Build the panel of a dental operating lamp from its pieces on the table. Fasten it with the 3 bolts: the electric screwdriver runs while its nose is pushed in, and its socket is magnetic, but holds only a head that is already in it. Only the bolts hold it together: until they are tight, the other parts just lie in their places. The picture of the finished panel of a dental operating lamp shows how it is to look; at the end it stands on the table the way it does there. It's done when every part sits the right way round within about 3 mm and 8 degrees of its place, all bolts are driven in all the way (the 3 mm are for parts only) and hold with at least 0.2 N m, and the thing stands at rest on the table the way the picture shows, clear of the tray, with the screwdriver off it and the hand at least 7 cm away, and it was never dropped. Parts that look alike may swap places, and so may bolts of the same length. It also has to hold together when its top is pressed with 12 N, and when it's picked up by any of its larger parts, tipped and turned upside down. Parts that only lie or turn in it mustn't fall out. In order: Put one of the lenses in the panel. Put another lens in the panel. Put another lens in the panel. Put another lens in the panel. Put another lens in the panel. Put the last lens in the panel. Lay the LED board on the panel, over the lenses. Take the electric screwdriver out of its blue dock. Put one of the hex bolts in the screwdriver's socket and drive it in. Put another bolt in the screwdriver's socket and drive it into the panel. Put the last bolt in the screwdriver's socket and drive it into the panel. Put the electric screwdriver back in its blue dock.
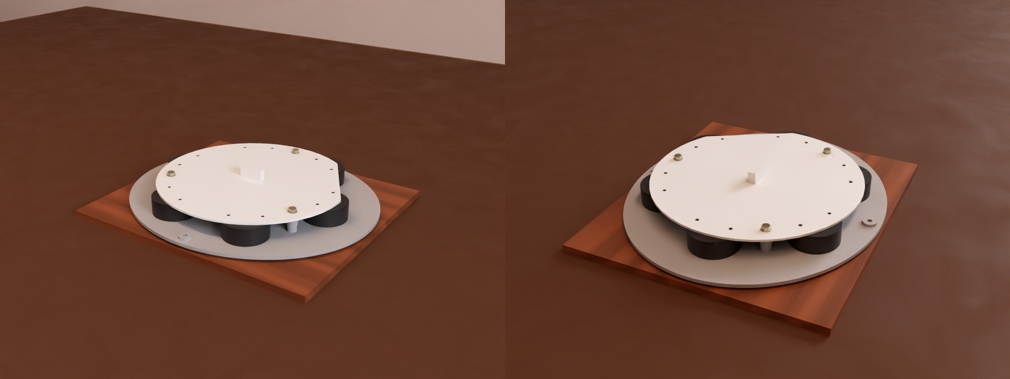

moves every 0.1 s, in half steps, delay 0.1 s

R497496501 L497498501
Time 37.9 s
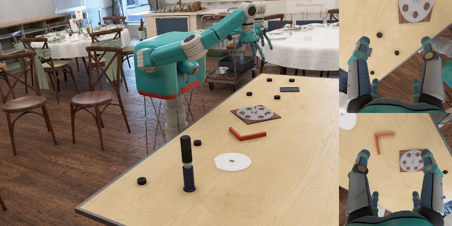C521 R582600674500600500555500583126t500427623i572500623m500572623r428500623e519577654 L614608767500600500445500416126t500573623i573500623m500427623r427500623e615586832

hold
hold
R499498502
hold
hold
hold
L499496502
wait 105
Rt500501500i499500500m500499500r501500500 Lt500499500i499500500m500501500r501500500
R494500499t500503501i496500501m500496501r504500501 L500504500t500498501i497500501m500503501r503500501
R487508494t500507502i490500503m500490503r510500503e488502484 L505514502t500494502i491500503m500509503r509500503e499500508
R473520486t500507502i490500503m500490503r510500503e470502469 L514534502t500493502i489500503m500511503r511500503e496498518
R458532477t500506502i490500503m500490503r510500503e452500455 L523552503t500493502i490500503m500510503r510500503e495496526
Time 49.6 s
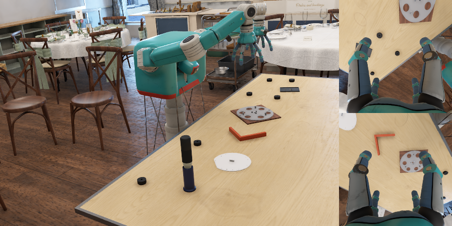C521 R581601673500600500555500584125t500430624i569500624m500569624r431500624e518577652 L615610767500600500445500416126t500571624i570500624m500430624r430500624e615586832

R448542470t500503501i495500501m500495501r505500501e437496446 L531570505e494498528
R440548467t500503500i496500500m500496500r504500500e425486447 L540582504t500497501i495500501m500505501r505500501e497506523
R435558464t500501500i499500500m500499500r501500500e424498449 L541590505t500499500i498500500m500502500r502500500
R433560464t500503500i497500500m500497500r503500500 L544592504t500498500i497500500m500503500r503500500
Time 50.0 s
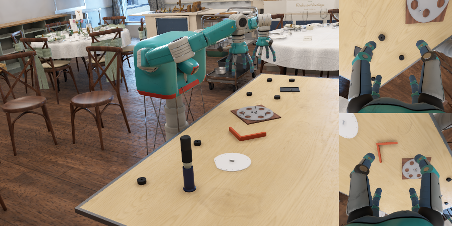C521 R568612666500600500555500583109t500437626i559500627m500559627r441500627e505576641 L623628768499600501445500416109t500563626i560500627m500440627r440500627e614586837

R436558463t500502499i498500499m500498499r502500499 L545590502t500498499i498500499m500502499r502500499
R436560463t500504499i496500499m500496499r504500499 L544590504t500497499i497500499m500503499r503500499
R434558462t500503499i497500499m500497499r503500499 L542586503t500496499i496500499m500504499r504500499
R431560463t500505499i495500499m500495499r505500499 L540586503t500495499i495500499m500505499r505500499
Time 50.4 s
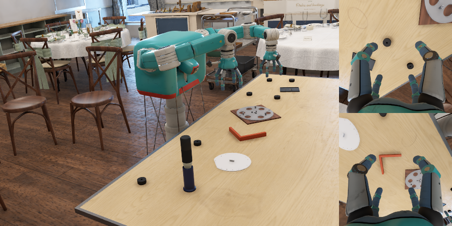C521 R554626658500600500555500583102t500441625i556500626m500556626r444500626e490581632 L633648768499600500445500416103t500560625i556500626m500444626r444500626e614595838

R433560464 L534576502t500495499i495500499m500505499r505500499
R435560464t500505499i494500499m500494499r506500499 L524564500t500495499i495500499m500505499r505500499
R433558464t500506500i494500499m500494499r506500499e426512489 L513544499t500494500i494500499m500506499r506500499
R432558466t500506500i494500499m500494499r506500499 L506526501t500494500i494500499m500506499r506500499
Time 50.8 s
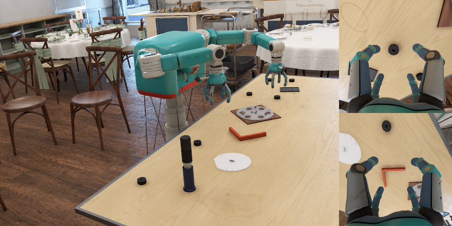C521 R542638651500600500555500583092t500445624i551500625m500551625r449500625e473587627 L639663768499600500445500417091t500555624i550500625m500450625r450500625e615603836

R432558466t500507500i493500499m500493499r507500499 L502508501t500493499i493500498m500507498r507500498
R434558466t500508499i492500499m500492499r508500499 L499498502t500492498i492500498m500508498r508500498
R436558467t500508498i491500498m500491498r509500498 L497498501t500491498i492500498m500508498r508500498
R439558471t500508498i491500498m500491498r509500498 Lt500490499i490500499m500510499r510500499
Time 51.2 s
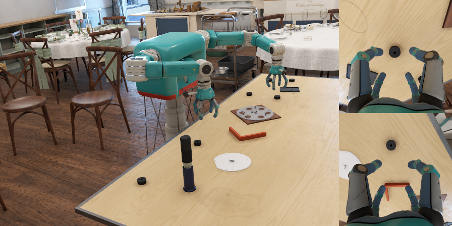C521 R526653642500600500555500583074t500455624i542500624m500542624r458500624e457589626 L640667768500600500445500416073t500545623i541500623m500459623r459500623e615606835

R450554475t500510499i490500498m500490498r510500498 Lt500491500i490500499m500510499r510500499
R463546479t500509500i491500499m500491499r509500499 Lt500491500i491500499m500509499r509500499
R480534487t500508499i492500499m500492499r508500499 Lt500492499i491500498m500509498r509500498
R489520495t500499501i504500502m500504502r496500502 Lt500502501i505500501m500495501r495500501
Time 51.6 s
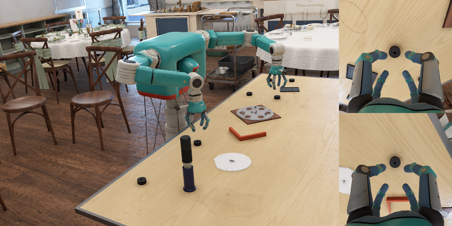C521 R516665637500600500555500583052t500466622i531500622m500531622r469500622e448591627 L640668768500600500445500416051t500534622i531500622m500469622r469500622e615606835

R496508500 Lt500504501
Rt500496501
hold
hold
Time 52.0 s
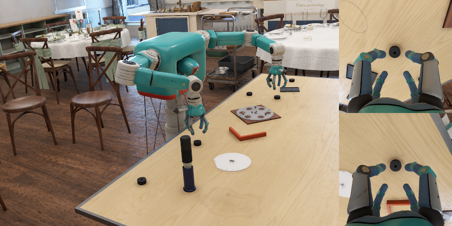C521 R515668636500600500555500583058t500464623i535500623m500535623r465500623e447592627 L640668768500600500445500416058t500536623i536500623m500465623r465500623e615606835

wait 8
Ri498500499m500498499r502500499
R497506501t500501500i499500499m500499499r501500499
R497520501t500503500i497500500m500497500r503500500
R497538501i495500499m500495499r505500499
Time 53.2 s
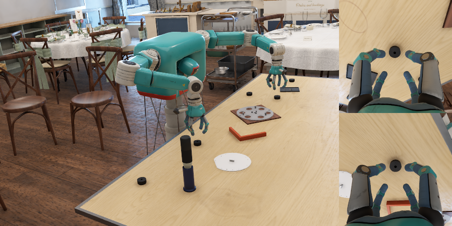C521 R515668636500600500555500584058t500464623i535500623m500535623r465500623e447592627 L640668768500600500445500416059t500536623i537500623m500463623r463500623e615606835

R497552501500502500500t500505499i492500498m500492498r508500498
R498550499t500507498i489500497m500489497r511500497
R498540499t500501500i502500501m500502501r498500501
R497524501e507506499
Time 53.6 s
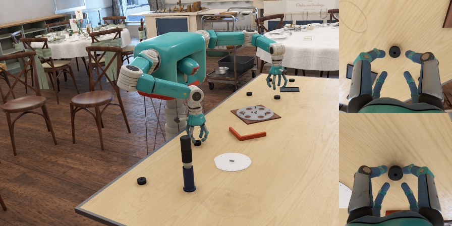C521 R515680636500600500556500583043t500470622i526500621m500526621r474500621e449598626 L640668768500600500445500416059t500536623i537500623m500463623r463500623e615606835

R497510501
R500500500
hold
hold
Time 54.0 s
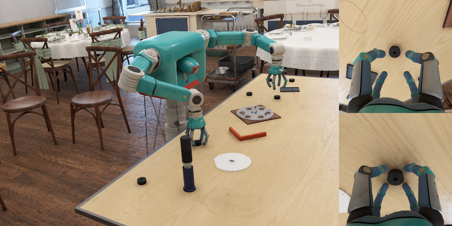C521 R515683636500600500556500583051t500468623i532500623m500532623r468500623e450599626 L640668768500600500445500416059t500536623i537500623m500463623r463500623e615606835

Rt500508500i491500500m500491500r509500500
Rt500511500i488500500m500488500r512500500
Rt500511500i488500500m500488500r512500500
Rt500504500i496500499m500496499r504500499
Rt500503498i493500497m500493497r506500497
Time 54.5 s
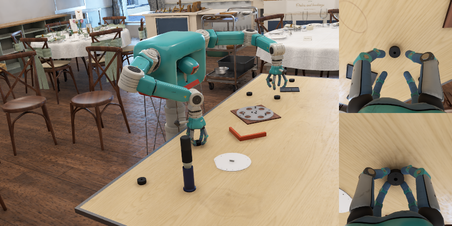C521 R515683636500600500556500583034t500477623i524500624m500524624r476500624e450599626 L640668768500600500445500416059t500536623i537500623m500463623r463500623e615606835

Rt500506497i490500495m500489495r510500495
Rm500490496
Rr509500497
Ri491500497
hold
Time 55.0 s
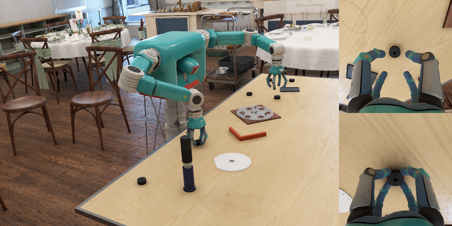C521 R515683636500600500556500583031t500478622i522500623m500523623r478500622e450599626 L640668768500600500445500416059t500536623i537500623m500463623r463500623e615606835

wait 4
R499490502
R501480503r508500497
R511470509
R524462519
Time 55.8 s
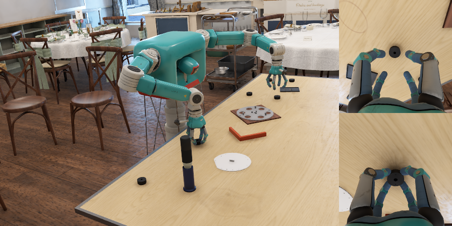C521 R515681636500600500556500583031t500478622i523500623m500523623r478500623e450598626 L640668768500600500445500416059t500536623i537500623m500463623r463500623e615606835

R544456533
R561454545500498500500
R570458549
R576464551500498500500
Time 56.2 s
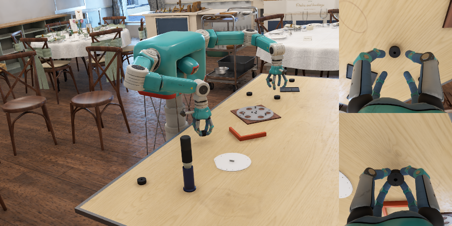C521 R523674642500600500556500583031t500478622i523500623m500523623r478500623e457598625 L640667768500600500445500416059t500536623i537500623m500463623r463500623e615606835

R578476556500498500500
R579486559
R581492560499498497500e595514518
R582496561 Le501498503
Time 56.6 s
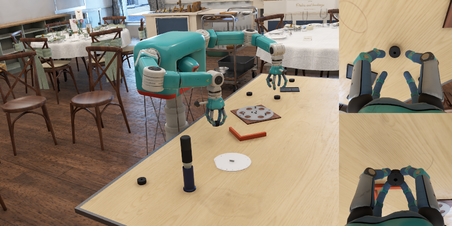C521 R539668653500600500554500584031t500478622i523500623m500523623r478500623e476601626 L640668768500600500445500416059t500536623i537500623m500463623r463500623e615606835

R584498561500498500500
R586496562
R582498563500498500500
R579500559
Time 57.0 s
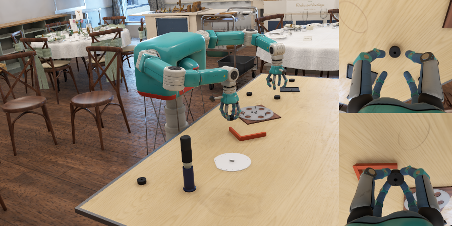C521 R560668668500600500553500585031t500478622i522500623m500523623r478500623e497604634 L640667768500600500445500416059t500536623i537500623m500463623r463500623e615605835

R581500560499498497500
R582500561499496497500
R582502561
R580506557500498500500e570502579
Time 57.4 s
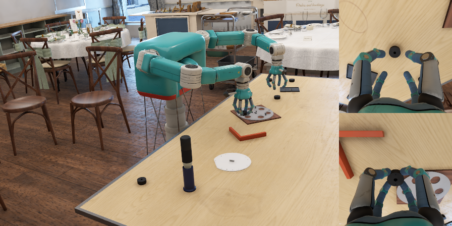C521 R578668681500600500551500586031t500478622i522500623m500523623r478500623e515607646 L640667768500600500445500416059t500536623i537500623m500463623r463500623e615605835

R577508554i491499497r508499497
R571512547i491499497r508499497
R554518537501498498500i491499497r508499497
R537520525i491499497r508499497
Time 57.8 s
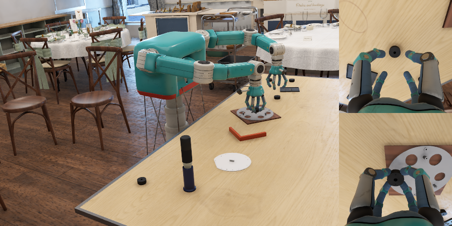C521 R595671693500600500551500586031t500478622i522500623m500523623r478500623e530608665 L640668768500600500445500416059t500536623i537500623m500463623r463500623e615605835

R518516514i491499497r508499497
R508510508i491499497r508499497
R502504501i491499497r508499497
Ri491499497r508499497
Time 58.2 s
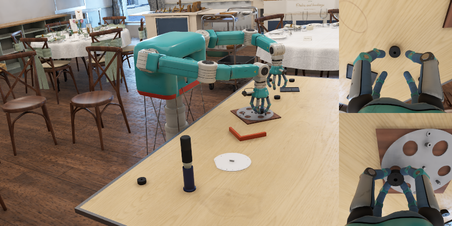C521 R601675697500600501550499587031t500478622i522500623m500523623r478500623e533611673 L640667768500600500445500416059t500536623i537500623m500463623r463500623e615605835

Ri491499497
Ri491499497
Ri491499497
Ri491499497
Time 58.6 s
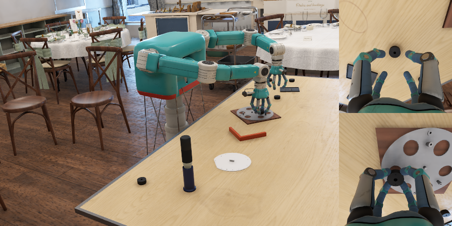C521 R601675697500600501550499587031t500478622i522500623m500523623r478500623e533611673 L640667768500600500445500416059t500536623i537500623m500463623r463500623e615605835

Ri491499497
Ri491499496r508499497
Ri491499496r508499497
Ri491499497r508499498
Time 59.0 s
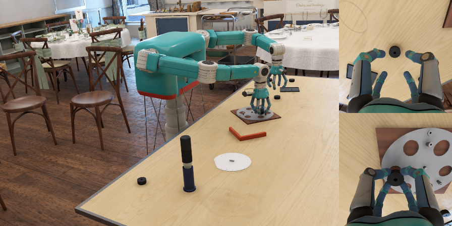C521 R601675697500600501550499587031t500478622i522500623m500523623r478500623e533611673 L640667768500600500445500416059t500536623i537500623m500463623r463500623e615605835

Ri491499497r508499498
Ri491499497r508499497
Ri491499497r508499497
Ri491499497r508499497
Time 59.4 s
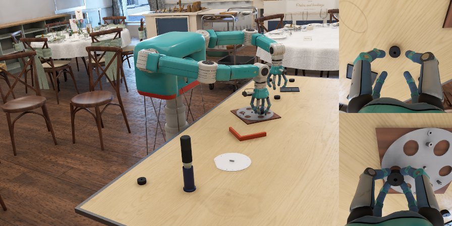C521 R601675697500600501550499587031t500478622i522500623m500523623r478500623e533611673 L640667768500600500445500416059t500536623i537500623m500463623r463500623e615605835

Ri491499497r508499497
Ri491499497r508499497
Ri491499497r508499497
R497500501i491499497r508499497
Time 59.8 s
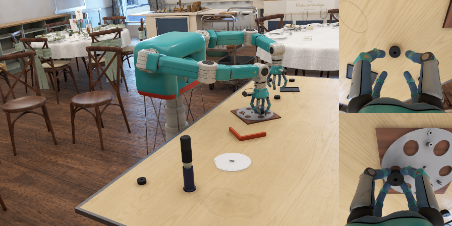C521 R601675697500600501550499587031t500478622i522500623m500523623r478500623e533611673 L640667768500600500445500416059t500536623i537500623m500463623r463500623e615605835

R499504502i491499496r508499497
R499510502i491499496r508499497
R499516502500498500500i491499496r508499497
R497518501i491499497r508499497
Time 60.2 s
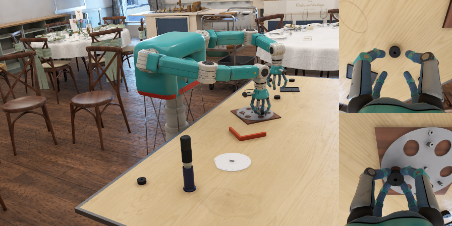C521 R601677697500600501550499587031t500478622i522500623m500523623r478500623e533612673 L640667768500600500445500416059t500536623i537500623m500463623r463500623e615605835

R498514499i491499497r508499497
R498508499i491499497r508499497
R500504500i491499497r508499497
R498502499i491499497r508499497
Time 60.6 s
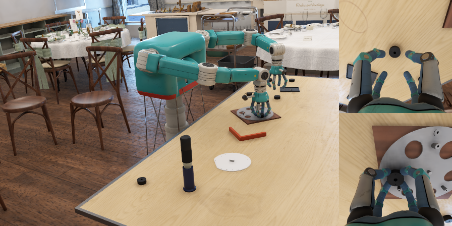C521 R601680697500600501549499587031t500478622i522500623m500523623r478500623e533614674 L640667768500600500445500416059t500536623i537500623m500463623r463500623e615605835

Ri491499497r508499497
Ri491499497r508499497
Ri491499497r508499497
Ri491499497r508499497
Rt500506498i491499497r508499497
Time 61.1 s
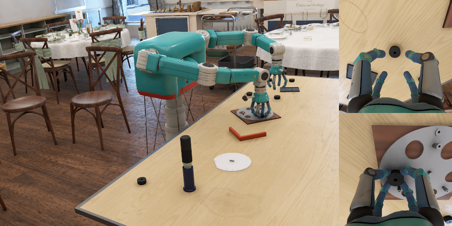C521 R601681697500600501549499587031t500478622i522500623m500523623r478500623e533614674 L640667768500600500445500416059t500536623i537500623m500463623r463500623e615605835

Ri491499497r508499497
Ri491499497r508499497
Ri491499497r508499497
Ri491499497r508499497
Ri491499497r508499497
Ri491499497r508499497
Ri491499497r508499497
Rt500505498i493499497m500492497r507499497
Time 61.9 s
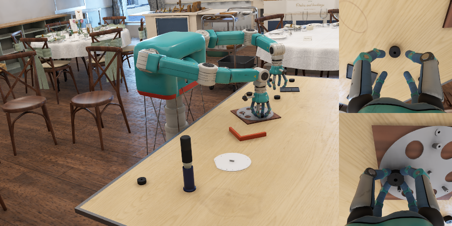C521 R601681697500600501549499587031t500478622i522500623m500523623r478500623e533614674 L640667768500600500445500416059t500536623i537500623m500463623r463500623e615605835

Rt500502499i497500499m500497499r503500499
Rt500499500i501500500m500501500r499500500
Rt500498500i502500500m500502500r498500500
Rt500497500i503500500m500503500r497500500
R499498502t500496500i503500500m500503500r497500500
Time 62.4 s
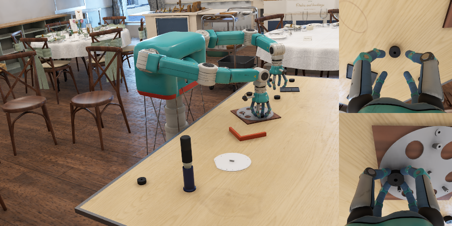C521 R601681696500600501549499587034t500477622i524500623m500525623r476500623e533614674 L640667768500600500445500416059t500536623i537500623m500463623r463500623e615605835

Rt500497500i503500500r497500500
Rr497500500
Ri502500500r497500500
R499492502i502500500
R499486502t500498500i505500500m500503500r497500500
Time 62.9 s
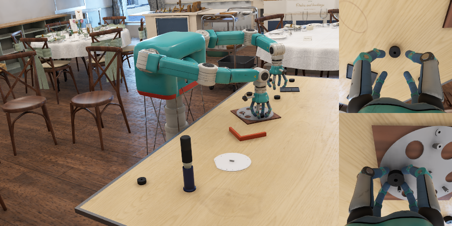C521 R601681697500600501549499587040t500473622i526500623m500527623r473500623e533614674 L640667768500600500445500416059t500536623i537500623m500463623r463500623e615605835

R499474502t500497500i504500500r497500500
R499464502t500497500m500503500
R499466502t500496500i503500500m500504500r497500500
R497476501r497500500
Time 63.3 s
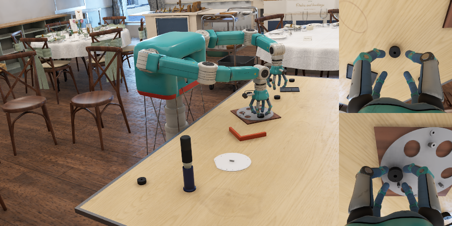C521 R601678697500600501549499587045t500471622i530500623m500529623r470500623e533612673 L640667768500600500445500416059t500536623i537500623m500463623r463500623e615605835

R498486499
hold
R499496502
hold
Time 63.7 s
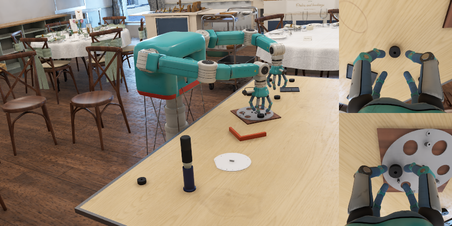C521 R601673697500600501549499587051t500468623i532500623m500533623r467500623e533610672 L640667768500600500445500416059t500536623i537500623m500463623r463500623e615605835

hold
hold
hold
hold
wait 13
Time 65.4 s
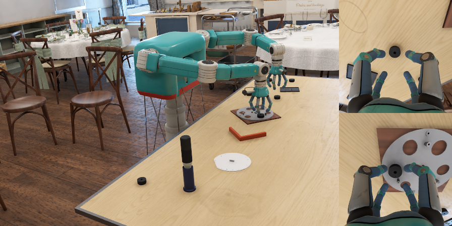C521 R601673697500600501549499587051t500468623i533500623m500533623r467500623e533610673 L640667768500600500445500416059t500536623i537500623m500463623r463500623e615605835

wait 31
L497498501500502500500t500499500i499500500m500501500r501500500
L497502501500508500500
L500510500500518500500
L503524499500534500500t500496499i494500499m500506499r506500499
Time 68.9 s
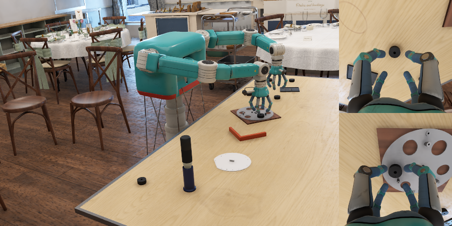C521 R601673697500600501549499587051t500468623i533500623m500533623r467500623e533610673 L640668768500600500444500417059t500536623i537500623m500463623r463500623e615605835

L503534499498544499500t500494499i492500499m500508499r508500499
L500538500498542499500t500493498i490500498m500510498r510500498
L500538500500536500500t500493499i491500498m500509498r509500498
L500536500501522498500t500503501i503500501m500497501r497500501
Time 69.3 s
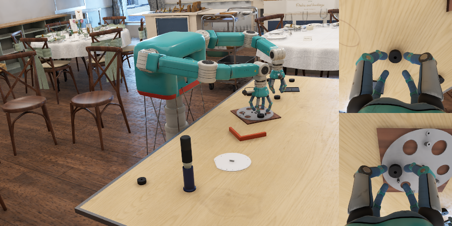C521 R601673697500600501549499587051t500468623i533500623m500533623r467500623e533610673 L641675768500600500422500437046t500530622i530500622m500470622r470500622e615609834

L499530502501510498500
L499520502t500505501
L498508499t500495501i496500501m500504501r504500501
Lt500488500i489500500m500511500r511500500
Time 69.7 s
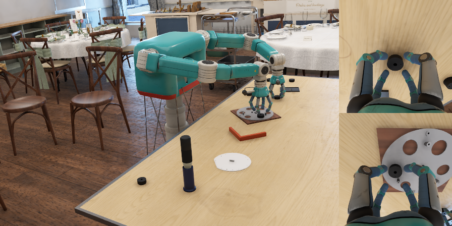C521 R601673697500600501549499587051t500468623i533500623m500533623r467500623e533610673 L641682768500600500416500446050t500533623i531500623m500469623r469500623e615612833

L497498501t500488500i488500500m500512500r512500500
Li493500500m500507500r507500500
Lt500496498i494500498m500506498r506500498
Lt500493496i490500495m500510495r509500495
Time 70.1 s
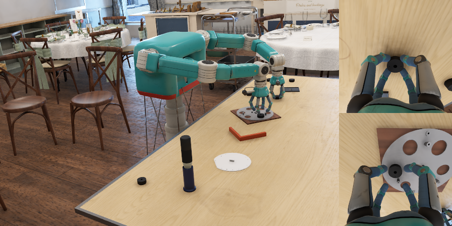C521 R601673697500600501549499587051t500468623i533500623m500533623r467500623e533610673 L641683768500600500416500446032t500523624i523500624m500477624r477500624e615612833

hold
Lt500494497r508500496
Lr508500497
Li491500497
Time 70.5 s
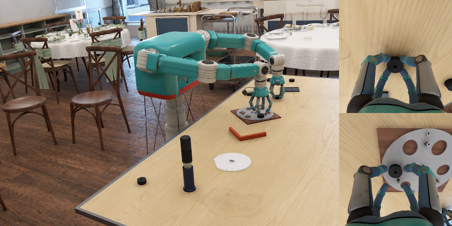C521 R601673697500600501549499587051t500468623i533500623m500533623r467500623e533610673 L641683768500600500416500446031t500522622i523500623m500477622r478500622e614612833

Lt500494498m500509497
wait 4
R498492499 L500492500
R498486499 L500488500
R493476495 L493476495500496500500
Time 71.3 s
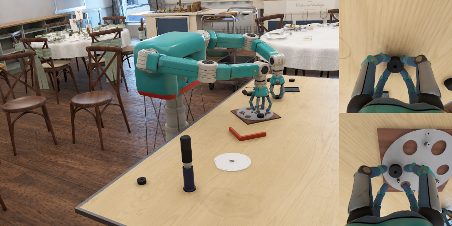C521 R601673697500600501549499587051t500468623i533500623m500533623r467500623e533610672 L641682768500600500416500446031t500522623i523500623m500477623r478500622e615612833

R483468488 L484464491500488500500
R469462471e480474452 L472456479500478500500
R456460456 L456452465500466500500
R444464444 L442456453500456500500
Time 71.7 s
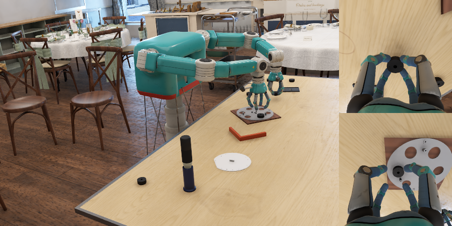C521 R598667693500600501549499587051t500468623i533500623m500533623r467500623e531607666 L638676765500600500421500439031t500522623i523500623m500477623r478500622e615609832

R434474436 L432466446500450500500
R429482433 L427478442500448500500
R426488434 L424486440500446500500
R425490436 L425492438498446499500i491500496
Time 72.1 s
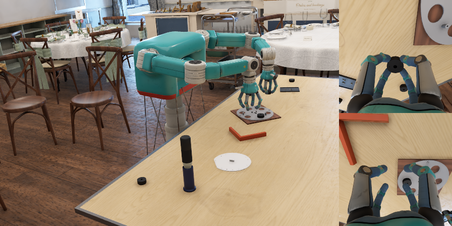C521 R582661678501600501549499587051t500468623i533500623m500533623r467500623e518603649 L622669752500600501452501412031t500522623i523500623m500477623r478500622e616608825

R428490435e428486444 L426496439500446500500
R427490433 L425496438499446502500
R425488432 L422494439500446500500
R426486430 L419498440500446500500
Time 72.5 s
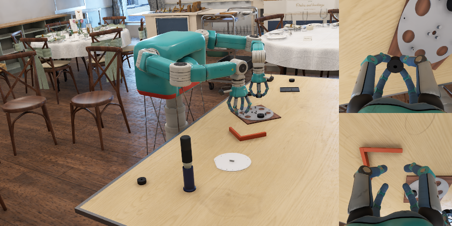C521 R566660663501600501549499587051t500468623i533500623m500533623r467500623e502601636 L606668738500600500490500400031t500522623i523500622m500477623r478500622e615611812

R428484431 L422502439498446499500
R433484440 L426508441498446499500
R442488448 L428514444500450500500
R456490461 L438520453500458500500
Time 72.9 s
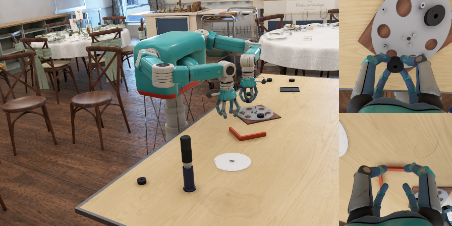C521 R552657649501600501549499587051t500468623i533500623m500533623r467500623e484598628 L589670725500600500530500405031t500522623i523500622m500477623r478500622e611615796

R471492476 L455522463500466500500
R485494489 L470520478500478500500
R493496497 L486514492498490499500
R497496501 L495508498r507500498
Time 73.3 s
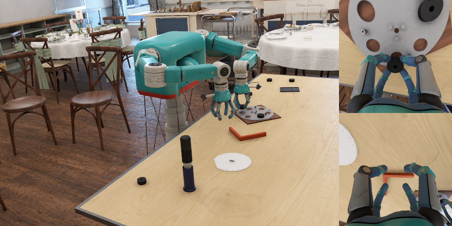C521 R546656644501600501549499587051t500468623i533500623m500533623r467500623e476597626 L581675718500600501550500413031t500522623i523500622m500477623r478500622e606619785

hold
R499496502498500499500
Li491500497r508500497
hold
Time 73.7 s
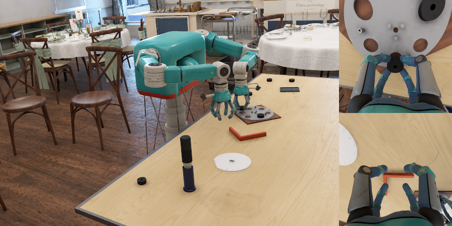C521 R546656644501600500549500587051t500468623i533500623m500533623r467500623e476597626 L580676717500600500550500414031t500522623i522500622m500477623r478500623e605620785

hold
hold
hold
Lm501510496
Lm501510496
Lm501510496
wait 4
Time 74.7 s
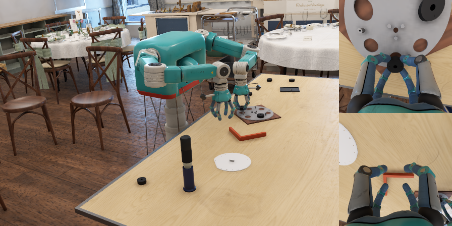C521 R546656644501600500549500587051t500468623i533500623m500533623r467500623e476597626 L580676717500600500550500413031t500522623i523500623m500478623r478500622e605620785

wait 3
L500500500500502500500
L500508500500504500500
L497514501500504500500
L497514501m501509497
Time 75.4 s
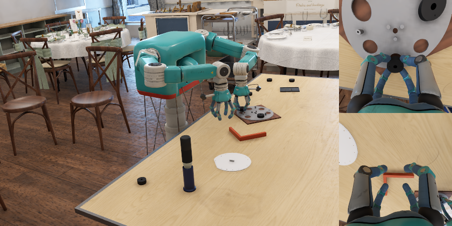C521 R546656644501600500549500587051t500468623i533500623m500533623r467500623e476597626 L581678717500600500549500413031t500522623i523500623m500478623r478500622e605621785

L500514500m501509497
L500512500m501509497
L500506500m501510496
L499502502m501510496
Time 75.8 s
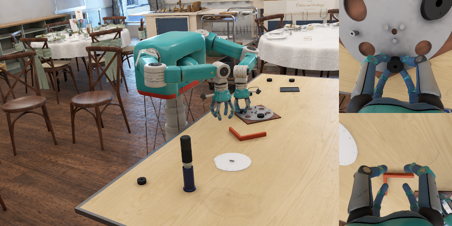C521 R546656644501600500549500587051t500468623i533500623m500533623r467500623e476597626 L581681717500600500548500412031t500522623i523500623m500477623r478500622e605623785

Lm501510496
Lm501509497
Lm501509497
Lm501509497
Lm501509497
Lm501509497
Lm501509497
Lm501509496
Lm501509496
Lm501509497
Lm501509497
Lm501509497
Lm501509497
Lt500497499i495500498m501505498r504500499
Lt500501500i499500500m500501500r501500500
Lt500502500i502500500m500498500r498500500
Lt500503500i503500500m500497500r497500500
Lt500503500i503500500m500496500r496500500
Li503500500m500497500r497500500
Lt500502500
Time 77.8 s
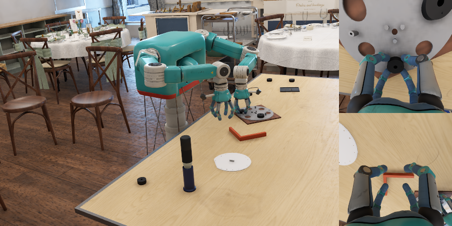C521 R546656644501600500549500587051t500468623i533500623m500533623r467500623e476597626 L581681717500600500548500412038t500526623i526500623m500474622r475500622e605623785

Li502500500r498500500
L500494500m500499500r498500500
L500488500
L498476499t500503500i503500500m500497500r497500500
L497466501
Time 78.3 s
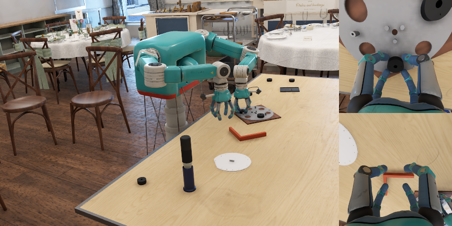C521 R546656644501600500549500587051t500468623i533500623m500533623r467500623e476597626 L581680717500600500548500412040t500527623i527500623m500473622r473500622e605622785

L497464501t500505501i505500501m500495501r495500501
L500468500500502500500
L499478502t500503500
hold
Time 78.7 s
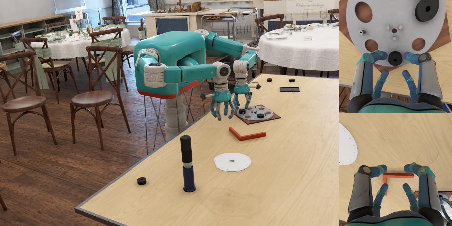C521 R546656644501600500549500587051t500468623i533500623m500533623r467500623e476597626 L581674717500600500547500412050t500532623i532500623m500468623r468500623e606619785

Li501500500m500499500
L500496500
hold
hold
hold
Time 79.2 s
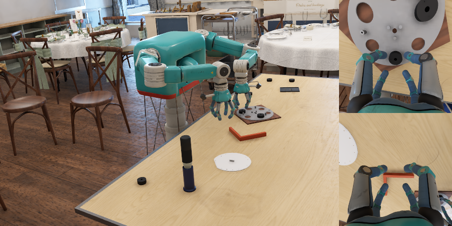C521 R546656644501600500549500587051t500468623i533500623m500533623r467500623e476597626 L581673717500600500547500412052t500533623i533500623m500467623r468500623e606619785

hold
hold
hold
hold
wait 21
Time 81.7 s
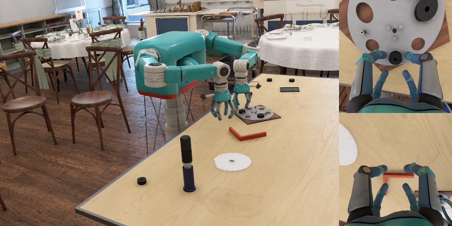C521 R546656644501600500549500587051t500468623i533500623m500533623r467500623e476597626 L581673717500600500547500412052t500533623i533500623m500467623r468500623e606619785

hold
hold
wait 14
L497492501
L499486502
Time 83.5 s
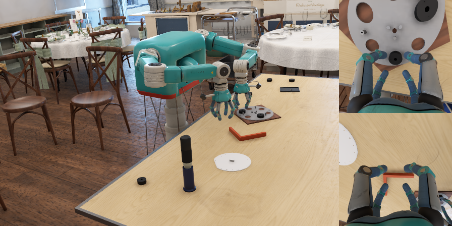C521 R546656644501600500549500587051t500468623i533500623m500533623r467500623e476597626 L581673717500600500547500412052t500533623i533500623m500467623r468500623e606619785

L502478510
L504472521t500501500i501500500m500499500r498500500
L510472542
L521476562t500502500i502500500m500498500r498500500
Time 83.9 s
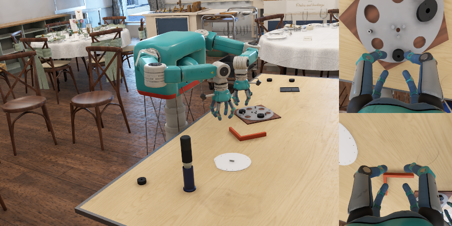C521 R546656644501600500549500587051t500468623i533500623m500533623r467500623e476597626 L582669720500600500547500412052t500533623i533500624m500467623r467500623e607617787

L524482579
L523488587t500502500i502500500m500497500r498500500
L523492591m500498500
L524494594t500502500i502500500m500498500r498500500
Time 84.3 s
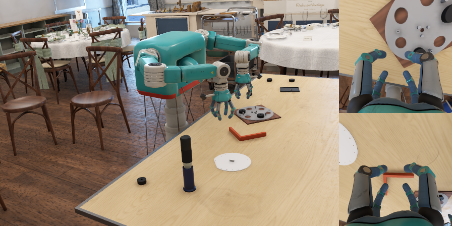C521 R546656644501600500549500587051t500468623i533500623m500533623r467500623e476597626 L587666738500600500547499412057t500535623i535500624m500465623r465500623e613615802

L526494595
L528492595
L528492595
L528494595
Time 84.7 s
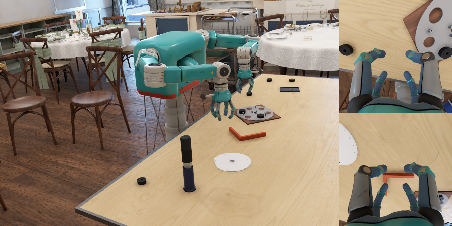C521 R546656644501600500549500587051t500468623i533500623m500533623r467500623e476597626 L593665758500600500547499412059t500537623i536500624m500464623r464500623e615612824

L528494594
L530494594
L527496591
L525498588
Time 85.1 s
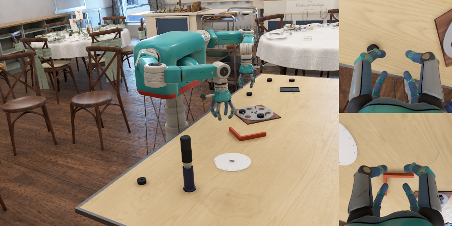C521 R546656644501600500549500587051t500468623i533500623m500533623r467500623e476597626 L599664776500600500547500412059t500537623i536500624m500464623r464500623e611606848

L519502572
L514508552
L509510530
L504510515
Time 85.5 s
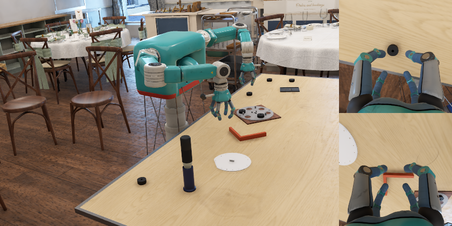C521 R546656644501600500549500587051t500468623i533500623m500533623r467500623e476597626 L603666793500600500547500412059t500537623i536500624m500464623r464500623e603599863

L502506505
hold
hold
hold
hold
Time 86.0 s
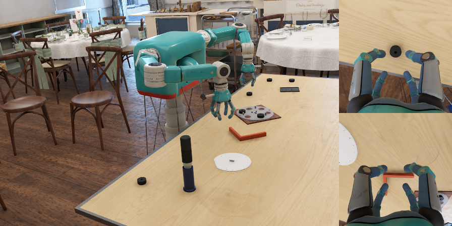C521 R546656644501600500549500587051t500468623i533500623m500533623r467500623e476597626 L604668794500600500547500412059t500537623i536500624m500464623r464500623e603599865

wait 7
L499498502500496500500t500499500
L499504502500488500500
L502514501500476500500i498500499m500502499r502500499
L503524499500462500500t500496499i492500498m500508498r508500498
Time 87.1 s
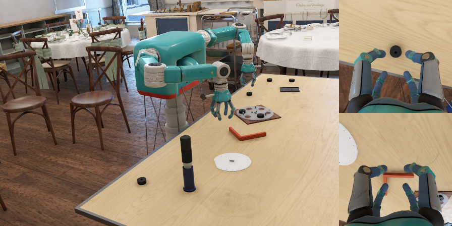C521 R546656644501600500549500587051t500468623i533500623m500533623r467500623e476597626 L604668794500600500551500414059t500536623i536500624m500464623r464500623e602599865

L504530500500454500500t500494499i489500498m500510498r510500498
L504536500500456500500t500493499i490500498m500510498r510500498
L503538499500466500500t500494499i491500498m500508498r509500498
L500536500500480500500t500502501i505500502m500495502r495500502
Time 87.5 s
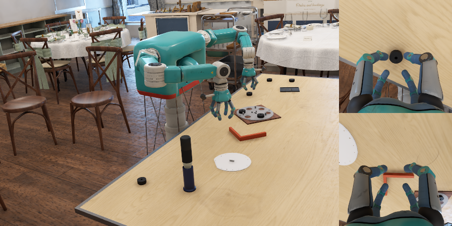C521 R546656644501600500549500587051t500468623i533500623m500533623r467500623e476597626 L605675794500600500575500433045t500531622i528500622m500472622r472500622e603604864

L500528500500490500500m500493502
L500516500i508500502r492500502
L500506500t500494501i494500501m500506501r506500501
L498502499t500489500i488500500m500511500r512500500
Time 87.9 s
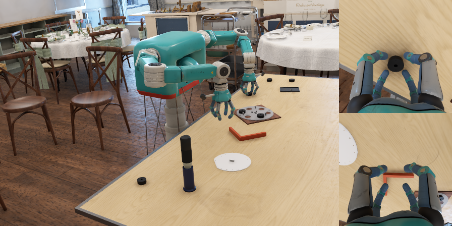C521 R546656644501600500549500587051t500468623i533500623m500533623r467500623e476597626 L605682793500600500581501442050t500532623i531500623m500469623r469500623e603609863

L497498501t500488500i487500500m500512500r512500500
Lt500497499i496500499m500503499r503500499
Lt500496498i493500497m500507497r507500497
Lt500494497i489500495m500510496r511500495
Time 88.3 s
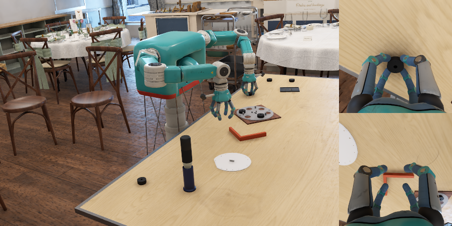C521 R546656644501600500549500587051t500468623i533500623m500533623r467500623e476597626 L605683793500600500581500441033t500523624i523500624m500477624r477500624e603609863

Li490500495
Lr510500496
Li491500496
hold
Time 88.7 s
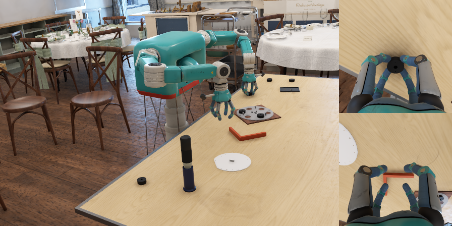C521 R546656644501600500549500587051t500468623i533500623m500533623r467500623e476597626 L605683793500600500581500441031t500522623i522500623m500478623r477500623e603609863

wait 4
L498490499i491500497
L499482497
L501470487500494500500
L502458475500488500500
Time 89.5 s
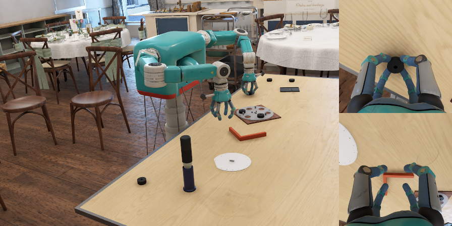C521 R546656644501600500549500587051t500468623i533500623m500533623r467500623e476597626 L605681793500600500581501441031t500522623i522500623m500478623r478500623e603608863

L504452451500480500500
L506452433500472500500
L505458415500466500500
L505468406500462500500e534520408
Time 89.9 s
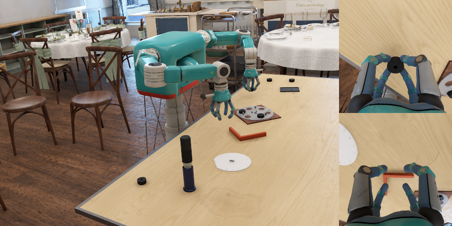C521 R546656644501600500549500587051t500468623i533500623m500533623r467500623e476597626 L606672783500600500589500454031t500522623i522500623m500478623r478500623e608609855

L507482400500460500500
L508492398501460498500
L507496396501460498500
L507494396498460499500
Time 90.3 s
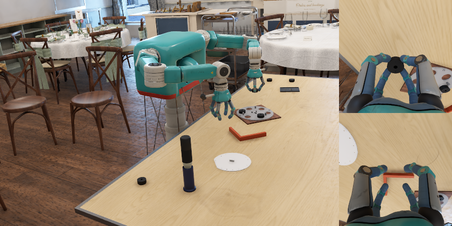C521 R546656644501600500549500587051t500468623i533500623m500533623r467500623e476597626 L608669764499600500598501478031t500522623i522500623m500478623r478500623e614614833

L509494397498460499500
L510494399500460500500
L509498397500460500500
L507504396499460497500
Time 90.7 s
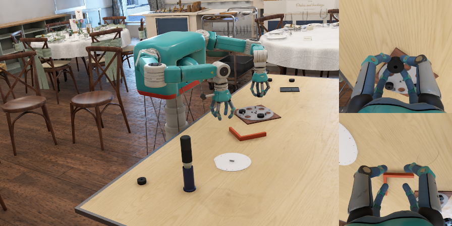C521 R546656644501600500549500587051t500468623i533500623m500533623r467500623e476597626 L610668741499600501600501508031t500522623i522500623m500478623r478500623e614617810

L505510399499462497500
L506514407498464499500
L507518424498470499500
L505520445498480499500
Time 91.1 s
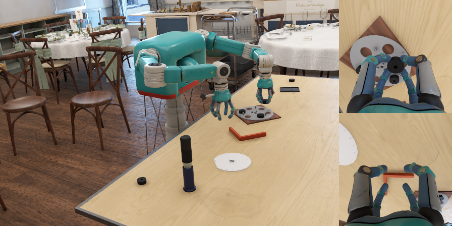C521 R546656644501600500549500587051t500468623i533500623m500533623r467500623e476597626 L612671716499600501591500540031t500522623i522500623m500478623r478500623e608618788

L502518470498488499500
L502514490i491501497
L500506500i491501497
Li491501497r509501497
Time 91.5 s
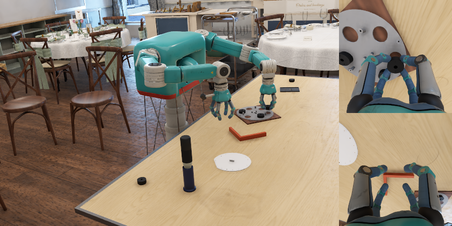C521 R546656644501600500549500587051t500468623i533500623m500533623r467500623e476597626 L613675708499600500587500550031t500522623i522500623m500478623r478500623e603619780

Li491501497r509501497
Li491501497r509501497
Li491501497
Li491501497
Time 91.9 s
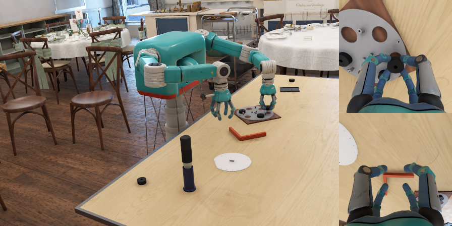C521 R546656644501600500549500587051t500468623i533500623m500533623r467500623e476597626 L613675708500600500587500550031t500522623i522500623m500478623r477500623e603619780

Li491501496m500509496r509501496
Li491501496r509501496
Li491501496r509501496
Li492501497m500508497r509501497
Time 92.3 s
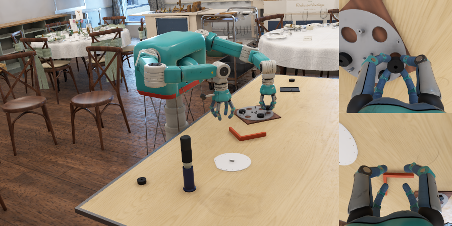C521 R546656644501600500549500587051t500468623i533500623m500533623r467500623e476597626 L613675708500600500587500550031t500522623i522500623m500478622r478500623e603619780

Li492501497r509501497
Li492501497r509501497
Li492501497r509501497
Li492501497r509501497
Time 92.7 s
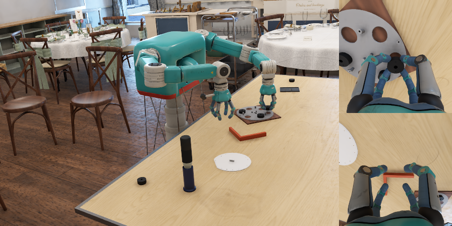C521 R546656644501600500549500587051t500468623i533500623m500533623r467500623e476597626 L613675708500600500587500550031t500522623i522500623m500478622r477500623e603619780

Li492501497r509501497
Li492501497r509501497
L500500500i492501497r509501497
L500504500i492501497r509501497
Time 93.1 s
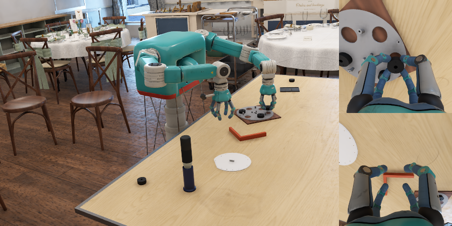C521 R546656644501600500549500587051t500468623i533500623m500533623r467500623e476597626 L613675708500600500587500550031t500522623i522500623m500478622r477500623e603619780

L497508501i492501497r509501497
L497514503i492501497r509501497
L497518503i492501497r509501497
L497516501i492501497r509501497
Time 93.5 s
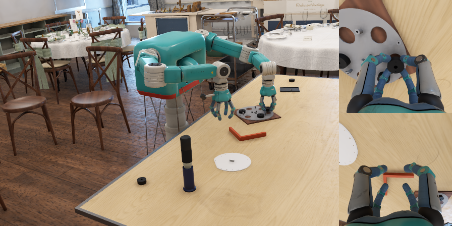C521 R546656644501600500549500587051t500468623i533500623m500533623r467500623e476597626 L613678708500600500587500550031t500522623i522500623m500478622r477500623e603620780

L497510501i492501497r509501496
L499506502i492501497r509501496
Li492502497r509501496
Li492502497r509501497
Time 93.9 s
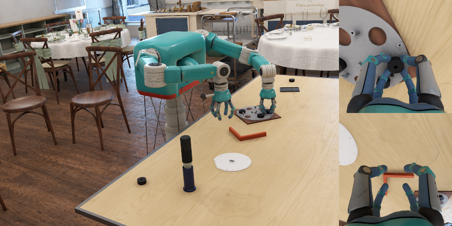C521 R546656644501600500549500587051t500468623i533500623m500533623r467500623e476597626 L613681709499600500587501550031t500522623i522500623m500478622r478500623e602622780

Li492502497r509502497
Li492502497r509502497
Li492502497r509502497
Li492502497r509502497
Li492502497r509502497
Li492502497r509502497
Li492502497r509502497
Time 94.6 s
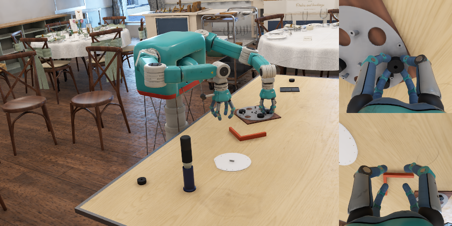C521 R546656644501600500549500587051t500468623i533500623m500533623r467500623e476597626 L613681709500600500587500550031t500522623i522500623m500478622r478500623e602622780

Li492502497r509502497
Lt500494497i492502497r509502496
Li492502497r509502496
Li492502497r509502497
Li492502497r509502497
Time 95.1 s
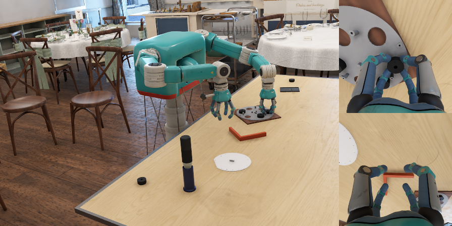C521 R546656644501600500549500587051t500468623i533500623m500533623r467500623e476597626 L613681709499600500587501550031t500522622i522500623m500478623r478500623e602622780

Lt500496499i495501498m500505498r506501498
Lt500499500i499500500m500501500r501500500
Lt500501500i501500500m500499500r499500500
Lt500503500i503500500m500498500r497500500
Lt500503500i503500500m500497500r497500500
Li503500500
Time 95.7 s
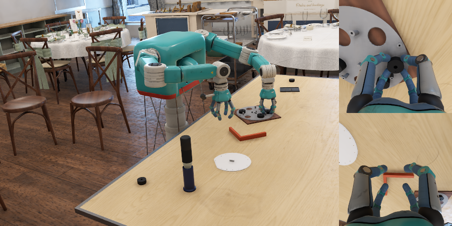C521 R546656644501600500549500587051t500468623i533500623m500533623r467500623e476597626 L613681709500600500587500550035t500524622i524500623m500476623r476500623e602622780

Lr498500500
Li502500500r498500500
L498496499i502500500r498500500
L498490499r499500500
L498480499t500503500i504500500m500496500r497500500
L499470502t500504500r497500500
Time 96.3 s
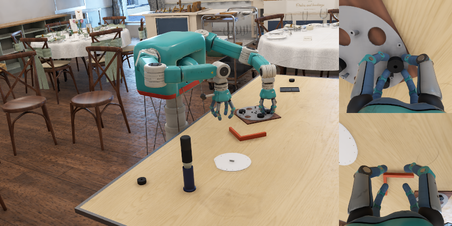C521 R546656644501600500549500587051t500468623i533500623m500533623r467500623e476597626 L613681708499600500587500550038t500526623i527500623m500474623r473500623e602621780

L497466501t500506500i505500500m500494500r495500500
L497470501
L497478501
hold
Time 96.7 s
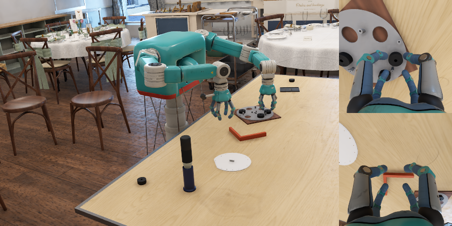C521 R546656644501600500549500587051t500468623i533500623m500533623r467500623e476597626 L613675708500600500587500550049t500531623i531500623m500469623r469500623e603619780

L499494502
hold
hold
hold
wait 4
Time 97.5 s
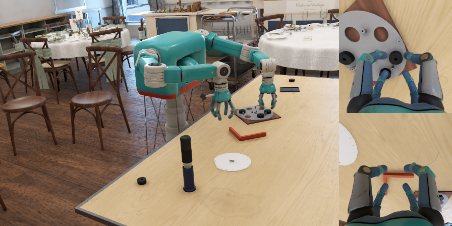C521 R546656644501600500549500587051t500468623i533500623m500533623r467500623e476597626 L613673708500600500587500550051t500532623i532500623m500467623r468500623e604618781

hold
hold
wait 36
L497496501
L499490502
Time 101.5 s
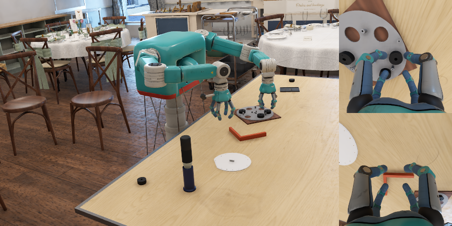C521 R546656644501600500549500587051t500468623i533500623m500533623r467500623e476597626 L613673708500600500587500550051t500532623i532500623m500467623r468500623e604618781

L500482504
L504476515
L508474532t500501500i501500500m500499500r499500500
L512474556
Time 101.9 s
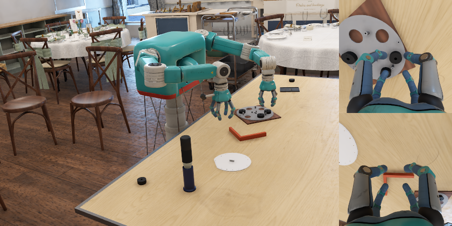C521 R546656644501600500549500587051t500468623i533500623m500533623r467500623e476597626 L613670711500600500587500550051t500532623i532500623m500467623r468500623e605617782

L517478575t500502500i502500500r498500500
L521484590m500499500
L524490598m500499500
L525492601
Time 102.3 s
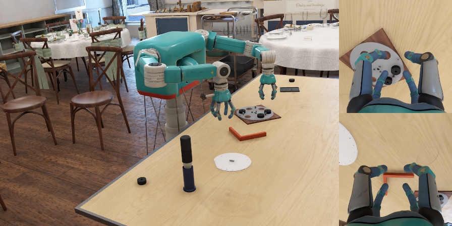C521 R546656644501600500549500587051t500468623i533500623m500533623r467500623e476597626 L617667725500600500587500550054t500534623i534500623m500467623r466500623e612616798

L523492600t500501500i501500500m500498500r499500500
L524492598
L527492597i501500500r498500500
L527496597i501500500
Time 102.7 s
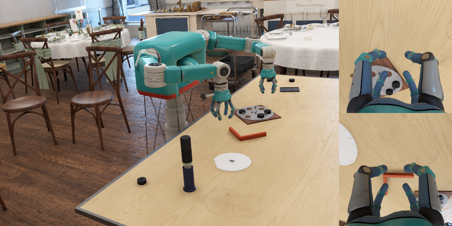C521 R546656644501600500549500587051t500468623i533500623m500533623r467500623e476597626 L623665749500600500587500550056t500535623i535500623m500465623r465500623e615615819

L524498598t500501500i502500500m500499500
L524498598i501500500
L524496598i501500500m500499500r499500500
L523498600
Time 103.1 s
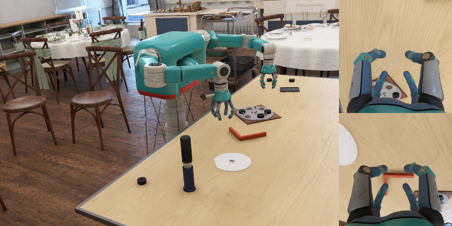C521 R546656644501600500549500587051t500468623i533500623m500533623r467500623e476597626 L628665768500600500587500550058t500536623i536500623m500464623r464500623e613612839

L526500599
L526498599
L526492599
L526490599
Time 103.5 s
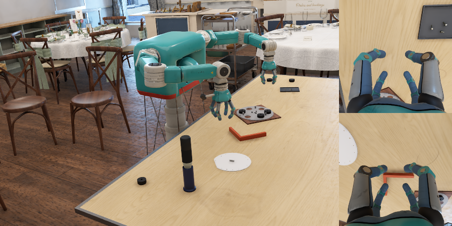C521 R546656644501600500549500587051t500468623i533500623m500533623r467500623e476597626 L634666790500600500587501550059t500536623i536500623m500464623r464500623e607607857

L524492598
L522494597
L524496598
L527498597
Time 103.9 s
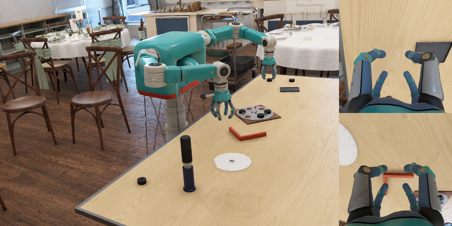C521 R546656644501600500549500587051t500468623i533500623m500533623r467500623e476597626 L640665814500600500587501550059t500536623i536500623m500464623r463500623e599598870

L527498597
L527496597
L525494596
L521494590
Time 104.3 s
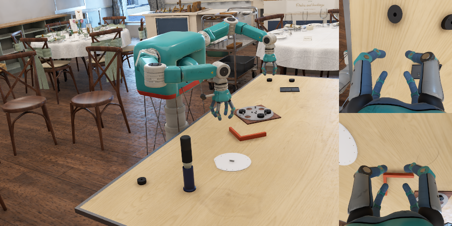C521 R546656644501600500549500587051t500468623i533500623m500533623r467500623e476597626 L646665832499600500587501550059t500536623i536500623m500464623r463500623e592591877

L518498582
L514504567
L509510548
L507510525
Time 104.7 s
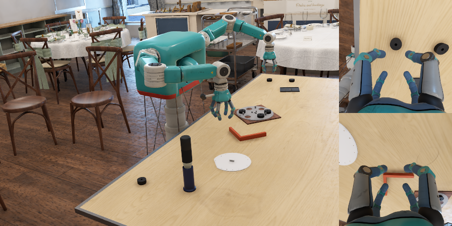C521 R546656644501600500549500587051t500468623i533500623m500533623r467500623e476597626 L650665850499600499587501550059t500536623i536500623m500464623r463500623e588587879

L502506510
L501502503
hold
hold
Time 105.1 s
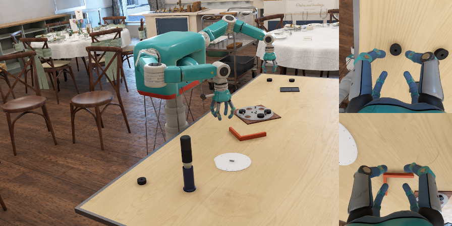C521 R546656644501600500549500587051t500468623i533500623m500533623r467500623e476597626 L651667854499600500587501550059t500536623i536500623m500464623r463500623e588588879

hold
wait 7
L499496502501498498500i499500500m500501500r501500500
L498504504501494498500t500497500i495500499m500505499r505500499
L499518506500490500500t500495499i492500498m500508498r508500498
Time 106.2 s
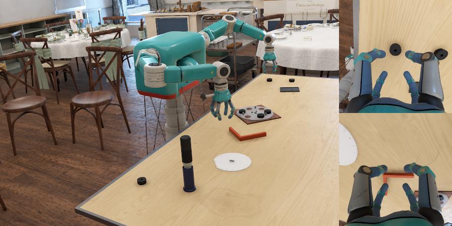C521 R546656644501600500549500587051t500468623i533500623m500533623r467500623e476597626 L651668854500600500586500550059t500536623i536500623m500464623r464500623e588588879

L502536510500484500500t500493499i490500498m500510498r510500498
L501548512500480500500i493500499m500507499r507500499
L500550511500484500500t500501501i503500502m500497502r497500502
L499542506500490500500r495500502
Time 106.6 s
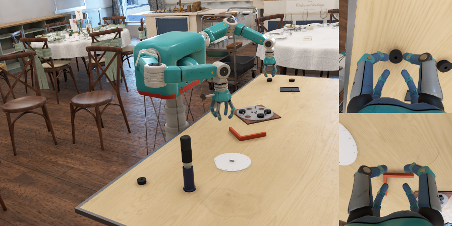C521 R546656644501600500549500587051t500468623i533500623m500533623r467500623e476597626 L651677855500600500579500561043t500529622i527500621m500473621r473500621e589592879

L501528503
L499516502
Li501500500m500499500
hold
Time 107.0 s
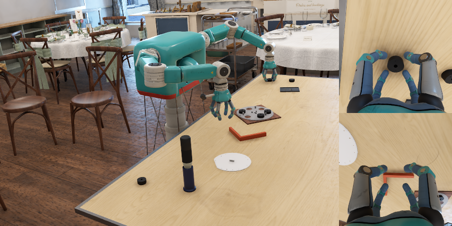C521 R546656644501600500549500587051t500468623i533500623m500533623r467500623e476597626 L651683856500600500578500563051t500532623i532500623m500468623r468500623e591597878

L500496500t500498500i497500500m500503500r502500500
Lt500489500i488500500m500512500r511500500
Lt500488500i488500500m500513500r512500500
Lt500488500i487500500m500513500r512500500
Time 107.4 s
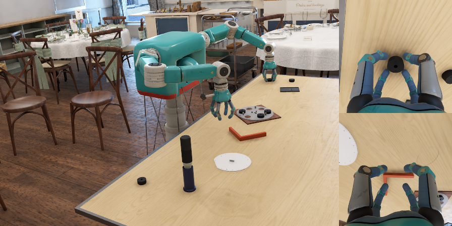C521 R546656644501600500549500587051t500468623i533500623m500533623r467500623e476597626 L652683856500600500578500563046t500530623i530500624m500470624r470500623e591597878

Lt500498499i496500498m500504498r503500499
Lt500496498i492500496m500508496r506500497
Lt500494496i490500494m500511494r509500495
Lt500494497i491500496m500510496
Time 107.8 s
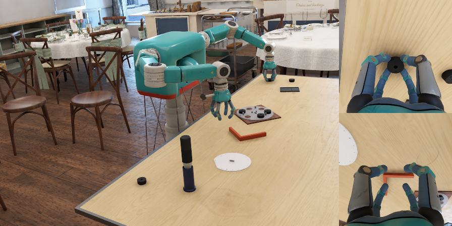C521 R546656644501600500549500587051t500468623i533500623m500533623r467500623e476597626 L652683856500600500578500563032t500523623i522500623m500478623r477500623e591597878

Lr508500497
hold
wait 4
L499494502
L500488500
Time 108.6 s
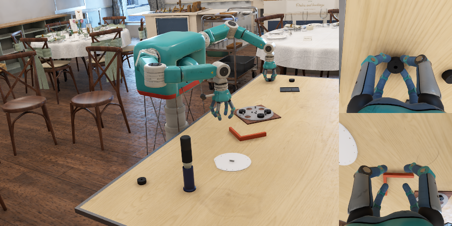C521 R546656644501600500549500587051t500468623i533500623m500533623r467500623e476597626 L652683856500600500578500563031t500522622i522500623m500478623r477500622e591597878

L498478495
L492470483500504500500
L483462469500510500500
L473458448500514500500
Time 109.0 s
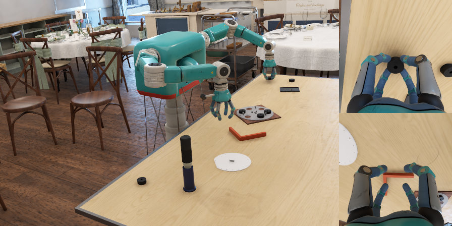C521 R546656644501600500549500587051t500468623i533500623m500533623r467500623e476597626 L650679853500600500579500561031t500522622i522500623m500478623r477500622e590595879

L465458430500520500500
L461460419500522500500
L459466414500524500500i492501497
L458474413500526500500i492501497
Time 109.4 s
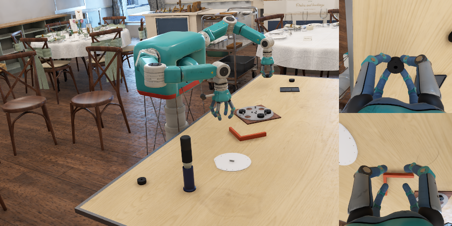C521 R546656644501600500549500587051t500468623i533500623m500533623r467500623e476597626 L644671840500600500586500551031t500522622i522500623m500478623r477500622e589590879

L457484411499526502500i492501497r508501497
L457494409499524502500i492501497r508501497
L456500406498524499500i492501497r508501497e530532472
Re502492501 L456500406498526499500i492501497r508501497
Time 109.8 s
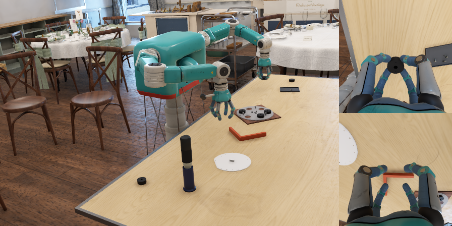C521 R546656644501600500549500587051t500468623i533500623m500533623r467500623e476597626 L634668818500600500595500531031t500522622i522500623m500478623r477500622e593594876

R498496499 L454498405499526502500i492501497r508501497
L455496408500526500500i492501497r508501497
L454500407500526500500i492501497r508501497
L455494404500526500500i492501497r508501497
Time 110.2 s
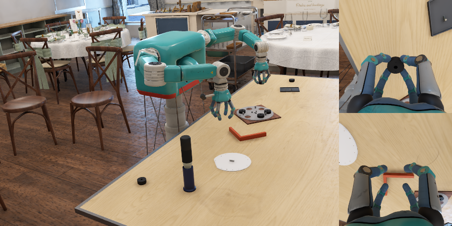C521 R546656644501600500549500587051t500468623i533500623m500533623r467500623e476596626 L624669797500600500599500511031t500522622i522500623m500478623r477500622e601602867

L455494404499526502500i492501497r508501497
L456496406500524500500i492501497r508501497
L455498408500524500500i492501497r508501497
L454496407498526499500i492501497r508501497
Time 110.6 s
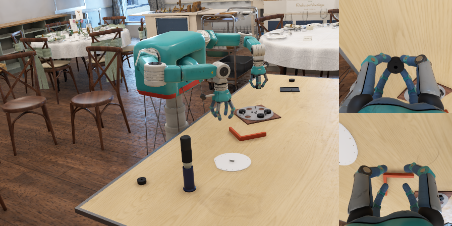C521 R546656644501600500549500587051t500468623i533500623m500533623r467500623e476596626 L615668776500600501600500492031t500522622i522500623m500478623r477500622e609611851

L453496409498526499500i492501497r508501497
L454496407500526500500i492501497r508501497
L452498406500524500500i492501497r508501497
L452502406500524500500i492501497r508501497
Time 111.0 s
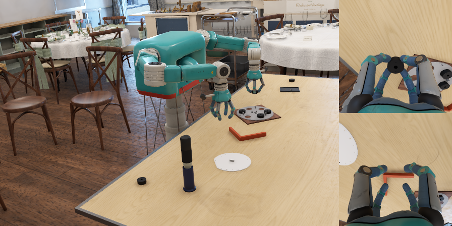C521 R546656644501600500549500587051t500468623i533500623m500533623r467500623e476596626 L606668758500600500597500475031t500522622i522500623m500478623r477500622e614617830

L454508412498524499500i492501497r508501497
L458512418498524499500i492501497r508501497
L464516427500522500500i492502497r508502497
L471518441500516500500i492502497r508502497
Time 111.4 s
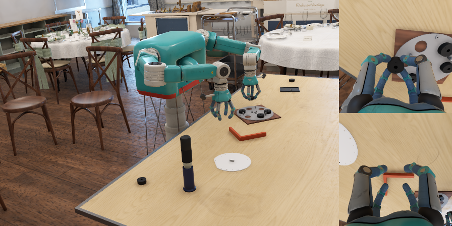C521 R546656644501600500549500587051t500468623i533500623m500533623r467500623e476596626 L595671737500600500590500456031t500522622i522500623m500478623r477500622e613621809

L480516461498510499500i492502497r508502497
L491512481i492502497r508502497
L496508494i492502497r508502497
Li492502497r508502497
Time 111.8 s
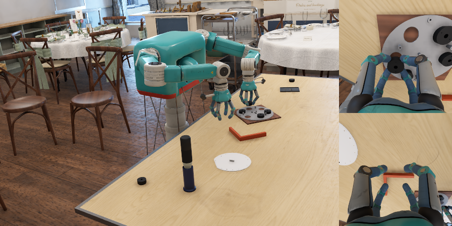C521 R546656644501600500549500587051t500468623i533500623m500533623r467500623e476596626 L592675729500600500587500450031t500522622i522500623m500478623r477500622e610623799

Li492502497r508502497
L499496502500502500500i492502497r508502497
Li492502497r508502497
L499496502500500500500i492502497m500509496r508502497
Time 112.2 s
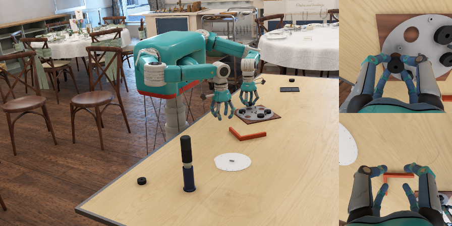C521 R546656644501600500549500587051t500468623i533500623m500533623r467500623e476596626 L592676729500600500586500450031t500522622i522500623m500478623r477500622e610623799

Li492502497r508502497
Li492502498r508502497
Li492502498m500508497r508502497
Li492502497r508502497
Li492502497r508502497
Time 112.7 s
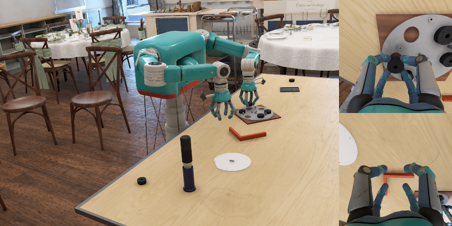C521 R546656644501600500549500587051t500468623i533500623m500533623r467500623e476596626 L592676729500600500587500450031t500523622i522500623m500478623r477500622e610623799

Li492502497r508502497
Li492502497r508502497
Li492502497r508502497
Lt500494497i492502497r508502497
Li492502497r508502497
Li492502497r508502497
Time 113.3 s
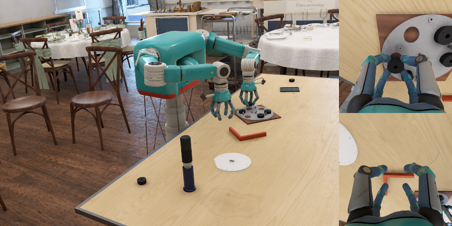C521 R546656644501600500549500587051t500468623i533500623m500533623r467500623e476596626 L592676729500600500587500450031t500522622i522500623m500478623r477500622e610623799

Lt500494498i492502497r508502497
L498498499i492502497r508502497
L498502499i492502497r508502497
L498508499500498500500i492502497r508502497
L498514499i492502497r508502497
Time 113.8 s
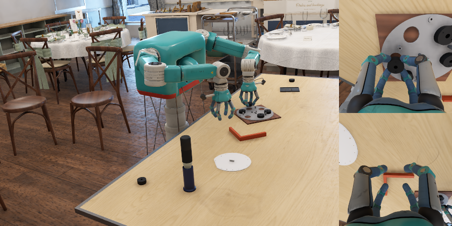C521 R546656644501600500549500587051t500468623i533500623m500533623r467500623e476596626 L592676729500600500587500450031t500522622i522500623m500478623r477500622e610624799

L498516499i492502497r508502497
L500514500i492502497r508502497
L499510502i492502497r508502497
L499504502i492502497r508502497
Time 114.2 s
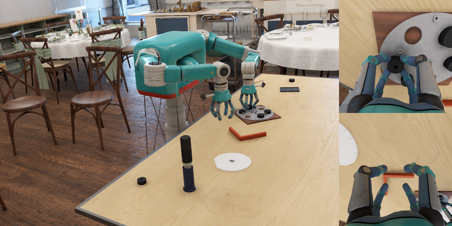C521 R546656644501600500549500587051t500468623i533500623m500533623r467500623e476596626 L592680729500600500587500451031t500522622i522500623m500478623r477500622e609626799

L497500501i492502497r508502497
Li492502497r508502497
Li492502497r508502497
Li492502497r508502497
Li492502497r508502497
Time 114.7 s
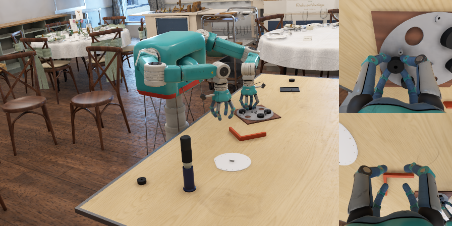C521 R546656644501600500549500587051t500468623i533500623m500533623r467500623e476596626 L592681729500600500587500451031t500522622i522500623m500478623r478500622e609626799

Li492502497r508502497
Li492502497r508502497
Li492503497m500507497r508502497
Lt500493497i492503497r508503497
Li492503497r508503497
Li492503497r508503497
Li492503497r508503497
Li492503497r508503497
Lt500494498i492503497r508503497
Lt500496498i494502498m500505498r505502498
Lt500499500i498501500m500502500r502501500
Lt500501500i501500500m500499500r499500500
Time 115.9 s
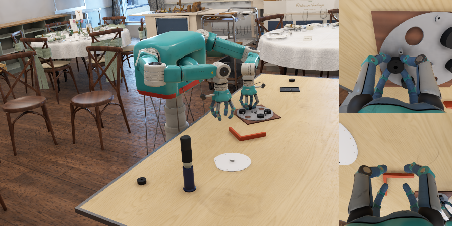C521 R546656644501600500549500587051t500468623i533500623m500533623r467500623e476596626 L592681729500600500587500451031t500523622i522500623m500478623r477500622e609626799

Lt500502500i502500500m500498500r498500500
Lt500503500i503500500m500496500r497500500
Li503500500m500497500
Lt500501500
Lm500498500r498500500
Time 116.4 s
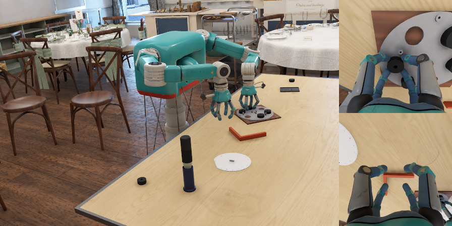C521 R546656644501600500549500587051t500468623i533500623m500533623r467500623e476596626 L592681729500600500587500451038t500526623i525500623m500475623r475500623e609626799

Li502500500r498500500
L499492502m500498500r498500500
L499484502t500503500i506500500m500495500r496500500
L500470500t500504500i505500500m500496500
L500462500t500506500i505500500m500495500r495500500
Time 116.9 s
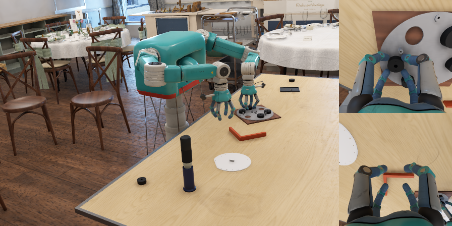C521 R546656644501600500549500587051t500468623i533500623m500533623r467500623e476596626 L592681729500600500587500451039t500526623i527500623m500473623r473500623e609626799

L500464500
L498474499
L497486501
hold
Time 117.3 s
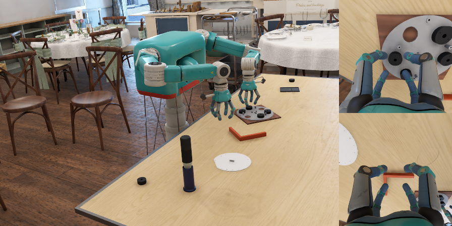C521 R546656644501600500549500587051t500468623i533500623m500533623r467500623e476596626 L592674729500600500587500451051t500532623i532500623m500468623r468500623e610622799

hold
hold
hold
hold
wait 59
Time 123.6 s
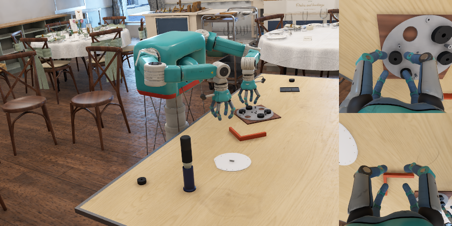C521 R546656644501600500549500587051t500468623i533500623m500533623r467500623e476596626 L592674729500600500587500451051t500532623i532500623m500467623r468500623e610622799

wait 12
L500492500
L500486500
L499480502
L499476502
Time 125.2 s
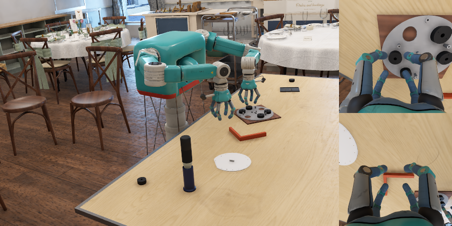C521 R546656644501600500549500587051t500468623i533500623m500533623r467500623e476596626 L592673729500600500587500451051t500532623i532500623m500467623r468500623e610622799

L500478500
L500482500
L499488502
hold
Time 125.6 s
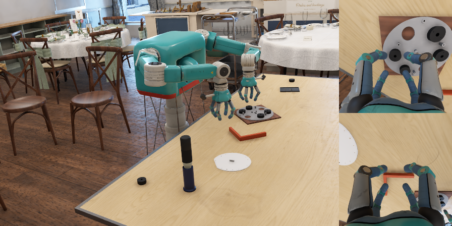C521 R546656644501600500549500587051t500468623i533500623m500533623r467500623e476596626 L592669729500600500587500451051t500532623i532500623m500467623r468500623e611620799

hold
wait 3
R501496503 L499496502500498500500 B504500504
R510496507500498500500 L501496512500496500500 B516500517
R532498512500492500500 L511498525500494500500 B531501534
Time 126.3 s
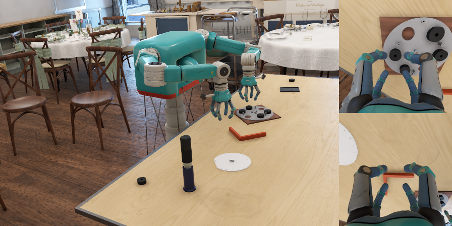C521 R547656644501600500549500587051t500468623i533500623m500533623r467500623e477596626 L593668729500600500587500451051t500532623i532500623m500467623r468500623e611620798

R554500522499488502500 L518502539499490502500 B542502548
R552498525499488502500 L514500541499488502500 B548502554
R530496522500492500500 L507496529500492500500 B547504549
R501496507500500500500 L501496507 B539506533
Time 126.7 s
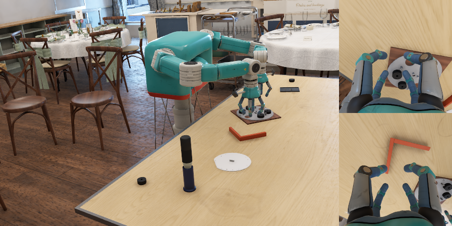C521 R586656649500600500530500596051t500468623i533500623m500533623r467500623e519597619 L613668741500600500595500470051t500532623i532500623m500467623r468500623e621620813

R474496489500506500500 L497496483500506500500 B525507510
R447494468501514498500 L493494457500516500500
R435494460501516498500 L486492448501518498500
R459496480501510498500 L490494469
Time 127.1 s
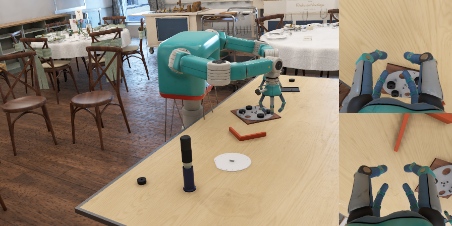C521 R600656647500600500527500596052t500468623i533500623m500533623r467500623e535597614 L625669741499600500596501473051t500532623i532500623m500467623r468500623e627620813

R503498503500500500500 L505500502500500500500
R516498509 L506500511500496500500
L497496507
R499496502
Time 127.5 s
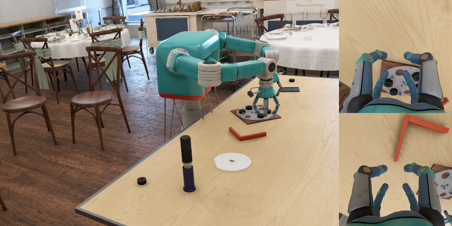C521 R596656645500600500530500595052t500468623i533500623m500533623r467500623e531597612 L624668737500600500595500470051t500532623i532500623m500467623r468500623e627619809

hold
hold
R497496501 L499496502
R497496501 L497496501 B500500500
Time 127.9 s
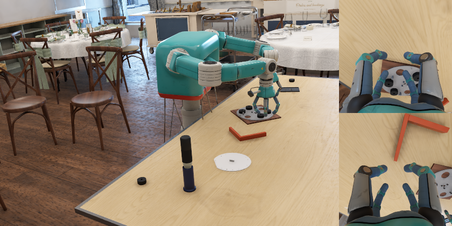C521 R596657645500600500530500595052t500468623i533500623m500533623r467500623e531597612 L624669738500600500595500470051t500532623i532500623m500467623r468500623e627620810

hold
hold
hold
hold
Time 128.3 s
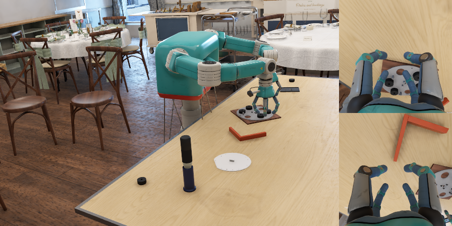C521 R595656645501600500530500595052t500468623i533500623m500533623r467500623e531597612 L623668738500600500595500470051t500532623i532500623m500467623r468500623e626620810

hold
hold
hold
hold
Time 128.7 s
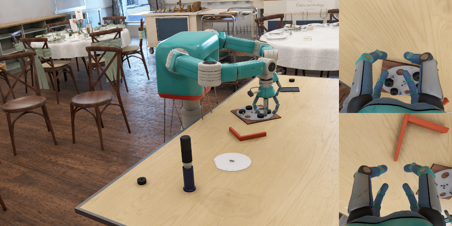C521 R596656645501600500530500595052t500468623i533500623m500533623r467500623e531597612 L623668738500600500595500470051t500532623i532500623m500467623r468500623e627620810

hold
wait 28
R493496497500502500500 L499494502
R484498493500504500500 L499488502
R466498483500508500500t500499500i501500500 L501480507
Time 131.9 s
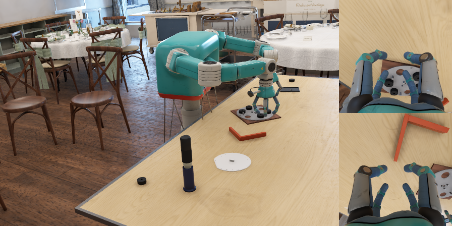C521 R596657645500600500530500595052t500468623i533500623m500533623r467500623e531597612 L623668738500600500595500470051t500532623i532500623m500467623r468500623e627620810

R448500470500514500500 L510476517
R431500458500518500500t500498500m500501500r499500500 L519476537t500501500i501500500m500499500r499500500
R419500451500520500500i501500500 L527482558
R414502447500522500500i501500500m500502500 L537488573t500502500i502500500m500498500r498500500
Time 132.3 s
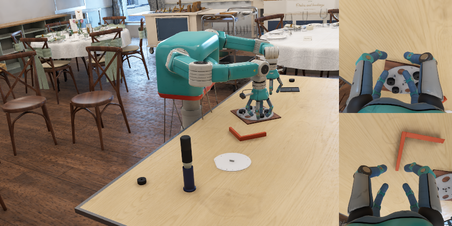C521 R587657640501600500538500592052t500467623i533500623m500533623r467500623e519595608 L625665740500600500595500470051t500532623i532500623m500467623r468500623e627617814

R412504446500524500500m500501500r499500500 L546492584
R412504446500524500500t500499500i501500500m500501500r498500500 L551496588i502500500r498500500
R412502448500522500500t500499501i501500500m500501500 L550498590t500501500
R409502449500522500500i502500500 L550496590t500502500i502500500m500498500r498500500
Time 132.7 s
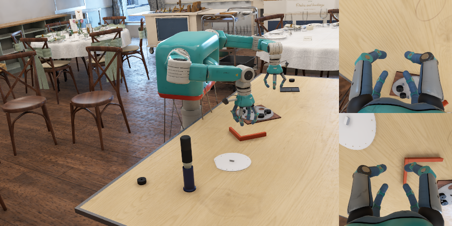C521 R566658627501600500555499583055t500466623i534500623m500534623r466500623e498589606 L636663759500600500595500470055t500534623i534500623m500466623r466500623e626614831

R409504449500524500500i501500500m500501500 L551494588
R409504449500524500500t500499500i501500500m500501500r499500500 L551494588
R412500448499522502500i501500500m500501500 L550498590
R412500448501522503500m500501500r499500500 L551498593
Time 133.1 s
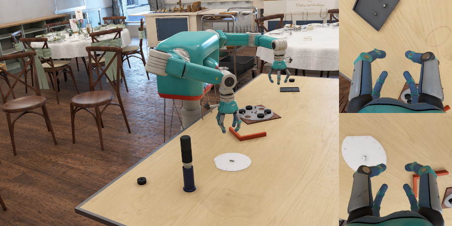C521 R547660615501600500569499572057t500465623i535500623m500535623r465500623e479579611 L647663779500600500595500470058t500536623i536500623m500464623r464500623e621611847

R412500448500524500500t500499500m500501500 L551496593
R410500447500524500500 L550496590
R410498447500524500500e458468536 L552498591
R409498449500524500500 L552498591
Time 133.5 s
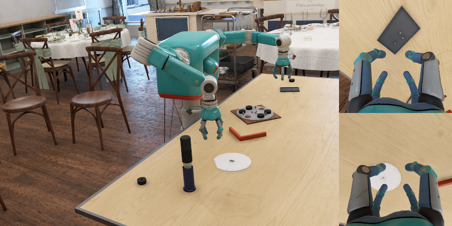C521 R527661603501600500581499559059t500464623i536500623m500536623r464500623e467569619 L658663799500600500595500470059t500536623i536500623m500464623r464500623e616607857

R411500449500522500500 L553500592
R409502449499522502500 L553498592
R411502445499524502500 L553496592
R412500441500524500500 L551496588
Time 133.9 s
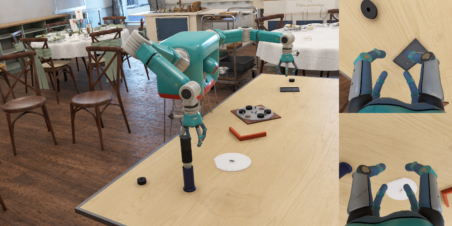C521 R508661592501600500590500544059t500464623i536500623m500536623r464500623e461563626 L670663819500600500595500470059t500536623i536500623m500464623r464500623e612605862

R411500443500522500500 L547502582
R411500445500522500500 L541508571
R409500449500524500500 L531512553
R409500449500524500500 L520512535
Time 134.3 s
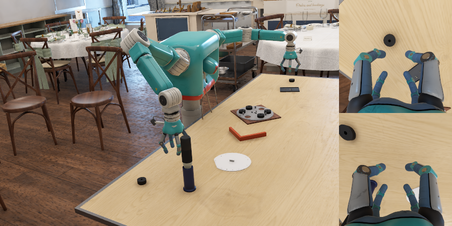C521 R491662581501600500595499530059t500464623i536500623m500536623r464500623e459563628 L679664835500600500595500470059t500536623i536500623m500464623r464500623e613605862

R410502447499522502500 L509510519
R413504448499522502500 L502506505
R416506452500522500500
R430510460500518500500 L497498501
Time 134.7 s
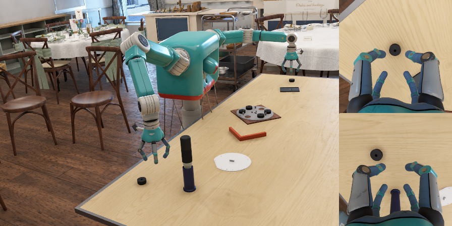C521 R469663568500600500599500510059t500464623i536500623m500536623r464500623e459566626 L683667842500600500595500470059t500536623i536500623m500464623r464500623e614606860

R446514469500514500500
R465514480497510501500
R483510490
R493506497 L500496500
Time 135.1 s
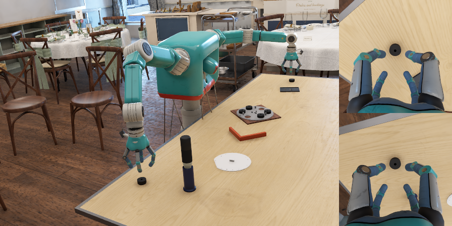C521 R457666561500600500600500499059t500464623i536500623m500536623r464500623e462572621 L683668842500600500595500470059t500536623i536500623m500464623r464500623e614606861

R498502499500500500500
hold
hold
hold
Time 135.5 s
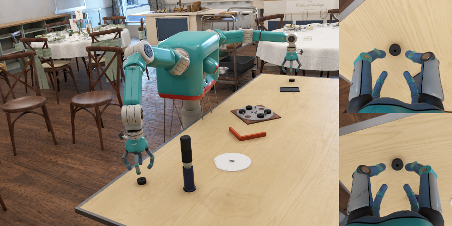C521 R456668560500600499600500499059t500464623i536500623m500536623r464500623e462573620 L683667842500600500595500470059t500536623i536500623m500464623r464500623e614606861

hold
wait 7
R499498502500508500500
R499502502500516500500t500501500m500499500r501500500
R498506504500530500500
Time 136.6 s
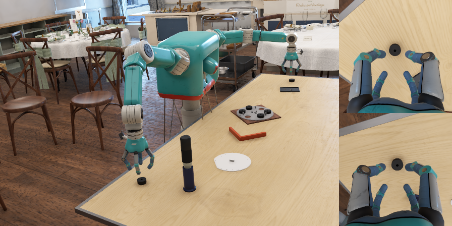C521 R456668561500600499600500496059t500464623i536500623m500536623r464500623e462573620 L683667842500600500595500470059t500536623i536500623m500464623r464500623e614606861

R498512504500546500500t500502500i499500500
R498514504500556500500t500503499i496500499m500496499r504500499
R498516504500560500500t500506498i491500498m500491498r508500498
R500516504501560498500t500507498i490500498m500490498r510500498
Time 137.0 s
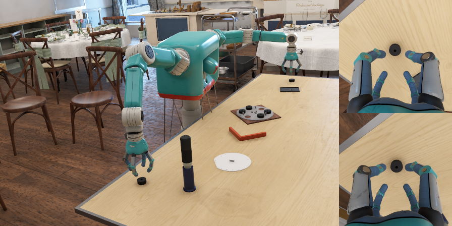C521 R456670561500600499594500465056t500465623i535500623m500535623r465500623e464574619 L683668842500600500595500470059t500536623i536500623m500464623r464500623e614606861

R498516504500560500500
R498518504500556500500t500498502i504500502m500504502r497500502
R500522504500548500500t500496502i506500502m500506502
R499522502500530500500
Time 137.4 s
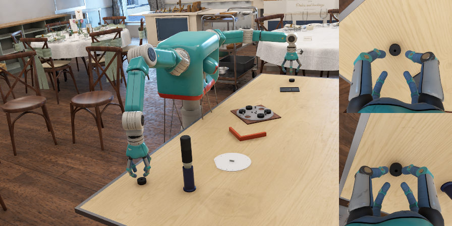C521 R456675562500600500570500428042t500471622i527500621m500527622r473500621e465575618 L683667842500600500595500470059t500536623i536500623m500464623r464500623e614606861

R500518500500514500500
R500516500500506500500
R499516502
R501512503
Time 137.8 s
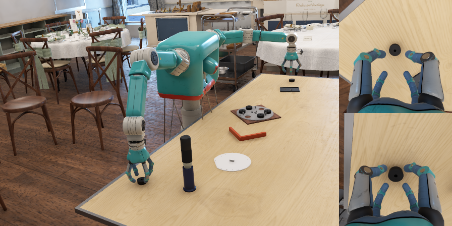C521 R456680562500600500558500418051t500468623i533500623m500532623r468500623e468578616 L683667842500600500595500470059t500536623i536500623m500464623r464500623e614606861

R501506503500500500500t500505500i496500500m500496500r505500500
Rt500512500i488500500m500488500r513500500
Rt500512500m500488500
Rt500511500i488500500m500488500r512500500
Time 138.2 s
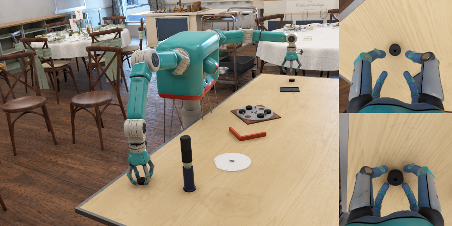C521 R456682563499600500557500418044t500472623i529500623m500529623r472500624e468579615 L683667842500600500595500470059t500536623i536500623m500464623r464500623e614606861

Rt500503500i494500500m500497500
Rt500503498i496500498m500495497r505500497
Rt500507496i490500495m500489494r510500494
Rt500508496i489500495m500488495r512500494
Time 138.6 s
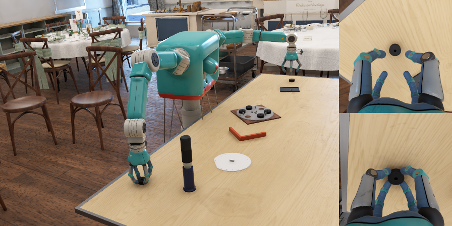C521 R456682563499600500557500418033t500478624i523500624m500524624r478500625e468579615 L683668842500600500595500470059t500536623i536500623m500464623r464500623e614606861

hold
Rr511500496
hold
hold
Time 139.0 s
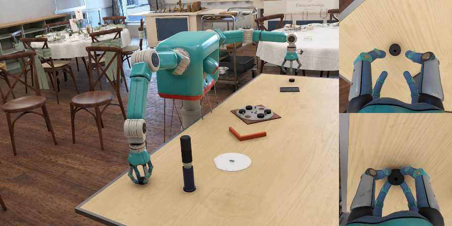C521 R456682563499600500557500418031t500479623i523500623m500523623r479500623e468579615 L683667842500600500595500470059t500536623i536500623m500464623r464500623e614606861

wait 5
R498492499
R500486500
R510476507501498498500
R527470518501496498500
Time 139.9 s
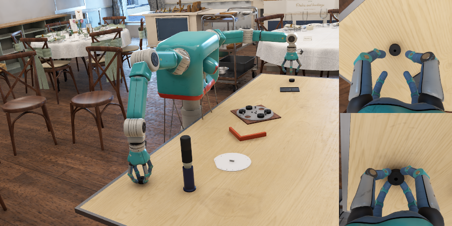C521 R456681563499600500557500418031t500479623i523500623m500523623r479500623e467579616 L683667842500600500595500470059t500536623i536500623m500464623r464500623e614606861

R546468529500492500500e456470535
R560468538500490500500
R571472547500488500500
R575474553500486500500
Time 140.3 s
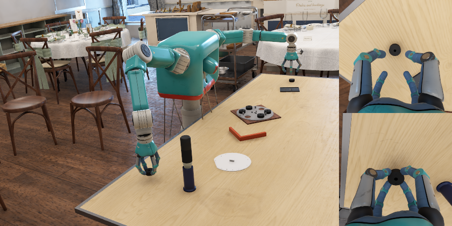C521 R466675568500600500562500421031t500479623i523500623m500523623r479500623e459573622 L683667842500600500595500470059t500536623i536500623m500464623r464500623e614606861

R579474553500486500500i489500495r510500496
R577476554500486500500
R576482556501486498500
R577486558501486498500
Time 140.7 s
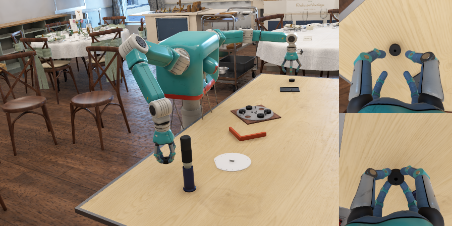C521 R482670580500600499570500428031t500479623i523500623m500523623r479500623e457567627 L683668842500600500595500470059t500536623i536500623m500464623r464500623e614606861

R577492563500486500500
R577496567500484500500
R577496569503484499500i490500496
R575496568503486499500
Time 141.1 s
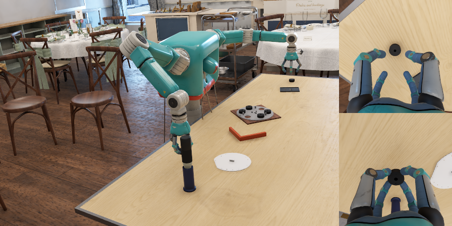C521 R500669594500600499577499437031t500479623i523500623m500523623r479500623e458565627 L683668842500600500595500470059t500536623i536500623m500464623r464500623e614606861

R576498566500486500500
R576498566500486500500
R577496569501486498500
R577496569501486498500
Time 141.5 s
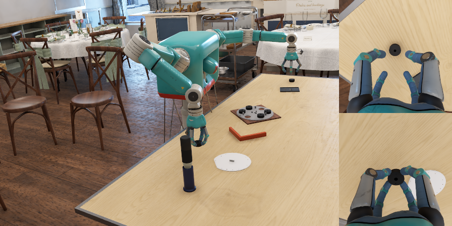C521 R516668608500600500584500445031t500479623i523500623m500523623r479500623e463568622 L683668842500600500595500470059t500536623i536500623m500464623r464500623e614606861

R572496569500486500500
R570496573500486500500
R566496578500486500500
R564496579500486500500
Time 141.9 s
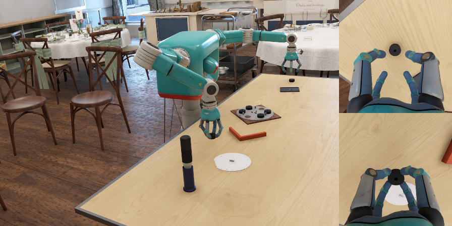C521 R533668624500600500589499455031t500479623i523500623m500523623r479500623e473575615 L683667842500600500595500470059t500536623i536500623m500464623r464500623e614606861

R562494578501484498500
R562494578503484499500e588542474
R561496580500486500500 Le500502500
R560498581500486500500e610544490
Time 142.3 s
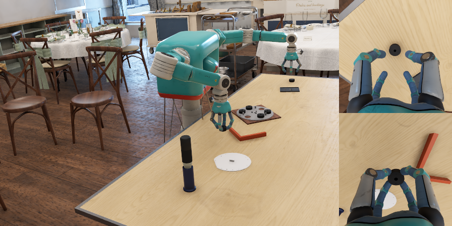C521 R547668641501600500594499465031t500479623i523500623m500523623r479500623e489584608 L683667842500600500595500470059t500536623i536500623m500464623r464500623e614606860

R559496583500486500500 Le500504500
R560492581500486500500e614534509
R556498580500486500500
R558496581501486498500
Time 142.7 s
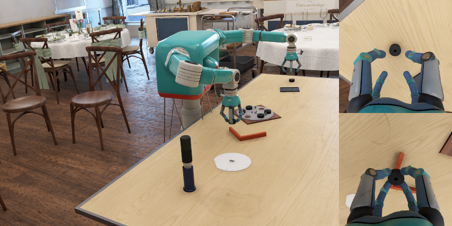C521 R560668659500600500597500475031t500479623i523500623m500523623r479500623e513594607 L683668842500600500595500470059t500536623i536500623m500464623r464500623e614607860

R553504583501486498500
R551506586500486500500
R551508588500486500500e602526556
R549508587500484500500
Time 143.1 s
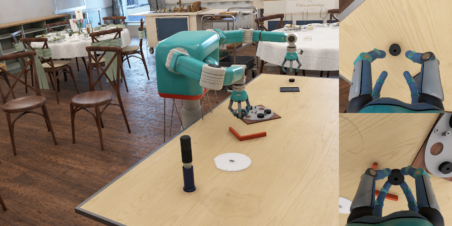C521 R572669677500600500599500486031t500479623i523500623m500523623r479500623e537602615 L683667842500600500595500470059t500536623i536500623m500464623r464500623e614606861

R543508585501486498500
R536510577501488498500
R528514561500490500500
R521514542500494500500
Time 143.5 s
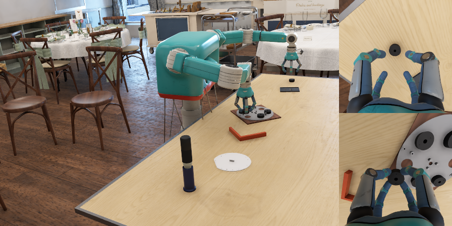C521 R581671694501600500600499495031t500479623i523500623m500523623r479500623e555607629 L683667842500600500595500470059t500536623i536500623m500464623r464500623e614607861

R508512521501496498500
R501508507
R497502501
hold
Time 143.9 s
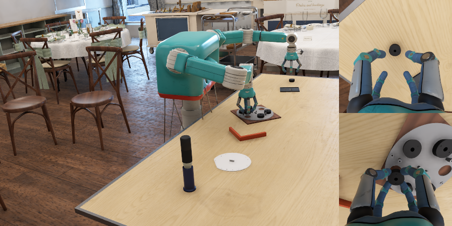C521 R585675701501600500600499500031t500479623i523500623m500523623r479500623e559610634 L683668842500600500595500470059t500536623i536500623m500464623r464500623e614607861

hold
hold
hold
hold
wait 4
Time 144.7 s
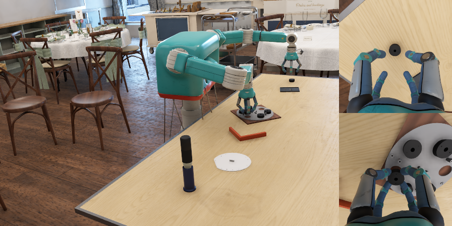C521 R585675701501600500600499500031t500479623i523500623m500523623r479500623e559610634 L683668842500600500595500470059t500536623i536500623m500464623r464500623e614607861

hold
hold
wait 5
R500500500
R500504500500496500500
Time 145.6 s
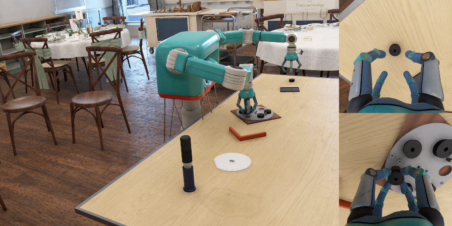C521 R585675701501600500600499500031t500479623i523500623m500523623r479500623e559610634 L683668842500600500595500470059t500536623i536500623m500464623r464500623e614607861

R500508500500494500500
R498512499500494500500
R498514499500494500500
R498512499
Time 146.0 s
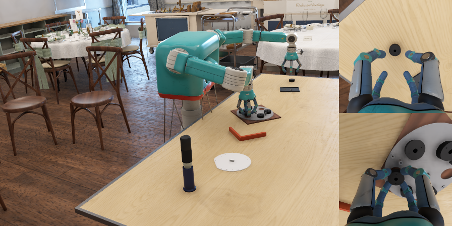C521 R585678701501600501600499504031t500479623i523500623m500523623r479500623e559611634 L683668842500600500595500470059t500536623i536500623m500464623r464500623e614607861

R498508499
R497504501
R497500501
hold
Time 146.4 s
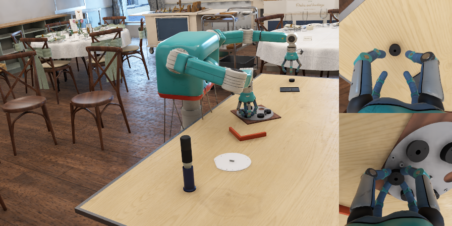C521 R585680701501600500600499505031t500479623i523500623m500523623r479500623e559613634 L683668842500600500595500470059t500536623i536500623m500464623r464500623e614607861

Rr510501496
Ri490501496r510501496
Ri490501496r510501496
Ri490501496r510501496
Ri490501496r510501496
Ri490501496r510501496
Ri490501496r510501496
Ri490501496r510501496
Ri490501496r510501496
Ri490501496r510501496
Ri490501496r510501496
Ri490501496m501489495r510501496
Rt500504499i494500498m500493498r506501498
Rt500501500i499500500m500499500r501500500
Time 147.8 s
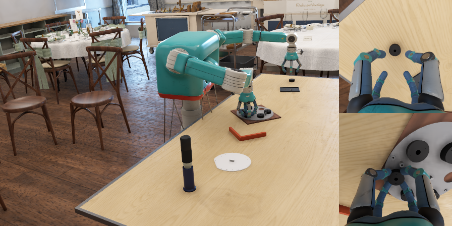C521 R585680701501600500600499505031t500479623i523500623m500523623r479500623e559613634 L683668842500600500595500470059t500536623i536500623m500464623r464500623e614607861

Rt500499500i501500500m500501500r499500500
Rt500497500i502500500m500502500r497500500
Rt500496500i503500500m500503500r496500500
Rt500495500i505500500m500505500r494500500
Ri504500500m500504500r496500500
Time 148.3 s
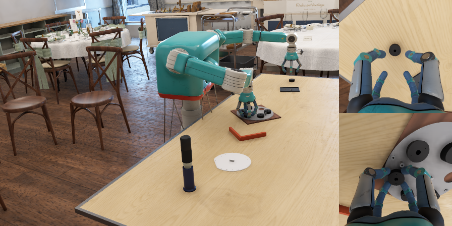C521 R585680701501600500600499505037t500475623i526500623m500526624r475500623e559613634 L683668842500600500595500470059t500536623i536500623m500464623r464500623e614607861

Ri502500500m500502500
Rt500499500
hold
R500494500
R500488500
R498480499t500497500i502500500m500502500r497500500
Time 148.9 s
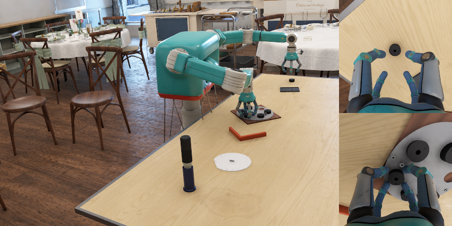C521 R585680701501600501600499505043t500472623i529500623m500529624r472500623e559613634 L683668842500600500595500470059t500536623i536500623m500464623r464500623e614607861

R498470499
R500464500t500496500i504500500m500504500r496500500
R500468500
R500478500
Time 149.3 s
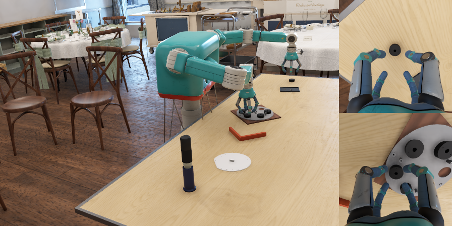C521 R585675701501600501600499505048t500469623i530500623m500531624r469500624e559610634 L683668842500600500595500470059t500536623i536500623m500464623r464500623e614607861

R497488501
hold
hold
R500496500
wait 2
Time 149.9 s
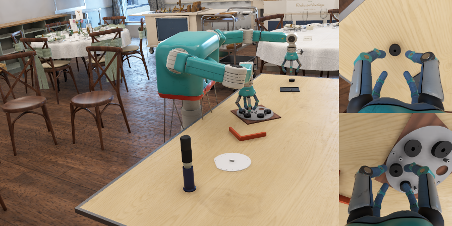C521 R585672701501600501600499505052t500468623i533500623m500533624r468500624e559608634 L683668842500600500595500470059t500536623i536500623m500464623r464500623e614607861

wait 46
L499500502500496500500
L501508503500488500500
L503518503500474500500t500499500i497500500m500503500r503500500
L504528506500460500500t500495500i492500499m500508499r508500499
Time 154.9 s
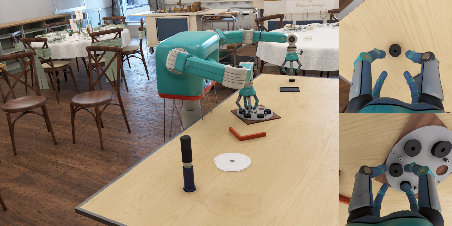C521 R585672701501600501600499505052t500468623i533500623m500533624r468500624e559608634 L683669842500600500597500474059t500536623i536500623m500464623r464500623e614608860

L504536506500458500500t500494499i491500498m500509498r509500498
L505538504500464500500t500493499i490500498m500510498r509500498
L503536503500474500500t500493498i492500498m500508498r508500498
L502532501t500502501i505500502m500495502r495500502
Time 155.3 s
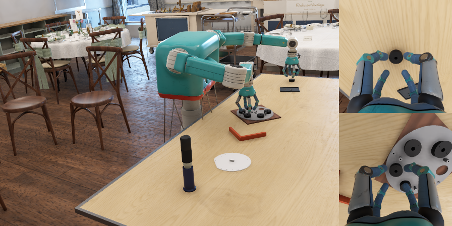C521 R585672701501600501600499505052t500468623i533500623m500533624r468500624e559608634 L685677843500600500600500503045t500531622i528500621m500472621r472500621e615612858

L499522502501496498500
L500510500t500503502i505500502m500495502r496500502
L499502502t500492501i491500501m500509501r509500501
Lt500489500i488500500m500512500r512500500
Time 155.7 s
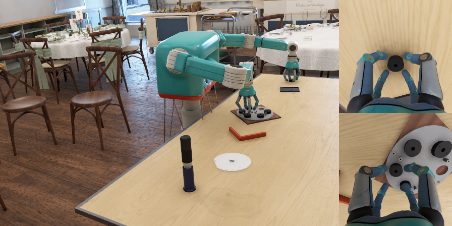C521 R585672701501600501600499505052t500468623i533500623m500533624r468500624e559608634 L685682843500600500600500509049t500532623i531500623m500469623r469500623e615614856

Lt500488500i488500500m500512500r512500500
Lt500496499i495500498m500505498r505500498
Lt500494497i491500496m500508496r509500496
Lt500494496i490500495m500510495r510500495
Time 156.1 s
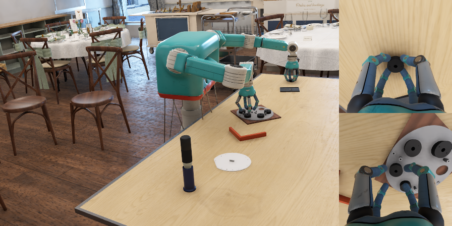C521 R585672701501600501600499505052t500468623i533500623m500533624r468500624e559608634 L685683843500600500600500509032t500523624i523500624m500477624r477500624e615615856

L498496499m500509496
hold
hold
hold
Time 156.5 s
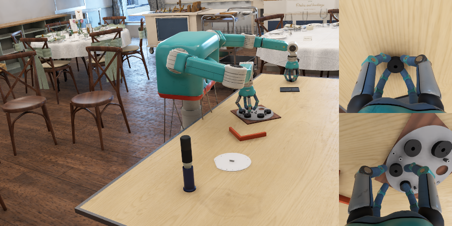C521 R585672701501600501600499505052t500468623i533500623m500533624r468500624e559608634 L685683843500600500600500509031t500523623i522500623m500478623r478500623e615615856

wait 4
L499494502
R497490501 L499488502
R496482498 L496480498
R496472489 L489470486
R492464479e487470481 L480462471
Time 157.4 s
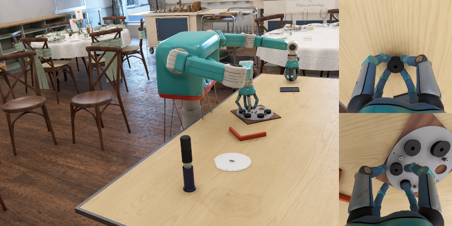C521 R585670700501600500600499505052t500468623i533500623m500533624r468500624e559607633 L685680843500600500600500509031t500523622i522500623m500478623r478500623e615614857

R482460461 L466460452
R474462445 L456462437499502502500
R470470430 L452464426
R468478420 L451468419498502499500
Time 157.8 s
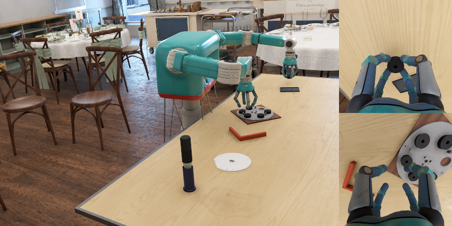C521 R581663690501600501600499505052t500468623i533500623m500533624r468500624e553601626 L677673831500600500600500508031t500523622i522500623m500478623r478500623e613609861

R465484417 L448476416
R463486416 L445484417500502500500
R466486415 L443488416
R468484420 L441490415499502502500
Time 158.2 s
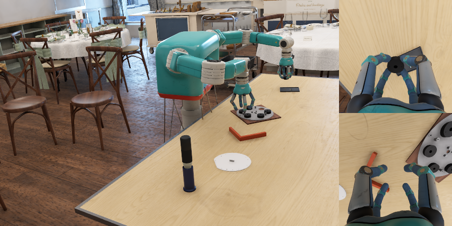C521 R574660672501600501600499505052t500468623i533500623m500533624r468500624e535596614 L666669813501600500600499506031t500523622i522500623m500478623r478500623e612608862

R470484430 L440492412
R475486443 L441494410
R482490461 L441496410500502500500
R488492477 L443496411
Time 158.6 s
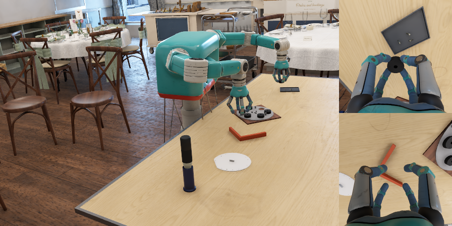C521 R568658659501600501600499505052t500468623i533500623m500533624r468500624e517591608 L655668796500600500600500506031t500523622i522500623m500478623r478500623e616610857

L444496414499502502500
R499496497 L443496416
L443498416500502500500
L444498414
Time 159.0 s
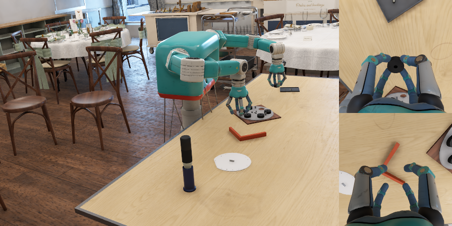C521 R567657656501600500600499505052t500468623i533500623m500533624r468500624e514590608 L642668777500600500600500504031t500523622i522500623m500478623r478500623e621615846

L444498414498502499500
L444498414
R497496501 L441500415500502500500
L439502416
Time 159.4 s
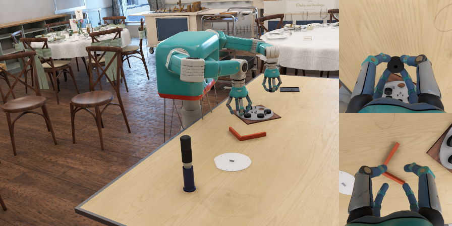C521 R567657655501600500600499505052t500468623i533500623m500533624r468500624e514590608 L630668758500600500600500503031t500523622i522500623m500478623r478500623e625619830

L440504414500502500500
L441508415m500508497
L444510418498502499500
L449512427498502499500
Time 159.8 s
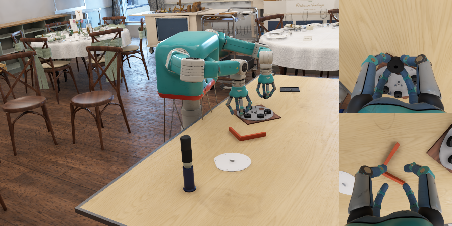C521 R567657655501600500600499505052t500468623i533500623m500533624r468500624e514590608 L616671737500600500600500502031t500523622i522500623m500478623r478500623e626623810

L460516443
L472516459
L486514478
L495510491
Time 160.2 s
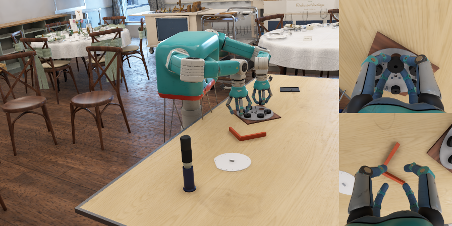C521 R567657655501600500600499505052t500468623i533500623m500533624r468500624e514590608 L608675725500600500600500501031t500523622i522500623m500478623r478500623e623626797

hold
L497498501
L497496501
hold
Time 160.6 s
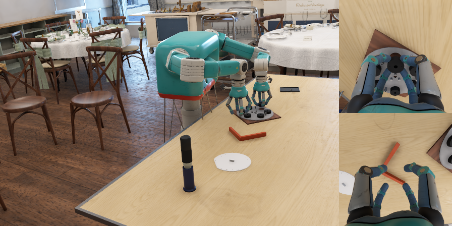C521 R567657655501600500600499505052t500468623i533500623m500533624r468500624e514590608 L608676724500600500600500501031t500523622i522500623m500478623r478500623e622627796

Li491501496
Li491501496r510501496
Li491501496r510501496
Li491501496r510501496
Li491501496r510501496
Lr510501496
Li491501497r510501496
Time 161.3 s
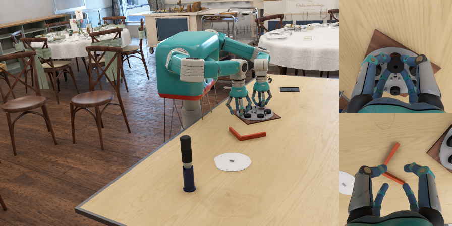C521 R567657655501600500600499505052t500468623i533500623m500533624r468500624e514590608 L608676724500600500600500501031t500523622i522500622m500478623r478500623e622627796

Li491501497r510501496
Li491501497r510501496
Li491501496r510501496
Li491501496r510501496
Li491501496r510501496
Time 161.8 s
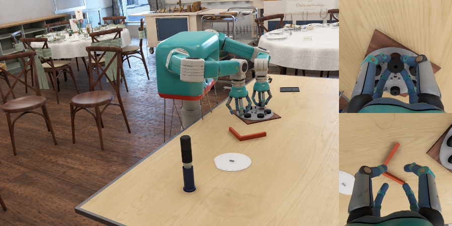C521 R567657655501600500600499505052t500468623i533500623m500533624r468500624e514590608 L608676724500600500600500501031t500523622i522500623m500478623r478500623e622627796

L497498501i491501497r510501496
L497502501i491501497r510501496
L497510501i491501497r510501496
L499516502i491501497r510501496
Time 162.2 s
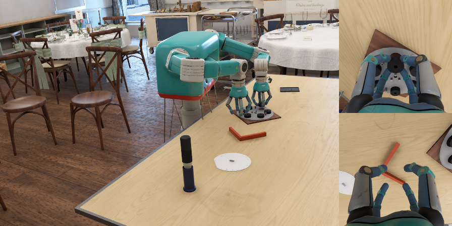C521 R567657655501600500600499505052t500468623i533500623m500533624r468500624e514590608 L608676725500600500600500501031t500523622i522500623m500478623r478500623e622627796

L499516502i491501497r510501496
L499512502i491501497r510501496
L498508499i491501497r510501496
Li491501497r510501496
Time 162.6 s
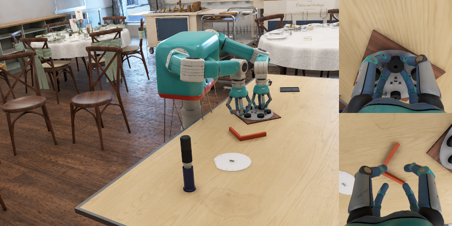C521 R567657655501600500600499505052t500468623i533500623m500533624r468500624e514590608 L608680725500600500600500501031t500523622i522500623m500478623r478500623e621629796

L499500502i491501497r510501496
Li491501496r510501496
Li491501496r510501496
Li491501496r510501495
Li491501497r510501496
Li491501497r510501496
Li491501497r510501496
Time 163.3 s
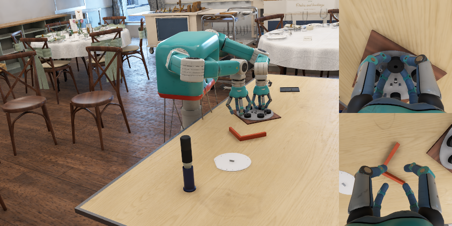C521 R567657655501600500600499505052t500468623i533500623m500533624r468500624e514590608 L608681725500600500600500501031t500523622i522500623m500478623r478500623e621629796

Li491501497r510501496
Li491501497r510501496
Li491501497r510501496
Li491501497r510501496
Li491501497r510501496
Li491501496r510501496
Lt500495498i492501497m500507497r509501496
Lt500498500i496500499m500503499r504500499
Lt500501500i501500500m500499500r499500500
Lt500502500i502500500m500498500r498500500
Lt500503500i503500500m500497500r497500500
Lt500503500i503500500m500497500r497500500
Lr498500500
Lt500501500
Li502500500
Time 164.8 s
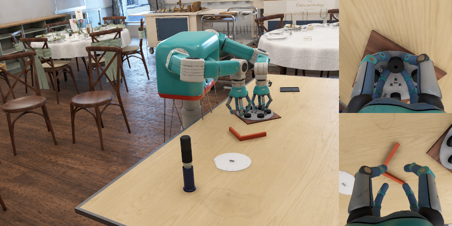C521 R567657655501600500600499505052t500468623i533500623m500533624r468500624e514590608 L608681725500600500600500501038t500526623i525500623m500475623r474500623e621629796

L498492499i502500500
L498486499i503500500m500499500r499500500
L498474499t500503500i504500500m500496500r496500500
L498464499t500502500i502500500m500497500r498500500
L498466499t500505500i504500500m500494500r495500500
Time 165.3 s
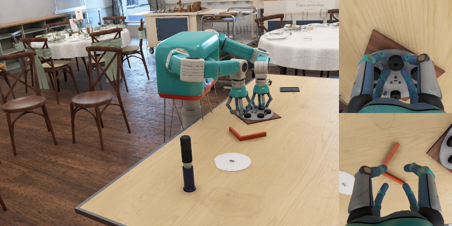C521 R567657655501600500600499505052t500468623i533500623m500533624r468500624e514590608 L608679725500600500600500501041t500527623i528500623m500473623r473500623e622628796

L497472501m500496500
L497482501i503500500
L500490500
L500496500
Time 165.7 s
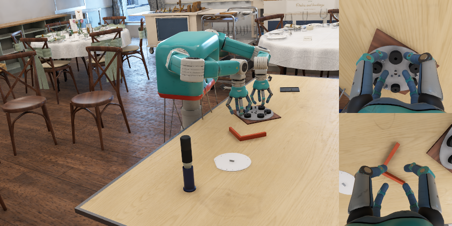C521 R567657655501600500600499505052t500468623i533500623m500533624r468500624e514590608 L608673724500600500600500501050t500532623i532500623m500468623r468500623e622626795

hold
hold
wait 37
Rt500498500i503500501m500501500r497500500
Rt500489503i517500503m500510502r485500502
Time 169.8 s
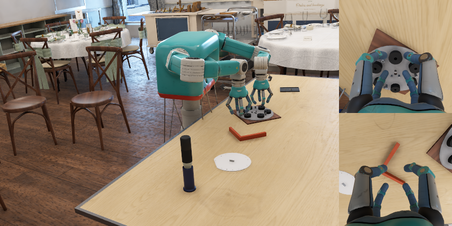C521 R567657655501600500600499505052t500468623i533500623m500533624r468500624e514590608 L608673724500600500600500501051t500532623i532500623m500468623r468500623e622626795

Rt500475503i539500499m500524503r466500500
Rt500469501i551500490m500534500r447500490
Rt500472497i542500487m500531497r451500485
Rt500482496i530500485r467500485
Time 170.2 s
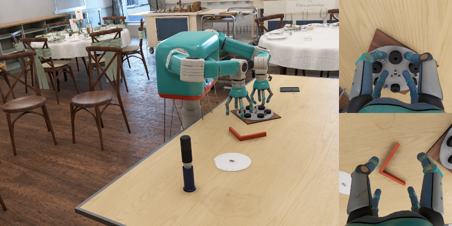C521 R567657655501600500600499505104t500441626i573500622m500558626r428500623e514590608 L608673724500600500600500501051t500532623i532500623m500468623r468500623e622626795

Rt500490497r486500491
Rt500496499i509500493r494500495
hold
hold
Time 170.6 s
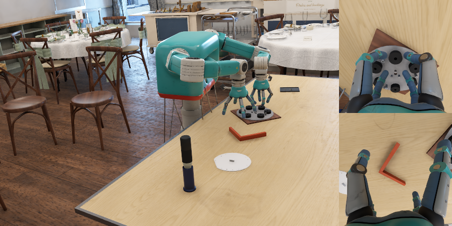C521 R567657655501600500600499505126t500427623i595500610m500572623r405500610e514590608 L608673724500600500600500501051t500532623i532500623m500468623r468500623e622626795

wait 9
R499498497t500502501m500497501 L497494501
R498500490500496500500t500509503i498500502m500487504r501500501 L499488502
R495502478500490500500t500519504i496500503m500472505r503500503 L502480505
R488506464500484500500t500531503i495500504m500454501r505500504 L505470513
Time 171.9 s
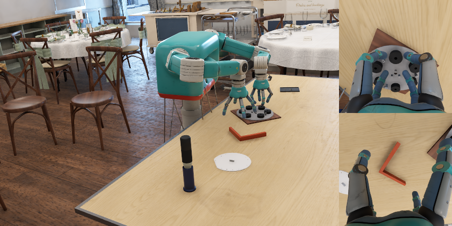C521 R567657654501600500600499506126t500430624i596500609m500569624r404500609e513590607 L608673725500600500600500501051t500532623i532500623m500468623r468500623e623625795

R483510451500476500500t500529501i495500504m500456497r506500505 L511464529
R480514436500470500500t500530495i495500504m500458487r505500504 L520460548
R478516427500466500500t500521491i495500504m500474484r505500504 L527464567
R476516421500464500500t500522485i494500504m500480477r506500504e449482501 L532472580
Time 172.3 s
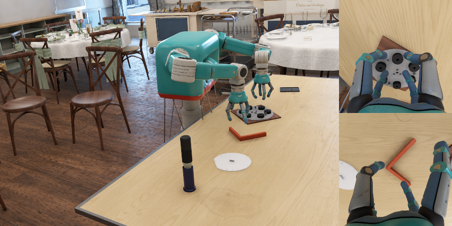C521 R564660644500600501597499523043t500464626i590500613m500521624r410500614e504589607 L611666731500600500600500501051t500532623i532500623m500468623r468500623e625622801

R475514419498462499500t500519479i494500504m500488474r505500504 L534480587
R473510418498460499500t500518477i494500504m500492482 L536486591
R472508415500460500500t500509487i494500503m500500497r504500502 L535490594
R472504411500460500500t500505494i494500503m500500504r502500501 L537488595
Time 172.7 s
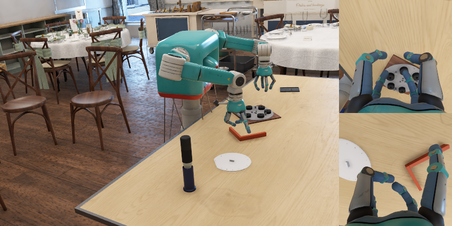C521 R559664628500600500589499546000t500488608i585500617m500501599r415500618e493585607 L617662747500600499600500501051t500532623i532500623m500468623r468500623e626618821

R470506410498458499500t500492509i505500497m500516517r494500496 L537486593
R472510411498458499500t500492508i515500490m500517516r486500490 L540484592
R475516414500458500500 L539482590
R477524420500460500500t500496502i511500492m500509505 L534482581
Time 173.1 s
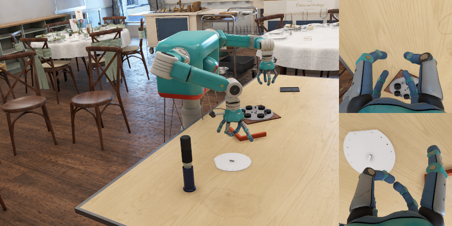C521 R553667606500600500568499573008t500487609i586500617m500508606r412500615e486583608 L627659770500600499600500501051t500532623i532500623m500468623r468500623e623614842

R478532431498466499500 L526484564
R483534449498474499500r498500498 L518488543
R489528466500482500500 L511492525
R496518485500490500500 L506496511
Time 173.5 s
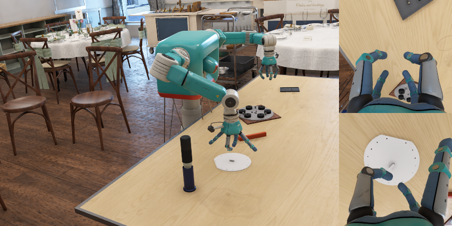C521 R548674591501600500548499588020t500483611i596500609m500517611r405500609e486586608 L633657784500600499600500501051t500532623i532500623m500468623r468500623e617609855

R500510496r498500498 L501496503
hold
hold
hold
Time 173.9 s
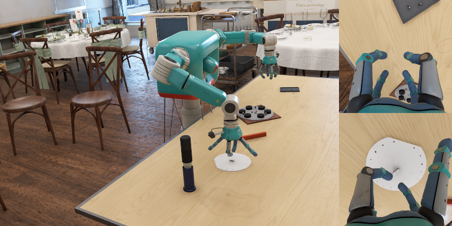C521 R548677589500600501544499590020t500483611i596500609m500517611r405500610e487587607 L634657785500600500600500501051t500532623i532500623m500468623r468500623e617608856

hold
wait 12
R497498501t500501500
R497504501
R498514499m500499500r499500499
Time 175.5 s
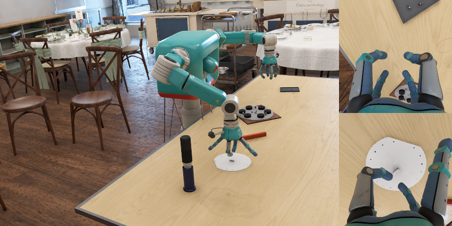C521 R548677589501600500544499590020t500483611i596500609m500517611r405500610e487587607 L634657785500600500600500501051t500532623i532500623m500468623r468500623e617608855

R498526499t500501499i499500501m500497498r501500500
R497530501t500501499i497500502r502500501
R497528501t500500501i501500499m500500501r497500497
R500520500t500500501r494500495
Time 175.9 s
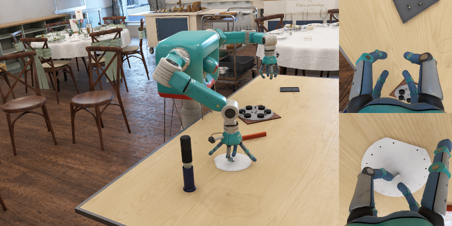C521 R548682589500600500544499590017t500484610i595500610m500515610r408500612e489590607 L634657785500600500600500501051t500532623i532500623m500468623r468500623e617608855

R500510500
R499502502i501500499r497500497
Rr498500498
hold
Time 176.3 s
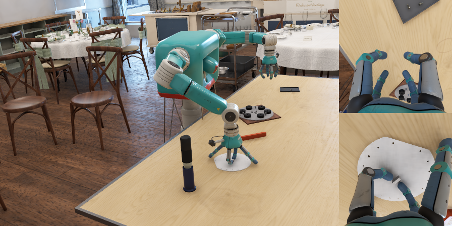C521 R548686589501600500544499590018t500484611i596500609m500516612r405500610e490592607 L634657785500600500600500501051t500532623i532500623m500468623r468500623e617608855

Rt500503500m500497500r498500498
Rt500505500m500495500
Rt500505500m500494500
Rt500505500m500494500
Rt500505500m500494499
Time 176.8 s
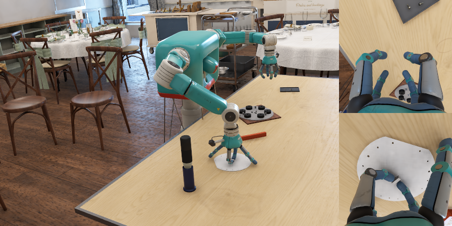C521 R548686589500600500544499590011t500488611i596500608m500512612r406500611e490592607 L634657785500600500600500501051t500532623i532500623m500468623r468500623e617608855

Rt500505500m500494499
Rm500494500
Rt500502498i499500501m500497497r498500498
Ri496500503m500497496r500500499
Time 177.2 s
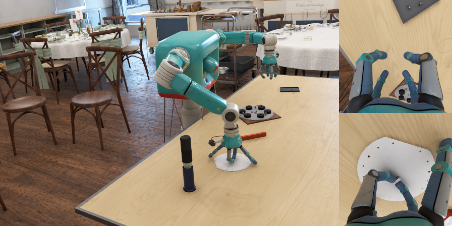C521 R548686589501600500544499590002t500492612i596500608m500508612r406500611e490592607 L634657785500600500600500501051t500532623i532500623m500468623r468500623e617608855

Ri495500504r501500501
R498498499i495500504m500497497r501500501
Ri496500503m500497498
Ri496500503
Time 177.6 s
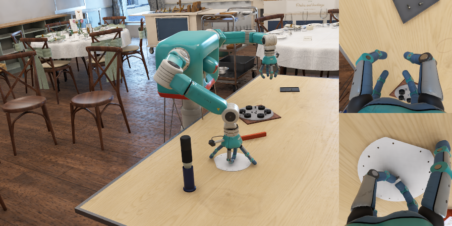C521 R548686589500600500544499590002t500492611i592500612m500508611r408500612e490592607 L634657785500600500600500501051t500532623i532500623m500468623r468500623e617608855

Rr501500500
hold
hold
Ri499500501r503500502
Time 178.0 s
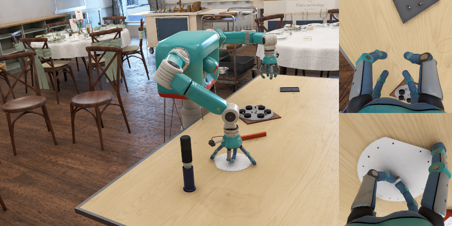C521 R548686589500600500544499590003t500492611i589500614m500508611r410500613e490592607 L634657785500600500600500501051t500532623i532500623m500468623r468500623e617608855

hold
hold
hold
R500494500
R500490500
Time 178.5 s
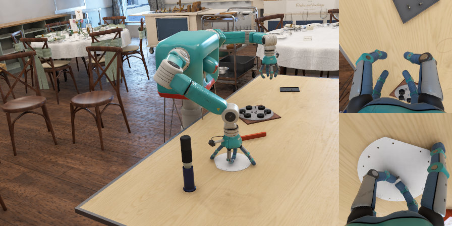C521 R548686589500600500544499590003t500492611i588500615m500508611r412500615e490592607 L634657785500600500600500501051t500532623i532500623m500468623r468500623e617608855

R500484500
R500478500
R498474499
R498478499
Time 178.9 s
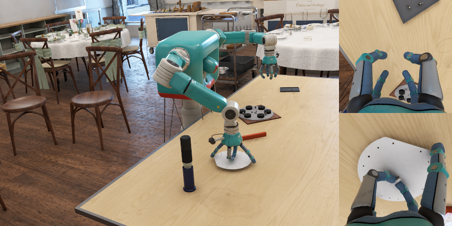C521 R548683589500600500544500590003t500492611i588500615m500508611r412500615e489591607 L634657785500600500600500501051t500532623i532500623m500468623r468500623e617608855

R500482500
Rm500497499
hold
hold
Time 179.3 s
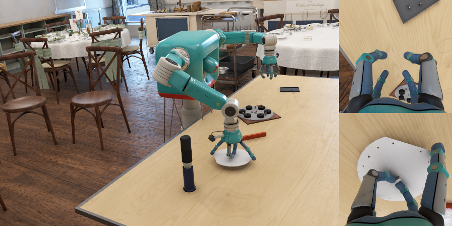C521 R548680589500600500544499590003t500492611i588500615m500508611r412500615e488589607 L634657785500600500600500501051t500532623i532500623m500468623r468500623e617608855

Rm500497498
hold
hold
hold
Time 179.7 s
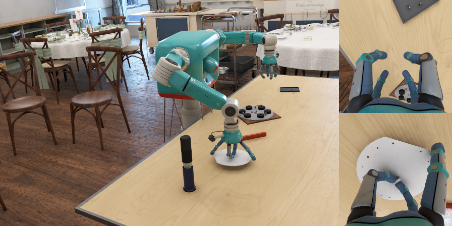C521 R548680589500600500544499590003t500492611i588500615m500508612r412500615e488589607 L634657785500600500600500501051t500532623i532500623m500468623r468500623e617608855

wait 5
R500494500
R499488502
R500480504500502500500
R504472515500504500500
R510468533500506500500
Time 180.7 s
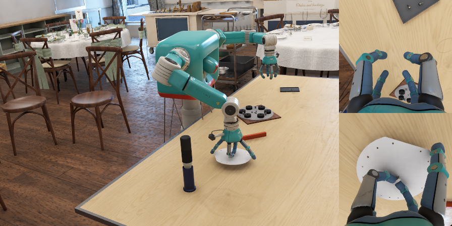C521 R548679589501600500544499590003t500492611i588500615m500508612r412500615e488589607 L634657785500600500600500501051t500532623i532500623m500468623r468500623e617608855

R518468554500510500500
R527470571500514500500
R533474584500516500500e515492500
R534480592501518498500
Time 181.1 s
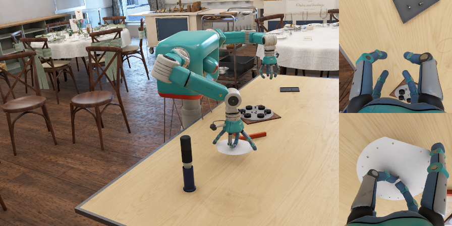C521 R552673600501600500551500586003t500492611i588500615m500508612r412500615e488586608 L634657785500600500600500501051t500532623i532500623m500468623r468500623e617608855

R537484595501520498500
R538490598500520500500
R539494598500520500500
R542496597501520498500
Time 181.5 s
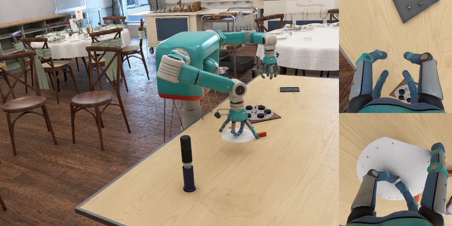C521 R560670620501600500563499578003t500492611i588500615m500508612r412500615e494588607 L634656785500600500600500501051t500532623i532500623m500468623r468500623e617609855

R540494597501520498500
R540492597501518498500e575522503
R540492597501518498500
R538494598501520498500
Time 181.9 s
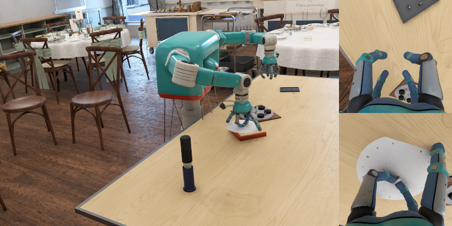C521 R568669639502600500572499569003t500492611i588500615m500508612r412500615e509593607 L634657785500600500600500501051t500532623i532500623m500468623r468500623e617608856

R536496597501520498500
R536496597501520498500
R536496597501520498500e595522538
R536498597501520498500t500501499
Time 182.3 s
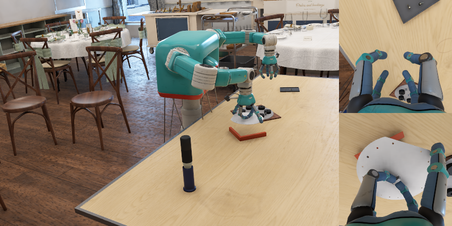C521 R578669663503600500582497557003t500492611i588500615m500508612r412500615e528600611 L634657785500600500600500501051t500532623i532500623m500468623r468500623e617608856

R536498597501520498500
R536498597501520498500m500497497
R534506596501518498500t500502499m500496497
R537510595501518498500
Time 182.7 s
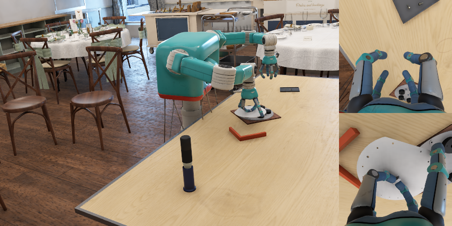C521 R585669681504600500589497545003t500492611i588500615m500508611r412500615e548605622 L634656785500600500600500501051t500532623i532500623m500468623r468500623e617609855

R536514592501518498500m500497498
R532514586501518498500
R526516570501514498500
R519516550501510498500
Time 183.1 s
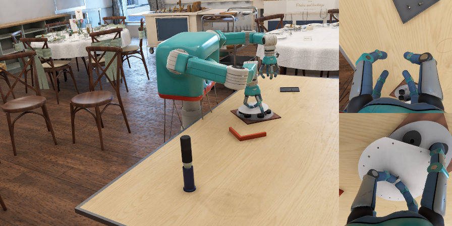C521 R593673702505600499594496533002t500492611i588500615m500508611r412500615e563611639 L634657785500600500600500501051t500532623i532500623m500468623r468500623e617609855

R511514529501506498500
R505508513
R502502505
R499498502
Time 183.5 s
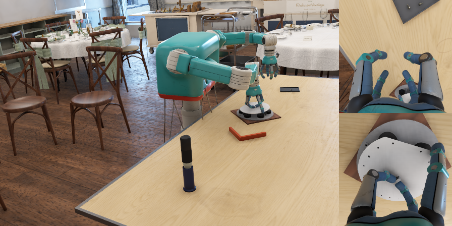C521 R597677712505600499596495526002t500492611i588500615m500508611r412500615e567614646 L634657785500600500600500501051t500532623i532500623m500468623r468500623e617609855

Rm500497499
hold
hold
Rm500497498
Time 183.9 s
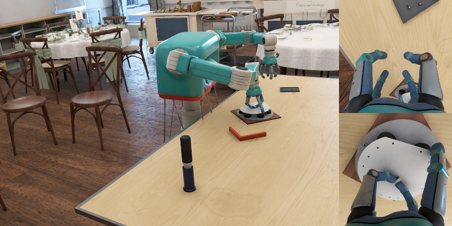C521 R597677712505600499596495526002t500492611i588500615m500508612r412500615e567614646 L634657785500600500600500501051t500532623i532500623m500468623r468500623e617609855

hold
hold
hold
hold
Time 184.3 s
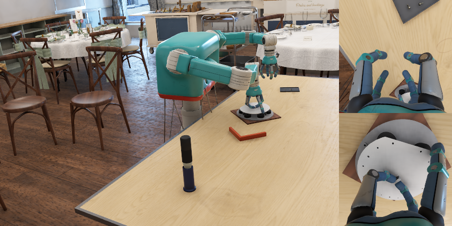C521 R597677712505600499596495526002t500492611i588500615m500508612r412500615e567614646 L634657785500600500600500501051t500532623i532500623m500468623r468500623e617609855

hold
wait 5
R499498502497500501500
R499500502
R497502501497500501500
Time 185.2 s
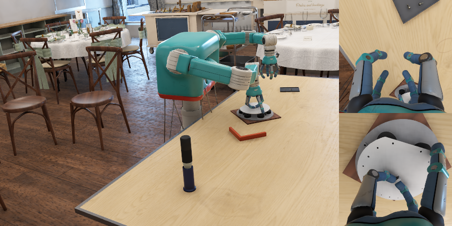C521 R597677712505600499596495526002t500492611i588500615m500508612r412500615e567614646 L634657785500600500600500501051t500532623i532500623m500468623r468500623e617609855

R497504503497500503500
R497504503
hold
hold
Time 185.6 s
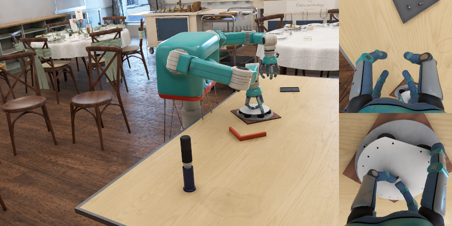C521 R597678712503600497596498526002t500492611i588500615m500508611r412500615e568615648 L634657785500600500600500501051t500532623i532500623m500468623r468500623e617609855

hold
hold
hold
hold
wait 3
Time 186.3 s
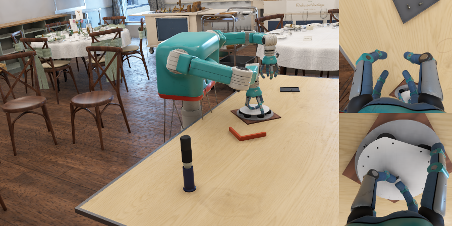C521 R597679712504600497596497526002t500492611i588500615m500508611r412500615e568615648 L634657785500600500600500501051t500532623i532500623m500468623r468500623e617609855

hold
hold
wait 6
R500498500
R500500500
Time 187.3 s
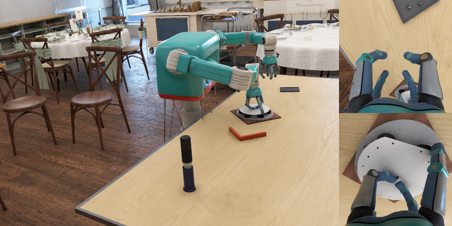C521 R597679712504600497596497526002t500492611i588500615m500508611r412500615e568615648 L634657785500600500600500501051t500532623i532500623m500468623r468500623e617609855

R500500500i501500499r499500500
R500500500504500502500r499500499
R500502500508500501500
R498502499508500501500i501500499m500498499r497500498
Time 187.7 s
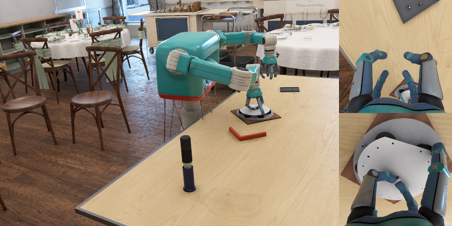C521 R597679712503600499597498526002t500492611i588500615m500508611r411500614e567615647 L634657785500600500600500501051t500532623i532500623m500468623r468500623e617609855

R497500501506500501500
Ri501500499m500498499
R497500501502498501500
hold
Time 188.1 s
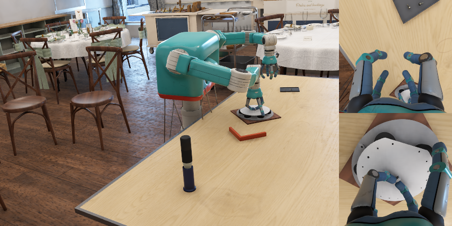C521 R597680712502600503596497526002t500493610i589500614m500508611r410500614e566617646 L634657785500600500600500501051t500532623i532500623m500468623r468500623e617609855

Ri501500500r498500498
hold
R500500500
R502500501
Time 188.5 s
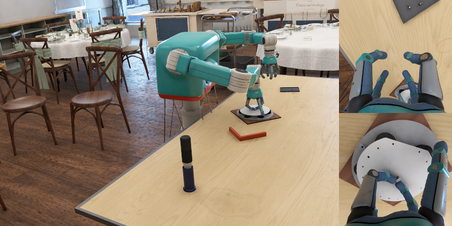C521 R597680712502600503596497527002t500493610i591500613m500508611r410500614e566617645 L634657785500600500600500501051t500532623i532500623m500468623r468500623e617609855

Ri502500498
hold
hold
R497498501i499500501
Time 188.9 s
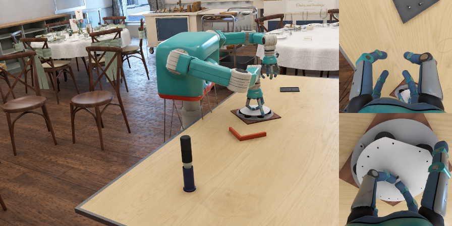C521 R597680712502600503596497527002t500492610i591500613m500508611r411500615e566617646 L634657785500600500600500501051t500532623i532500623m500468623r468500623e617609855

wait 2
Ri500500499
Ri502500498
Ri501500499
Ri499500500
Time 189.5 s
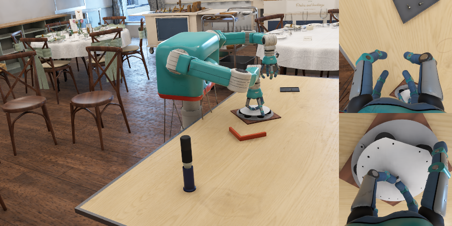C521 R597680712502600503596497527002t500493610i591500613m500508611r411500615e566617646 L634657785500600500600500501051t500532623i532500623m500468623r468500623e617609855

hold
Ri499500501
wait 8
R500500500
hold
hold
hold
hold
R498500499
hold
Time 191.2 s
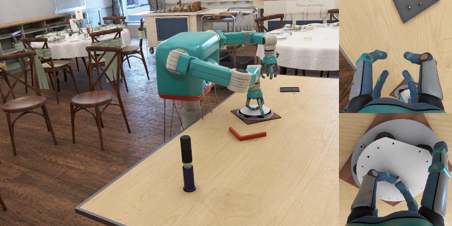C521 R597680712502600503596497527002t500493610i591500613m500508611r411500615e566617646 L634657785500600500600500501051t500532623i532500623m500468623r468500623e617609855

R496500498
R496498500
R497498501
hold
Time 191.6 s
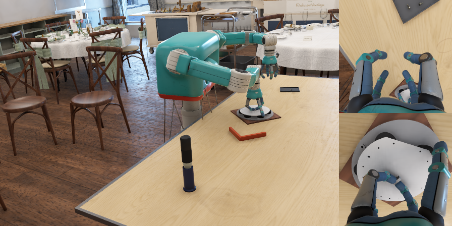C521 R597680712502600503596497527002t500493610i591500613m500508611r411500615e566617645 L634657785500600500600500501051t500532623i532500623m500468623r468500623e617609855

R500496500
hold
hold
hold
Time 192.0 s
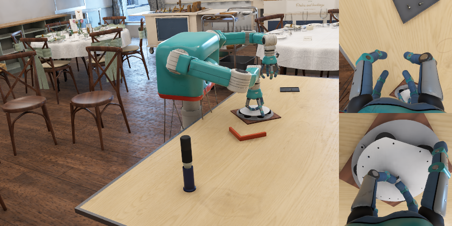C521 R597680712502600503596497527002t500493611i591500613m500508611r411500615e566617645 L634657785500600500600500501051t500532623i532500623m500468623r468500623e617609855

R499498502
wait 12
Rt500501500m500499500r498500499
Rt500499500m500501500r499500500
Rt500498500m500502500
Rt500496500m500504500
Rt500493500i501500499m500507500r499500499
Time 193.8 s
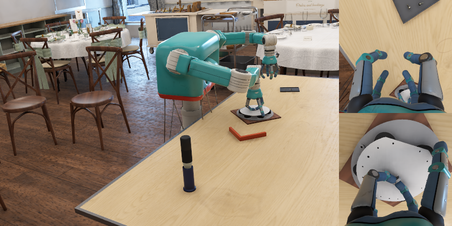C521 R597680712502600503596497527002t500492611i591500613m500508611r411500614e566617646 L634657785500600500600500501051t500532623i532500623m500468623r468500623e617609855

Rt500494500i503500497m500507500r495500496
Rt500495500i504500496r496500497
Ri504500497
Ri503500498r496500497
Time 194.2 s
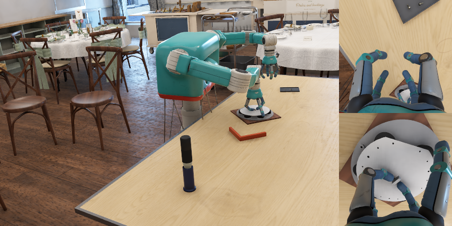C521 R597680712502600503596497527016t500485611i593500611m500515611r409500613e566617646 L634657785500600500600500501051t500532623i532500623m500468623r468500623e617609855

Ri502500499r496500497
R498492499
R498486499r497500497
R500476500497500501500e504480502
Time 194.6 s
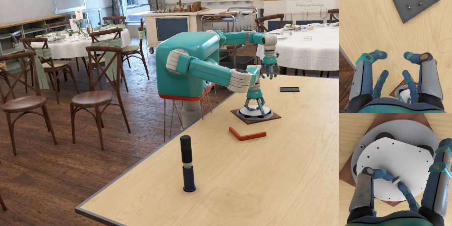C521 R597680712502600503596497527018t500484611i596500609m500516611r406500610e566617646 L634657785500600500600500501051t500532623i532500623m500468623r468500623e617609855

R500468500
R499468502497500503500
R500474500
R500480500497500501500
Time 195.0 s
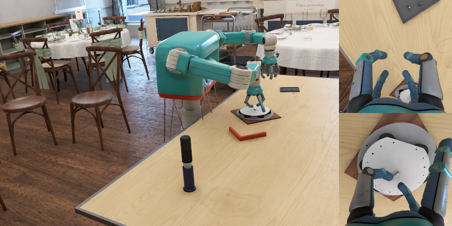C521 R597675712501600501596499527018t500484611i596500609m500516611r404500609e567613646 L634657785500600500600500501051t500532623i532500623m500468623r468500623e617609856

hold
hold
R499498502
hold
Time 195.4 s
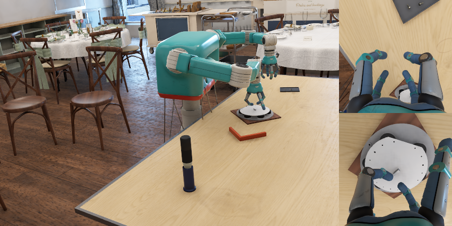C521 R597673712500600500596500527018t500484611i596500609m500516611r404500608e567611646 L634657785500600500600500501051t500532623i532500623m500468623r468500623e617609855

hold
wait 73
Rt500500501m500500501
Rt500492507i496500503m500508507r504500503
Rt500476513i489500508m500526514r511500508
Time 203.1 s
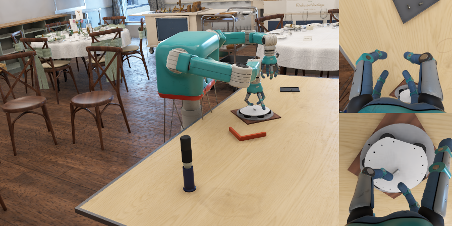C521 R597673712500600500596500527018t500484611i596500609m500516611r404500608e567612647 L634657785500600500600500501051t500532623i532500623m500468623r468500623e617609855

Rt500457513i482500512m500544513r519500512
Rt500454506i481500511m500545506r520500512
Rt500466500m500536499
Rt500482497
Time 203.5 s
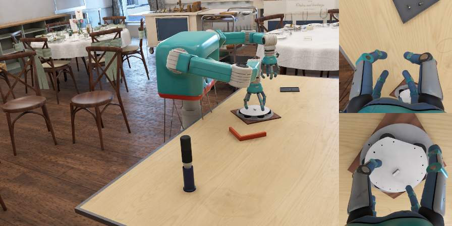C521 R597673712500600500596500527094t500446626i581500619m500553627r419500619e567612647 L634657785500600500600500501051t500532623i532500623m500468623r468500623e617609855

hold
hold
hold
hold
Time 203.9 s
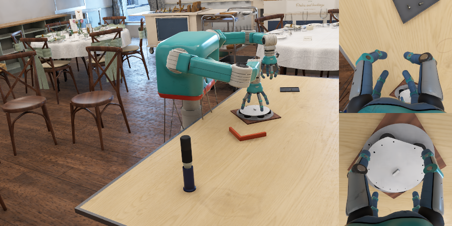C521 R597673712500600500596500527126t500428623i574500623m500572624r427500623e567612647 L634657785500600500600500501051t500532623i532500623m500468623r468500623e617609855

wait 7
R498494499
R497488501
R499474502500502500500t500501500i498500500m500499499r501500500
R499456502
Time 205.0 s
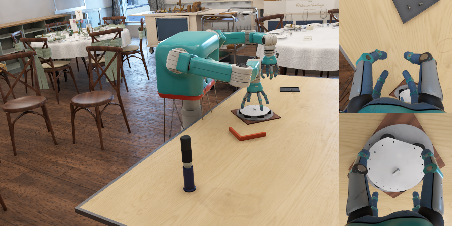C521 R597672712500600500596500527126t500427623i573500623m500573624r427500623e567611647 L634657785500600500600500501051t500532623i532500623m500468623r468500623e617609855

R497436501500504500500t500502501i497500501m500497501r503500501
R497420501500508500500t500509503i488500504m500488504r513500504
R496408498500510500500t500518504i474500505m500474505r526500505
R496400498500510500500t500530503i455500502m500455502r545500502
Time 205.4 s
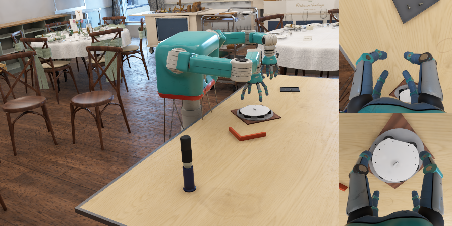C521 R597657712500600500597500522120t500433625i566500625m500566625r434500625e568605646 L634657785500600500600500501051t500532623i532500623m500468623r468500623e617609855

R498396499500510500500t500528501i458500498m500458498r542500498
R497394501500512500500t500529495i457500488m500457488r543500488e500436504
R493402495500512500500t500487497i513500496m500513496r487500496
R488416482500512500500t500482496i532500498m500532498r468500498
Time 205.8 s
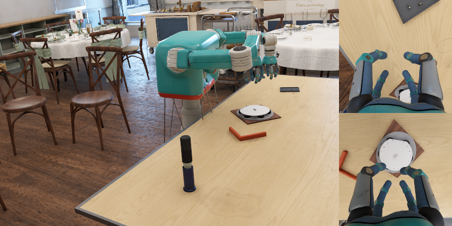C521 R597638712500600500599499515045t500464627i523500625m500522625r478500625e568592646 L634657785500600500600500501051t500532623i532500623m500468623r468500623e617608856

R478438462499512502500t500487498i529500501m500530501r470500501
R467458442499512502500t500492498i522500499m500522499r478500499
R458478427500510500500t500500499i506500499m500506499r494500499
R454490416500510500500t500495500i508500500m500508500r492500500
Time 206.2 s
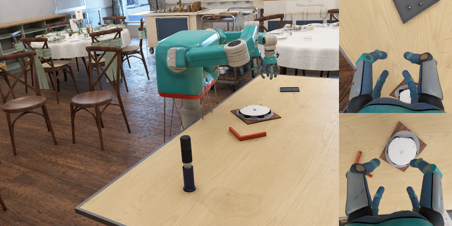C521 R591624702500600500600500505089t500448623i550500623m500550623r450500623e563584639 L634657785500600500600500501051t500532623i532500623m500468623r468500623e617608855

R451496413500512500500t500499500i502500500m500502500r498500500
R449498412500512500500m500501500r499500500
R446500410499512502500t500503500i498500500m500497500r503500500
R444498409499512502500
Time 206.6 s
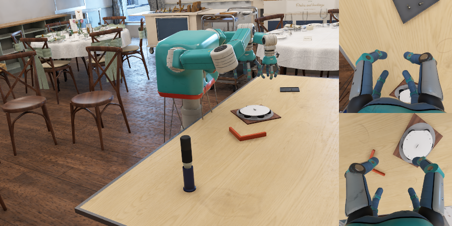C521 R582624685501600501600499498094t500446623i554500623m500554623r446500623e548585623 L634657785500600500600500501051t500532623i532500623m500468623r468500623e617608856

R445496412500512500500i498500500m500498500r502500500
R444496414500512500500t500509500i487500500m500488500r512500500
R446496415499510502500t500517498i476500497m500476497r523500497
R447498413499510502500t500527495i463500491m500463491r537500491
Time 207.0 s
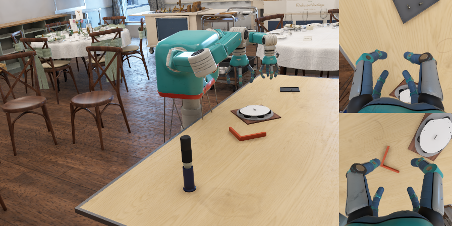C521 R569624663501600501599499487080t500453623i547500623m500547623r453500623e524585611 L634657785500600500600500501051t500532623i532500623m500468623r468500623e617608856

R448498411500512500500t500496500i505500500m500505500r495500500
R448498409498512499500
R450496410498512499500t500488503i518500504m500518504r482500504
R449496412500512500500t500495501i510500501m500510501r490500501
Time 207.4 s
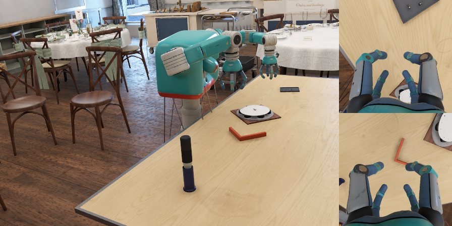C521 R559624646501600500598499480064t500459623i537500623m500536623r463500623e498580608 L634657785500600500600500501051t500532623i532500623m500468623r468500623e617608856

R449496412499512502500t500499500i503500500m500503500r497500500
R447496413499512502500e416466537
R447496413500512500500
R448494411500512500500e440472537
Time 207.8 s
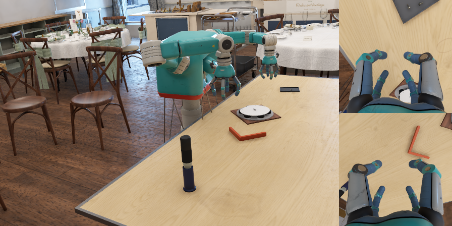C521 R547624624500600500595500470078t500454623i545500623m500545623r454500623e477572614 L634657785500600500600500501051t500532623i532500623m500468623r468500623e617608855

R448492411498512499500
R448494411498512499500
R448496411499512502500
R449496412499512502500
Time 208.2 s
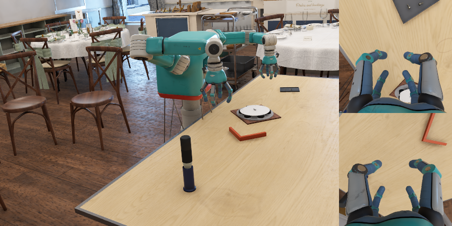C521 R537623607501600500593499463078t500454623i546500623m500546623r454500623e466566622 L634656785500600500600500501051t500532623i532500623m500468623r468500623e617608856

R449496412500510500500
R448496411498510499500
R448498409497512501500
R448500409499512502500
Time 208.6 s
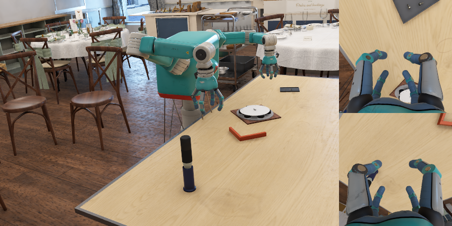C521 R524623584501600500589500454078t500454623i546500623m500546623r454500623e463564624 L634657785500600500600500501051t500532623i532500623m500468623r468500623e617608856

R449500412500512500500
R450498415498512499500
R449498414497512501500
R449496414499512502500
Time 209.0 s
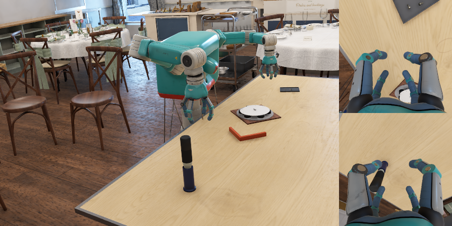C521 R513624565500600500584500446078t500454623i546500623m500546623r454500623e466567621 L634657785500600500600500501051t500532623i532500623m500468623r468500623e617608856

R452498420500510500500
R458504431498510499500
R469506451497508501500
R482506472499506502500
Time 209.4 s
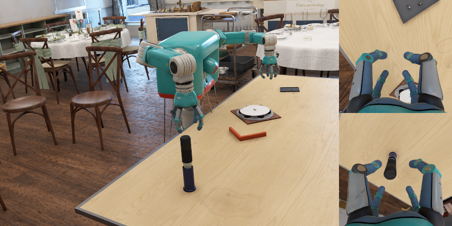C521 R504625549500600500580500440078t500454623i546500623m500546623r454500623e473573615 L634657785500600500600500501051t500532623i532500623m500468623r468500623e617608856

R491506485
hold
hold
hold
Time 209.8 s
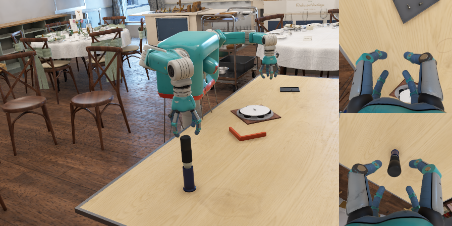C521 R502626546500600500579500439078t500454623i546500623m500546623r454500623e476576613 L634657785500600500600500501051t500532623i532500623m500468623r468500623e617608856

hold
hold
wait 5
R497500501t500501500
R497510501
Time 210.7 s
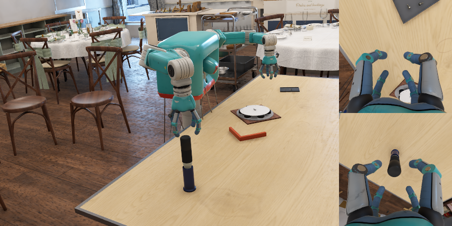C521 R502626546500600500579500438078t500454623i546500623m500546623r454500623e476575613 L634657785500600500600500501051t500532623i532500623m500468623r468500623e617608855

R496530500i499500500m500499500r501500500
R496554498t500505499i492500499m500492499r508500499
R496574498t500510499i485500498m500485498r515500498
R497582501t500515498i479500496m500479496r521500496
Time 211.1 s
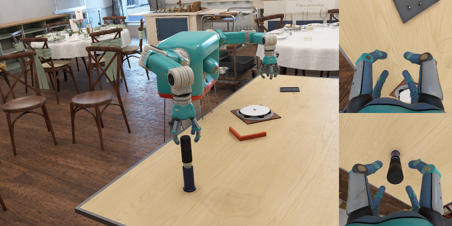C521 R502635546500600500579500439072t500457623i542500623m500542623r458500623e475576613 L634657785500600500600500501051t500532623i532500623m500468623r468500623e617608855

R499576502t500512498i484500497
R499558502t500514497i483500496m500483496r517500496
R498538499t500497502i507500503m500507503r493500503
R498520499i511500504m500511504r489500504
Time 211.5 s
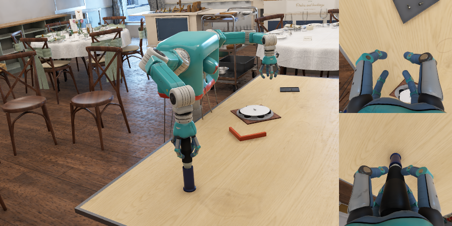C521 R502651546500600500579500438036t500473620i524500620m500523619r476500620e476580612 L634657785500600500600500501051t500532623i532500623m500468623r468500623e617608856

R499510502i513500504m500514504r487500504
R500500500i506500501m500506501r494500501
Ri502500500r498500500
hold
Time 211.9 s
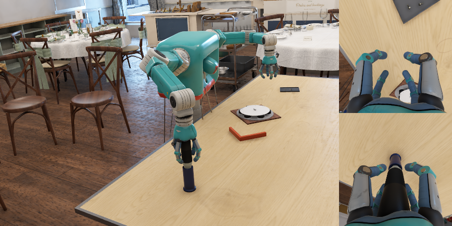C521 R502653546500600500579500438056t500466623i535500624m500535623r465500624e477581611 L634657785500600500600500501051t500532623i532500623m500468623r468500623e617608856

Rt500506500i494500500m500494500r506500500
hold
hold
Rt500506500i494500500m500494500r506500500
Rt500506500i494500500m500494500r506500500
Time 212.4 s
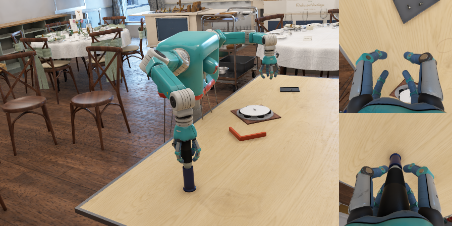C521 R502653546500600500579500438046t500471623i530500624m500530623r470500623e477581611 L634657785500600500600500501051t500532623i532500623m500468623r468500623e617608855

Ri494500500m500494500r506500500
Rt500506500i494500500m500494500r506500500
Rt500500499i494500500m500494500r506500500
Rt500500499i499500499m500494499r501500499
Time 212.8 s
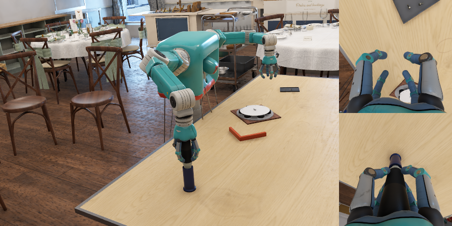C521 R502653546500600500579500438036t500475624i525500624m500525623r475500624e477581611 L634657785500600500600500501051t500532623i532500623m500468623r468500623e617608855

Rt500507497i492500497m500493497r508500497
Rt500513495i485500493m500486493r515500493
Rt500517493i479500490m500480490r522500490
hold
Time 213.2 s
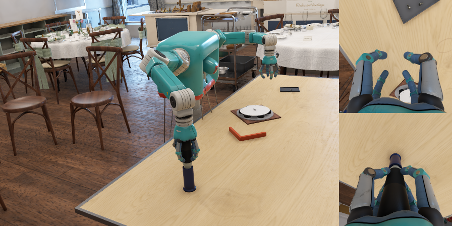C521 R502653546500600500579500438033t500476623i523500623m500522623r477500623e477581611 L634657785500600500600500501051t500532623i532500623m500468623r468500623e617608855

hold
hold
hold
hold
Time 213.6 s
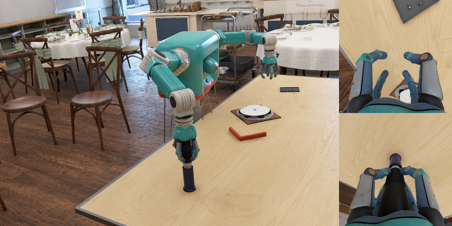C521 R502653546500600500579500438032t500477623i522500623m500522623r477500623e477581611 L634657785500600500600500501051t500532623i532500623m500468623r468500623e617608855

hold
hold
hold
Rr520499490
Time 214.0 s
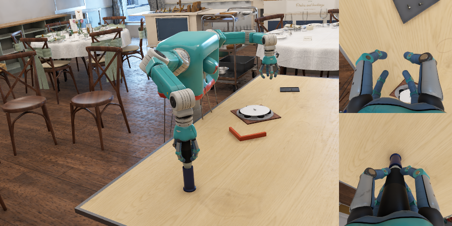C521 R502653546500600500579500438032t500477623i522500623m500522623r477500623e477581611 L634657785500600500600500501051t500532623i532500623m500468623r468500623e617608855

Rr520499490
Ri480499490r520499490
Ri480499490r520499490
Ri480499490r520499490
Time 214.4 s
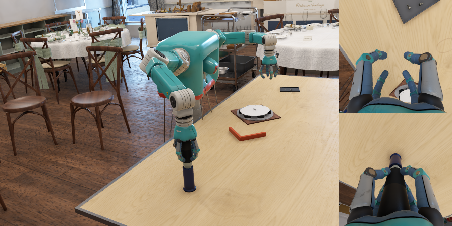C521 R502653546500600500579500438032t500477623i522500623m500522623r477500623e477581611 L634657785500600500600500501051t500532623i532500623m500468623r468500623e617608855

Ri480499490r520499490
Ri480499490r520499490
Ri480499490r520499490
Ri480499490r520499490
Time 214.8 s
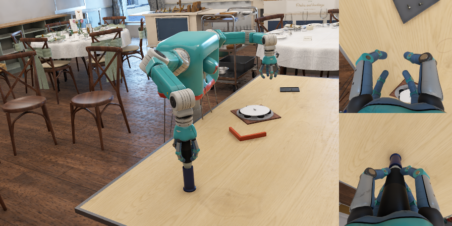C521 R502653546500600500579500438032t500477623i522500623m500522623r477500623e477581611 L634657785500600500600500501051t500532623i532500623m500468623r468500623e617608855

Ri480499490m500480490r520499490
Ri480499490r520499490
Ri480499490r520499490
Ri480499490r520499490
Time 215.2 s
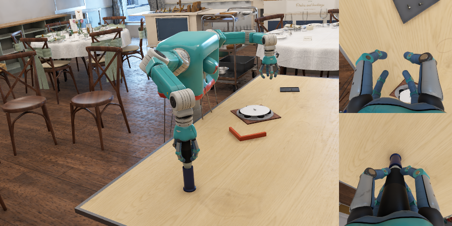C521 R502653546500600500579500438032t500477623i522500623m500522623r477500623e477581611 L634657785500600500600500501051t500532623i532500623m500468623r468500623e617608855

Ri480499490r520499490
Ri480499490r520499490
Ri480499490r520499490
Ri480499490r520499490
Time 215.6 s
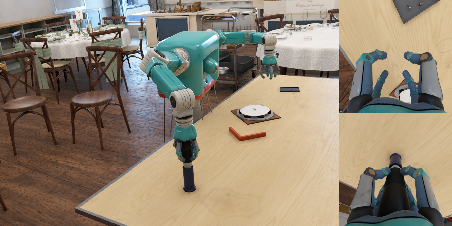C521 R502653546500600500579500438032t500477623i522500623m500522623r477500623e477581611 L634657785500600500600500501051t500532623i532500623m500468623r468500623e617608855

Ri480499490r520499490
Ri480499490r520499490
Ri480499490r520499490
Ri480499490r520499490
Ri480498490r520498490
Ri480498490r520498490
Ri480498490r520498490
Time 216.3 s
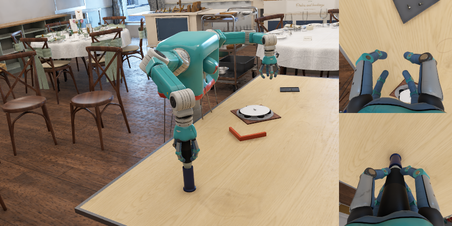C521 R502653546500600500579500438032t500477623i522500623m500522623r477500623e477581611 L634657785500600500600500501051t500532623i532500623m500468623r468500623e617608855

Ri480498490r520498490
Ri480498490r520498490
Ri480498490r520498490
Ri480498490r520498490
Rt500515494i480498491r520498490
Ri480498491r520498490
Ri480498491r520498491
Ri480498491r520498491
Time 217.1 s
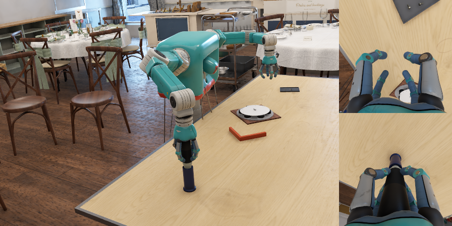C521 R502653546500600500579500438032t500477623i522500623m500522623r477500623e477581611 L634657785500600500600500501051t500532623i532500623m500468623r468500623e617608855

Ri480498490r520498490
Ri480498490r520498490
Ri480498490r520498490
Ri480498490r520498490
Ri480498490r520498490
Ri480498491r520498491
Ri480498491r520498491
Ri480498490r520498490
Ri480498490r520498490
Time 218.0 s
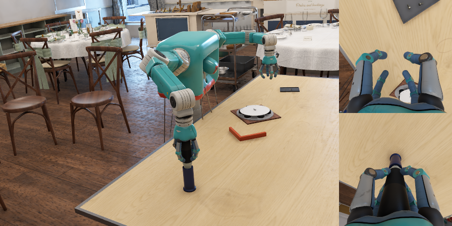C521 R502653546500600500579500438032t500477623i522500623m500522623r477500623e477581611 L634657785500600500600500501051t500532623i532500623m500468623r468500623e617608855

Ri480498490r520498490
Ri480498491r520498491
Ri480498491r520498491
Ri480497491r520497491
Ri480497491r520497491
Ri480497490r520497490
Ri480497490r520497490
Ri480497491r520497491 Lt500501501i502500501m500499501r498500501
Ri480497491r520497491 Lt500508503i513500503m500492503r487500503
Ri480497491r520497491 Lt500522504i532500502m500478504r468500502
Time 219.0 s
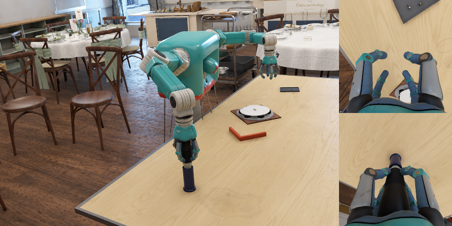C521 R502653546500600500579500438032t500477623i522500623m500522623r477500623e477581611 L634657785500600500600500501052t500533623i533500623m500467623r467500623e617608855

Ri480497491r520497491 Lt500533501i546500495m500467501r454500495
Ri480497491r520497491 Lt500531497i550500484m500468497r450500484
Ri480497491r520497491 Lt500521496i536500483m500478496r464500483
Ri480497491r520497491
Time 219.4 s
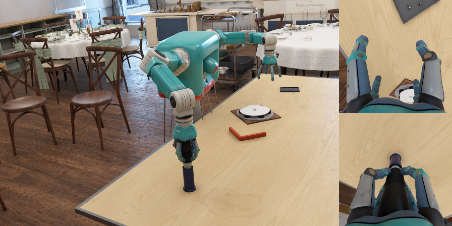C521 R502653546500600500579500438032t500477623i522500623m500522623r477500623e477581611 L634657785500600500600500501119t500567625i582500619m500434625r418500619e617608855

Ri480497491r520497491 Li509500493r491500493
Ri480497491r520497491
Ri480497491r520497491
Ri480497491r520497491
Ri480497491r520497491
Ri480497490r520497490
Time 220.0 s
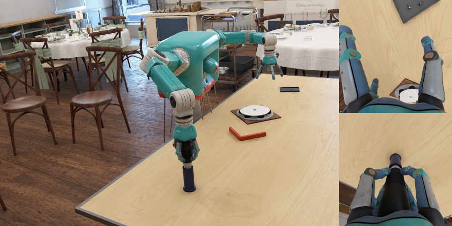C521 R502653546500600500579500438032t500477623i522500623m500522623r477500623e477581611 L634657785500600500600500501126t500573623i596500609m500427623r404500609e617608855

Ri480497490r520497490
Ri480497490r520497490
Ri480497490r520497490
Ri480497490r520497490
Ri480497490r520497490
R498496499i480497490r520497490 Lt500496500m500504500
R497486501i480497490r520497490 L502498501t500495502i499500501m500507502
R497472501i480497490r520497490 L507500503500502500500t500491503i496500503m500513504r503500503
R499450502i480497490r520497490 L514504508500506500500t500486503i495500504m500520504r505500504
R501434503i480497490r520497490 L520506513500508500500t500490502i495500504m500514503r505500504
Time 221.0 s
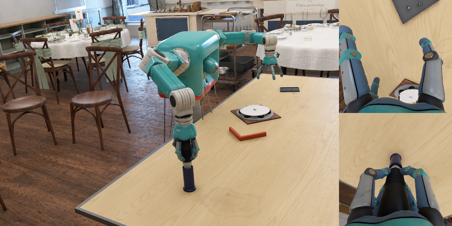C521 R501651545500600500579500439032t500477623i522500623m500522623r477500623e476580612 L635657785500600500600500500121t500568625i595500609m500434625r405500609e617609856

R500430500i480497490r520497490 L527506514500508500500t500491501i495500504m500514501r505500504
R499436497i480497490r520497490 L531506514500510500500t500498499i495500504m500504499r505500504
R498450499i480497490r520497490 L534506517500512500500t500494499i494500504m500508499r506500504
R499464502i480497490r520497490 L536508518500514500500t500497498i494500504m500502498r506500504
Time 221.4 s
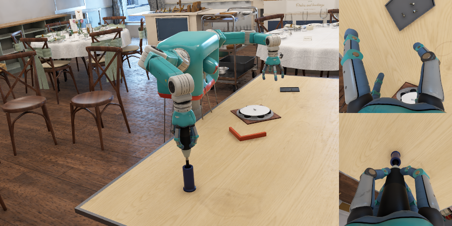C521 R502638545500600500579500438032t500477623i522500623m500522623r477500623e475577613 L640659788500600500600500494092t500556627i589500614m500451628r410500614e616609856

R499472502i480497490r520497490 L541510520500516500500t500491498i494500504m500510497r506500504
R497472501i480497490r520497490 L549514524500518500500i494500503m500505497r506500503
R497466501i480497490r520497490 L556518527501520498500t500487498i495500503m500514496r506500503
R500458504500498500500i480497490r520497490 L558522528501522498500t500483497i496500502m500517495r506500503
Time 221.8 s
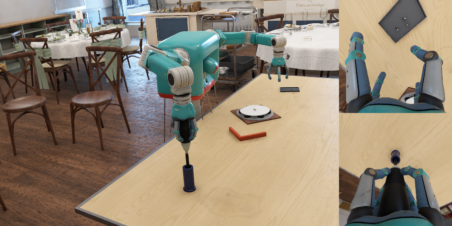C521 R502633545500600500579500438032t500477623i522500623m500522623r477500623e475576613 L648661792499600500599501483079t500550625i583500618m500457625r416500618e616609856

R509454515500494500500i480497490r520497490 L550526525498518499500t500484496i496500502m500516495r505500503
R517456525500488500500i480496490r520497490 L538526519498514499500t500487497i497500501m500513496r504500502
R530466540500478500500i480496490r520496490 L521518512501508498500t500492497m500508497
R540474553500472500500i480496490r520496490 L508510506501504498500t500496497i498500501m500504497
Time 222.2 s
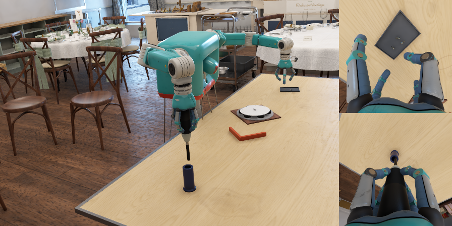C521 R504624548500600500582500442032t500477623i522500623m500522623r477500623e474574614 L661668797499600500595501468041t500530621i577500621m500475620r423500622e617611855

R548482565501468498500i480496490r520496490 Lt500494495m500511486
R552486571501466498500t500515493i480496490r520496490e475486517 L499498502t500489489m500511484
R554488575500464500500i480496490r520496490 Lt500489487m500508488
R555488573500464500500i480496490r520496490 Lm500502497
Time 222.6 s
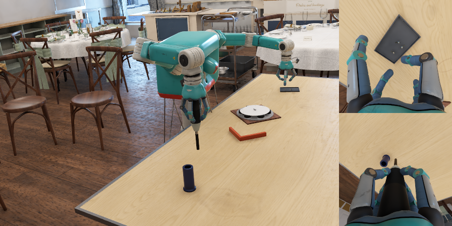C521 R514621561500600500593500463032t500477623i522500623m500522623r477500623e469569618 L662670798500600500594500467022t500522615i576500622m500487608r425500622e617612855

R554486575501464498500i480496490r520496490 Lt500499497m500498502
R553484574501464498500i480496490r520496490 Lt500502501
R552486576500464500500i480496490r520496490 Lt500495501m500506500
R552490576502464501500i480496490r520496490 Lt500494500m500507499
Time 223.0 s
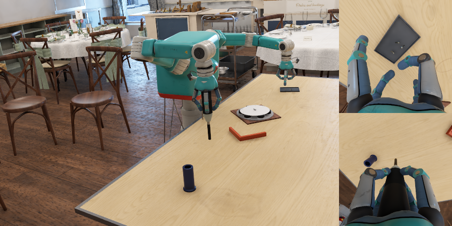C521 R525619575500600499599499486032t500477623i522500623m500522623r477500623e467568620 L662670798500600500594500467014t500515606i576500622m500488605r425500622e617612854

R553492574502462501500i480496490r520496490
R554490575501462498500i480496490r520496490 Lt500496500m500505499
R556490575501464498500i480496490r520496490 Lt500496500
R556492575500464500500i480496490r520496490 Lt500504505i521500486m500492507r479500487
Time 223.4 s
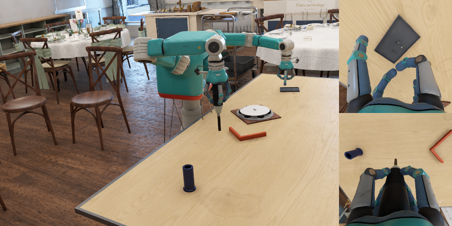C521 R536619592500600500599500515032t500477623i522500623m500522623r477500623e469569618 L662670798500600500594500467003t500510606i576500622m500494605r425500622e617612854

R557494573500462500500i480496490r520496490 Lm500491506
R556494571502462501500i480496490r520496490
R556492571502462501500i480496490r520496490 Li507500494m500496502r493500494
R555492573501464498500i480496490r520496490
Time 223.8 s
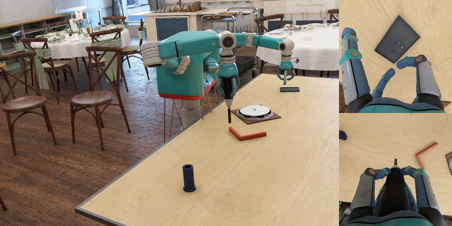C521 R550618610500600500589500545032t500477623i522500623m500522623r477500623e479573613 L662670798500600500594500467011t500513611i594500610m500488610r406500611e617612854

R557492573501464498500i480496490r520496490
R557494573500462500500i480496490r520496490e579522485
R556494575500462500500i480496490r520496490
R556492575500464500500i480496490r520496490
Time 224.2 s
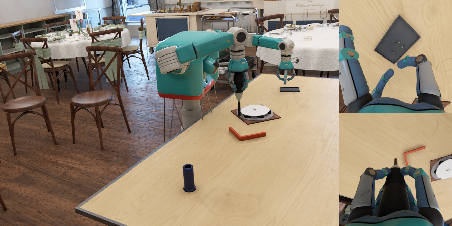C521 R563618626500600500573500568031t500477623i522500623m500522623r477500623e494579609 L662670798500600500594500467013t500513611i596500608m500487611r404500609e617612855

R554490575501464498500i480496490m500481490r520496490
R555490573501462498500i480496490r520496490
R554490575500462500500i480496490r520496490
R553490574500464500500i480496490r520496490e586494523
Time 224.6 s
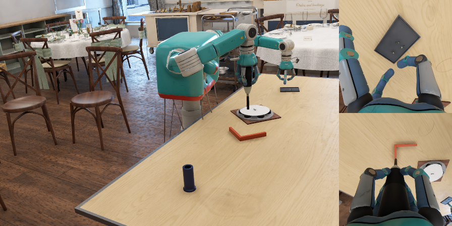C521 R576617642501600500551500586031t500477623i522500623m500522623r477500623e514582609 L662670798500600500594500467013t500513611i596500608m500487611r404500608e617612855

R553488572501464498500i480496490r520496490e579484529
R554488575501462498500i480496490r520496490e579484535
R554490575500462500500i480496490r520496490e576480540
R554490575500464500500i480496490r520496490
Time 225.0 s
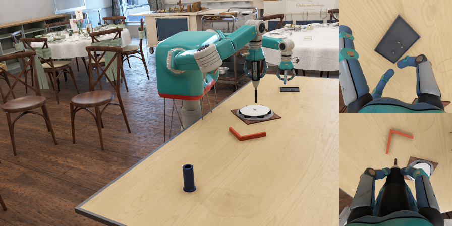C521 R588616658500600500525500597031t500477623i522500623m500522623r477500623e533581615 L662670798500600500594500467013t500513611i596500608m500487611r404500608e617612855

R554488575501464498500i480496490r520496490
R555490573501462498500i481496490r520496490e572496554
R557490573501462498500i481496490r520496490
R558490576500464500500i481496490r520496490e560476566
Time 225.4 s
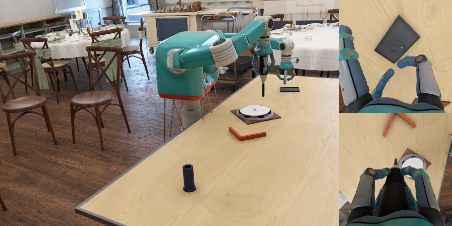C521 R601615674500600500497500600031t500477623i522500623m500522623r477500623e549579626 L662670798500600500594500467013t500513611i596500608m500487611r404500608e617612855

R556492575500464500500i481496490r520496490
R553490572501464498500i481496490r520496490
R551490573501462498500i481496491r520496490e548494574
R551488573499464497500i481496491r520496490
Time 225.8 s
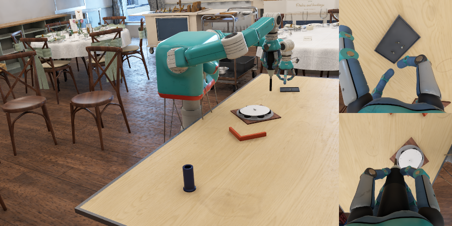C521 R613614690499600501469499595031t500477623i522500623m500522623r477500623e562576641 L662670798500600500594500467013t500513611i596500608m500487611r404500608e617612855

R546490569499466497500i481496491r520496490
R538490556501472498500i481496491r520496490
R525492537501480498500i481496491r520496490
R514492524500488500500i481496491r520496490
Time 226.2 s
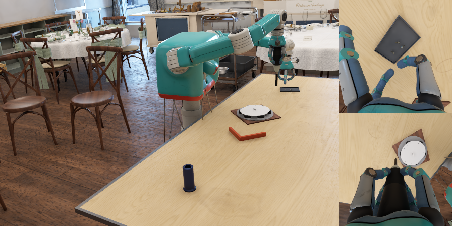C521 R624613705500600500446500584031t500477623i522500623m500522623r477500623e571575658 L662670798500600500594500467013t500513611i596500608m500487611r404500608e617612855

R506494511i481496491r520496490
Ri481496491r520496490
R498494499499500497500i481496491r520496490
Ri481496491r520496490
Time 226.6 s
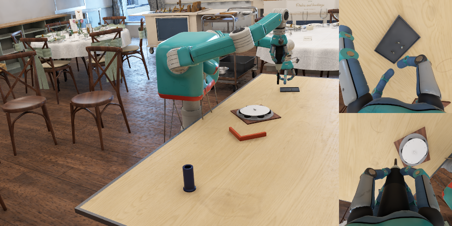C521 R626613708500600500442499581031t500477623i522500623m500522623r477500623e572575662 L662670798500600500594500467013t500513611i596500608m500487611r404500608e617612855

Ri481496491r520496490
Ri481496491r520496490
Ri481496491r520496490
Ri481496491r520496490
Ri481496491r520496490
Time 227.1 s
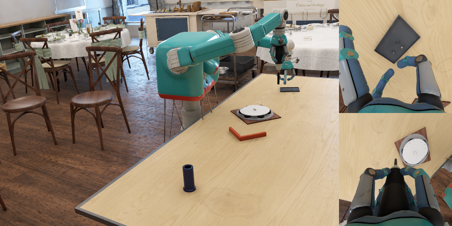C521 R626613708501600500442500581031t500477623i522500623m500522623r477500623e572575662 L662670798500600500594500467013t500513611i596500608m500487611r404500608e617612855

Ri481496491r520496490
Ri481496491r520496490
Ri481496491r520496490
Ri481496491r520496490
Ri481496491r520496490
Ri481496491r520496490
Ri481496491r520496490
Ri481496491r520496490
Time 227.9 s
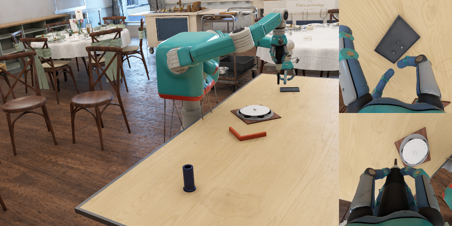C521 R626613708500600500442500581031t500477623i522500623m500522623r477500623e572575662 L662670798500600500594500467013t500513611i596500608m500487611r404500608e617612855

Ri481496491r520496490
Ri481496491r520496490
Ri481496491r520496490
Ri481496491r520496490
Ri481496491r520496490
Ri481496491r520496490
Ri481496491r520496490
Ri481496491r520496490
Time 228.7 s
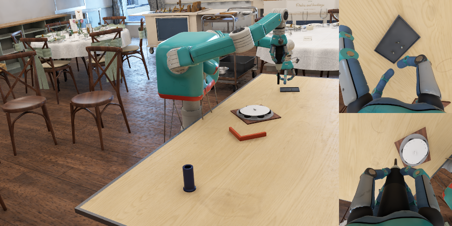C521 R626613708500600500442500581031t500477623i522500623m500522623r477500623e572575662 L662670798500600500594500467013t500513611i596500608m500487611r404500608e617612855

Ri481496491r520496490
Ri481496491r520496490
Ri481496491r520496490
Ri481496491r520496490
Ri481496491r520496490
Ri481496491r520496490
Ri481496491r520496490
Ri481496491r521496490
Ri481496491r521496490
Ri481496491r520496490
Ri481496491r520496490
Ri481496491r521496490
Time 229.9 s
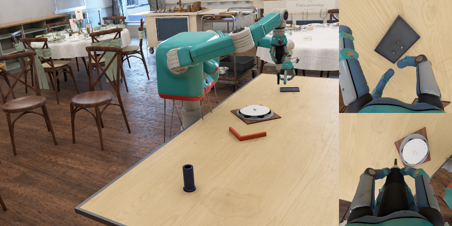C521 R626613708500600500442500581031t500477623i522500623m500522623r477500623e572575662 L662670798500600500594500467013t500513611i596500608m500487611r404500608e617612855

Ri481496491r521496490
Ri481495491r521496490 L500498500500502500500
Ri481495491m499481491r521496490 L500498500500508500500
R497496501i481495492m499481491r521496490 L499498502500518500500
Ri481495492m499481491r521496490 L503500503500532500500
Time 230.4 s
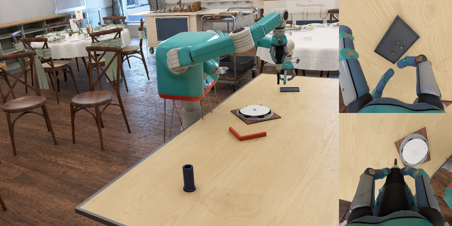C521 R626613708500600500442500581031t500477623i522500623m500522623r477500623e572575662 L662670798500600500593500463013t500513611i596500608m500487611r404500608e617613854

Ri481495491m499481491r521496490 L505502504500542500500
Rt500515493i481495491m499481491r521495490 L505504504500552500500
Ri481495491m499481491r521495490 L504504506500558500500
Ri481495491m499481491r521495490 L506502507500560500500
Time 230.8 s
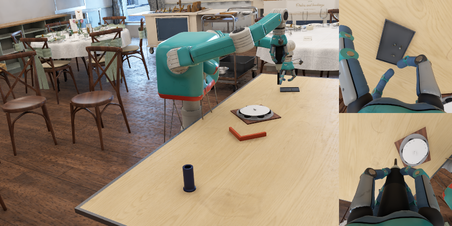C521 R626613708500600500442500581032t500477623i522500623m500522623r477500623e572575662 L664671799500600500575501433013t500513611i596500608m500487611r404500608e617612854

Ri481495491m499481491r521495490 L507502505500560500500
Ri481495491m499481491r521495490 L507504505498560499500
Ri481495491m499481491r521495490 L505504504498560499500
Ri481495491m499481491r521495490 L506502507500558500500
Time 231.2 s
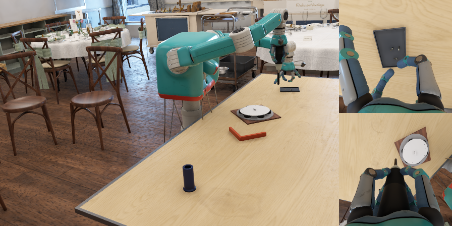C521 R626613708500600500442500581032t500477623i522500623m500522623r477500623e572575662 L665672800500600500543500410013t500513611i596500608m500487611r404500608e617612854

Ri481495491m499481491r521495490 L507502505500558500500
Ri481495491m499481491r521495490 L505502502500560500500
Ri481495491m499481491r521495490 L505504504500560500500
Ri481495491m499481491r521495490 L505504504500560500500
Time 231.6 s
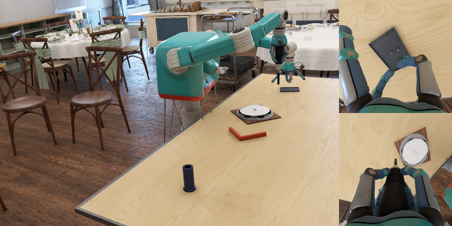C521 R626613708500600500442500581032t500477623i522500623m500522623r477500623e572575662 L667674801499600500494500400013t500513611i596500608m500487611r404500608e618612853

Ri481495491m499481491r521495490 L505504504500560500500
Ri481495491m499481491r521495490 L507502505501560498500
Ri481495491m499481491r521495490 L506502507501560498500
Ri481495491m499481491r521495490 L504502506500560500500
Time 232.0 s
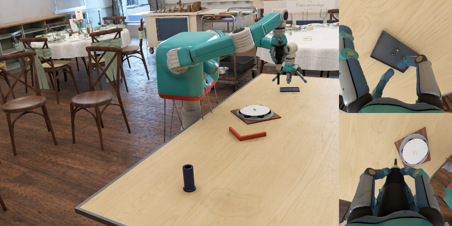C521 R626613708500600500442500581032t500477623i522500623m500522623r477500623e572575662 L669675802500600501451500413013t500513611i596500608m500487611r404500608e618612853

Ri481495491m499481491r521495490 L505502504500556500500
Ri481495491m499481491r521495490 L505502502498550499500
Ri481495491m499481491r521495490 L503502503500542500500
Ri481495491m499481491r521495490 L500502504500530500500
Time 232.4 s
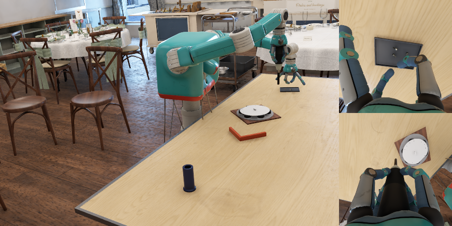C521 R626613708500600500442500581032t500477623i522500623m500522623r477500623e572575662 L670676803500600500423500436013t500513611i596500608m500487611r404500608e618612852

Ri481495491m499481491r521495490 L501498503500516500500
Ri481495491m499481491r521495490 L501496503500506500500
Ri481495491m499481491r521495490
Ri481495491m499481491r521495490
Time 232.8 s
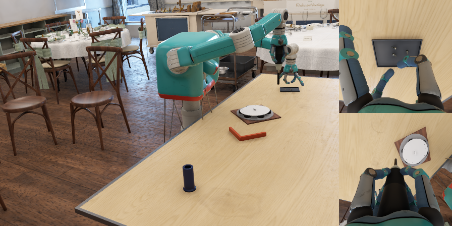C521 R626613708500600500442500581032t500477623i522500623m500522623r477500623e572575662 L671677803500600500414500449013t500513611i596500608m500487611r404500608e618612852

Ri481495491m499481491r521495490
Ri481495491m499481491r521495490
Ri481495491m499481491r521495490
Ri481495491m499481491r521495490
Ri481495491m499481491r521495490
Ri481495491m499481491r521495490
Ri481495491m499481491r521495490
Ri481495491m499481491r521495490
Ri481495491m499481491r521495490
Ri481495491m499481491r521495490
Ri481495491m499481491r521495490
Ri481495491m499481491r521495490
Ri481495491m499482491r521495490
Ri481495491m499482491r521495490
Ri481495491m499482491r521495490
Ri481495491m499481491r521495490
Ri481495491m499481491r521495490
Ri481495491m499481491r521495490
Ri481495491m499482491r521495490
Ri481495491m499482491r521495490
Ri481495491m499482491r521495490
Ri481495491m499482491r521495490
Ri481495491m499482491r521495490
Ri481495491m499482491r521495490
Ri481495491m499482491r521495490
Ri481495491m499482491r521495490
Ri481495491m499482491r521495490
Ri481495491m499482491r521495490
Ri481495491m499482491r521495490
Ri481495491m499482491r521495490
Ri481495491m499482491r521495490
Ri481495491m499482491r521495490
Ri481495491m499482491r521495490
Ri481495491m499482491r521495490 L496502498498500499500
Ri481495491m499482491r521495490 L497510497496500498500t500499500m500501500
Ri481495491m499482491r521495490 L497520497493500495500t500498499i500500501m500503499r501500501
Ri481495491m499482491r521495490 L497530497490500493500t500496497i498500502m500506496r504500503
Ri481495491m499482491r521495490 L497530497492500494500t500499500i500500501m500501500r499500500
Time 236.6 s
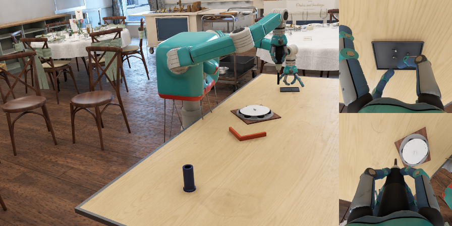C521 R626613708500600500442500581032t500477623i522500623m500522623r477500623e572575662 L671679802501600498414500449012t500513611i596500608m500487611r404500608e618614853

Ri481495491m499482491r521495490 L497526497495498498500m500499501r499500499
Ri481495491m499482491r521495490 L497518497496500498500i501500499
Ri481495491m499482491r521495490 L497512501
Ri481495491m499482491r521495490 L497506501
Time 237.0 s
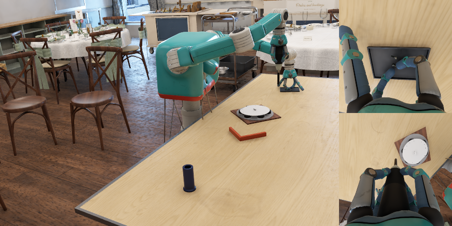C521 R626613707500600500442500581032t500477623i522500623m500522623r477500623e572575662 L670686801504600493414500448009t500511611i595500610m500489611r404500609e616617854

Ri481495491m499482491r521495490 L497506501
Ri481495491m499482491r521495490 Li503500497r501500501
Ri481495491m499482491r521495490 Lt500501501
Ri481495491m499482491r521495490 Lr502500502
Ri481495491m499482491r521495490 Lm500499501
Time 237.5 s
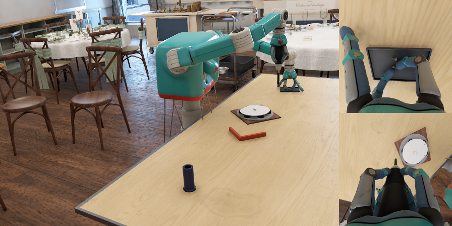C521 R626613707501600500442500581032t500477623i522500623m500522623r477500623e572575662 L671686801504600493414500449009t500511610i594500610m500489610r403500607e617617853

Ri481495491m499482491r521495490 Lt500502501
Ri481495491m499482491r521495490
Ri481495491m499482491r521495490 Lt500496501i502500498m500504501r501500501
Ri481495491m499482491r521495490 Lt500496501
Ri481495491m499482491r521495490 Lm500504501
Ri481495491m499482491r521495490 Lt500496501m500504501
Ri481495491m499482491r521495490 Lt500496501m500504501
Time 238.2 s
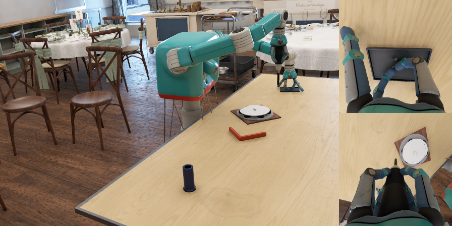C521 R626613707501600500442500581032t500477623i522500623m500522623r477500623e572575662 L671686801504600493414500448001t500507610i594500611m500492610r403500607e617617853

Ri481495491m499482491r521495490 Lt500499500m500501500
Ri481495491m499482491r521495490 Lt500498498i501500499m500505496r503500503
Ri481495491m499482491r521495490 Li499500500r505500504
Ri481495491m499482491r521495490 L497504503t500497498m500506497
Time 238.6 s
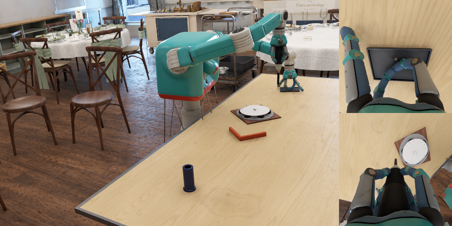C521 R626613708501600500442500581032t500477623i522500623m500522623r477500623e572575662 L671686801504600493414500449000t500506611i594500611m500494611r402500607e617617853

Ri481495491m499482491r521495490 L497502503
Ri481495491m499482491r521495490 L497498501i501500499r505500504
Ri481495491m499482491r521495490 L497492501t500496498m500506496
Ri481495491m499482491r521495490 L497484501t500495497i501500499m500507495r505500504
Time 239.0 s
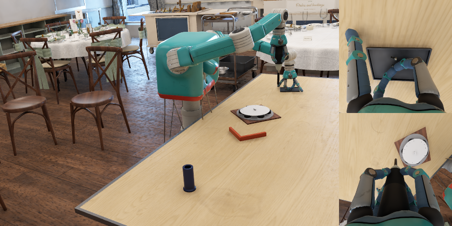C521 R626613708501600500442500581032t500477623i522500623m500522623r477500623e572575662 L670686801504600494414500448000t500506611i590500614m500495611r404500608e617617853

Ri481495491m499482491r521495490 L499474502m500508494r505500504
Ri481495491m499482491r521495490 L499472502t500494495i501500499m500509493r504500503
Rt500515494i481495491m499482491r521495490 L497474501i501500499m500510492r504500503
Ri481495491m499482491r521495490 L498482499t500493495i501500499m500511492r504500503
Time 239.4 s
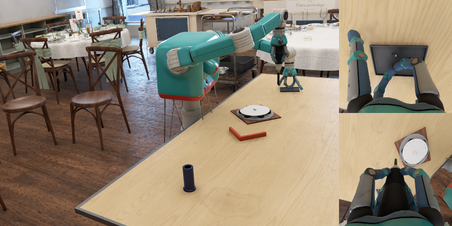C521 R626613708500600500442500581032t500477623i522500623m500522623r477500623e572575662 L671682802504600493414500449000t500506611i588500616m500495611r409500612e616615855

Ri481495491m499482491r521495490 Lt500492494i501500499m500512491r505500503
Ri481495491m499482491r521495490 Lm500512490r505500503
Ri481495491m499482491r521495490 L497496501t500491493i502500499m500513489r505500503
Ri481495491m499482491r521495490 Lt500491492m500514488
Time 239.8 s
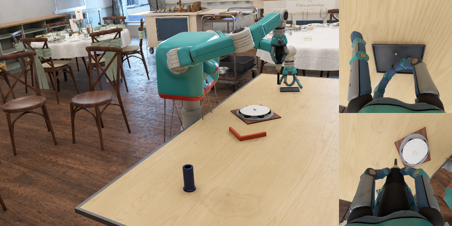C521 R626613708500600500442500581032t500477623i522500623m500522623r477500623e572575662 L671680802504600493414500449000t500505611i585500618m500495611r414500616e616614855

Ri481495491m499482491r521495490 Li502500499m500515487r503500502
Ri481495491m499482491r521495490 Lt500490492r504500502
Ri481495491m499482491r521495490 Li499500501r504500502
Ri481495491m499482491r521495490 Lr504500502
Ri481495491m499482491r521495490 Lr503500502
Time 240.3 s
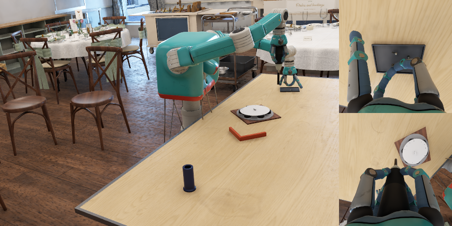C521 R626613708500600500442500581032t500477623i522500623m500522623r477500623e572575662 L670680802504600493414500449000t500505611i585500617m500494611r421500619e616614855

Ri481495491m499482491r521495490 Lr503500502
Ri481495491m499482491r521495490 Lr503500502
Ri481495491m499482491r521495490 Lr503500502
Ri481495491m499482491r521495490
Ri481495491m499482491r521495490
Ri481495491m499482491r521495490
Ri481495491m499482491r521495490
Ri481495491m499482491r521495490
Ri481495491m499482491r521495490
Ri481495491m499482491r521495490
Ri481495491m499482491r521495490
Ri481495491m499482491r521495490 L498490499
Ri481495491m499482491r521495490 L498482495497500501500
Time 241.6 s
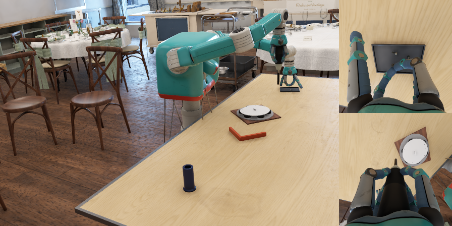C521 R626613708500600500442500581032t500477623i522500623m500522623r477500623e572575662 L670680802504600493414500449000t500505611i585500617m500494611r424500622e616614855

Ri481495491m499482491r521495490 L493470486490504502500m500515486
Ri481495491m499482491r521495490 L486460476485508504500
Ri481495490m499482491r521495490 L479450464477512507500
Ri481495490m499482491r521495490 L474446451469516510500
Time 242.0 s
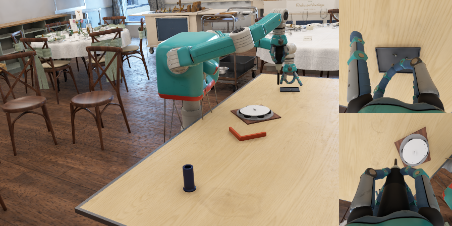C521 R626613708500600500442500581032t500477623i522500623m500522623r477500623e572575662 L669675798502599486413495451000t500505611i585500617m500494611r424500622e616613856

Ri481495491m499482491r521495490 L468450440464518512500
Ri481495491m499482491r521495490 L464456434462518512500
Ri481495491m499482491r521495490 L460468428458518510500
Ri481495491m499482491r521495490 L457480424457518509500i499500500
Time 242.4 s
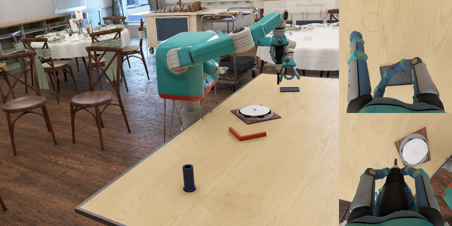C521 R626613708500600500442500581032t500477623i522500623m500522623r477500623e572575662 L663664785491592462409477466000t500505611i585500617m500494611r424500622e616613856

R497494501i481495491m499482491r521495490 L457488420457518507500
Ri481495491m499482491r521495490 L456494417458516505500t500491492i499500501
Ri481495491m499482491r521495490 L456494417456516505500i496500502e495548478
Ri481495491m499482491r521495490 L458490418455514504500
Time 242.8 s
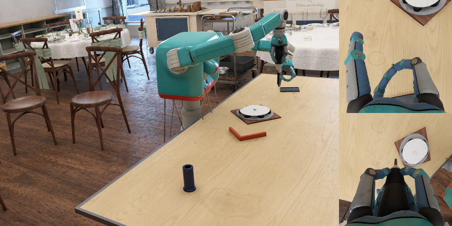C521 R626613708500600500442500581032t500477623i522500623m500522623r477500623e572575662 L653662767479575437407465488000t500505611i584500618m500494611r424500622e615622854

Ri481495491m499482491r521495490 L460486417457512503500i498500501
Ri481495491m499482491r521495490 L459486416457512503500i497500501
Ri481495491m499482491r521495490 L460482419455510502500i497500501
Ri481495491m499482491r521495490 L458482422456508500500
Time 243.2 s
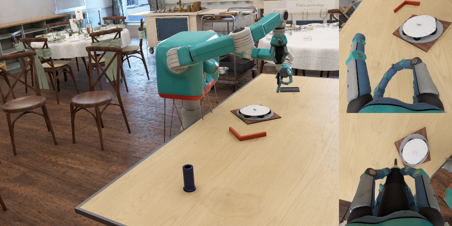C521 R626613707500600500442500581032t500477623i522500623m500522623r477500623e572575661 L644659748470550419408462510000t500505611i580500620m500494611r424500622e614633847

Ri481495491m499482491r521495490 L458480422456506500500i497500501
Ri481495491m499482491r521495490 L458480422456506500500
Ri481495491m499482491r521495490 L460478423459504499500
Ri481495491m499482491r521495490 L462478428463504499500
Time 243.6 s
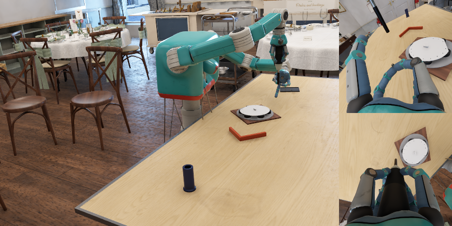C521 R626613708500600500442500581032t500477623i522500623m500522623r477500623e572575661 L635655730465521409409468527000t500505611i576500621m500494611r424500622e609647836

Ri481495491m499482491r521495490 L467480437472502499500
Ri481495491m499482491r521495490 L473484447481502498500
Ri481495491m499482491r521495490 L479488458491500500500
Ri481495491m499482491r521495490 L485492469
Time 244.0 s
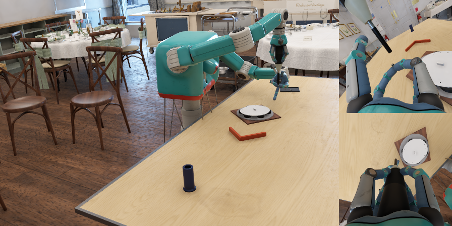C521 R626613708500600500442500581032t500477623i522500623m500522623r477500623e572575661 L629650716463501407410475535000t500505611i576500621m500494611r424500622e605656823

Ri481495491m499482491r521495490 L488492482
Ri481495491m498482491r521495490 L492494488
Ri481495491m498482491r521495490 Lm500516486
Ri481495491m498482491r521495490
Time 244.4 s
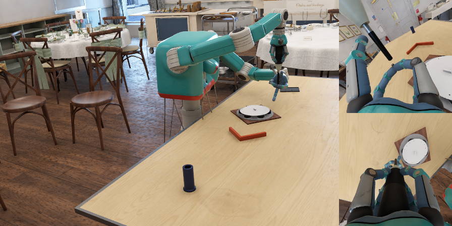C521 R626613708500600500442500581032t500477623i522500623m500522623r477500623e572575661 L627649711464500407410475535000t500505611i576500621m500494611r424500622e605656820

Ri481495491m498482491r521495490
Ri481495491m498482491r521495490
Ri482495491m498482491r521495490
Rt500515493i482495491m498482491r521495490
Ri482495491m498482491r521495490
Ri481495491m498482491r521495490
Ri481495491m498482491r521495490
Ri482495491m498482491r521495490
Ri482495491m498482491r521495490
Ri482495491m498482491r521495490
Ri482495491m498482491r521495490
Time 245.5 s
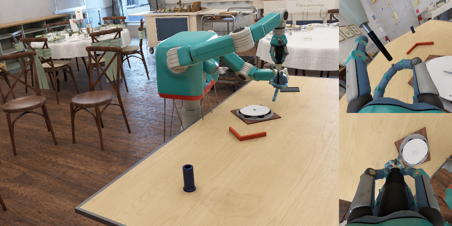C521 R626613708500600500442500581032t500477623i522500623m500522623r477500623e572575661 L626649710464500407410475535000t500505611i576500621m500495611r424500622e605656820

Ri482495491m498482491r521495490
Ri482495491m498482491r521495490
Ri482495491m498482491r521495490
Ri482495491m498482491r521495490
Ri482495491m498482491r521495490
Ri482495491m498482491r521495490
Ri482495491m498482491r521495490
Ri482495491m498482491r521495490
Ri482495491m498482491r521495490
Ri482495491m498482491r521495490
Ri482495491m498482491r521495490
Ri482495491m498482491r521495490
Ri482495491m498482491r521495490
Ri482495491m498482491r521495490
Ri482495491m498482491r521495490
Ri482495491m498482491r521495490
Ri482495491m498482491r521495490 L496496498499500497500
Ri482495491m498482491r521495490 L496496494
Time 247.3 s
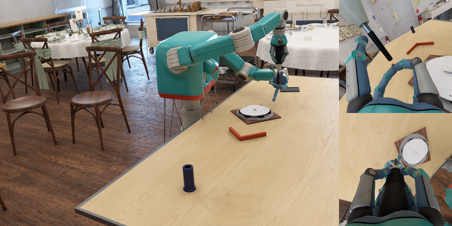C521 R626613708500600500442500581032t500477623i522500623m500522623r477500623e572575661 L626649710464500407410475535000t500505611i576500621m500495611r424500622e605656820

Ri482494491m498482491r521495490 L494494489500500496500
Ri482494491m498482491r521495490 L495494487500500496500
Ri482494491m498482491r521495490 L495492491500500496500
Ri482494491m498482491r521495490 L497490497499500497500
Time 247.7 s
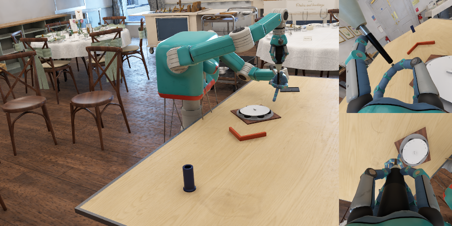C521 R626613708500600500442500581032t500477623i522500623m500522623r477500623e572575661 L626649708464501407409478535000t500505611i576500621m500495611r424500622e605656818

Ri482494491m498482491r521495490 L498490499
Ri482494491m498482491r521495490 L498492499
Ri482494491m498482491r521495490
Ri482494491m498482491r521495490
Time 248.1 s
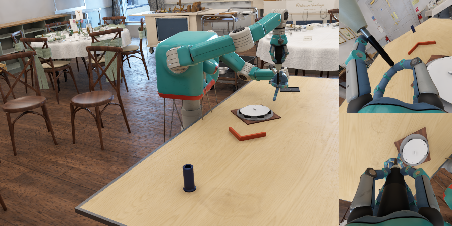C521 R626613707500600500442500581031t500477623i522500623m500522623r477500623e572575661 L626648707464501407409479535000t500505611i576500621m500495611r424500622e606655818

Ri482494491m498482491r521495490
Ri482494491m498482491r521495490
Ri482494491m498482491r521495490
Ri482494491m498482491r521495490
Ri482494491m498482491r521495490
Ri482494491m498482491r521495490
Ri482494491m498482491r521495490
Ri482494492m498482491r521495490
Ri482494492m498482491r521495490
Ri482494492m498482491r521495490
Ri482494491m498482491r521495490
R497494501500508500500i482494491m498482491r521495490
R497494501500520500500i482494491m498482491r521495490
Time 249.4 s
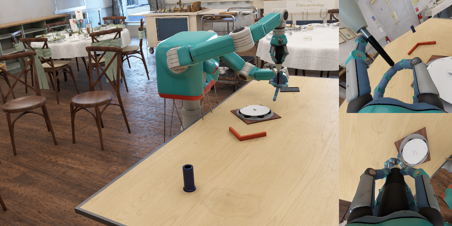C521 R626613708500600500442500582031t500477623i522500623m500522623r477500623e572575662 L626648707464501407409479535000t500505611i576500621m500495611r424500622e606655818

R497494501500526500500i482494492m498482491r521495490
R497494503500528500500i482494492m498482491r521495490
R497494503500520500500i482494492m498482491r521495490
Ri482494492m498482491r521495490
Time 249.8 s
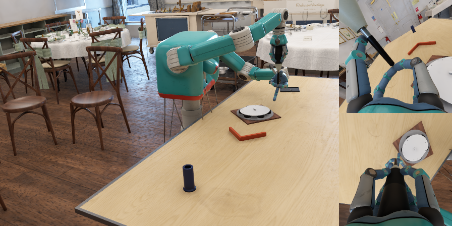C521 R626613708500600500459500591031t500477623i522500623m500522623r477500623e572575662 L626648707464501407409479536000t500505611i576500621m500495611r424500622e606655818

Ri482494492m498482491r521495490
Ri482494492m498482491r521495490
Ri482494491m498482491r521495490
Ri482494492m498482491r521495490
Ri482494492m498482491r521495490
Ri482494492m498482491r521495490 L497494501
Ri482494492m498482491r521495490
Ri482494492m498482491r521495490
Ri482494492m498482491r521495490
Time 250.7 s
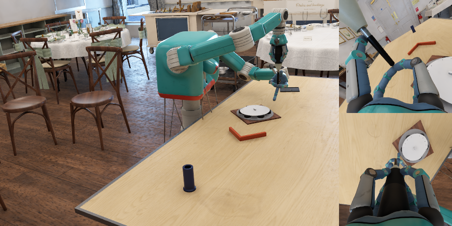C521 R626612708500600500460500591031t500477623i522500623m500522623r477500623e572574662 L626648707464501407409479535000t500505611i576500621m500495611r424500622e606655818

Ri482494492m498482491r521495490
Ri482494492m498482491r521495490
Ri482494492m498482491r521495490
Ri482494492m498482491r521495490
Ri482494492m498482491r521495490
R499496502500506500500i482494492m498482491r521495490
R499496502500518500500i482494492m498482491r521495490
R497496501500526500500i482494492m498482491r521495490
R496496500500528500500i482494492m498482491r520495490
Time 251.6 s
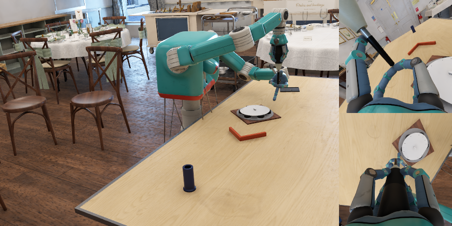C521 R626612708500600500465500594031t500477623i522500623m500522623r477500623e572574662 L626648707464501407409479535000t500505611i576500621m500495611r424500622e606655818

R496496500500520500500i482494492m498482491r521495490
R497496501502510501500i482494492m498482491r521495490
Ri482494492m498482491r521495490
Ri482494492m498482491r521494490
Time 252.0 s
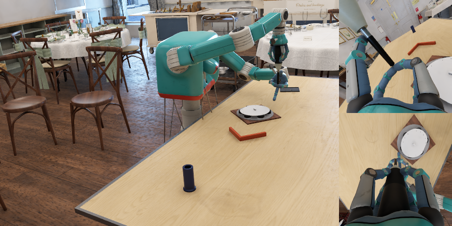C521 R626612708500600500480500598031t500477623i522500623m500522623r477500623e572574662 L626648707463501407409479536000t500505611i576500621m500495611r424500622e606655818

Ri482494492m498482491r521494490
Ri482494492m498482491r521494490 Lm500516485
Ri482494492m498482491r521494490
Ri482494492m498482491r520494490
R497496501500504500500i482494492m498482491r520494490 L498498499
R497496501500514500500i482494492m498482491r521494490
R497496501500524500500i482494492m498482491r521494490e499492502
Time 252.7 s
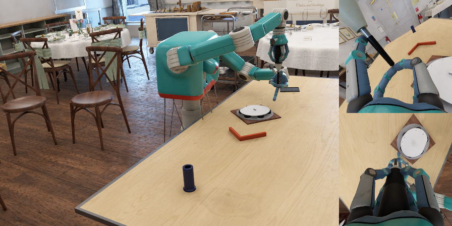C521 R626613708500600500482500598031t500477623i522500623m500522623r477500623e572574662 L626648707464501407409479535000t500505611i576500621m500495611r424500622e606655818

R497496503500528500500i482494492m498482491r521494490
R497494503500524500500i482494492m498482491r521494490
Ri482494492m498482491r520494490
Ri482494492m498482491r521494490
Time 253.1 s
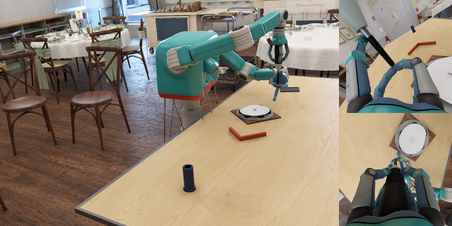C521 R626613708500600499499501600031t500477623i522500623m500522623r477500623e572573662 L626648707464501407409479536000t500505611i576500621m500495611r424500622e606655818

Ri482494492m498482491r521494490
Ri482494492m498482491r521494490
Ri482494492m498482491r521494490
Ri482494492m498482491r521494490
R497496501502508501500i482494492m498482491r521494490
R497496501502520501500i482494492m498482491r521494490
R497496501500526500500i482494492m498482491r520494490
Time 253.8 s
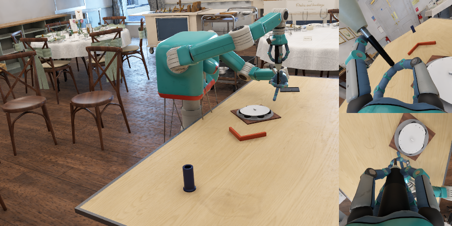C521 R626613708499600500504500600031t500477623i522500623m500522623r477500623e572573662 L626648707464501407409479536000t500505611i576500621m500495611r424500622e606655818

R499496502499528502500i482494492m498482491r520494490
R499494502500520500500i482494492m498482491r521494490
R497494501500508500500i482494492m498482491r521494490
Ri482494492m498482491r521494490
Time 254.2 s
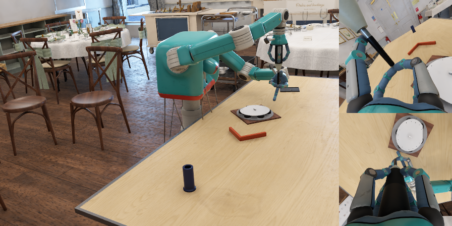C521 R626613708499600499521501598031t500477623i522500623m500522623r477500623e572573663 L626648707464501407409479535000t500505611i576500621m500495611r424500622e606655818

Ri482494492m498482491r521494490
R499496502502500501500i482494492m498482491r520494490
Ri482494492m498482491r520494490
Ri482494492m498482491r521494490
Ri482494492m498482491r521494490
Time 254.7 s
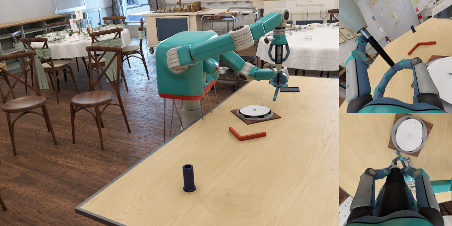C521 R626613708499600500521501598031t500477623i522500623m500522623r477500623e572573663 L626648707464501407409479535000t500505611i576500621m500495611r424500622e606655818

R497494503500508500500i482494492m498482491r521494490
R497494501500518500500i482494492m498482491r520494490
R497494501500526500500i482494492m498482491r520494490
R497494501500528500500i482494492m498482491r520494490 Lt500491493
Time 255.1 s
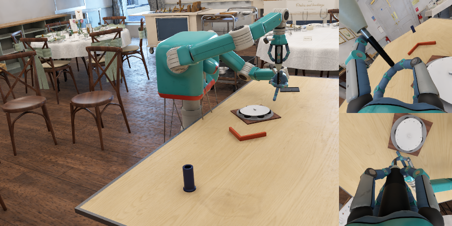C521 R626613708499600499527501596031t500477623i522500623m500522623r477500623e572573663 L626648707464501407409479536000t500505611i576500621m500495611r424500622e606655818

R497494501500520500500i482494492m498482491r521494490
Ri482494492m498482491r521494490
R497494501502502501500i482494492m498482491r520494490
Ri482494492m498482491r520494490
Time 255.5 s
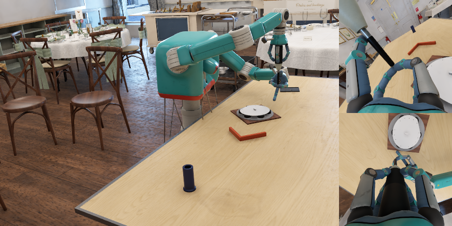C521 R626613708499600499541501591031t500477623i522500623m500522623r477500623e572573663 L626648707464501407409479536000t500505611i576500621m500495611r424500622e606655818

Ri482494492m498482491r520494490
Ri482494492m498482491r520494490
Ri482494492m498482491r520494490
Ri482494492m498482491r520494490
Ri482494492m498482491r520494490
Ri482494492m498482491r520494490
Ri482494492m498482491r520494490
Ri482494492m498482491r520494490
Ri482494492m498482491r520494490
Ri482494492m498482491r520494490
Ri482494492m498482491r520494490
Ri482494492m498482491r520494490
Ri482494492m498482491r520494490 L497494501
Ri482494492m498482491r520494490
Ri482494492m498482491r520494490
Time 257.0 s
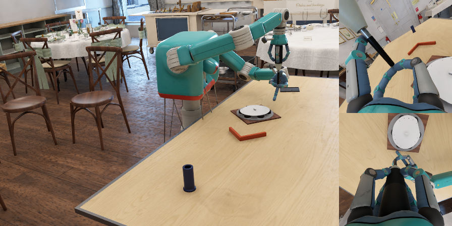C521 R626613708498600500541501591031t500477623i522500623m500522623r477500623e572573663 L626647707464501407409479535000t500505611i576500621m500495611r424500622e606655818

Ri482494492m498482491r520494490
Ri482494492m498482491r520494491
Ri482494492m498482491r520494491
Ri482494492m498482491r520494491
Ri482494492m498482491r520494490
Ri482494492m498482491r520494490
Ri482494492m498482491r520494490
Ri482494492m498482492r520494491
Ri482494492m498482491r520494491 L500498500
Ri482494492m498482491r520494491
Ri482494492m498482491r520494491
Ri482494492m498482491r520494491
Ri482494492m498482491r520494491
Ri482494492m498482491r520494491
Ri482494492m498482491r520494490
Ri482494492m498482491r520494490
Ri482494492m498482491r520494491
Ri482494492m498482491r520494491
Ri482494492m498482491r520494491
Ri482494492m498482491r520494491 L497498501
Ri482494492m498482491r520494491
Ri482494492m498482491r520494491
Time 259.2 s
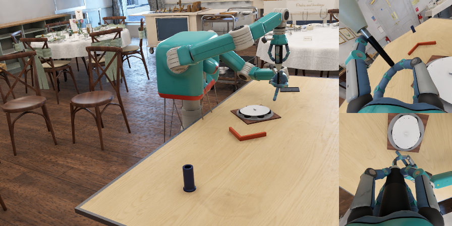C521 R626613708498600500541501591032t500477623i522500623m500522623r477500623e572573663 L626648707464501407409479536000t500505611i576500621m500495611r424500622e606655818

Ri482494492m498482491r520494491
Ri482494492m498482491r520494491
Ri482494492m498482491r520494491
Ri482494492m498482491r520494491
Ri482494492m498482491r520494491
Ri482494492m498482491r520494491
Ri482494492m498482491r520494491 L498498499
Ri482494492m498482491r520494491
Ri482494492m498482491r520494491
Ri482494492m498482491r520494491
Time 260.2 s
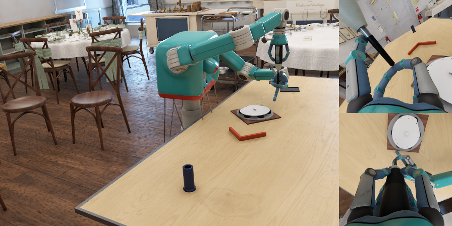C521 R626613708498600500541501591032t500477623i522500623m500522623r477500623e572573663 L626648707464501407409479535000t500505611i576500621m500495611r424500622e606655818

Ri482494492m498482491r520494491
Ri482494492m498482491r520494491
Ri482494492m498482491r520494491 Lm500516484
Ri482494492m498482491r520494491
Ri482494492m498482491r520494491
Ri482494492m498482491r520494491
Ri482494492m498482491r520494491 L499494502
Ri482494492m498482491r520494491 L499492502
Ri482494492m498482491r520494491 L497492501
Ri482494492m498482491r520494491
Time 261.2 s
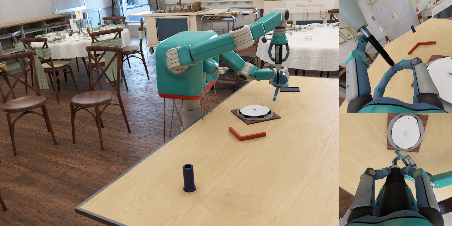C521 R626612708498600500541501591031t500477623i522500623m500522623r477500623e572573663 L626648707464501407409479535000t500505611i576500621m500495611r424500622e606655818

Ri482494492m498482491r520494491 L498494499
Ri482494492m498482491r520494491
Ri482494492m498482491r520494491
Ri482494492m498482491r520494491 Lt500492493
Ri482494492m498482491r520494491
Ri482494492m498482491r520494491
Ri482494492m498482491r520494491 L497496501
Ri482494492m498482491r520494491 L497500501
R499498502500500500500i482494492m498482491r520494491 L497504501
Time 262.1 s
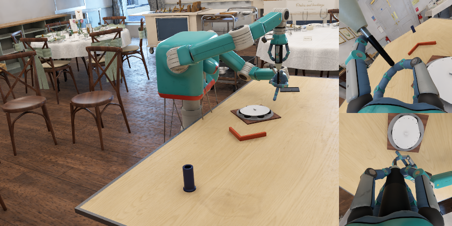C521 R626612708498600500541501591031t500477623i522500623m500522623r477500623e572573663 L626647707464501407409479535000t500505611i576500621m500495611r424500622e606655818

Ri482494492m498482491r520494491 L499508502
R497494501500496500500i482494492m498482491r520494491 L499508506
R497494501501490498500i482494492m498482491r520494491 L501504512
R497494501501480498500i482494492m498482491r520494491e498494499 L502500514
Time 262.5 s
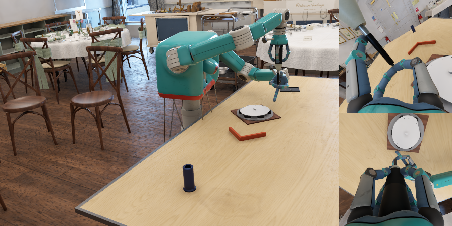C521 R626613708498600500541501591032t500477623i522500623m500522623r477500623e572573663 L626649707464501407409479535000t500505611i576500621m500495611r424500622e605656818

R498494499500472500500i482494492m498482491r520495491 L501500512
R498492499500466500500i482494492m498482491r520495491 L499498506
R497494501500464500500i482494492m498482491r520495491
R497496501501464498500i482494492m498482491r520495491
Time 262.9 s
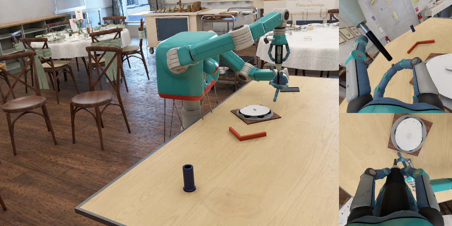C521 R626613708498600500525501597032t500477623i522500623m500522623r477500623e572573663 L627650710464501407409479535000t500505611i576500621m500495611r424500622e605656819

R497496501501464498500i482494492m498482491r520495491
R497494501500464500500i482494492m498482491r520495491
R497494503500464500500i482494492m498482491r520495491
R497494501501464498500i482494492m498482491r520495491
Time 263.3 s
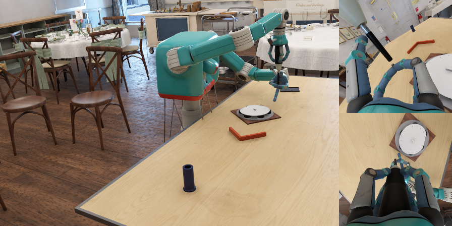C521 R626613708499600500494500600032t500477623i522500623m500522623r477500623e572574663 L627650710464501407409479535000t500505611i576500621m500495611r424500622e605656819

R496494498501464498500i482494492m498482491r520495491
R496494500500464500500i482494492m498482491r520495491e499496497
R497494501500464500500i482494492m498482491r520495491
R497494501501466498500i482494492m498482491r520495491
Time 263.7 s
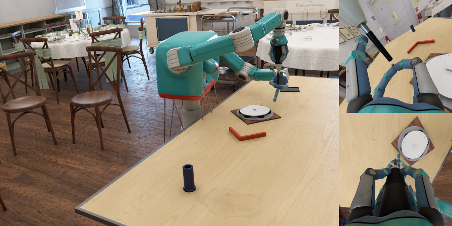C521 R626613708499600500467500594032t500477623i522500623m500522623r477500623e572574662 L627649710464501407409479535000t500505611i576500621m500495611r424500622e605656819

R497496501501466498500i482494492m498482491r520495491
R497494501500474500500i482495492m498482491r520495491
R497494503500482500500i482495492m498482491r520495491
R497494501500490500500i482495492m498482491r520495491
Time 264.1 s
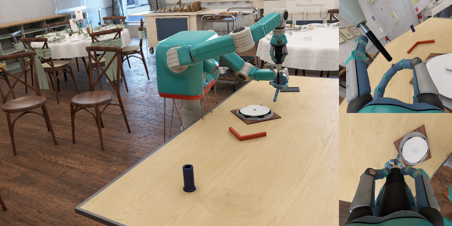C521 R626613708500600500445500584032t500477623i522500623m500522623r477500623e572575662 L627650710464501407409479535000t500505611i576500621m500495611r424500622e605655819

Ri482495492m498482491r520495491
Ri482495492m498482491r520495491
Ri482495492m498482491r520495491
Ri482495492m498482491r520495491
Ri482495492m498482491r520495491
Ri482495492m498482491r520495491
Ri482495491m498482491r520495491
Ri482495491m498482491r520495491
Ri482495492m498482491r520495491
Ri482495492m498482491r520495491
Ri482495492m498482491r520495491
Ri482495492m498482491r520495491
Ri482495491m498482491r520495491
Ri482495491m498482491r520495491
Ri482495491m498482491r520495491
Ri482495492m498481491r520495491
Ri482495492m498481491r520495491
Ri482495492m498481491r520495491
Ri482495491m498482491r520495491
Ri482495491m498482491r520495491
Ri482495491m498481491r520495491
Ri482495492m498481491r520495491
Ri482495492m498481491r520495491
Ri482495491m498481491r520495491
Ri482495491m498481491r520495491
Ri482495491m498481491r520495491
Ri482495491m498481491r520495491
Ri482495491m498481491r520495491
Ri482495492m498481491r520495491
Ri482495492m498481491r520495491 L496496498
Ri482495491m498481491r520495491 L496494494
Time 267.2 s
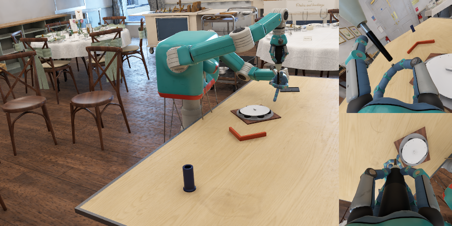C521 R626613708500600500442500581031t500477623i522500623m500522623r477500623e573575662 L627650710464501407409479535000t500505611i576500621m500495611r424500622e605655819

Ri482495491m498481491r520495491 L495492491
Ri482495491m498481491r520495491 L495492491
Ri482495491m498481491r520495491 L494492493
Ri482495491m498481491r520495491 L495490498
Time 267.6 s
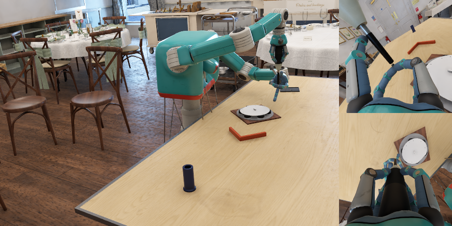C521 R626613708500600500442500581031t500477623i522500623m500522623r477500623e573575662 L626649708464501407409479535000t500505611i576500621m500495611r424500622e605655818

Ri482495491m498481491r520495491 L497490501
Ri482495491m498481491r519495491
Ri482495492m498481491r520495491
Ri482495492m498481491r520495491
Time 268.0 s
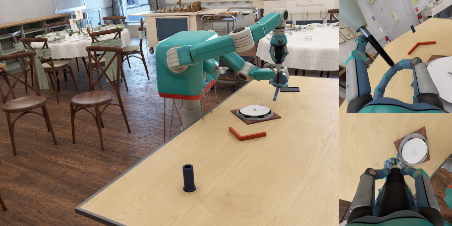C521 R626613708500600500442500581031t500478623i522500623m500522623r477500623e572575662 L626648708464501407409479535000t500505611i576500621m500495611r424500622e606655818

Ri482495492m498481491r520495491
Ri482495491m498481491r520495491
Ri482495491m498481491r519495491
Ri482495492m498481491r519495492
Ri482495492m498481491r520495491
Ri482495492m498481491r520495491
Ri482495492m498481491r520495491
Ri482495492m498481491r520495491
Ri482495492m498481491r520495491
Ri482495492m498481491r520495491
R497496501500502500500i482495492m498481491r520495491
R497496501500512500500i482495491m498481490r520495491
R499496502500522500500i482495491m498481490r520495491
R499496502498526499500i482495492m498481491r520495491
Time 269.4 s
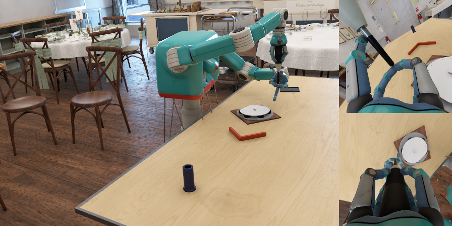C521 R626612708500600501447500585031t500477623i522500623m500522623r477500623e572575662 L626648708464501407409479535000t500505611i576500621m500495611r424500622e606655818

R497496501498526499500i482495492m498481491r519495491
R497496501500516500500i482495492m498481491r519495491
Ri482495492m498481491r519495492
Ri482495491m498481491r519495491
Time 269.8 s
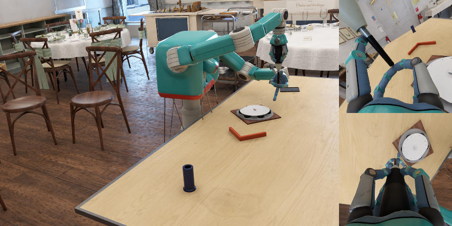C521 R626612708500600500460500591031t500478623i522500623m500522623r477500623e573575662 L626648708464501407409479535000t500505611i576500621m500495611r424500622e606655818

Ri482495491m498481491r519495491 Lt500492494
Ri482495491m498481491r519495491
Ri482495492m498481491r519495491
Ri482495492m498481491r519495491
R497496501500502500500i482495492m498481491r519495491 L497498501
R497496501500510500500i482495492m498481491r519495492
R497496503500520500500i482495492m498481491r519495492
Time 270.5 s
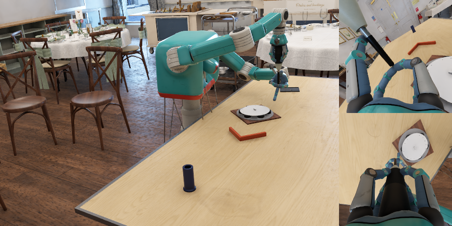C521 R626613708500600500461500592031t500477623i522500623m500522623r477500623e573575662 L626648708464501407409479535000t500505611i576500621m500495611r424500622e606655818

R497496503500526500500i482495491m498481491r519495491
R497496501500526500500i482495492m498481491r520495491e497492503
R497496501500518500500i482495492m498481491r520495491 Le507498503
R497494501500508500500i482495492m498481491r520495491
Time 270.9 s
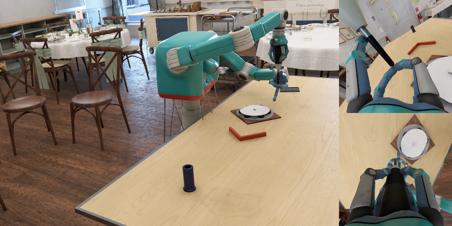C521 R626613708500600500478500598031t500478623i522500623m500522623r477500623e572574662 L626648708463501407409479536000t500505611i576500621m500495611r424500622e606656818

Ri482495492m498481491r519495491
Ri482495491m498481491r519495491
Ri482495491m498481491r519495491
Ri482495491m498481491r520495491
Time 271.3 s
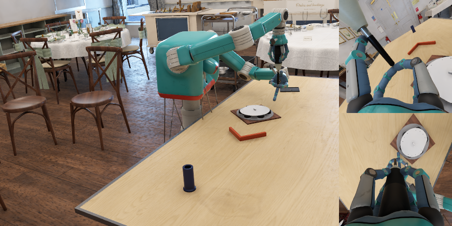C521 R626613708499600500480500598031t500477623i522500623m500522623r477500623e572573662 L626648708464501407409479535000t500505611i576500621m500495611r424500622e606655818

R497494501500510500500i482495492m498481491r520495491
R500494500500520500500i482495492m498481491r520495491
R500496500500526500500i482495492m498481491r519495491
R497496501500526500500i482495492m498481491r519495491
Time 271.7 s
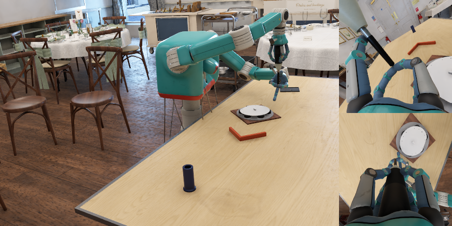C521 R626613708499600500487500599031t500477623i522500623m500522623r477500623e572573662 L626648708464501407409479535000t500505611i576500621m500495611r424500622e606655818

R497494501498518499500i482495491m498481491r519495491
Ri482495491m498481491r519495491
R497494501500502500500i482495491m498481490r519495491
Ri482495492m498481491r519495491
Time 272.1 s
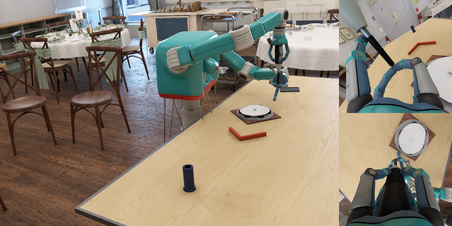C521 R626613708499600499500501600031t500478623i522500623m500522623r477500623e572573663 L626648708464501407409479535000t500505611i576500621m500495611r424500622e606655818

Ri482495492m498481491r520495491
Ri482495492m498481491r520495491
Ri482495492m498481491r519495491
Ri482495492m498481491r519495491 L497496501
Ri482495491m498481490r519495491
Ri482495491m498481490r519495491
Ri482495492m498481491r519495491
Ri482495492m498481491r519495491 Lm500517484
Ri482495492m498481491r519495491
Ri482495492m498481491r519495491
Ri482495492m498481491r519495491
Ri482495492m498481491r519495491
Ri482495492m498481491r519495491
Ri482495491m498481490r519495491 L497494501
Ri482495491m498481490r519495491
Ri482495492m498481491r519495491
Ri482495492m498481491r519495491
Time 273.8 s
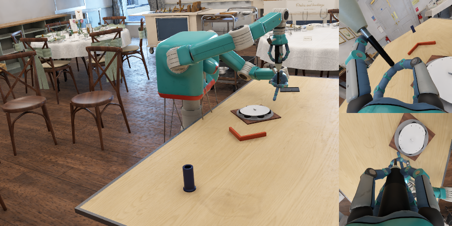C521 R626613708499600500501500600031t500478623i522500623m500522623r477500623e572573663 L626648708464501407409479535000t500505611i576500621m500495611r424500622e606655819

Ri482495492m498481491r519495491
Ri482495492m498481491r519495491
Ri482495491m498481491r519495491
Ri482495491m498481491r519495491
Ri482495492m498481491r519495491
Ri482495492m498481491r519495491
Ri482495492m498481491r519495491 L498498499
Ri482495492m498481491r519495491
Ri482495492m498481491r519495491 L497498501
Ri482495492m498481491r519495491
Ri482495491m498481491r519495491
Ri482495491m498481491r519495491
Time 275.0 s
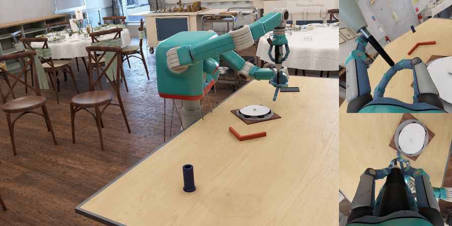C521 R626613708499600500501500600031t500477623i522500623m500522623r477500623e572573663 L626648708464501407409479535000t500505611i576500621m500495611r424500622e606655818

Ri482495491m498481491r519495491
Ri482495492m498481491r519495491
Ri482495492m498481491r519495491
Ri482495492m498481491r519495491
Ri482495491m498481491r519495491
Ri482495491m498481491r519495491 L497498501
Ri482495491m498481491r519495491
Ri482495492m498481491r519495491
Ri482495492m498481491r519495491
Ri482495492m498481491r519495491
Ri482495491m498481491r519495491
Ri482495491m498481491r519495491
Ri482495491m498481491r519495491
Ri482495491m498481491r519495491
Ri482495492m498481491r519495491 L500494500
Ri482495492m498481491r519495491
Ri482495492m498481491r519495491 L497494501
Ri482495492m498481491r520495491
Ri482495491m498481491r519495491
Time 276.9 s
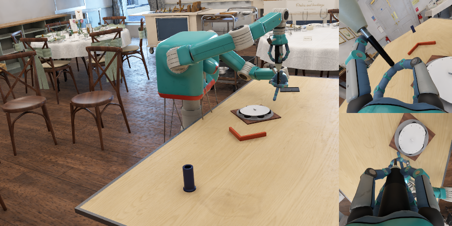C521 R626613708499600500501500600031t500478623i522500623m500522623r477500623e572573663 L626648708464501407409479535000t500505611i576500621m500495611r424500622e606655818

Ri482495491m498481491r519495491
Ri482495491m498481491r519495491
Ri482495491m498481491r519495491
Ri482495492m498481491r519495491
R499496502500504500500i482495492m498481491r519495491
R497496501500514500500i482495492m498481491r519495491
R497496501500522500500i482495492m498481491r519495491
R497496501500526500500i482495492m498481491r519495491
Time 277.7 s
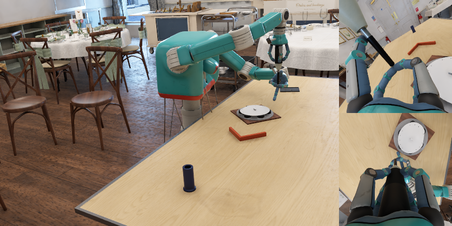C521 R626613708499600500507500600031t500478623i522500623m500522623r477500623e572573663 L626648708464501407409479535000t500505611i576500621m500495611r424500622e606655819

R497496501498524499500i482495491m498481491r519495491
R497496501498514499500i482495492m498481491r519495491
Rt500516492i482495491m498481491r519495491
Ri482495491m498481491r519495491
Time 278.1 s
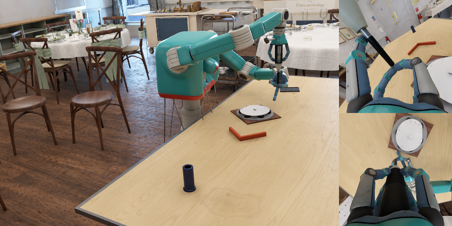C521 R626613708499600499521501598031t500478623i522500623m500522623r477500623e572573663 L626648708464501407409479535000t500505611i576500621m500495611r424500622e606655819

Ri482495492m498481491r519495491
Rt500515493i482495492m498481491r520495491
R497496501500502500500i482495492m498481491r520495491
R497496501500512500500i482495492m498481491r520495491
R497494501500522500500i482495492m498481491r520495491
R498496499500526500500i482495492m498481491r520495491
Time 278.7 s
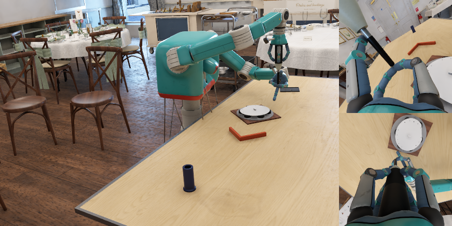C521 R626613708499600499527501596031t500478623i522500623m500522623r477500623e572573663 L626647708464501407409479536000t500505611i576500621m500495611r424500622e606655818

R498494499500526500500i482495492m498481491r520495491
R497496501500516500500i482495492m498481491r520495491
R497494501500506500500i482495492m498481491r520495491
Ri482495492m498481491r520495491
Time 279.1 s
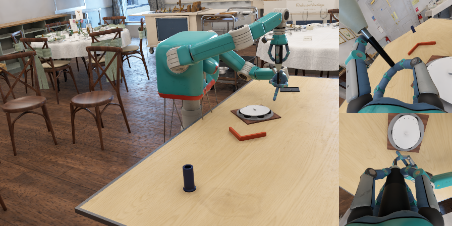C521 R626613708498600500541501591031t500478623i522500623m500522623r477500623e572573663 L626647708464501407409479536000t500505611i576500621m500495611r424500622e606655818

Ri482495492m498481491r520495491
Ri482495492m498481491r520495491
Ri482495492m498481491r520495491 Lm500517483
Ri482495492m498481491r520495491
Ri482495492m498481491r520495491
Ri482495491m498481491r520495491
Ri482495491m498481491r520495491
Ri482495492m498481491r520495491
Ri482495492m498481491r520495491
Ri482495492m498481491r520495491
Ri482495492m498481491r520495491
Ri482495492m498481491r520495491
Ri482495492m498481491r520495491
Ri482495492m498481491r520495491
Ri482495492m498481491r520495491 L497498501
Ri481495492m498481491r520495491
Ri481495492m498481491r520495491
Ri481495491m498481491r520495491
Ri481495491m498481491r520495491
Ri481495491m498481491r520495491
Ri481495491m498481491r520495491
Ri481495491m498481491r520495491
Ri481495491m498481491r520495491
Ri481495491m498481491r520495491
Ri481495491m498481491r520496491 L499496502
Ri481496491m498481491r520496491
Ri481496491m498481491r520496491
Ri481496491m498481491r520496491
Ri481496491m498481491r520496491
Ri481496491m498481491r520496491
Ri481496491m498481491r520496491
Ri481496491m498481491r520496491
Ri481496491m498481491r520496491
Ri481496491m498481491r520496491 Lt500494496m500513489
Ri481496491m498481491r520496491 Lt500498499m500504497
Ri481496491m498481491r520496491 Lt500501500m500499500
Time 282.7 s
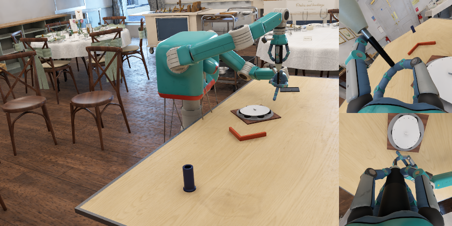C521 R626613708498600500541501591031t500478623i522500623m500522623r477500623e572573663 L626647708464501407409479536000t500505611i576500621m500495611r424500622e606654819

Ri481496491m498481491r520496491 Lt500503500m500497500
Ri481496491m498481491r520496491 Lt500504500m500496500
Ri481496491m498481491r520496491 Lt500505500m500495500
Ri481496491m498481491r520496491 Li507500497r493500496
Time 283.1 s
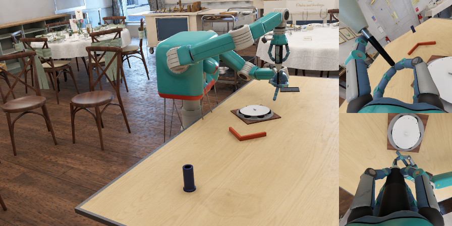C521 R626613708498600500541501591031t500478623i522500623m500522623r477500623e572573663 L626647708464501407409479535001t500508611i576500621m500493611r424500622e606655819

Ri481496491m498481491r520496491 Li513500493m500498500r488500493
Ri481496491m498481491r520496491 Li514500492r487500492
Ri481496491m498481491r520496491 L498498499i511500493r487500491
Ri481496491m498481491r520496491 L498500499i509500493
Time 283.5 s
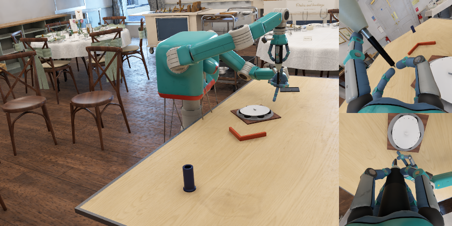C521 R626613708498600500541501591031t500478623i522500623m500522623r477500623e572573663 L626647708464501407409479535008t500511612i584500618m500489611r417500618e606655819

Ri481496491m498481491r520496491 L497504501r494500495
Ri481496491m498481491r520496491 L497506501i504500496r496500497
Ri481496491m498481491r520496491 L498506499r497500498
Ri481496491m498481491r520496491 L498504499i502500498
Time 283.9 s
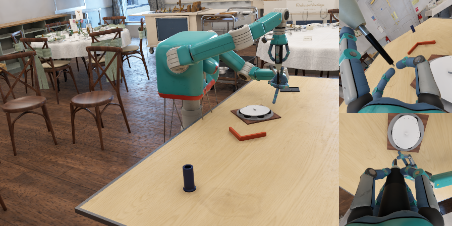C521 R626613708498600500541501591031t500478623i522500623m500522623r477500623e572573663 L626649708464501407409479535008t500511611i594500611m500489611r407500611e606655818

Ri481496491m498481491r520496491 L497502501r499500499
Ri481496491m498481491r520496491 Lr499500499
Ri481496491m498481491r520496491
Ri481496491m498481491r520496491
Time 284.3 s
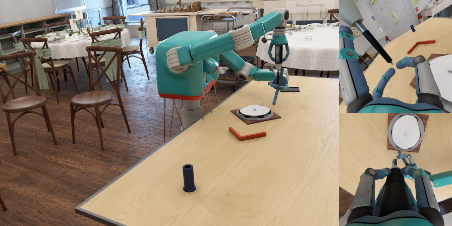C521 R626613708498600500541501591031t500478623i522500623m500522623r477500623e572573663 L626650708464501407409479536008t500511611i596500609m500489611r405500609e606655818

Ri481496491m498481491r520496491
Ri481496491m498481491r520496491
Ri481496491m498481491r520496491
Ri481496491m498481491r520496491
Ri481496491m498480491r520496491
Ri481496491m498480491r520496491
Ri481496491m498480491r520496491
Ri481496491m498480490r520496491
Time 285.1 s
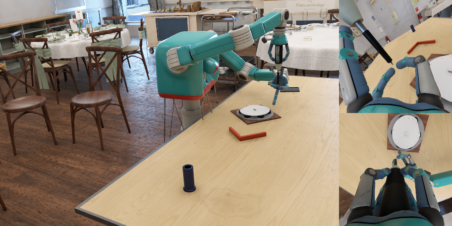C521 R626613708498600500541501591031t500478623i522500623m500522623r477500623e572573663 L626650708464501407409479535008t500511611i596500608m500489611r404500608e606655818

Ri481496491m498480490r520496491
Ri481496491m498480490r520496491
Ri481496491m498480490r520496491
Ri481496491m498480490r520496491 L498496504
Ri481496491m498480490r520496491 L503496512
Ri481496490m498480490r520496491 L508498526503500499500
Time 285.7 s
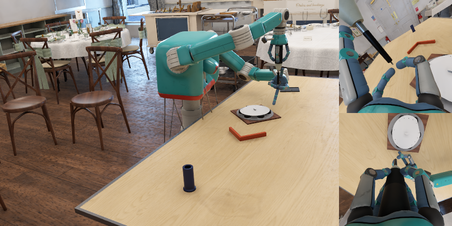C521 R626613708498600500541501591031t500478623i522500623m500522623r477500623e572573663 L626650708464501407409479535008t500511611i596500608m500489611r404500608e606655818

Ri481496490m498480490r520496491 L515500546505500498500
R496498500i481496491m498480490r520496491 L522502564511500494500m500499500
R491504500i481496491m498480490r520496491 L528508576524500491500
R484514497i481496491m498480490r520496491 L533512584534502489500t500501500
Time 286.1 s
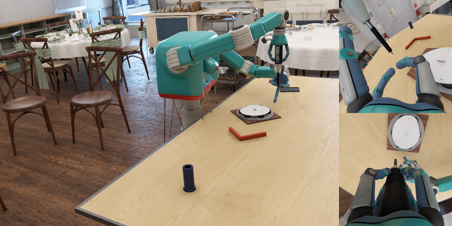C521 R626613708498600500541501591031t500478623i522500623m500522623r477500623e572573663 L630651719464509407408479534008t500511611i596500608m500489611r404500608e606654826

R472530490498500499500i481496491m498480490r520496491 L535516590539500487500m500499500
R461548485i481496491m498480490r520496491 L534518592541500486500t500502500m500499500
R451562483i481496491m498480490r520496491e483526444 L534520592544500485500m500499500
R447568481499500497500i481496491m498480490r520496491 L536520591547500484500m500498500
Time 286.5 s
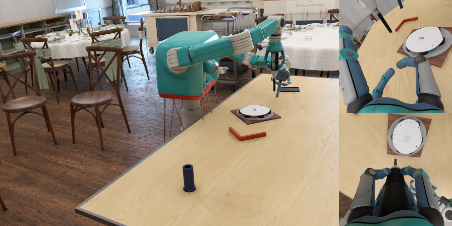C521 R619623705499600499541501591031t500478623i522500623m500522623r477500623e571576656 L638656739466539414406479527011t500512611i596500608m500488611r404500608e611642841

R449568482i481496491m498480490r520496491 L537516589547500484500
R456564485i481496491m498480490r520496491 L535514588547500484500
R471552491i481496491m498480490r520496491 L533512589545500483500
R482540496i481496491m498480490r520496491 L533512589545498483500
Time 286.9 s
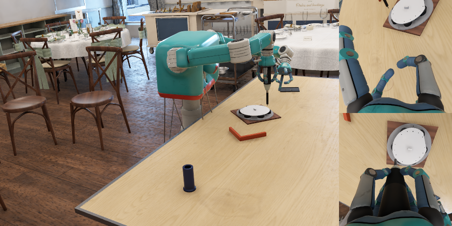C521 R610638702500600499541501591031t500478623i522500623m500522623r477500623e567583645 L647661759474570433404483520013t500513612i596500608m500486611r404500608e614627850

R492524499i481496491m498480490r520496491 L536510591547498484500
R496512498i481496491m498480490r520496491 L538510591548500482500
Ri481496491m498480490r520496491 L536514591548498482500
Ri481496491m498480490r520496491 L535518590547498484500
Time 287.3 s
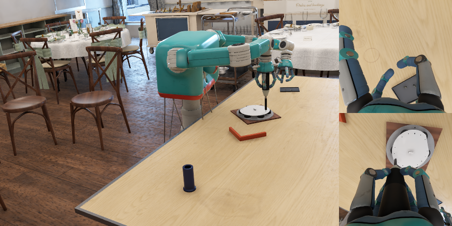C521 R608644701500600499541501591031t500478623i522500623m500522623r477500623e566587643 L655665780485591462402490514013t500513612i596500608m500486611r404500608e616616855

R499494502i481496491m498480490r520496491 L533524584545498483500
Ri481496491m498480490r520496491 L530530575540498483500
Ri481496491m498480490r520496491 L522534558532500488500
Ri481496491m498480490r520496491 L514530541521500492500
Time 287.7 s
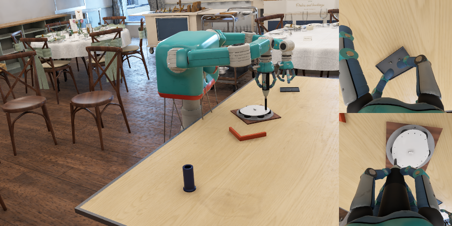C521 R609644701500600499541501591031t500478623i522500623m500522623r477500623e566588643 L662671796496599489401497511013t500513612i596500608m500486611r404500608e616611856

Ri481496491m498480490r520496491 L507522523511500494500
Ri481496491m498480490r520496491 L500514509505500498500
Ri481496491m498480490r520496491
Ri481496491m498480490r520496491 L497498501
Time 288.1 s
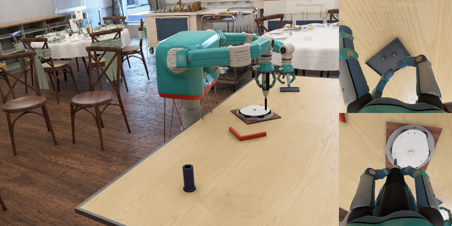C521 R609644701500600499541501591031t500478623i522500623m500522623r477500623e566588643 L664676802499600500401499511013t500513612i596500608m500486611r404500608e616612856

Ri481496491m498480490r520496491
Ri481496491m498480490r520496491
Ri481496491m498480490r520496491
Ri481496491m498480490r520496491
Ri481496491m498480490r520496491
Ri481496491m498480490r520496491
Ri481496491m498480490r520496491
Ri481496491m498480490r520496491
Ri481496491m498480490r520496491
Ri481496491m498480490r520496491
Ri481496491m498480490r520496491
Ri481496491m498480490r520496491
Ri481496491m498480490r520496491
Ri481496491m498480490r520496491
R497496501i481496491m498480490r520496491
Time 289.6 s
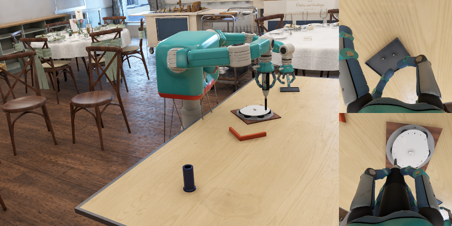C521 R609644701500600499541501591031t500478623i522500623m500522623r477500623e566588643 L664676802499600500401499511013t500513612i596500608m500486611r404500608e616612856

R497498501i481497491m498480490r520497491
R497500503i481497491m498480490r520497491
R495500502i481497491m498480490r520497491
R495502502i481497491m498480490r520497491
R497502501i481497491m498480490r520497491
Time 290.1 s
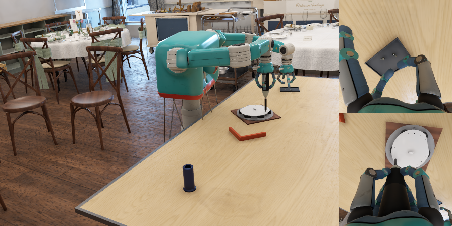C521 R608645701500600499541501591031t500478623i522500623m500522623r477500623e566588643 L664676802499600500401499511013t500513612i596500608m500486611r404500608e616612856

R499500502i481497491m498480490r520497491
R500500500i481497491m498480490r520497491
Ri481497491m498480490r520497491
Ri481497491m498480490r520497491
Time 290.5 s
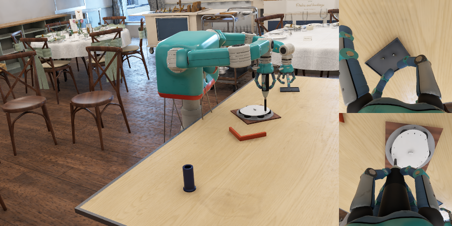C521 R608645701500600498541501591031t500478623i522500623m500522623r477500623e567588643 L664676802499600500401499511013t500513612i596500608m500486611r404500608e616613856

Ri481497491m498480490r520497491
Ri481497491m498480490r520497491
Ri481497491m498480490r520497491
Ri481497491m498480490r520497491
Ri481497491m498480490r520497491
R499494502i481497491m498480490r520497491
R499492502i481497491m498480490r520497491
R499490502i481497491m498480490r520497491
R499488502i481497491m498480490r520497491
Ri481497491m498480490r520497491
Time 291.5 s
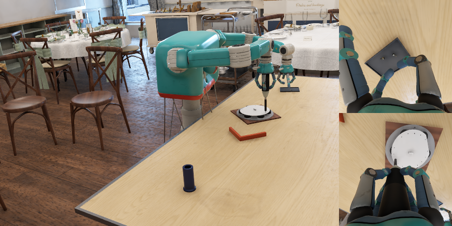C521 R608645702499600498541502591031t500478623i522500623m500522623r477500623e567588644 L664677802499600500401499511013t500513612i596500608m500486611r404500608e616613856

Ri481497491m498480490r520497491
Ri481497491m498480490r520497491
Ri481497491m498480490r520497491
Ri481497491m498480490r520497491
Ri481497491m498480490r520497491
Ri481497491m498480490r520497491
Ri481497491m498480490r520497491
Ri481497491m498480490r520497491
Ri481497491m498480490r520497491
Ri481497491m498480490r520497491
Ri481497491m498480490r520497491
Ri481497491m498480489r520497490
Ri481497491m498480489r520497490
Ri481497491m498480490r520497491
Ri481497491m498480490r520497491
Ri481497491m498480490r520497491
R497496501i481497491m498480490r520497491
R497498501i481497491m498480490r520497491
R497500501i481497491m498480490r520497491
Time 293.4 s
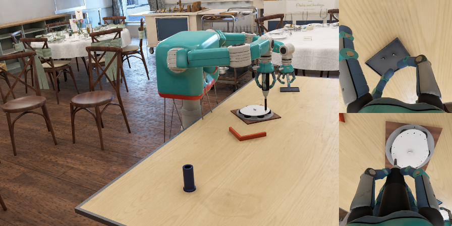C521 R608644702500600499541501591031t500478623i522500623m500522623r477500623e567588644 L664676802499600500401499511013t500513612i596500608m500486611r404500608e616612856

R497500501i481497491m498480490r520497491
R497500501i481497491m498480490r520497491
R497500501i481497491m498480490r520497491
Ri481497491m498480490r520497491
R500500500i481497491m498480490r520497490
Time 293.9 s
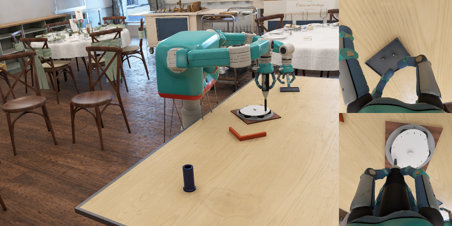C521 R608645702500600499541501591031t500478623i522500623m500522623r477500623e567589644 L664676802499600500401499511013t500513612i596500608m500486611r404500608e616612856

Ri481497491m498480490r520497490
Ri481497491m498480490r520497491
Ri481497491m498480490r520497491
Ri481497491m498480490r519497491
R497498501i481497491m498480490r520497491
R497494501i481497491m498480490r520497491
R498492499i481497491m498480490r519497491
R498490499i481497491m498480490r520497491
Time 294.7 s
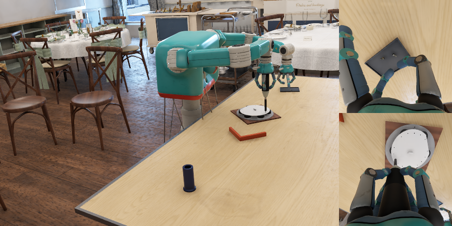C521 R608645702500600498541502591031t500478623i522500623m500522623r477500623e567589644 L664677802499600500401499511013t500513612i596500608m500486611r404500608e616613856

R497488501i481497491m498480490r520497491
Ri481497491m498480490r520497491e499488502
Ri481497491m498480490r520497490
Ri481497491m498480490r520497490
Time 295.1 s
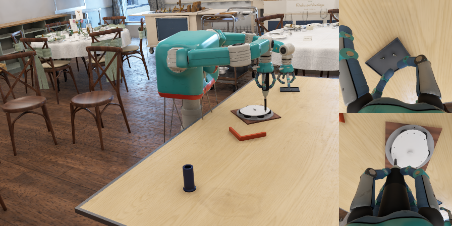C521 R608644702500600499541501591031t500478623i522500623m500522623r477500623e567587644 L664676802499600500401499511013t500513612i596500608m500486611r404500608e616612856

Ri481497491m498480490r520497490
Ri481497491m498480490r520497490
Ri481497491m498480490r520497490
Ri481497491m498480490r520497490
Ri481497491m498480490r520497490
Ri481497491m497480490r520497490
R497494501i481497491m497480490r520497490
Ri481497491m497480490r520497490
Ri481497491m497480490r520497490
Ri481497491m497480490r520497490
Ri481497491m497480490r520497490
Ri481497491m497480490r520497490
Ri481497491m497480490r520497490
R498496499i481497491m497480490r520497490
Ri481497491m497480490r520497490
R498500499i481497491m497480490r520497490
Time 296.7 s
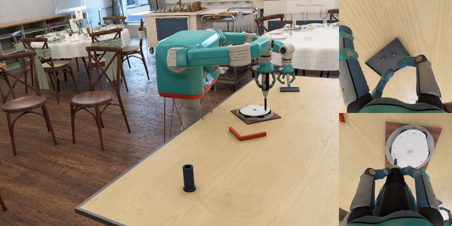C521 R608644702500600499541501591031t500478623i522500623m500522623r477500623e567587644 L664676802499600500401499511013t500513612i596500608m500486611r404500608e616612855

R498500499i481497491m497480490r520497490
R497500501i481497491m497480490r520497490
R499500502i481497491m497480490r520497490
Ri481497491m497480490r520497490
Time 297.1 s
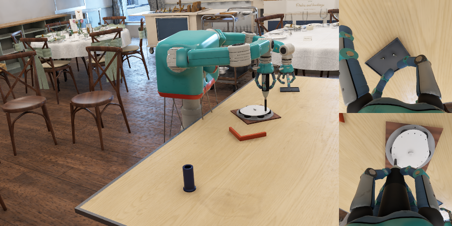C521 R608645701500600499541501591031t500478623i522500623m500522623r477500623e566588643 L664676802499600500401499511013t500513612i596500608m500486611r404500608e616612855

R498498499i481497491m497480490r520497490
R497496501i481497491m497480490r520497490
Ri481497491m497480490r520497490
Ri481497491m497480490r520497490
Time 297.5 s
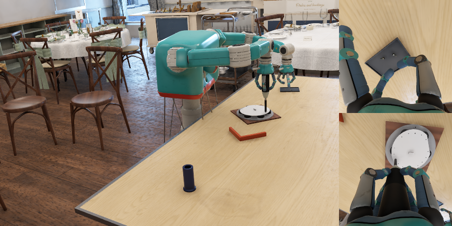C521 R608646701500600499541501591031t500478623i522500623m500522623r477500623e566588643 L664676802499600500401499511013t500513612i596500608m500486611r404500608e616612855

Ri481497491m497480490r520497490
Ri481497491m497480490r520497490
Ri481497491m497480490r520497490
R497498501i481497491m497480490r520497490
R497502501i481497491m497480490r520497490
R497504501i481497491m497480490r520497490
R497504501i481497491m497480490r519497491
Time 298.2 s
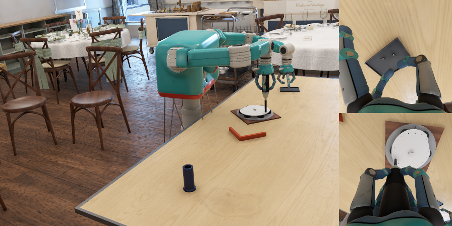C521 R608647701500600499541501591031t500478623i522500623m500522623r477500623e567588643 L664676802499600500401499511013t500513612i596500608m500486611r404500608e616612855

R497508501i481497491m497480490r519497491
R498508499i481497491m497480490r519497491
R498508499i481497491m497480490r520497491
Ri481497491m497480490r520498491
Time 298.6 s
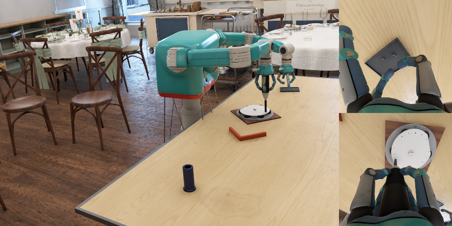C521 R608647702500600498541501591031t500478623i522500623m500522623r477500623e567589643 L664676802499600500401499511013t500513612i596500608m500486611r404500608e616612855

Ri481498491m497480490r520498491
R497506501i481498491m497480490r520498491
Ri481498491m497480490r520498491
Ri481498491m497480490r519498491
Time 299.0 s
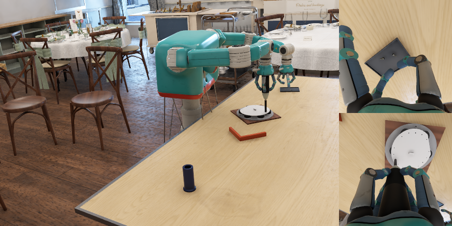C521 R608648702500600498541501591031t500478623i522500623m500522623r478500623e567589643 L664677802499600500401499511013t500513612i596500608m500486611r404500608e616612855

Ri481498491m497480490r519498491
R498506499i481498491m497480490r519498491
Ri481498491m497480490r520498491
Ri481498491m497480490r520498490
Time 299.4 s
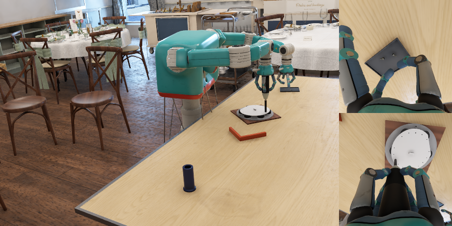C521 R608648702500600498541501591031t500478623i522500623m500522623r478500623e567589644 L664676802499600500401499511013t500513612i596500608m500486611r404500608e616612855

Ri481498491m497480490r520498491
Ri481498491m497480490r520498491
Ri481498491m497480490r519498491
Ri481498491m497480490r519498491
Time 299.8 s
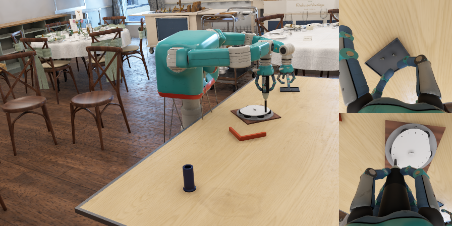C521 R608648702500600498541501591031t500478623i522500623m500522623r478500623e567589644 L664676802499600500401499511013t500513612i596500608m500486611r404500608e616612855

Ri481498491m497480490r519498491
R497506501i481498491m497480490r520498491
Ri481498491m497480490r520498491
R496506498i481498491m497480490r519498491
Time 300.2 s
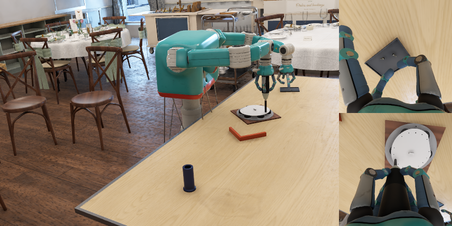C521 R608648702500600498541501591031t500478623i522500623m500522623r478500623e567589644 L664676802499600500401499511013t500513612i596500608m500486611r404500608e616612855

R496506498i481498491m497480490r519498491
Ri481498491m497480490r519498491
Ri481498491m497480490r519498491
R498506499i481498491m497480490r519498491
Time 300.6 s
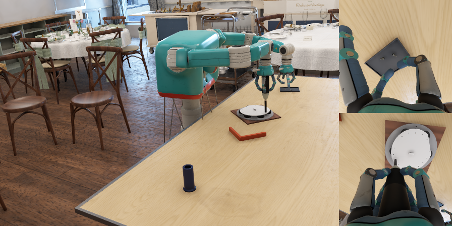C521 R608648702500600498541501591031t500478623i522500623m500522623r477500623e567589643 L664676802499600500401499511013t500513612i596500608m500486611r404500608e616612855

Ri481498491m497480490r520498491
Ri481498491m497480490r520498490
R498508499i481498491m497480490r520498491
Ri481498491m497480490r519498491
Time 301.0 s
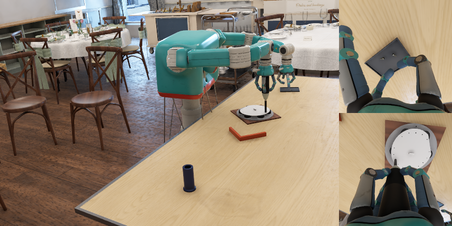C521 R608648701500600499541501591031t500478623i522500623m500522623r478500623e567589643 L664676802499600500401499511013t500513612i596500608m500486611r404500608e616612855

Ri481498491m497480490r519498491
Ri481498491m497480490r520498491
Ri481498491m497480491r520498491
R496506500i481498491m497480491r520498491
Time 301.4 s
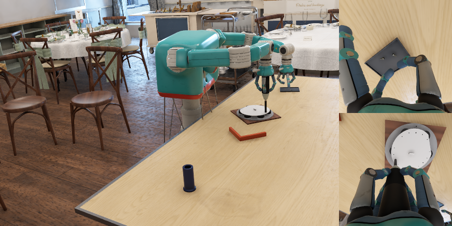C521 R608648701500600499541501591031t500478623i522500623m500522623r478500623e567590643 L664676802499600500401499511013t500513612i596500608m500486611r404500608e616612855

Ri481498491m497480490r520498491
Ri481498491m497480490r519498491
Ri481498491m497480490r519498491
Ri481498491m497480490r519498491
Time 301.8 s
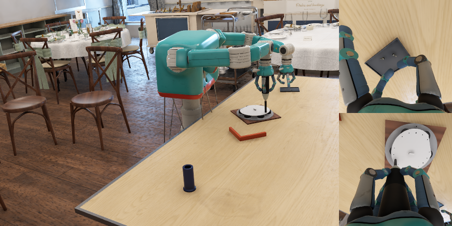C521 R608649702500600498541501591031t500478623i522500623m500522623r477500623e567590643 L664676802499600500401499511013t500513612i596500608m500486611r404500608e616612855

Ri481498491m497480490r520498491
Ri481498491m497480490r520498491
Ri481498491m497480490r520498491
R498504499i481498491m497480490r520498491
Ri481498491m497480490r520498491
Ri481498491m497480490r520498491
Ri481498491m497480491r520498491
Ri481498491m497480490r520498491
Ri481498491m497480490r520498491
Ri481498491m497480490r520498491
Ri481498491m497480490r520498491
Ri481498491m497480491r520498491
Ri481498491m497480491r520498491
Ri481498491m497480490r520498491
Ri481498491m497480490r520498491
R497502501i481498491m497480490r520498491
R497500501i481498491m497480490r520498491
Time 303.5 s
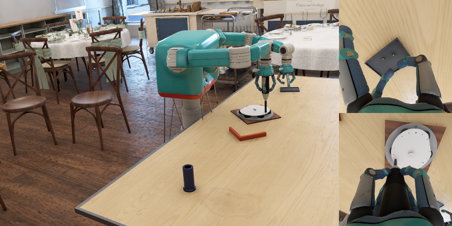C521 R608648701500600499541501591032t500478623i522500623m500522623r477500623e567590643 L664676802499600500401499511013t500513612i596500608m500486611r404500608e616612855

R497496503498500499500i481498491m497480490r520498491
R493494506495500498500i481498491m497480490r520498491
R490494513489500495500i481498491m497480490r520498491
R486498522482500492500i481498491m497480490r520498491
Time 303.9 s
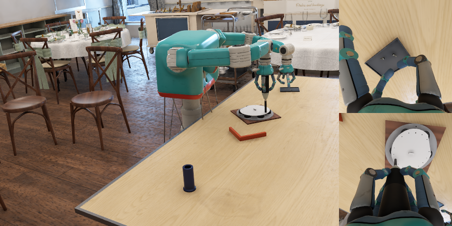C521 R608648702501600497541502591032t500478623i522500623m500522623r477500623e567589644 L664676802499600500401499511013t500513612i596500608m500486611r404500608e616612855

R485500528476500489500i481498491m497480490r520498490
R485502528477500488500i481498491m497480490r520498491
R483504528477500488500i481498491m497480490r520498490
R483504528476500489500i481498491m497480490r520498490
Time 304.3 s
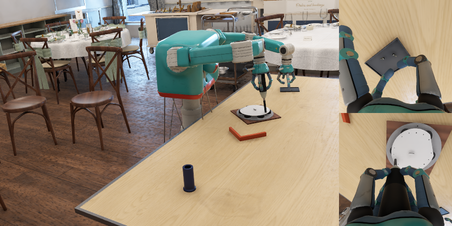C521 R605648707509598481542513590032t500478623i522500623m500522623r477500623e571585652 L664676802499600500401499511013t500513612i596500608m500486611r404500608e616612855

R486506527478500490500i481498491m497480490r520498490
R488504521483500490500i481498491m497480490r520498491
R492502514488500492500i481498491m497480490r520498491
Ri481498491m497480490r520498491
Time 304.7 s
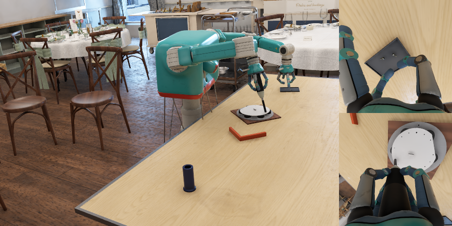C521 R603650712517593466543524587032t500478623i522500623m500523623r477500623e575584662 L664677802499600500401499511013t500513612i596500608m500486611r404500608e616612855

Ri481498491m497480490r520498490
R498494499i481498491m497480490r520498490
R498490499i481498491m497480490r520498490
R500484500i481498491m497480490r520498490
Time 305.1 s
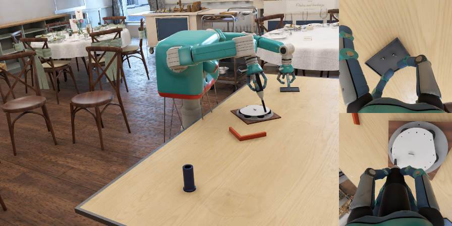C521 R602650713518592464543526586032t500478623i522500623m500523623r477500623e575583664 L664676802499600500401499511013t500513612i596500608m500486611r404500608e616612855

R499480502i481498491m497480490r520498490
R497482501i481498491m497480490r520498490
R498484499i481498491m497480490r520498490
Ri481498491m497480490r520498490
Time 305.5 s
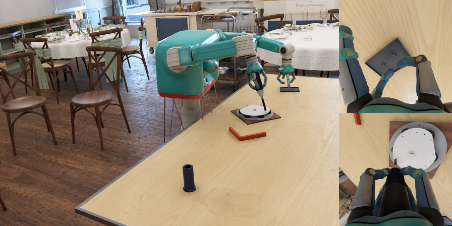C521 R602647713518592464543525586032t500478623i522500623m500523623r477500623e575582664 L664676802499600500401499511013t500513612i596500608m500486611r404500608e616612855

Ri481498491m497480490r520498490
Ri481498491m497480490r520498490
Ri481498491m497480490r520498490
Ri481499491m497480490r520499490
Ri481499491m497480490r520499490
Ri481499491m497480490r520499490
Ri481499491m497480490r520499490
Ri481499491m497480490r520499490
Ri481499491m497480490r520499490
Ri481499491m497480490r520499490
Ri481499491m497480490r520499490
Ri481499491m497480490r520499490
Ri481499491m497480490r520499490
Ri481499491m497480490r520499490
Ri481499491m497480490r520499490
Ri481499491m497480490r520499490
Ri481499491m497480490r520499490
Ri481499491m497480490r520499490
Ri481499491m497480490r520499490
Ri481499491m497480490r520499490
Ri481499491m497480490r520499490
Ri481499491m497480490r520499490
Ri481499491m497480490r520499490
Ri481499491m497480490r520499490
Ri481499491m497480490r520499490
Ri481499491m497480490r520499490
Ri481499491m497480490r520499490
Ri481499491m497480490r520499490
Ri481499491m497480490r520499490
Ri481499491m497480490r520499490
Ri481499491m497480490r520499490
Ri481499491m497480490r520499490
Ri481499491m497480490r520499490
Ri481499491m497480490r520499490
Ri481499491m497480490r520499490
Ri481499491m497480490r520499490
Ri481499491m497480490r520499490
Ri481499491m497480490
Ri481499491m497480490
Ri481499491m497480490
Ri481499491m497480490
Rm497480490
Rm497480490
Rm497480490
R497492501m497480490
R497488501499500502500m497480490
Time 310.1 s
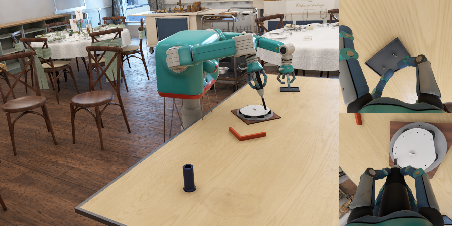C521 R603647712518592464543525586032t500478623i522500623m500523623r477500623e575582664 L664677802499600500401499511013t500513612i596500608m500486611r404500608e616612855

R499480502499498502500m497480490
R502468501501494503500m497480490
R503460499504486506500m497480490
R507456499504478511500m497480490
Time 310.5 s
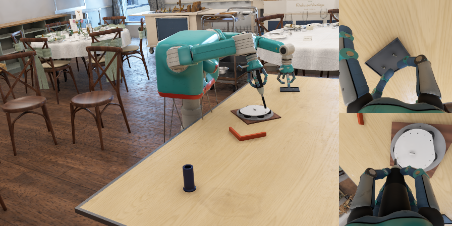C521 R603644713517592465541526587032t500478623i522500623m500523623r477500623e574580663 L664677802499600500401499511013t500513612i596500608m500486611r404500608e616612855

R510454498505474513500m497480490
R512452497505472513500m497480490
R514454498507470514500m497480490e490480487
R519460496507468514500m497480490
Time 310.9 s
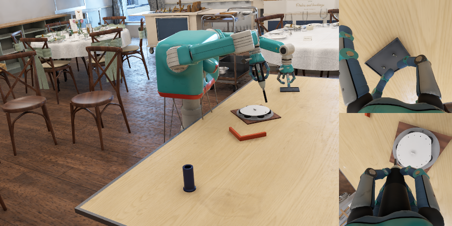C521 R605635712514595471522526594032t500478623i522500623m500523623r477500623e572577660 L664677802499600500401499511013t500513612i596500608m500486611r404500608e616612855

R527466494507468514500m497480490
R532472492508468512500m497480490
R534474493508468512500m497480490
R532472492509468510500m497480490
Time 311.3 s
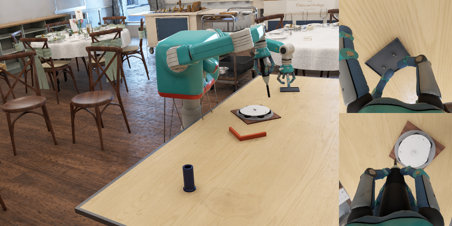C521 R611629711510597480496521598032t500478623i522500623m500523623r477500623e571575658 L664677802499600500401499511013t500513612i596500608m500486611r404500608e616612855

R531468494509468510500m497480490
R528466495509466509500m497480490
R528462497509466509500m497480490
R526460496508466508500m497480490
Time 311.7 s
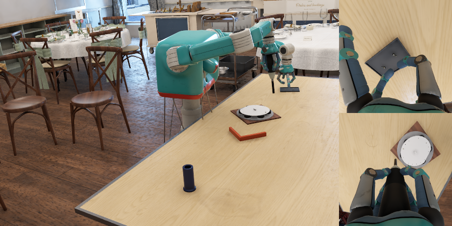C521 R618623709506599488470513595032t500478623i522500623m500523623r477500623e572576658 L664676802499600500401499511013t500513612i596500608m500486611r404500608e616612856

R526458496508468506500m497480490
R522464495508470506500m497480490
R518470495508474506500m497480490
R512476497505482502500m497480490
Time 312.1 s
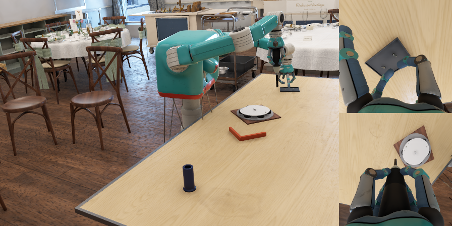C521 R624616708503600495451506587032t500478623i522500623m500523623r477500623e572575661 L664676802499600500401499511013t500513612i596500608m500486611r404500608e616612856

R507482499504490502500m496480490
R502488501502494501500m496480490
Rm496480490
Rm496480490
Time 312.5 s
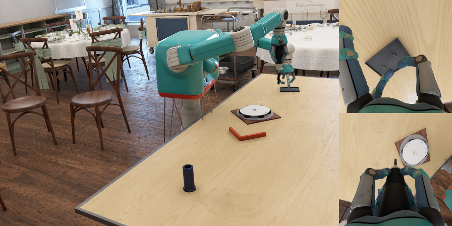C521 R626613708500600499440501580032t500478623i522500623m500523623r477500623e572574662 L664676802499600500401499511013t500513612i596500608m500486611r404500608e616612856

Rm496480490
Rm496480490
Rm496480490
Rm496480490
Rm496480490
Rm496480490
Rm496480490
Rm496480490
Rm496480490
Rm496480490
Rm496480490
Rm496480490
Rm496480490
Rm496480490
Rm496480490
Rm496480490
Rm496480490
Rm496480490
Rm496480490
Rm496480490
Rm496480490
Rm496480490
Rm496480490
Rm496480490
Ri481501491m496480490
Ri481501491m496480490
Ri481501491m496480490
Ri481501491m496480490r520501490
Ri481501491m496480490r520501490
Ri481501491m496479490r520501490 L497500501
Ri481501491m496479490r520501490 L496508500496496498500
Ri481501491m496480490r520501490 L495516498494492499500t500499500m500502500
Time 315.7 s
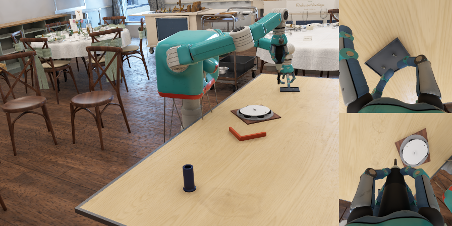C521 R627613708501600499440501580032t500478623i522500623m500523623r477500623e572574662 L664677802500600500401500510013t500513612i596500608m500486611r404500608e616612856

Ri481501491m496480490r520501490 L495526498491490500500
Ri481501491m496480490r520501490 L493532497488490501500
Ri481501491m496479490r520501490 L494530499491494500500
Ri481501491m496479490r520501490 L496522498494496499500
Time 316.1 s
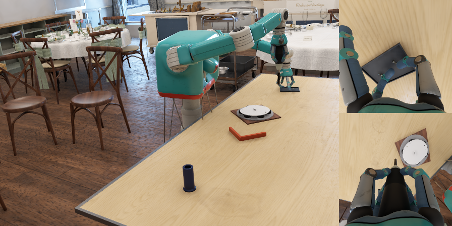C521 R627613708501600499440501580032t500478623i522500623m500523623r477500623e572574662 L663683802499600493400499503011t500512611i596500608m500488611r404500608e614615857

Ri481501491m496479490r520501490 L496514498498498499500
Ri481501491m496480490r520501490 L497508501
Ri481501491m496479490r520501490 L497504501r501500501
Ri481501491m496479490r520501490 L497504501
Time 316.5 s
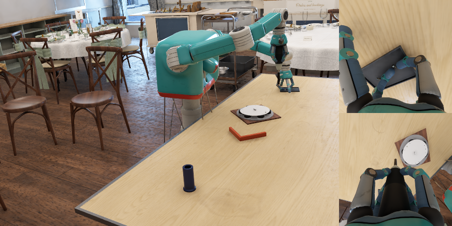C521 R626613708501600499440501580032t500478623i522500623m500523623r477500623e572574662 L663686801500600492400500502010t500512611i596500608m500488611r403500607e614617857

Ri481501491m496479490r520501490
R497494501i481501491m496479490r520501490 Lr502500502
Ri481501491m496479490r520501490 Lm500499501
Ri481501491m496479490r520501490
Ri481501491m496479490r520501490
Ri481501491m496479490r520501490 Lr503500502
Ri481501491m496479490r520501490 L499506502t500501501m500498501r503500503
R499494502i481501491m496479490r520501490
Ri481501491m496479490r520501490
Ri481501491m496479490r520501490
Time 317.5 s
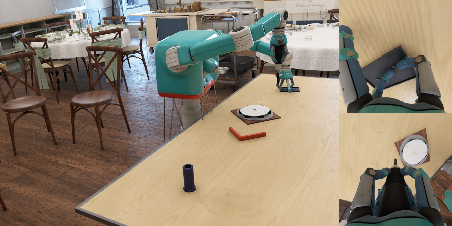C521 R626613708501600499440501580032t500478623i522500623m500523623r477500623e572574662 L663686801500600492400500502010t500512611i596500608m500489611r403500608e614617857

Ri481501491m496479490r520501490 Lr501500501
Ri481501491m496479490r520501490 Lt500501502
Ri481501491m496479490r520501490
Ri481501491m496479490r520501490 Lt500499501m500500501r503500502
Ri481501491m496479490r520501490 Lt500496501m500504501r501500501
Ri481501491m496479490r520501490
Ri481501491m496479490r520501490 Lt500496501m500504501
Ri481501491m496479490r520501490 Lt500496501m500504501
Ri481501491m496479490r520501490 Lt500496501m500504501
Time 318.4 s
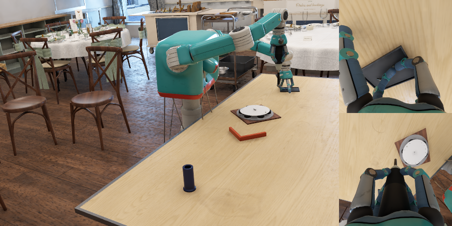C521 R626613708501600499440501580032t500478623i522500623m500523623r477500623e572574662 L663686801500600492400500502002t500507610i596500608m500492610r402500607e614617856

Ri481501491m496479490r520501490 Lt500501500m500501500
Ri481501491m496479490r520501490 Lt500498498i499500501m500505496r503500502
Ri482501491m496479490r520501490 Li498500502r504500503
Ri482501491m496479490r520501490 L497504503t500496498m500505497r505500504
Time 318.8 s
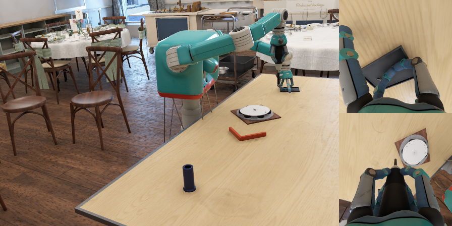C521 R626613708501600499440501580032t500478623i522500623m500523623r477500623e572574662 L663686801500600492400500502000t500506610i596500608m500494610r402500607e614617857

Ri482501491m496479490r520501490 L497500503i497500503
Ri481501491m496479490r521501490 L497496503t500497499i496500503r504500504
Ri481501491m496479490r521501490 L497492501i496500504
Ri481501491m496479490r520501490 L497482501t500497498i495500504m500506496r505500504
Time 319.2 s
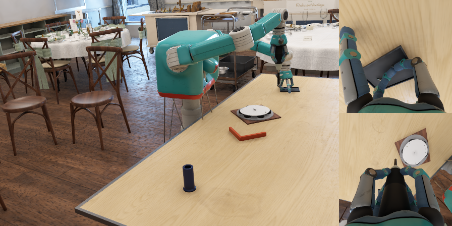C521 R626613708501600499440501580032t500478623i522500623m500523623r477500623e572574662 L663686801500600492400500502000t500505610i593500611m500494611r403500608e614617857

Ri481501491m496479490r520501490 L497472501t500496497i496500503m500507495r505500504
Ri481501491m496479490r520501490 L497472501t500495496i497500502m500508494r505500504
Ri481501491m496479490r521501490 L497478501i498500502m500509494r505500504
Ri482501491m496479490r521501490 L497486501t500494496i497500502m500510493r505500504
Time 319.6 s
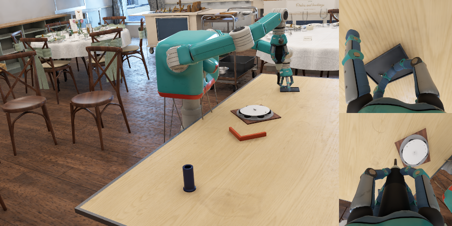C521 R626613708501600499440501580032t500478623i522500623m500523623r477500623e572574662 L663682801500600492400500502000t500505611i588500615m500494611r408500612e614615858

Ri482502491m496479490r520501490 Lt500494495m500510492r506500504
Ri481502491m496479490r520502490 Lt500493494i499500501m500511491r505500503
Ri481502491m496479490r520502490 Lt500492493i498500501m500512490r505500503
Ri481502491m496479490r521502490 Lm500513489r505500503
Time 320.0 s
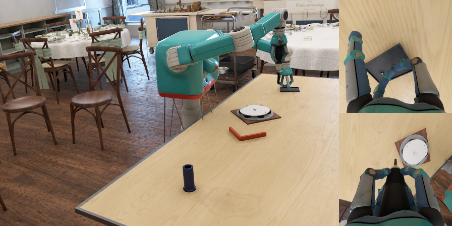C521 R626613708501600499440501580032t500478623i522500623m500523623r477500623e572574662 L663681801500600492400500502000t500505611i585500617m500494611r414500616e614614858

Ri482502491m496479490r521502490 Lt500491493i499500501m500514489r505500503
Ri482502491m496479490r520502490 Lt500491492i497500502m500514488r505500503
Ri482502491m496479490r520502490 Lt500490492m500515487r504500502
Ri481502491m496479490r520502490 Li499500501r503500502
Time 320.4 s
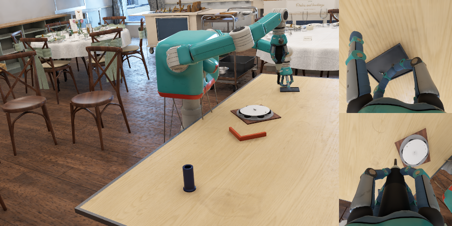C521 R626613708501600499440501580032t500478623i522500623m500523623r477500623e572574662 L663681801500600492400500502000t500505611i585500618m500494611r420500620e614614858

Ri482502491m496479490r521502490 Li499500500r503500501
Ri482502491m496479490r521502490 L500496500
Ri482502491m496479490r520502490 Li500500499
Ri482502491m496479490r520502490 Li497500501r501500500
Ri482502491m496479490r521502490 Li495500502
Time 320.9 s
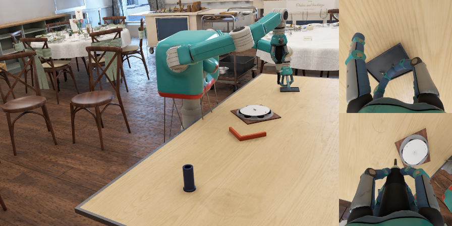C521 R626613708501600499440501580032t500478623i522500623m500523623r477500623e572574662 L663681801500600492400500502000t500505611i582500619m500494611r424500621e614614858

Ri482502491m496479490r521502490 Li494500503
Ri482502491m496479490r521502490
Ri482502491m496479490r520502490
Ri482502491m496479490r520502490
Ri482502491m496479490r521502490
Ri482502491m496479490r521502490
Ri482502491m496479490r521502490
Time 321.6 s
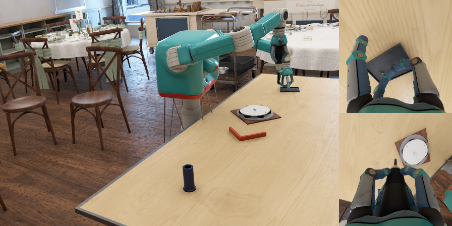C521 R626613708501600499440501580032t500478623i522500623m500523623r477500623e572574662 L663681801500600492400500502000t500505611i575500622m500494611r425500622e614614858

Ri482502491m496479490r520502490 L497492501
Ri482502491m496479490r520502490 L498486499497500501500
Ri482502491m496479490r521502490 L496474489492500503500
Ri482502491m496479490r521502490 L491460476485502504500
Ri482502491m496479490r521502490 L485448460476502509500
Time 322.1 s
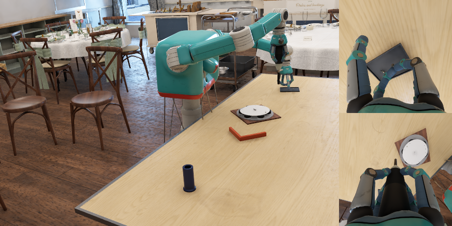C521 R626613708501600499440501580032t500478623i522500623m500523623r477500623e572574662 L663678800498599489400499502000t500505611i575500622m500494611r425500622e614614858

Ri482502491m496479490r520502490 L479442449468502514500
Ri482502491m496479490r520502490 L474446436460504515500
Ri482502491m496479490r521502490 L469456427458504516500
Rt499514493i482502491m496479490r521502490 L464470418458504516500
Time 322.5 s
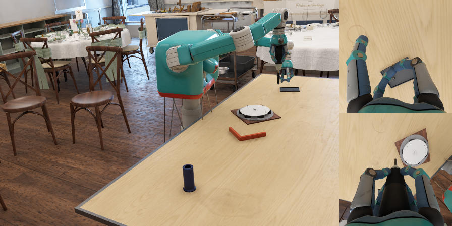C521 R626613708501600499440501580032t500478623i522500623m500523623r477500623e572574662 L658667789489594467401491506000t500505611i575500622m500494611r425500622e614613859

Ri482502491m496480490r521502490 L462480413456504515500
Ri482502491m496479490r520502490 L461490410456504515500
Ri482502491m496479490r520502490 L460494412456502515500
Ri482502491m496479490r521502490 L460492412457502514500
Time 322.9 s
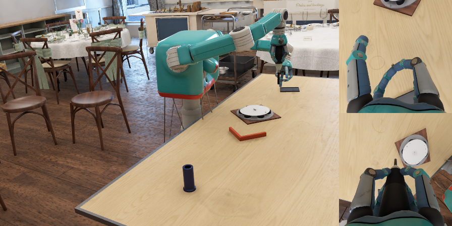C521 R626613708501600499440501580032t500478623i522500623m500523623r477500623e572574662 L650662769478576440403482513000t500505611i575500622m500494611r425500622e613621855

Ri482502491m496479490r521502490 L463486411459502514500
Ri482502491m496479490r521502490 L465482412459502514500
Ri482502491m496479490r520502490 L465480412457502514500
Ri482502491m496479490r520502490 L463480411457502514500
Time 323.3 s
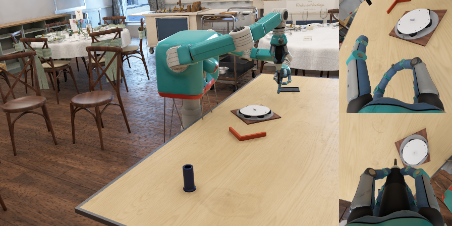C521 R626613708501600499440501580032t500477623i522500623m500522623r477500623e572574662 L642660749469551420405476522000t500505611i575500622m500494611r425500622e612634848

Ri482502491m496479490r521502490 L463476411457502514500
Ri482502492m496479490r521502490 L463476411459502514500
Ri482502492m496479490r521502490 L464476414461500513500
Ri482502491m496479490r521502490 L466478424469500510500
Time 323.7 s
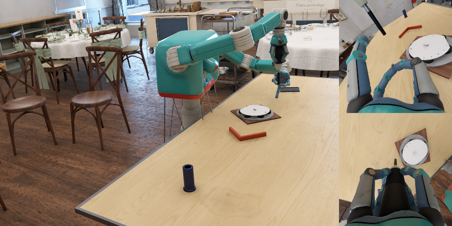C521 R626613708501600499440501580032t500477623i522500623m500522623r477500623e572574662 L635654729464519409408475531000t500505611i575500622m500494611r425500622e608648834

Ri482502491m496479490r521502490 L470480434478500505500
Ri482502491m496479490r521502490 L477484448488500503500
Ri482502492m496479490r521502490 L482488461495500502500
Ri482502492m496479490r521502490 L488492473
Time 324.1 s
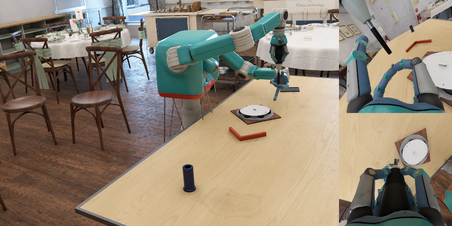C521 R626613708501600499440501580032t500477623i522500623m500522623r477500623e572574662 L629651715463501407410476536000t500505611i575500622m500494611r425500622e605654822

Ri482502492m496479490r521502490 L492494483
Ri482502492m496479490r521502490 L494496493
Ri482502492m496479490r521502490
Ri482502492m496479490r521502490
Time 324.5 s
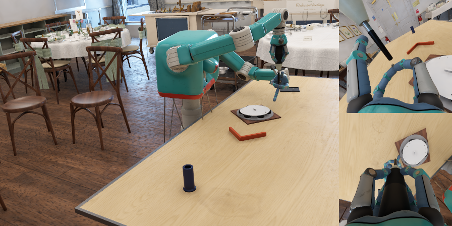C521 R626613708501600499440501580032t500477623i522500623m500522623r477500623e572574662 L627650710463500407410475536000t500505611i575500622m500494611r425500622e605655819

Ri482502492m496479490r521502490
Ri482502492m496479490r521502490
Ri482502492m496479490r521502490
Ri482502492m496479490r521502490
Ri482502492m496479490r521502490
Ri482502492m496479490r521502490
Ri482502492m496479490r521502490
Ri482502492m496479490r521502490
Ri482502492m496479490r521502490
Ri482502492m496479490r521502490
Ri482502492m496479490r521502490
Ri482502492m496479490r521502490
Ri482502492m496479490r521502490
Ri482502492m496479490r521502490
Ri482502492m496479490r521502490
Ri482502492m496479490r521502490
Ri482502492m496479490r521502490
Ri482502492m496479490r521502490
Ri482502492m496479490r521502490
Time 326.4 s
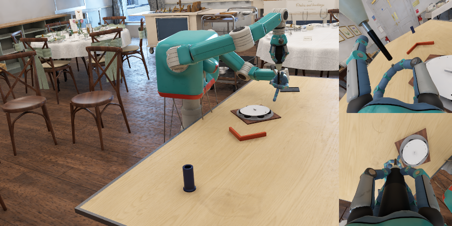C521 R626613708501600499440501580032t500477623i522500623m500522623r477500623e572574662 L627650710463500407410475536000t500505611i575500622m500494611r425500622e605655819

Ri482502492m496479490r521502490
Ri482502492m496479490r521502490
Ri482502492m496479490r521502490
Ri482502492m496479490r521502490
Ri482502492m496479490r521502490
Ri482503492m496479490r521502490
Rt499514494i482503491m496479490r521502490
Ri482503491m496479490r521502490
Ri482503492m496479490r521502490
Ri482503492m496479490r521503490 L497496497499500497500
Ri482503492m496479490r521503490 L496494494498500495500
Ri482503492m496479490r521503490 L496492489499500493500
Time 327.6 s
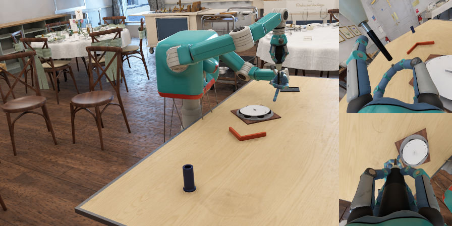C521 R626613708501600499440501580032t500477623i522500623m500522623r477500623e572574662 L627650709463500407410477536000t500505611i575500622m500494611r425500622e605655819

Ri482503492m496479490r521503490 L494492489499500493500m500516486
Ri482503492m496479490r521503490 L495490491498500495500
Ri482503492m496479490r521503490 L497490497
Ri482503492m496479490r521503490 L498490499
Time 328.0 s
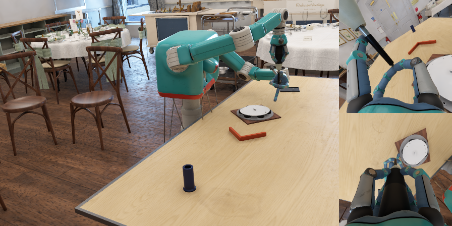C521 R626613708501600499440501580032t500477623i522500623m500522623r477500623e572574662 L626648707463500407409481536000t500505611i575500622m500494611r425500622e605654817

Ri482503492m496479490r521503490
Ri482503492m496479490r521503490
Ri482503492m496479490r521503490 Lt500491493
Ri482503492m496479490r521503490
Ri482503492m496479490r521503490
Ri482503492m496479490r521503490
Ri482503492m496479490r521503490
Ri482503492m496479490r521503490
Ri482503492m496479490r521503490
Ri482503492m496479490r521503490
Ri482503492m496479490r521503490
Ri482503492m496479490r521503490
Ri482503492m496479490r521503490
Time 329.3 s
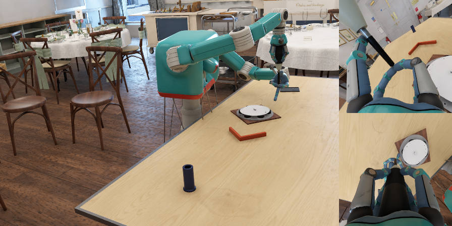C521 R626613708501600499440501580032t500477623i522500623m500522623r477500623e572574662 L626648707463500407409481536000t500505611i575500622m500494611r425500622e606654817

Ri482503492m496479490r521503490
Ri482503492m496479490r521503490 L497494501
Ri482503492m496479490r521503490
Ri482503491m496479490r521503490
Ri482503491m496479490r521503490
Ri482503492m496479490r521503490
Ri482503492m496479490r521503490
Ri482503492m496479490r521503490
Ri482503492m496479490r521503490
Ri482503492m496479490r521503490
Ri482503492m496479490r521503490
Ri482503492m496479490r521503490
Ri482503492m496479490r521503490
R497496501500508500500i482503492m496479490r521503490
R497496501500520500500i482503492m496479490r521503490
R497496501500526500500i482503492m496479490r521503490e498494499
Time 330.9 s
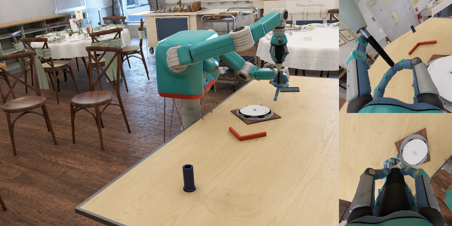C521 R626612708501600499442501581032t500477623i522500623m500522623r477500623e572574662 L626648707463500407409481536000t500505611i575500622m500494611r425500622e606654817

R497496501500526500500i482503491m496479490r521503490
R496496500500520500500i482503491m496479490r521503490
Ri482503492m496479490r521503490
Ri482503492m496479490r520503491 L500498500
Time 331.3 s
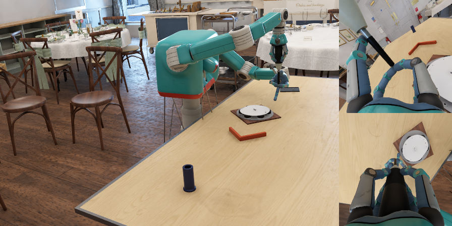C521 R626612708500600499457501590032t500477623i522500623m500522623r477500623e572573662 L626647707463500407409481536000t500505611i575500622m500494611r425500622e605654817

R497496501i482503492m496479490r520503491
Ri482503492m496479490r520503491 Lm500516485
Ri482503492m496479490r521503490 L497496501
R497496501500506500500i482503492m496479490r521503490
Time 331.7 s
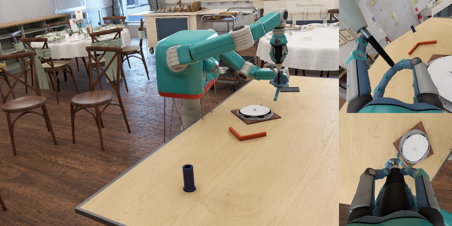C521 R626613708501600499458501591032t500477623i522500623m500522623r477500623e572573662 L626648707463500407409481536000t500505611i575500622m500494611r425500622e605654817

R497496501500518500500i482503492m496479490r521503490
R497496501500526500500i482503492m496479490r521503490
R497496501500528500500i482503491m496479490r521503490
R497494501500522500500i482503491m496479490r521503490
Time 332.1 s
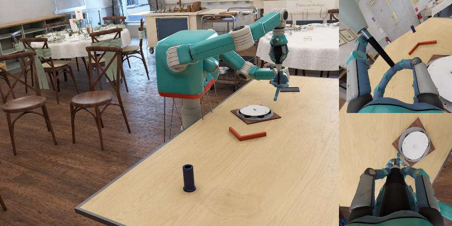C521 R626613708501600499468501595032t500477623i522500623m500522623r477500623e572573662 L626647707463500407409481536000t500505611i575500622m500494611r425500622e605654817

Ri482503492m496479490r521503490
Ri482503492m496479490r521503490
Ri482503492m496479490r521503490
Ri482503492m496479490r521503490
Ri482503492m496479490r521503490
Ri482503492m496479490r521503490
Ri482503492m496479490r521503490 L499496502
Ri482503491m496479490r521503490
Ri482503491m496479490r521503490
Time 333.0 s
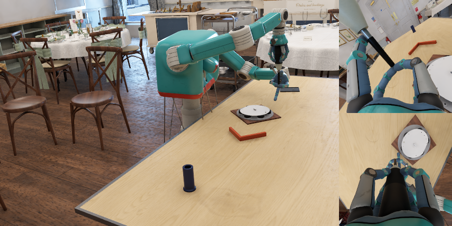C521 R626613708500600499478501597032t500477623i522500623m500522623r477500623e572573662 L626647707463500407409481536000t500505611i575500622m500494611r425500622e606654817

Ri482503491m496479490r521503490
Ri482503491m496479490r520503490
Ri482503491m496479490r520503490
Ri482503492m496479490r521503490
Ri482503492m496479490r521503490
Ri482503491m496479490r520503490
Ri482503491m496479490r520503490 L497496501
Ri482503491m496479490r521503490
Ri482503492m496479490r521503490
Ri482503492m496479490r520503490
Ri482503491m496479490r520503490
Ri482503491m496479490r521503490
Ri482503491m496479490r521503490
Ri482503492m496479490r520503490
Ri482503491m496479490r520503490
Ri482503491m496479490r520503490
Ri482503492m496479490r521503490
Ri482503492m496479490r521503490
Ri482503492m496479490r520503490
Ri482503491m496479490r520503490
Ri482503491m496479490r521503490
Ri482503491m496479490r521503490
Ri482503492m496479490r520503490
Ri482503491m496479490r520503490
Ri482503492m496479490r520503490
Ri482503492m496479490r521503490
Ri482503492m496479490r521503490
Ri482503491m496479490r520503490
Ri482503491m496479490r520503490 L497498501t500492493
Ri482503491m496479490r521503490
Ri482503492m496479490r521503490
Ri482503492m496479490r521503490
Ri482503492m496479490r520503490
Ri482503491m496479490r521503490
Ri482503491m496479490r521503490
Ri482503491m496479490r521503490
Ri482503491m496479490r521503490
Ri482503492m496479490r521503490
Ri482503492m496479490r521503490 L497498501m500516484
Ri482503491m496479490r521503490
Ri482503491m496479490r521503490
Ri482503492m496479490r521503490
Ri482503492m496479490r521503490
Ri482503492m496479490r521503490
Ri482503491m496479490r521503490
Ri482503491m496479490r521503490
Ri482503491m496479490r521503490
Ri482503492m496479490r521503490 L499496502
Ri482503492m496479490r521503490 L499494502
Ri482503491m496479490r521503490
Ri482503491m496479490r520503490
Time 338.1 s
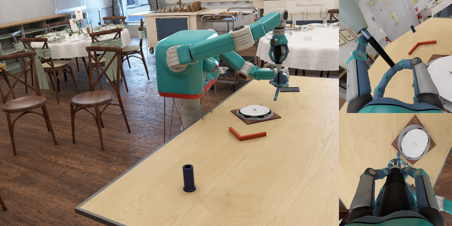C521 R626613708500600499478501597032t500477623i522500623m500522623r477500623e572573662 L626647707463501407409481536000t500505611i575500622m500494611r425500622e606654817

Ri482503491m496479490r521503490
Ri482503491m496479490r521503490
Ri482503491m496479490r521503490
Ri482503491m496479490r520503490
Ri482503491m496479490r520503490
Ri482503491m496479490r520503490 Lt500493495m500514487
Ri482503492m496479490r521503490 Lt500497498m500507495
Ri482503492m496479490r521503490 Lt500501500m500499500
Ri482503492m496479490r521503490 Lt500502500m500498500
Ri482503492m496479490r521503490 Lt500504500m500496500
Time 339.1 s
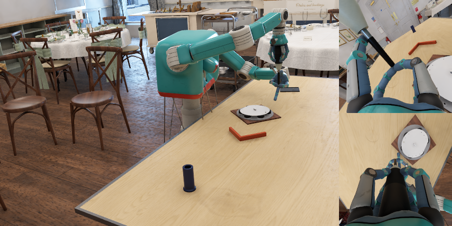C521 R626613708500600499478501597032t500477623i522500623m500522623r477500623e572573662 L626647707463500407409481536000t500505611i575500622m500494611r425500622e606654817

Ri482503491m496479490r521503489 Lt500505500m500496500
Ri482503492m496479490r521503490 Li505500498r495500498
Ri482503492m497479490r521503490 Li512500494m500498500r487500493
Ri482503491m497479490r521503490 Li514500492r486500492
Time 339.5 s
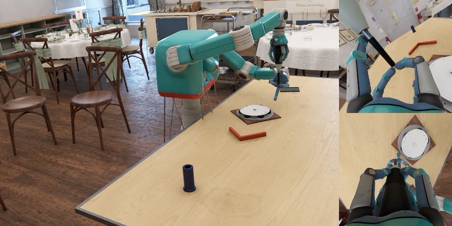C521 R626613708500600499478501597032t500477623i522500623m500522623r477500623e572573662 L626647707463500407409481536005t500509611i576500622m500491611r425500622e606654817

Ri482503491m497479490r521503490 Li514500491r487500491
Ri482503491m497479490r521503490 L497500501i511500492r491500494
Ri482503492m497479490r521503490 L497504501i508500493
Ri482503492m497479490r521503490 L497506501r497500498
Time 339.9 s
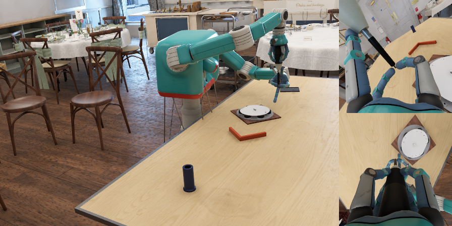C521 R626613708500600499478501597032t500477623i522500623m500522623r477500623e572573662 L626647707463500407409481536007t500510611i590500614m500489611r410500613e606654817

Ri482503491m497479490r521503490 L498506499i501500499
Ri482504491m497479490r521503490 L498506499i501500499r499500499
Ri482504491m497479490r521503490
Ri482504491m497479490r521503490 Li501500499r498500498
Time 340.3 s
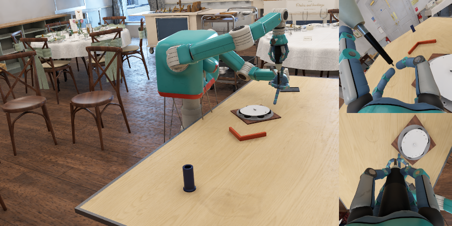C521 R626613708500600499478501597032t500477623i522500623m500522623r477500623e572573662 L626649707463500407409481536007t500510611i595500609m500489611r405500610e605654817

Ri482504491m497479490r521503490
Ri482504492m497479490r521503490
Ri482504492m497479490r521503490 Lr497500497
Ri482504491m497479490r521503490
Ri482504491m497479490r521503490
Ri482504491m497479490r521503490
Ri482504491m497479490r521503490
Ri482504492m497479490r521504490
Ri482504492m497479490r521504490
Ri482504491m497479490r521504490
Ri482504491m497479490r521504490
Ri482504491m497479490r521504490
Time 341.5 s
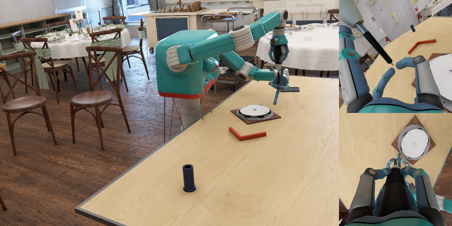C521 R626613708500600499478501597032t500477623i522500623m500522623r477500623e572573662 L626650707463500407409481536007t500510611i596500608m500489611r406500610e605654817

Ri482504491m497479490r521504490
Ri482504492m497479490r521504490 L500498504
Ri482504492m497479490r521504490 L504498515
Ri482504491m497479490r521504490 L509498528501500503500
Ri482504491m497479490r521504490 L515498540506500507500
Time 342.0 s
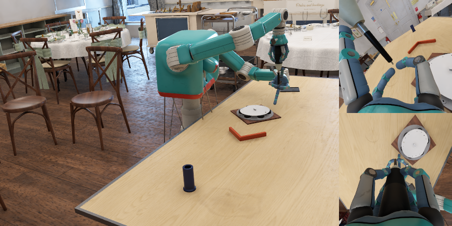C521 R626613708500600499478501597032t500477623i522500623m500522623r477500623e572573662 L627650708463500407409481536007t500510611i596500608m500489611r406500610e605654817

R494498504i482504491m497479490r521504490 L518500548513498515500
R490504509i482504491m497479490r521504490 L521500551523498523500
R480512515i482504492m497479490r521504490 L522502549529498533500e524466550
R469522526i482504492m497479490r521504490e499506493 L522504545535496540500
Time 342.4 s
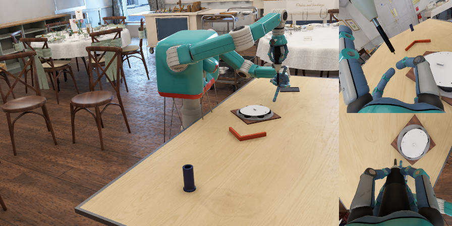C521 R625614709500600499478501597032t500477623i522500623m500522623r477500623e572574662 L631651718464506407411467532007t500510611i596500608m500489611r406500610e606652826

R456534535t499513494i482504491m497479490r521504490 L521506542540492544500t500501500m500499500
R444542543i482504491m497479490r521504490 L521506542541490545500
R438548547i482504492m497479490r521504490 L522506540541488545500t500501500
R439550549i482504492m497479490r521504490 L522508540540486544500t500501500m500499500
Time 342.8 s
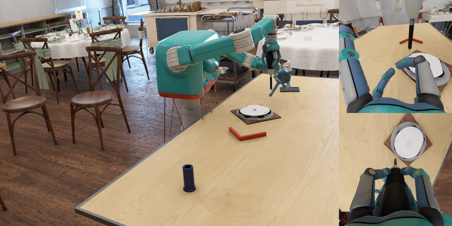C521 R617622716501600499478501597032t500477623i522500623m500522623r477500623e572577659 L636653728465521409426434514009t500511611i596500608m500489611r406500610e612642835

R443552549i482504492m497479490r521504490e508520508 L522506540540482542500
R448550543502500501500i482504492m497479490r521504490 L521504538539480541500
R458546531i482504492m497479490r521504490 L519504537539480539500t500501500m500499500
R472544518i482504491m497479490r521504490 L516508538539478539500
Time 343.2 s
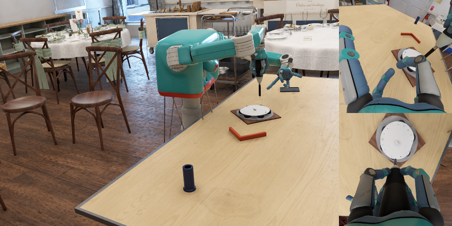C521 R604634726500600499478501597032t500477623i522500623m500522623r477500623e574581661 L641655736467536413452414483010t500512611i596500608m500488611r406500610e616631841

R486532511i482504492m497479490r521504490 L520504539538474539500m500499500
R493520506i482504492m497479490r521504490 L521504538538472539500
R497510503i482504492m497479490r521504490 L521504538537472536500
Ri482504492m497479490r521504490 L521506538537470536500
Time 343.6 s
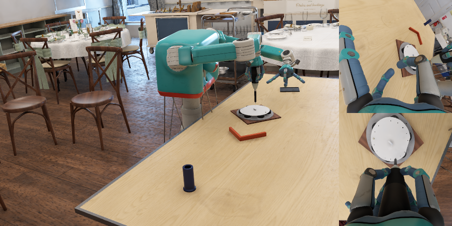C521 R601642729500600500478500597032t500477623i522500623m500522623r477500623e575586661 L646658745469551420484414451012t500513611i596500608m500487611r406500610e618622845

Ri482504492m497479490r521504490 L518508539536468533500t500501500m500499500
Ri482504492m497479490r521504490 L518508539536466533500
R498494499i482504492m497479490r521504490 L518506539535464531500
R498494499i482504492m497479490r521504490 L519504537535462529500
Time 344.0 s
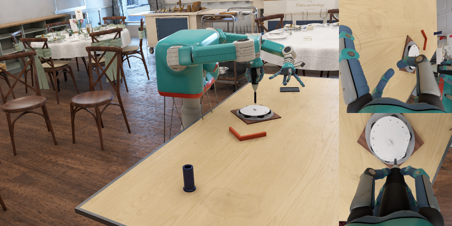C521 R601643729500600500478500597032t500477623i522500623m500522623r477500623e575587661 L650660752472563427515428432013t500513611i596500608m500487611r406500610e620614847

Ri482504492m497479490r521504490 L519504537534462528500
Ri482504492m497479490r521504490 L519504537532460527500
Ri482504492m497479490r521504490 L519504537533458525500
Ri482504492m497479490r521504490 L519502537533456524500
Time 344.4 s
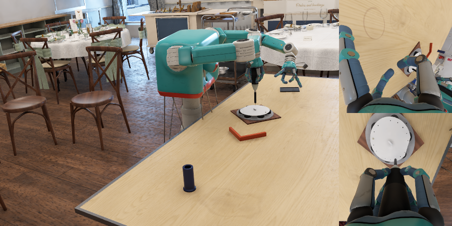C521 R601643728500600500478500597032t500477623i522500623m500522623r477500623e575587661 L655662762476575439553457427014t500514611i596500608m500486611r406500610e621607848

Ri482504492m497479490r521504490 L521500536531456523500
Ri482504492m497479490r521504490 L521502536530454520500
Ri482504492m497479490r521504490 L521502538529452517500
Ri482504492m497479490r521504490 L521502538528452517500
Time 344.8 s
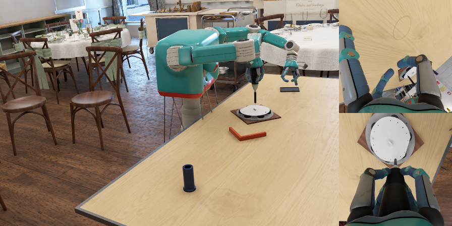C521 R601643728500600500478500597032t500477623i522500623m500522623r477500623e575587661 L660664770481585451581485443014t500514611i596500608m500486611r406500610e622601847

Ri482504492m497479490r521504490 L521502538528452517500
Ri482504492m497479490r521504490 L521502538527450514500
Ri482504492m497479490r521504490 L520504535528450510500
Ri482504491m497479489r521504489 L520508535526448510500
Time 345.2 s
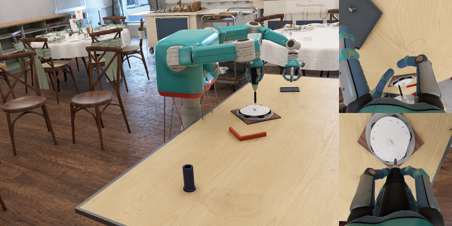C521 R601643728500600500478500597032t500477623i522500623m500522623r477500623e575587661 L665665778486592464597505476014t500514611i596500608m500486611r406500610e622596847

Ri482504491m497479489r521504489 L520510535525448507500
Ri482504492m497479490r521504490 L520512535525446507500
Ri482504491m497479490r520504490 L518510534524446504500
Ri482504491m497479490r520504490 L519512537523446502500
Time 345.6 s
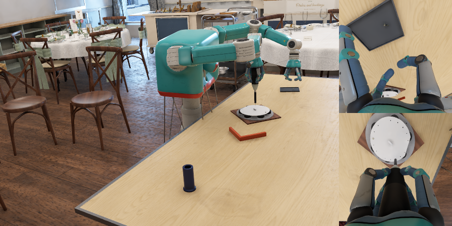C521 R601643728500600500478500597032t500477623i522500623m500522623r478500623e575587661 L670668786492597478598512517014t500514611i596500608m500486611r406500610e623594845

Ri482504491m497479490r520504490 L519514537522446499500e506488487
Ri482504491m497479490r521504490e499496502 L516516533521448498500
Ri482504491m497479490r521504490 L514518528517454497500e505500489
Ri482504491m497479490r521504490e499494502 L512518523513464495500
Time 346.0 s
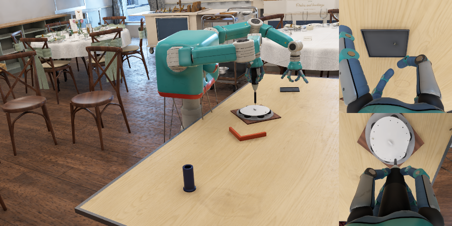C521 R601643728500600500478500597032t500477623i522500623m500522623r478500623e575587661 L674672794497600493583506556014t500514611i596500608m500486611r406500610e624591842

Ri482504491m497479490r520504490 L505524518510476498500e503516493
Ri482504491m497479490r521504490 L506508507505488498500
Ri482504491m497479490r520504490 L496512505
Ri482504491m497479490r521504490
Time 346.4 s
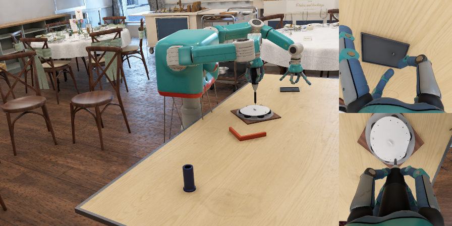C521 R601644728500600500478500597032t500477623i522500623m500522623r478500623e575587661 L676676798500600500570500571014t500514611i596500608m500486611r406500610e625594840

Ri482504491m497479490r520504490 L497498501
Ri482504491m497479490r520504490
Ri482504491m497479490r520504490
Ri482504492m497479490r521504490
Ri482504492m497479490r521504490
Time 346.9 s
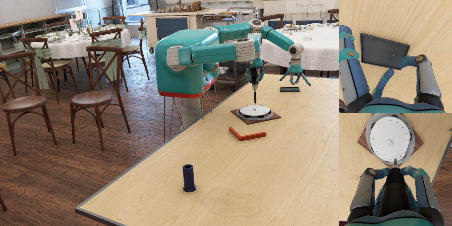C521 R601643728500600500478500597032t500477623i522500623m500522623r478500623e575587661 L676677798500600500570500571014t500514611i596500608m500486611r406500610e625594840

Ri482504491m497479490r520504490
Ri482504491m497479490r520504490
Ri482504491m497479490r521504490
Ri482504491m497479490r521504490
Ri482504491m497479490r521504490
Ri482504491m497479490r520504490
Ri482504491m497479490r520504490
Ri482504491m497479490r520504490
Ri482504492m497479490r521504490
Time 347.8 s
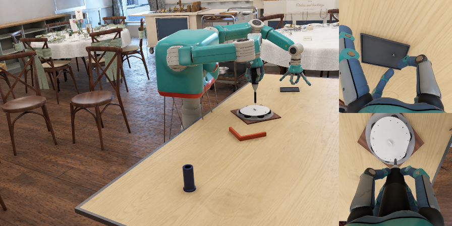C521 R601643728500600500478500597032t500477623i522500623m500522623r478500623e575587661 L676677798500600500570500571014t500514611i596500608m500486611r406500610e625594840

Ri482504492m497479490r521504490
R497496501i482504491m497479490r520504490
R499498502i482504491m497479490r520504490
R499500502i482504491m497479490r521504490
R497502501i482504491m497479490r521504490
R497502501i482504491m497479490r521504490
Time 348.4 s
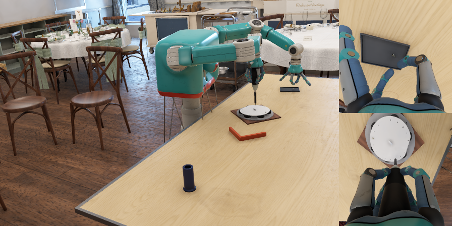C521 R601644729500600500478500597032t500477623i522500623m500522623r478500623e575587662 L676677798500600500570500571014t500514611i596500608m500486611r406500610e625594840

R497502501i482504491m497479490r520504490
R497502501i482504491m497479490r520504490
Ri482504491m497479490r520504490
R497498501i482504492m497479490r521504490
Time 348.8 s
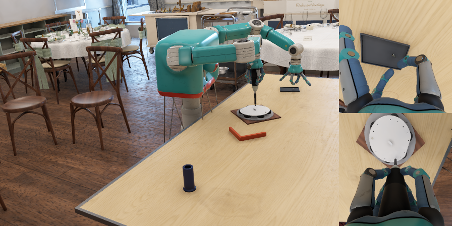C521 R601645729500600500478500597032t500477623i522500623m500522623r478500623e575588661 L676677798500600500570500571014t500514611i596500608m500486611r406500610e625594840

Ri482504492m497479490r521504490
Ri482504491m497479490r520504490
Ri482504491m497479490r520504490
Ri482504491m497479490r521504490
Ri482504492m497479490r521504490
R497496501i482504491m497479490r520504490
R497498501i482504491m497479490r520504490
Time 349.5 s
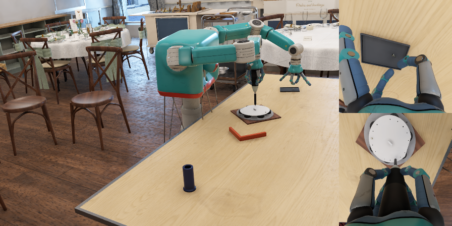C521 R601646729500600500478500597032t500477623i522500623m500522623r478500623e575588662 L676677798500600500570500571014t500514611i596500608m500486611r406500610e625594840

R497500501i482504491m497479490r520504490
R497504501i482504491m497479490r521504490
R497504501i482504491m497479490r520504490
R498508499i482504491m497479490r520504490
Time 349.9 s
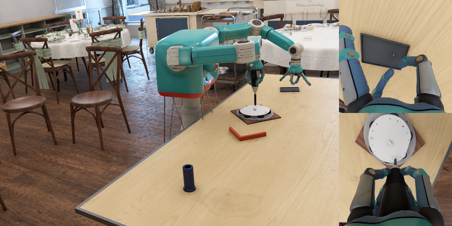C521 R601647729500600500478500597032t500477623i522500623m500522623r478500623e575589662 L676677798500600500570500571014t500514611i596500608m500486611r406500610e625594840

R498508499i482504492m497479490r520504490
R497506501i482504492m497480491r520504491
R497506501i482504492m497480491r520504491
Ri482504492m497479490r520504490
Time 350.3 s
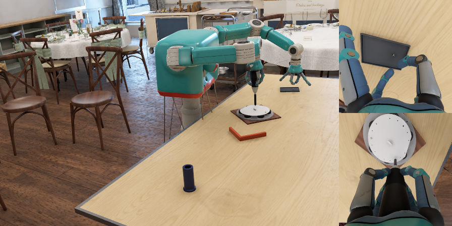C521 R601647729500600500478500597032t500477623i522500623m500522623r478500623e575589662 L676677798500600500570500571014t500514611i596500608m500486611r406500610e625594840

Ri482504492m497479490r520504490
Ri482504492m497479490r520504490
Ri482504492m497480491r520504491
R500504500i482504492m497480491r520504491
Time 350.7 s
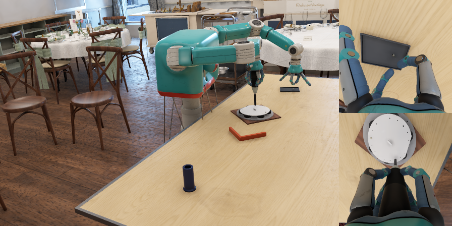C521 R601648729500600500478500597032t500477623i522500623m500522623r478500623e575590662 L676677798500600500570500571014t500514611i596500608m500486611r406500610e625594840

Ri482504492m497479491r520504491
Ri482504492m497479490r520504490
Ri482504492m497480490r520504490
Ri482504492m497480491r520504491
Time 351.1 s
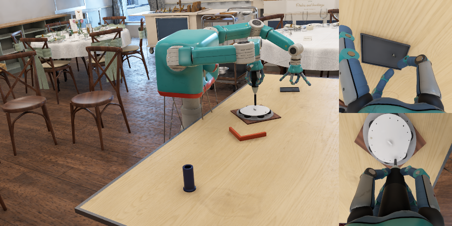C521 R601648729500600500478500597032t500477623i522500623m500522623r478500623e575590662 L676677798500600500570500571014t500514611i596500608m500486611r406500610e625594840

Ri482504492m497480491r520504491
Ri482504492m497480491r520504491
Ri482504492m497480491r520504491
R498504499i482504492m497480491r520504490
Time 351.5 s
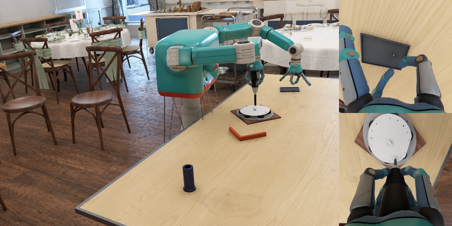C521 R601648729500600500478500597032t500477623i522500623m500522623r478500623e575590662 L676677798500600500570500571014t500514611i596500608m500486611r406500610e625594840

R498506499i482504492m497480491r520504490
Ri482504492m497480491r520504491
Ri482504492m497480491r520504491
Ri482504492m497480491r520504491
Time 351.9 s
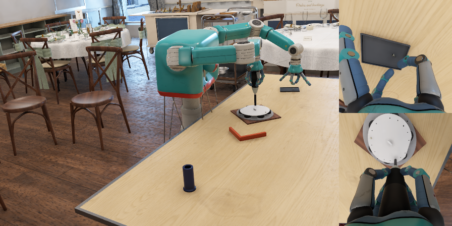C521 R601648729500600500478500597032t500477623i522500623m500522623r478500623e575590662 L676677798500600500570500571014t500514611i596500608m500486611r406500610e625594840

Ri482504492m497480491r520504491
Ri482504492m497480491r520504491
R497504501i482504492m497480491r520504491
Ri482504492m497480491r520504491
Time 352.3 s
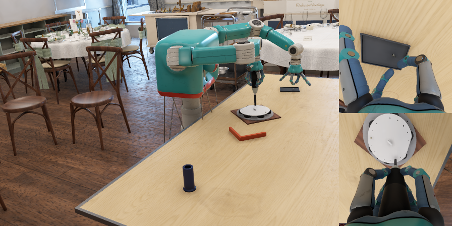C521 R601648729500600500478500597032t500477623i522500623m500522623r478500623e575590662 L676677798500600500570500571014t500514611i596500608m500486611r406500610e625594840

Ri482504492m497480490r520504490
R498506499i482504492m497480490r520504490
Ri482504492m497480490r520504490
Ri482504492m497480491r520504491
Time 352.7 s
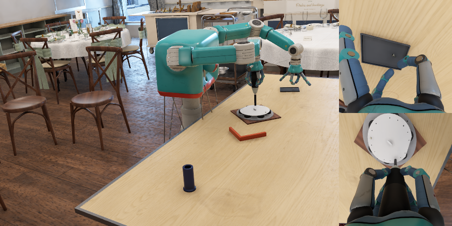C521 R601648729500600500478500597032t500477623i522500623m500522623r478500623e575590662 L676677798500600500570500571014t500514611i596500608m500486611r406500610e625594840

Ri482504492m497480491r520504491
Ri482504492m497480491r520504491
Ri482504492m497480491r520504491
Ri482504492m497480491r520504491
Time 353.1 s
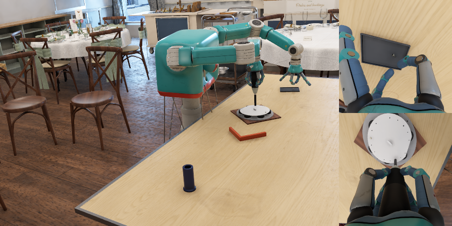C521 R601648729500600500478500597032t500477623i522500623m500522623r478500623e575590662 L676677798500600500570500571014t500514611i596500608m500486611r406500610e625594840

Ri482504492m497480491r520504491
Ri482504492m497480491r520504491
Ri482504492m497480490r520504490
Ri482504492m497480490r520504490
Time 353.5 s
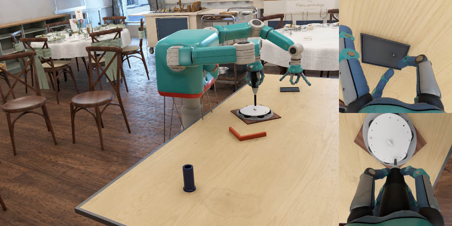C521 R601648729500600500477500597032t500477623i522500623m500522623r477500623e575590662 L676677798500600500570500571014t500514611i596500608m500486611r406500610e625594840

Ri482504492m497480490r520504490
Ri482504492m497480491r520504491
Ri482504492m497480491r520504491
Ri482504492m497480491r520504491
Ri482504492m497480490r520504490
Ri482504492m497480490r520504490
Ri482504492m497480490r520504490
Ri482504492m497480491r520504491
Ri482504492m497480491r520504491
Ri482504492m497480491r520504491
Ri482504492m497480490r520504490
Ri482504492m497480490r520504490
Ri482504492m497480490r520504490
Ri482504492m497480490r520504490
Ri482504492m497480491r520504491
R497500501i482504492m497480491r520504491
R496496498i482504492m497480490r520504490
R497494497502500501500i482504492m497480490r520504490
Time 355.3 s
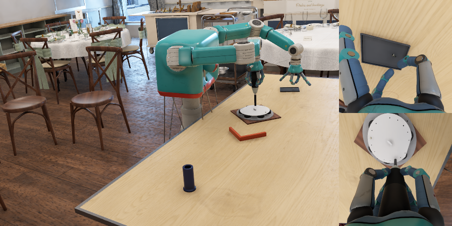C521 R601648729500600500478500597032t500477623i522500623m500522623r477500623e575590662 L676677798500600500570500571014t500514611i596500608m500486611r406500610e625594840

R496492489506500501500i482504492m497480490r520504490
R496496481513500499500i482504492m497480490r520504490
R496498474521500498500i482504492m497480490r520504490
R497500472522500499500i482504492m497480490r520504490
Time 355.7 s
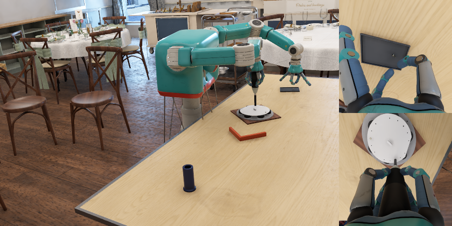C521 R600647726501600507478493597032t500477623i522500623m500522623r477500623e573591657 L676677798500600500570500571014t500514611i596500608m500486611r406500610e625594840

R499502473522500499500i482504492m497480490r520504490
R499502473522500499500i482504492m497480490r520504490
R497504472522500499500i482504492m497480491r521504490
R497506472522500499500i482504492m497480491r521504490
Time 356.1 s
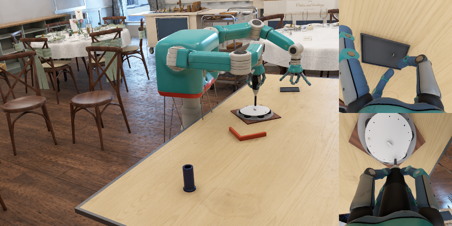C521 R600648721501597524477476595032t500477623i522500623m500522623r477500623e567596645 L676677798500600500570500571014t500514611i596500608m500486611r406500610e625594840

R498506475521500498500i482504492m497480490r521504490
R497504481516500498500i482504492m497480490r520504491
R498502490509500500500i482504492m497479490r520504490
Ri482504492m497480490r521504490
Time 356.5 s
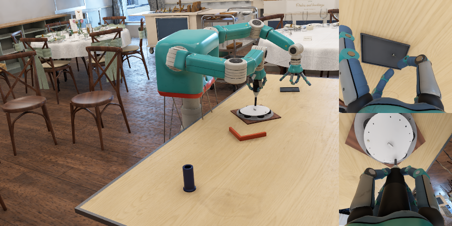C521 R600650716502593538477464590032t500477623i522500623m500522623r477500623e561602635 L676677798500600500570500571014t500514611i596500608m500486611r406500610e625594840

R499496502i482504492m497480491r521504490
R499494502i482504492m497480490r521504490
R497490501500500500500i482504492m497479490r521504490
R497482501i482504492m497479490r521504490
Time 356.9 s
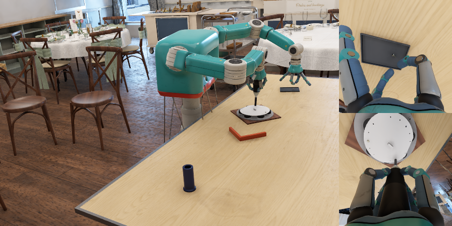C521 R600650716502592538477463590032t500477623i522500623m500522623r477500623e560603635 L676677798500600500570500571014t500514611i596500608m500486611r406500610e625594840

R497478501i482504492m497479490r521504490
R499482502i482504492m497479490r521504490
R497488501i482504492m497479490r521504490
R498492499i482504492m497479490r521504490
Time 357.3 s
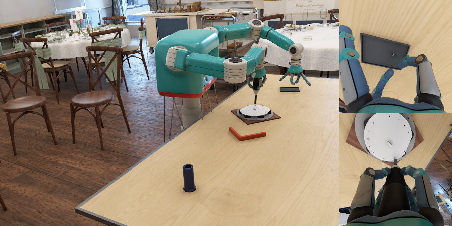C521 R600647716502592538477463590032t500477623i522500623m500522623r477500623e560602635 L676677798500600500570500571014t500514611i596500608m500486611r406500610e625594840

Ri482504492m497479490r521504490
Ri482504492m497479490r521504490
Ri482504492m497479490r521504490
Ri482504492m497479490r521504490
Ri482504492m497479490r521504490
Ri482504492m497479490r521504490
Ri482504492m497479490r521504490
Ri482504492m497479490r521504490
Ri482504492m497479490r521504490
Ri482504492m497479490r521504490
Ri482504492m497479490r521504490
Ri482504492m497479490r521504490
Ri482504492m497479490r521504490
Ri482504492m497479490r521504490
Ri482504492m497479490r521504490
Ri482504492m497479490r521504490
Rt500514494i482504492m497479490r521504490
Ri482504492m497479490r521504490
Ri482504492m497479490r521504490
Ri482504492m497479490r521504490
Ri482504492m497479490r521504490
Ri482504492m497479490r521504490
Ri482504492m497479490r521504490
Ri482504492m497479490r521504490
Ri482504492m497479490r521504490
Ri482504492m497479490r521504490
Ri482504492m498479490r521504490
Ri482504492m498479490r521504490
Ri482504492m498479490r521504490
Ri481504492m498479490r521504490
Ri481504492m498479490r521504490
Ri481504492m498479490r521504490
Ri481504491m498479490r520504490
Ri481504491m498479490r520504490
Ri481504491m498479490r521504490
Ri481504491m498479490r521504490
Ri481504491m498479490r521504490
Ri481504491m498479490r520504490
Ri481504491m498479490r520504490
Ri481504491m498479490r520504490
Ri481504491m498479490r521504490
Ri481504491m498479490r521504490
Ri481504491m498479490r520504490
Ri481504491m498479490r520504491
R497492501i481504491m498479490r520504490
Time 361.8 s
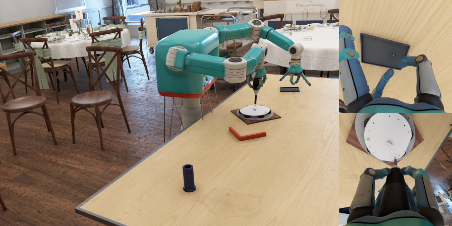C521 R600647716502592538477463590032t500477623i522500623m500522623r477500623e560601635 L676677798500600500570500571014t500514611i596500608m500486611r406500610e625594840

R499486502i481504491m498479490r521504490
R502476501498498499500i481504491m498479490r521504490
R505460498495494498500i481504491m498479490r521504490
R512444497488490497500i481504491m498479490r521504490
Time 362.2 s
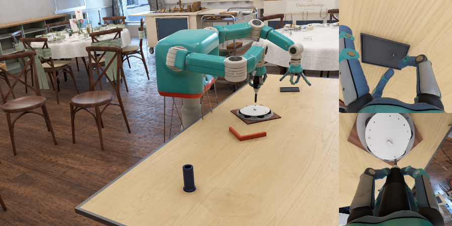C521 R601644716502593537476464590032t500477623i522500623m500522623r477500623e561600635 L676677798500600500570500571014t500514611i596500608m500486611r406500610e625594840

R525432493483484495500i481504491m498479490r521504490e523440528
R539430491478480495500i481504491m498479490r521504490 Le500502500
R550434487476478496500i481504491m498479490r521504490
R557436484476476496500i481504491m498479489r521504490
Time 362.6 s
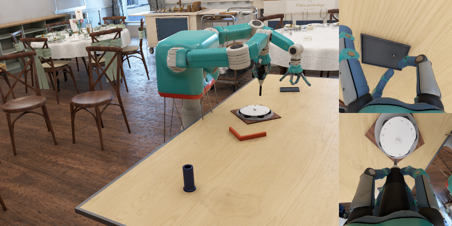C521 R608630714501597525464477590032t500477623i522500623m500522623r477500623e565589641 L677676798500600500570500571014t500514611i596500608m500486611r406500610e625595841

R556446481475476498500i481504491m498479490r520504491
R557442484477478497500i481504491m498479490r521504490
R550444487479480497500i481504491m498479490r521504490
R540448489481482498500i481504491m498479490r521504490
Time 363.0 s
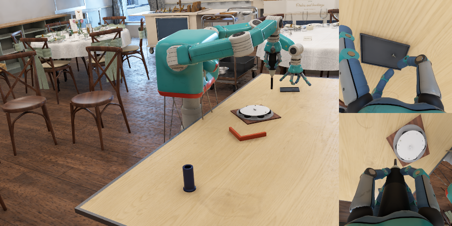C521 R620619709500600507448494585032t500477623i522500623m500522623r477500623e570578653 L676677798500600500570500571014t500514611i596500608m500486611r406500610e625594840

R527462492487488499500i481504491m498479490r521504490
R515476496492494499500i481504491m498479490r521504490
R505488498i481504491m498479490r521504490
Ri481504491m498479490r521504490
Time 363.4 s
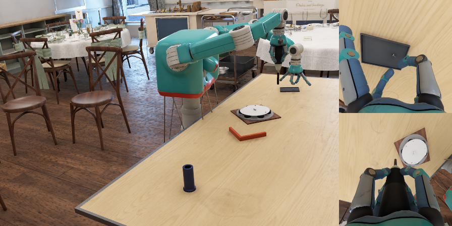C521 R626613708500600499441501581032t500477623i522500623m500522623r477500623e572573662 L676677798500600500570500571014t500514611i596500608m500486611r406500610e625594840

Ri481504491m498479490r521504490
Ri481504491m498479490r520504490
R497494501i481504491m498479490r520504490
Ri481504491m498479490r520504490
Ri481504491m498479490r521504490
Ri481504491m498479490r520504490
Ri481504491m498479490r520504490
Ri481504491m498479490r520504490
Ri481504491m498479490r520504491
Ri481504491m498479490r520504491
Ri481504491m498479490r520504491
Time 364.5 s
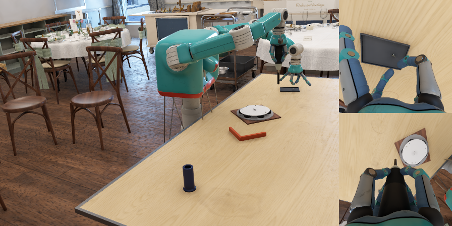C521 R626613708500600499441501581032t500477623i522500623m500522623r477500623e572572662 L676677798500600500570500571014t500514611i596500608m500486611r406500610e625594840

Ri481504491m498479490r520504490
Ri481504491m498479490r521504490
Ri481504491m498479490r521504490
Ri481504491m498479490r520504491
Ri481504491m498479490r520504491
Ri481504491m498479490r520504491
Ri481504491m498479490r520504490
Ri481504491m498479490r521504490
Ri481504491m498479490r520504491
Ri481504491m498479490r520504491
Ri481504491m498479490r520504491 L497500501t500499500m500501500
Ri481504491m498479490r520504491 L497508501503500503500
Ri481504491m498479490r520504491 L498518504506502507500t500498499m500502499r498500498
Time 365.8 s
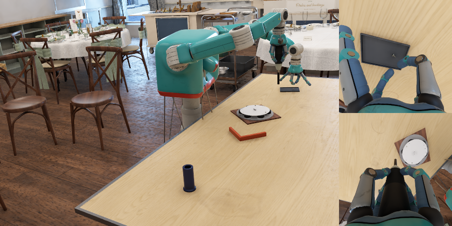C521 R626613708500600499441501581032t500477623i522500623m500522623r477500623e572572662 L676677798500600500570500571014t500514611i596500608m500486611r406500610e625594840

Ri481504491m498479490r520504491 L500528504508504508500t500496498i497500502m500506497r500500499
Ri481504491m498479490r520504491 L499532506507504505500t500499500i501500500m500501500r498500498
Ri481504491m498479490r520504491 L498528505505502504500r498500498
Ri481504491m498479490r520504491 L498520504r498500498
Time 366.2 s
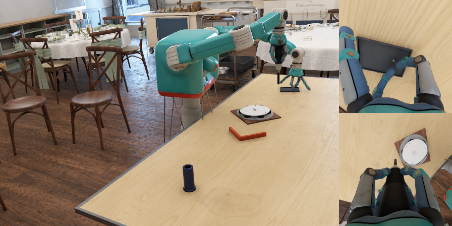C521 R626613708500600499441501581032t500477623i522500623m500522623r477500623e572572662 L676682799495600505572500570008t500511610i595500609m500489610r407500611e626598836

Ri481504491m498479490r520504491 L497512501
Ri481504491m498479490r520504491 L497508501r497500497
Ri481504491m498479490r520504491 L497510501r497500497
Ri481504491m498479490r520504491 Lr497500497
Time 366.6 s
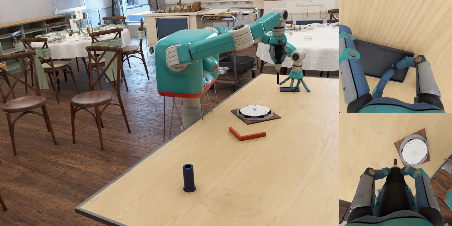C521 R626612708501600499441501581032t500477623i522500623m500522623r477500623e572572662 L676686799495600505572500569010t500512611i597500608m500488611r406500611e626600835

Ri481504491m498479490r520504491 Lr497500497
Ri481504491m498479490r520504491
Ri481504491m498479490r520504491 Lr497500496
Ri481504491m498479490r520504491
Ri481504491m498479490r520503491 Lt500501501r496500496
Ri481504491m498479490r520503491 Lm500499501
Ri481504491m498479490r520503491 L497506501r496500495
Ri481503491m498479490r520503491 L495506502r496500495
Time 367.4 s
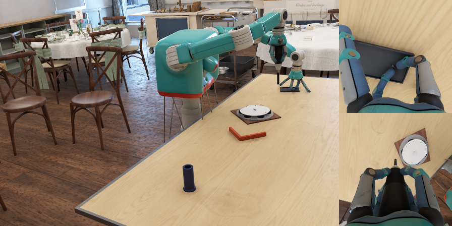C521 R626613708500600499441501581032t500477623i522500623m500522623r477500623e572573662 L676686799495600505572500569009t500511611i597500608m500489611r405500610e626601835

Ri481503491m498479490r520503491 Lr496500495
Ri481503491m498479490r520503491 Lm500498501
Ri481503491m498479490r520503491 Lt500502501r497500495
Ri481503491m498479490r520503491 Lr497500495
Ri481503491m498479490r520503491 Lt500502502r497500495
Ri481503491m498479490r520503491 Lr498500496
Ri481503491m498479490r520503491 L494504504m500497502r497500495
Ri481503490m498479490r520503490 L494506504t500497502m500503502r499500498
Ri481503490m498479490r520503490 Lt500496501m500504501r501500500
Ri481503491m498479490r520503491 Lt500496501
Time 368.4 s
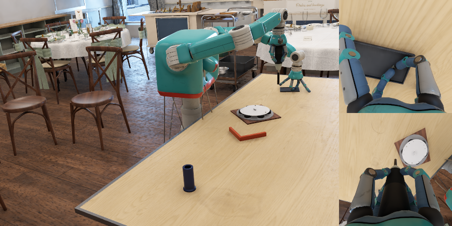C521 R626613708500600499441501581032t500477623i522500623m500522623r477500623e572573662 L676686800495600505572500569007t500510611i597500608m500489611r403500608e626600835

Ri481503491m498479490r520503490 Lt500496501m500504501
Ri481503491m498479490r520503490 Lt500496501m500504501
Ri481503491m498479490r520503490 Lt500496501m500504501
Ri481503491m498479490r520503490 Lt500499499i499500501m500503498
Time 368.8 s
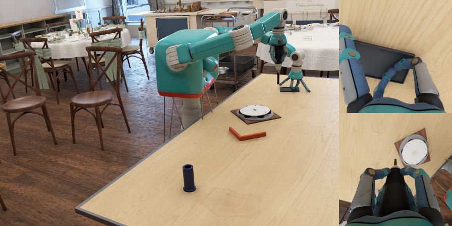C521 R626613708501600499441501581032t500477623i522500623m500522623r477500623e572573662 L676686800495600505572500569000t500505611i597500608m500494611r404500609e626600835

Ri481503491m498479490r520503491 Lt500498498i496500503m500505496r502500502
Ri481503491m498479490r520503491 Lt500498497i495500504
Ri481503491m497479490r520503490 L494504504t500498498i495500504m500504497r503500503
Ri481503491m497479490r520503490 L494500504i496500503r504500504
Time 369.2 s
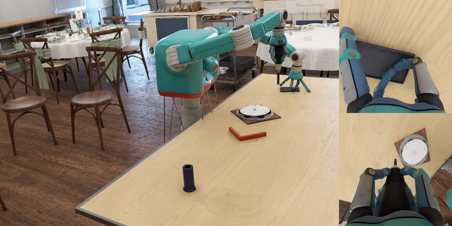C521 R626613708500600499441501581032t500477623i522500623m500522623r477500623e572573662 L676686800495600505572500569000t500505610i593500611m500494610r403500608e626601835

Ri481503491m497479490r520503490 L494494504
Ri481503491m497479490r520503490 L496488505i497500502
Ri481503491m497479490r520503491 L497478503t500497498i497500502m500506496r505500504
Ri481503491m497479490r520503491 L498472499t500496497i497500502r504500504
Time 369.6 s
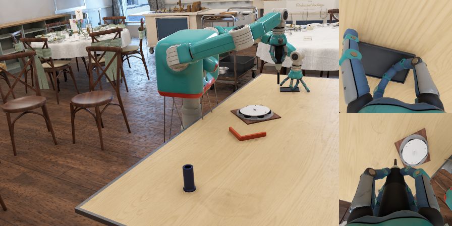C521 R626613708500600499441501581032t500477623i522500623m500522623r477500623e572572662 L675685800494600506572500569000t500505610i589500614m500494610r406500610e626600836

Ri481503491m497479490r520503490 L499474497t500495497i497500502m500507495r504500503
Ri481503491m497479490r520503490 L498480499t500495496i497500502m500508494r504500503
Ri481503491m497479490r520503490 L497488501t500494496i497500502m500509493r503500502
Ri481503491m497479490r520503490 Lt500494495i497500502m500510492
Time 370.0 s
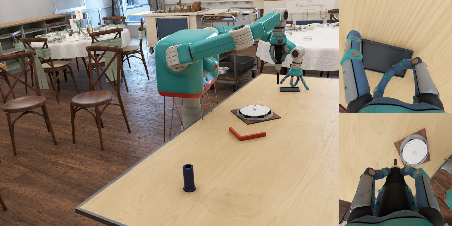C521 R626613708500600499441501581032t500477623i522500623m500522623r477500623e572572662 L675681800494600506572500569000t500505610i586500616m500494610r413500616e626597837

Ri481503491m497479490r520503491 Lt500493495i496500502m500511492r499500499
Ri481503491m497479490r520503491 Li496500503m500512491
Ri481503491m497479490r520503490 Lt500492494i496500502m500513490r498500499
Ri481503491m497479490r520503490 Lt500492493i496500502m500513489
Ri481503491m497479490r521503490 Lt500491493i495500502m500514488r498500499
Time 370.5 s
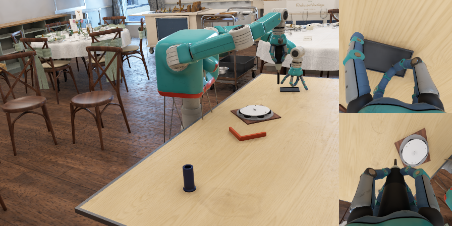C521 R626613708500600499441501581032t500477623i522500623m500522623r477500623e572572662 L675681800494600506572500569000t500505611i582500619m500494611r416500618e626597837

Ri481503491m497479490r520503490 Li496500502
Ri481503491m497479490r520503491 Lr501500501
Ri481503491m497479490r520503491 Lt500491492
Ri481503491m497479490r520503490 Li498500501
Ri481503491m497479490r521503490
Ri481503491m497479490r521503490
Ri481503491m497479490r521503490
Ri481503491m497479490r520503490
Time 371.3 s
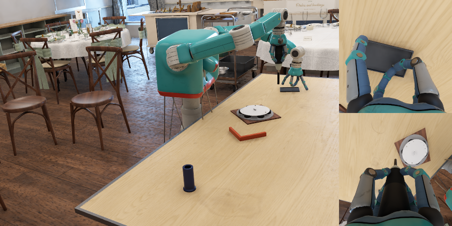C521 R626613708500600499441501581032t500477623i522500623m500522623r477500623e572572662 L675681800494600506572500569000t500505611i575500622m500494611r415500618e626597837

Ri481503491m497479490r520503490
Ri481503491m497479490r521503490
Ri481503491m497479490r521503490
Ri481503491m497479490r520503490
Ri481503491m497479490r520503490 L500494500
Ri481503491m497479490r520503490 L498488499500502500500
Ri481503491m497479490r521503491 L495480496497506501500
Ri481503491m497479490r521503491 L492472492493516501500
Ri481503491m497479490r521503490 L489468486488526503500
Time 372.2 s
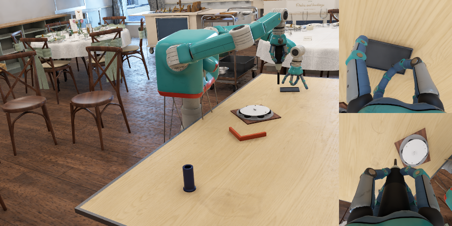C521 R626613708500600499441501581032t500477623i522500623m500522623r477500623e572572662 L675678799494600505575502567000t500505611i575500622m500494611r415500618e626596837

Ri481503491m497479490r521503490 L485466480481538504500
Ri481503491m497479490r521503490 L482466472476548505500
Ri481503491m497479490r521503490 L481466470474552504500
Ri481503491m497479490r521503490 L481468470473554501500
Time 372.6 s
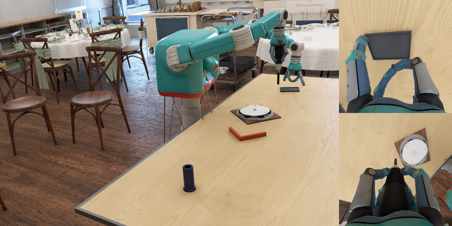C521 R626613708500600499441501581032t500477623i522500623m500522623r477500623e572572662 L672672794490599492591512540000t500505611i575500622m500494611r415500618e625594841

Ri481503491m497479490r521503490 L482468472472554499500
Ri481503491m497479490r521503490 L481468470473554497500
Ri481503491m497479490r521503490 L481470470471554496500
Ri481503491m497479490r521503490 L480476467470552493500
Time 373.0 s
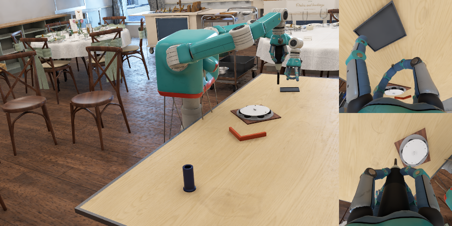C521 R626613708500600499441501581032t500477623i522500623m500522623r477500623e572572662 L668665787485596477599515497000t500505611i575500622m500494611r415500618e623594844

Ri481503491m497479490r521503490 L479482464469552491500
Ri481503491m497479490r521503490 L476486461468552488500
Ri481503491m497479490r521503490 L474492460466550487500
Ri481503491m497479490r521503490 L474496460467548485500
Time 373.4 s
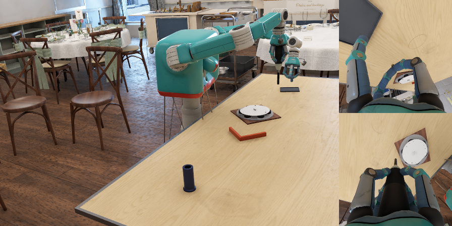C521 R626613708500600499441501581032t500477623i522500623m500522623r477500623e572572662 L663662778480590462590502457000t500505611i575500622m500494611r415500618e622596846

Ri481503491m497479490r521503490 L474498460466548483500e498520504
Ri481503491m497479490r521503490 L473498462465548480500
Ri481503491m497479490r521503490 L475498463464546477500
Ri481503491m497479490r521503490 L474498460464544477500
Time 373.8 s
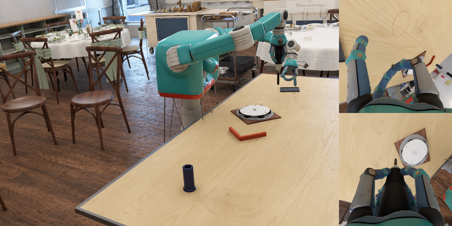C521 R626613708500600499441501581032t500477623i522500623m500522623r477500623e572573662 L658662769475582448568476431000t500505611i575500622m500494611r415500618e622601847

Ri481503491m497479490r521503490 L474498460463542475500
Ri481503491m497479490r521503490 L474496460462542472500
Ri481503491m497479490r521503490 L476494461463540470500
Ri481503491m497479490r521503490 L477490459461538470500
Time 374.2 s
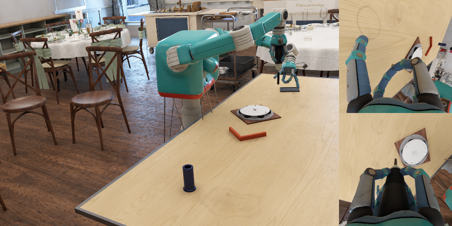C521 R626613708500600499441501581032t500477623i522500623m500522623r477500623e572573662 L653662761472572437541449424000t500505611i575500622m500494611r415500618e621609848

Ri481503491m497479490r521503490 L476488461462536468500
Ri481503491m497479490r521503489 L476488461461534465500m500514487
Ri481503491m497479490r521503489 L474488460459534464500
Ri481503491m497479490r521503489 L474490460459532464500
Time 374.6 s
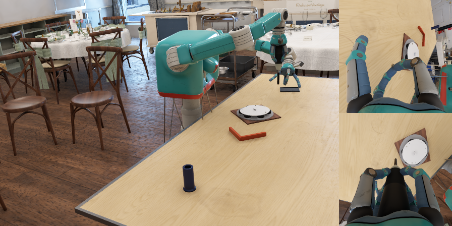C521 R626613708500600499441501581032t500477623i522500623m500522623r477500623e572573662 L648660751468558425500421439000t500505611i575500622m500494611r415500618e619617847

Ri481503491m497479490r520503490 L474490460460528462500
Ri481503491m497479490r520503490 L475488458459526460500
Ri481503491m497479490r520503490 L475488458459524460500
Ri481503491m497479490r520503490 L474490456457522459500
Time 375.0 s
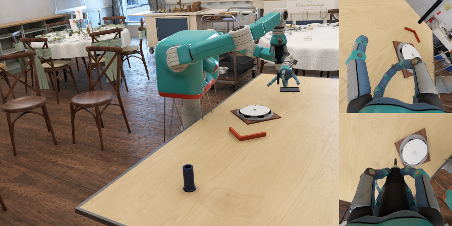C521 R626613708500600499441501581032t500477623i522500623m500522623r477500623e572573662 L643657741466542416465411469000t500505611i575500622m500494611r415500618e617627844

Ri481503491m497479490r520503490 L473490457458520457500
Ri481503491m497479490r520503490 L474490460459518455500
Ri481503491m497479490r520503490 L476488461459514455500
Ri481503491m497479490r520503490 L476486461458512457500e477540468
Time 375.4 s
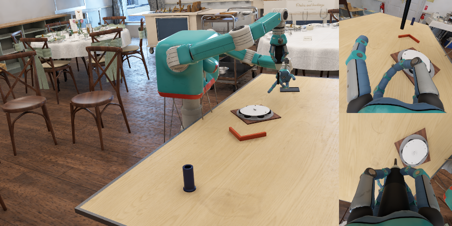C521 R626613708500600499441501581032t500477623i522500623m500522623r477500623e572573662 L638656733464528411439421500000t500505611i575500622m500494611r415500618e614638838

Ri481503491m497479490r520503490 L476486461458510457500t500492493
Ri481503491m497479490r520503490 L476486461460508456500
Ri481503491m497479490r520503490 L476488461462506457500
Ri481503491m497479490r520503490 L477486459466504463500
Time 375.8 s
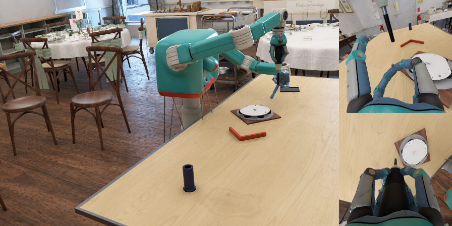C521 R626613708500600499441501581032t500477623i522500623m500522623r477500623e572573662 L633652723463510407416453528000t500505611i575500622m500494611r415500618e608647831

Ri481503491m497479490r520503490 L477486459473502473500
Ri481503491m497479490r520503490 L479486462482500481500
Ri481503491m497479490r520503490 L482490466491500490500
Ri481503491m497479490r520503490 L486492472
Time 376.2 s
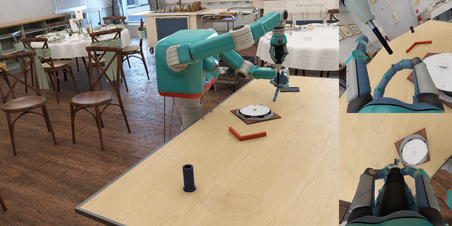C521 R626613708500600499441501581032t500477623i522500623m500522623r477500623e572573662 L629650715463500407410474535000t500505611i575500622m500494611r415500618e605653823

Ri481503491m497479490r520503490 L489494480
Ri481503491m497479490r520503490 L492494488
Ri481503491m497479490r520503490 Lm500515487
Ri481503491m497479490r520503490
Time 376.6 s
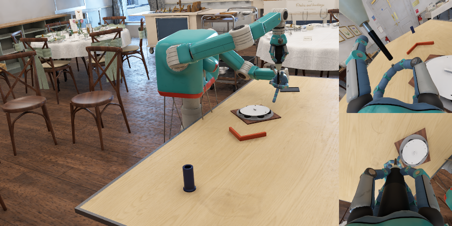C521 R626613708500600499441501581032t500477623i522500623m500522623r477500623e572573662 L627649710463500407410476536000t500505611i575500622m500494611r415500618e605653819

Ri481503491m497479490r520503490
Ri481503491m497479490r520503490
Ri481503491m497479490r520503490
Ri481503491m497479490r520503490
Ri481503491m497479490r520503490
Ri481503491m497479490r520503490
Ri481503491m497479490r520503490
Ri481503491m497479490r520503490
Ri481503491m497479490r520503490
Ri482503491m497479490r520503490
Ri482503491m497480490r521503490
Ri481503492m497480491r521503490
Ri481503492m497479491r521503490
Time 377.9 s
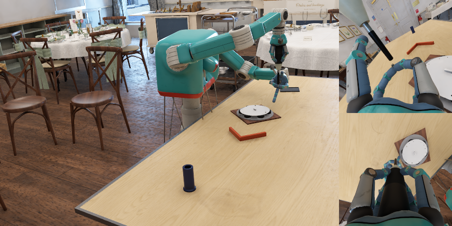C521 R626613708500600499441501581032t500477623i522500623m500522623r477500623e572573662 L627649710463500407410476536000t500505611i575500622m500494611r415500618e605653819

Ri481503491m497479490r520503490
Ri481503491m497479490r521503490
Ri481503491m497479490r521503490
Ri481503491m497479490r521503490
Ri481503491m497479490r521503490
Ri481503491m497479490r521503490
Ri481503491m497479490r521503490
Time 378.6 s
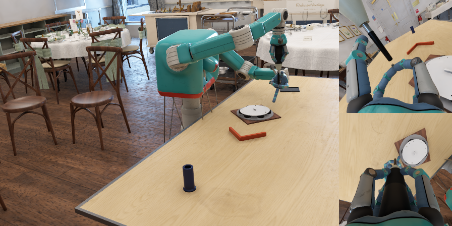C521 R626613708500600499441501581032t500477623i522500623m500522623r478500623e572573662 L627649710463500407410476536000t500505611i575500622m500494611r415500618e605653819

Ri481503491m497479490r521503490
Ri481503491m497479490r521503490
Ri481503491m497479490r521503490
Ri481503491m497479490r521503490
Ri481503491m497479490r521503490
Ri481503491m497479490r521503490
Ri481503491m497479490r521503490 L496498498
Ri481503491m497479490r521503490 L496496494499500497500
Ri481503491m497479490r521503490 L495494491498500495500
Ri481503491m497479490r521503490 L494494489498500495500
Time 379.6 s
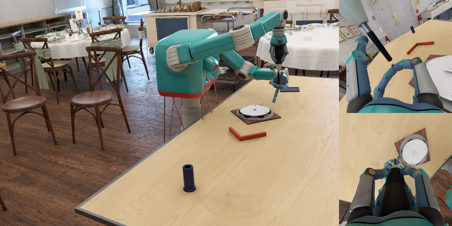C521 R626613708500600499441501581032t500477623i522500623m500522623r478500623e572573662 L627649709463500407410476536000t500505611i575500622m500494611r415500618e605653819

Ri481503491m497479490r521503490 L494494489498500495500
Ri481503491m497479490r521503490 L496490494
Ri481503491m497479490r521503490 L497488497
Ri481503491m497479490r521503490
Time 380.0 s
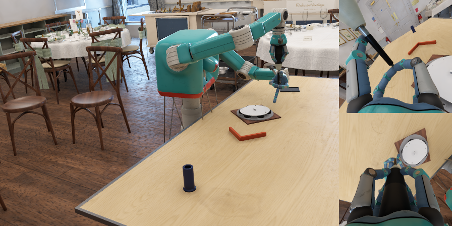C521 R626613708500600499441501581032t500477623i522500623m500522623r478500623e572573662 L626648707463500407409480536000t500505611i575500622m500494611r415500618e605653817

Ri481503491m497479490r521503490 L497494501
Ri481503491m497479490r521503490
Ri481503491m497479490r521503490
Ri481503491m497479490r521503490
Ri481503491m497479490r521503490
Ri481503491m497479490r521503490
Ri481503491m497479490r521503490
Ri481503491m497479490r521503490
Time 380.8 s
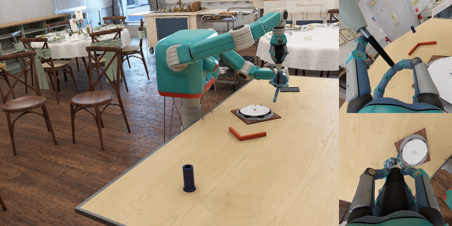C521 R626612708500600499441501581032t500477623i522500623m500522623r477500623e572572662 L626648707463500407409480536000t500505611i575500622m500494611r415500618e605653817

Ri481503491m497479490r521503490
Ri481503491m497479490r521503490
Ri481503491m497479490r521503490
Ri481503491m497479490r521503490
Ri481503491m497479490r521503490
R497496501500506500500i481503491m497479490r521503490
R499496502500518500500i481503491m497479490r521503490
R499496502500526500500i481503491m497479490r521503490
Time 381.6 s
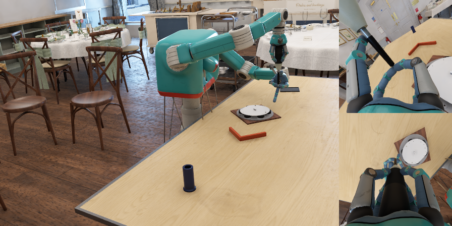C521 R626612708500600499444501583032t500477623i522500623m500522623r478500623e572572662 L626648707463500407409480536000t500505611i575500622m500494611r415500618e605653817

R497496501500528500500i481503491m497479490r521503490
R497496501500520500500i481503491m497479490r521503490
Ri481503491m497479490r520503490
Ri481503491m497479490r520503490
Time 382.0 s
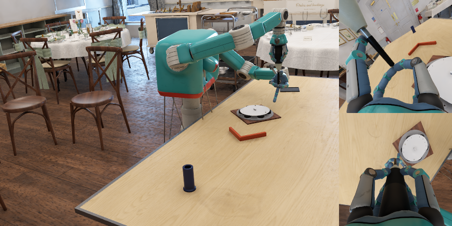C521 R626612708500600499459501591032t500477623i522500623m500522623r477500623e572572662 L626648707463500407409480536000t500505611i575500622m500494611r415500618e605653817

Ri481503491m497479490r521503490
Ri481503491m497479490r521503490
Ri481503491m497479490r521503490
Ri481503491m497479490r521503490
Ri481503491m497479490r521503490
R497496501500508500500i481503491m497479489r521503490
R497496501500518500500i481503491m497479489r521503490
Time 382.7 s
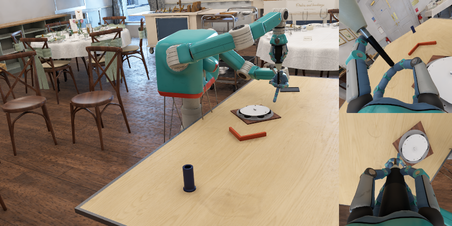C521 R626612708500600499459501591032t500477623i522500623m500522623r477500623e572572662 L626648707463500407409480536000t500505611i575500622m500494611r415500618e605653817

R497496501501526498500i481503491m497479489r520503490
R497496501501528498500i481503491m497480490r520503490
R497496501500522500500i481503491m497480490r521503490
Ri481503491m497480490r521503490
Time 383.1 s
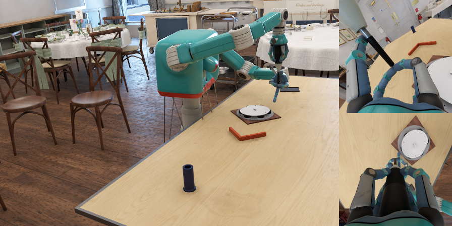C521 R626612708500600499475501597032t500477623i522500623m500522623r477500623e572572662 L626648707463500407409480536000t500505611i575500622m500494611r415500618e605653817

R497496501i481503491m497479490r521503490
Ri481503491m497479490r520503490 Lm500515486
Ri481503491m497480490r520503490
Ri481503491m497480490r521503490
R497496501500504500500i481503491m497480490r521503490
R497496501500516500500i481503491m497479490r521503490
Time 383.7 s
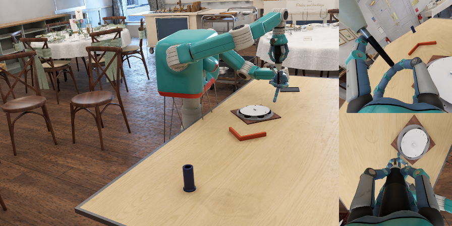C521 R626612708500600499479501598032t500477623i522500623m500522623r477500623e572572662 L626648707463500407409480536000t500505611i575500622m500494611r415500618e605653817

R497496501500524500500i481503491m497479490r520503490
R497496501500526500500i481503491m497479490r520503490
R497496501500524500500i481503491m497480490r520503490
Ri481503491m497480490r520503490
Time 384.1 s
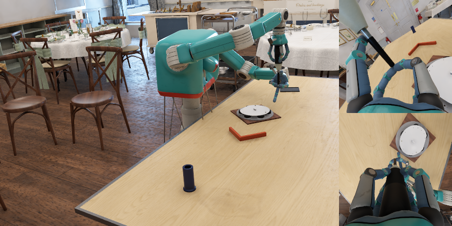C521 R626613708499600499496501600032t500477623i522500623m500522623r477500623e572572662 L626647707463500407409480536000t500505611i575500622m500494611r415500618e605653817

Ri481503491m497479490r520503490
Ri481503491m497479490r520503490
Ri481503491m497479490r520503490
Ri481503491m497480490r520503490
Ri481503491m497480490r520503490 L497498501
Ri481503491m497479490r520503490
Ri481503491m497479490r520503490 L497500501
Ri481503491m497479490r520503490
Ri481503491m497479490r520503490
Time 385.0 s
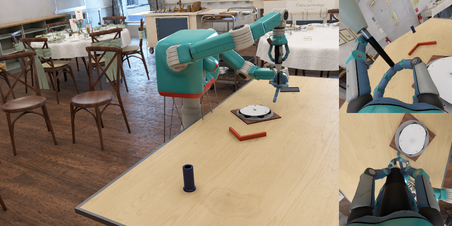C521 R626613708499600499499501600032t500477623i522500623m500522623r477500623e572572662 L626648707463500407409480536000t500505611i575500622m500494611r415500618e605653817

Ri481503491m497479490r520503490
Ri481503491m497479490r520503490
Ri481503491m497479490r521503490
Ri481503491m497479490r521503490
Ri481503490m497479489r520503490
Ri481503490m497479489r520503490
Ri481503490m497479489r520503490 L499496502t500492494
Ri481503491m497479489r520503490
Ri481503491m497479490r520503490
Ri481503491m497479490r520503490
Ri481503491m497479490r520503490
Ri481503491m497479490r520503490
Ri481503491m497479490r520503490
Ri481503491m497479490r520503490
Ri481503491m497479490r520503490
Ri481503491m497479490r520503490 Lt500494496m500512490
Ri481503491m497479489r520503490 Lt500498499m500504497
Ri481503491m497479489r520502490 Lt500501500m500499500
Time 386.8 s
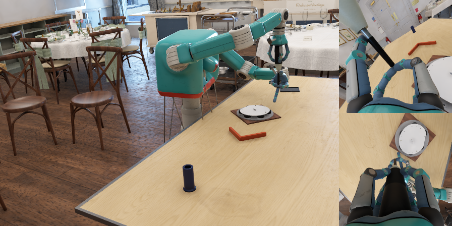C521 R626613708499600499499501600032t500477623i522500623m500522623r477500623e572572662 L626648707463500407409480536000t500505611i575500622m500494611r415500618e605653817

Ri481503491m497479490r520502490 Lt500502500m500498500
Ri481502491m497479490r520502490 Lt500504500m500496500
Ri481502491m497480490r520502490 Lt500504500i501500499m500496500r499500500
Ri481502491m497480490r520502490 Li510500495r494500496
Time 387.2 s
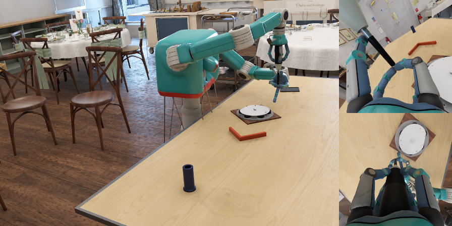C521 R626613708499600499499501600032t500477623i522500623m500522623r477500623e572572662 L626648707463500407409480536001t500507611i575500622m500492611r415500618e605653817

Ri481502491m497479490r520502490 Lt500502500i514500492r495500496
Ri481502491m497479490r520502490 Li513500493
Ri481502491m497479490r520502490 Li510500493r492500493
Ri481502491m497480490r520502490 L497500501i508500494
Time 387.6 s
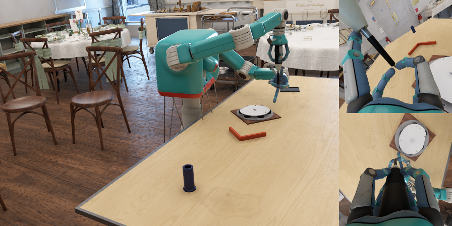C521 R626613708499600499499501600032t500477623i522500623m500522623r477500623e572572662 L626648707463500407409480536007t500510611i587500616m500490611r413500616e605653817

Ri481502491m497480490r520502490 L497504501i506500495
Ri481502491m497479490r520502490 L497506501r494500495
Ri481502491m497479490r520502490 L497506501i503500498
Ri481502491m497479490r520502490 L497504501r495500496
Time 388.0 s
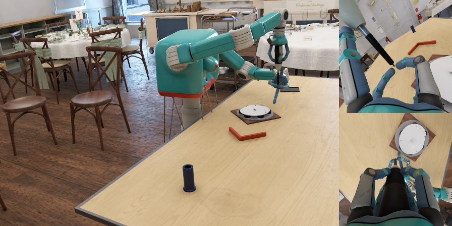C521 R626613708499600499499501600032t500477623i522500623m500522623r477500623e572572662 L626649707463500407409480536007t500510611i595500610m500489611r409500613e605653817

Ri481502491m497479490r520502490
Ri481502491m497479490r520502490 L498498499r497500497
Ri481502491m497479490r520502490
Ri481502491m497479490r520502490
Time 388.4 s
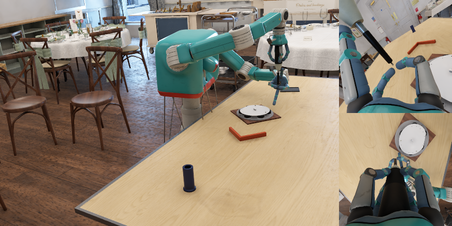C521 R626613708499600499499501600032t500477623i522500623m500522623r477500623e572572662 L626650707463500407409480536007t500510611i596500608m500489611r405500609e604654817

Ri481502491m497479490r520502490
Ri481502491m497479490r520502490
Ri481502491m497479490r520502490
Ri481502491m497479490r520502490
Ri481502491m497479490r520502490
Ri481502491m497479490r520502490
Ri481502491m497479490r520502490
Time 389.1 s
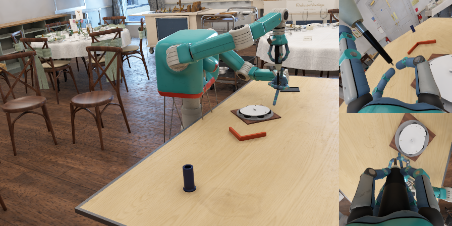C521 R626613708499600499499501600032t500477623i522500623m500522623r477500623e572572662 L626650707463500407409480536007t500510611i596500608m500489611r404500608e604654817

Ri481502491m497479490r520502490
Ri481502491m497479490r520502490
Ri481502491m497479490r520502490
Ri481502491m497479490r520502490
Ri481502491m497479490r520502490 L501498507
Ri481502491m497479490r520502490 L503496517
Ri481502491m497479490r520502490 L510496533503500497500
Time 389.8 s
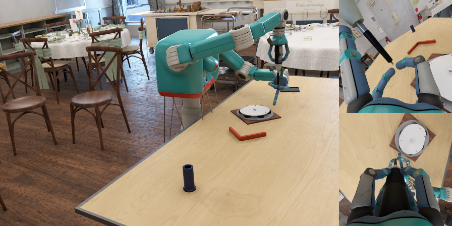C521 R626613708499600499499501600032t500477623i522500623m500522623r477500623e572572662 L626650707463500407409480536007t500510611i596500608m500489611r404500608e604654817

Ri481502491m497479490r520502490 L516494549510500498500t500501500m500499500
R493498501i481502491m497479490r520502490 L520496564519500496500
R482502501i481502491m497479490r520502490e495496487 L522500573534498493500
R467510501i481502491m497479490r520502490 L523502576545498492500t500502500m500498500
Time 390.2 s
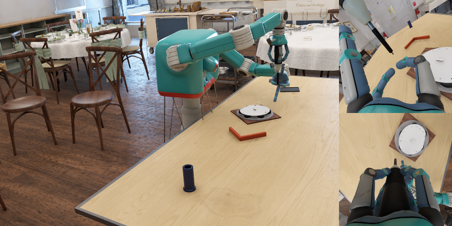C521 R625613708499600499499501600032t500477623i522500623m500522623r477500623e572572662 L630650719464512408408478533009t500511611i596500608m500489611r404500608e607651826

R452518500i481502491m497479490r521502490 L524502579553498489500t500501500m500499500
R435528499i481502491m497479490r521502490 L523502580558496488500t500502500m500498500
R421534500i481502491m497479490r520502490 L522500580558496487500
R414538501i481502491m497479490r520502490 L522500580558494487500
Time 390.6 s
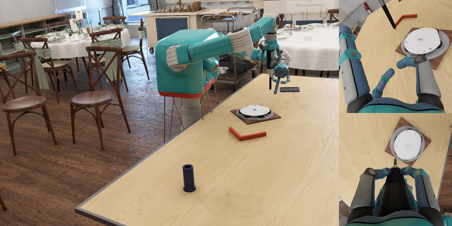C521 R616618708499600499499501600032t500477623i522500623m500522623r478500623e570574654 L635652735468545417406475523011t500512611i596500608m500488611r404500608e615633841

R414540501i481502491m497479490r520502490e480512456 L522502580558492487500
R414540501i481502491m497479489r521502490 L522504580559492485500
R412540500i481502491m497479489r521502490 L519504581559492485500
R419544501i481502491m497479490r520502490 L519506581557490484500
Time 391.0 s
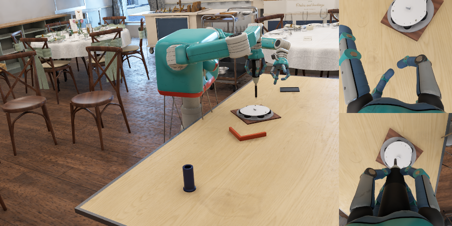C521 R595629708500600499499501600032t500477623i522500623m500522623r478500623e565577644 L641655755480583448402480505013t500513611i596500608m500487611r404500608e619615848

R431542502i481502491m497479490r520502490 L522504578556490481500
R447540505i481502491m497479490r520502490 L521502571554490482500
R462536503i481502491m497479490r520502490 L517500560546492485500
R479528502i481502491m497479490r520502490 L513500545536494488500
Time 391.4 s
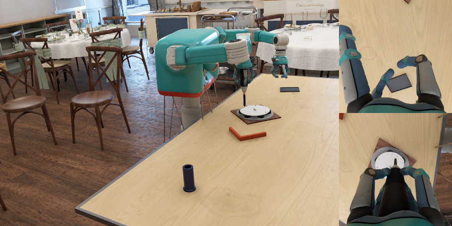C521 R583638708500600499500501600032t500477623i522500623m500522623r477500623e563582639 L646656771493598481401491492013t500513611i596500608m500487611r404500608e621604848

R493516501i481502491m497479490r520502490 L506500531524496491500
R497506501i481502491m497479490r520502490 L502498516513498495500
Ri481502491m497479489r520502490
Ri481502491m497479489r520502490 L497496501
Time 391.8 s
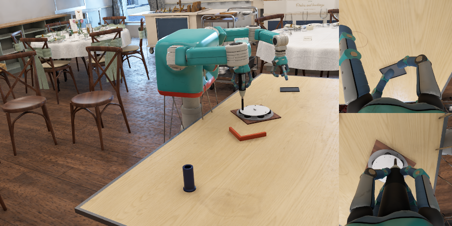C521 R580644708499600499499501600032t500477623i522500623m500522623r478500623e563586639 L648657779500600500401500488013t500513611i596500608m500487611r404500608e622601846

Ri481502491m497479490r520502490 L497496501
Ri481502491m497479490r520502490
Ri481502491m497479490r520502490
Ri481502491m497479490r520502490
Ri481502491m497479490r520502490
Ri481502491m497479490r520502490
Ri481502491m497479489r520502490
Ri481502491m497479489r520502490
Ri481502491m497479490r520502490
Ri481502491m497479490r520502490
Ri481502491m497479490r520502490
Ri481502491m497479489r520502490
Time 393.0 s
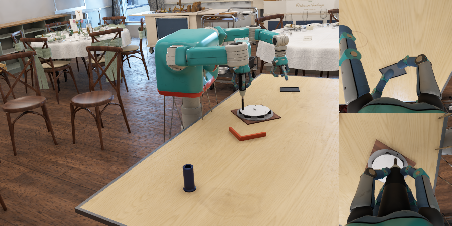C521 R580644708499600499499501600032t500477623i522500623m500522623r478500623e563586639 L648657779500600500401500488013t500513611i596500608m500487611r404500608e622601846

Ri481502491m497479489r520502490
Ri481502491m497479489r520502490
R499496502i481502491m497479490r520502490
R501498503i481502491m497479490r520502490
R502500501i481502491m497479490r520502490
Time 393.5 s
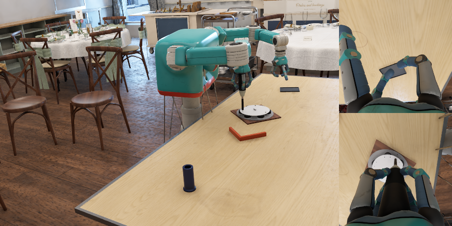C521 R580644708499600499499501600032t500477623i522500623m500522623r478500623e563586639 L648657779500600500401500488013t500513611i596500608m500487611r404500608e622601846

R502500501i481502491m497479489r520502490
R499500502i481502491m497479489r520502490
Ri481502491m497479489r520502490
R497498501i481502491m497479489r520502490
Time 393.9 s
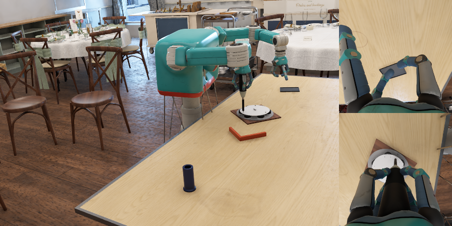C521 R581645709499600499499501600032t500477623i522500623m500522623r478500623e564587639 L648657779500600500401500488013t500513611i596500608m500487611r404500608e622601846

R497498501i481502491m497479489r520502490
Ri481502491m497479490r520502490
Ri481502491m497479490r520502490
Ri481502491m497479489r520502490
Ri481502491m497479489r520502490
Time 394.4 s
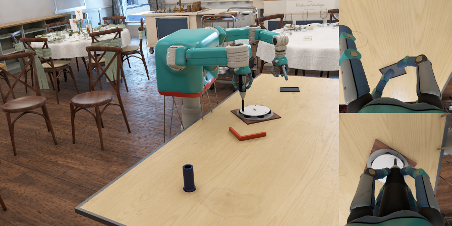C521 R581646709499600499499501600032t500477623i522500623m500522623r478500623e564587639 L648657779500600500401500488013t500513611i596500608m500487611r404500608e622601846

Ri481502491m497479489r520502490
Ri481502491m497479489r520502490
R498496499i481502491m497479489r520502490
R498498499i481502491m497479489r520502490
R497500501i481502491m497479489r520502490
R497502501i481502491m497479489r520502490
R497506501i481502491m497479489r520502490
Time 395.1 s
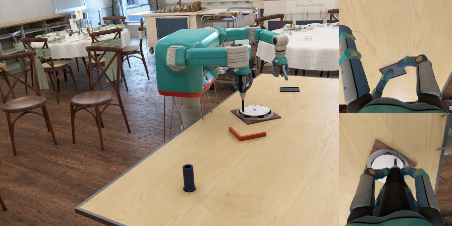C521 R581646709499600499499501600032t500477623i522500623m500522623r478500623e564587639 L648657779500600500401500488013t500513611i596500608m500487611r404500608e622601846

R497508501i481502491m497480490r520502491
R499508502i481502491m497480490r520502491
Ri481502491m497480490r520502491
Ri481502491m497480490r520502491e500498500
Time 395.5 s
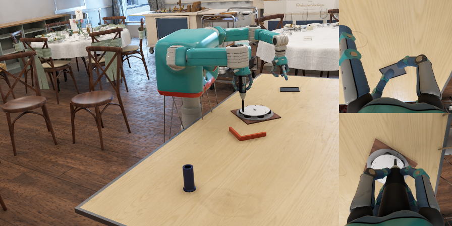C521 R581647709500600499499501600031t500477623i522500623m500522623r478500623e564588640 L648657779500600500401500488013t500513611i596500608m500487611r404500608e622601846

R498506499i481502491m497480490r520502491
Ri481502491m497480490r520501491
Ri481501491m497480490r520501491
Ri481501491m497480490r520501490 L500496500
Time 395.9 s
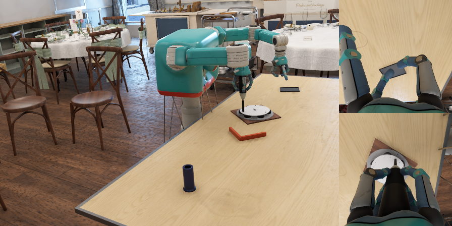C521 R581648709499600499499501600031t500477623i522500623m500522623r478500623e564587640 L648657779500600500401500488013t500513611i596500608m500487611r404500608e622601846

R497504501i481501491m497480490r520501490
Ri481501491m497480490r520501491
Ri481501491m497480490r520501491
Ri481501491m497480490r520501491
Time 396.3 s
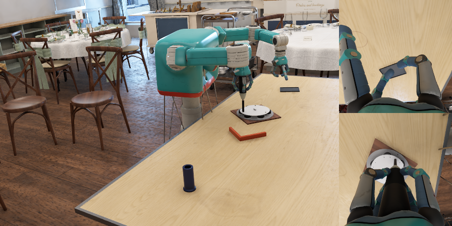C521 R581648709499600499499501600031t500477623i522500623m500522623r478500623e564587640 L648657779500600500401500488013t500513611i596500608m500487611r404500608e622601846

Ri481501491m497480490r520501491
Ri481501491m497480490r520501491
Ri481501491m497480490r520501491
Ri481501491m497480490r520501491
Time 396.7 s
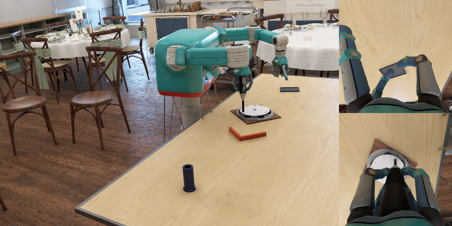C521 R581648709499600499499501600031t500477623i522500623m500522623r478500623e564587640 L648657779500600500401500488013t500513611i596500608m500487611r404500608e622601846

Ri481501491m497480490r520501491
R498504499i481501491m497480490r520501491
Ri481501491m497480490r520501491
R498504499i481501491m497480490r520501491
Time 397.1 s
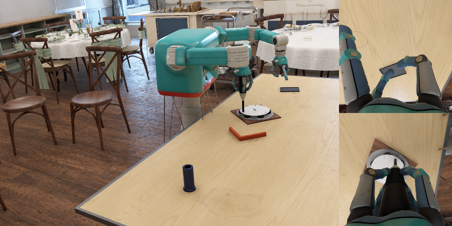C521 R581648709499600499499501600031t500477623i522500623m500522623r478500623e564588640 L648657779500600500401500488013t500513611i596500608m500487611r404500608e622601846

R498504499i481501491m497480490r520501491
Ri481501491m497480490r520501491
R498504499i481501491m497480490r520501491
R498506499i481501491m497480490r520501491
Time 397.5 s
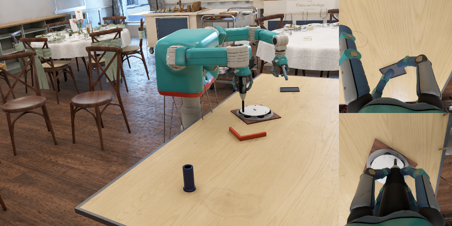C521 R581648709499600499499501600031t500477623i522500623m500522623r478500623e564588640 L648657779500600500401500488013t500513611i596500608m500487611r404500608e622601846

Ri481501491m497480490r520501491
Ri481501491m497480490r520501491
Ri481501491m497480490r520501491
R498506499i481501491m497480490r520501491
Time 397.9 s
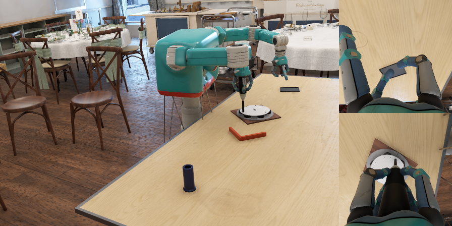C521 R581648709499600499499501600031t500477623i522500623m500522623r478500623e564588640 L648657779500600500401500488013t500513611i596500608m500487611r404500608e622601846

Ri481501491m497480490r520501491
Ri481501492m497480490r520501491
Ri481501492m497480490r520501491
Ri481501491m497480490r520501491
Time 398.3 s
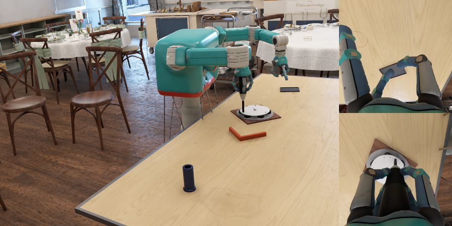C521 R581648709499600499499501600031t500477623i522500623m500522623r478500623e564588640 L648657779500600500401500488013t500513611i596500608m500487611r404500608e622601846

Ri481501491m497480490r520501491
R498504499500502500500i481501491m497480490r520501491
Ri481501491m497480490r520501490
Ri481501491m497480490r520501490
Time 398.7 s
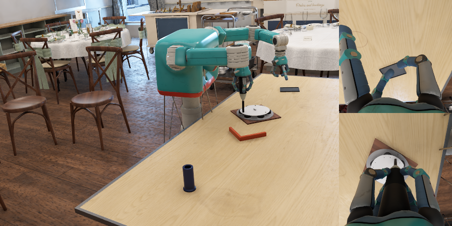C521 R581648709500600499499501600032t500477623i522500623m500522623r478500623e564588640 L648657779500600500401500488013t500513611i596500608m500487611r404500608e622601846

Ri481501491m497480490r520501490
Ri481501491m497480490r520501491
R498502499i481501491m497480490r520501491
R497500501i481501491m497480490r520501491
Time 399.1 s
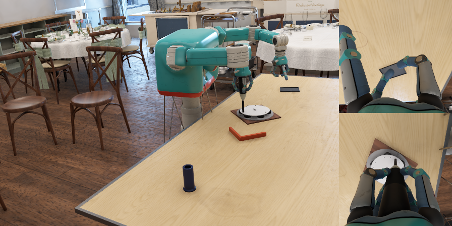C521 R581648709500600499500501600032t500477623i522500623m500522623r477500623e564588640 L648657779500600500401500488013t500513611i596500608m500487611r404500608e622601846

R496496498i481501491m497480490r520501491
R496490498502500501500i481501491m497480490r520501491
R497490492507500499500m497480490r520501491
R497492481513500499500i481501491m497479490r520501490
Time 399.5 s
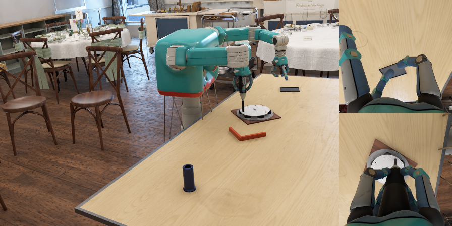C521 R581647709499600499500501600032t500477623i522500623m500522623r477500623e564587639 L648657779500600500401500488013t500513611i596500608m500487611r404500608e622601846

R496492474520500500500i481501491m497479490r520501490
R495494472522500499500i481501491m497480490r520501490
R497498472523500497500i481501491m497480490r520501490
R499500473523500497500i481501491m497479490r520501490
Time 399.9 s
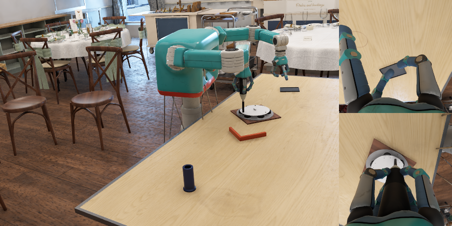C521 R580647704500599513500487599032t500477623i522500623m500522623r477500623e556590629 L648657778500600500401500488013t500513611i596500608m500487611r404500608e622601846

R499500473525500498500i481501491m497479490r520501490
R497502472524500500500i481501491m497479490r520501490
R497504477521500498500i481501491m497479489r520501490
R497502481516500498500i481501491m497479489r520501490
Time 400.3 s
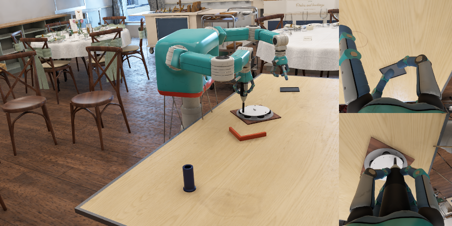C521 R580648698501595530499470595032t500477623i522500623m500522623r477500623e544595620 L648657779500600500401500488013t500513611i596500608m500487611r404500608e622601846

R499500488509500500500i481501491m497479489r520501490
Ri481501491m497479489r520501490
R497494501i481501491m497479490r520501490
R497492503i481501491m497480490r520501490
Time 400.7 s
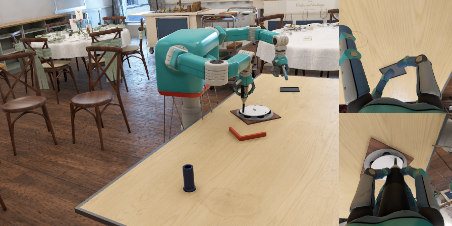C521 R580649696502593538499462593032t500477623i522500623m500522623r477500623e538597616 L648657778500600500401500488013t500513611i596500608m500487611r404500608e622601846

R497486503i481501491m497480490r520501490
R497482501m497480490
R498480499m497479490
R498482499m497480490
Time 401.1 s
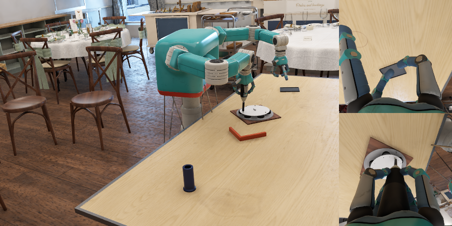C521 R580648696502593537499463593032t500477623i522500623m500522623r477500623e538596616 L648657779500600500401500488013t500513611i596500608m500487611r404500608e622601846

Rm497480490
R499492502m497480490
Rm497480490
Rm497480490
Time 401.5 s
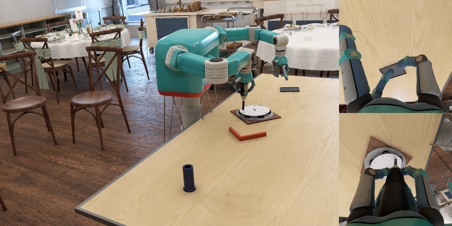C521 R580646696502593537499463593032t500477623i522500623m500522623r477500623e538596616 L648657779500600500401500488013t500513611i596500608m500487611r404500608e622601846

Rm497480490
Rm497480490
Rm497480490
Rm497480490
Rm497480490
Rm497480490
Rm497480490
Rm497480490
Rm497480490
Rm497480490
Rm497480490
Rm497480490
Rm497480490
Rm497480490
Rm497480490
Rm497480490
Rm497480490
Rm497480490
Rm497480490
Rm497480490
Rm497480490r521500490
Rm497480490
Rt500515494m497480490
Rm497480490
Rm497480490
Rm497480490
Rm497480490
Rm497480490
Ri481500492m497480490
Rm497480490
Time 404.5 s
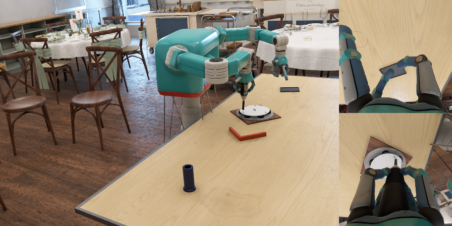C521 R580646696502593538499463593032t500477624i522500623m500522623r477500623e538596616 L648657779500600500401500488013t500513611i596500608m500487611r404500608e622601846

Rm497480490
Ri481500491m497480490
Rm497480490
Rm497480490
Rm497480490
Rm497480490
Rm497480490
Rt500515493m497480490
Rm497480490
Rm497480490
Rm497480490
Rm497480490
Rm497480490
Rm497480490
Rm497480490
Ri481499491m497480490
Ri481499491m497480490
Ri481499491m497480490r520499490
Ri481499491m497480490r520499490
Ri481499491m497480490r520499490
Ri481499491m497480490r520499490
Ri481499491m497480490r520499490
Ri481499491m497480491
Ri481499491m497480491
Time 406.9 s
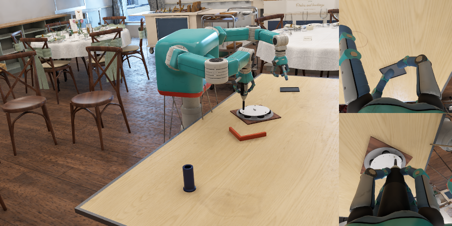C521 R580646696502593537499463593032t500477623i522500623m500522623r477500623e538596616 L648657779500600500401500488013t500513611i596500608m500487611r404500608e622601846

Ri481499491m497480491
Ri481499491m497480490r520499490
Ri481499491m497480490r520499490
Ri481499491m497480490r520499490
Ri481499491m497480491r520499491
Ri481499491m497480491r520499491
Ri481499491m497480491r520499491
Ri481499491m497480490r520499490
Ri481499491m497480490r520499490
Ri481499491m497480490r520499490
Ri481499491m497480491r520499491
Ri481499491m497480491r520499491
Ri481499491m497480491r520499491
Ri481499491m497480491r520499491
Ri481499491m497480491r520499491
Ri481499491m497480490r520499490
Ri481499491m497480490r520499490
Ri481499491m497480491r520499491
Ri481499491m497480491r520499491
R495490496500502500500i481499491m497480491r520499491
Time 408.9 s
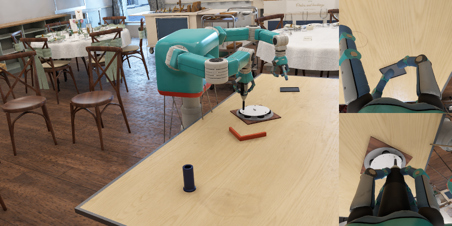C521 R580646696502593537499463593032t500477623i522500623m500522623r477500623e538596616 L648657779500600500401500488013t500513611i596500608m500487611r404500608e622601846

R492484488499506502500i481499491m497480491r520499491
R484474473498512504500i481499491m497480491r520499491
R473462457497518507500i481499491m497480491r520499491
R467452442496522509500i481499491m497480490r520499490
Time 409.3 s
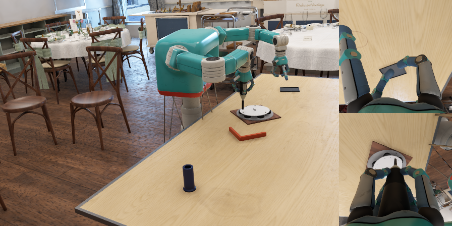C521 R579644693502593537504463593032t500477623i522500623m500522623r477500623e535594615 L648657779500600500401500488013t500513611i596500608m500487611r404500608e622601846

R465446432495526511500i481499491m497480490r520499490
R462442428495530511500i481499491m497480491r520499491e419448480
R462442428495530511500i481499491m497480491r520499491
R459448429493530510500i481499491m497480491r520499491
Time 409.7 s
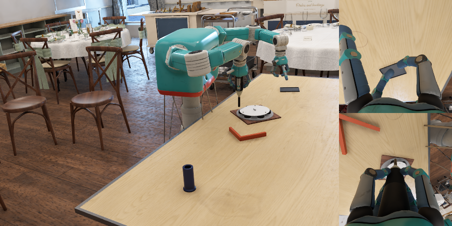C521 R570632676502594533528468590032t500477623i522500623m500522623r477500623e520584609 L648657778500600500401500488013t500513611i596500608m500487611r404500608e622601846

R458458427492530512500i481499491m497480491r520499491
R456466421493532510500i481499491m497480491r520499491
R453478418493532510500i481499491m497480490r520499490
R450486415493530510500i481499491m497480490r520499490
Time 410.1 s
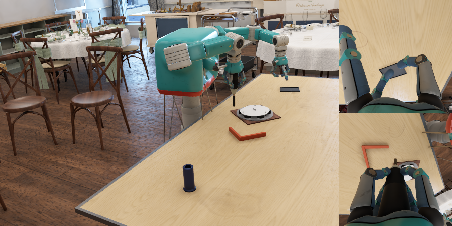C521 R561625659502596528551475582032t500477623i522500623m500522623r477500623e500576608 L648657778500600500401500488013t500513611i596500608m500487611r404500608e622601846

R452490411493530510500i481499491m497480490r520499490
R453492409494532508500i481499491m497480491r520499491
R452496411494532508500i481499491m497480491r520499491
R452496411494532508500i481499491m497480491r520499491e438486527
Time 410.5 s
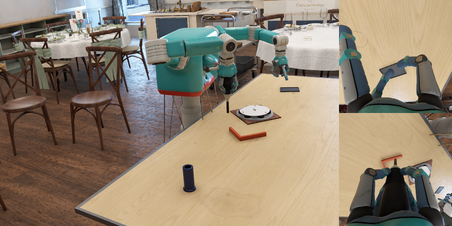C521 R551624640501597523571483569032t500477623i522500623m500522623r477500623e481570612 L648657778500600500401500488013t500513611i596500608m500487611r404500608e622601846

R453496409492532508500i481499491m497480490r520499490
R453494409492532508500i481499491m497480490r520499490
R450492410492532508500i481499491m497480490r520499490
R449494412493532506500i481499491m497480490r520499490
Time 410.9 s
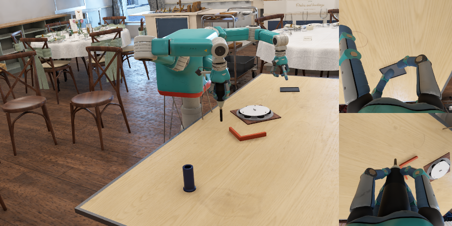C521 R541624620501598519586490550032t500477623i522500623m500522623r477500623e470567618 L648657779500600500401500488013t500513611i596500608m500487611r404500608e622601846

R451494413493532506500i481499491m497480491r520499491
R451494413493532506500i481499491m497480491r520499491
R451492413493534506500i481499491m497480491r520499491
R453492414493534506500i481499491m497480490r520499490
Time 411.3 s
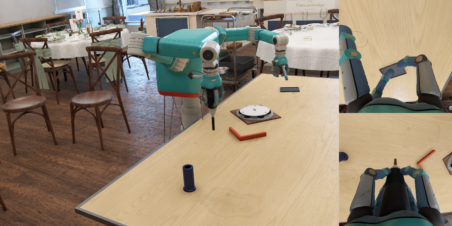C521 R530624600500599514596496528032t500477623i522500623m500522623r477500623e464564622 L648657779500600500401500488013t500513611i596500608m500487611r404500608e622601846

R453494414491532505500i481499491m497480490r520499490
R454496412491532505500i481499491m497480490r520499490
R452494411492532503500i481499491m497480490r520499490
R450494410492532503500i481499491m497480490r520499490
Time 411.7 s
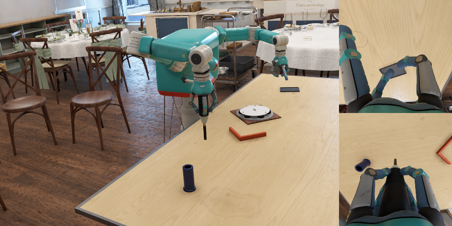C521 R520624580500600509600500503032t500477623i522500623m500522623r477500623e464563622 L648657779500600500401500488013t500513611i596500608m500487611r404500608e622601846

R449496412492534503500i481499491m497480490r520499490
R449498412493534501500i481499491m497480490r520499490
R451496413493532501500i481499491m497480490r520499490
R455498419492530503500i481499491m497480490r520499490
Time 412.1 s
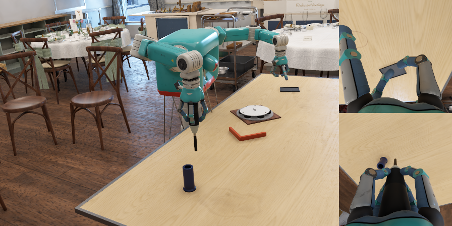C521 R511624563500600505598501481031t500477623i522500623m500522623r477500623e468566619 L648657779500600500401500488013t500513611i596500608m500487611r404500608e622601846

R462504433495524502500i481499491m497480491r520499491
R471506452496518500500i481499491m497480491r520499491
R483506470497510501500i481499491m497480490r520499490
R492502488497504501500i481499491m497480490r520499490
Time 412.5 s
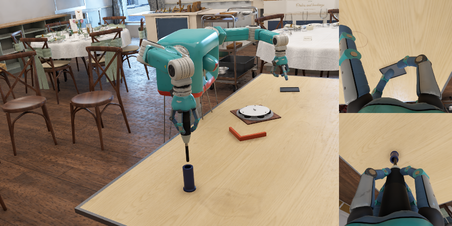C521 R502626547499600501592501462031t500477623i522500623m500522623r477500623e474571614 L648657778500600500401500488013t500513611i596500608m500487611r404500608e622601846

Ri481499491m497480490r520499490
Ri481499491m497480490r520499490
Ri481499491m497480490r520499491
Ri481499491m497480490r520499491
Ri481499491m497480490r520499491
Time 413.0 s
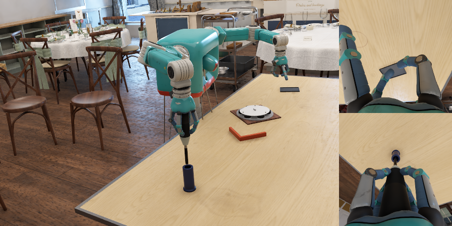C521 R502627546499600500592501461031t500477623i522500623m500522623r477500623e475572613 L648657778500600500401500488013t500513611i596500608m500487611r404500608e622601846

Ri481499491m497480490r520499490
Ri481499491m497480490r520499490
Ri481499491m497480490r520499490
Ri481499491m497480490r520499491
Ri481499491m497480490r520499491
R498496499i481499491m497480490r520499491
R500502500i481499491m497480490r520499491
R499514502i481499491m497480490r520499490
R499528502i481499491m497480490r520499490
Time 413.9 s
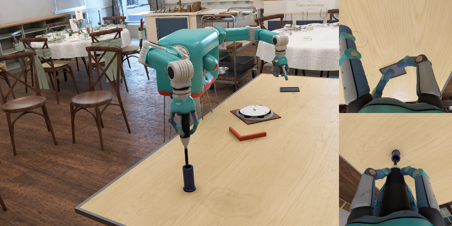C521 R502628546499600500592501461031t500477623i522500623m500522623r477500623e475573613 L648657778500600500401500488013t500513611i596500608m500487611r404500608e622601846

R499540502i481499491m497480490r520499491
R501548503i481499491m497480490r520499491
R501552503i481499491m497480490r520499491
R499548502i481499491m497480490r520499491
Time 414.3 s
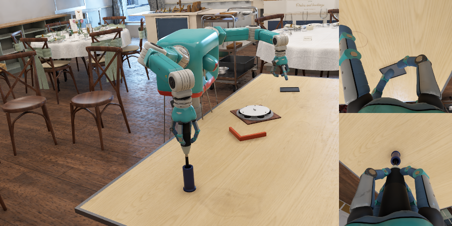C521 R502637546499600500592501461031t500477623i522500623m500522623r477500623e476574613 L648657778500600500401500488013t500513611i596500608m500487611r404500608e622601846

R499542502i481499491m497480490r520499491
R499534502i481499491m497480490r520499490
R499524502i481499491m497480490r520499490
R497512501i481499491m497480490r520499491
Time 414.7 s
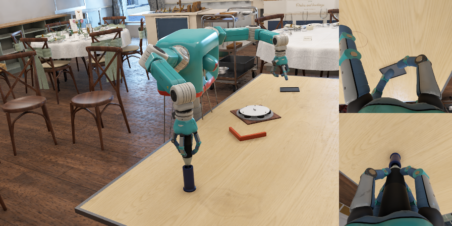C521 R502647546499600500592501461031t500477623i522500623m500522623r477500623e477577611 L648657778500600500401500488013t500513611i596500608m500487611r404500608e622601846

R497504501i481499491m497480490r520499491
Ri481499491m497480490r520499491
Ri481499491m497480490r520499491
Ri481499491m497480490r520499491
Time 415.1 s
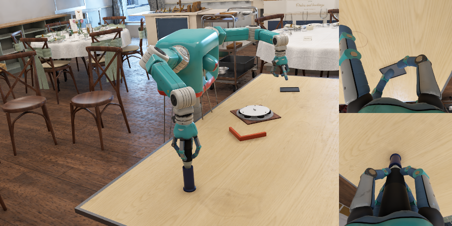C521 R502651546499600500592501461031t500477623i522500623m500522623r477500623e477578611 L648657778500600500401500488013t500513611i596500608m500487611r404500608e622601846

Ri481499491m497480490r520499491
Ri481499491m496480490r520499491
Ri481499491m496480490r520499491
R500494500i481499491m496480490r520499491
R500498500i481499491m496480490r520499491
R500500500i481499491m496480490r520499491
R497502501i481499491m496480490r520499491
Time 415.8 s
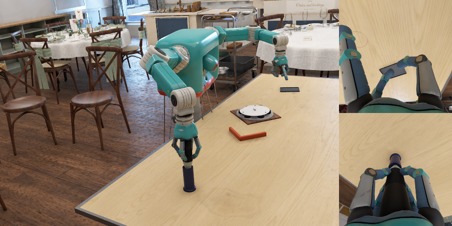C521 R502652546499600500592501461031t500478623i522500623m500522623r477500623e477578611 L648657778500600500401500488013t500513611i596500608m500487611r404500608e622601846

R499504502i481499491m496480490r520499491
R499504502i481499491m496480490r520499491
R499494502i481499491m496480490r520499490
Ri482499491m496480490r520499490
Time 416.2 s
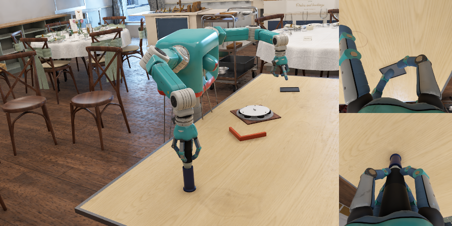C521 R502652546499600500592501461031t500478623i522500623m500522623r477500623e477578611 L648657779500600500401500488013t500513611i596500608m500487611r404500608e622601846

Ri481499491m496480490r520499490
Ri481499491m496480490r520499491
Ri481499491m496480490r520499491
Ri481499491m496480490r520499491
Ri482499491m496480490r520499491
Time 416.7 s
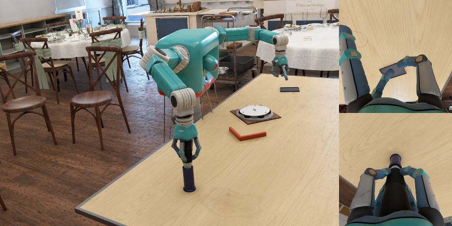C521 R502652546499600500592501461031t500478623i522500623m500522623r477500623e477578611 L648657779500600500401500488013t500513611i596500608m500487611r404500608e622601846

R500498500t500509496i488499495m498487495r512499495
Rt500502499i498500499m500498499r502500499
Rt500499500i501500500m500501500r499500500
Rt500498500i502500500m500502500r498500500
Rt500497500i503500500m500503500r497500500
Rt500494500i506500500m500506500r494500500
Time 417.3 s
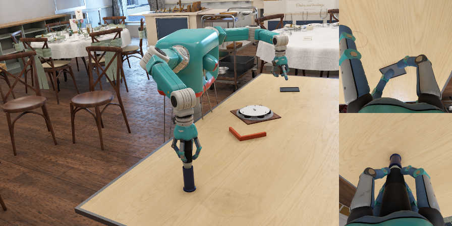C521 R502652546499600500592501461035t500476623i524500623m500524623r476500623e477578611 L648657779500600500401500488013t500513611i596500608m500487611r404500608e622601846

Rt500488500i513500500m500512500r488500500
R497496501i511500500r490500500
hold
Rt500498500
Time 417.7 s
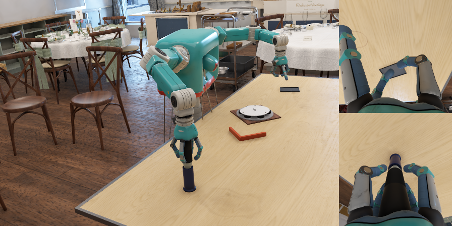C521 R502652546499600500592501461055t500465624i534500623m500533623r466500623e477578611 L648657779500600500401500488013t500513611i596500608m500487611r404500608e622601846

hold
hold
R500494500
R498488499
R498476499t500499500i501500500m500501500r498500500
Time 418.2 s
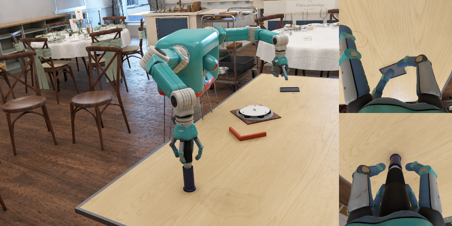C521 R502652546499600500592501461060t500463623i537500623m500537623r463500623e477578611 L648657779500600500401500488013t500513611i596500608m500487611r404500608e622601846

R498458499
R498440499t500496500i505500500m500505500r495500500
R498424499i504500500r496500500
R500416500t500494500i506500500m500506500r495500500
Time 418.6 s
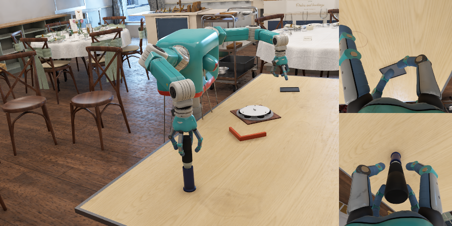C521 R502642545499600500592501461064t500461623i539500623m500539623r461500623e476576612 L648657779500600500401500488013t500513611i596500608m500487611r404500608e622601846

R497416501i505500500m500505500r495500500
R497426503t500495500i505500500m500505500r495500500
R497446503m500503500
R497466501
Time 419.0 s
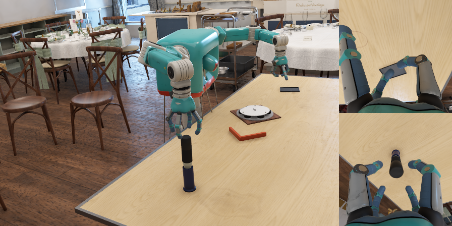C521 R502626546499600500592501461076t500455623i544500623m500544623r456500623e475573613 L648657779500600500401500488013t500513611i596500608m500487611r404500608e622601846

hold
R500494500
hold
hold
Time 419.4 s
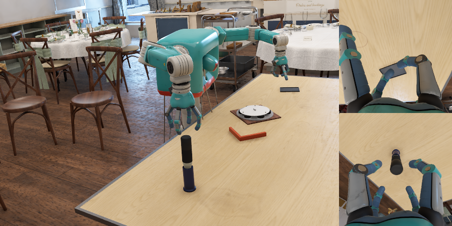C521 R501623546499600500592501461078t500454623i545500623m500545623r454500623e475572613 L648657779500600500401500488013t500513611i596500608m500487611r404500608e622601846

hold
hold
hold
hold
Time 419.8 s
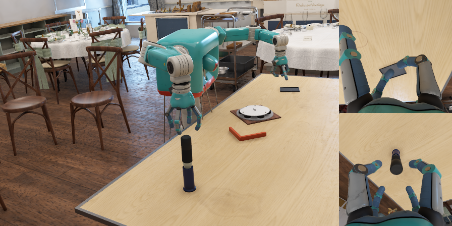C521 R502623546499600500592501461078t500454623i545500623m500545623r454500623e476572613 L648657779500600500401500488013t500513611i596500608m500487611r404500608e622601846

hold
hold
hold
hold
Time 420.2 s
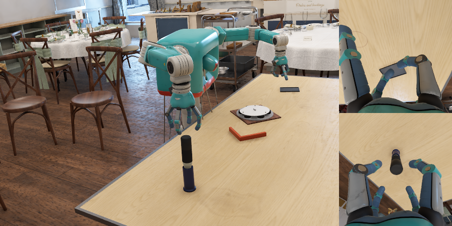C521 R502623546499600500592501461078t500454623i545500623m500545623r454500623e476572613 L648657779500600500401500488013t500513611i596500608m500487611r404500608e622601846

done
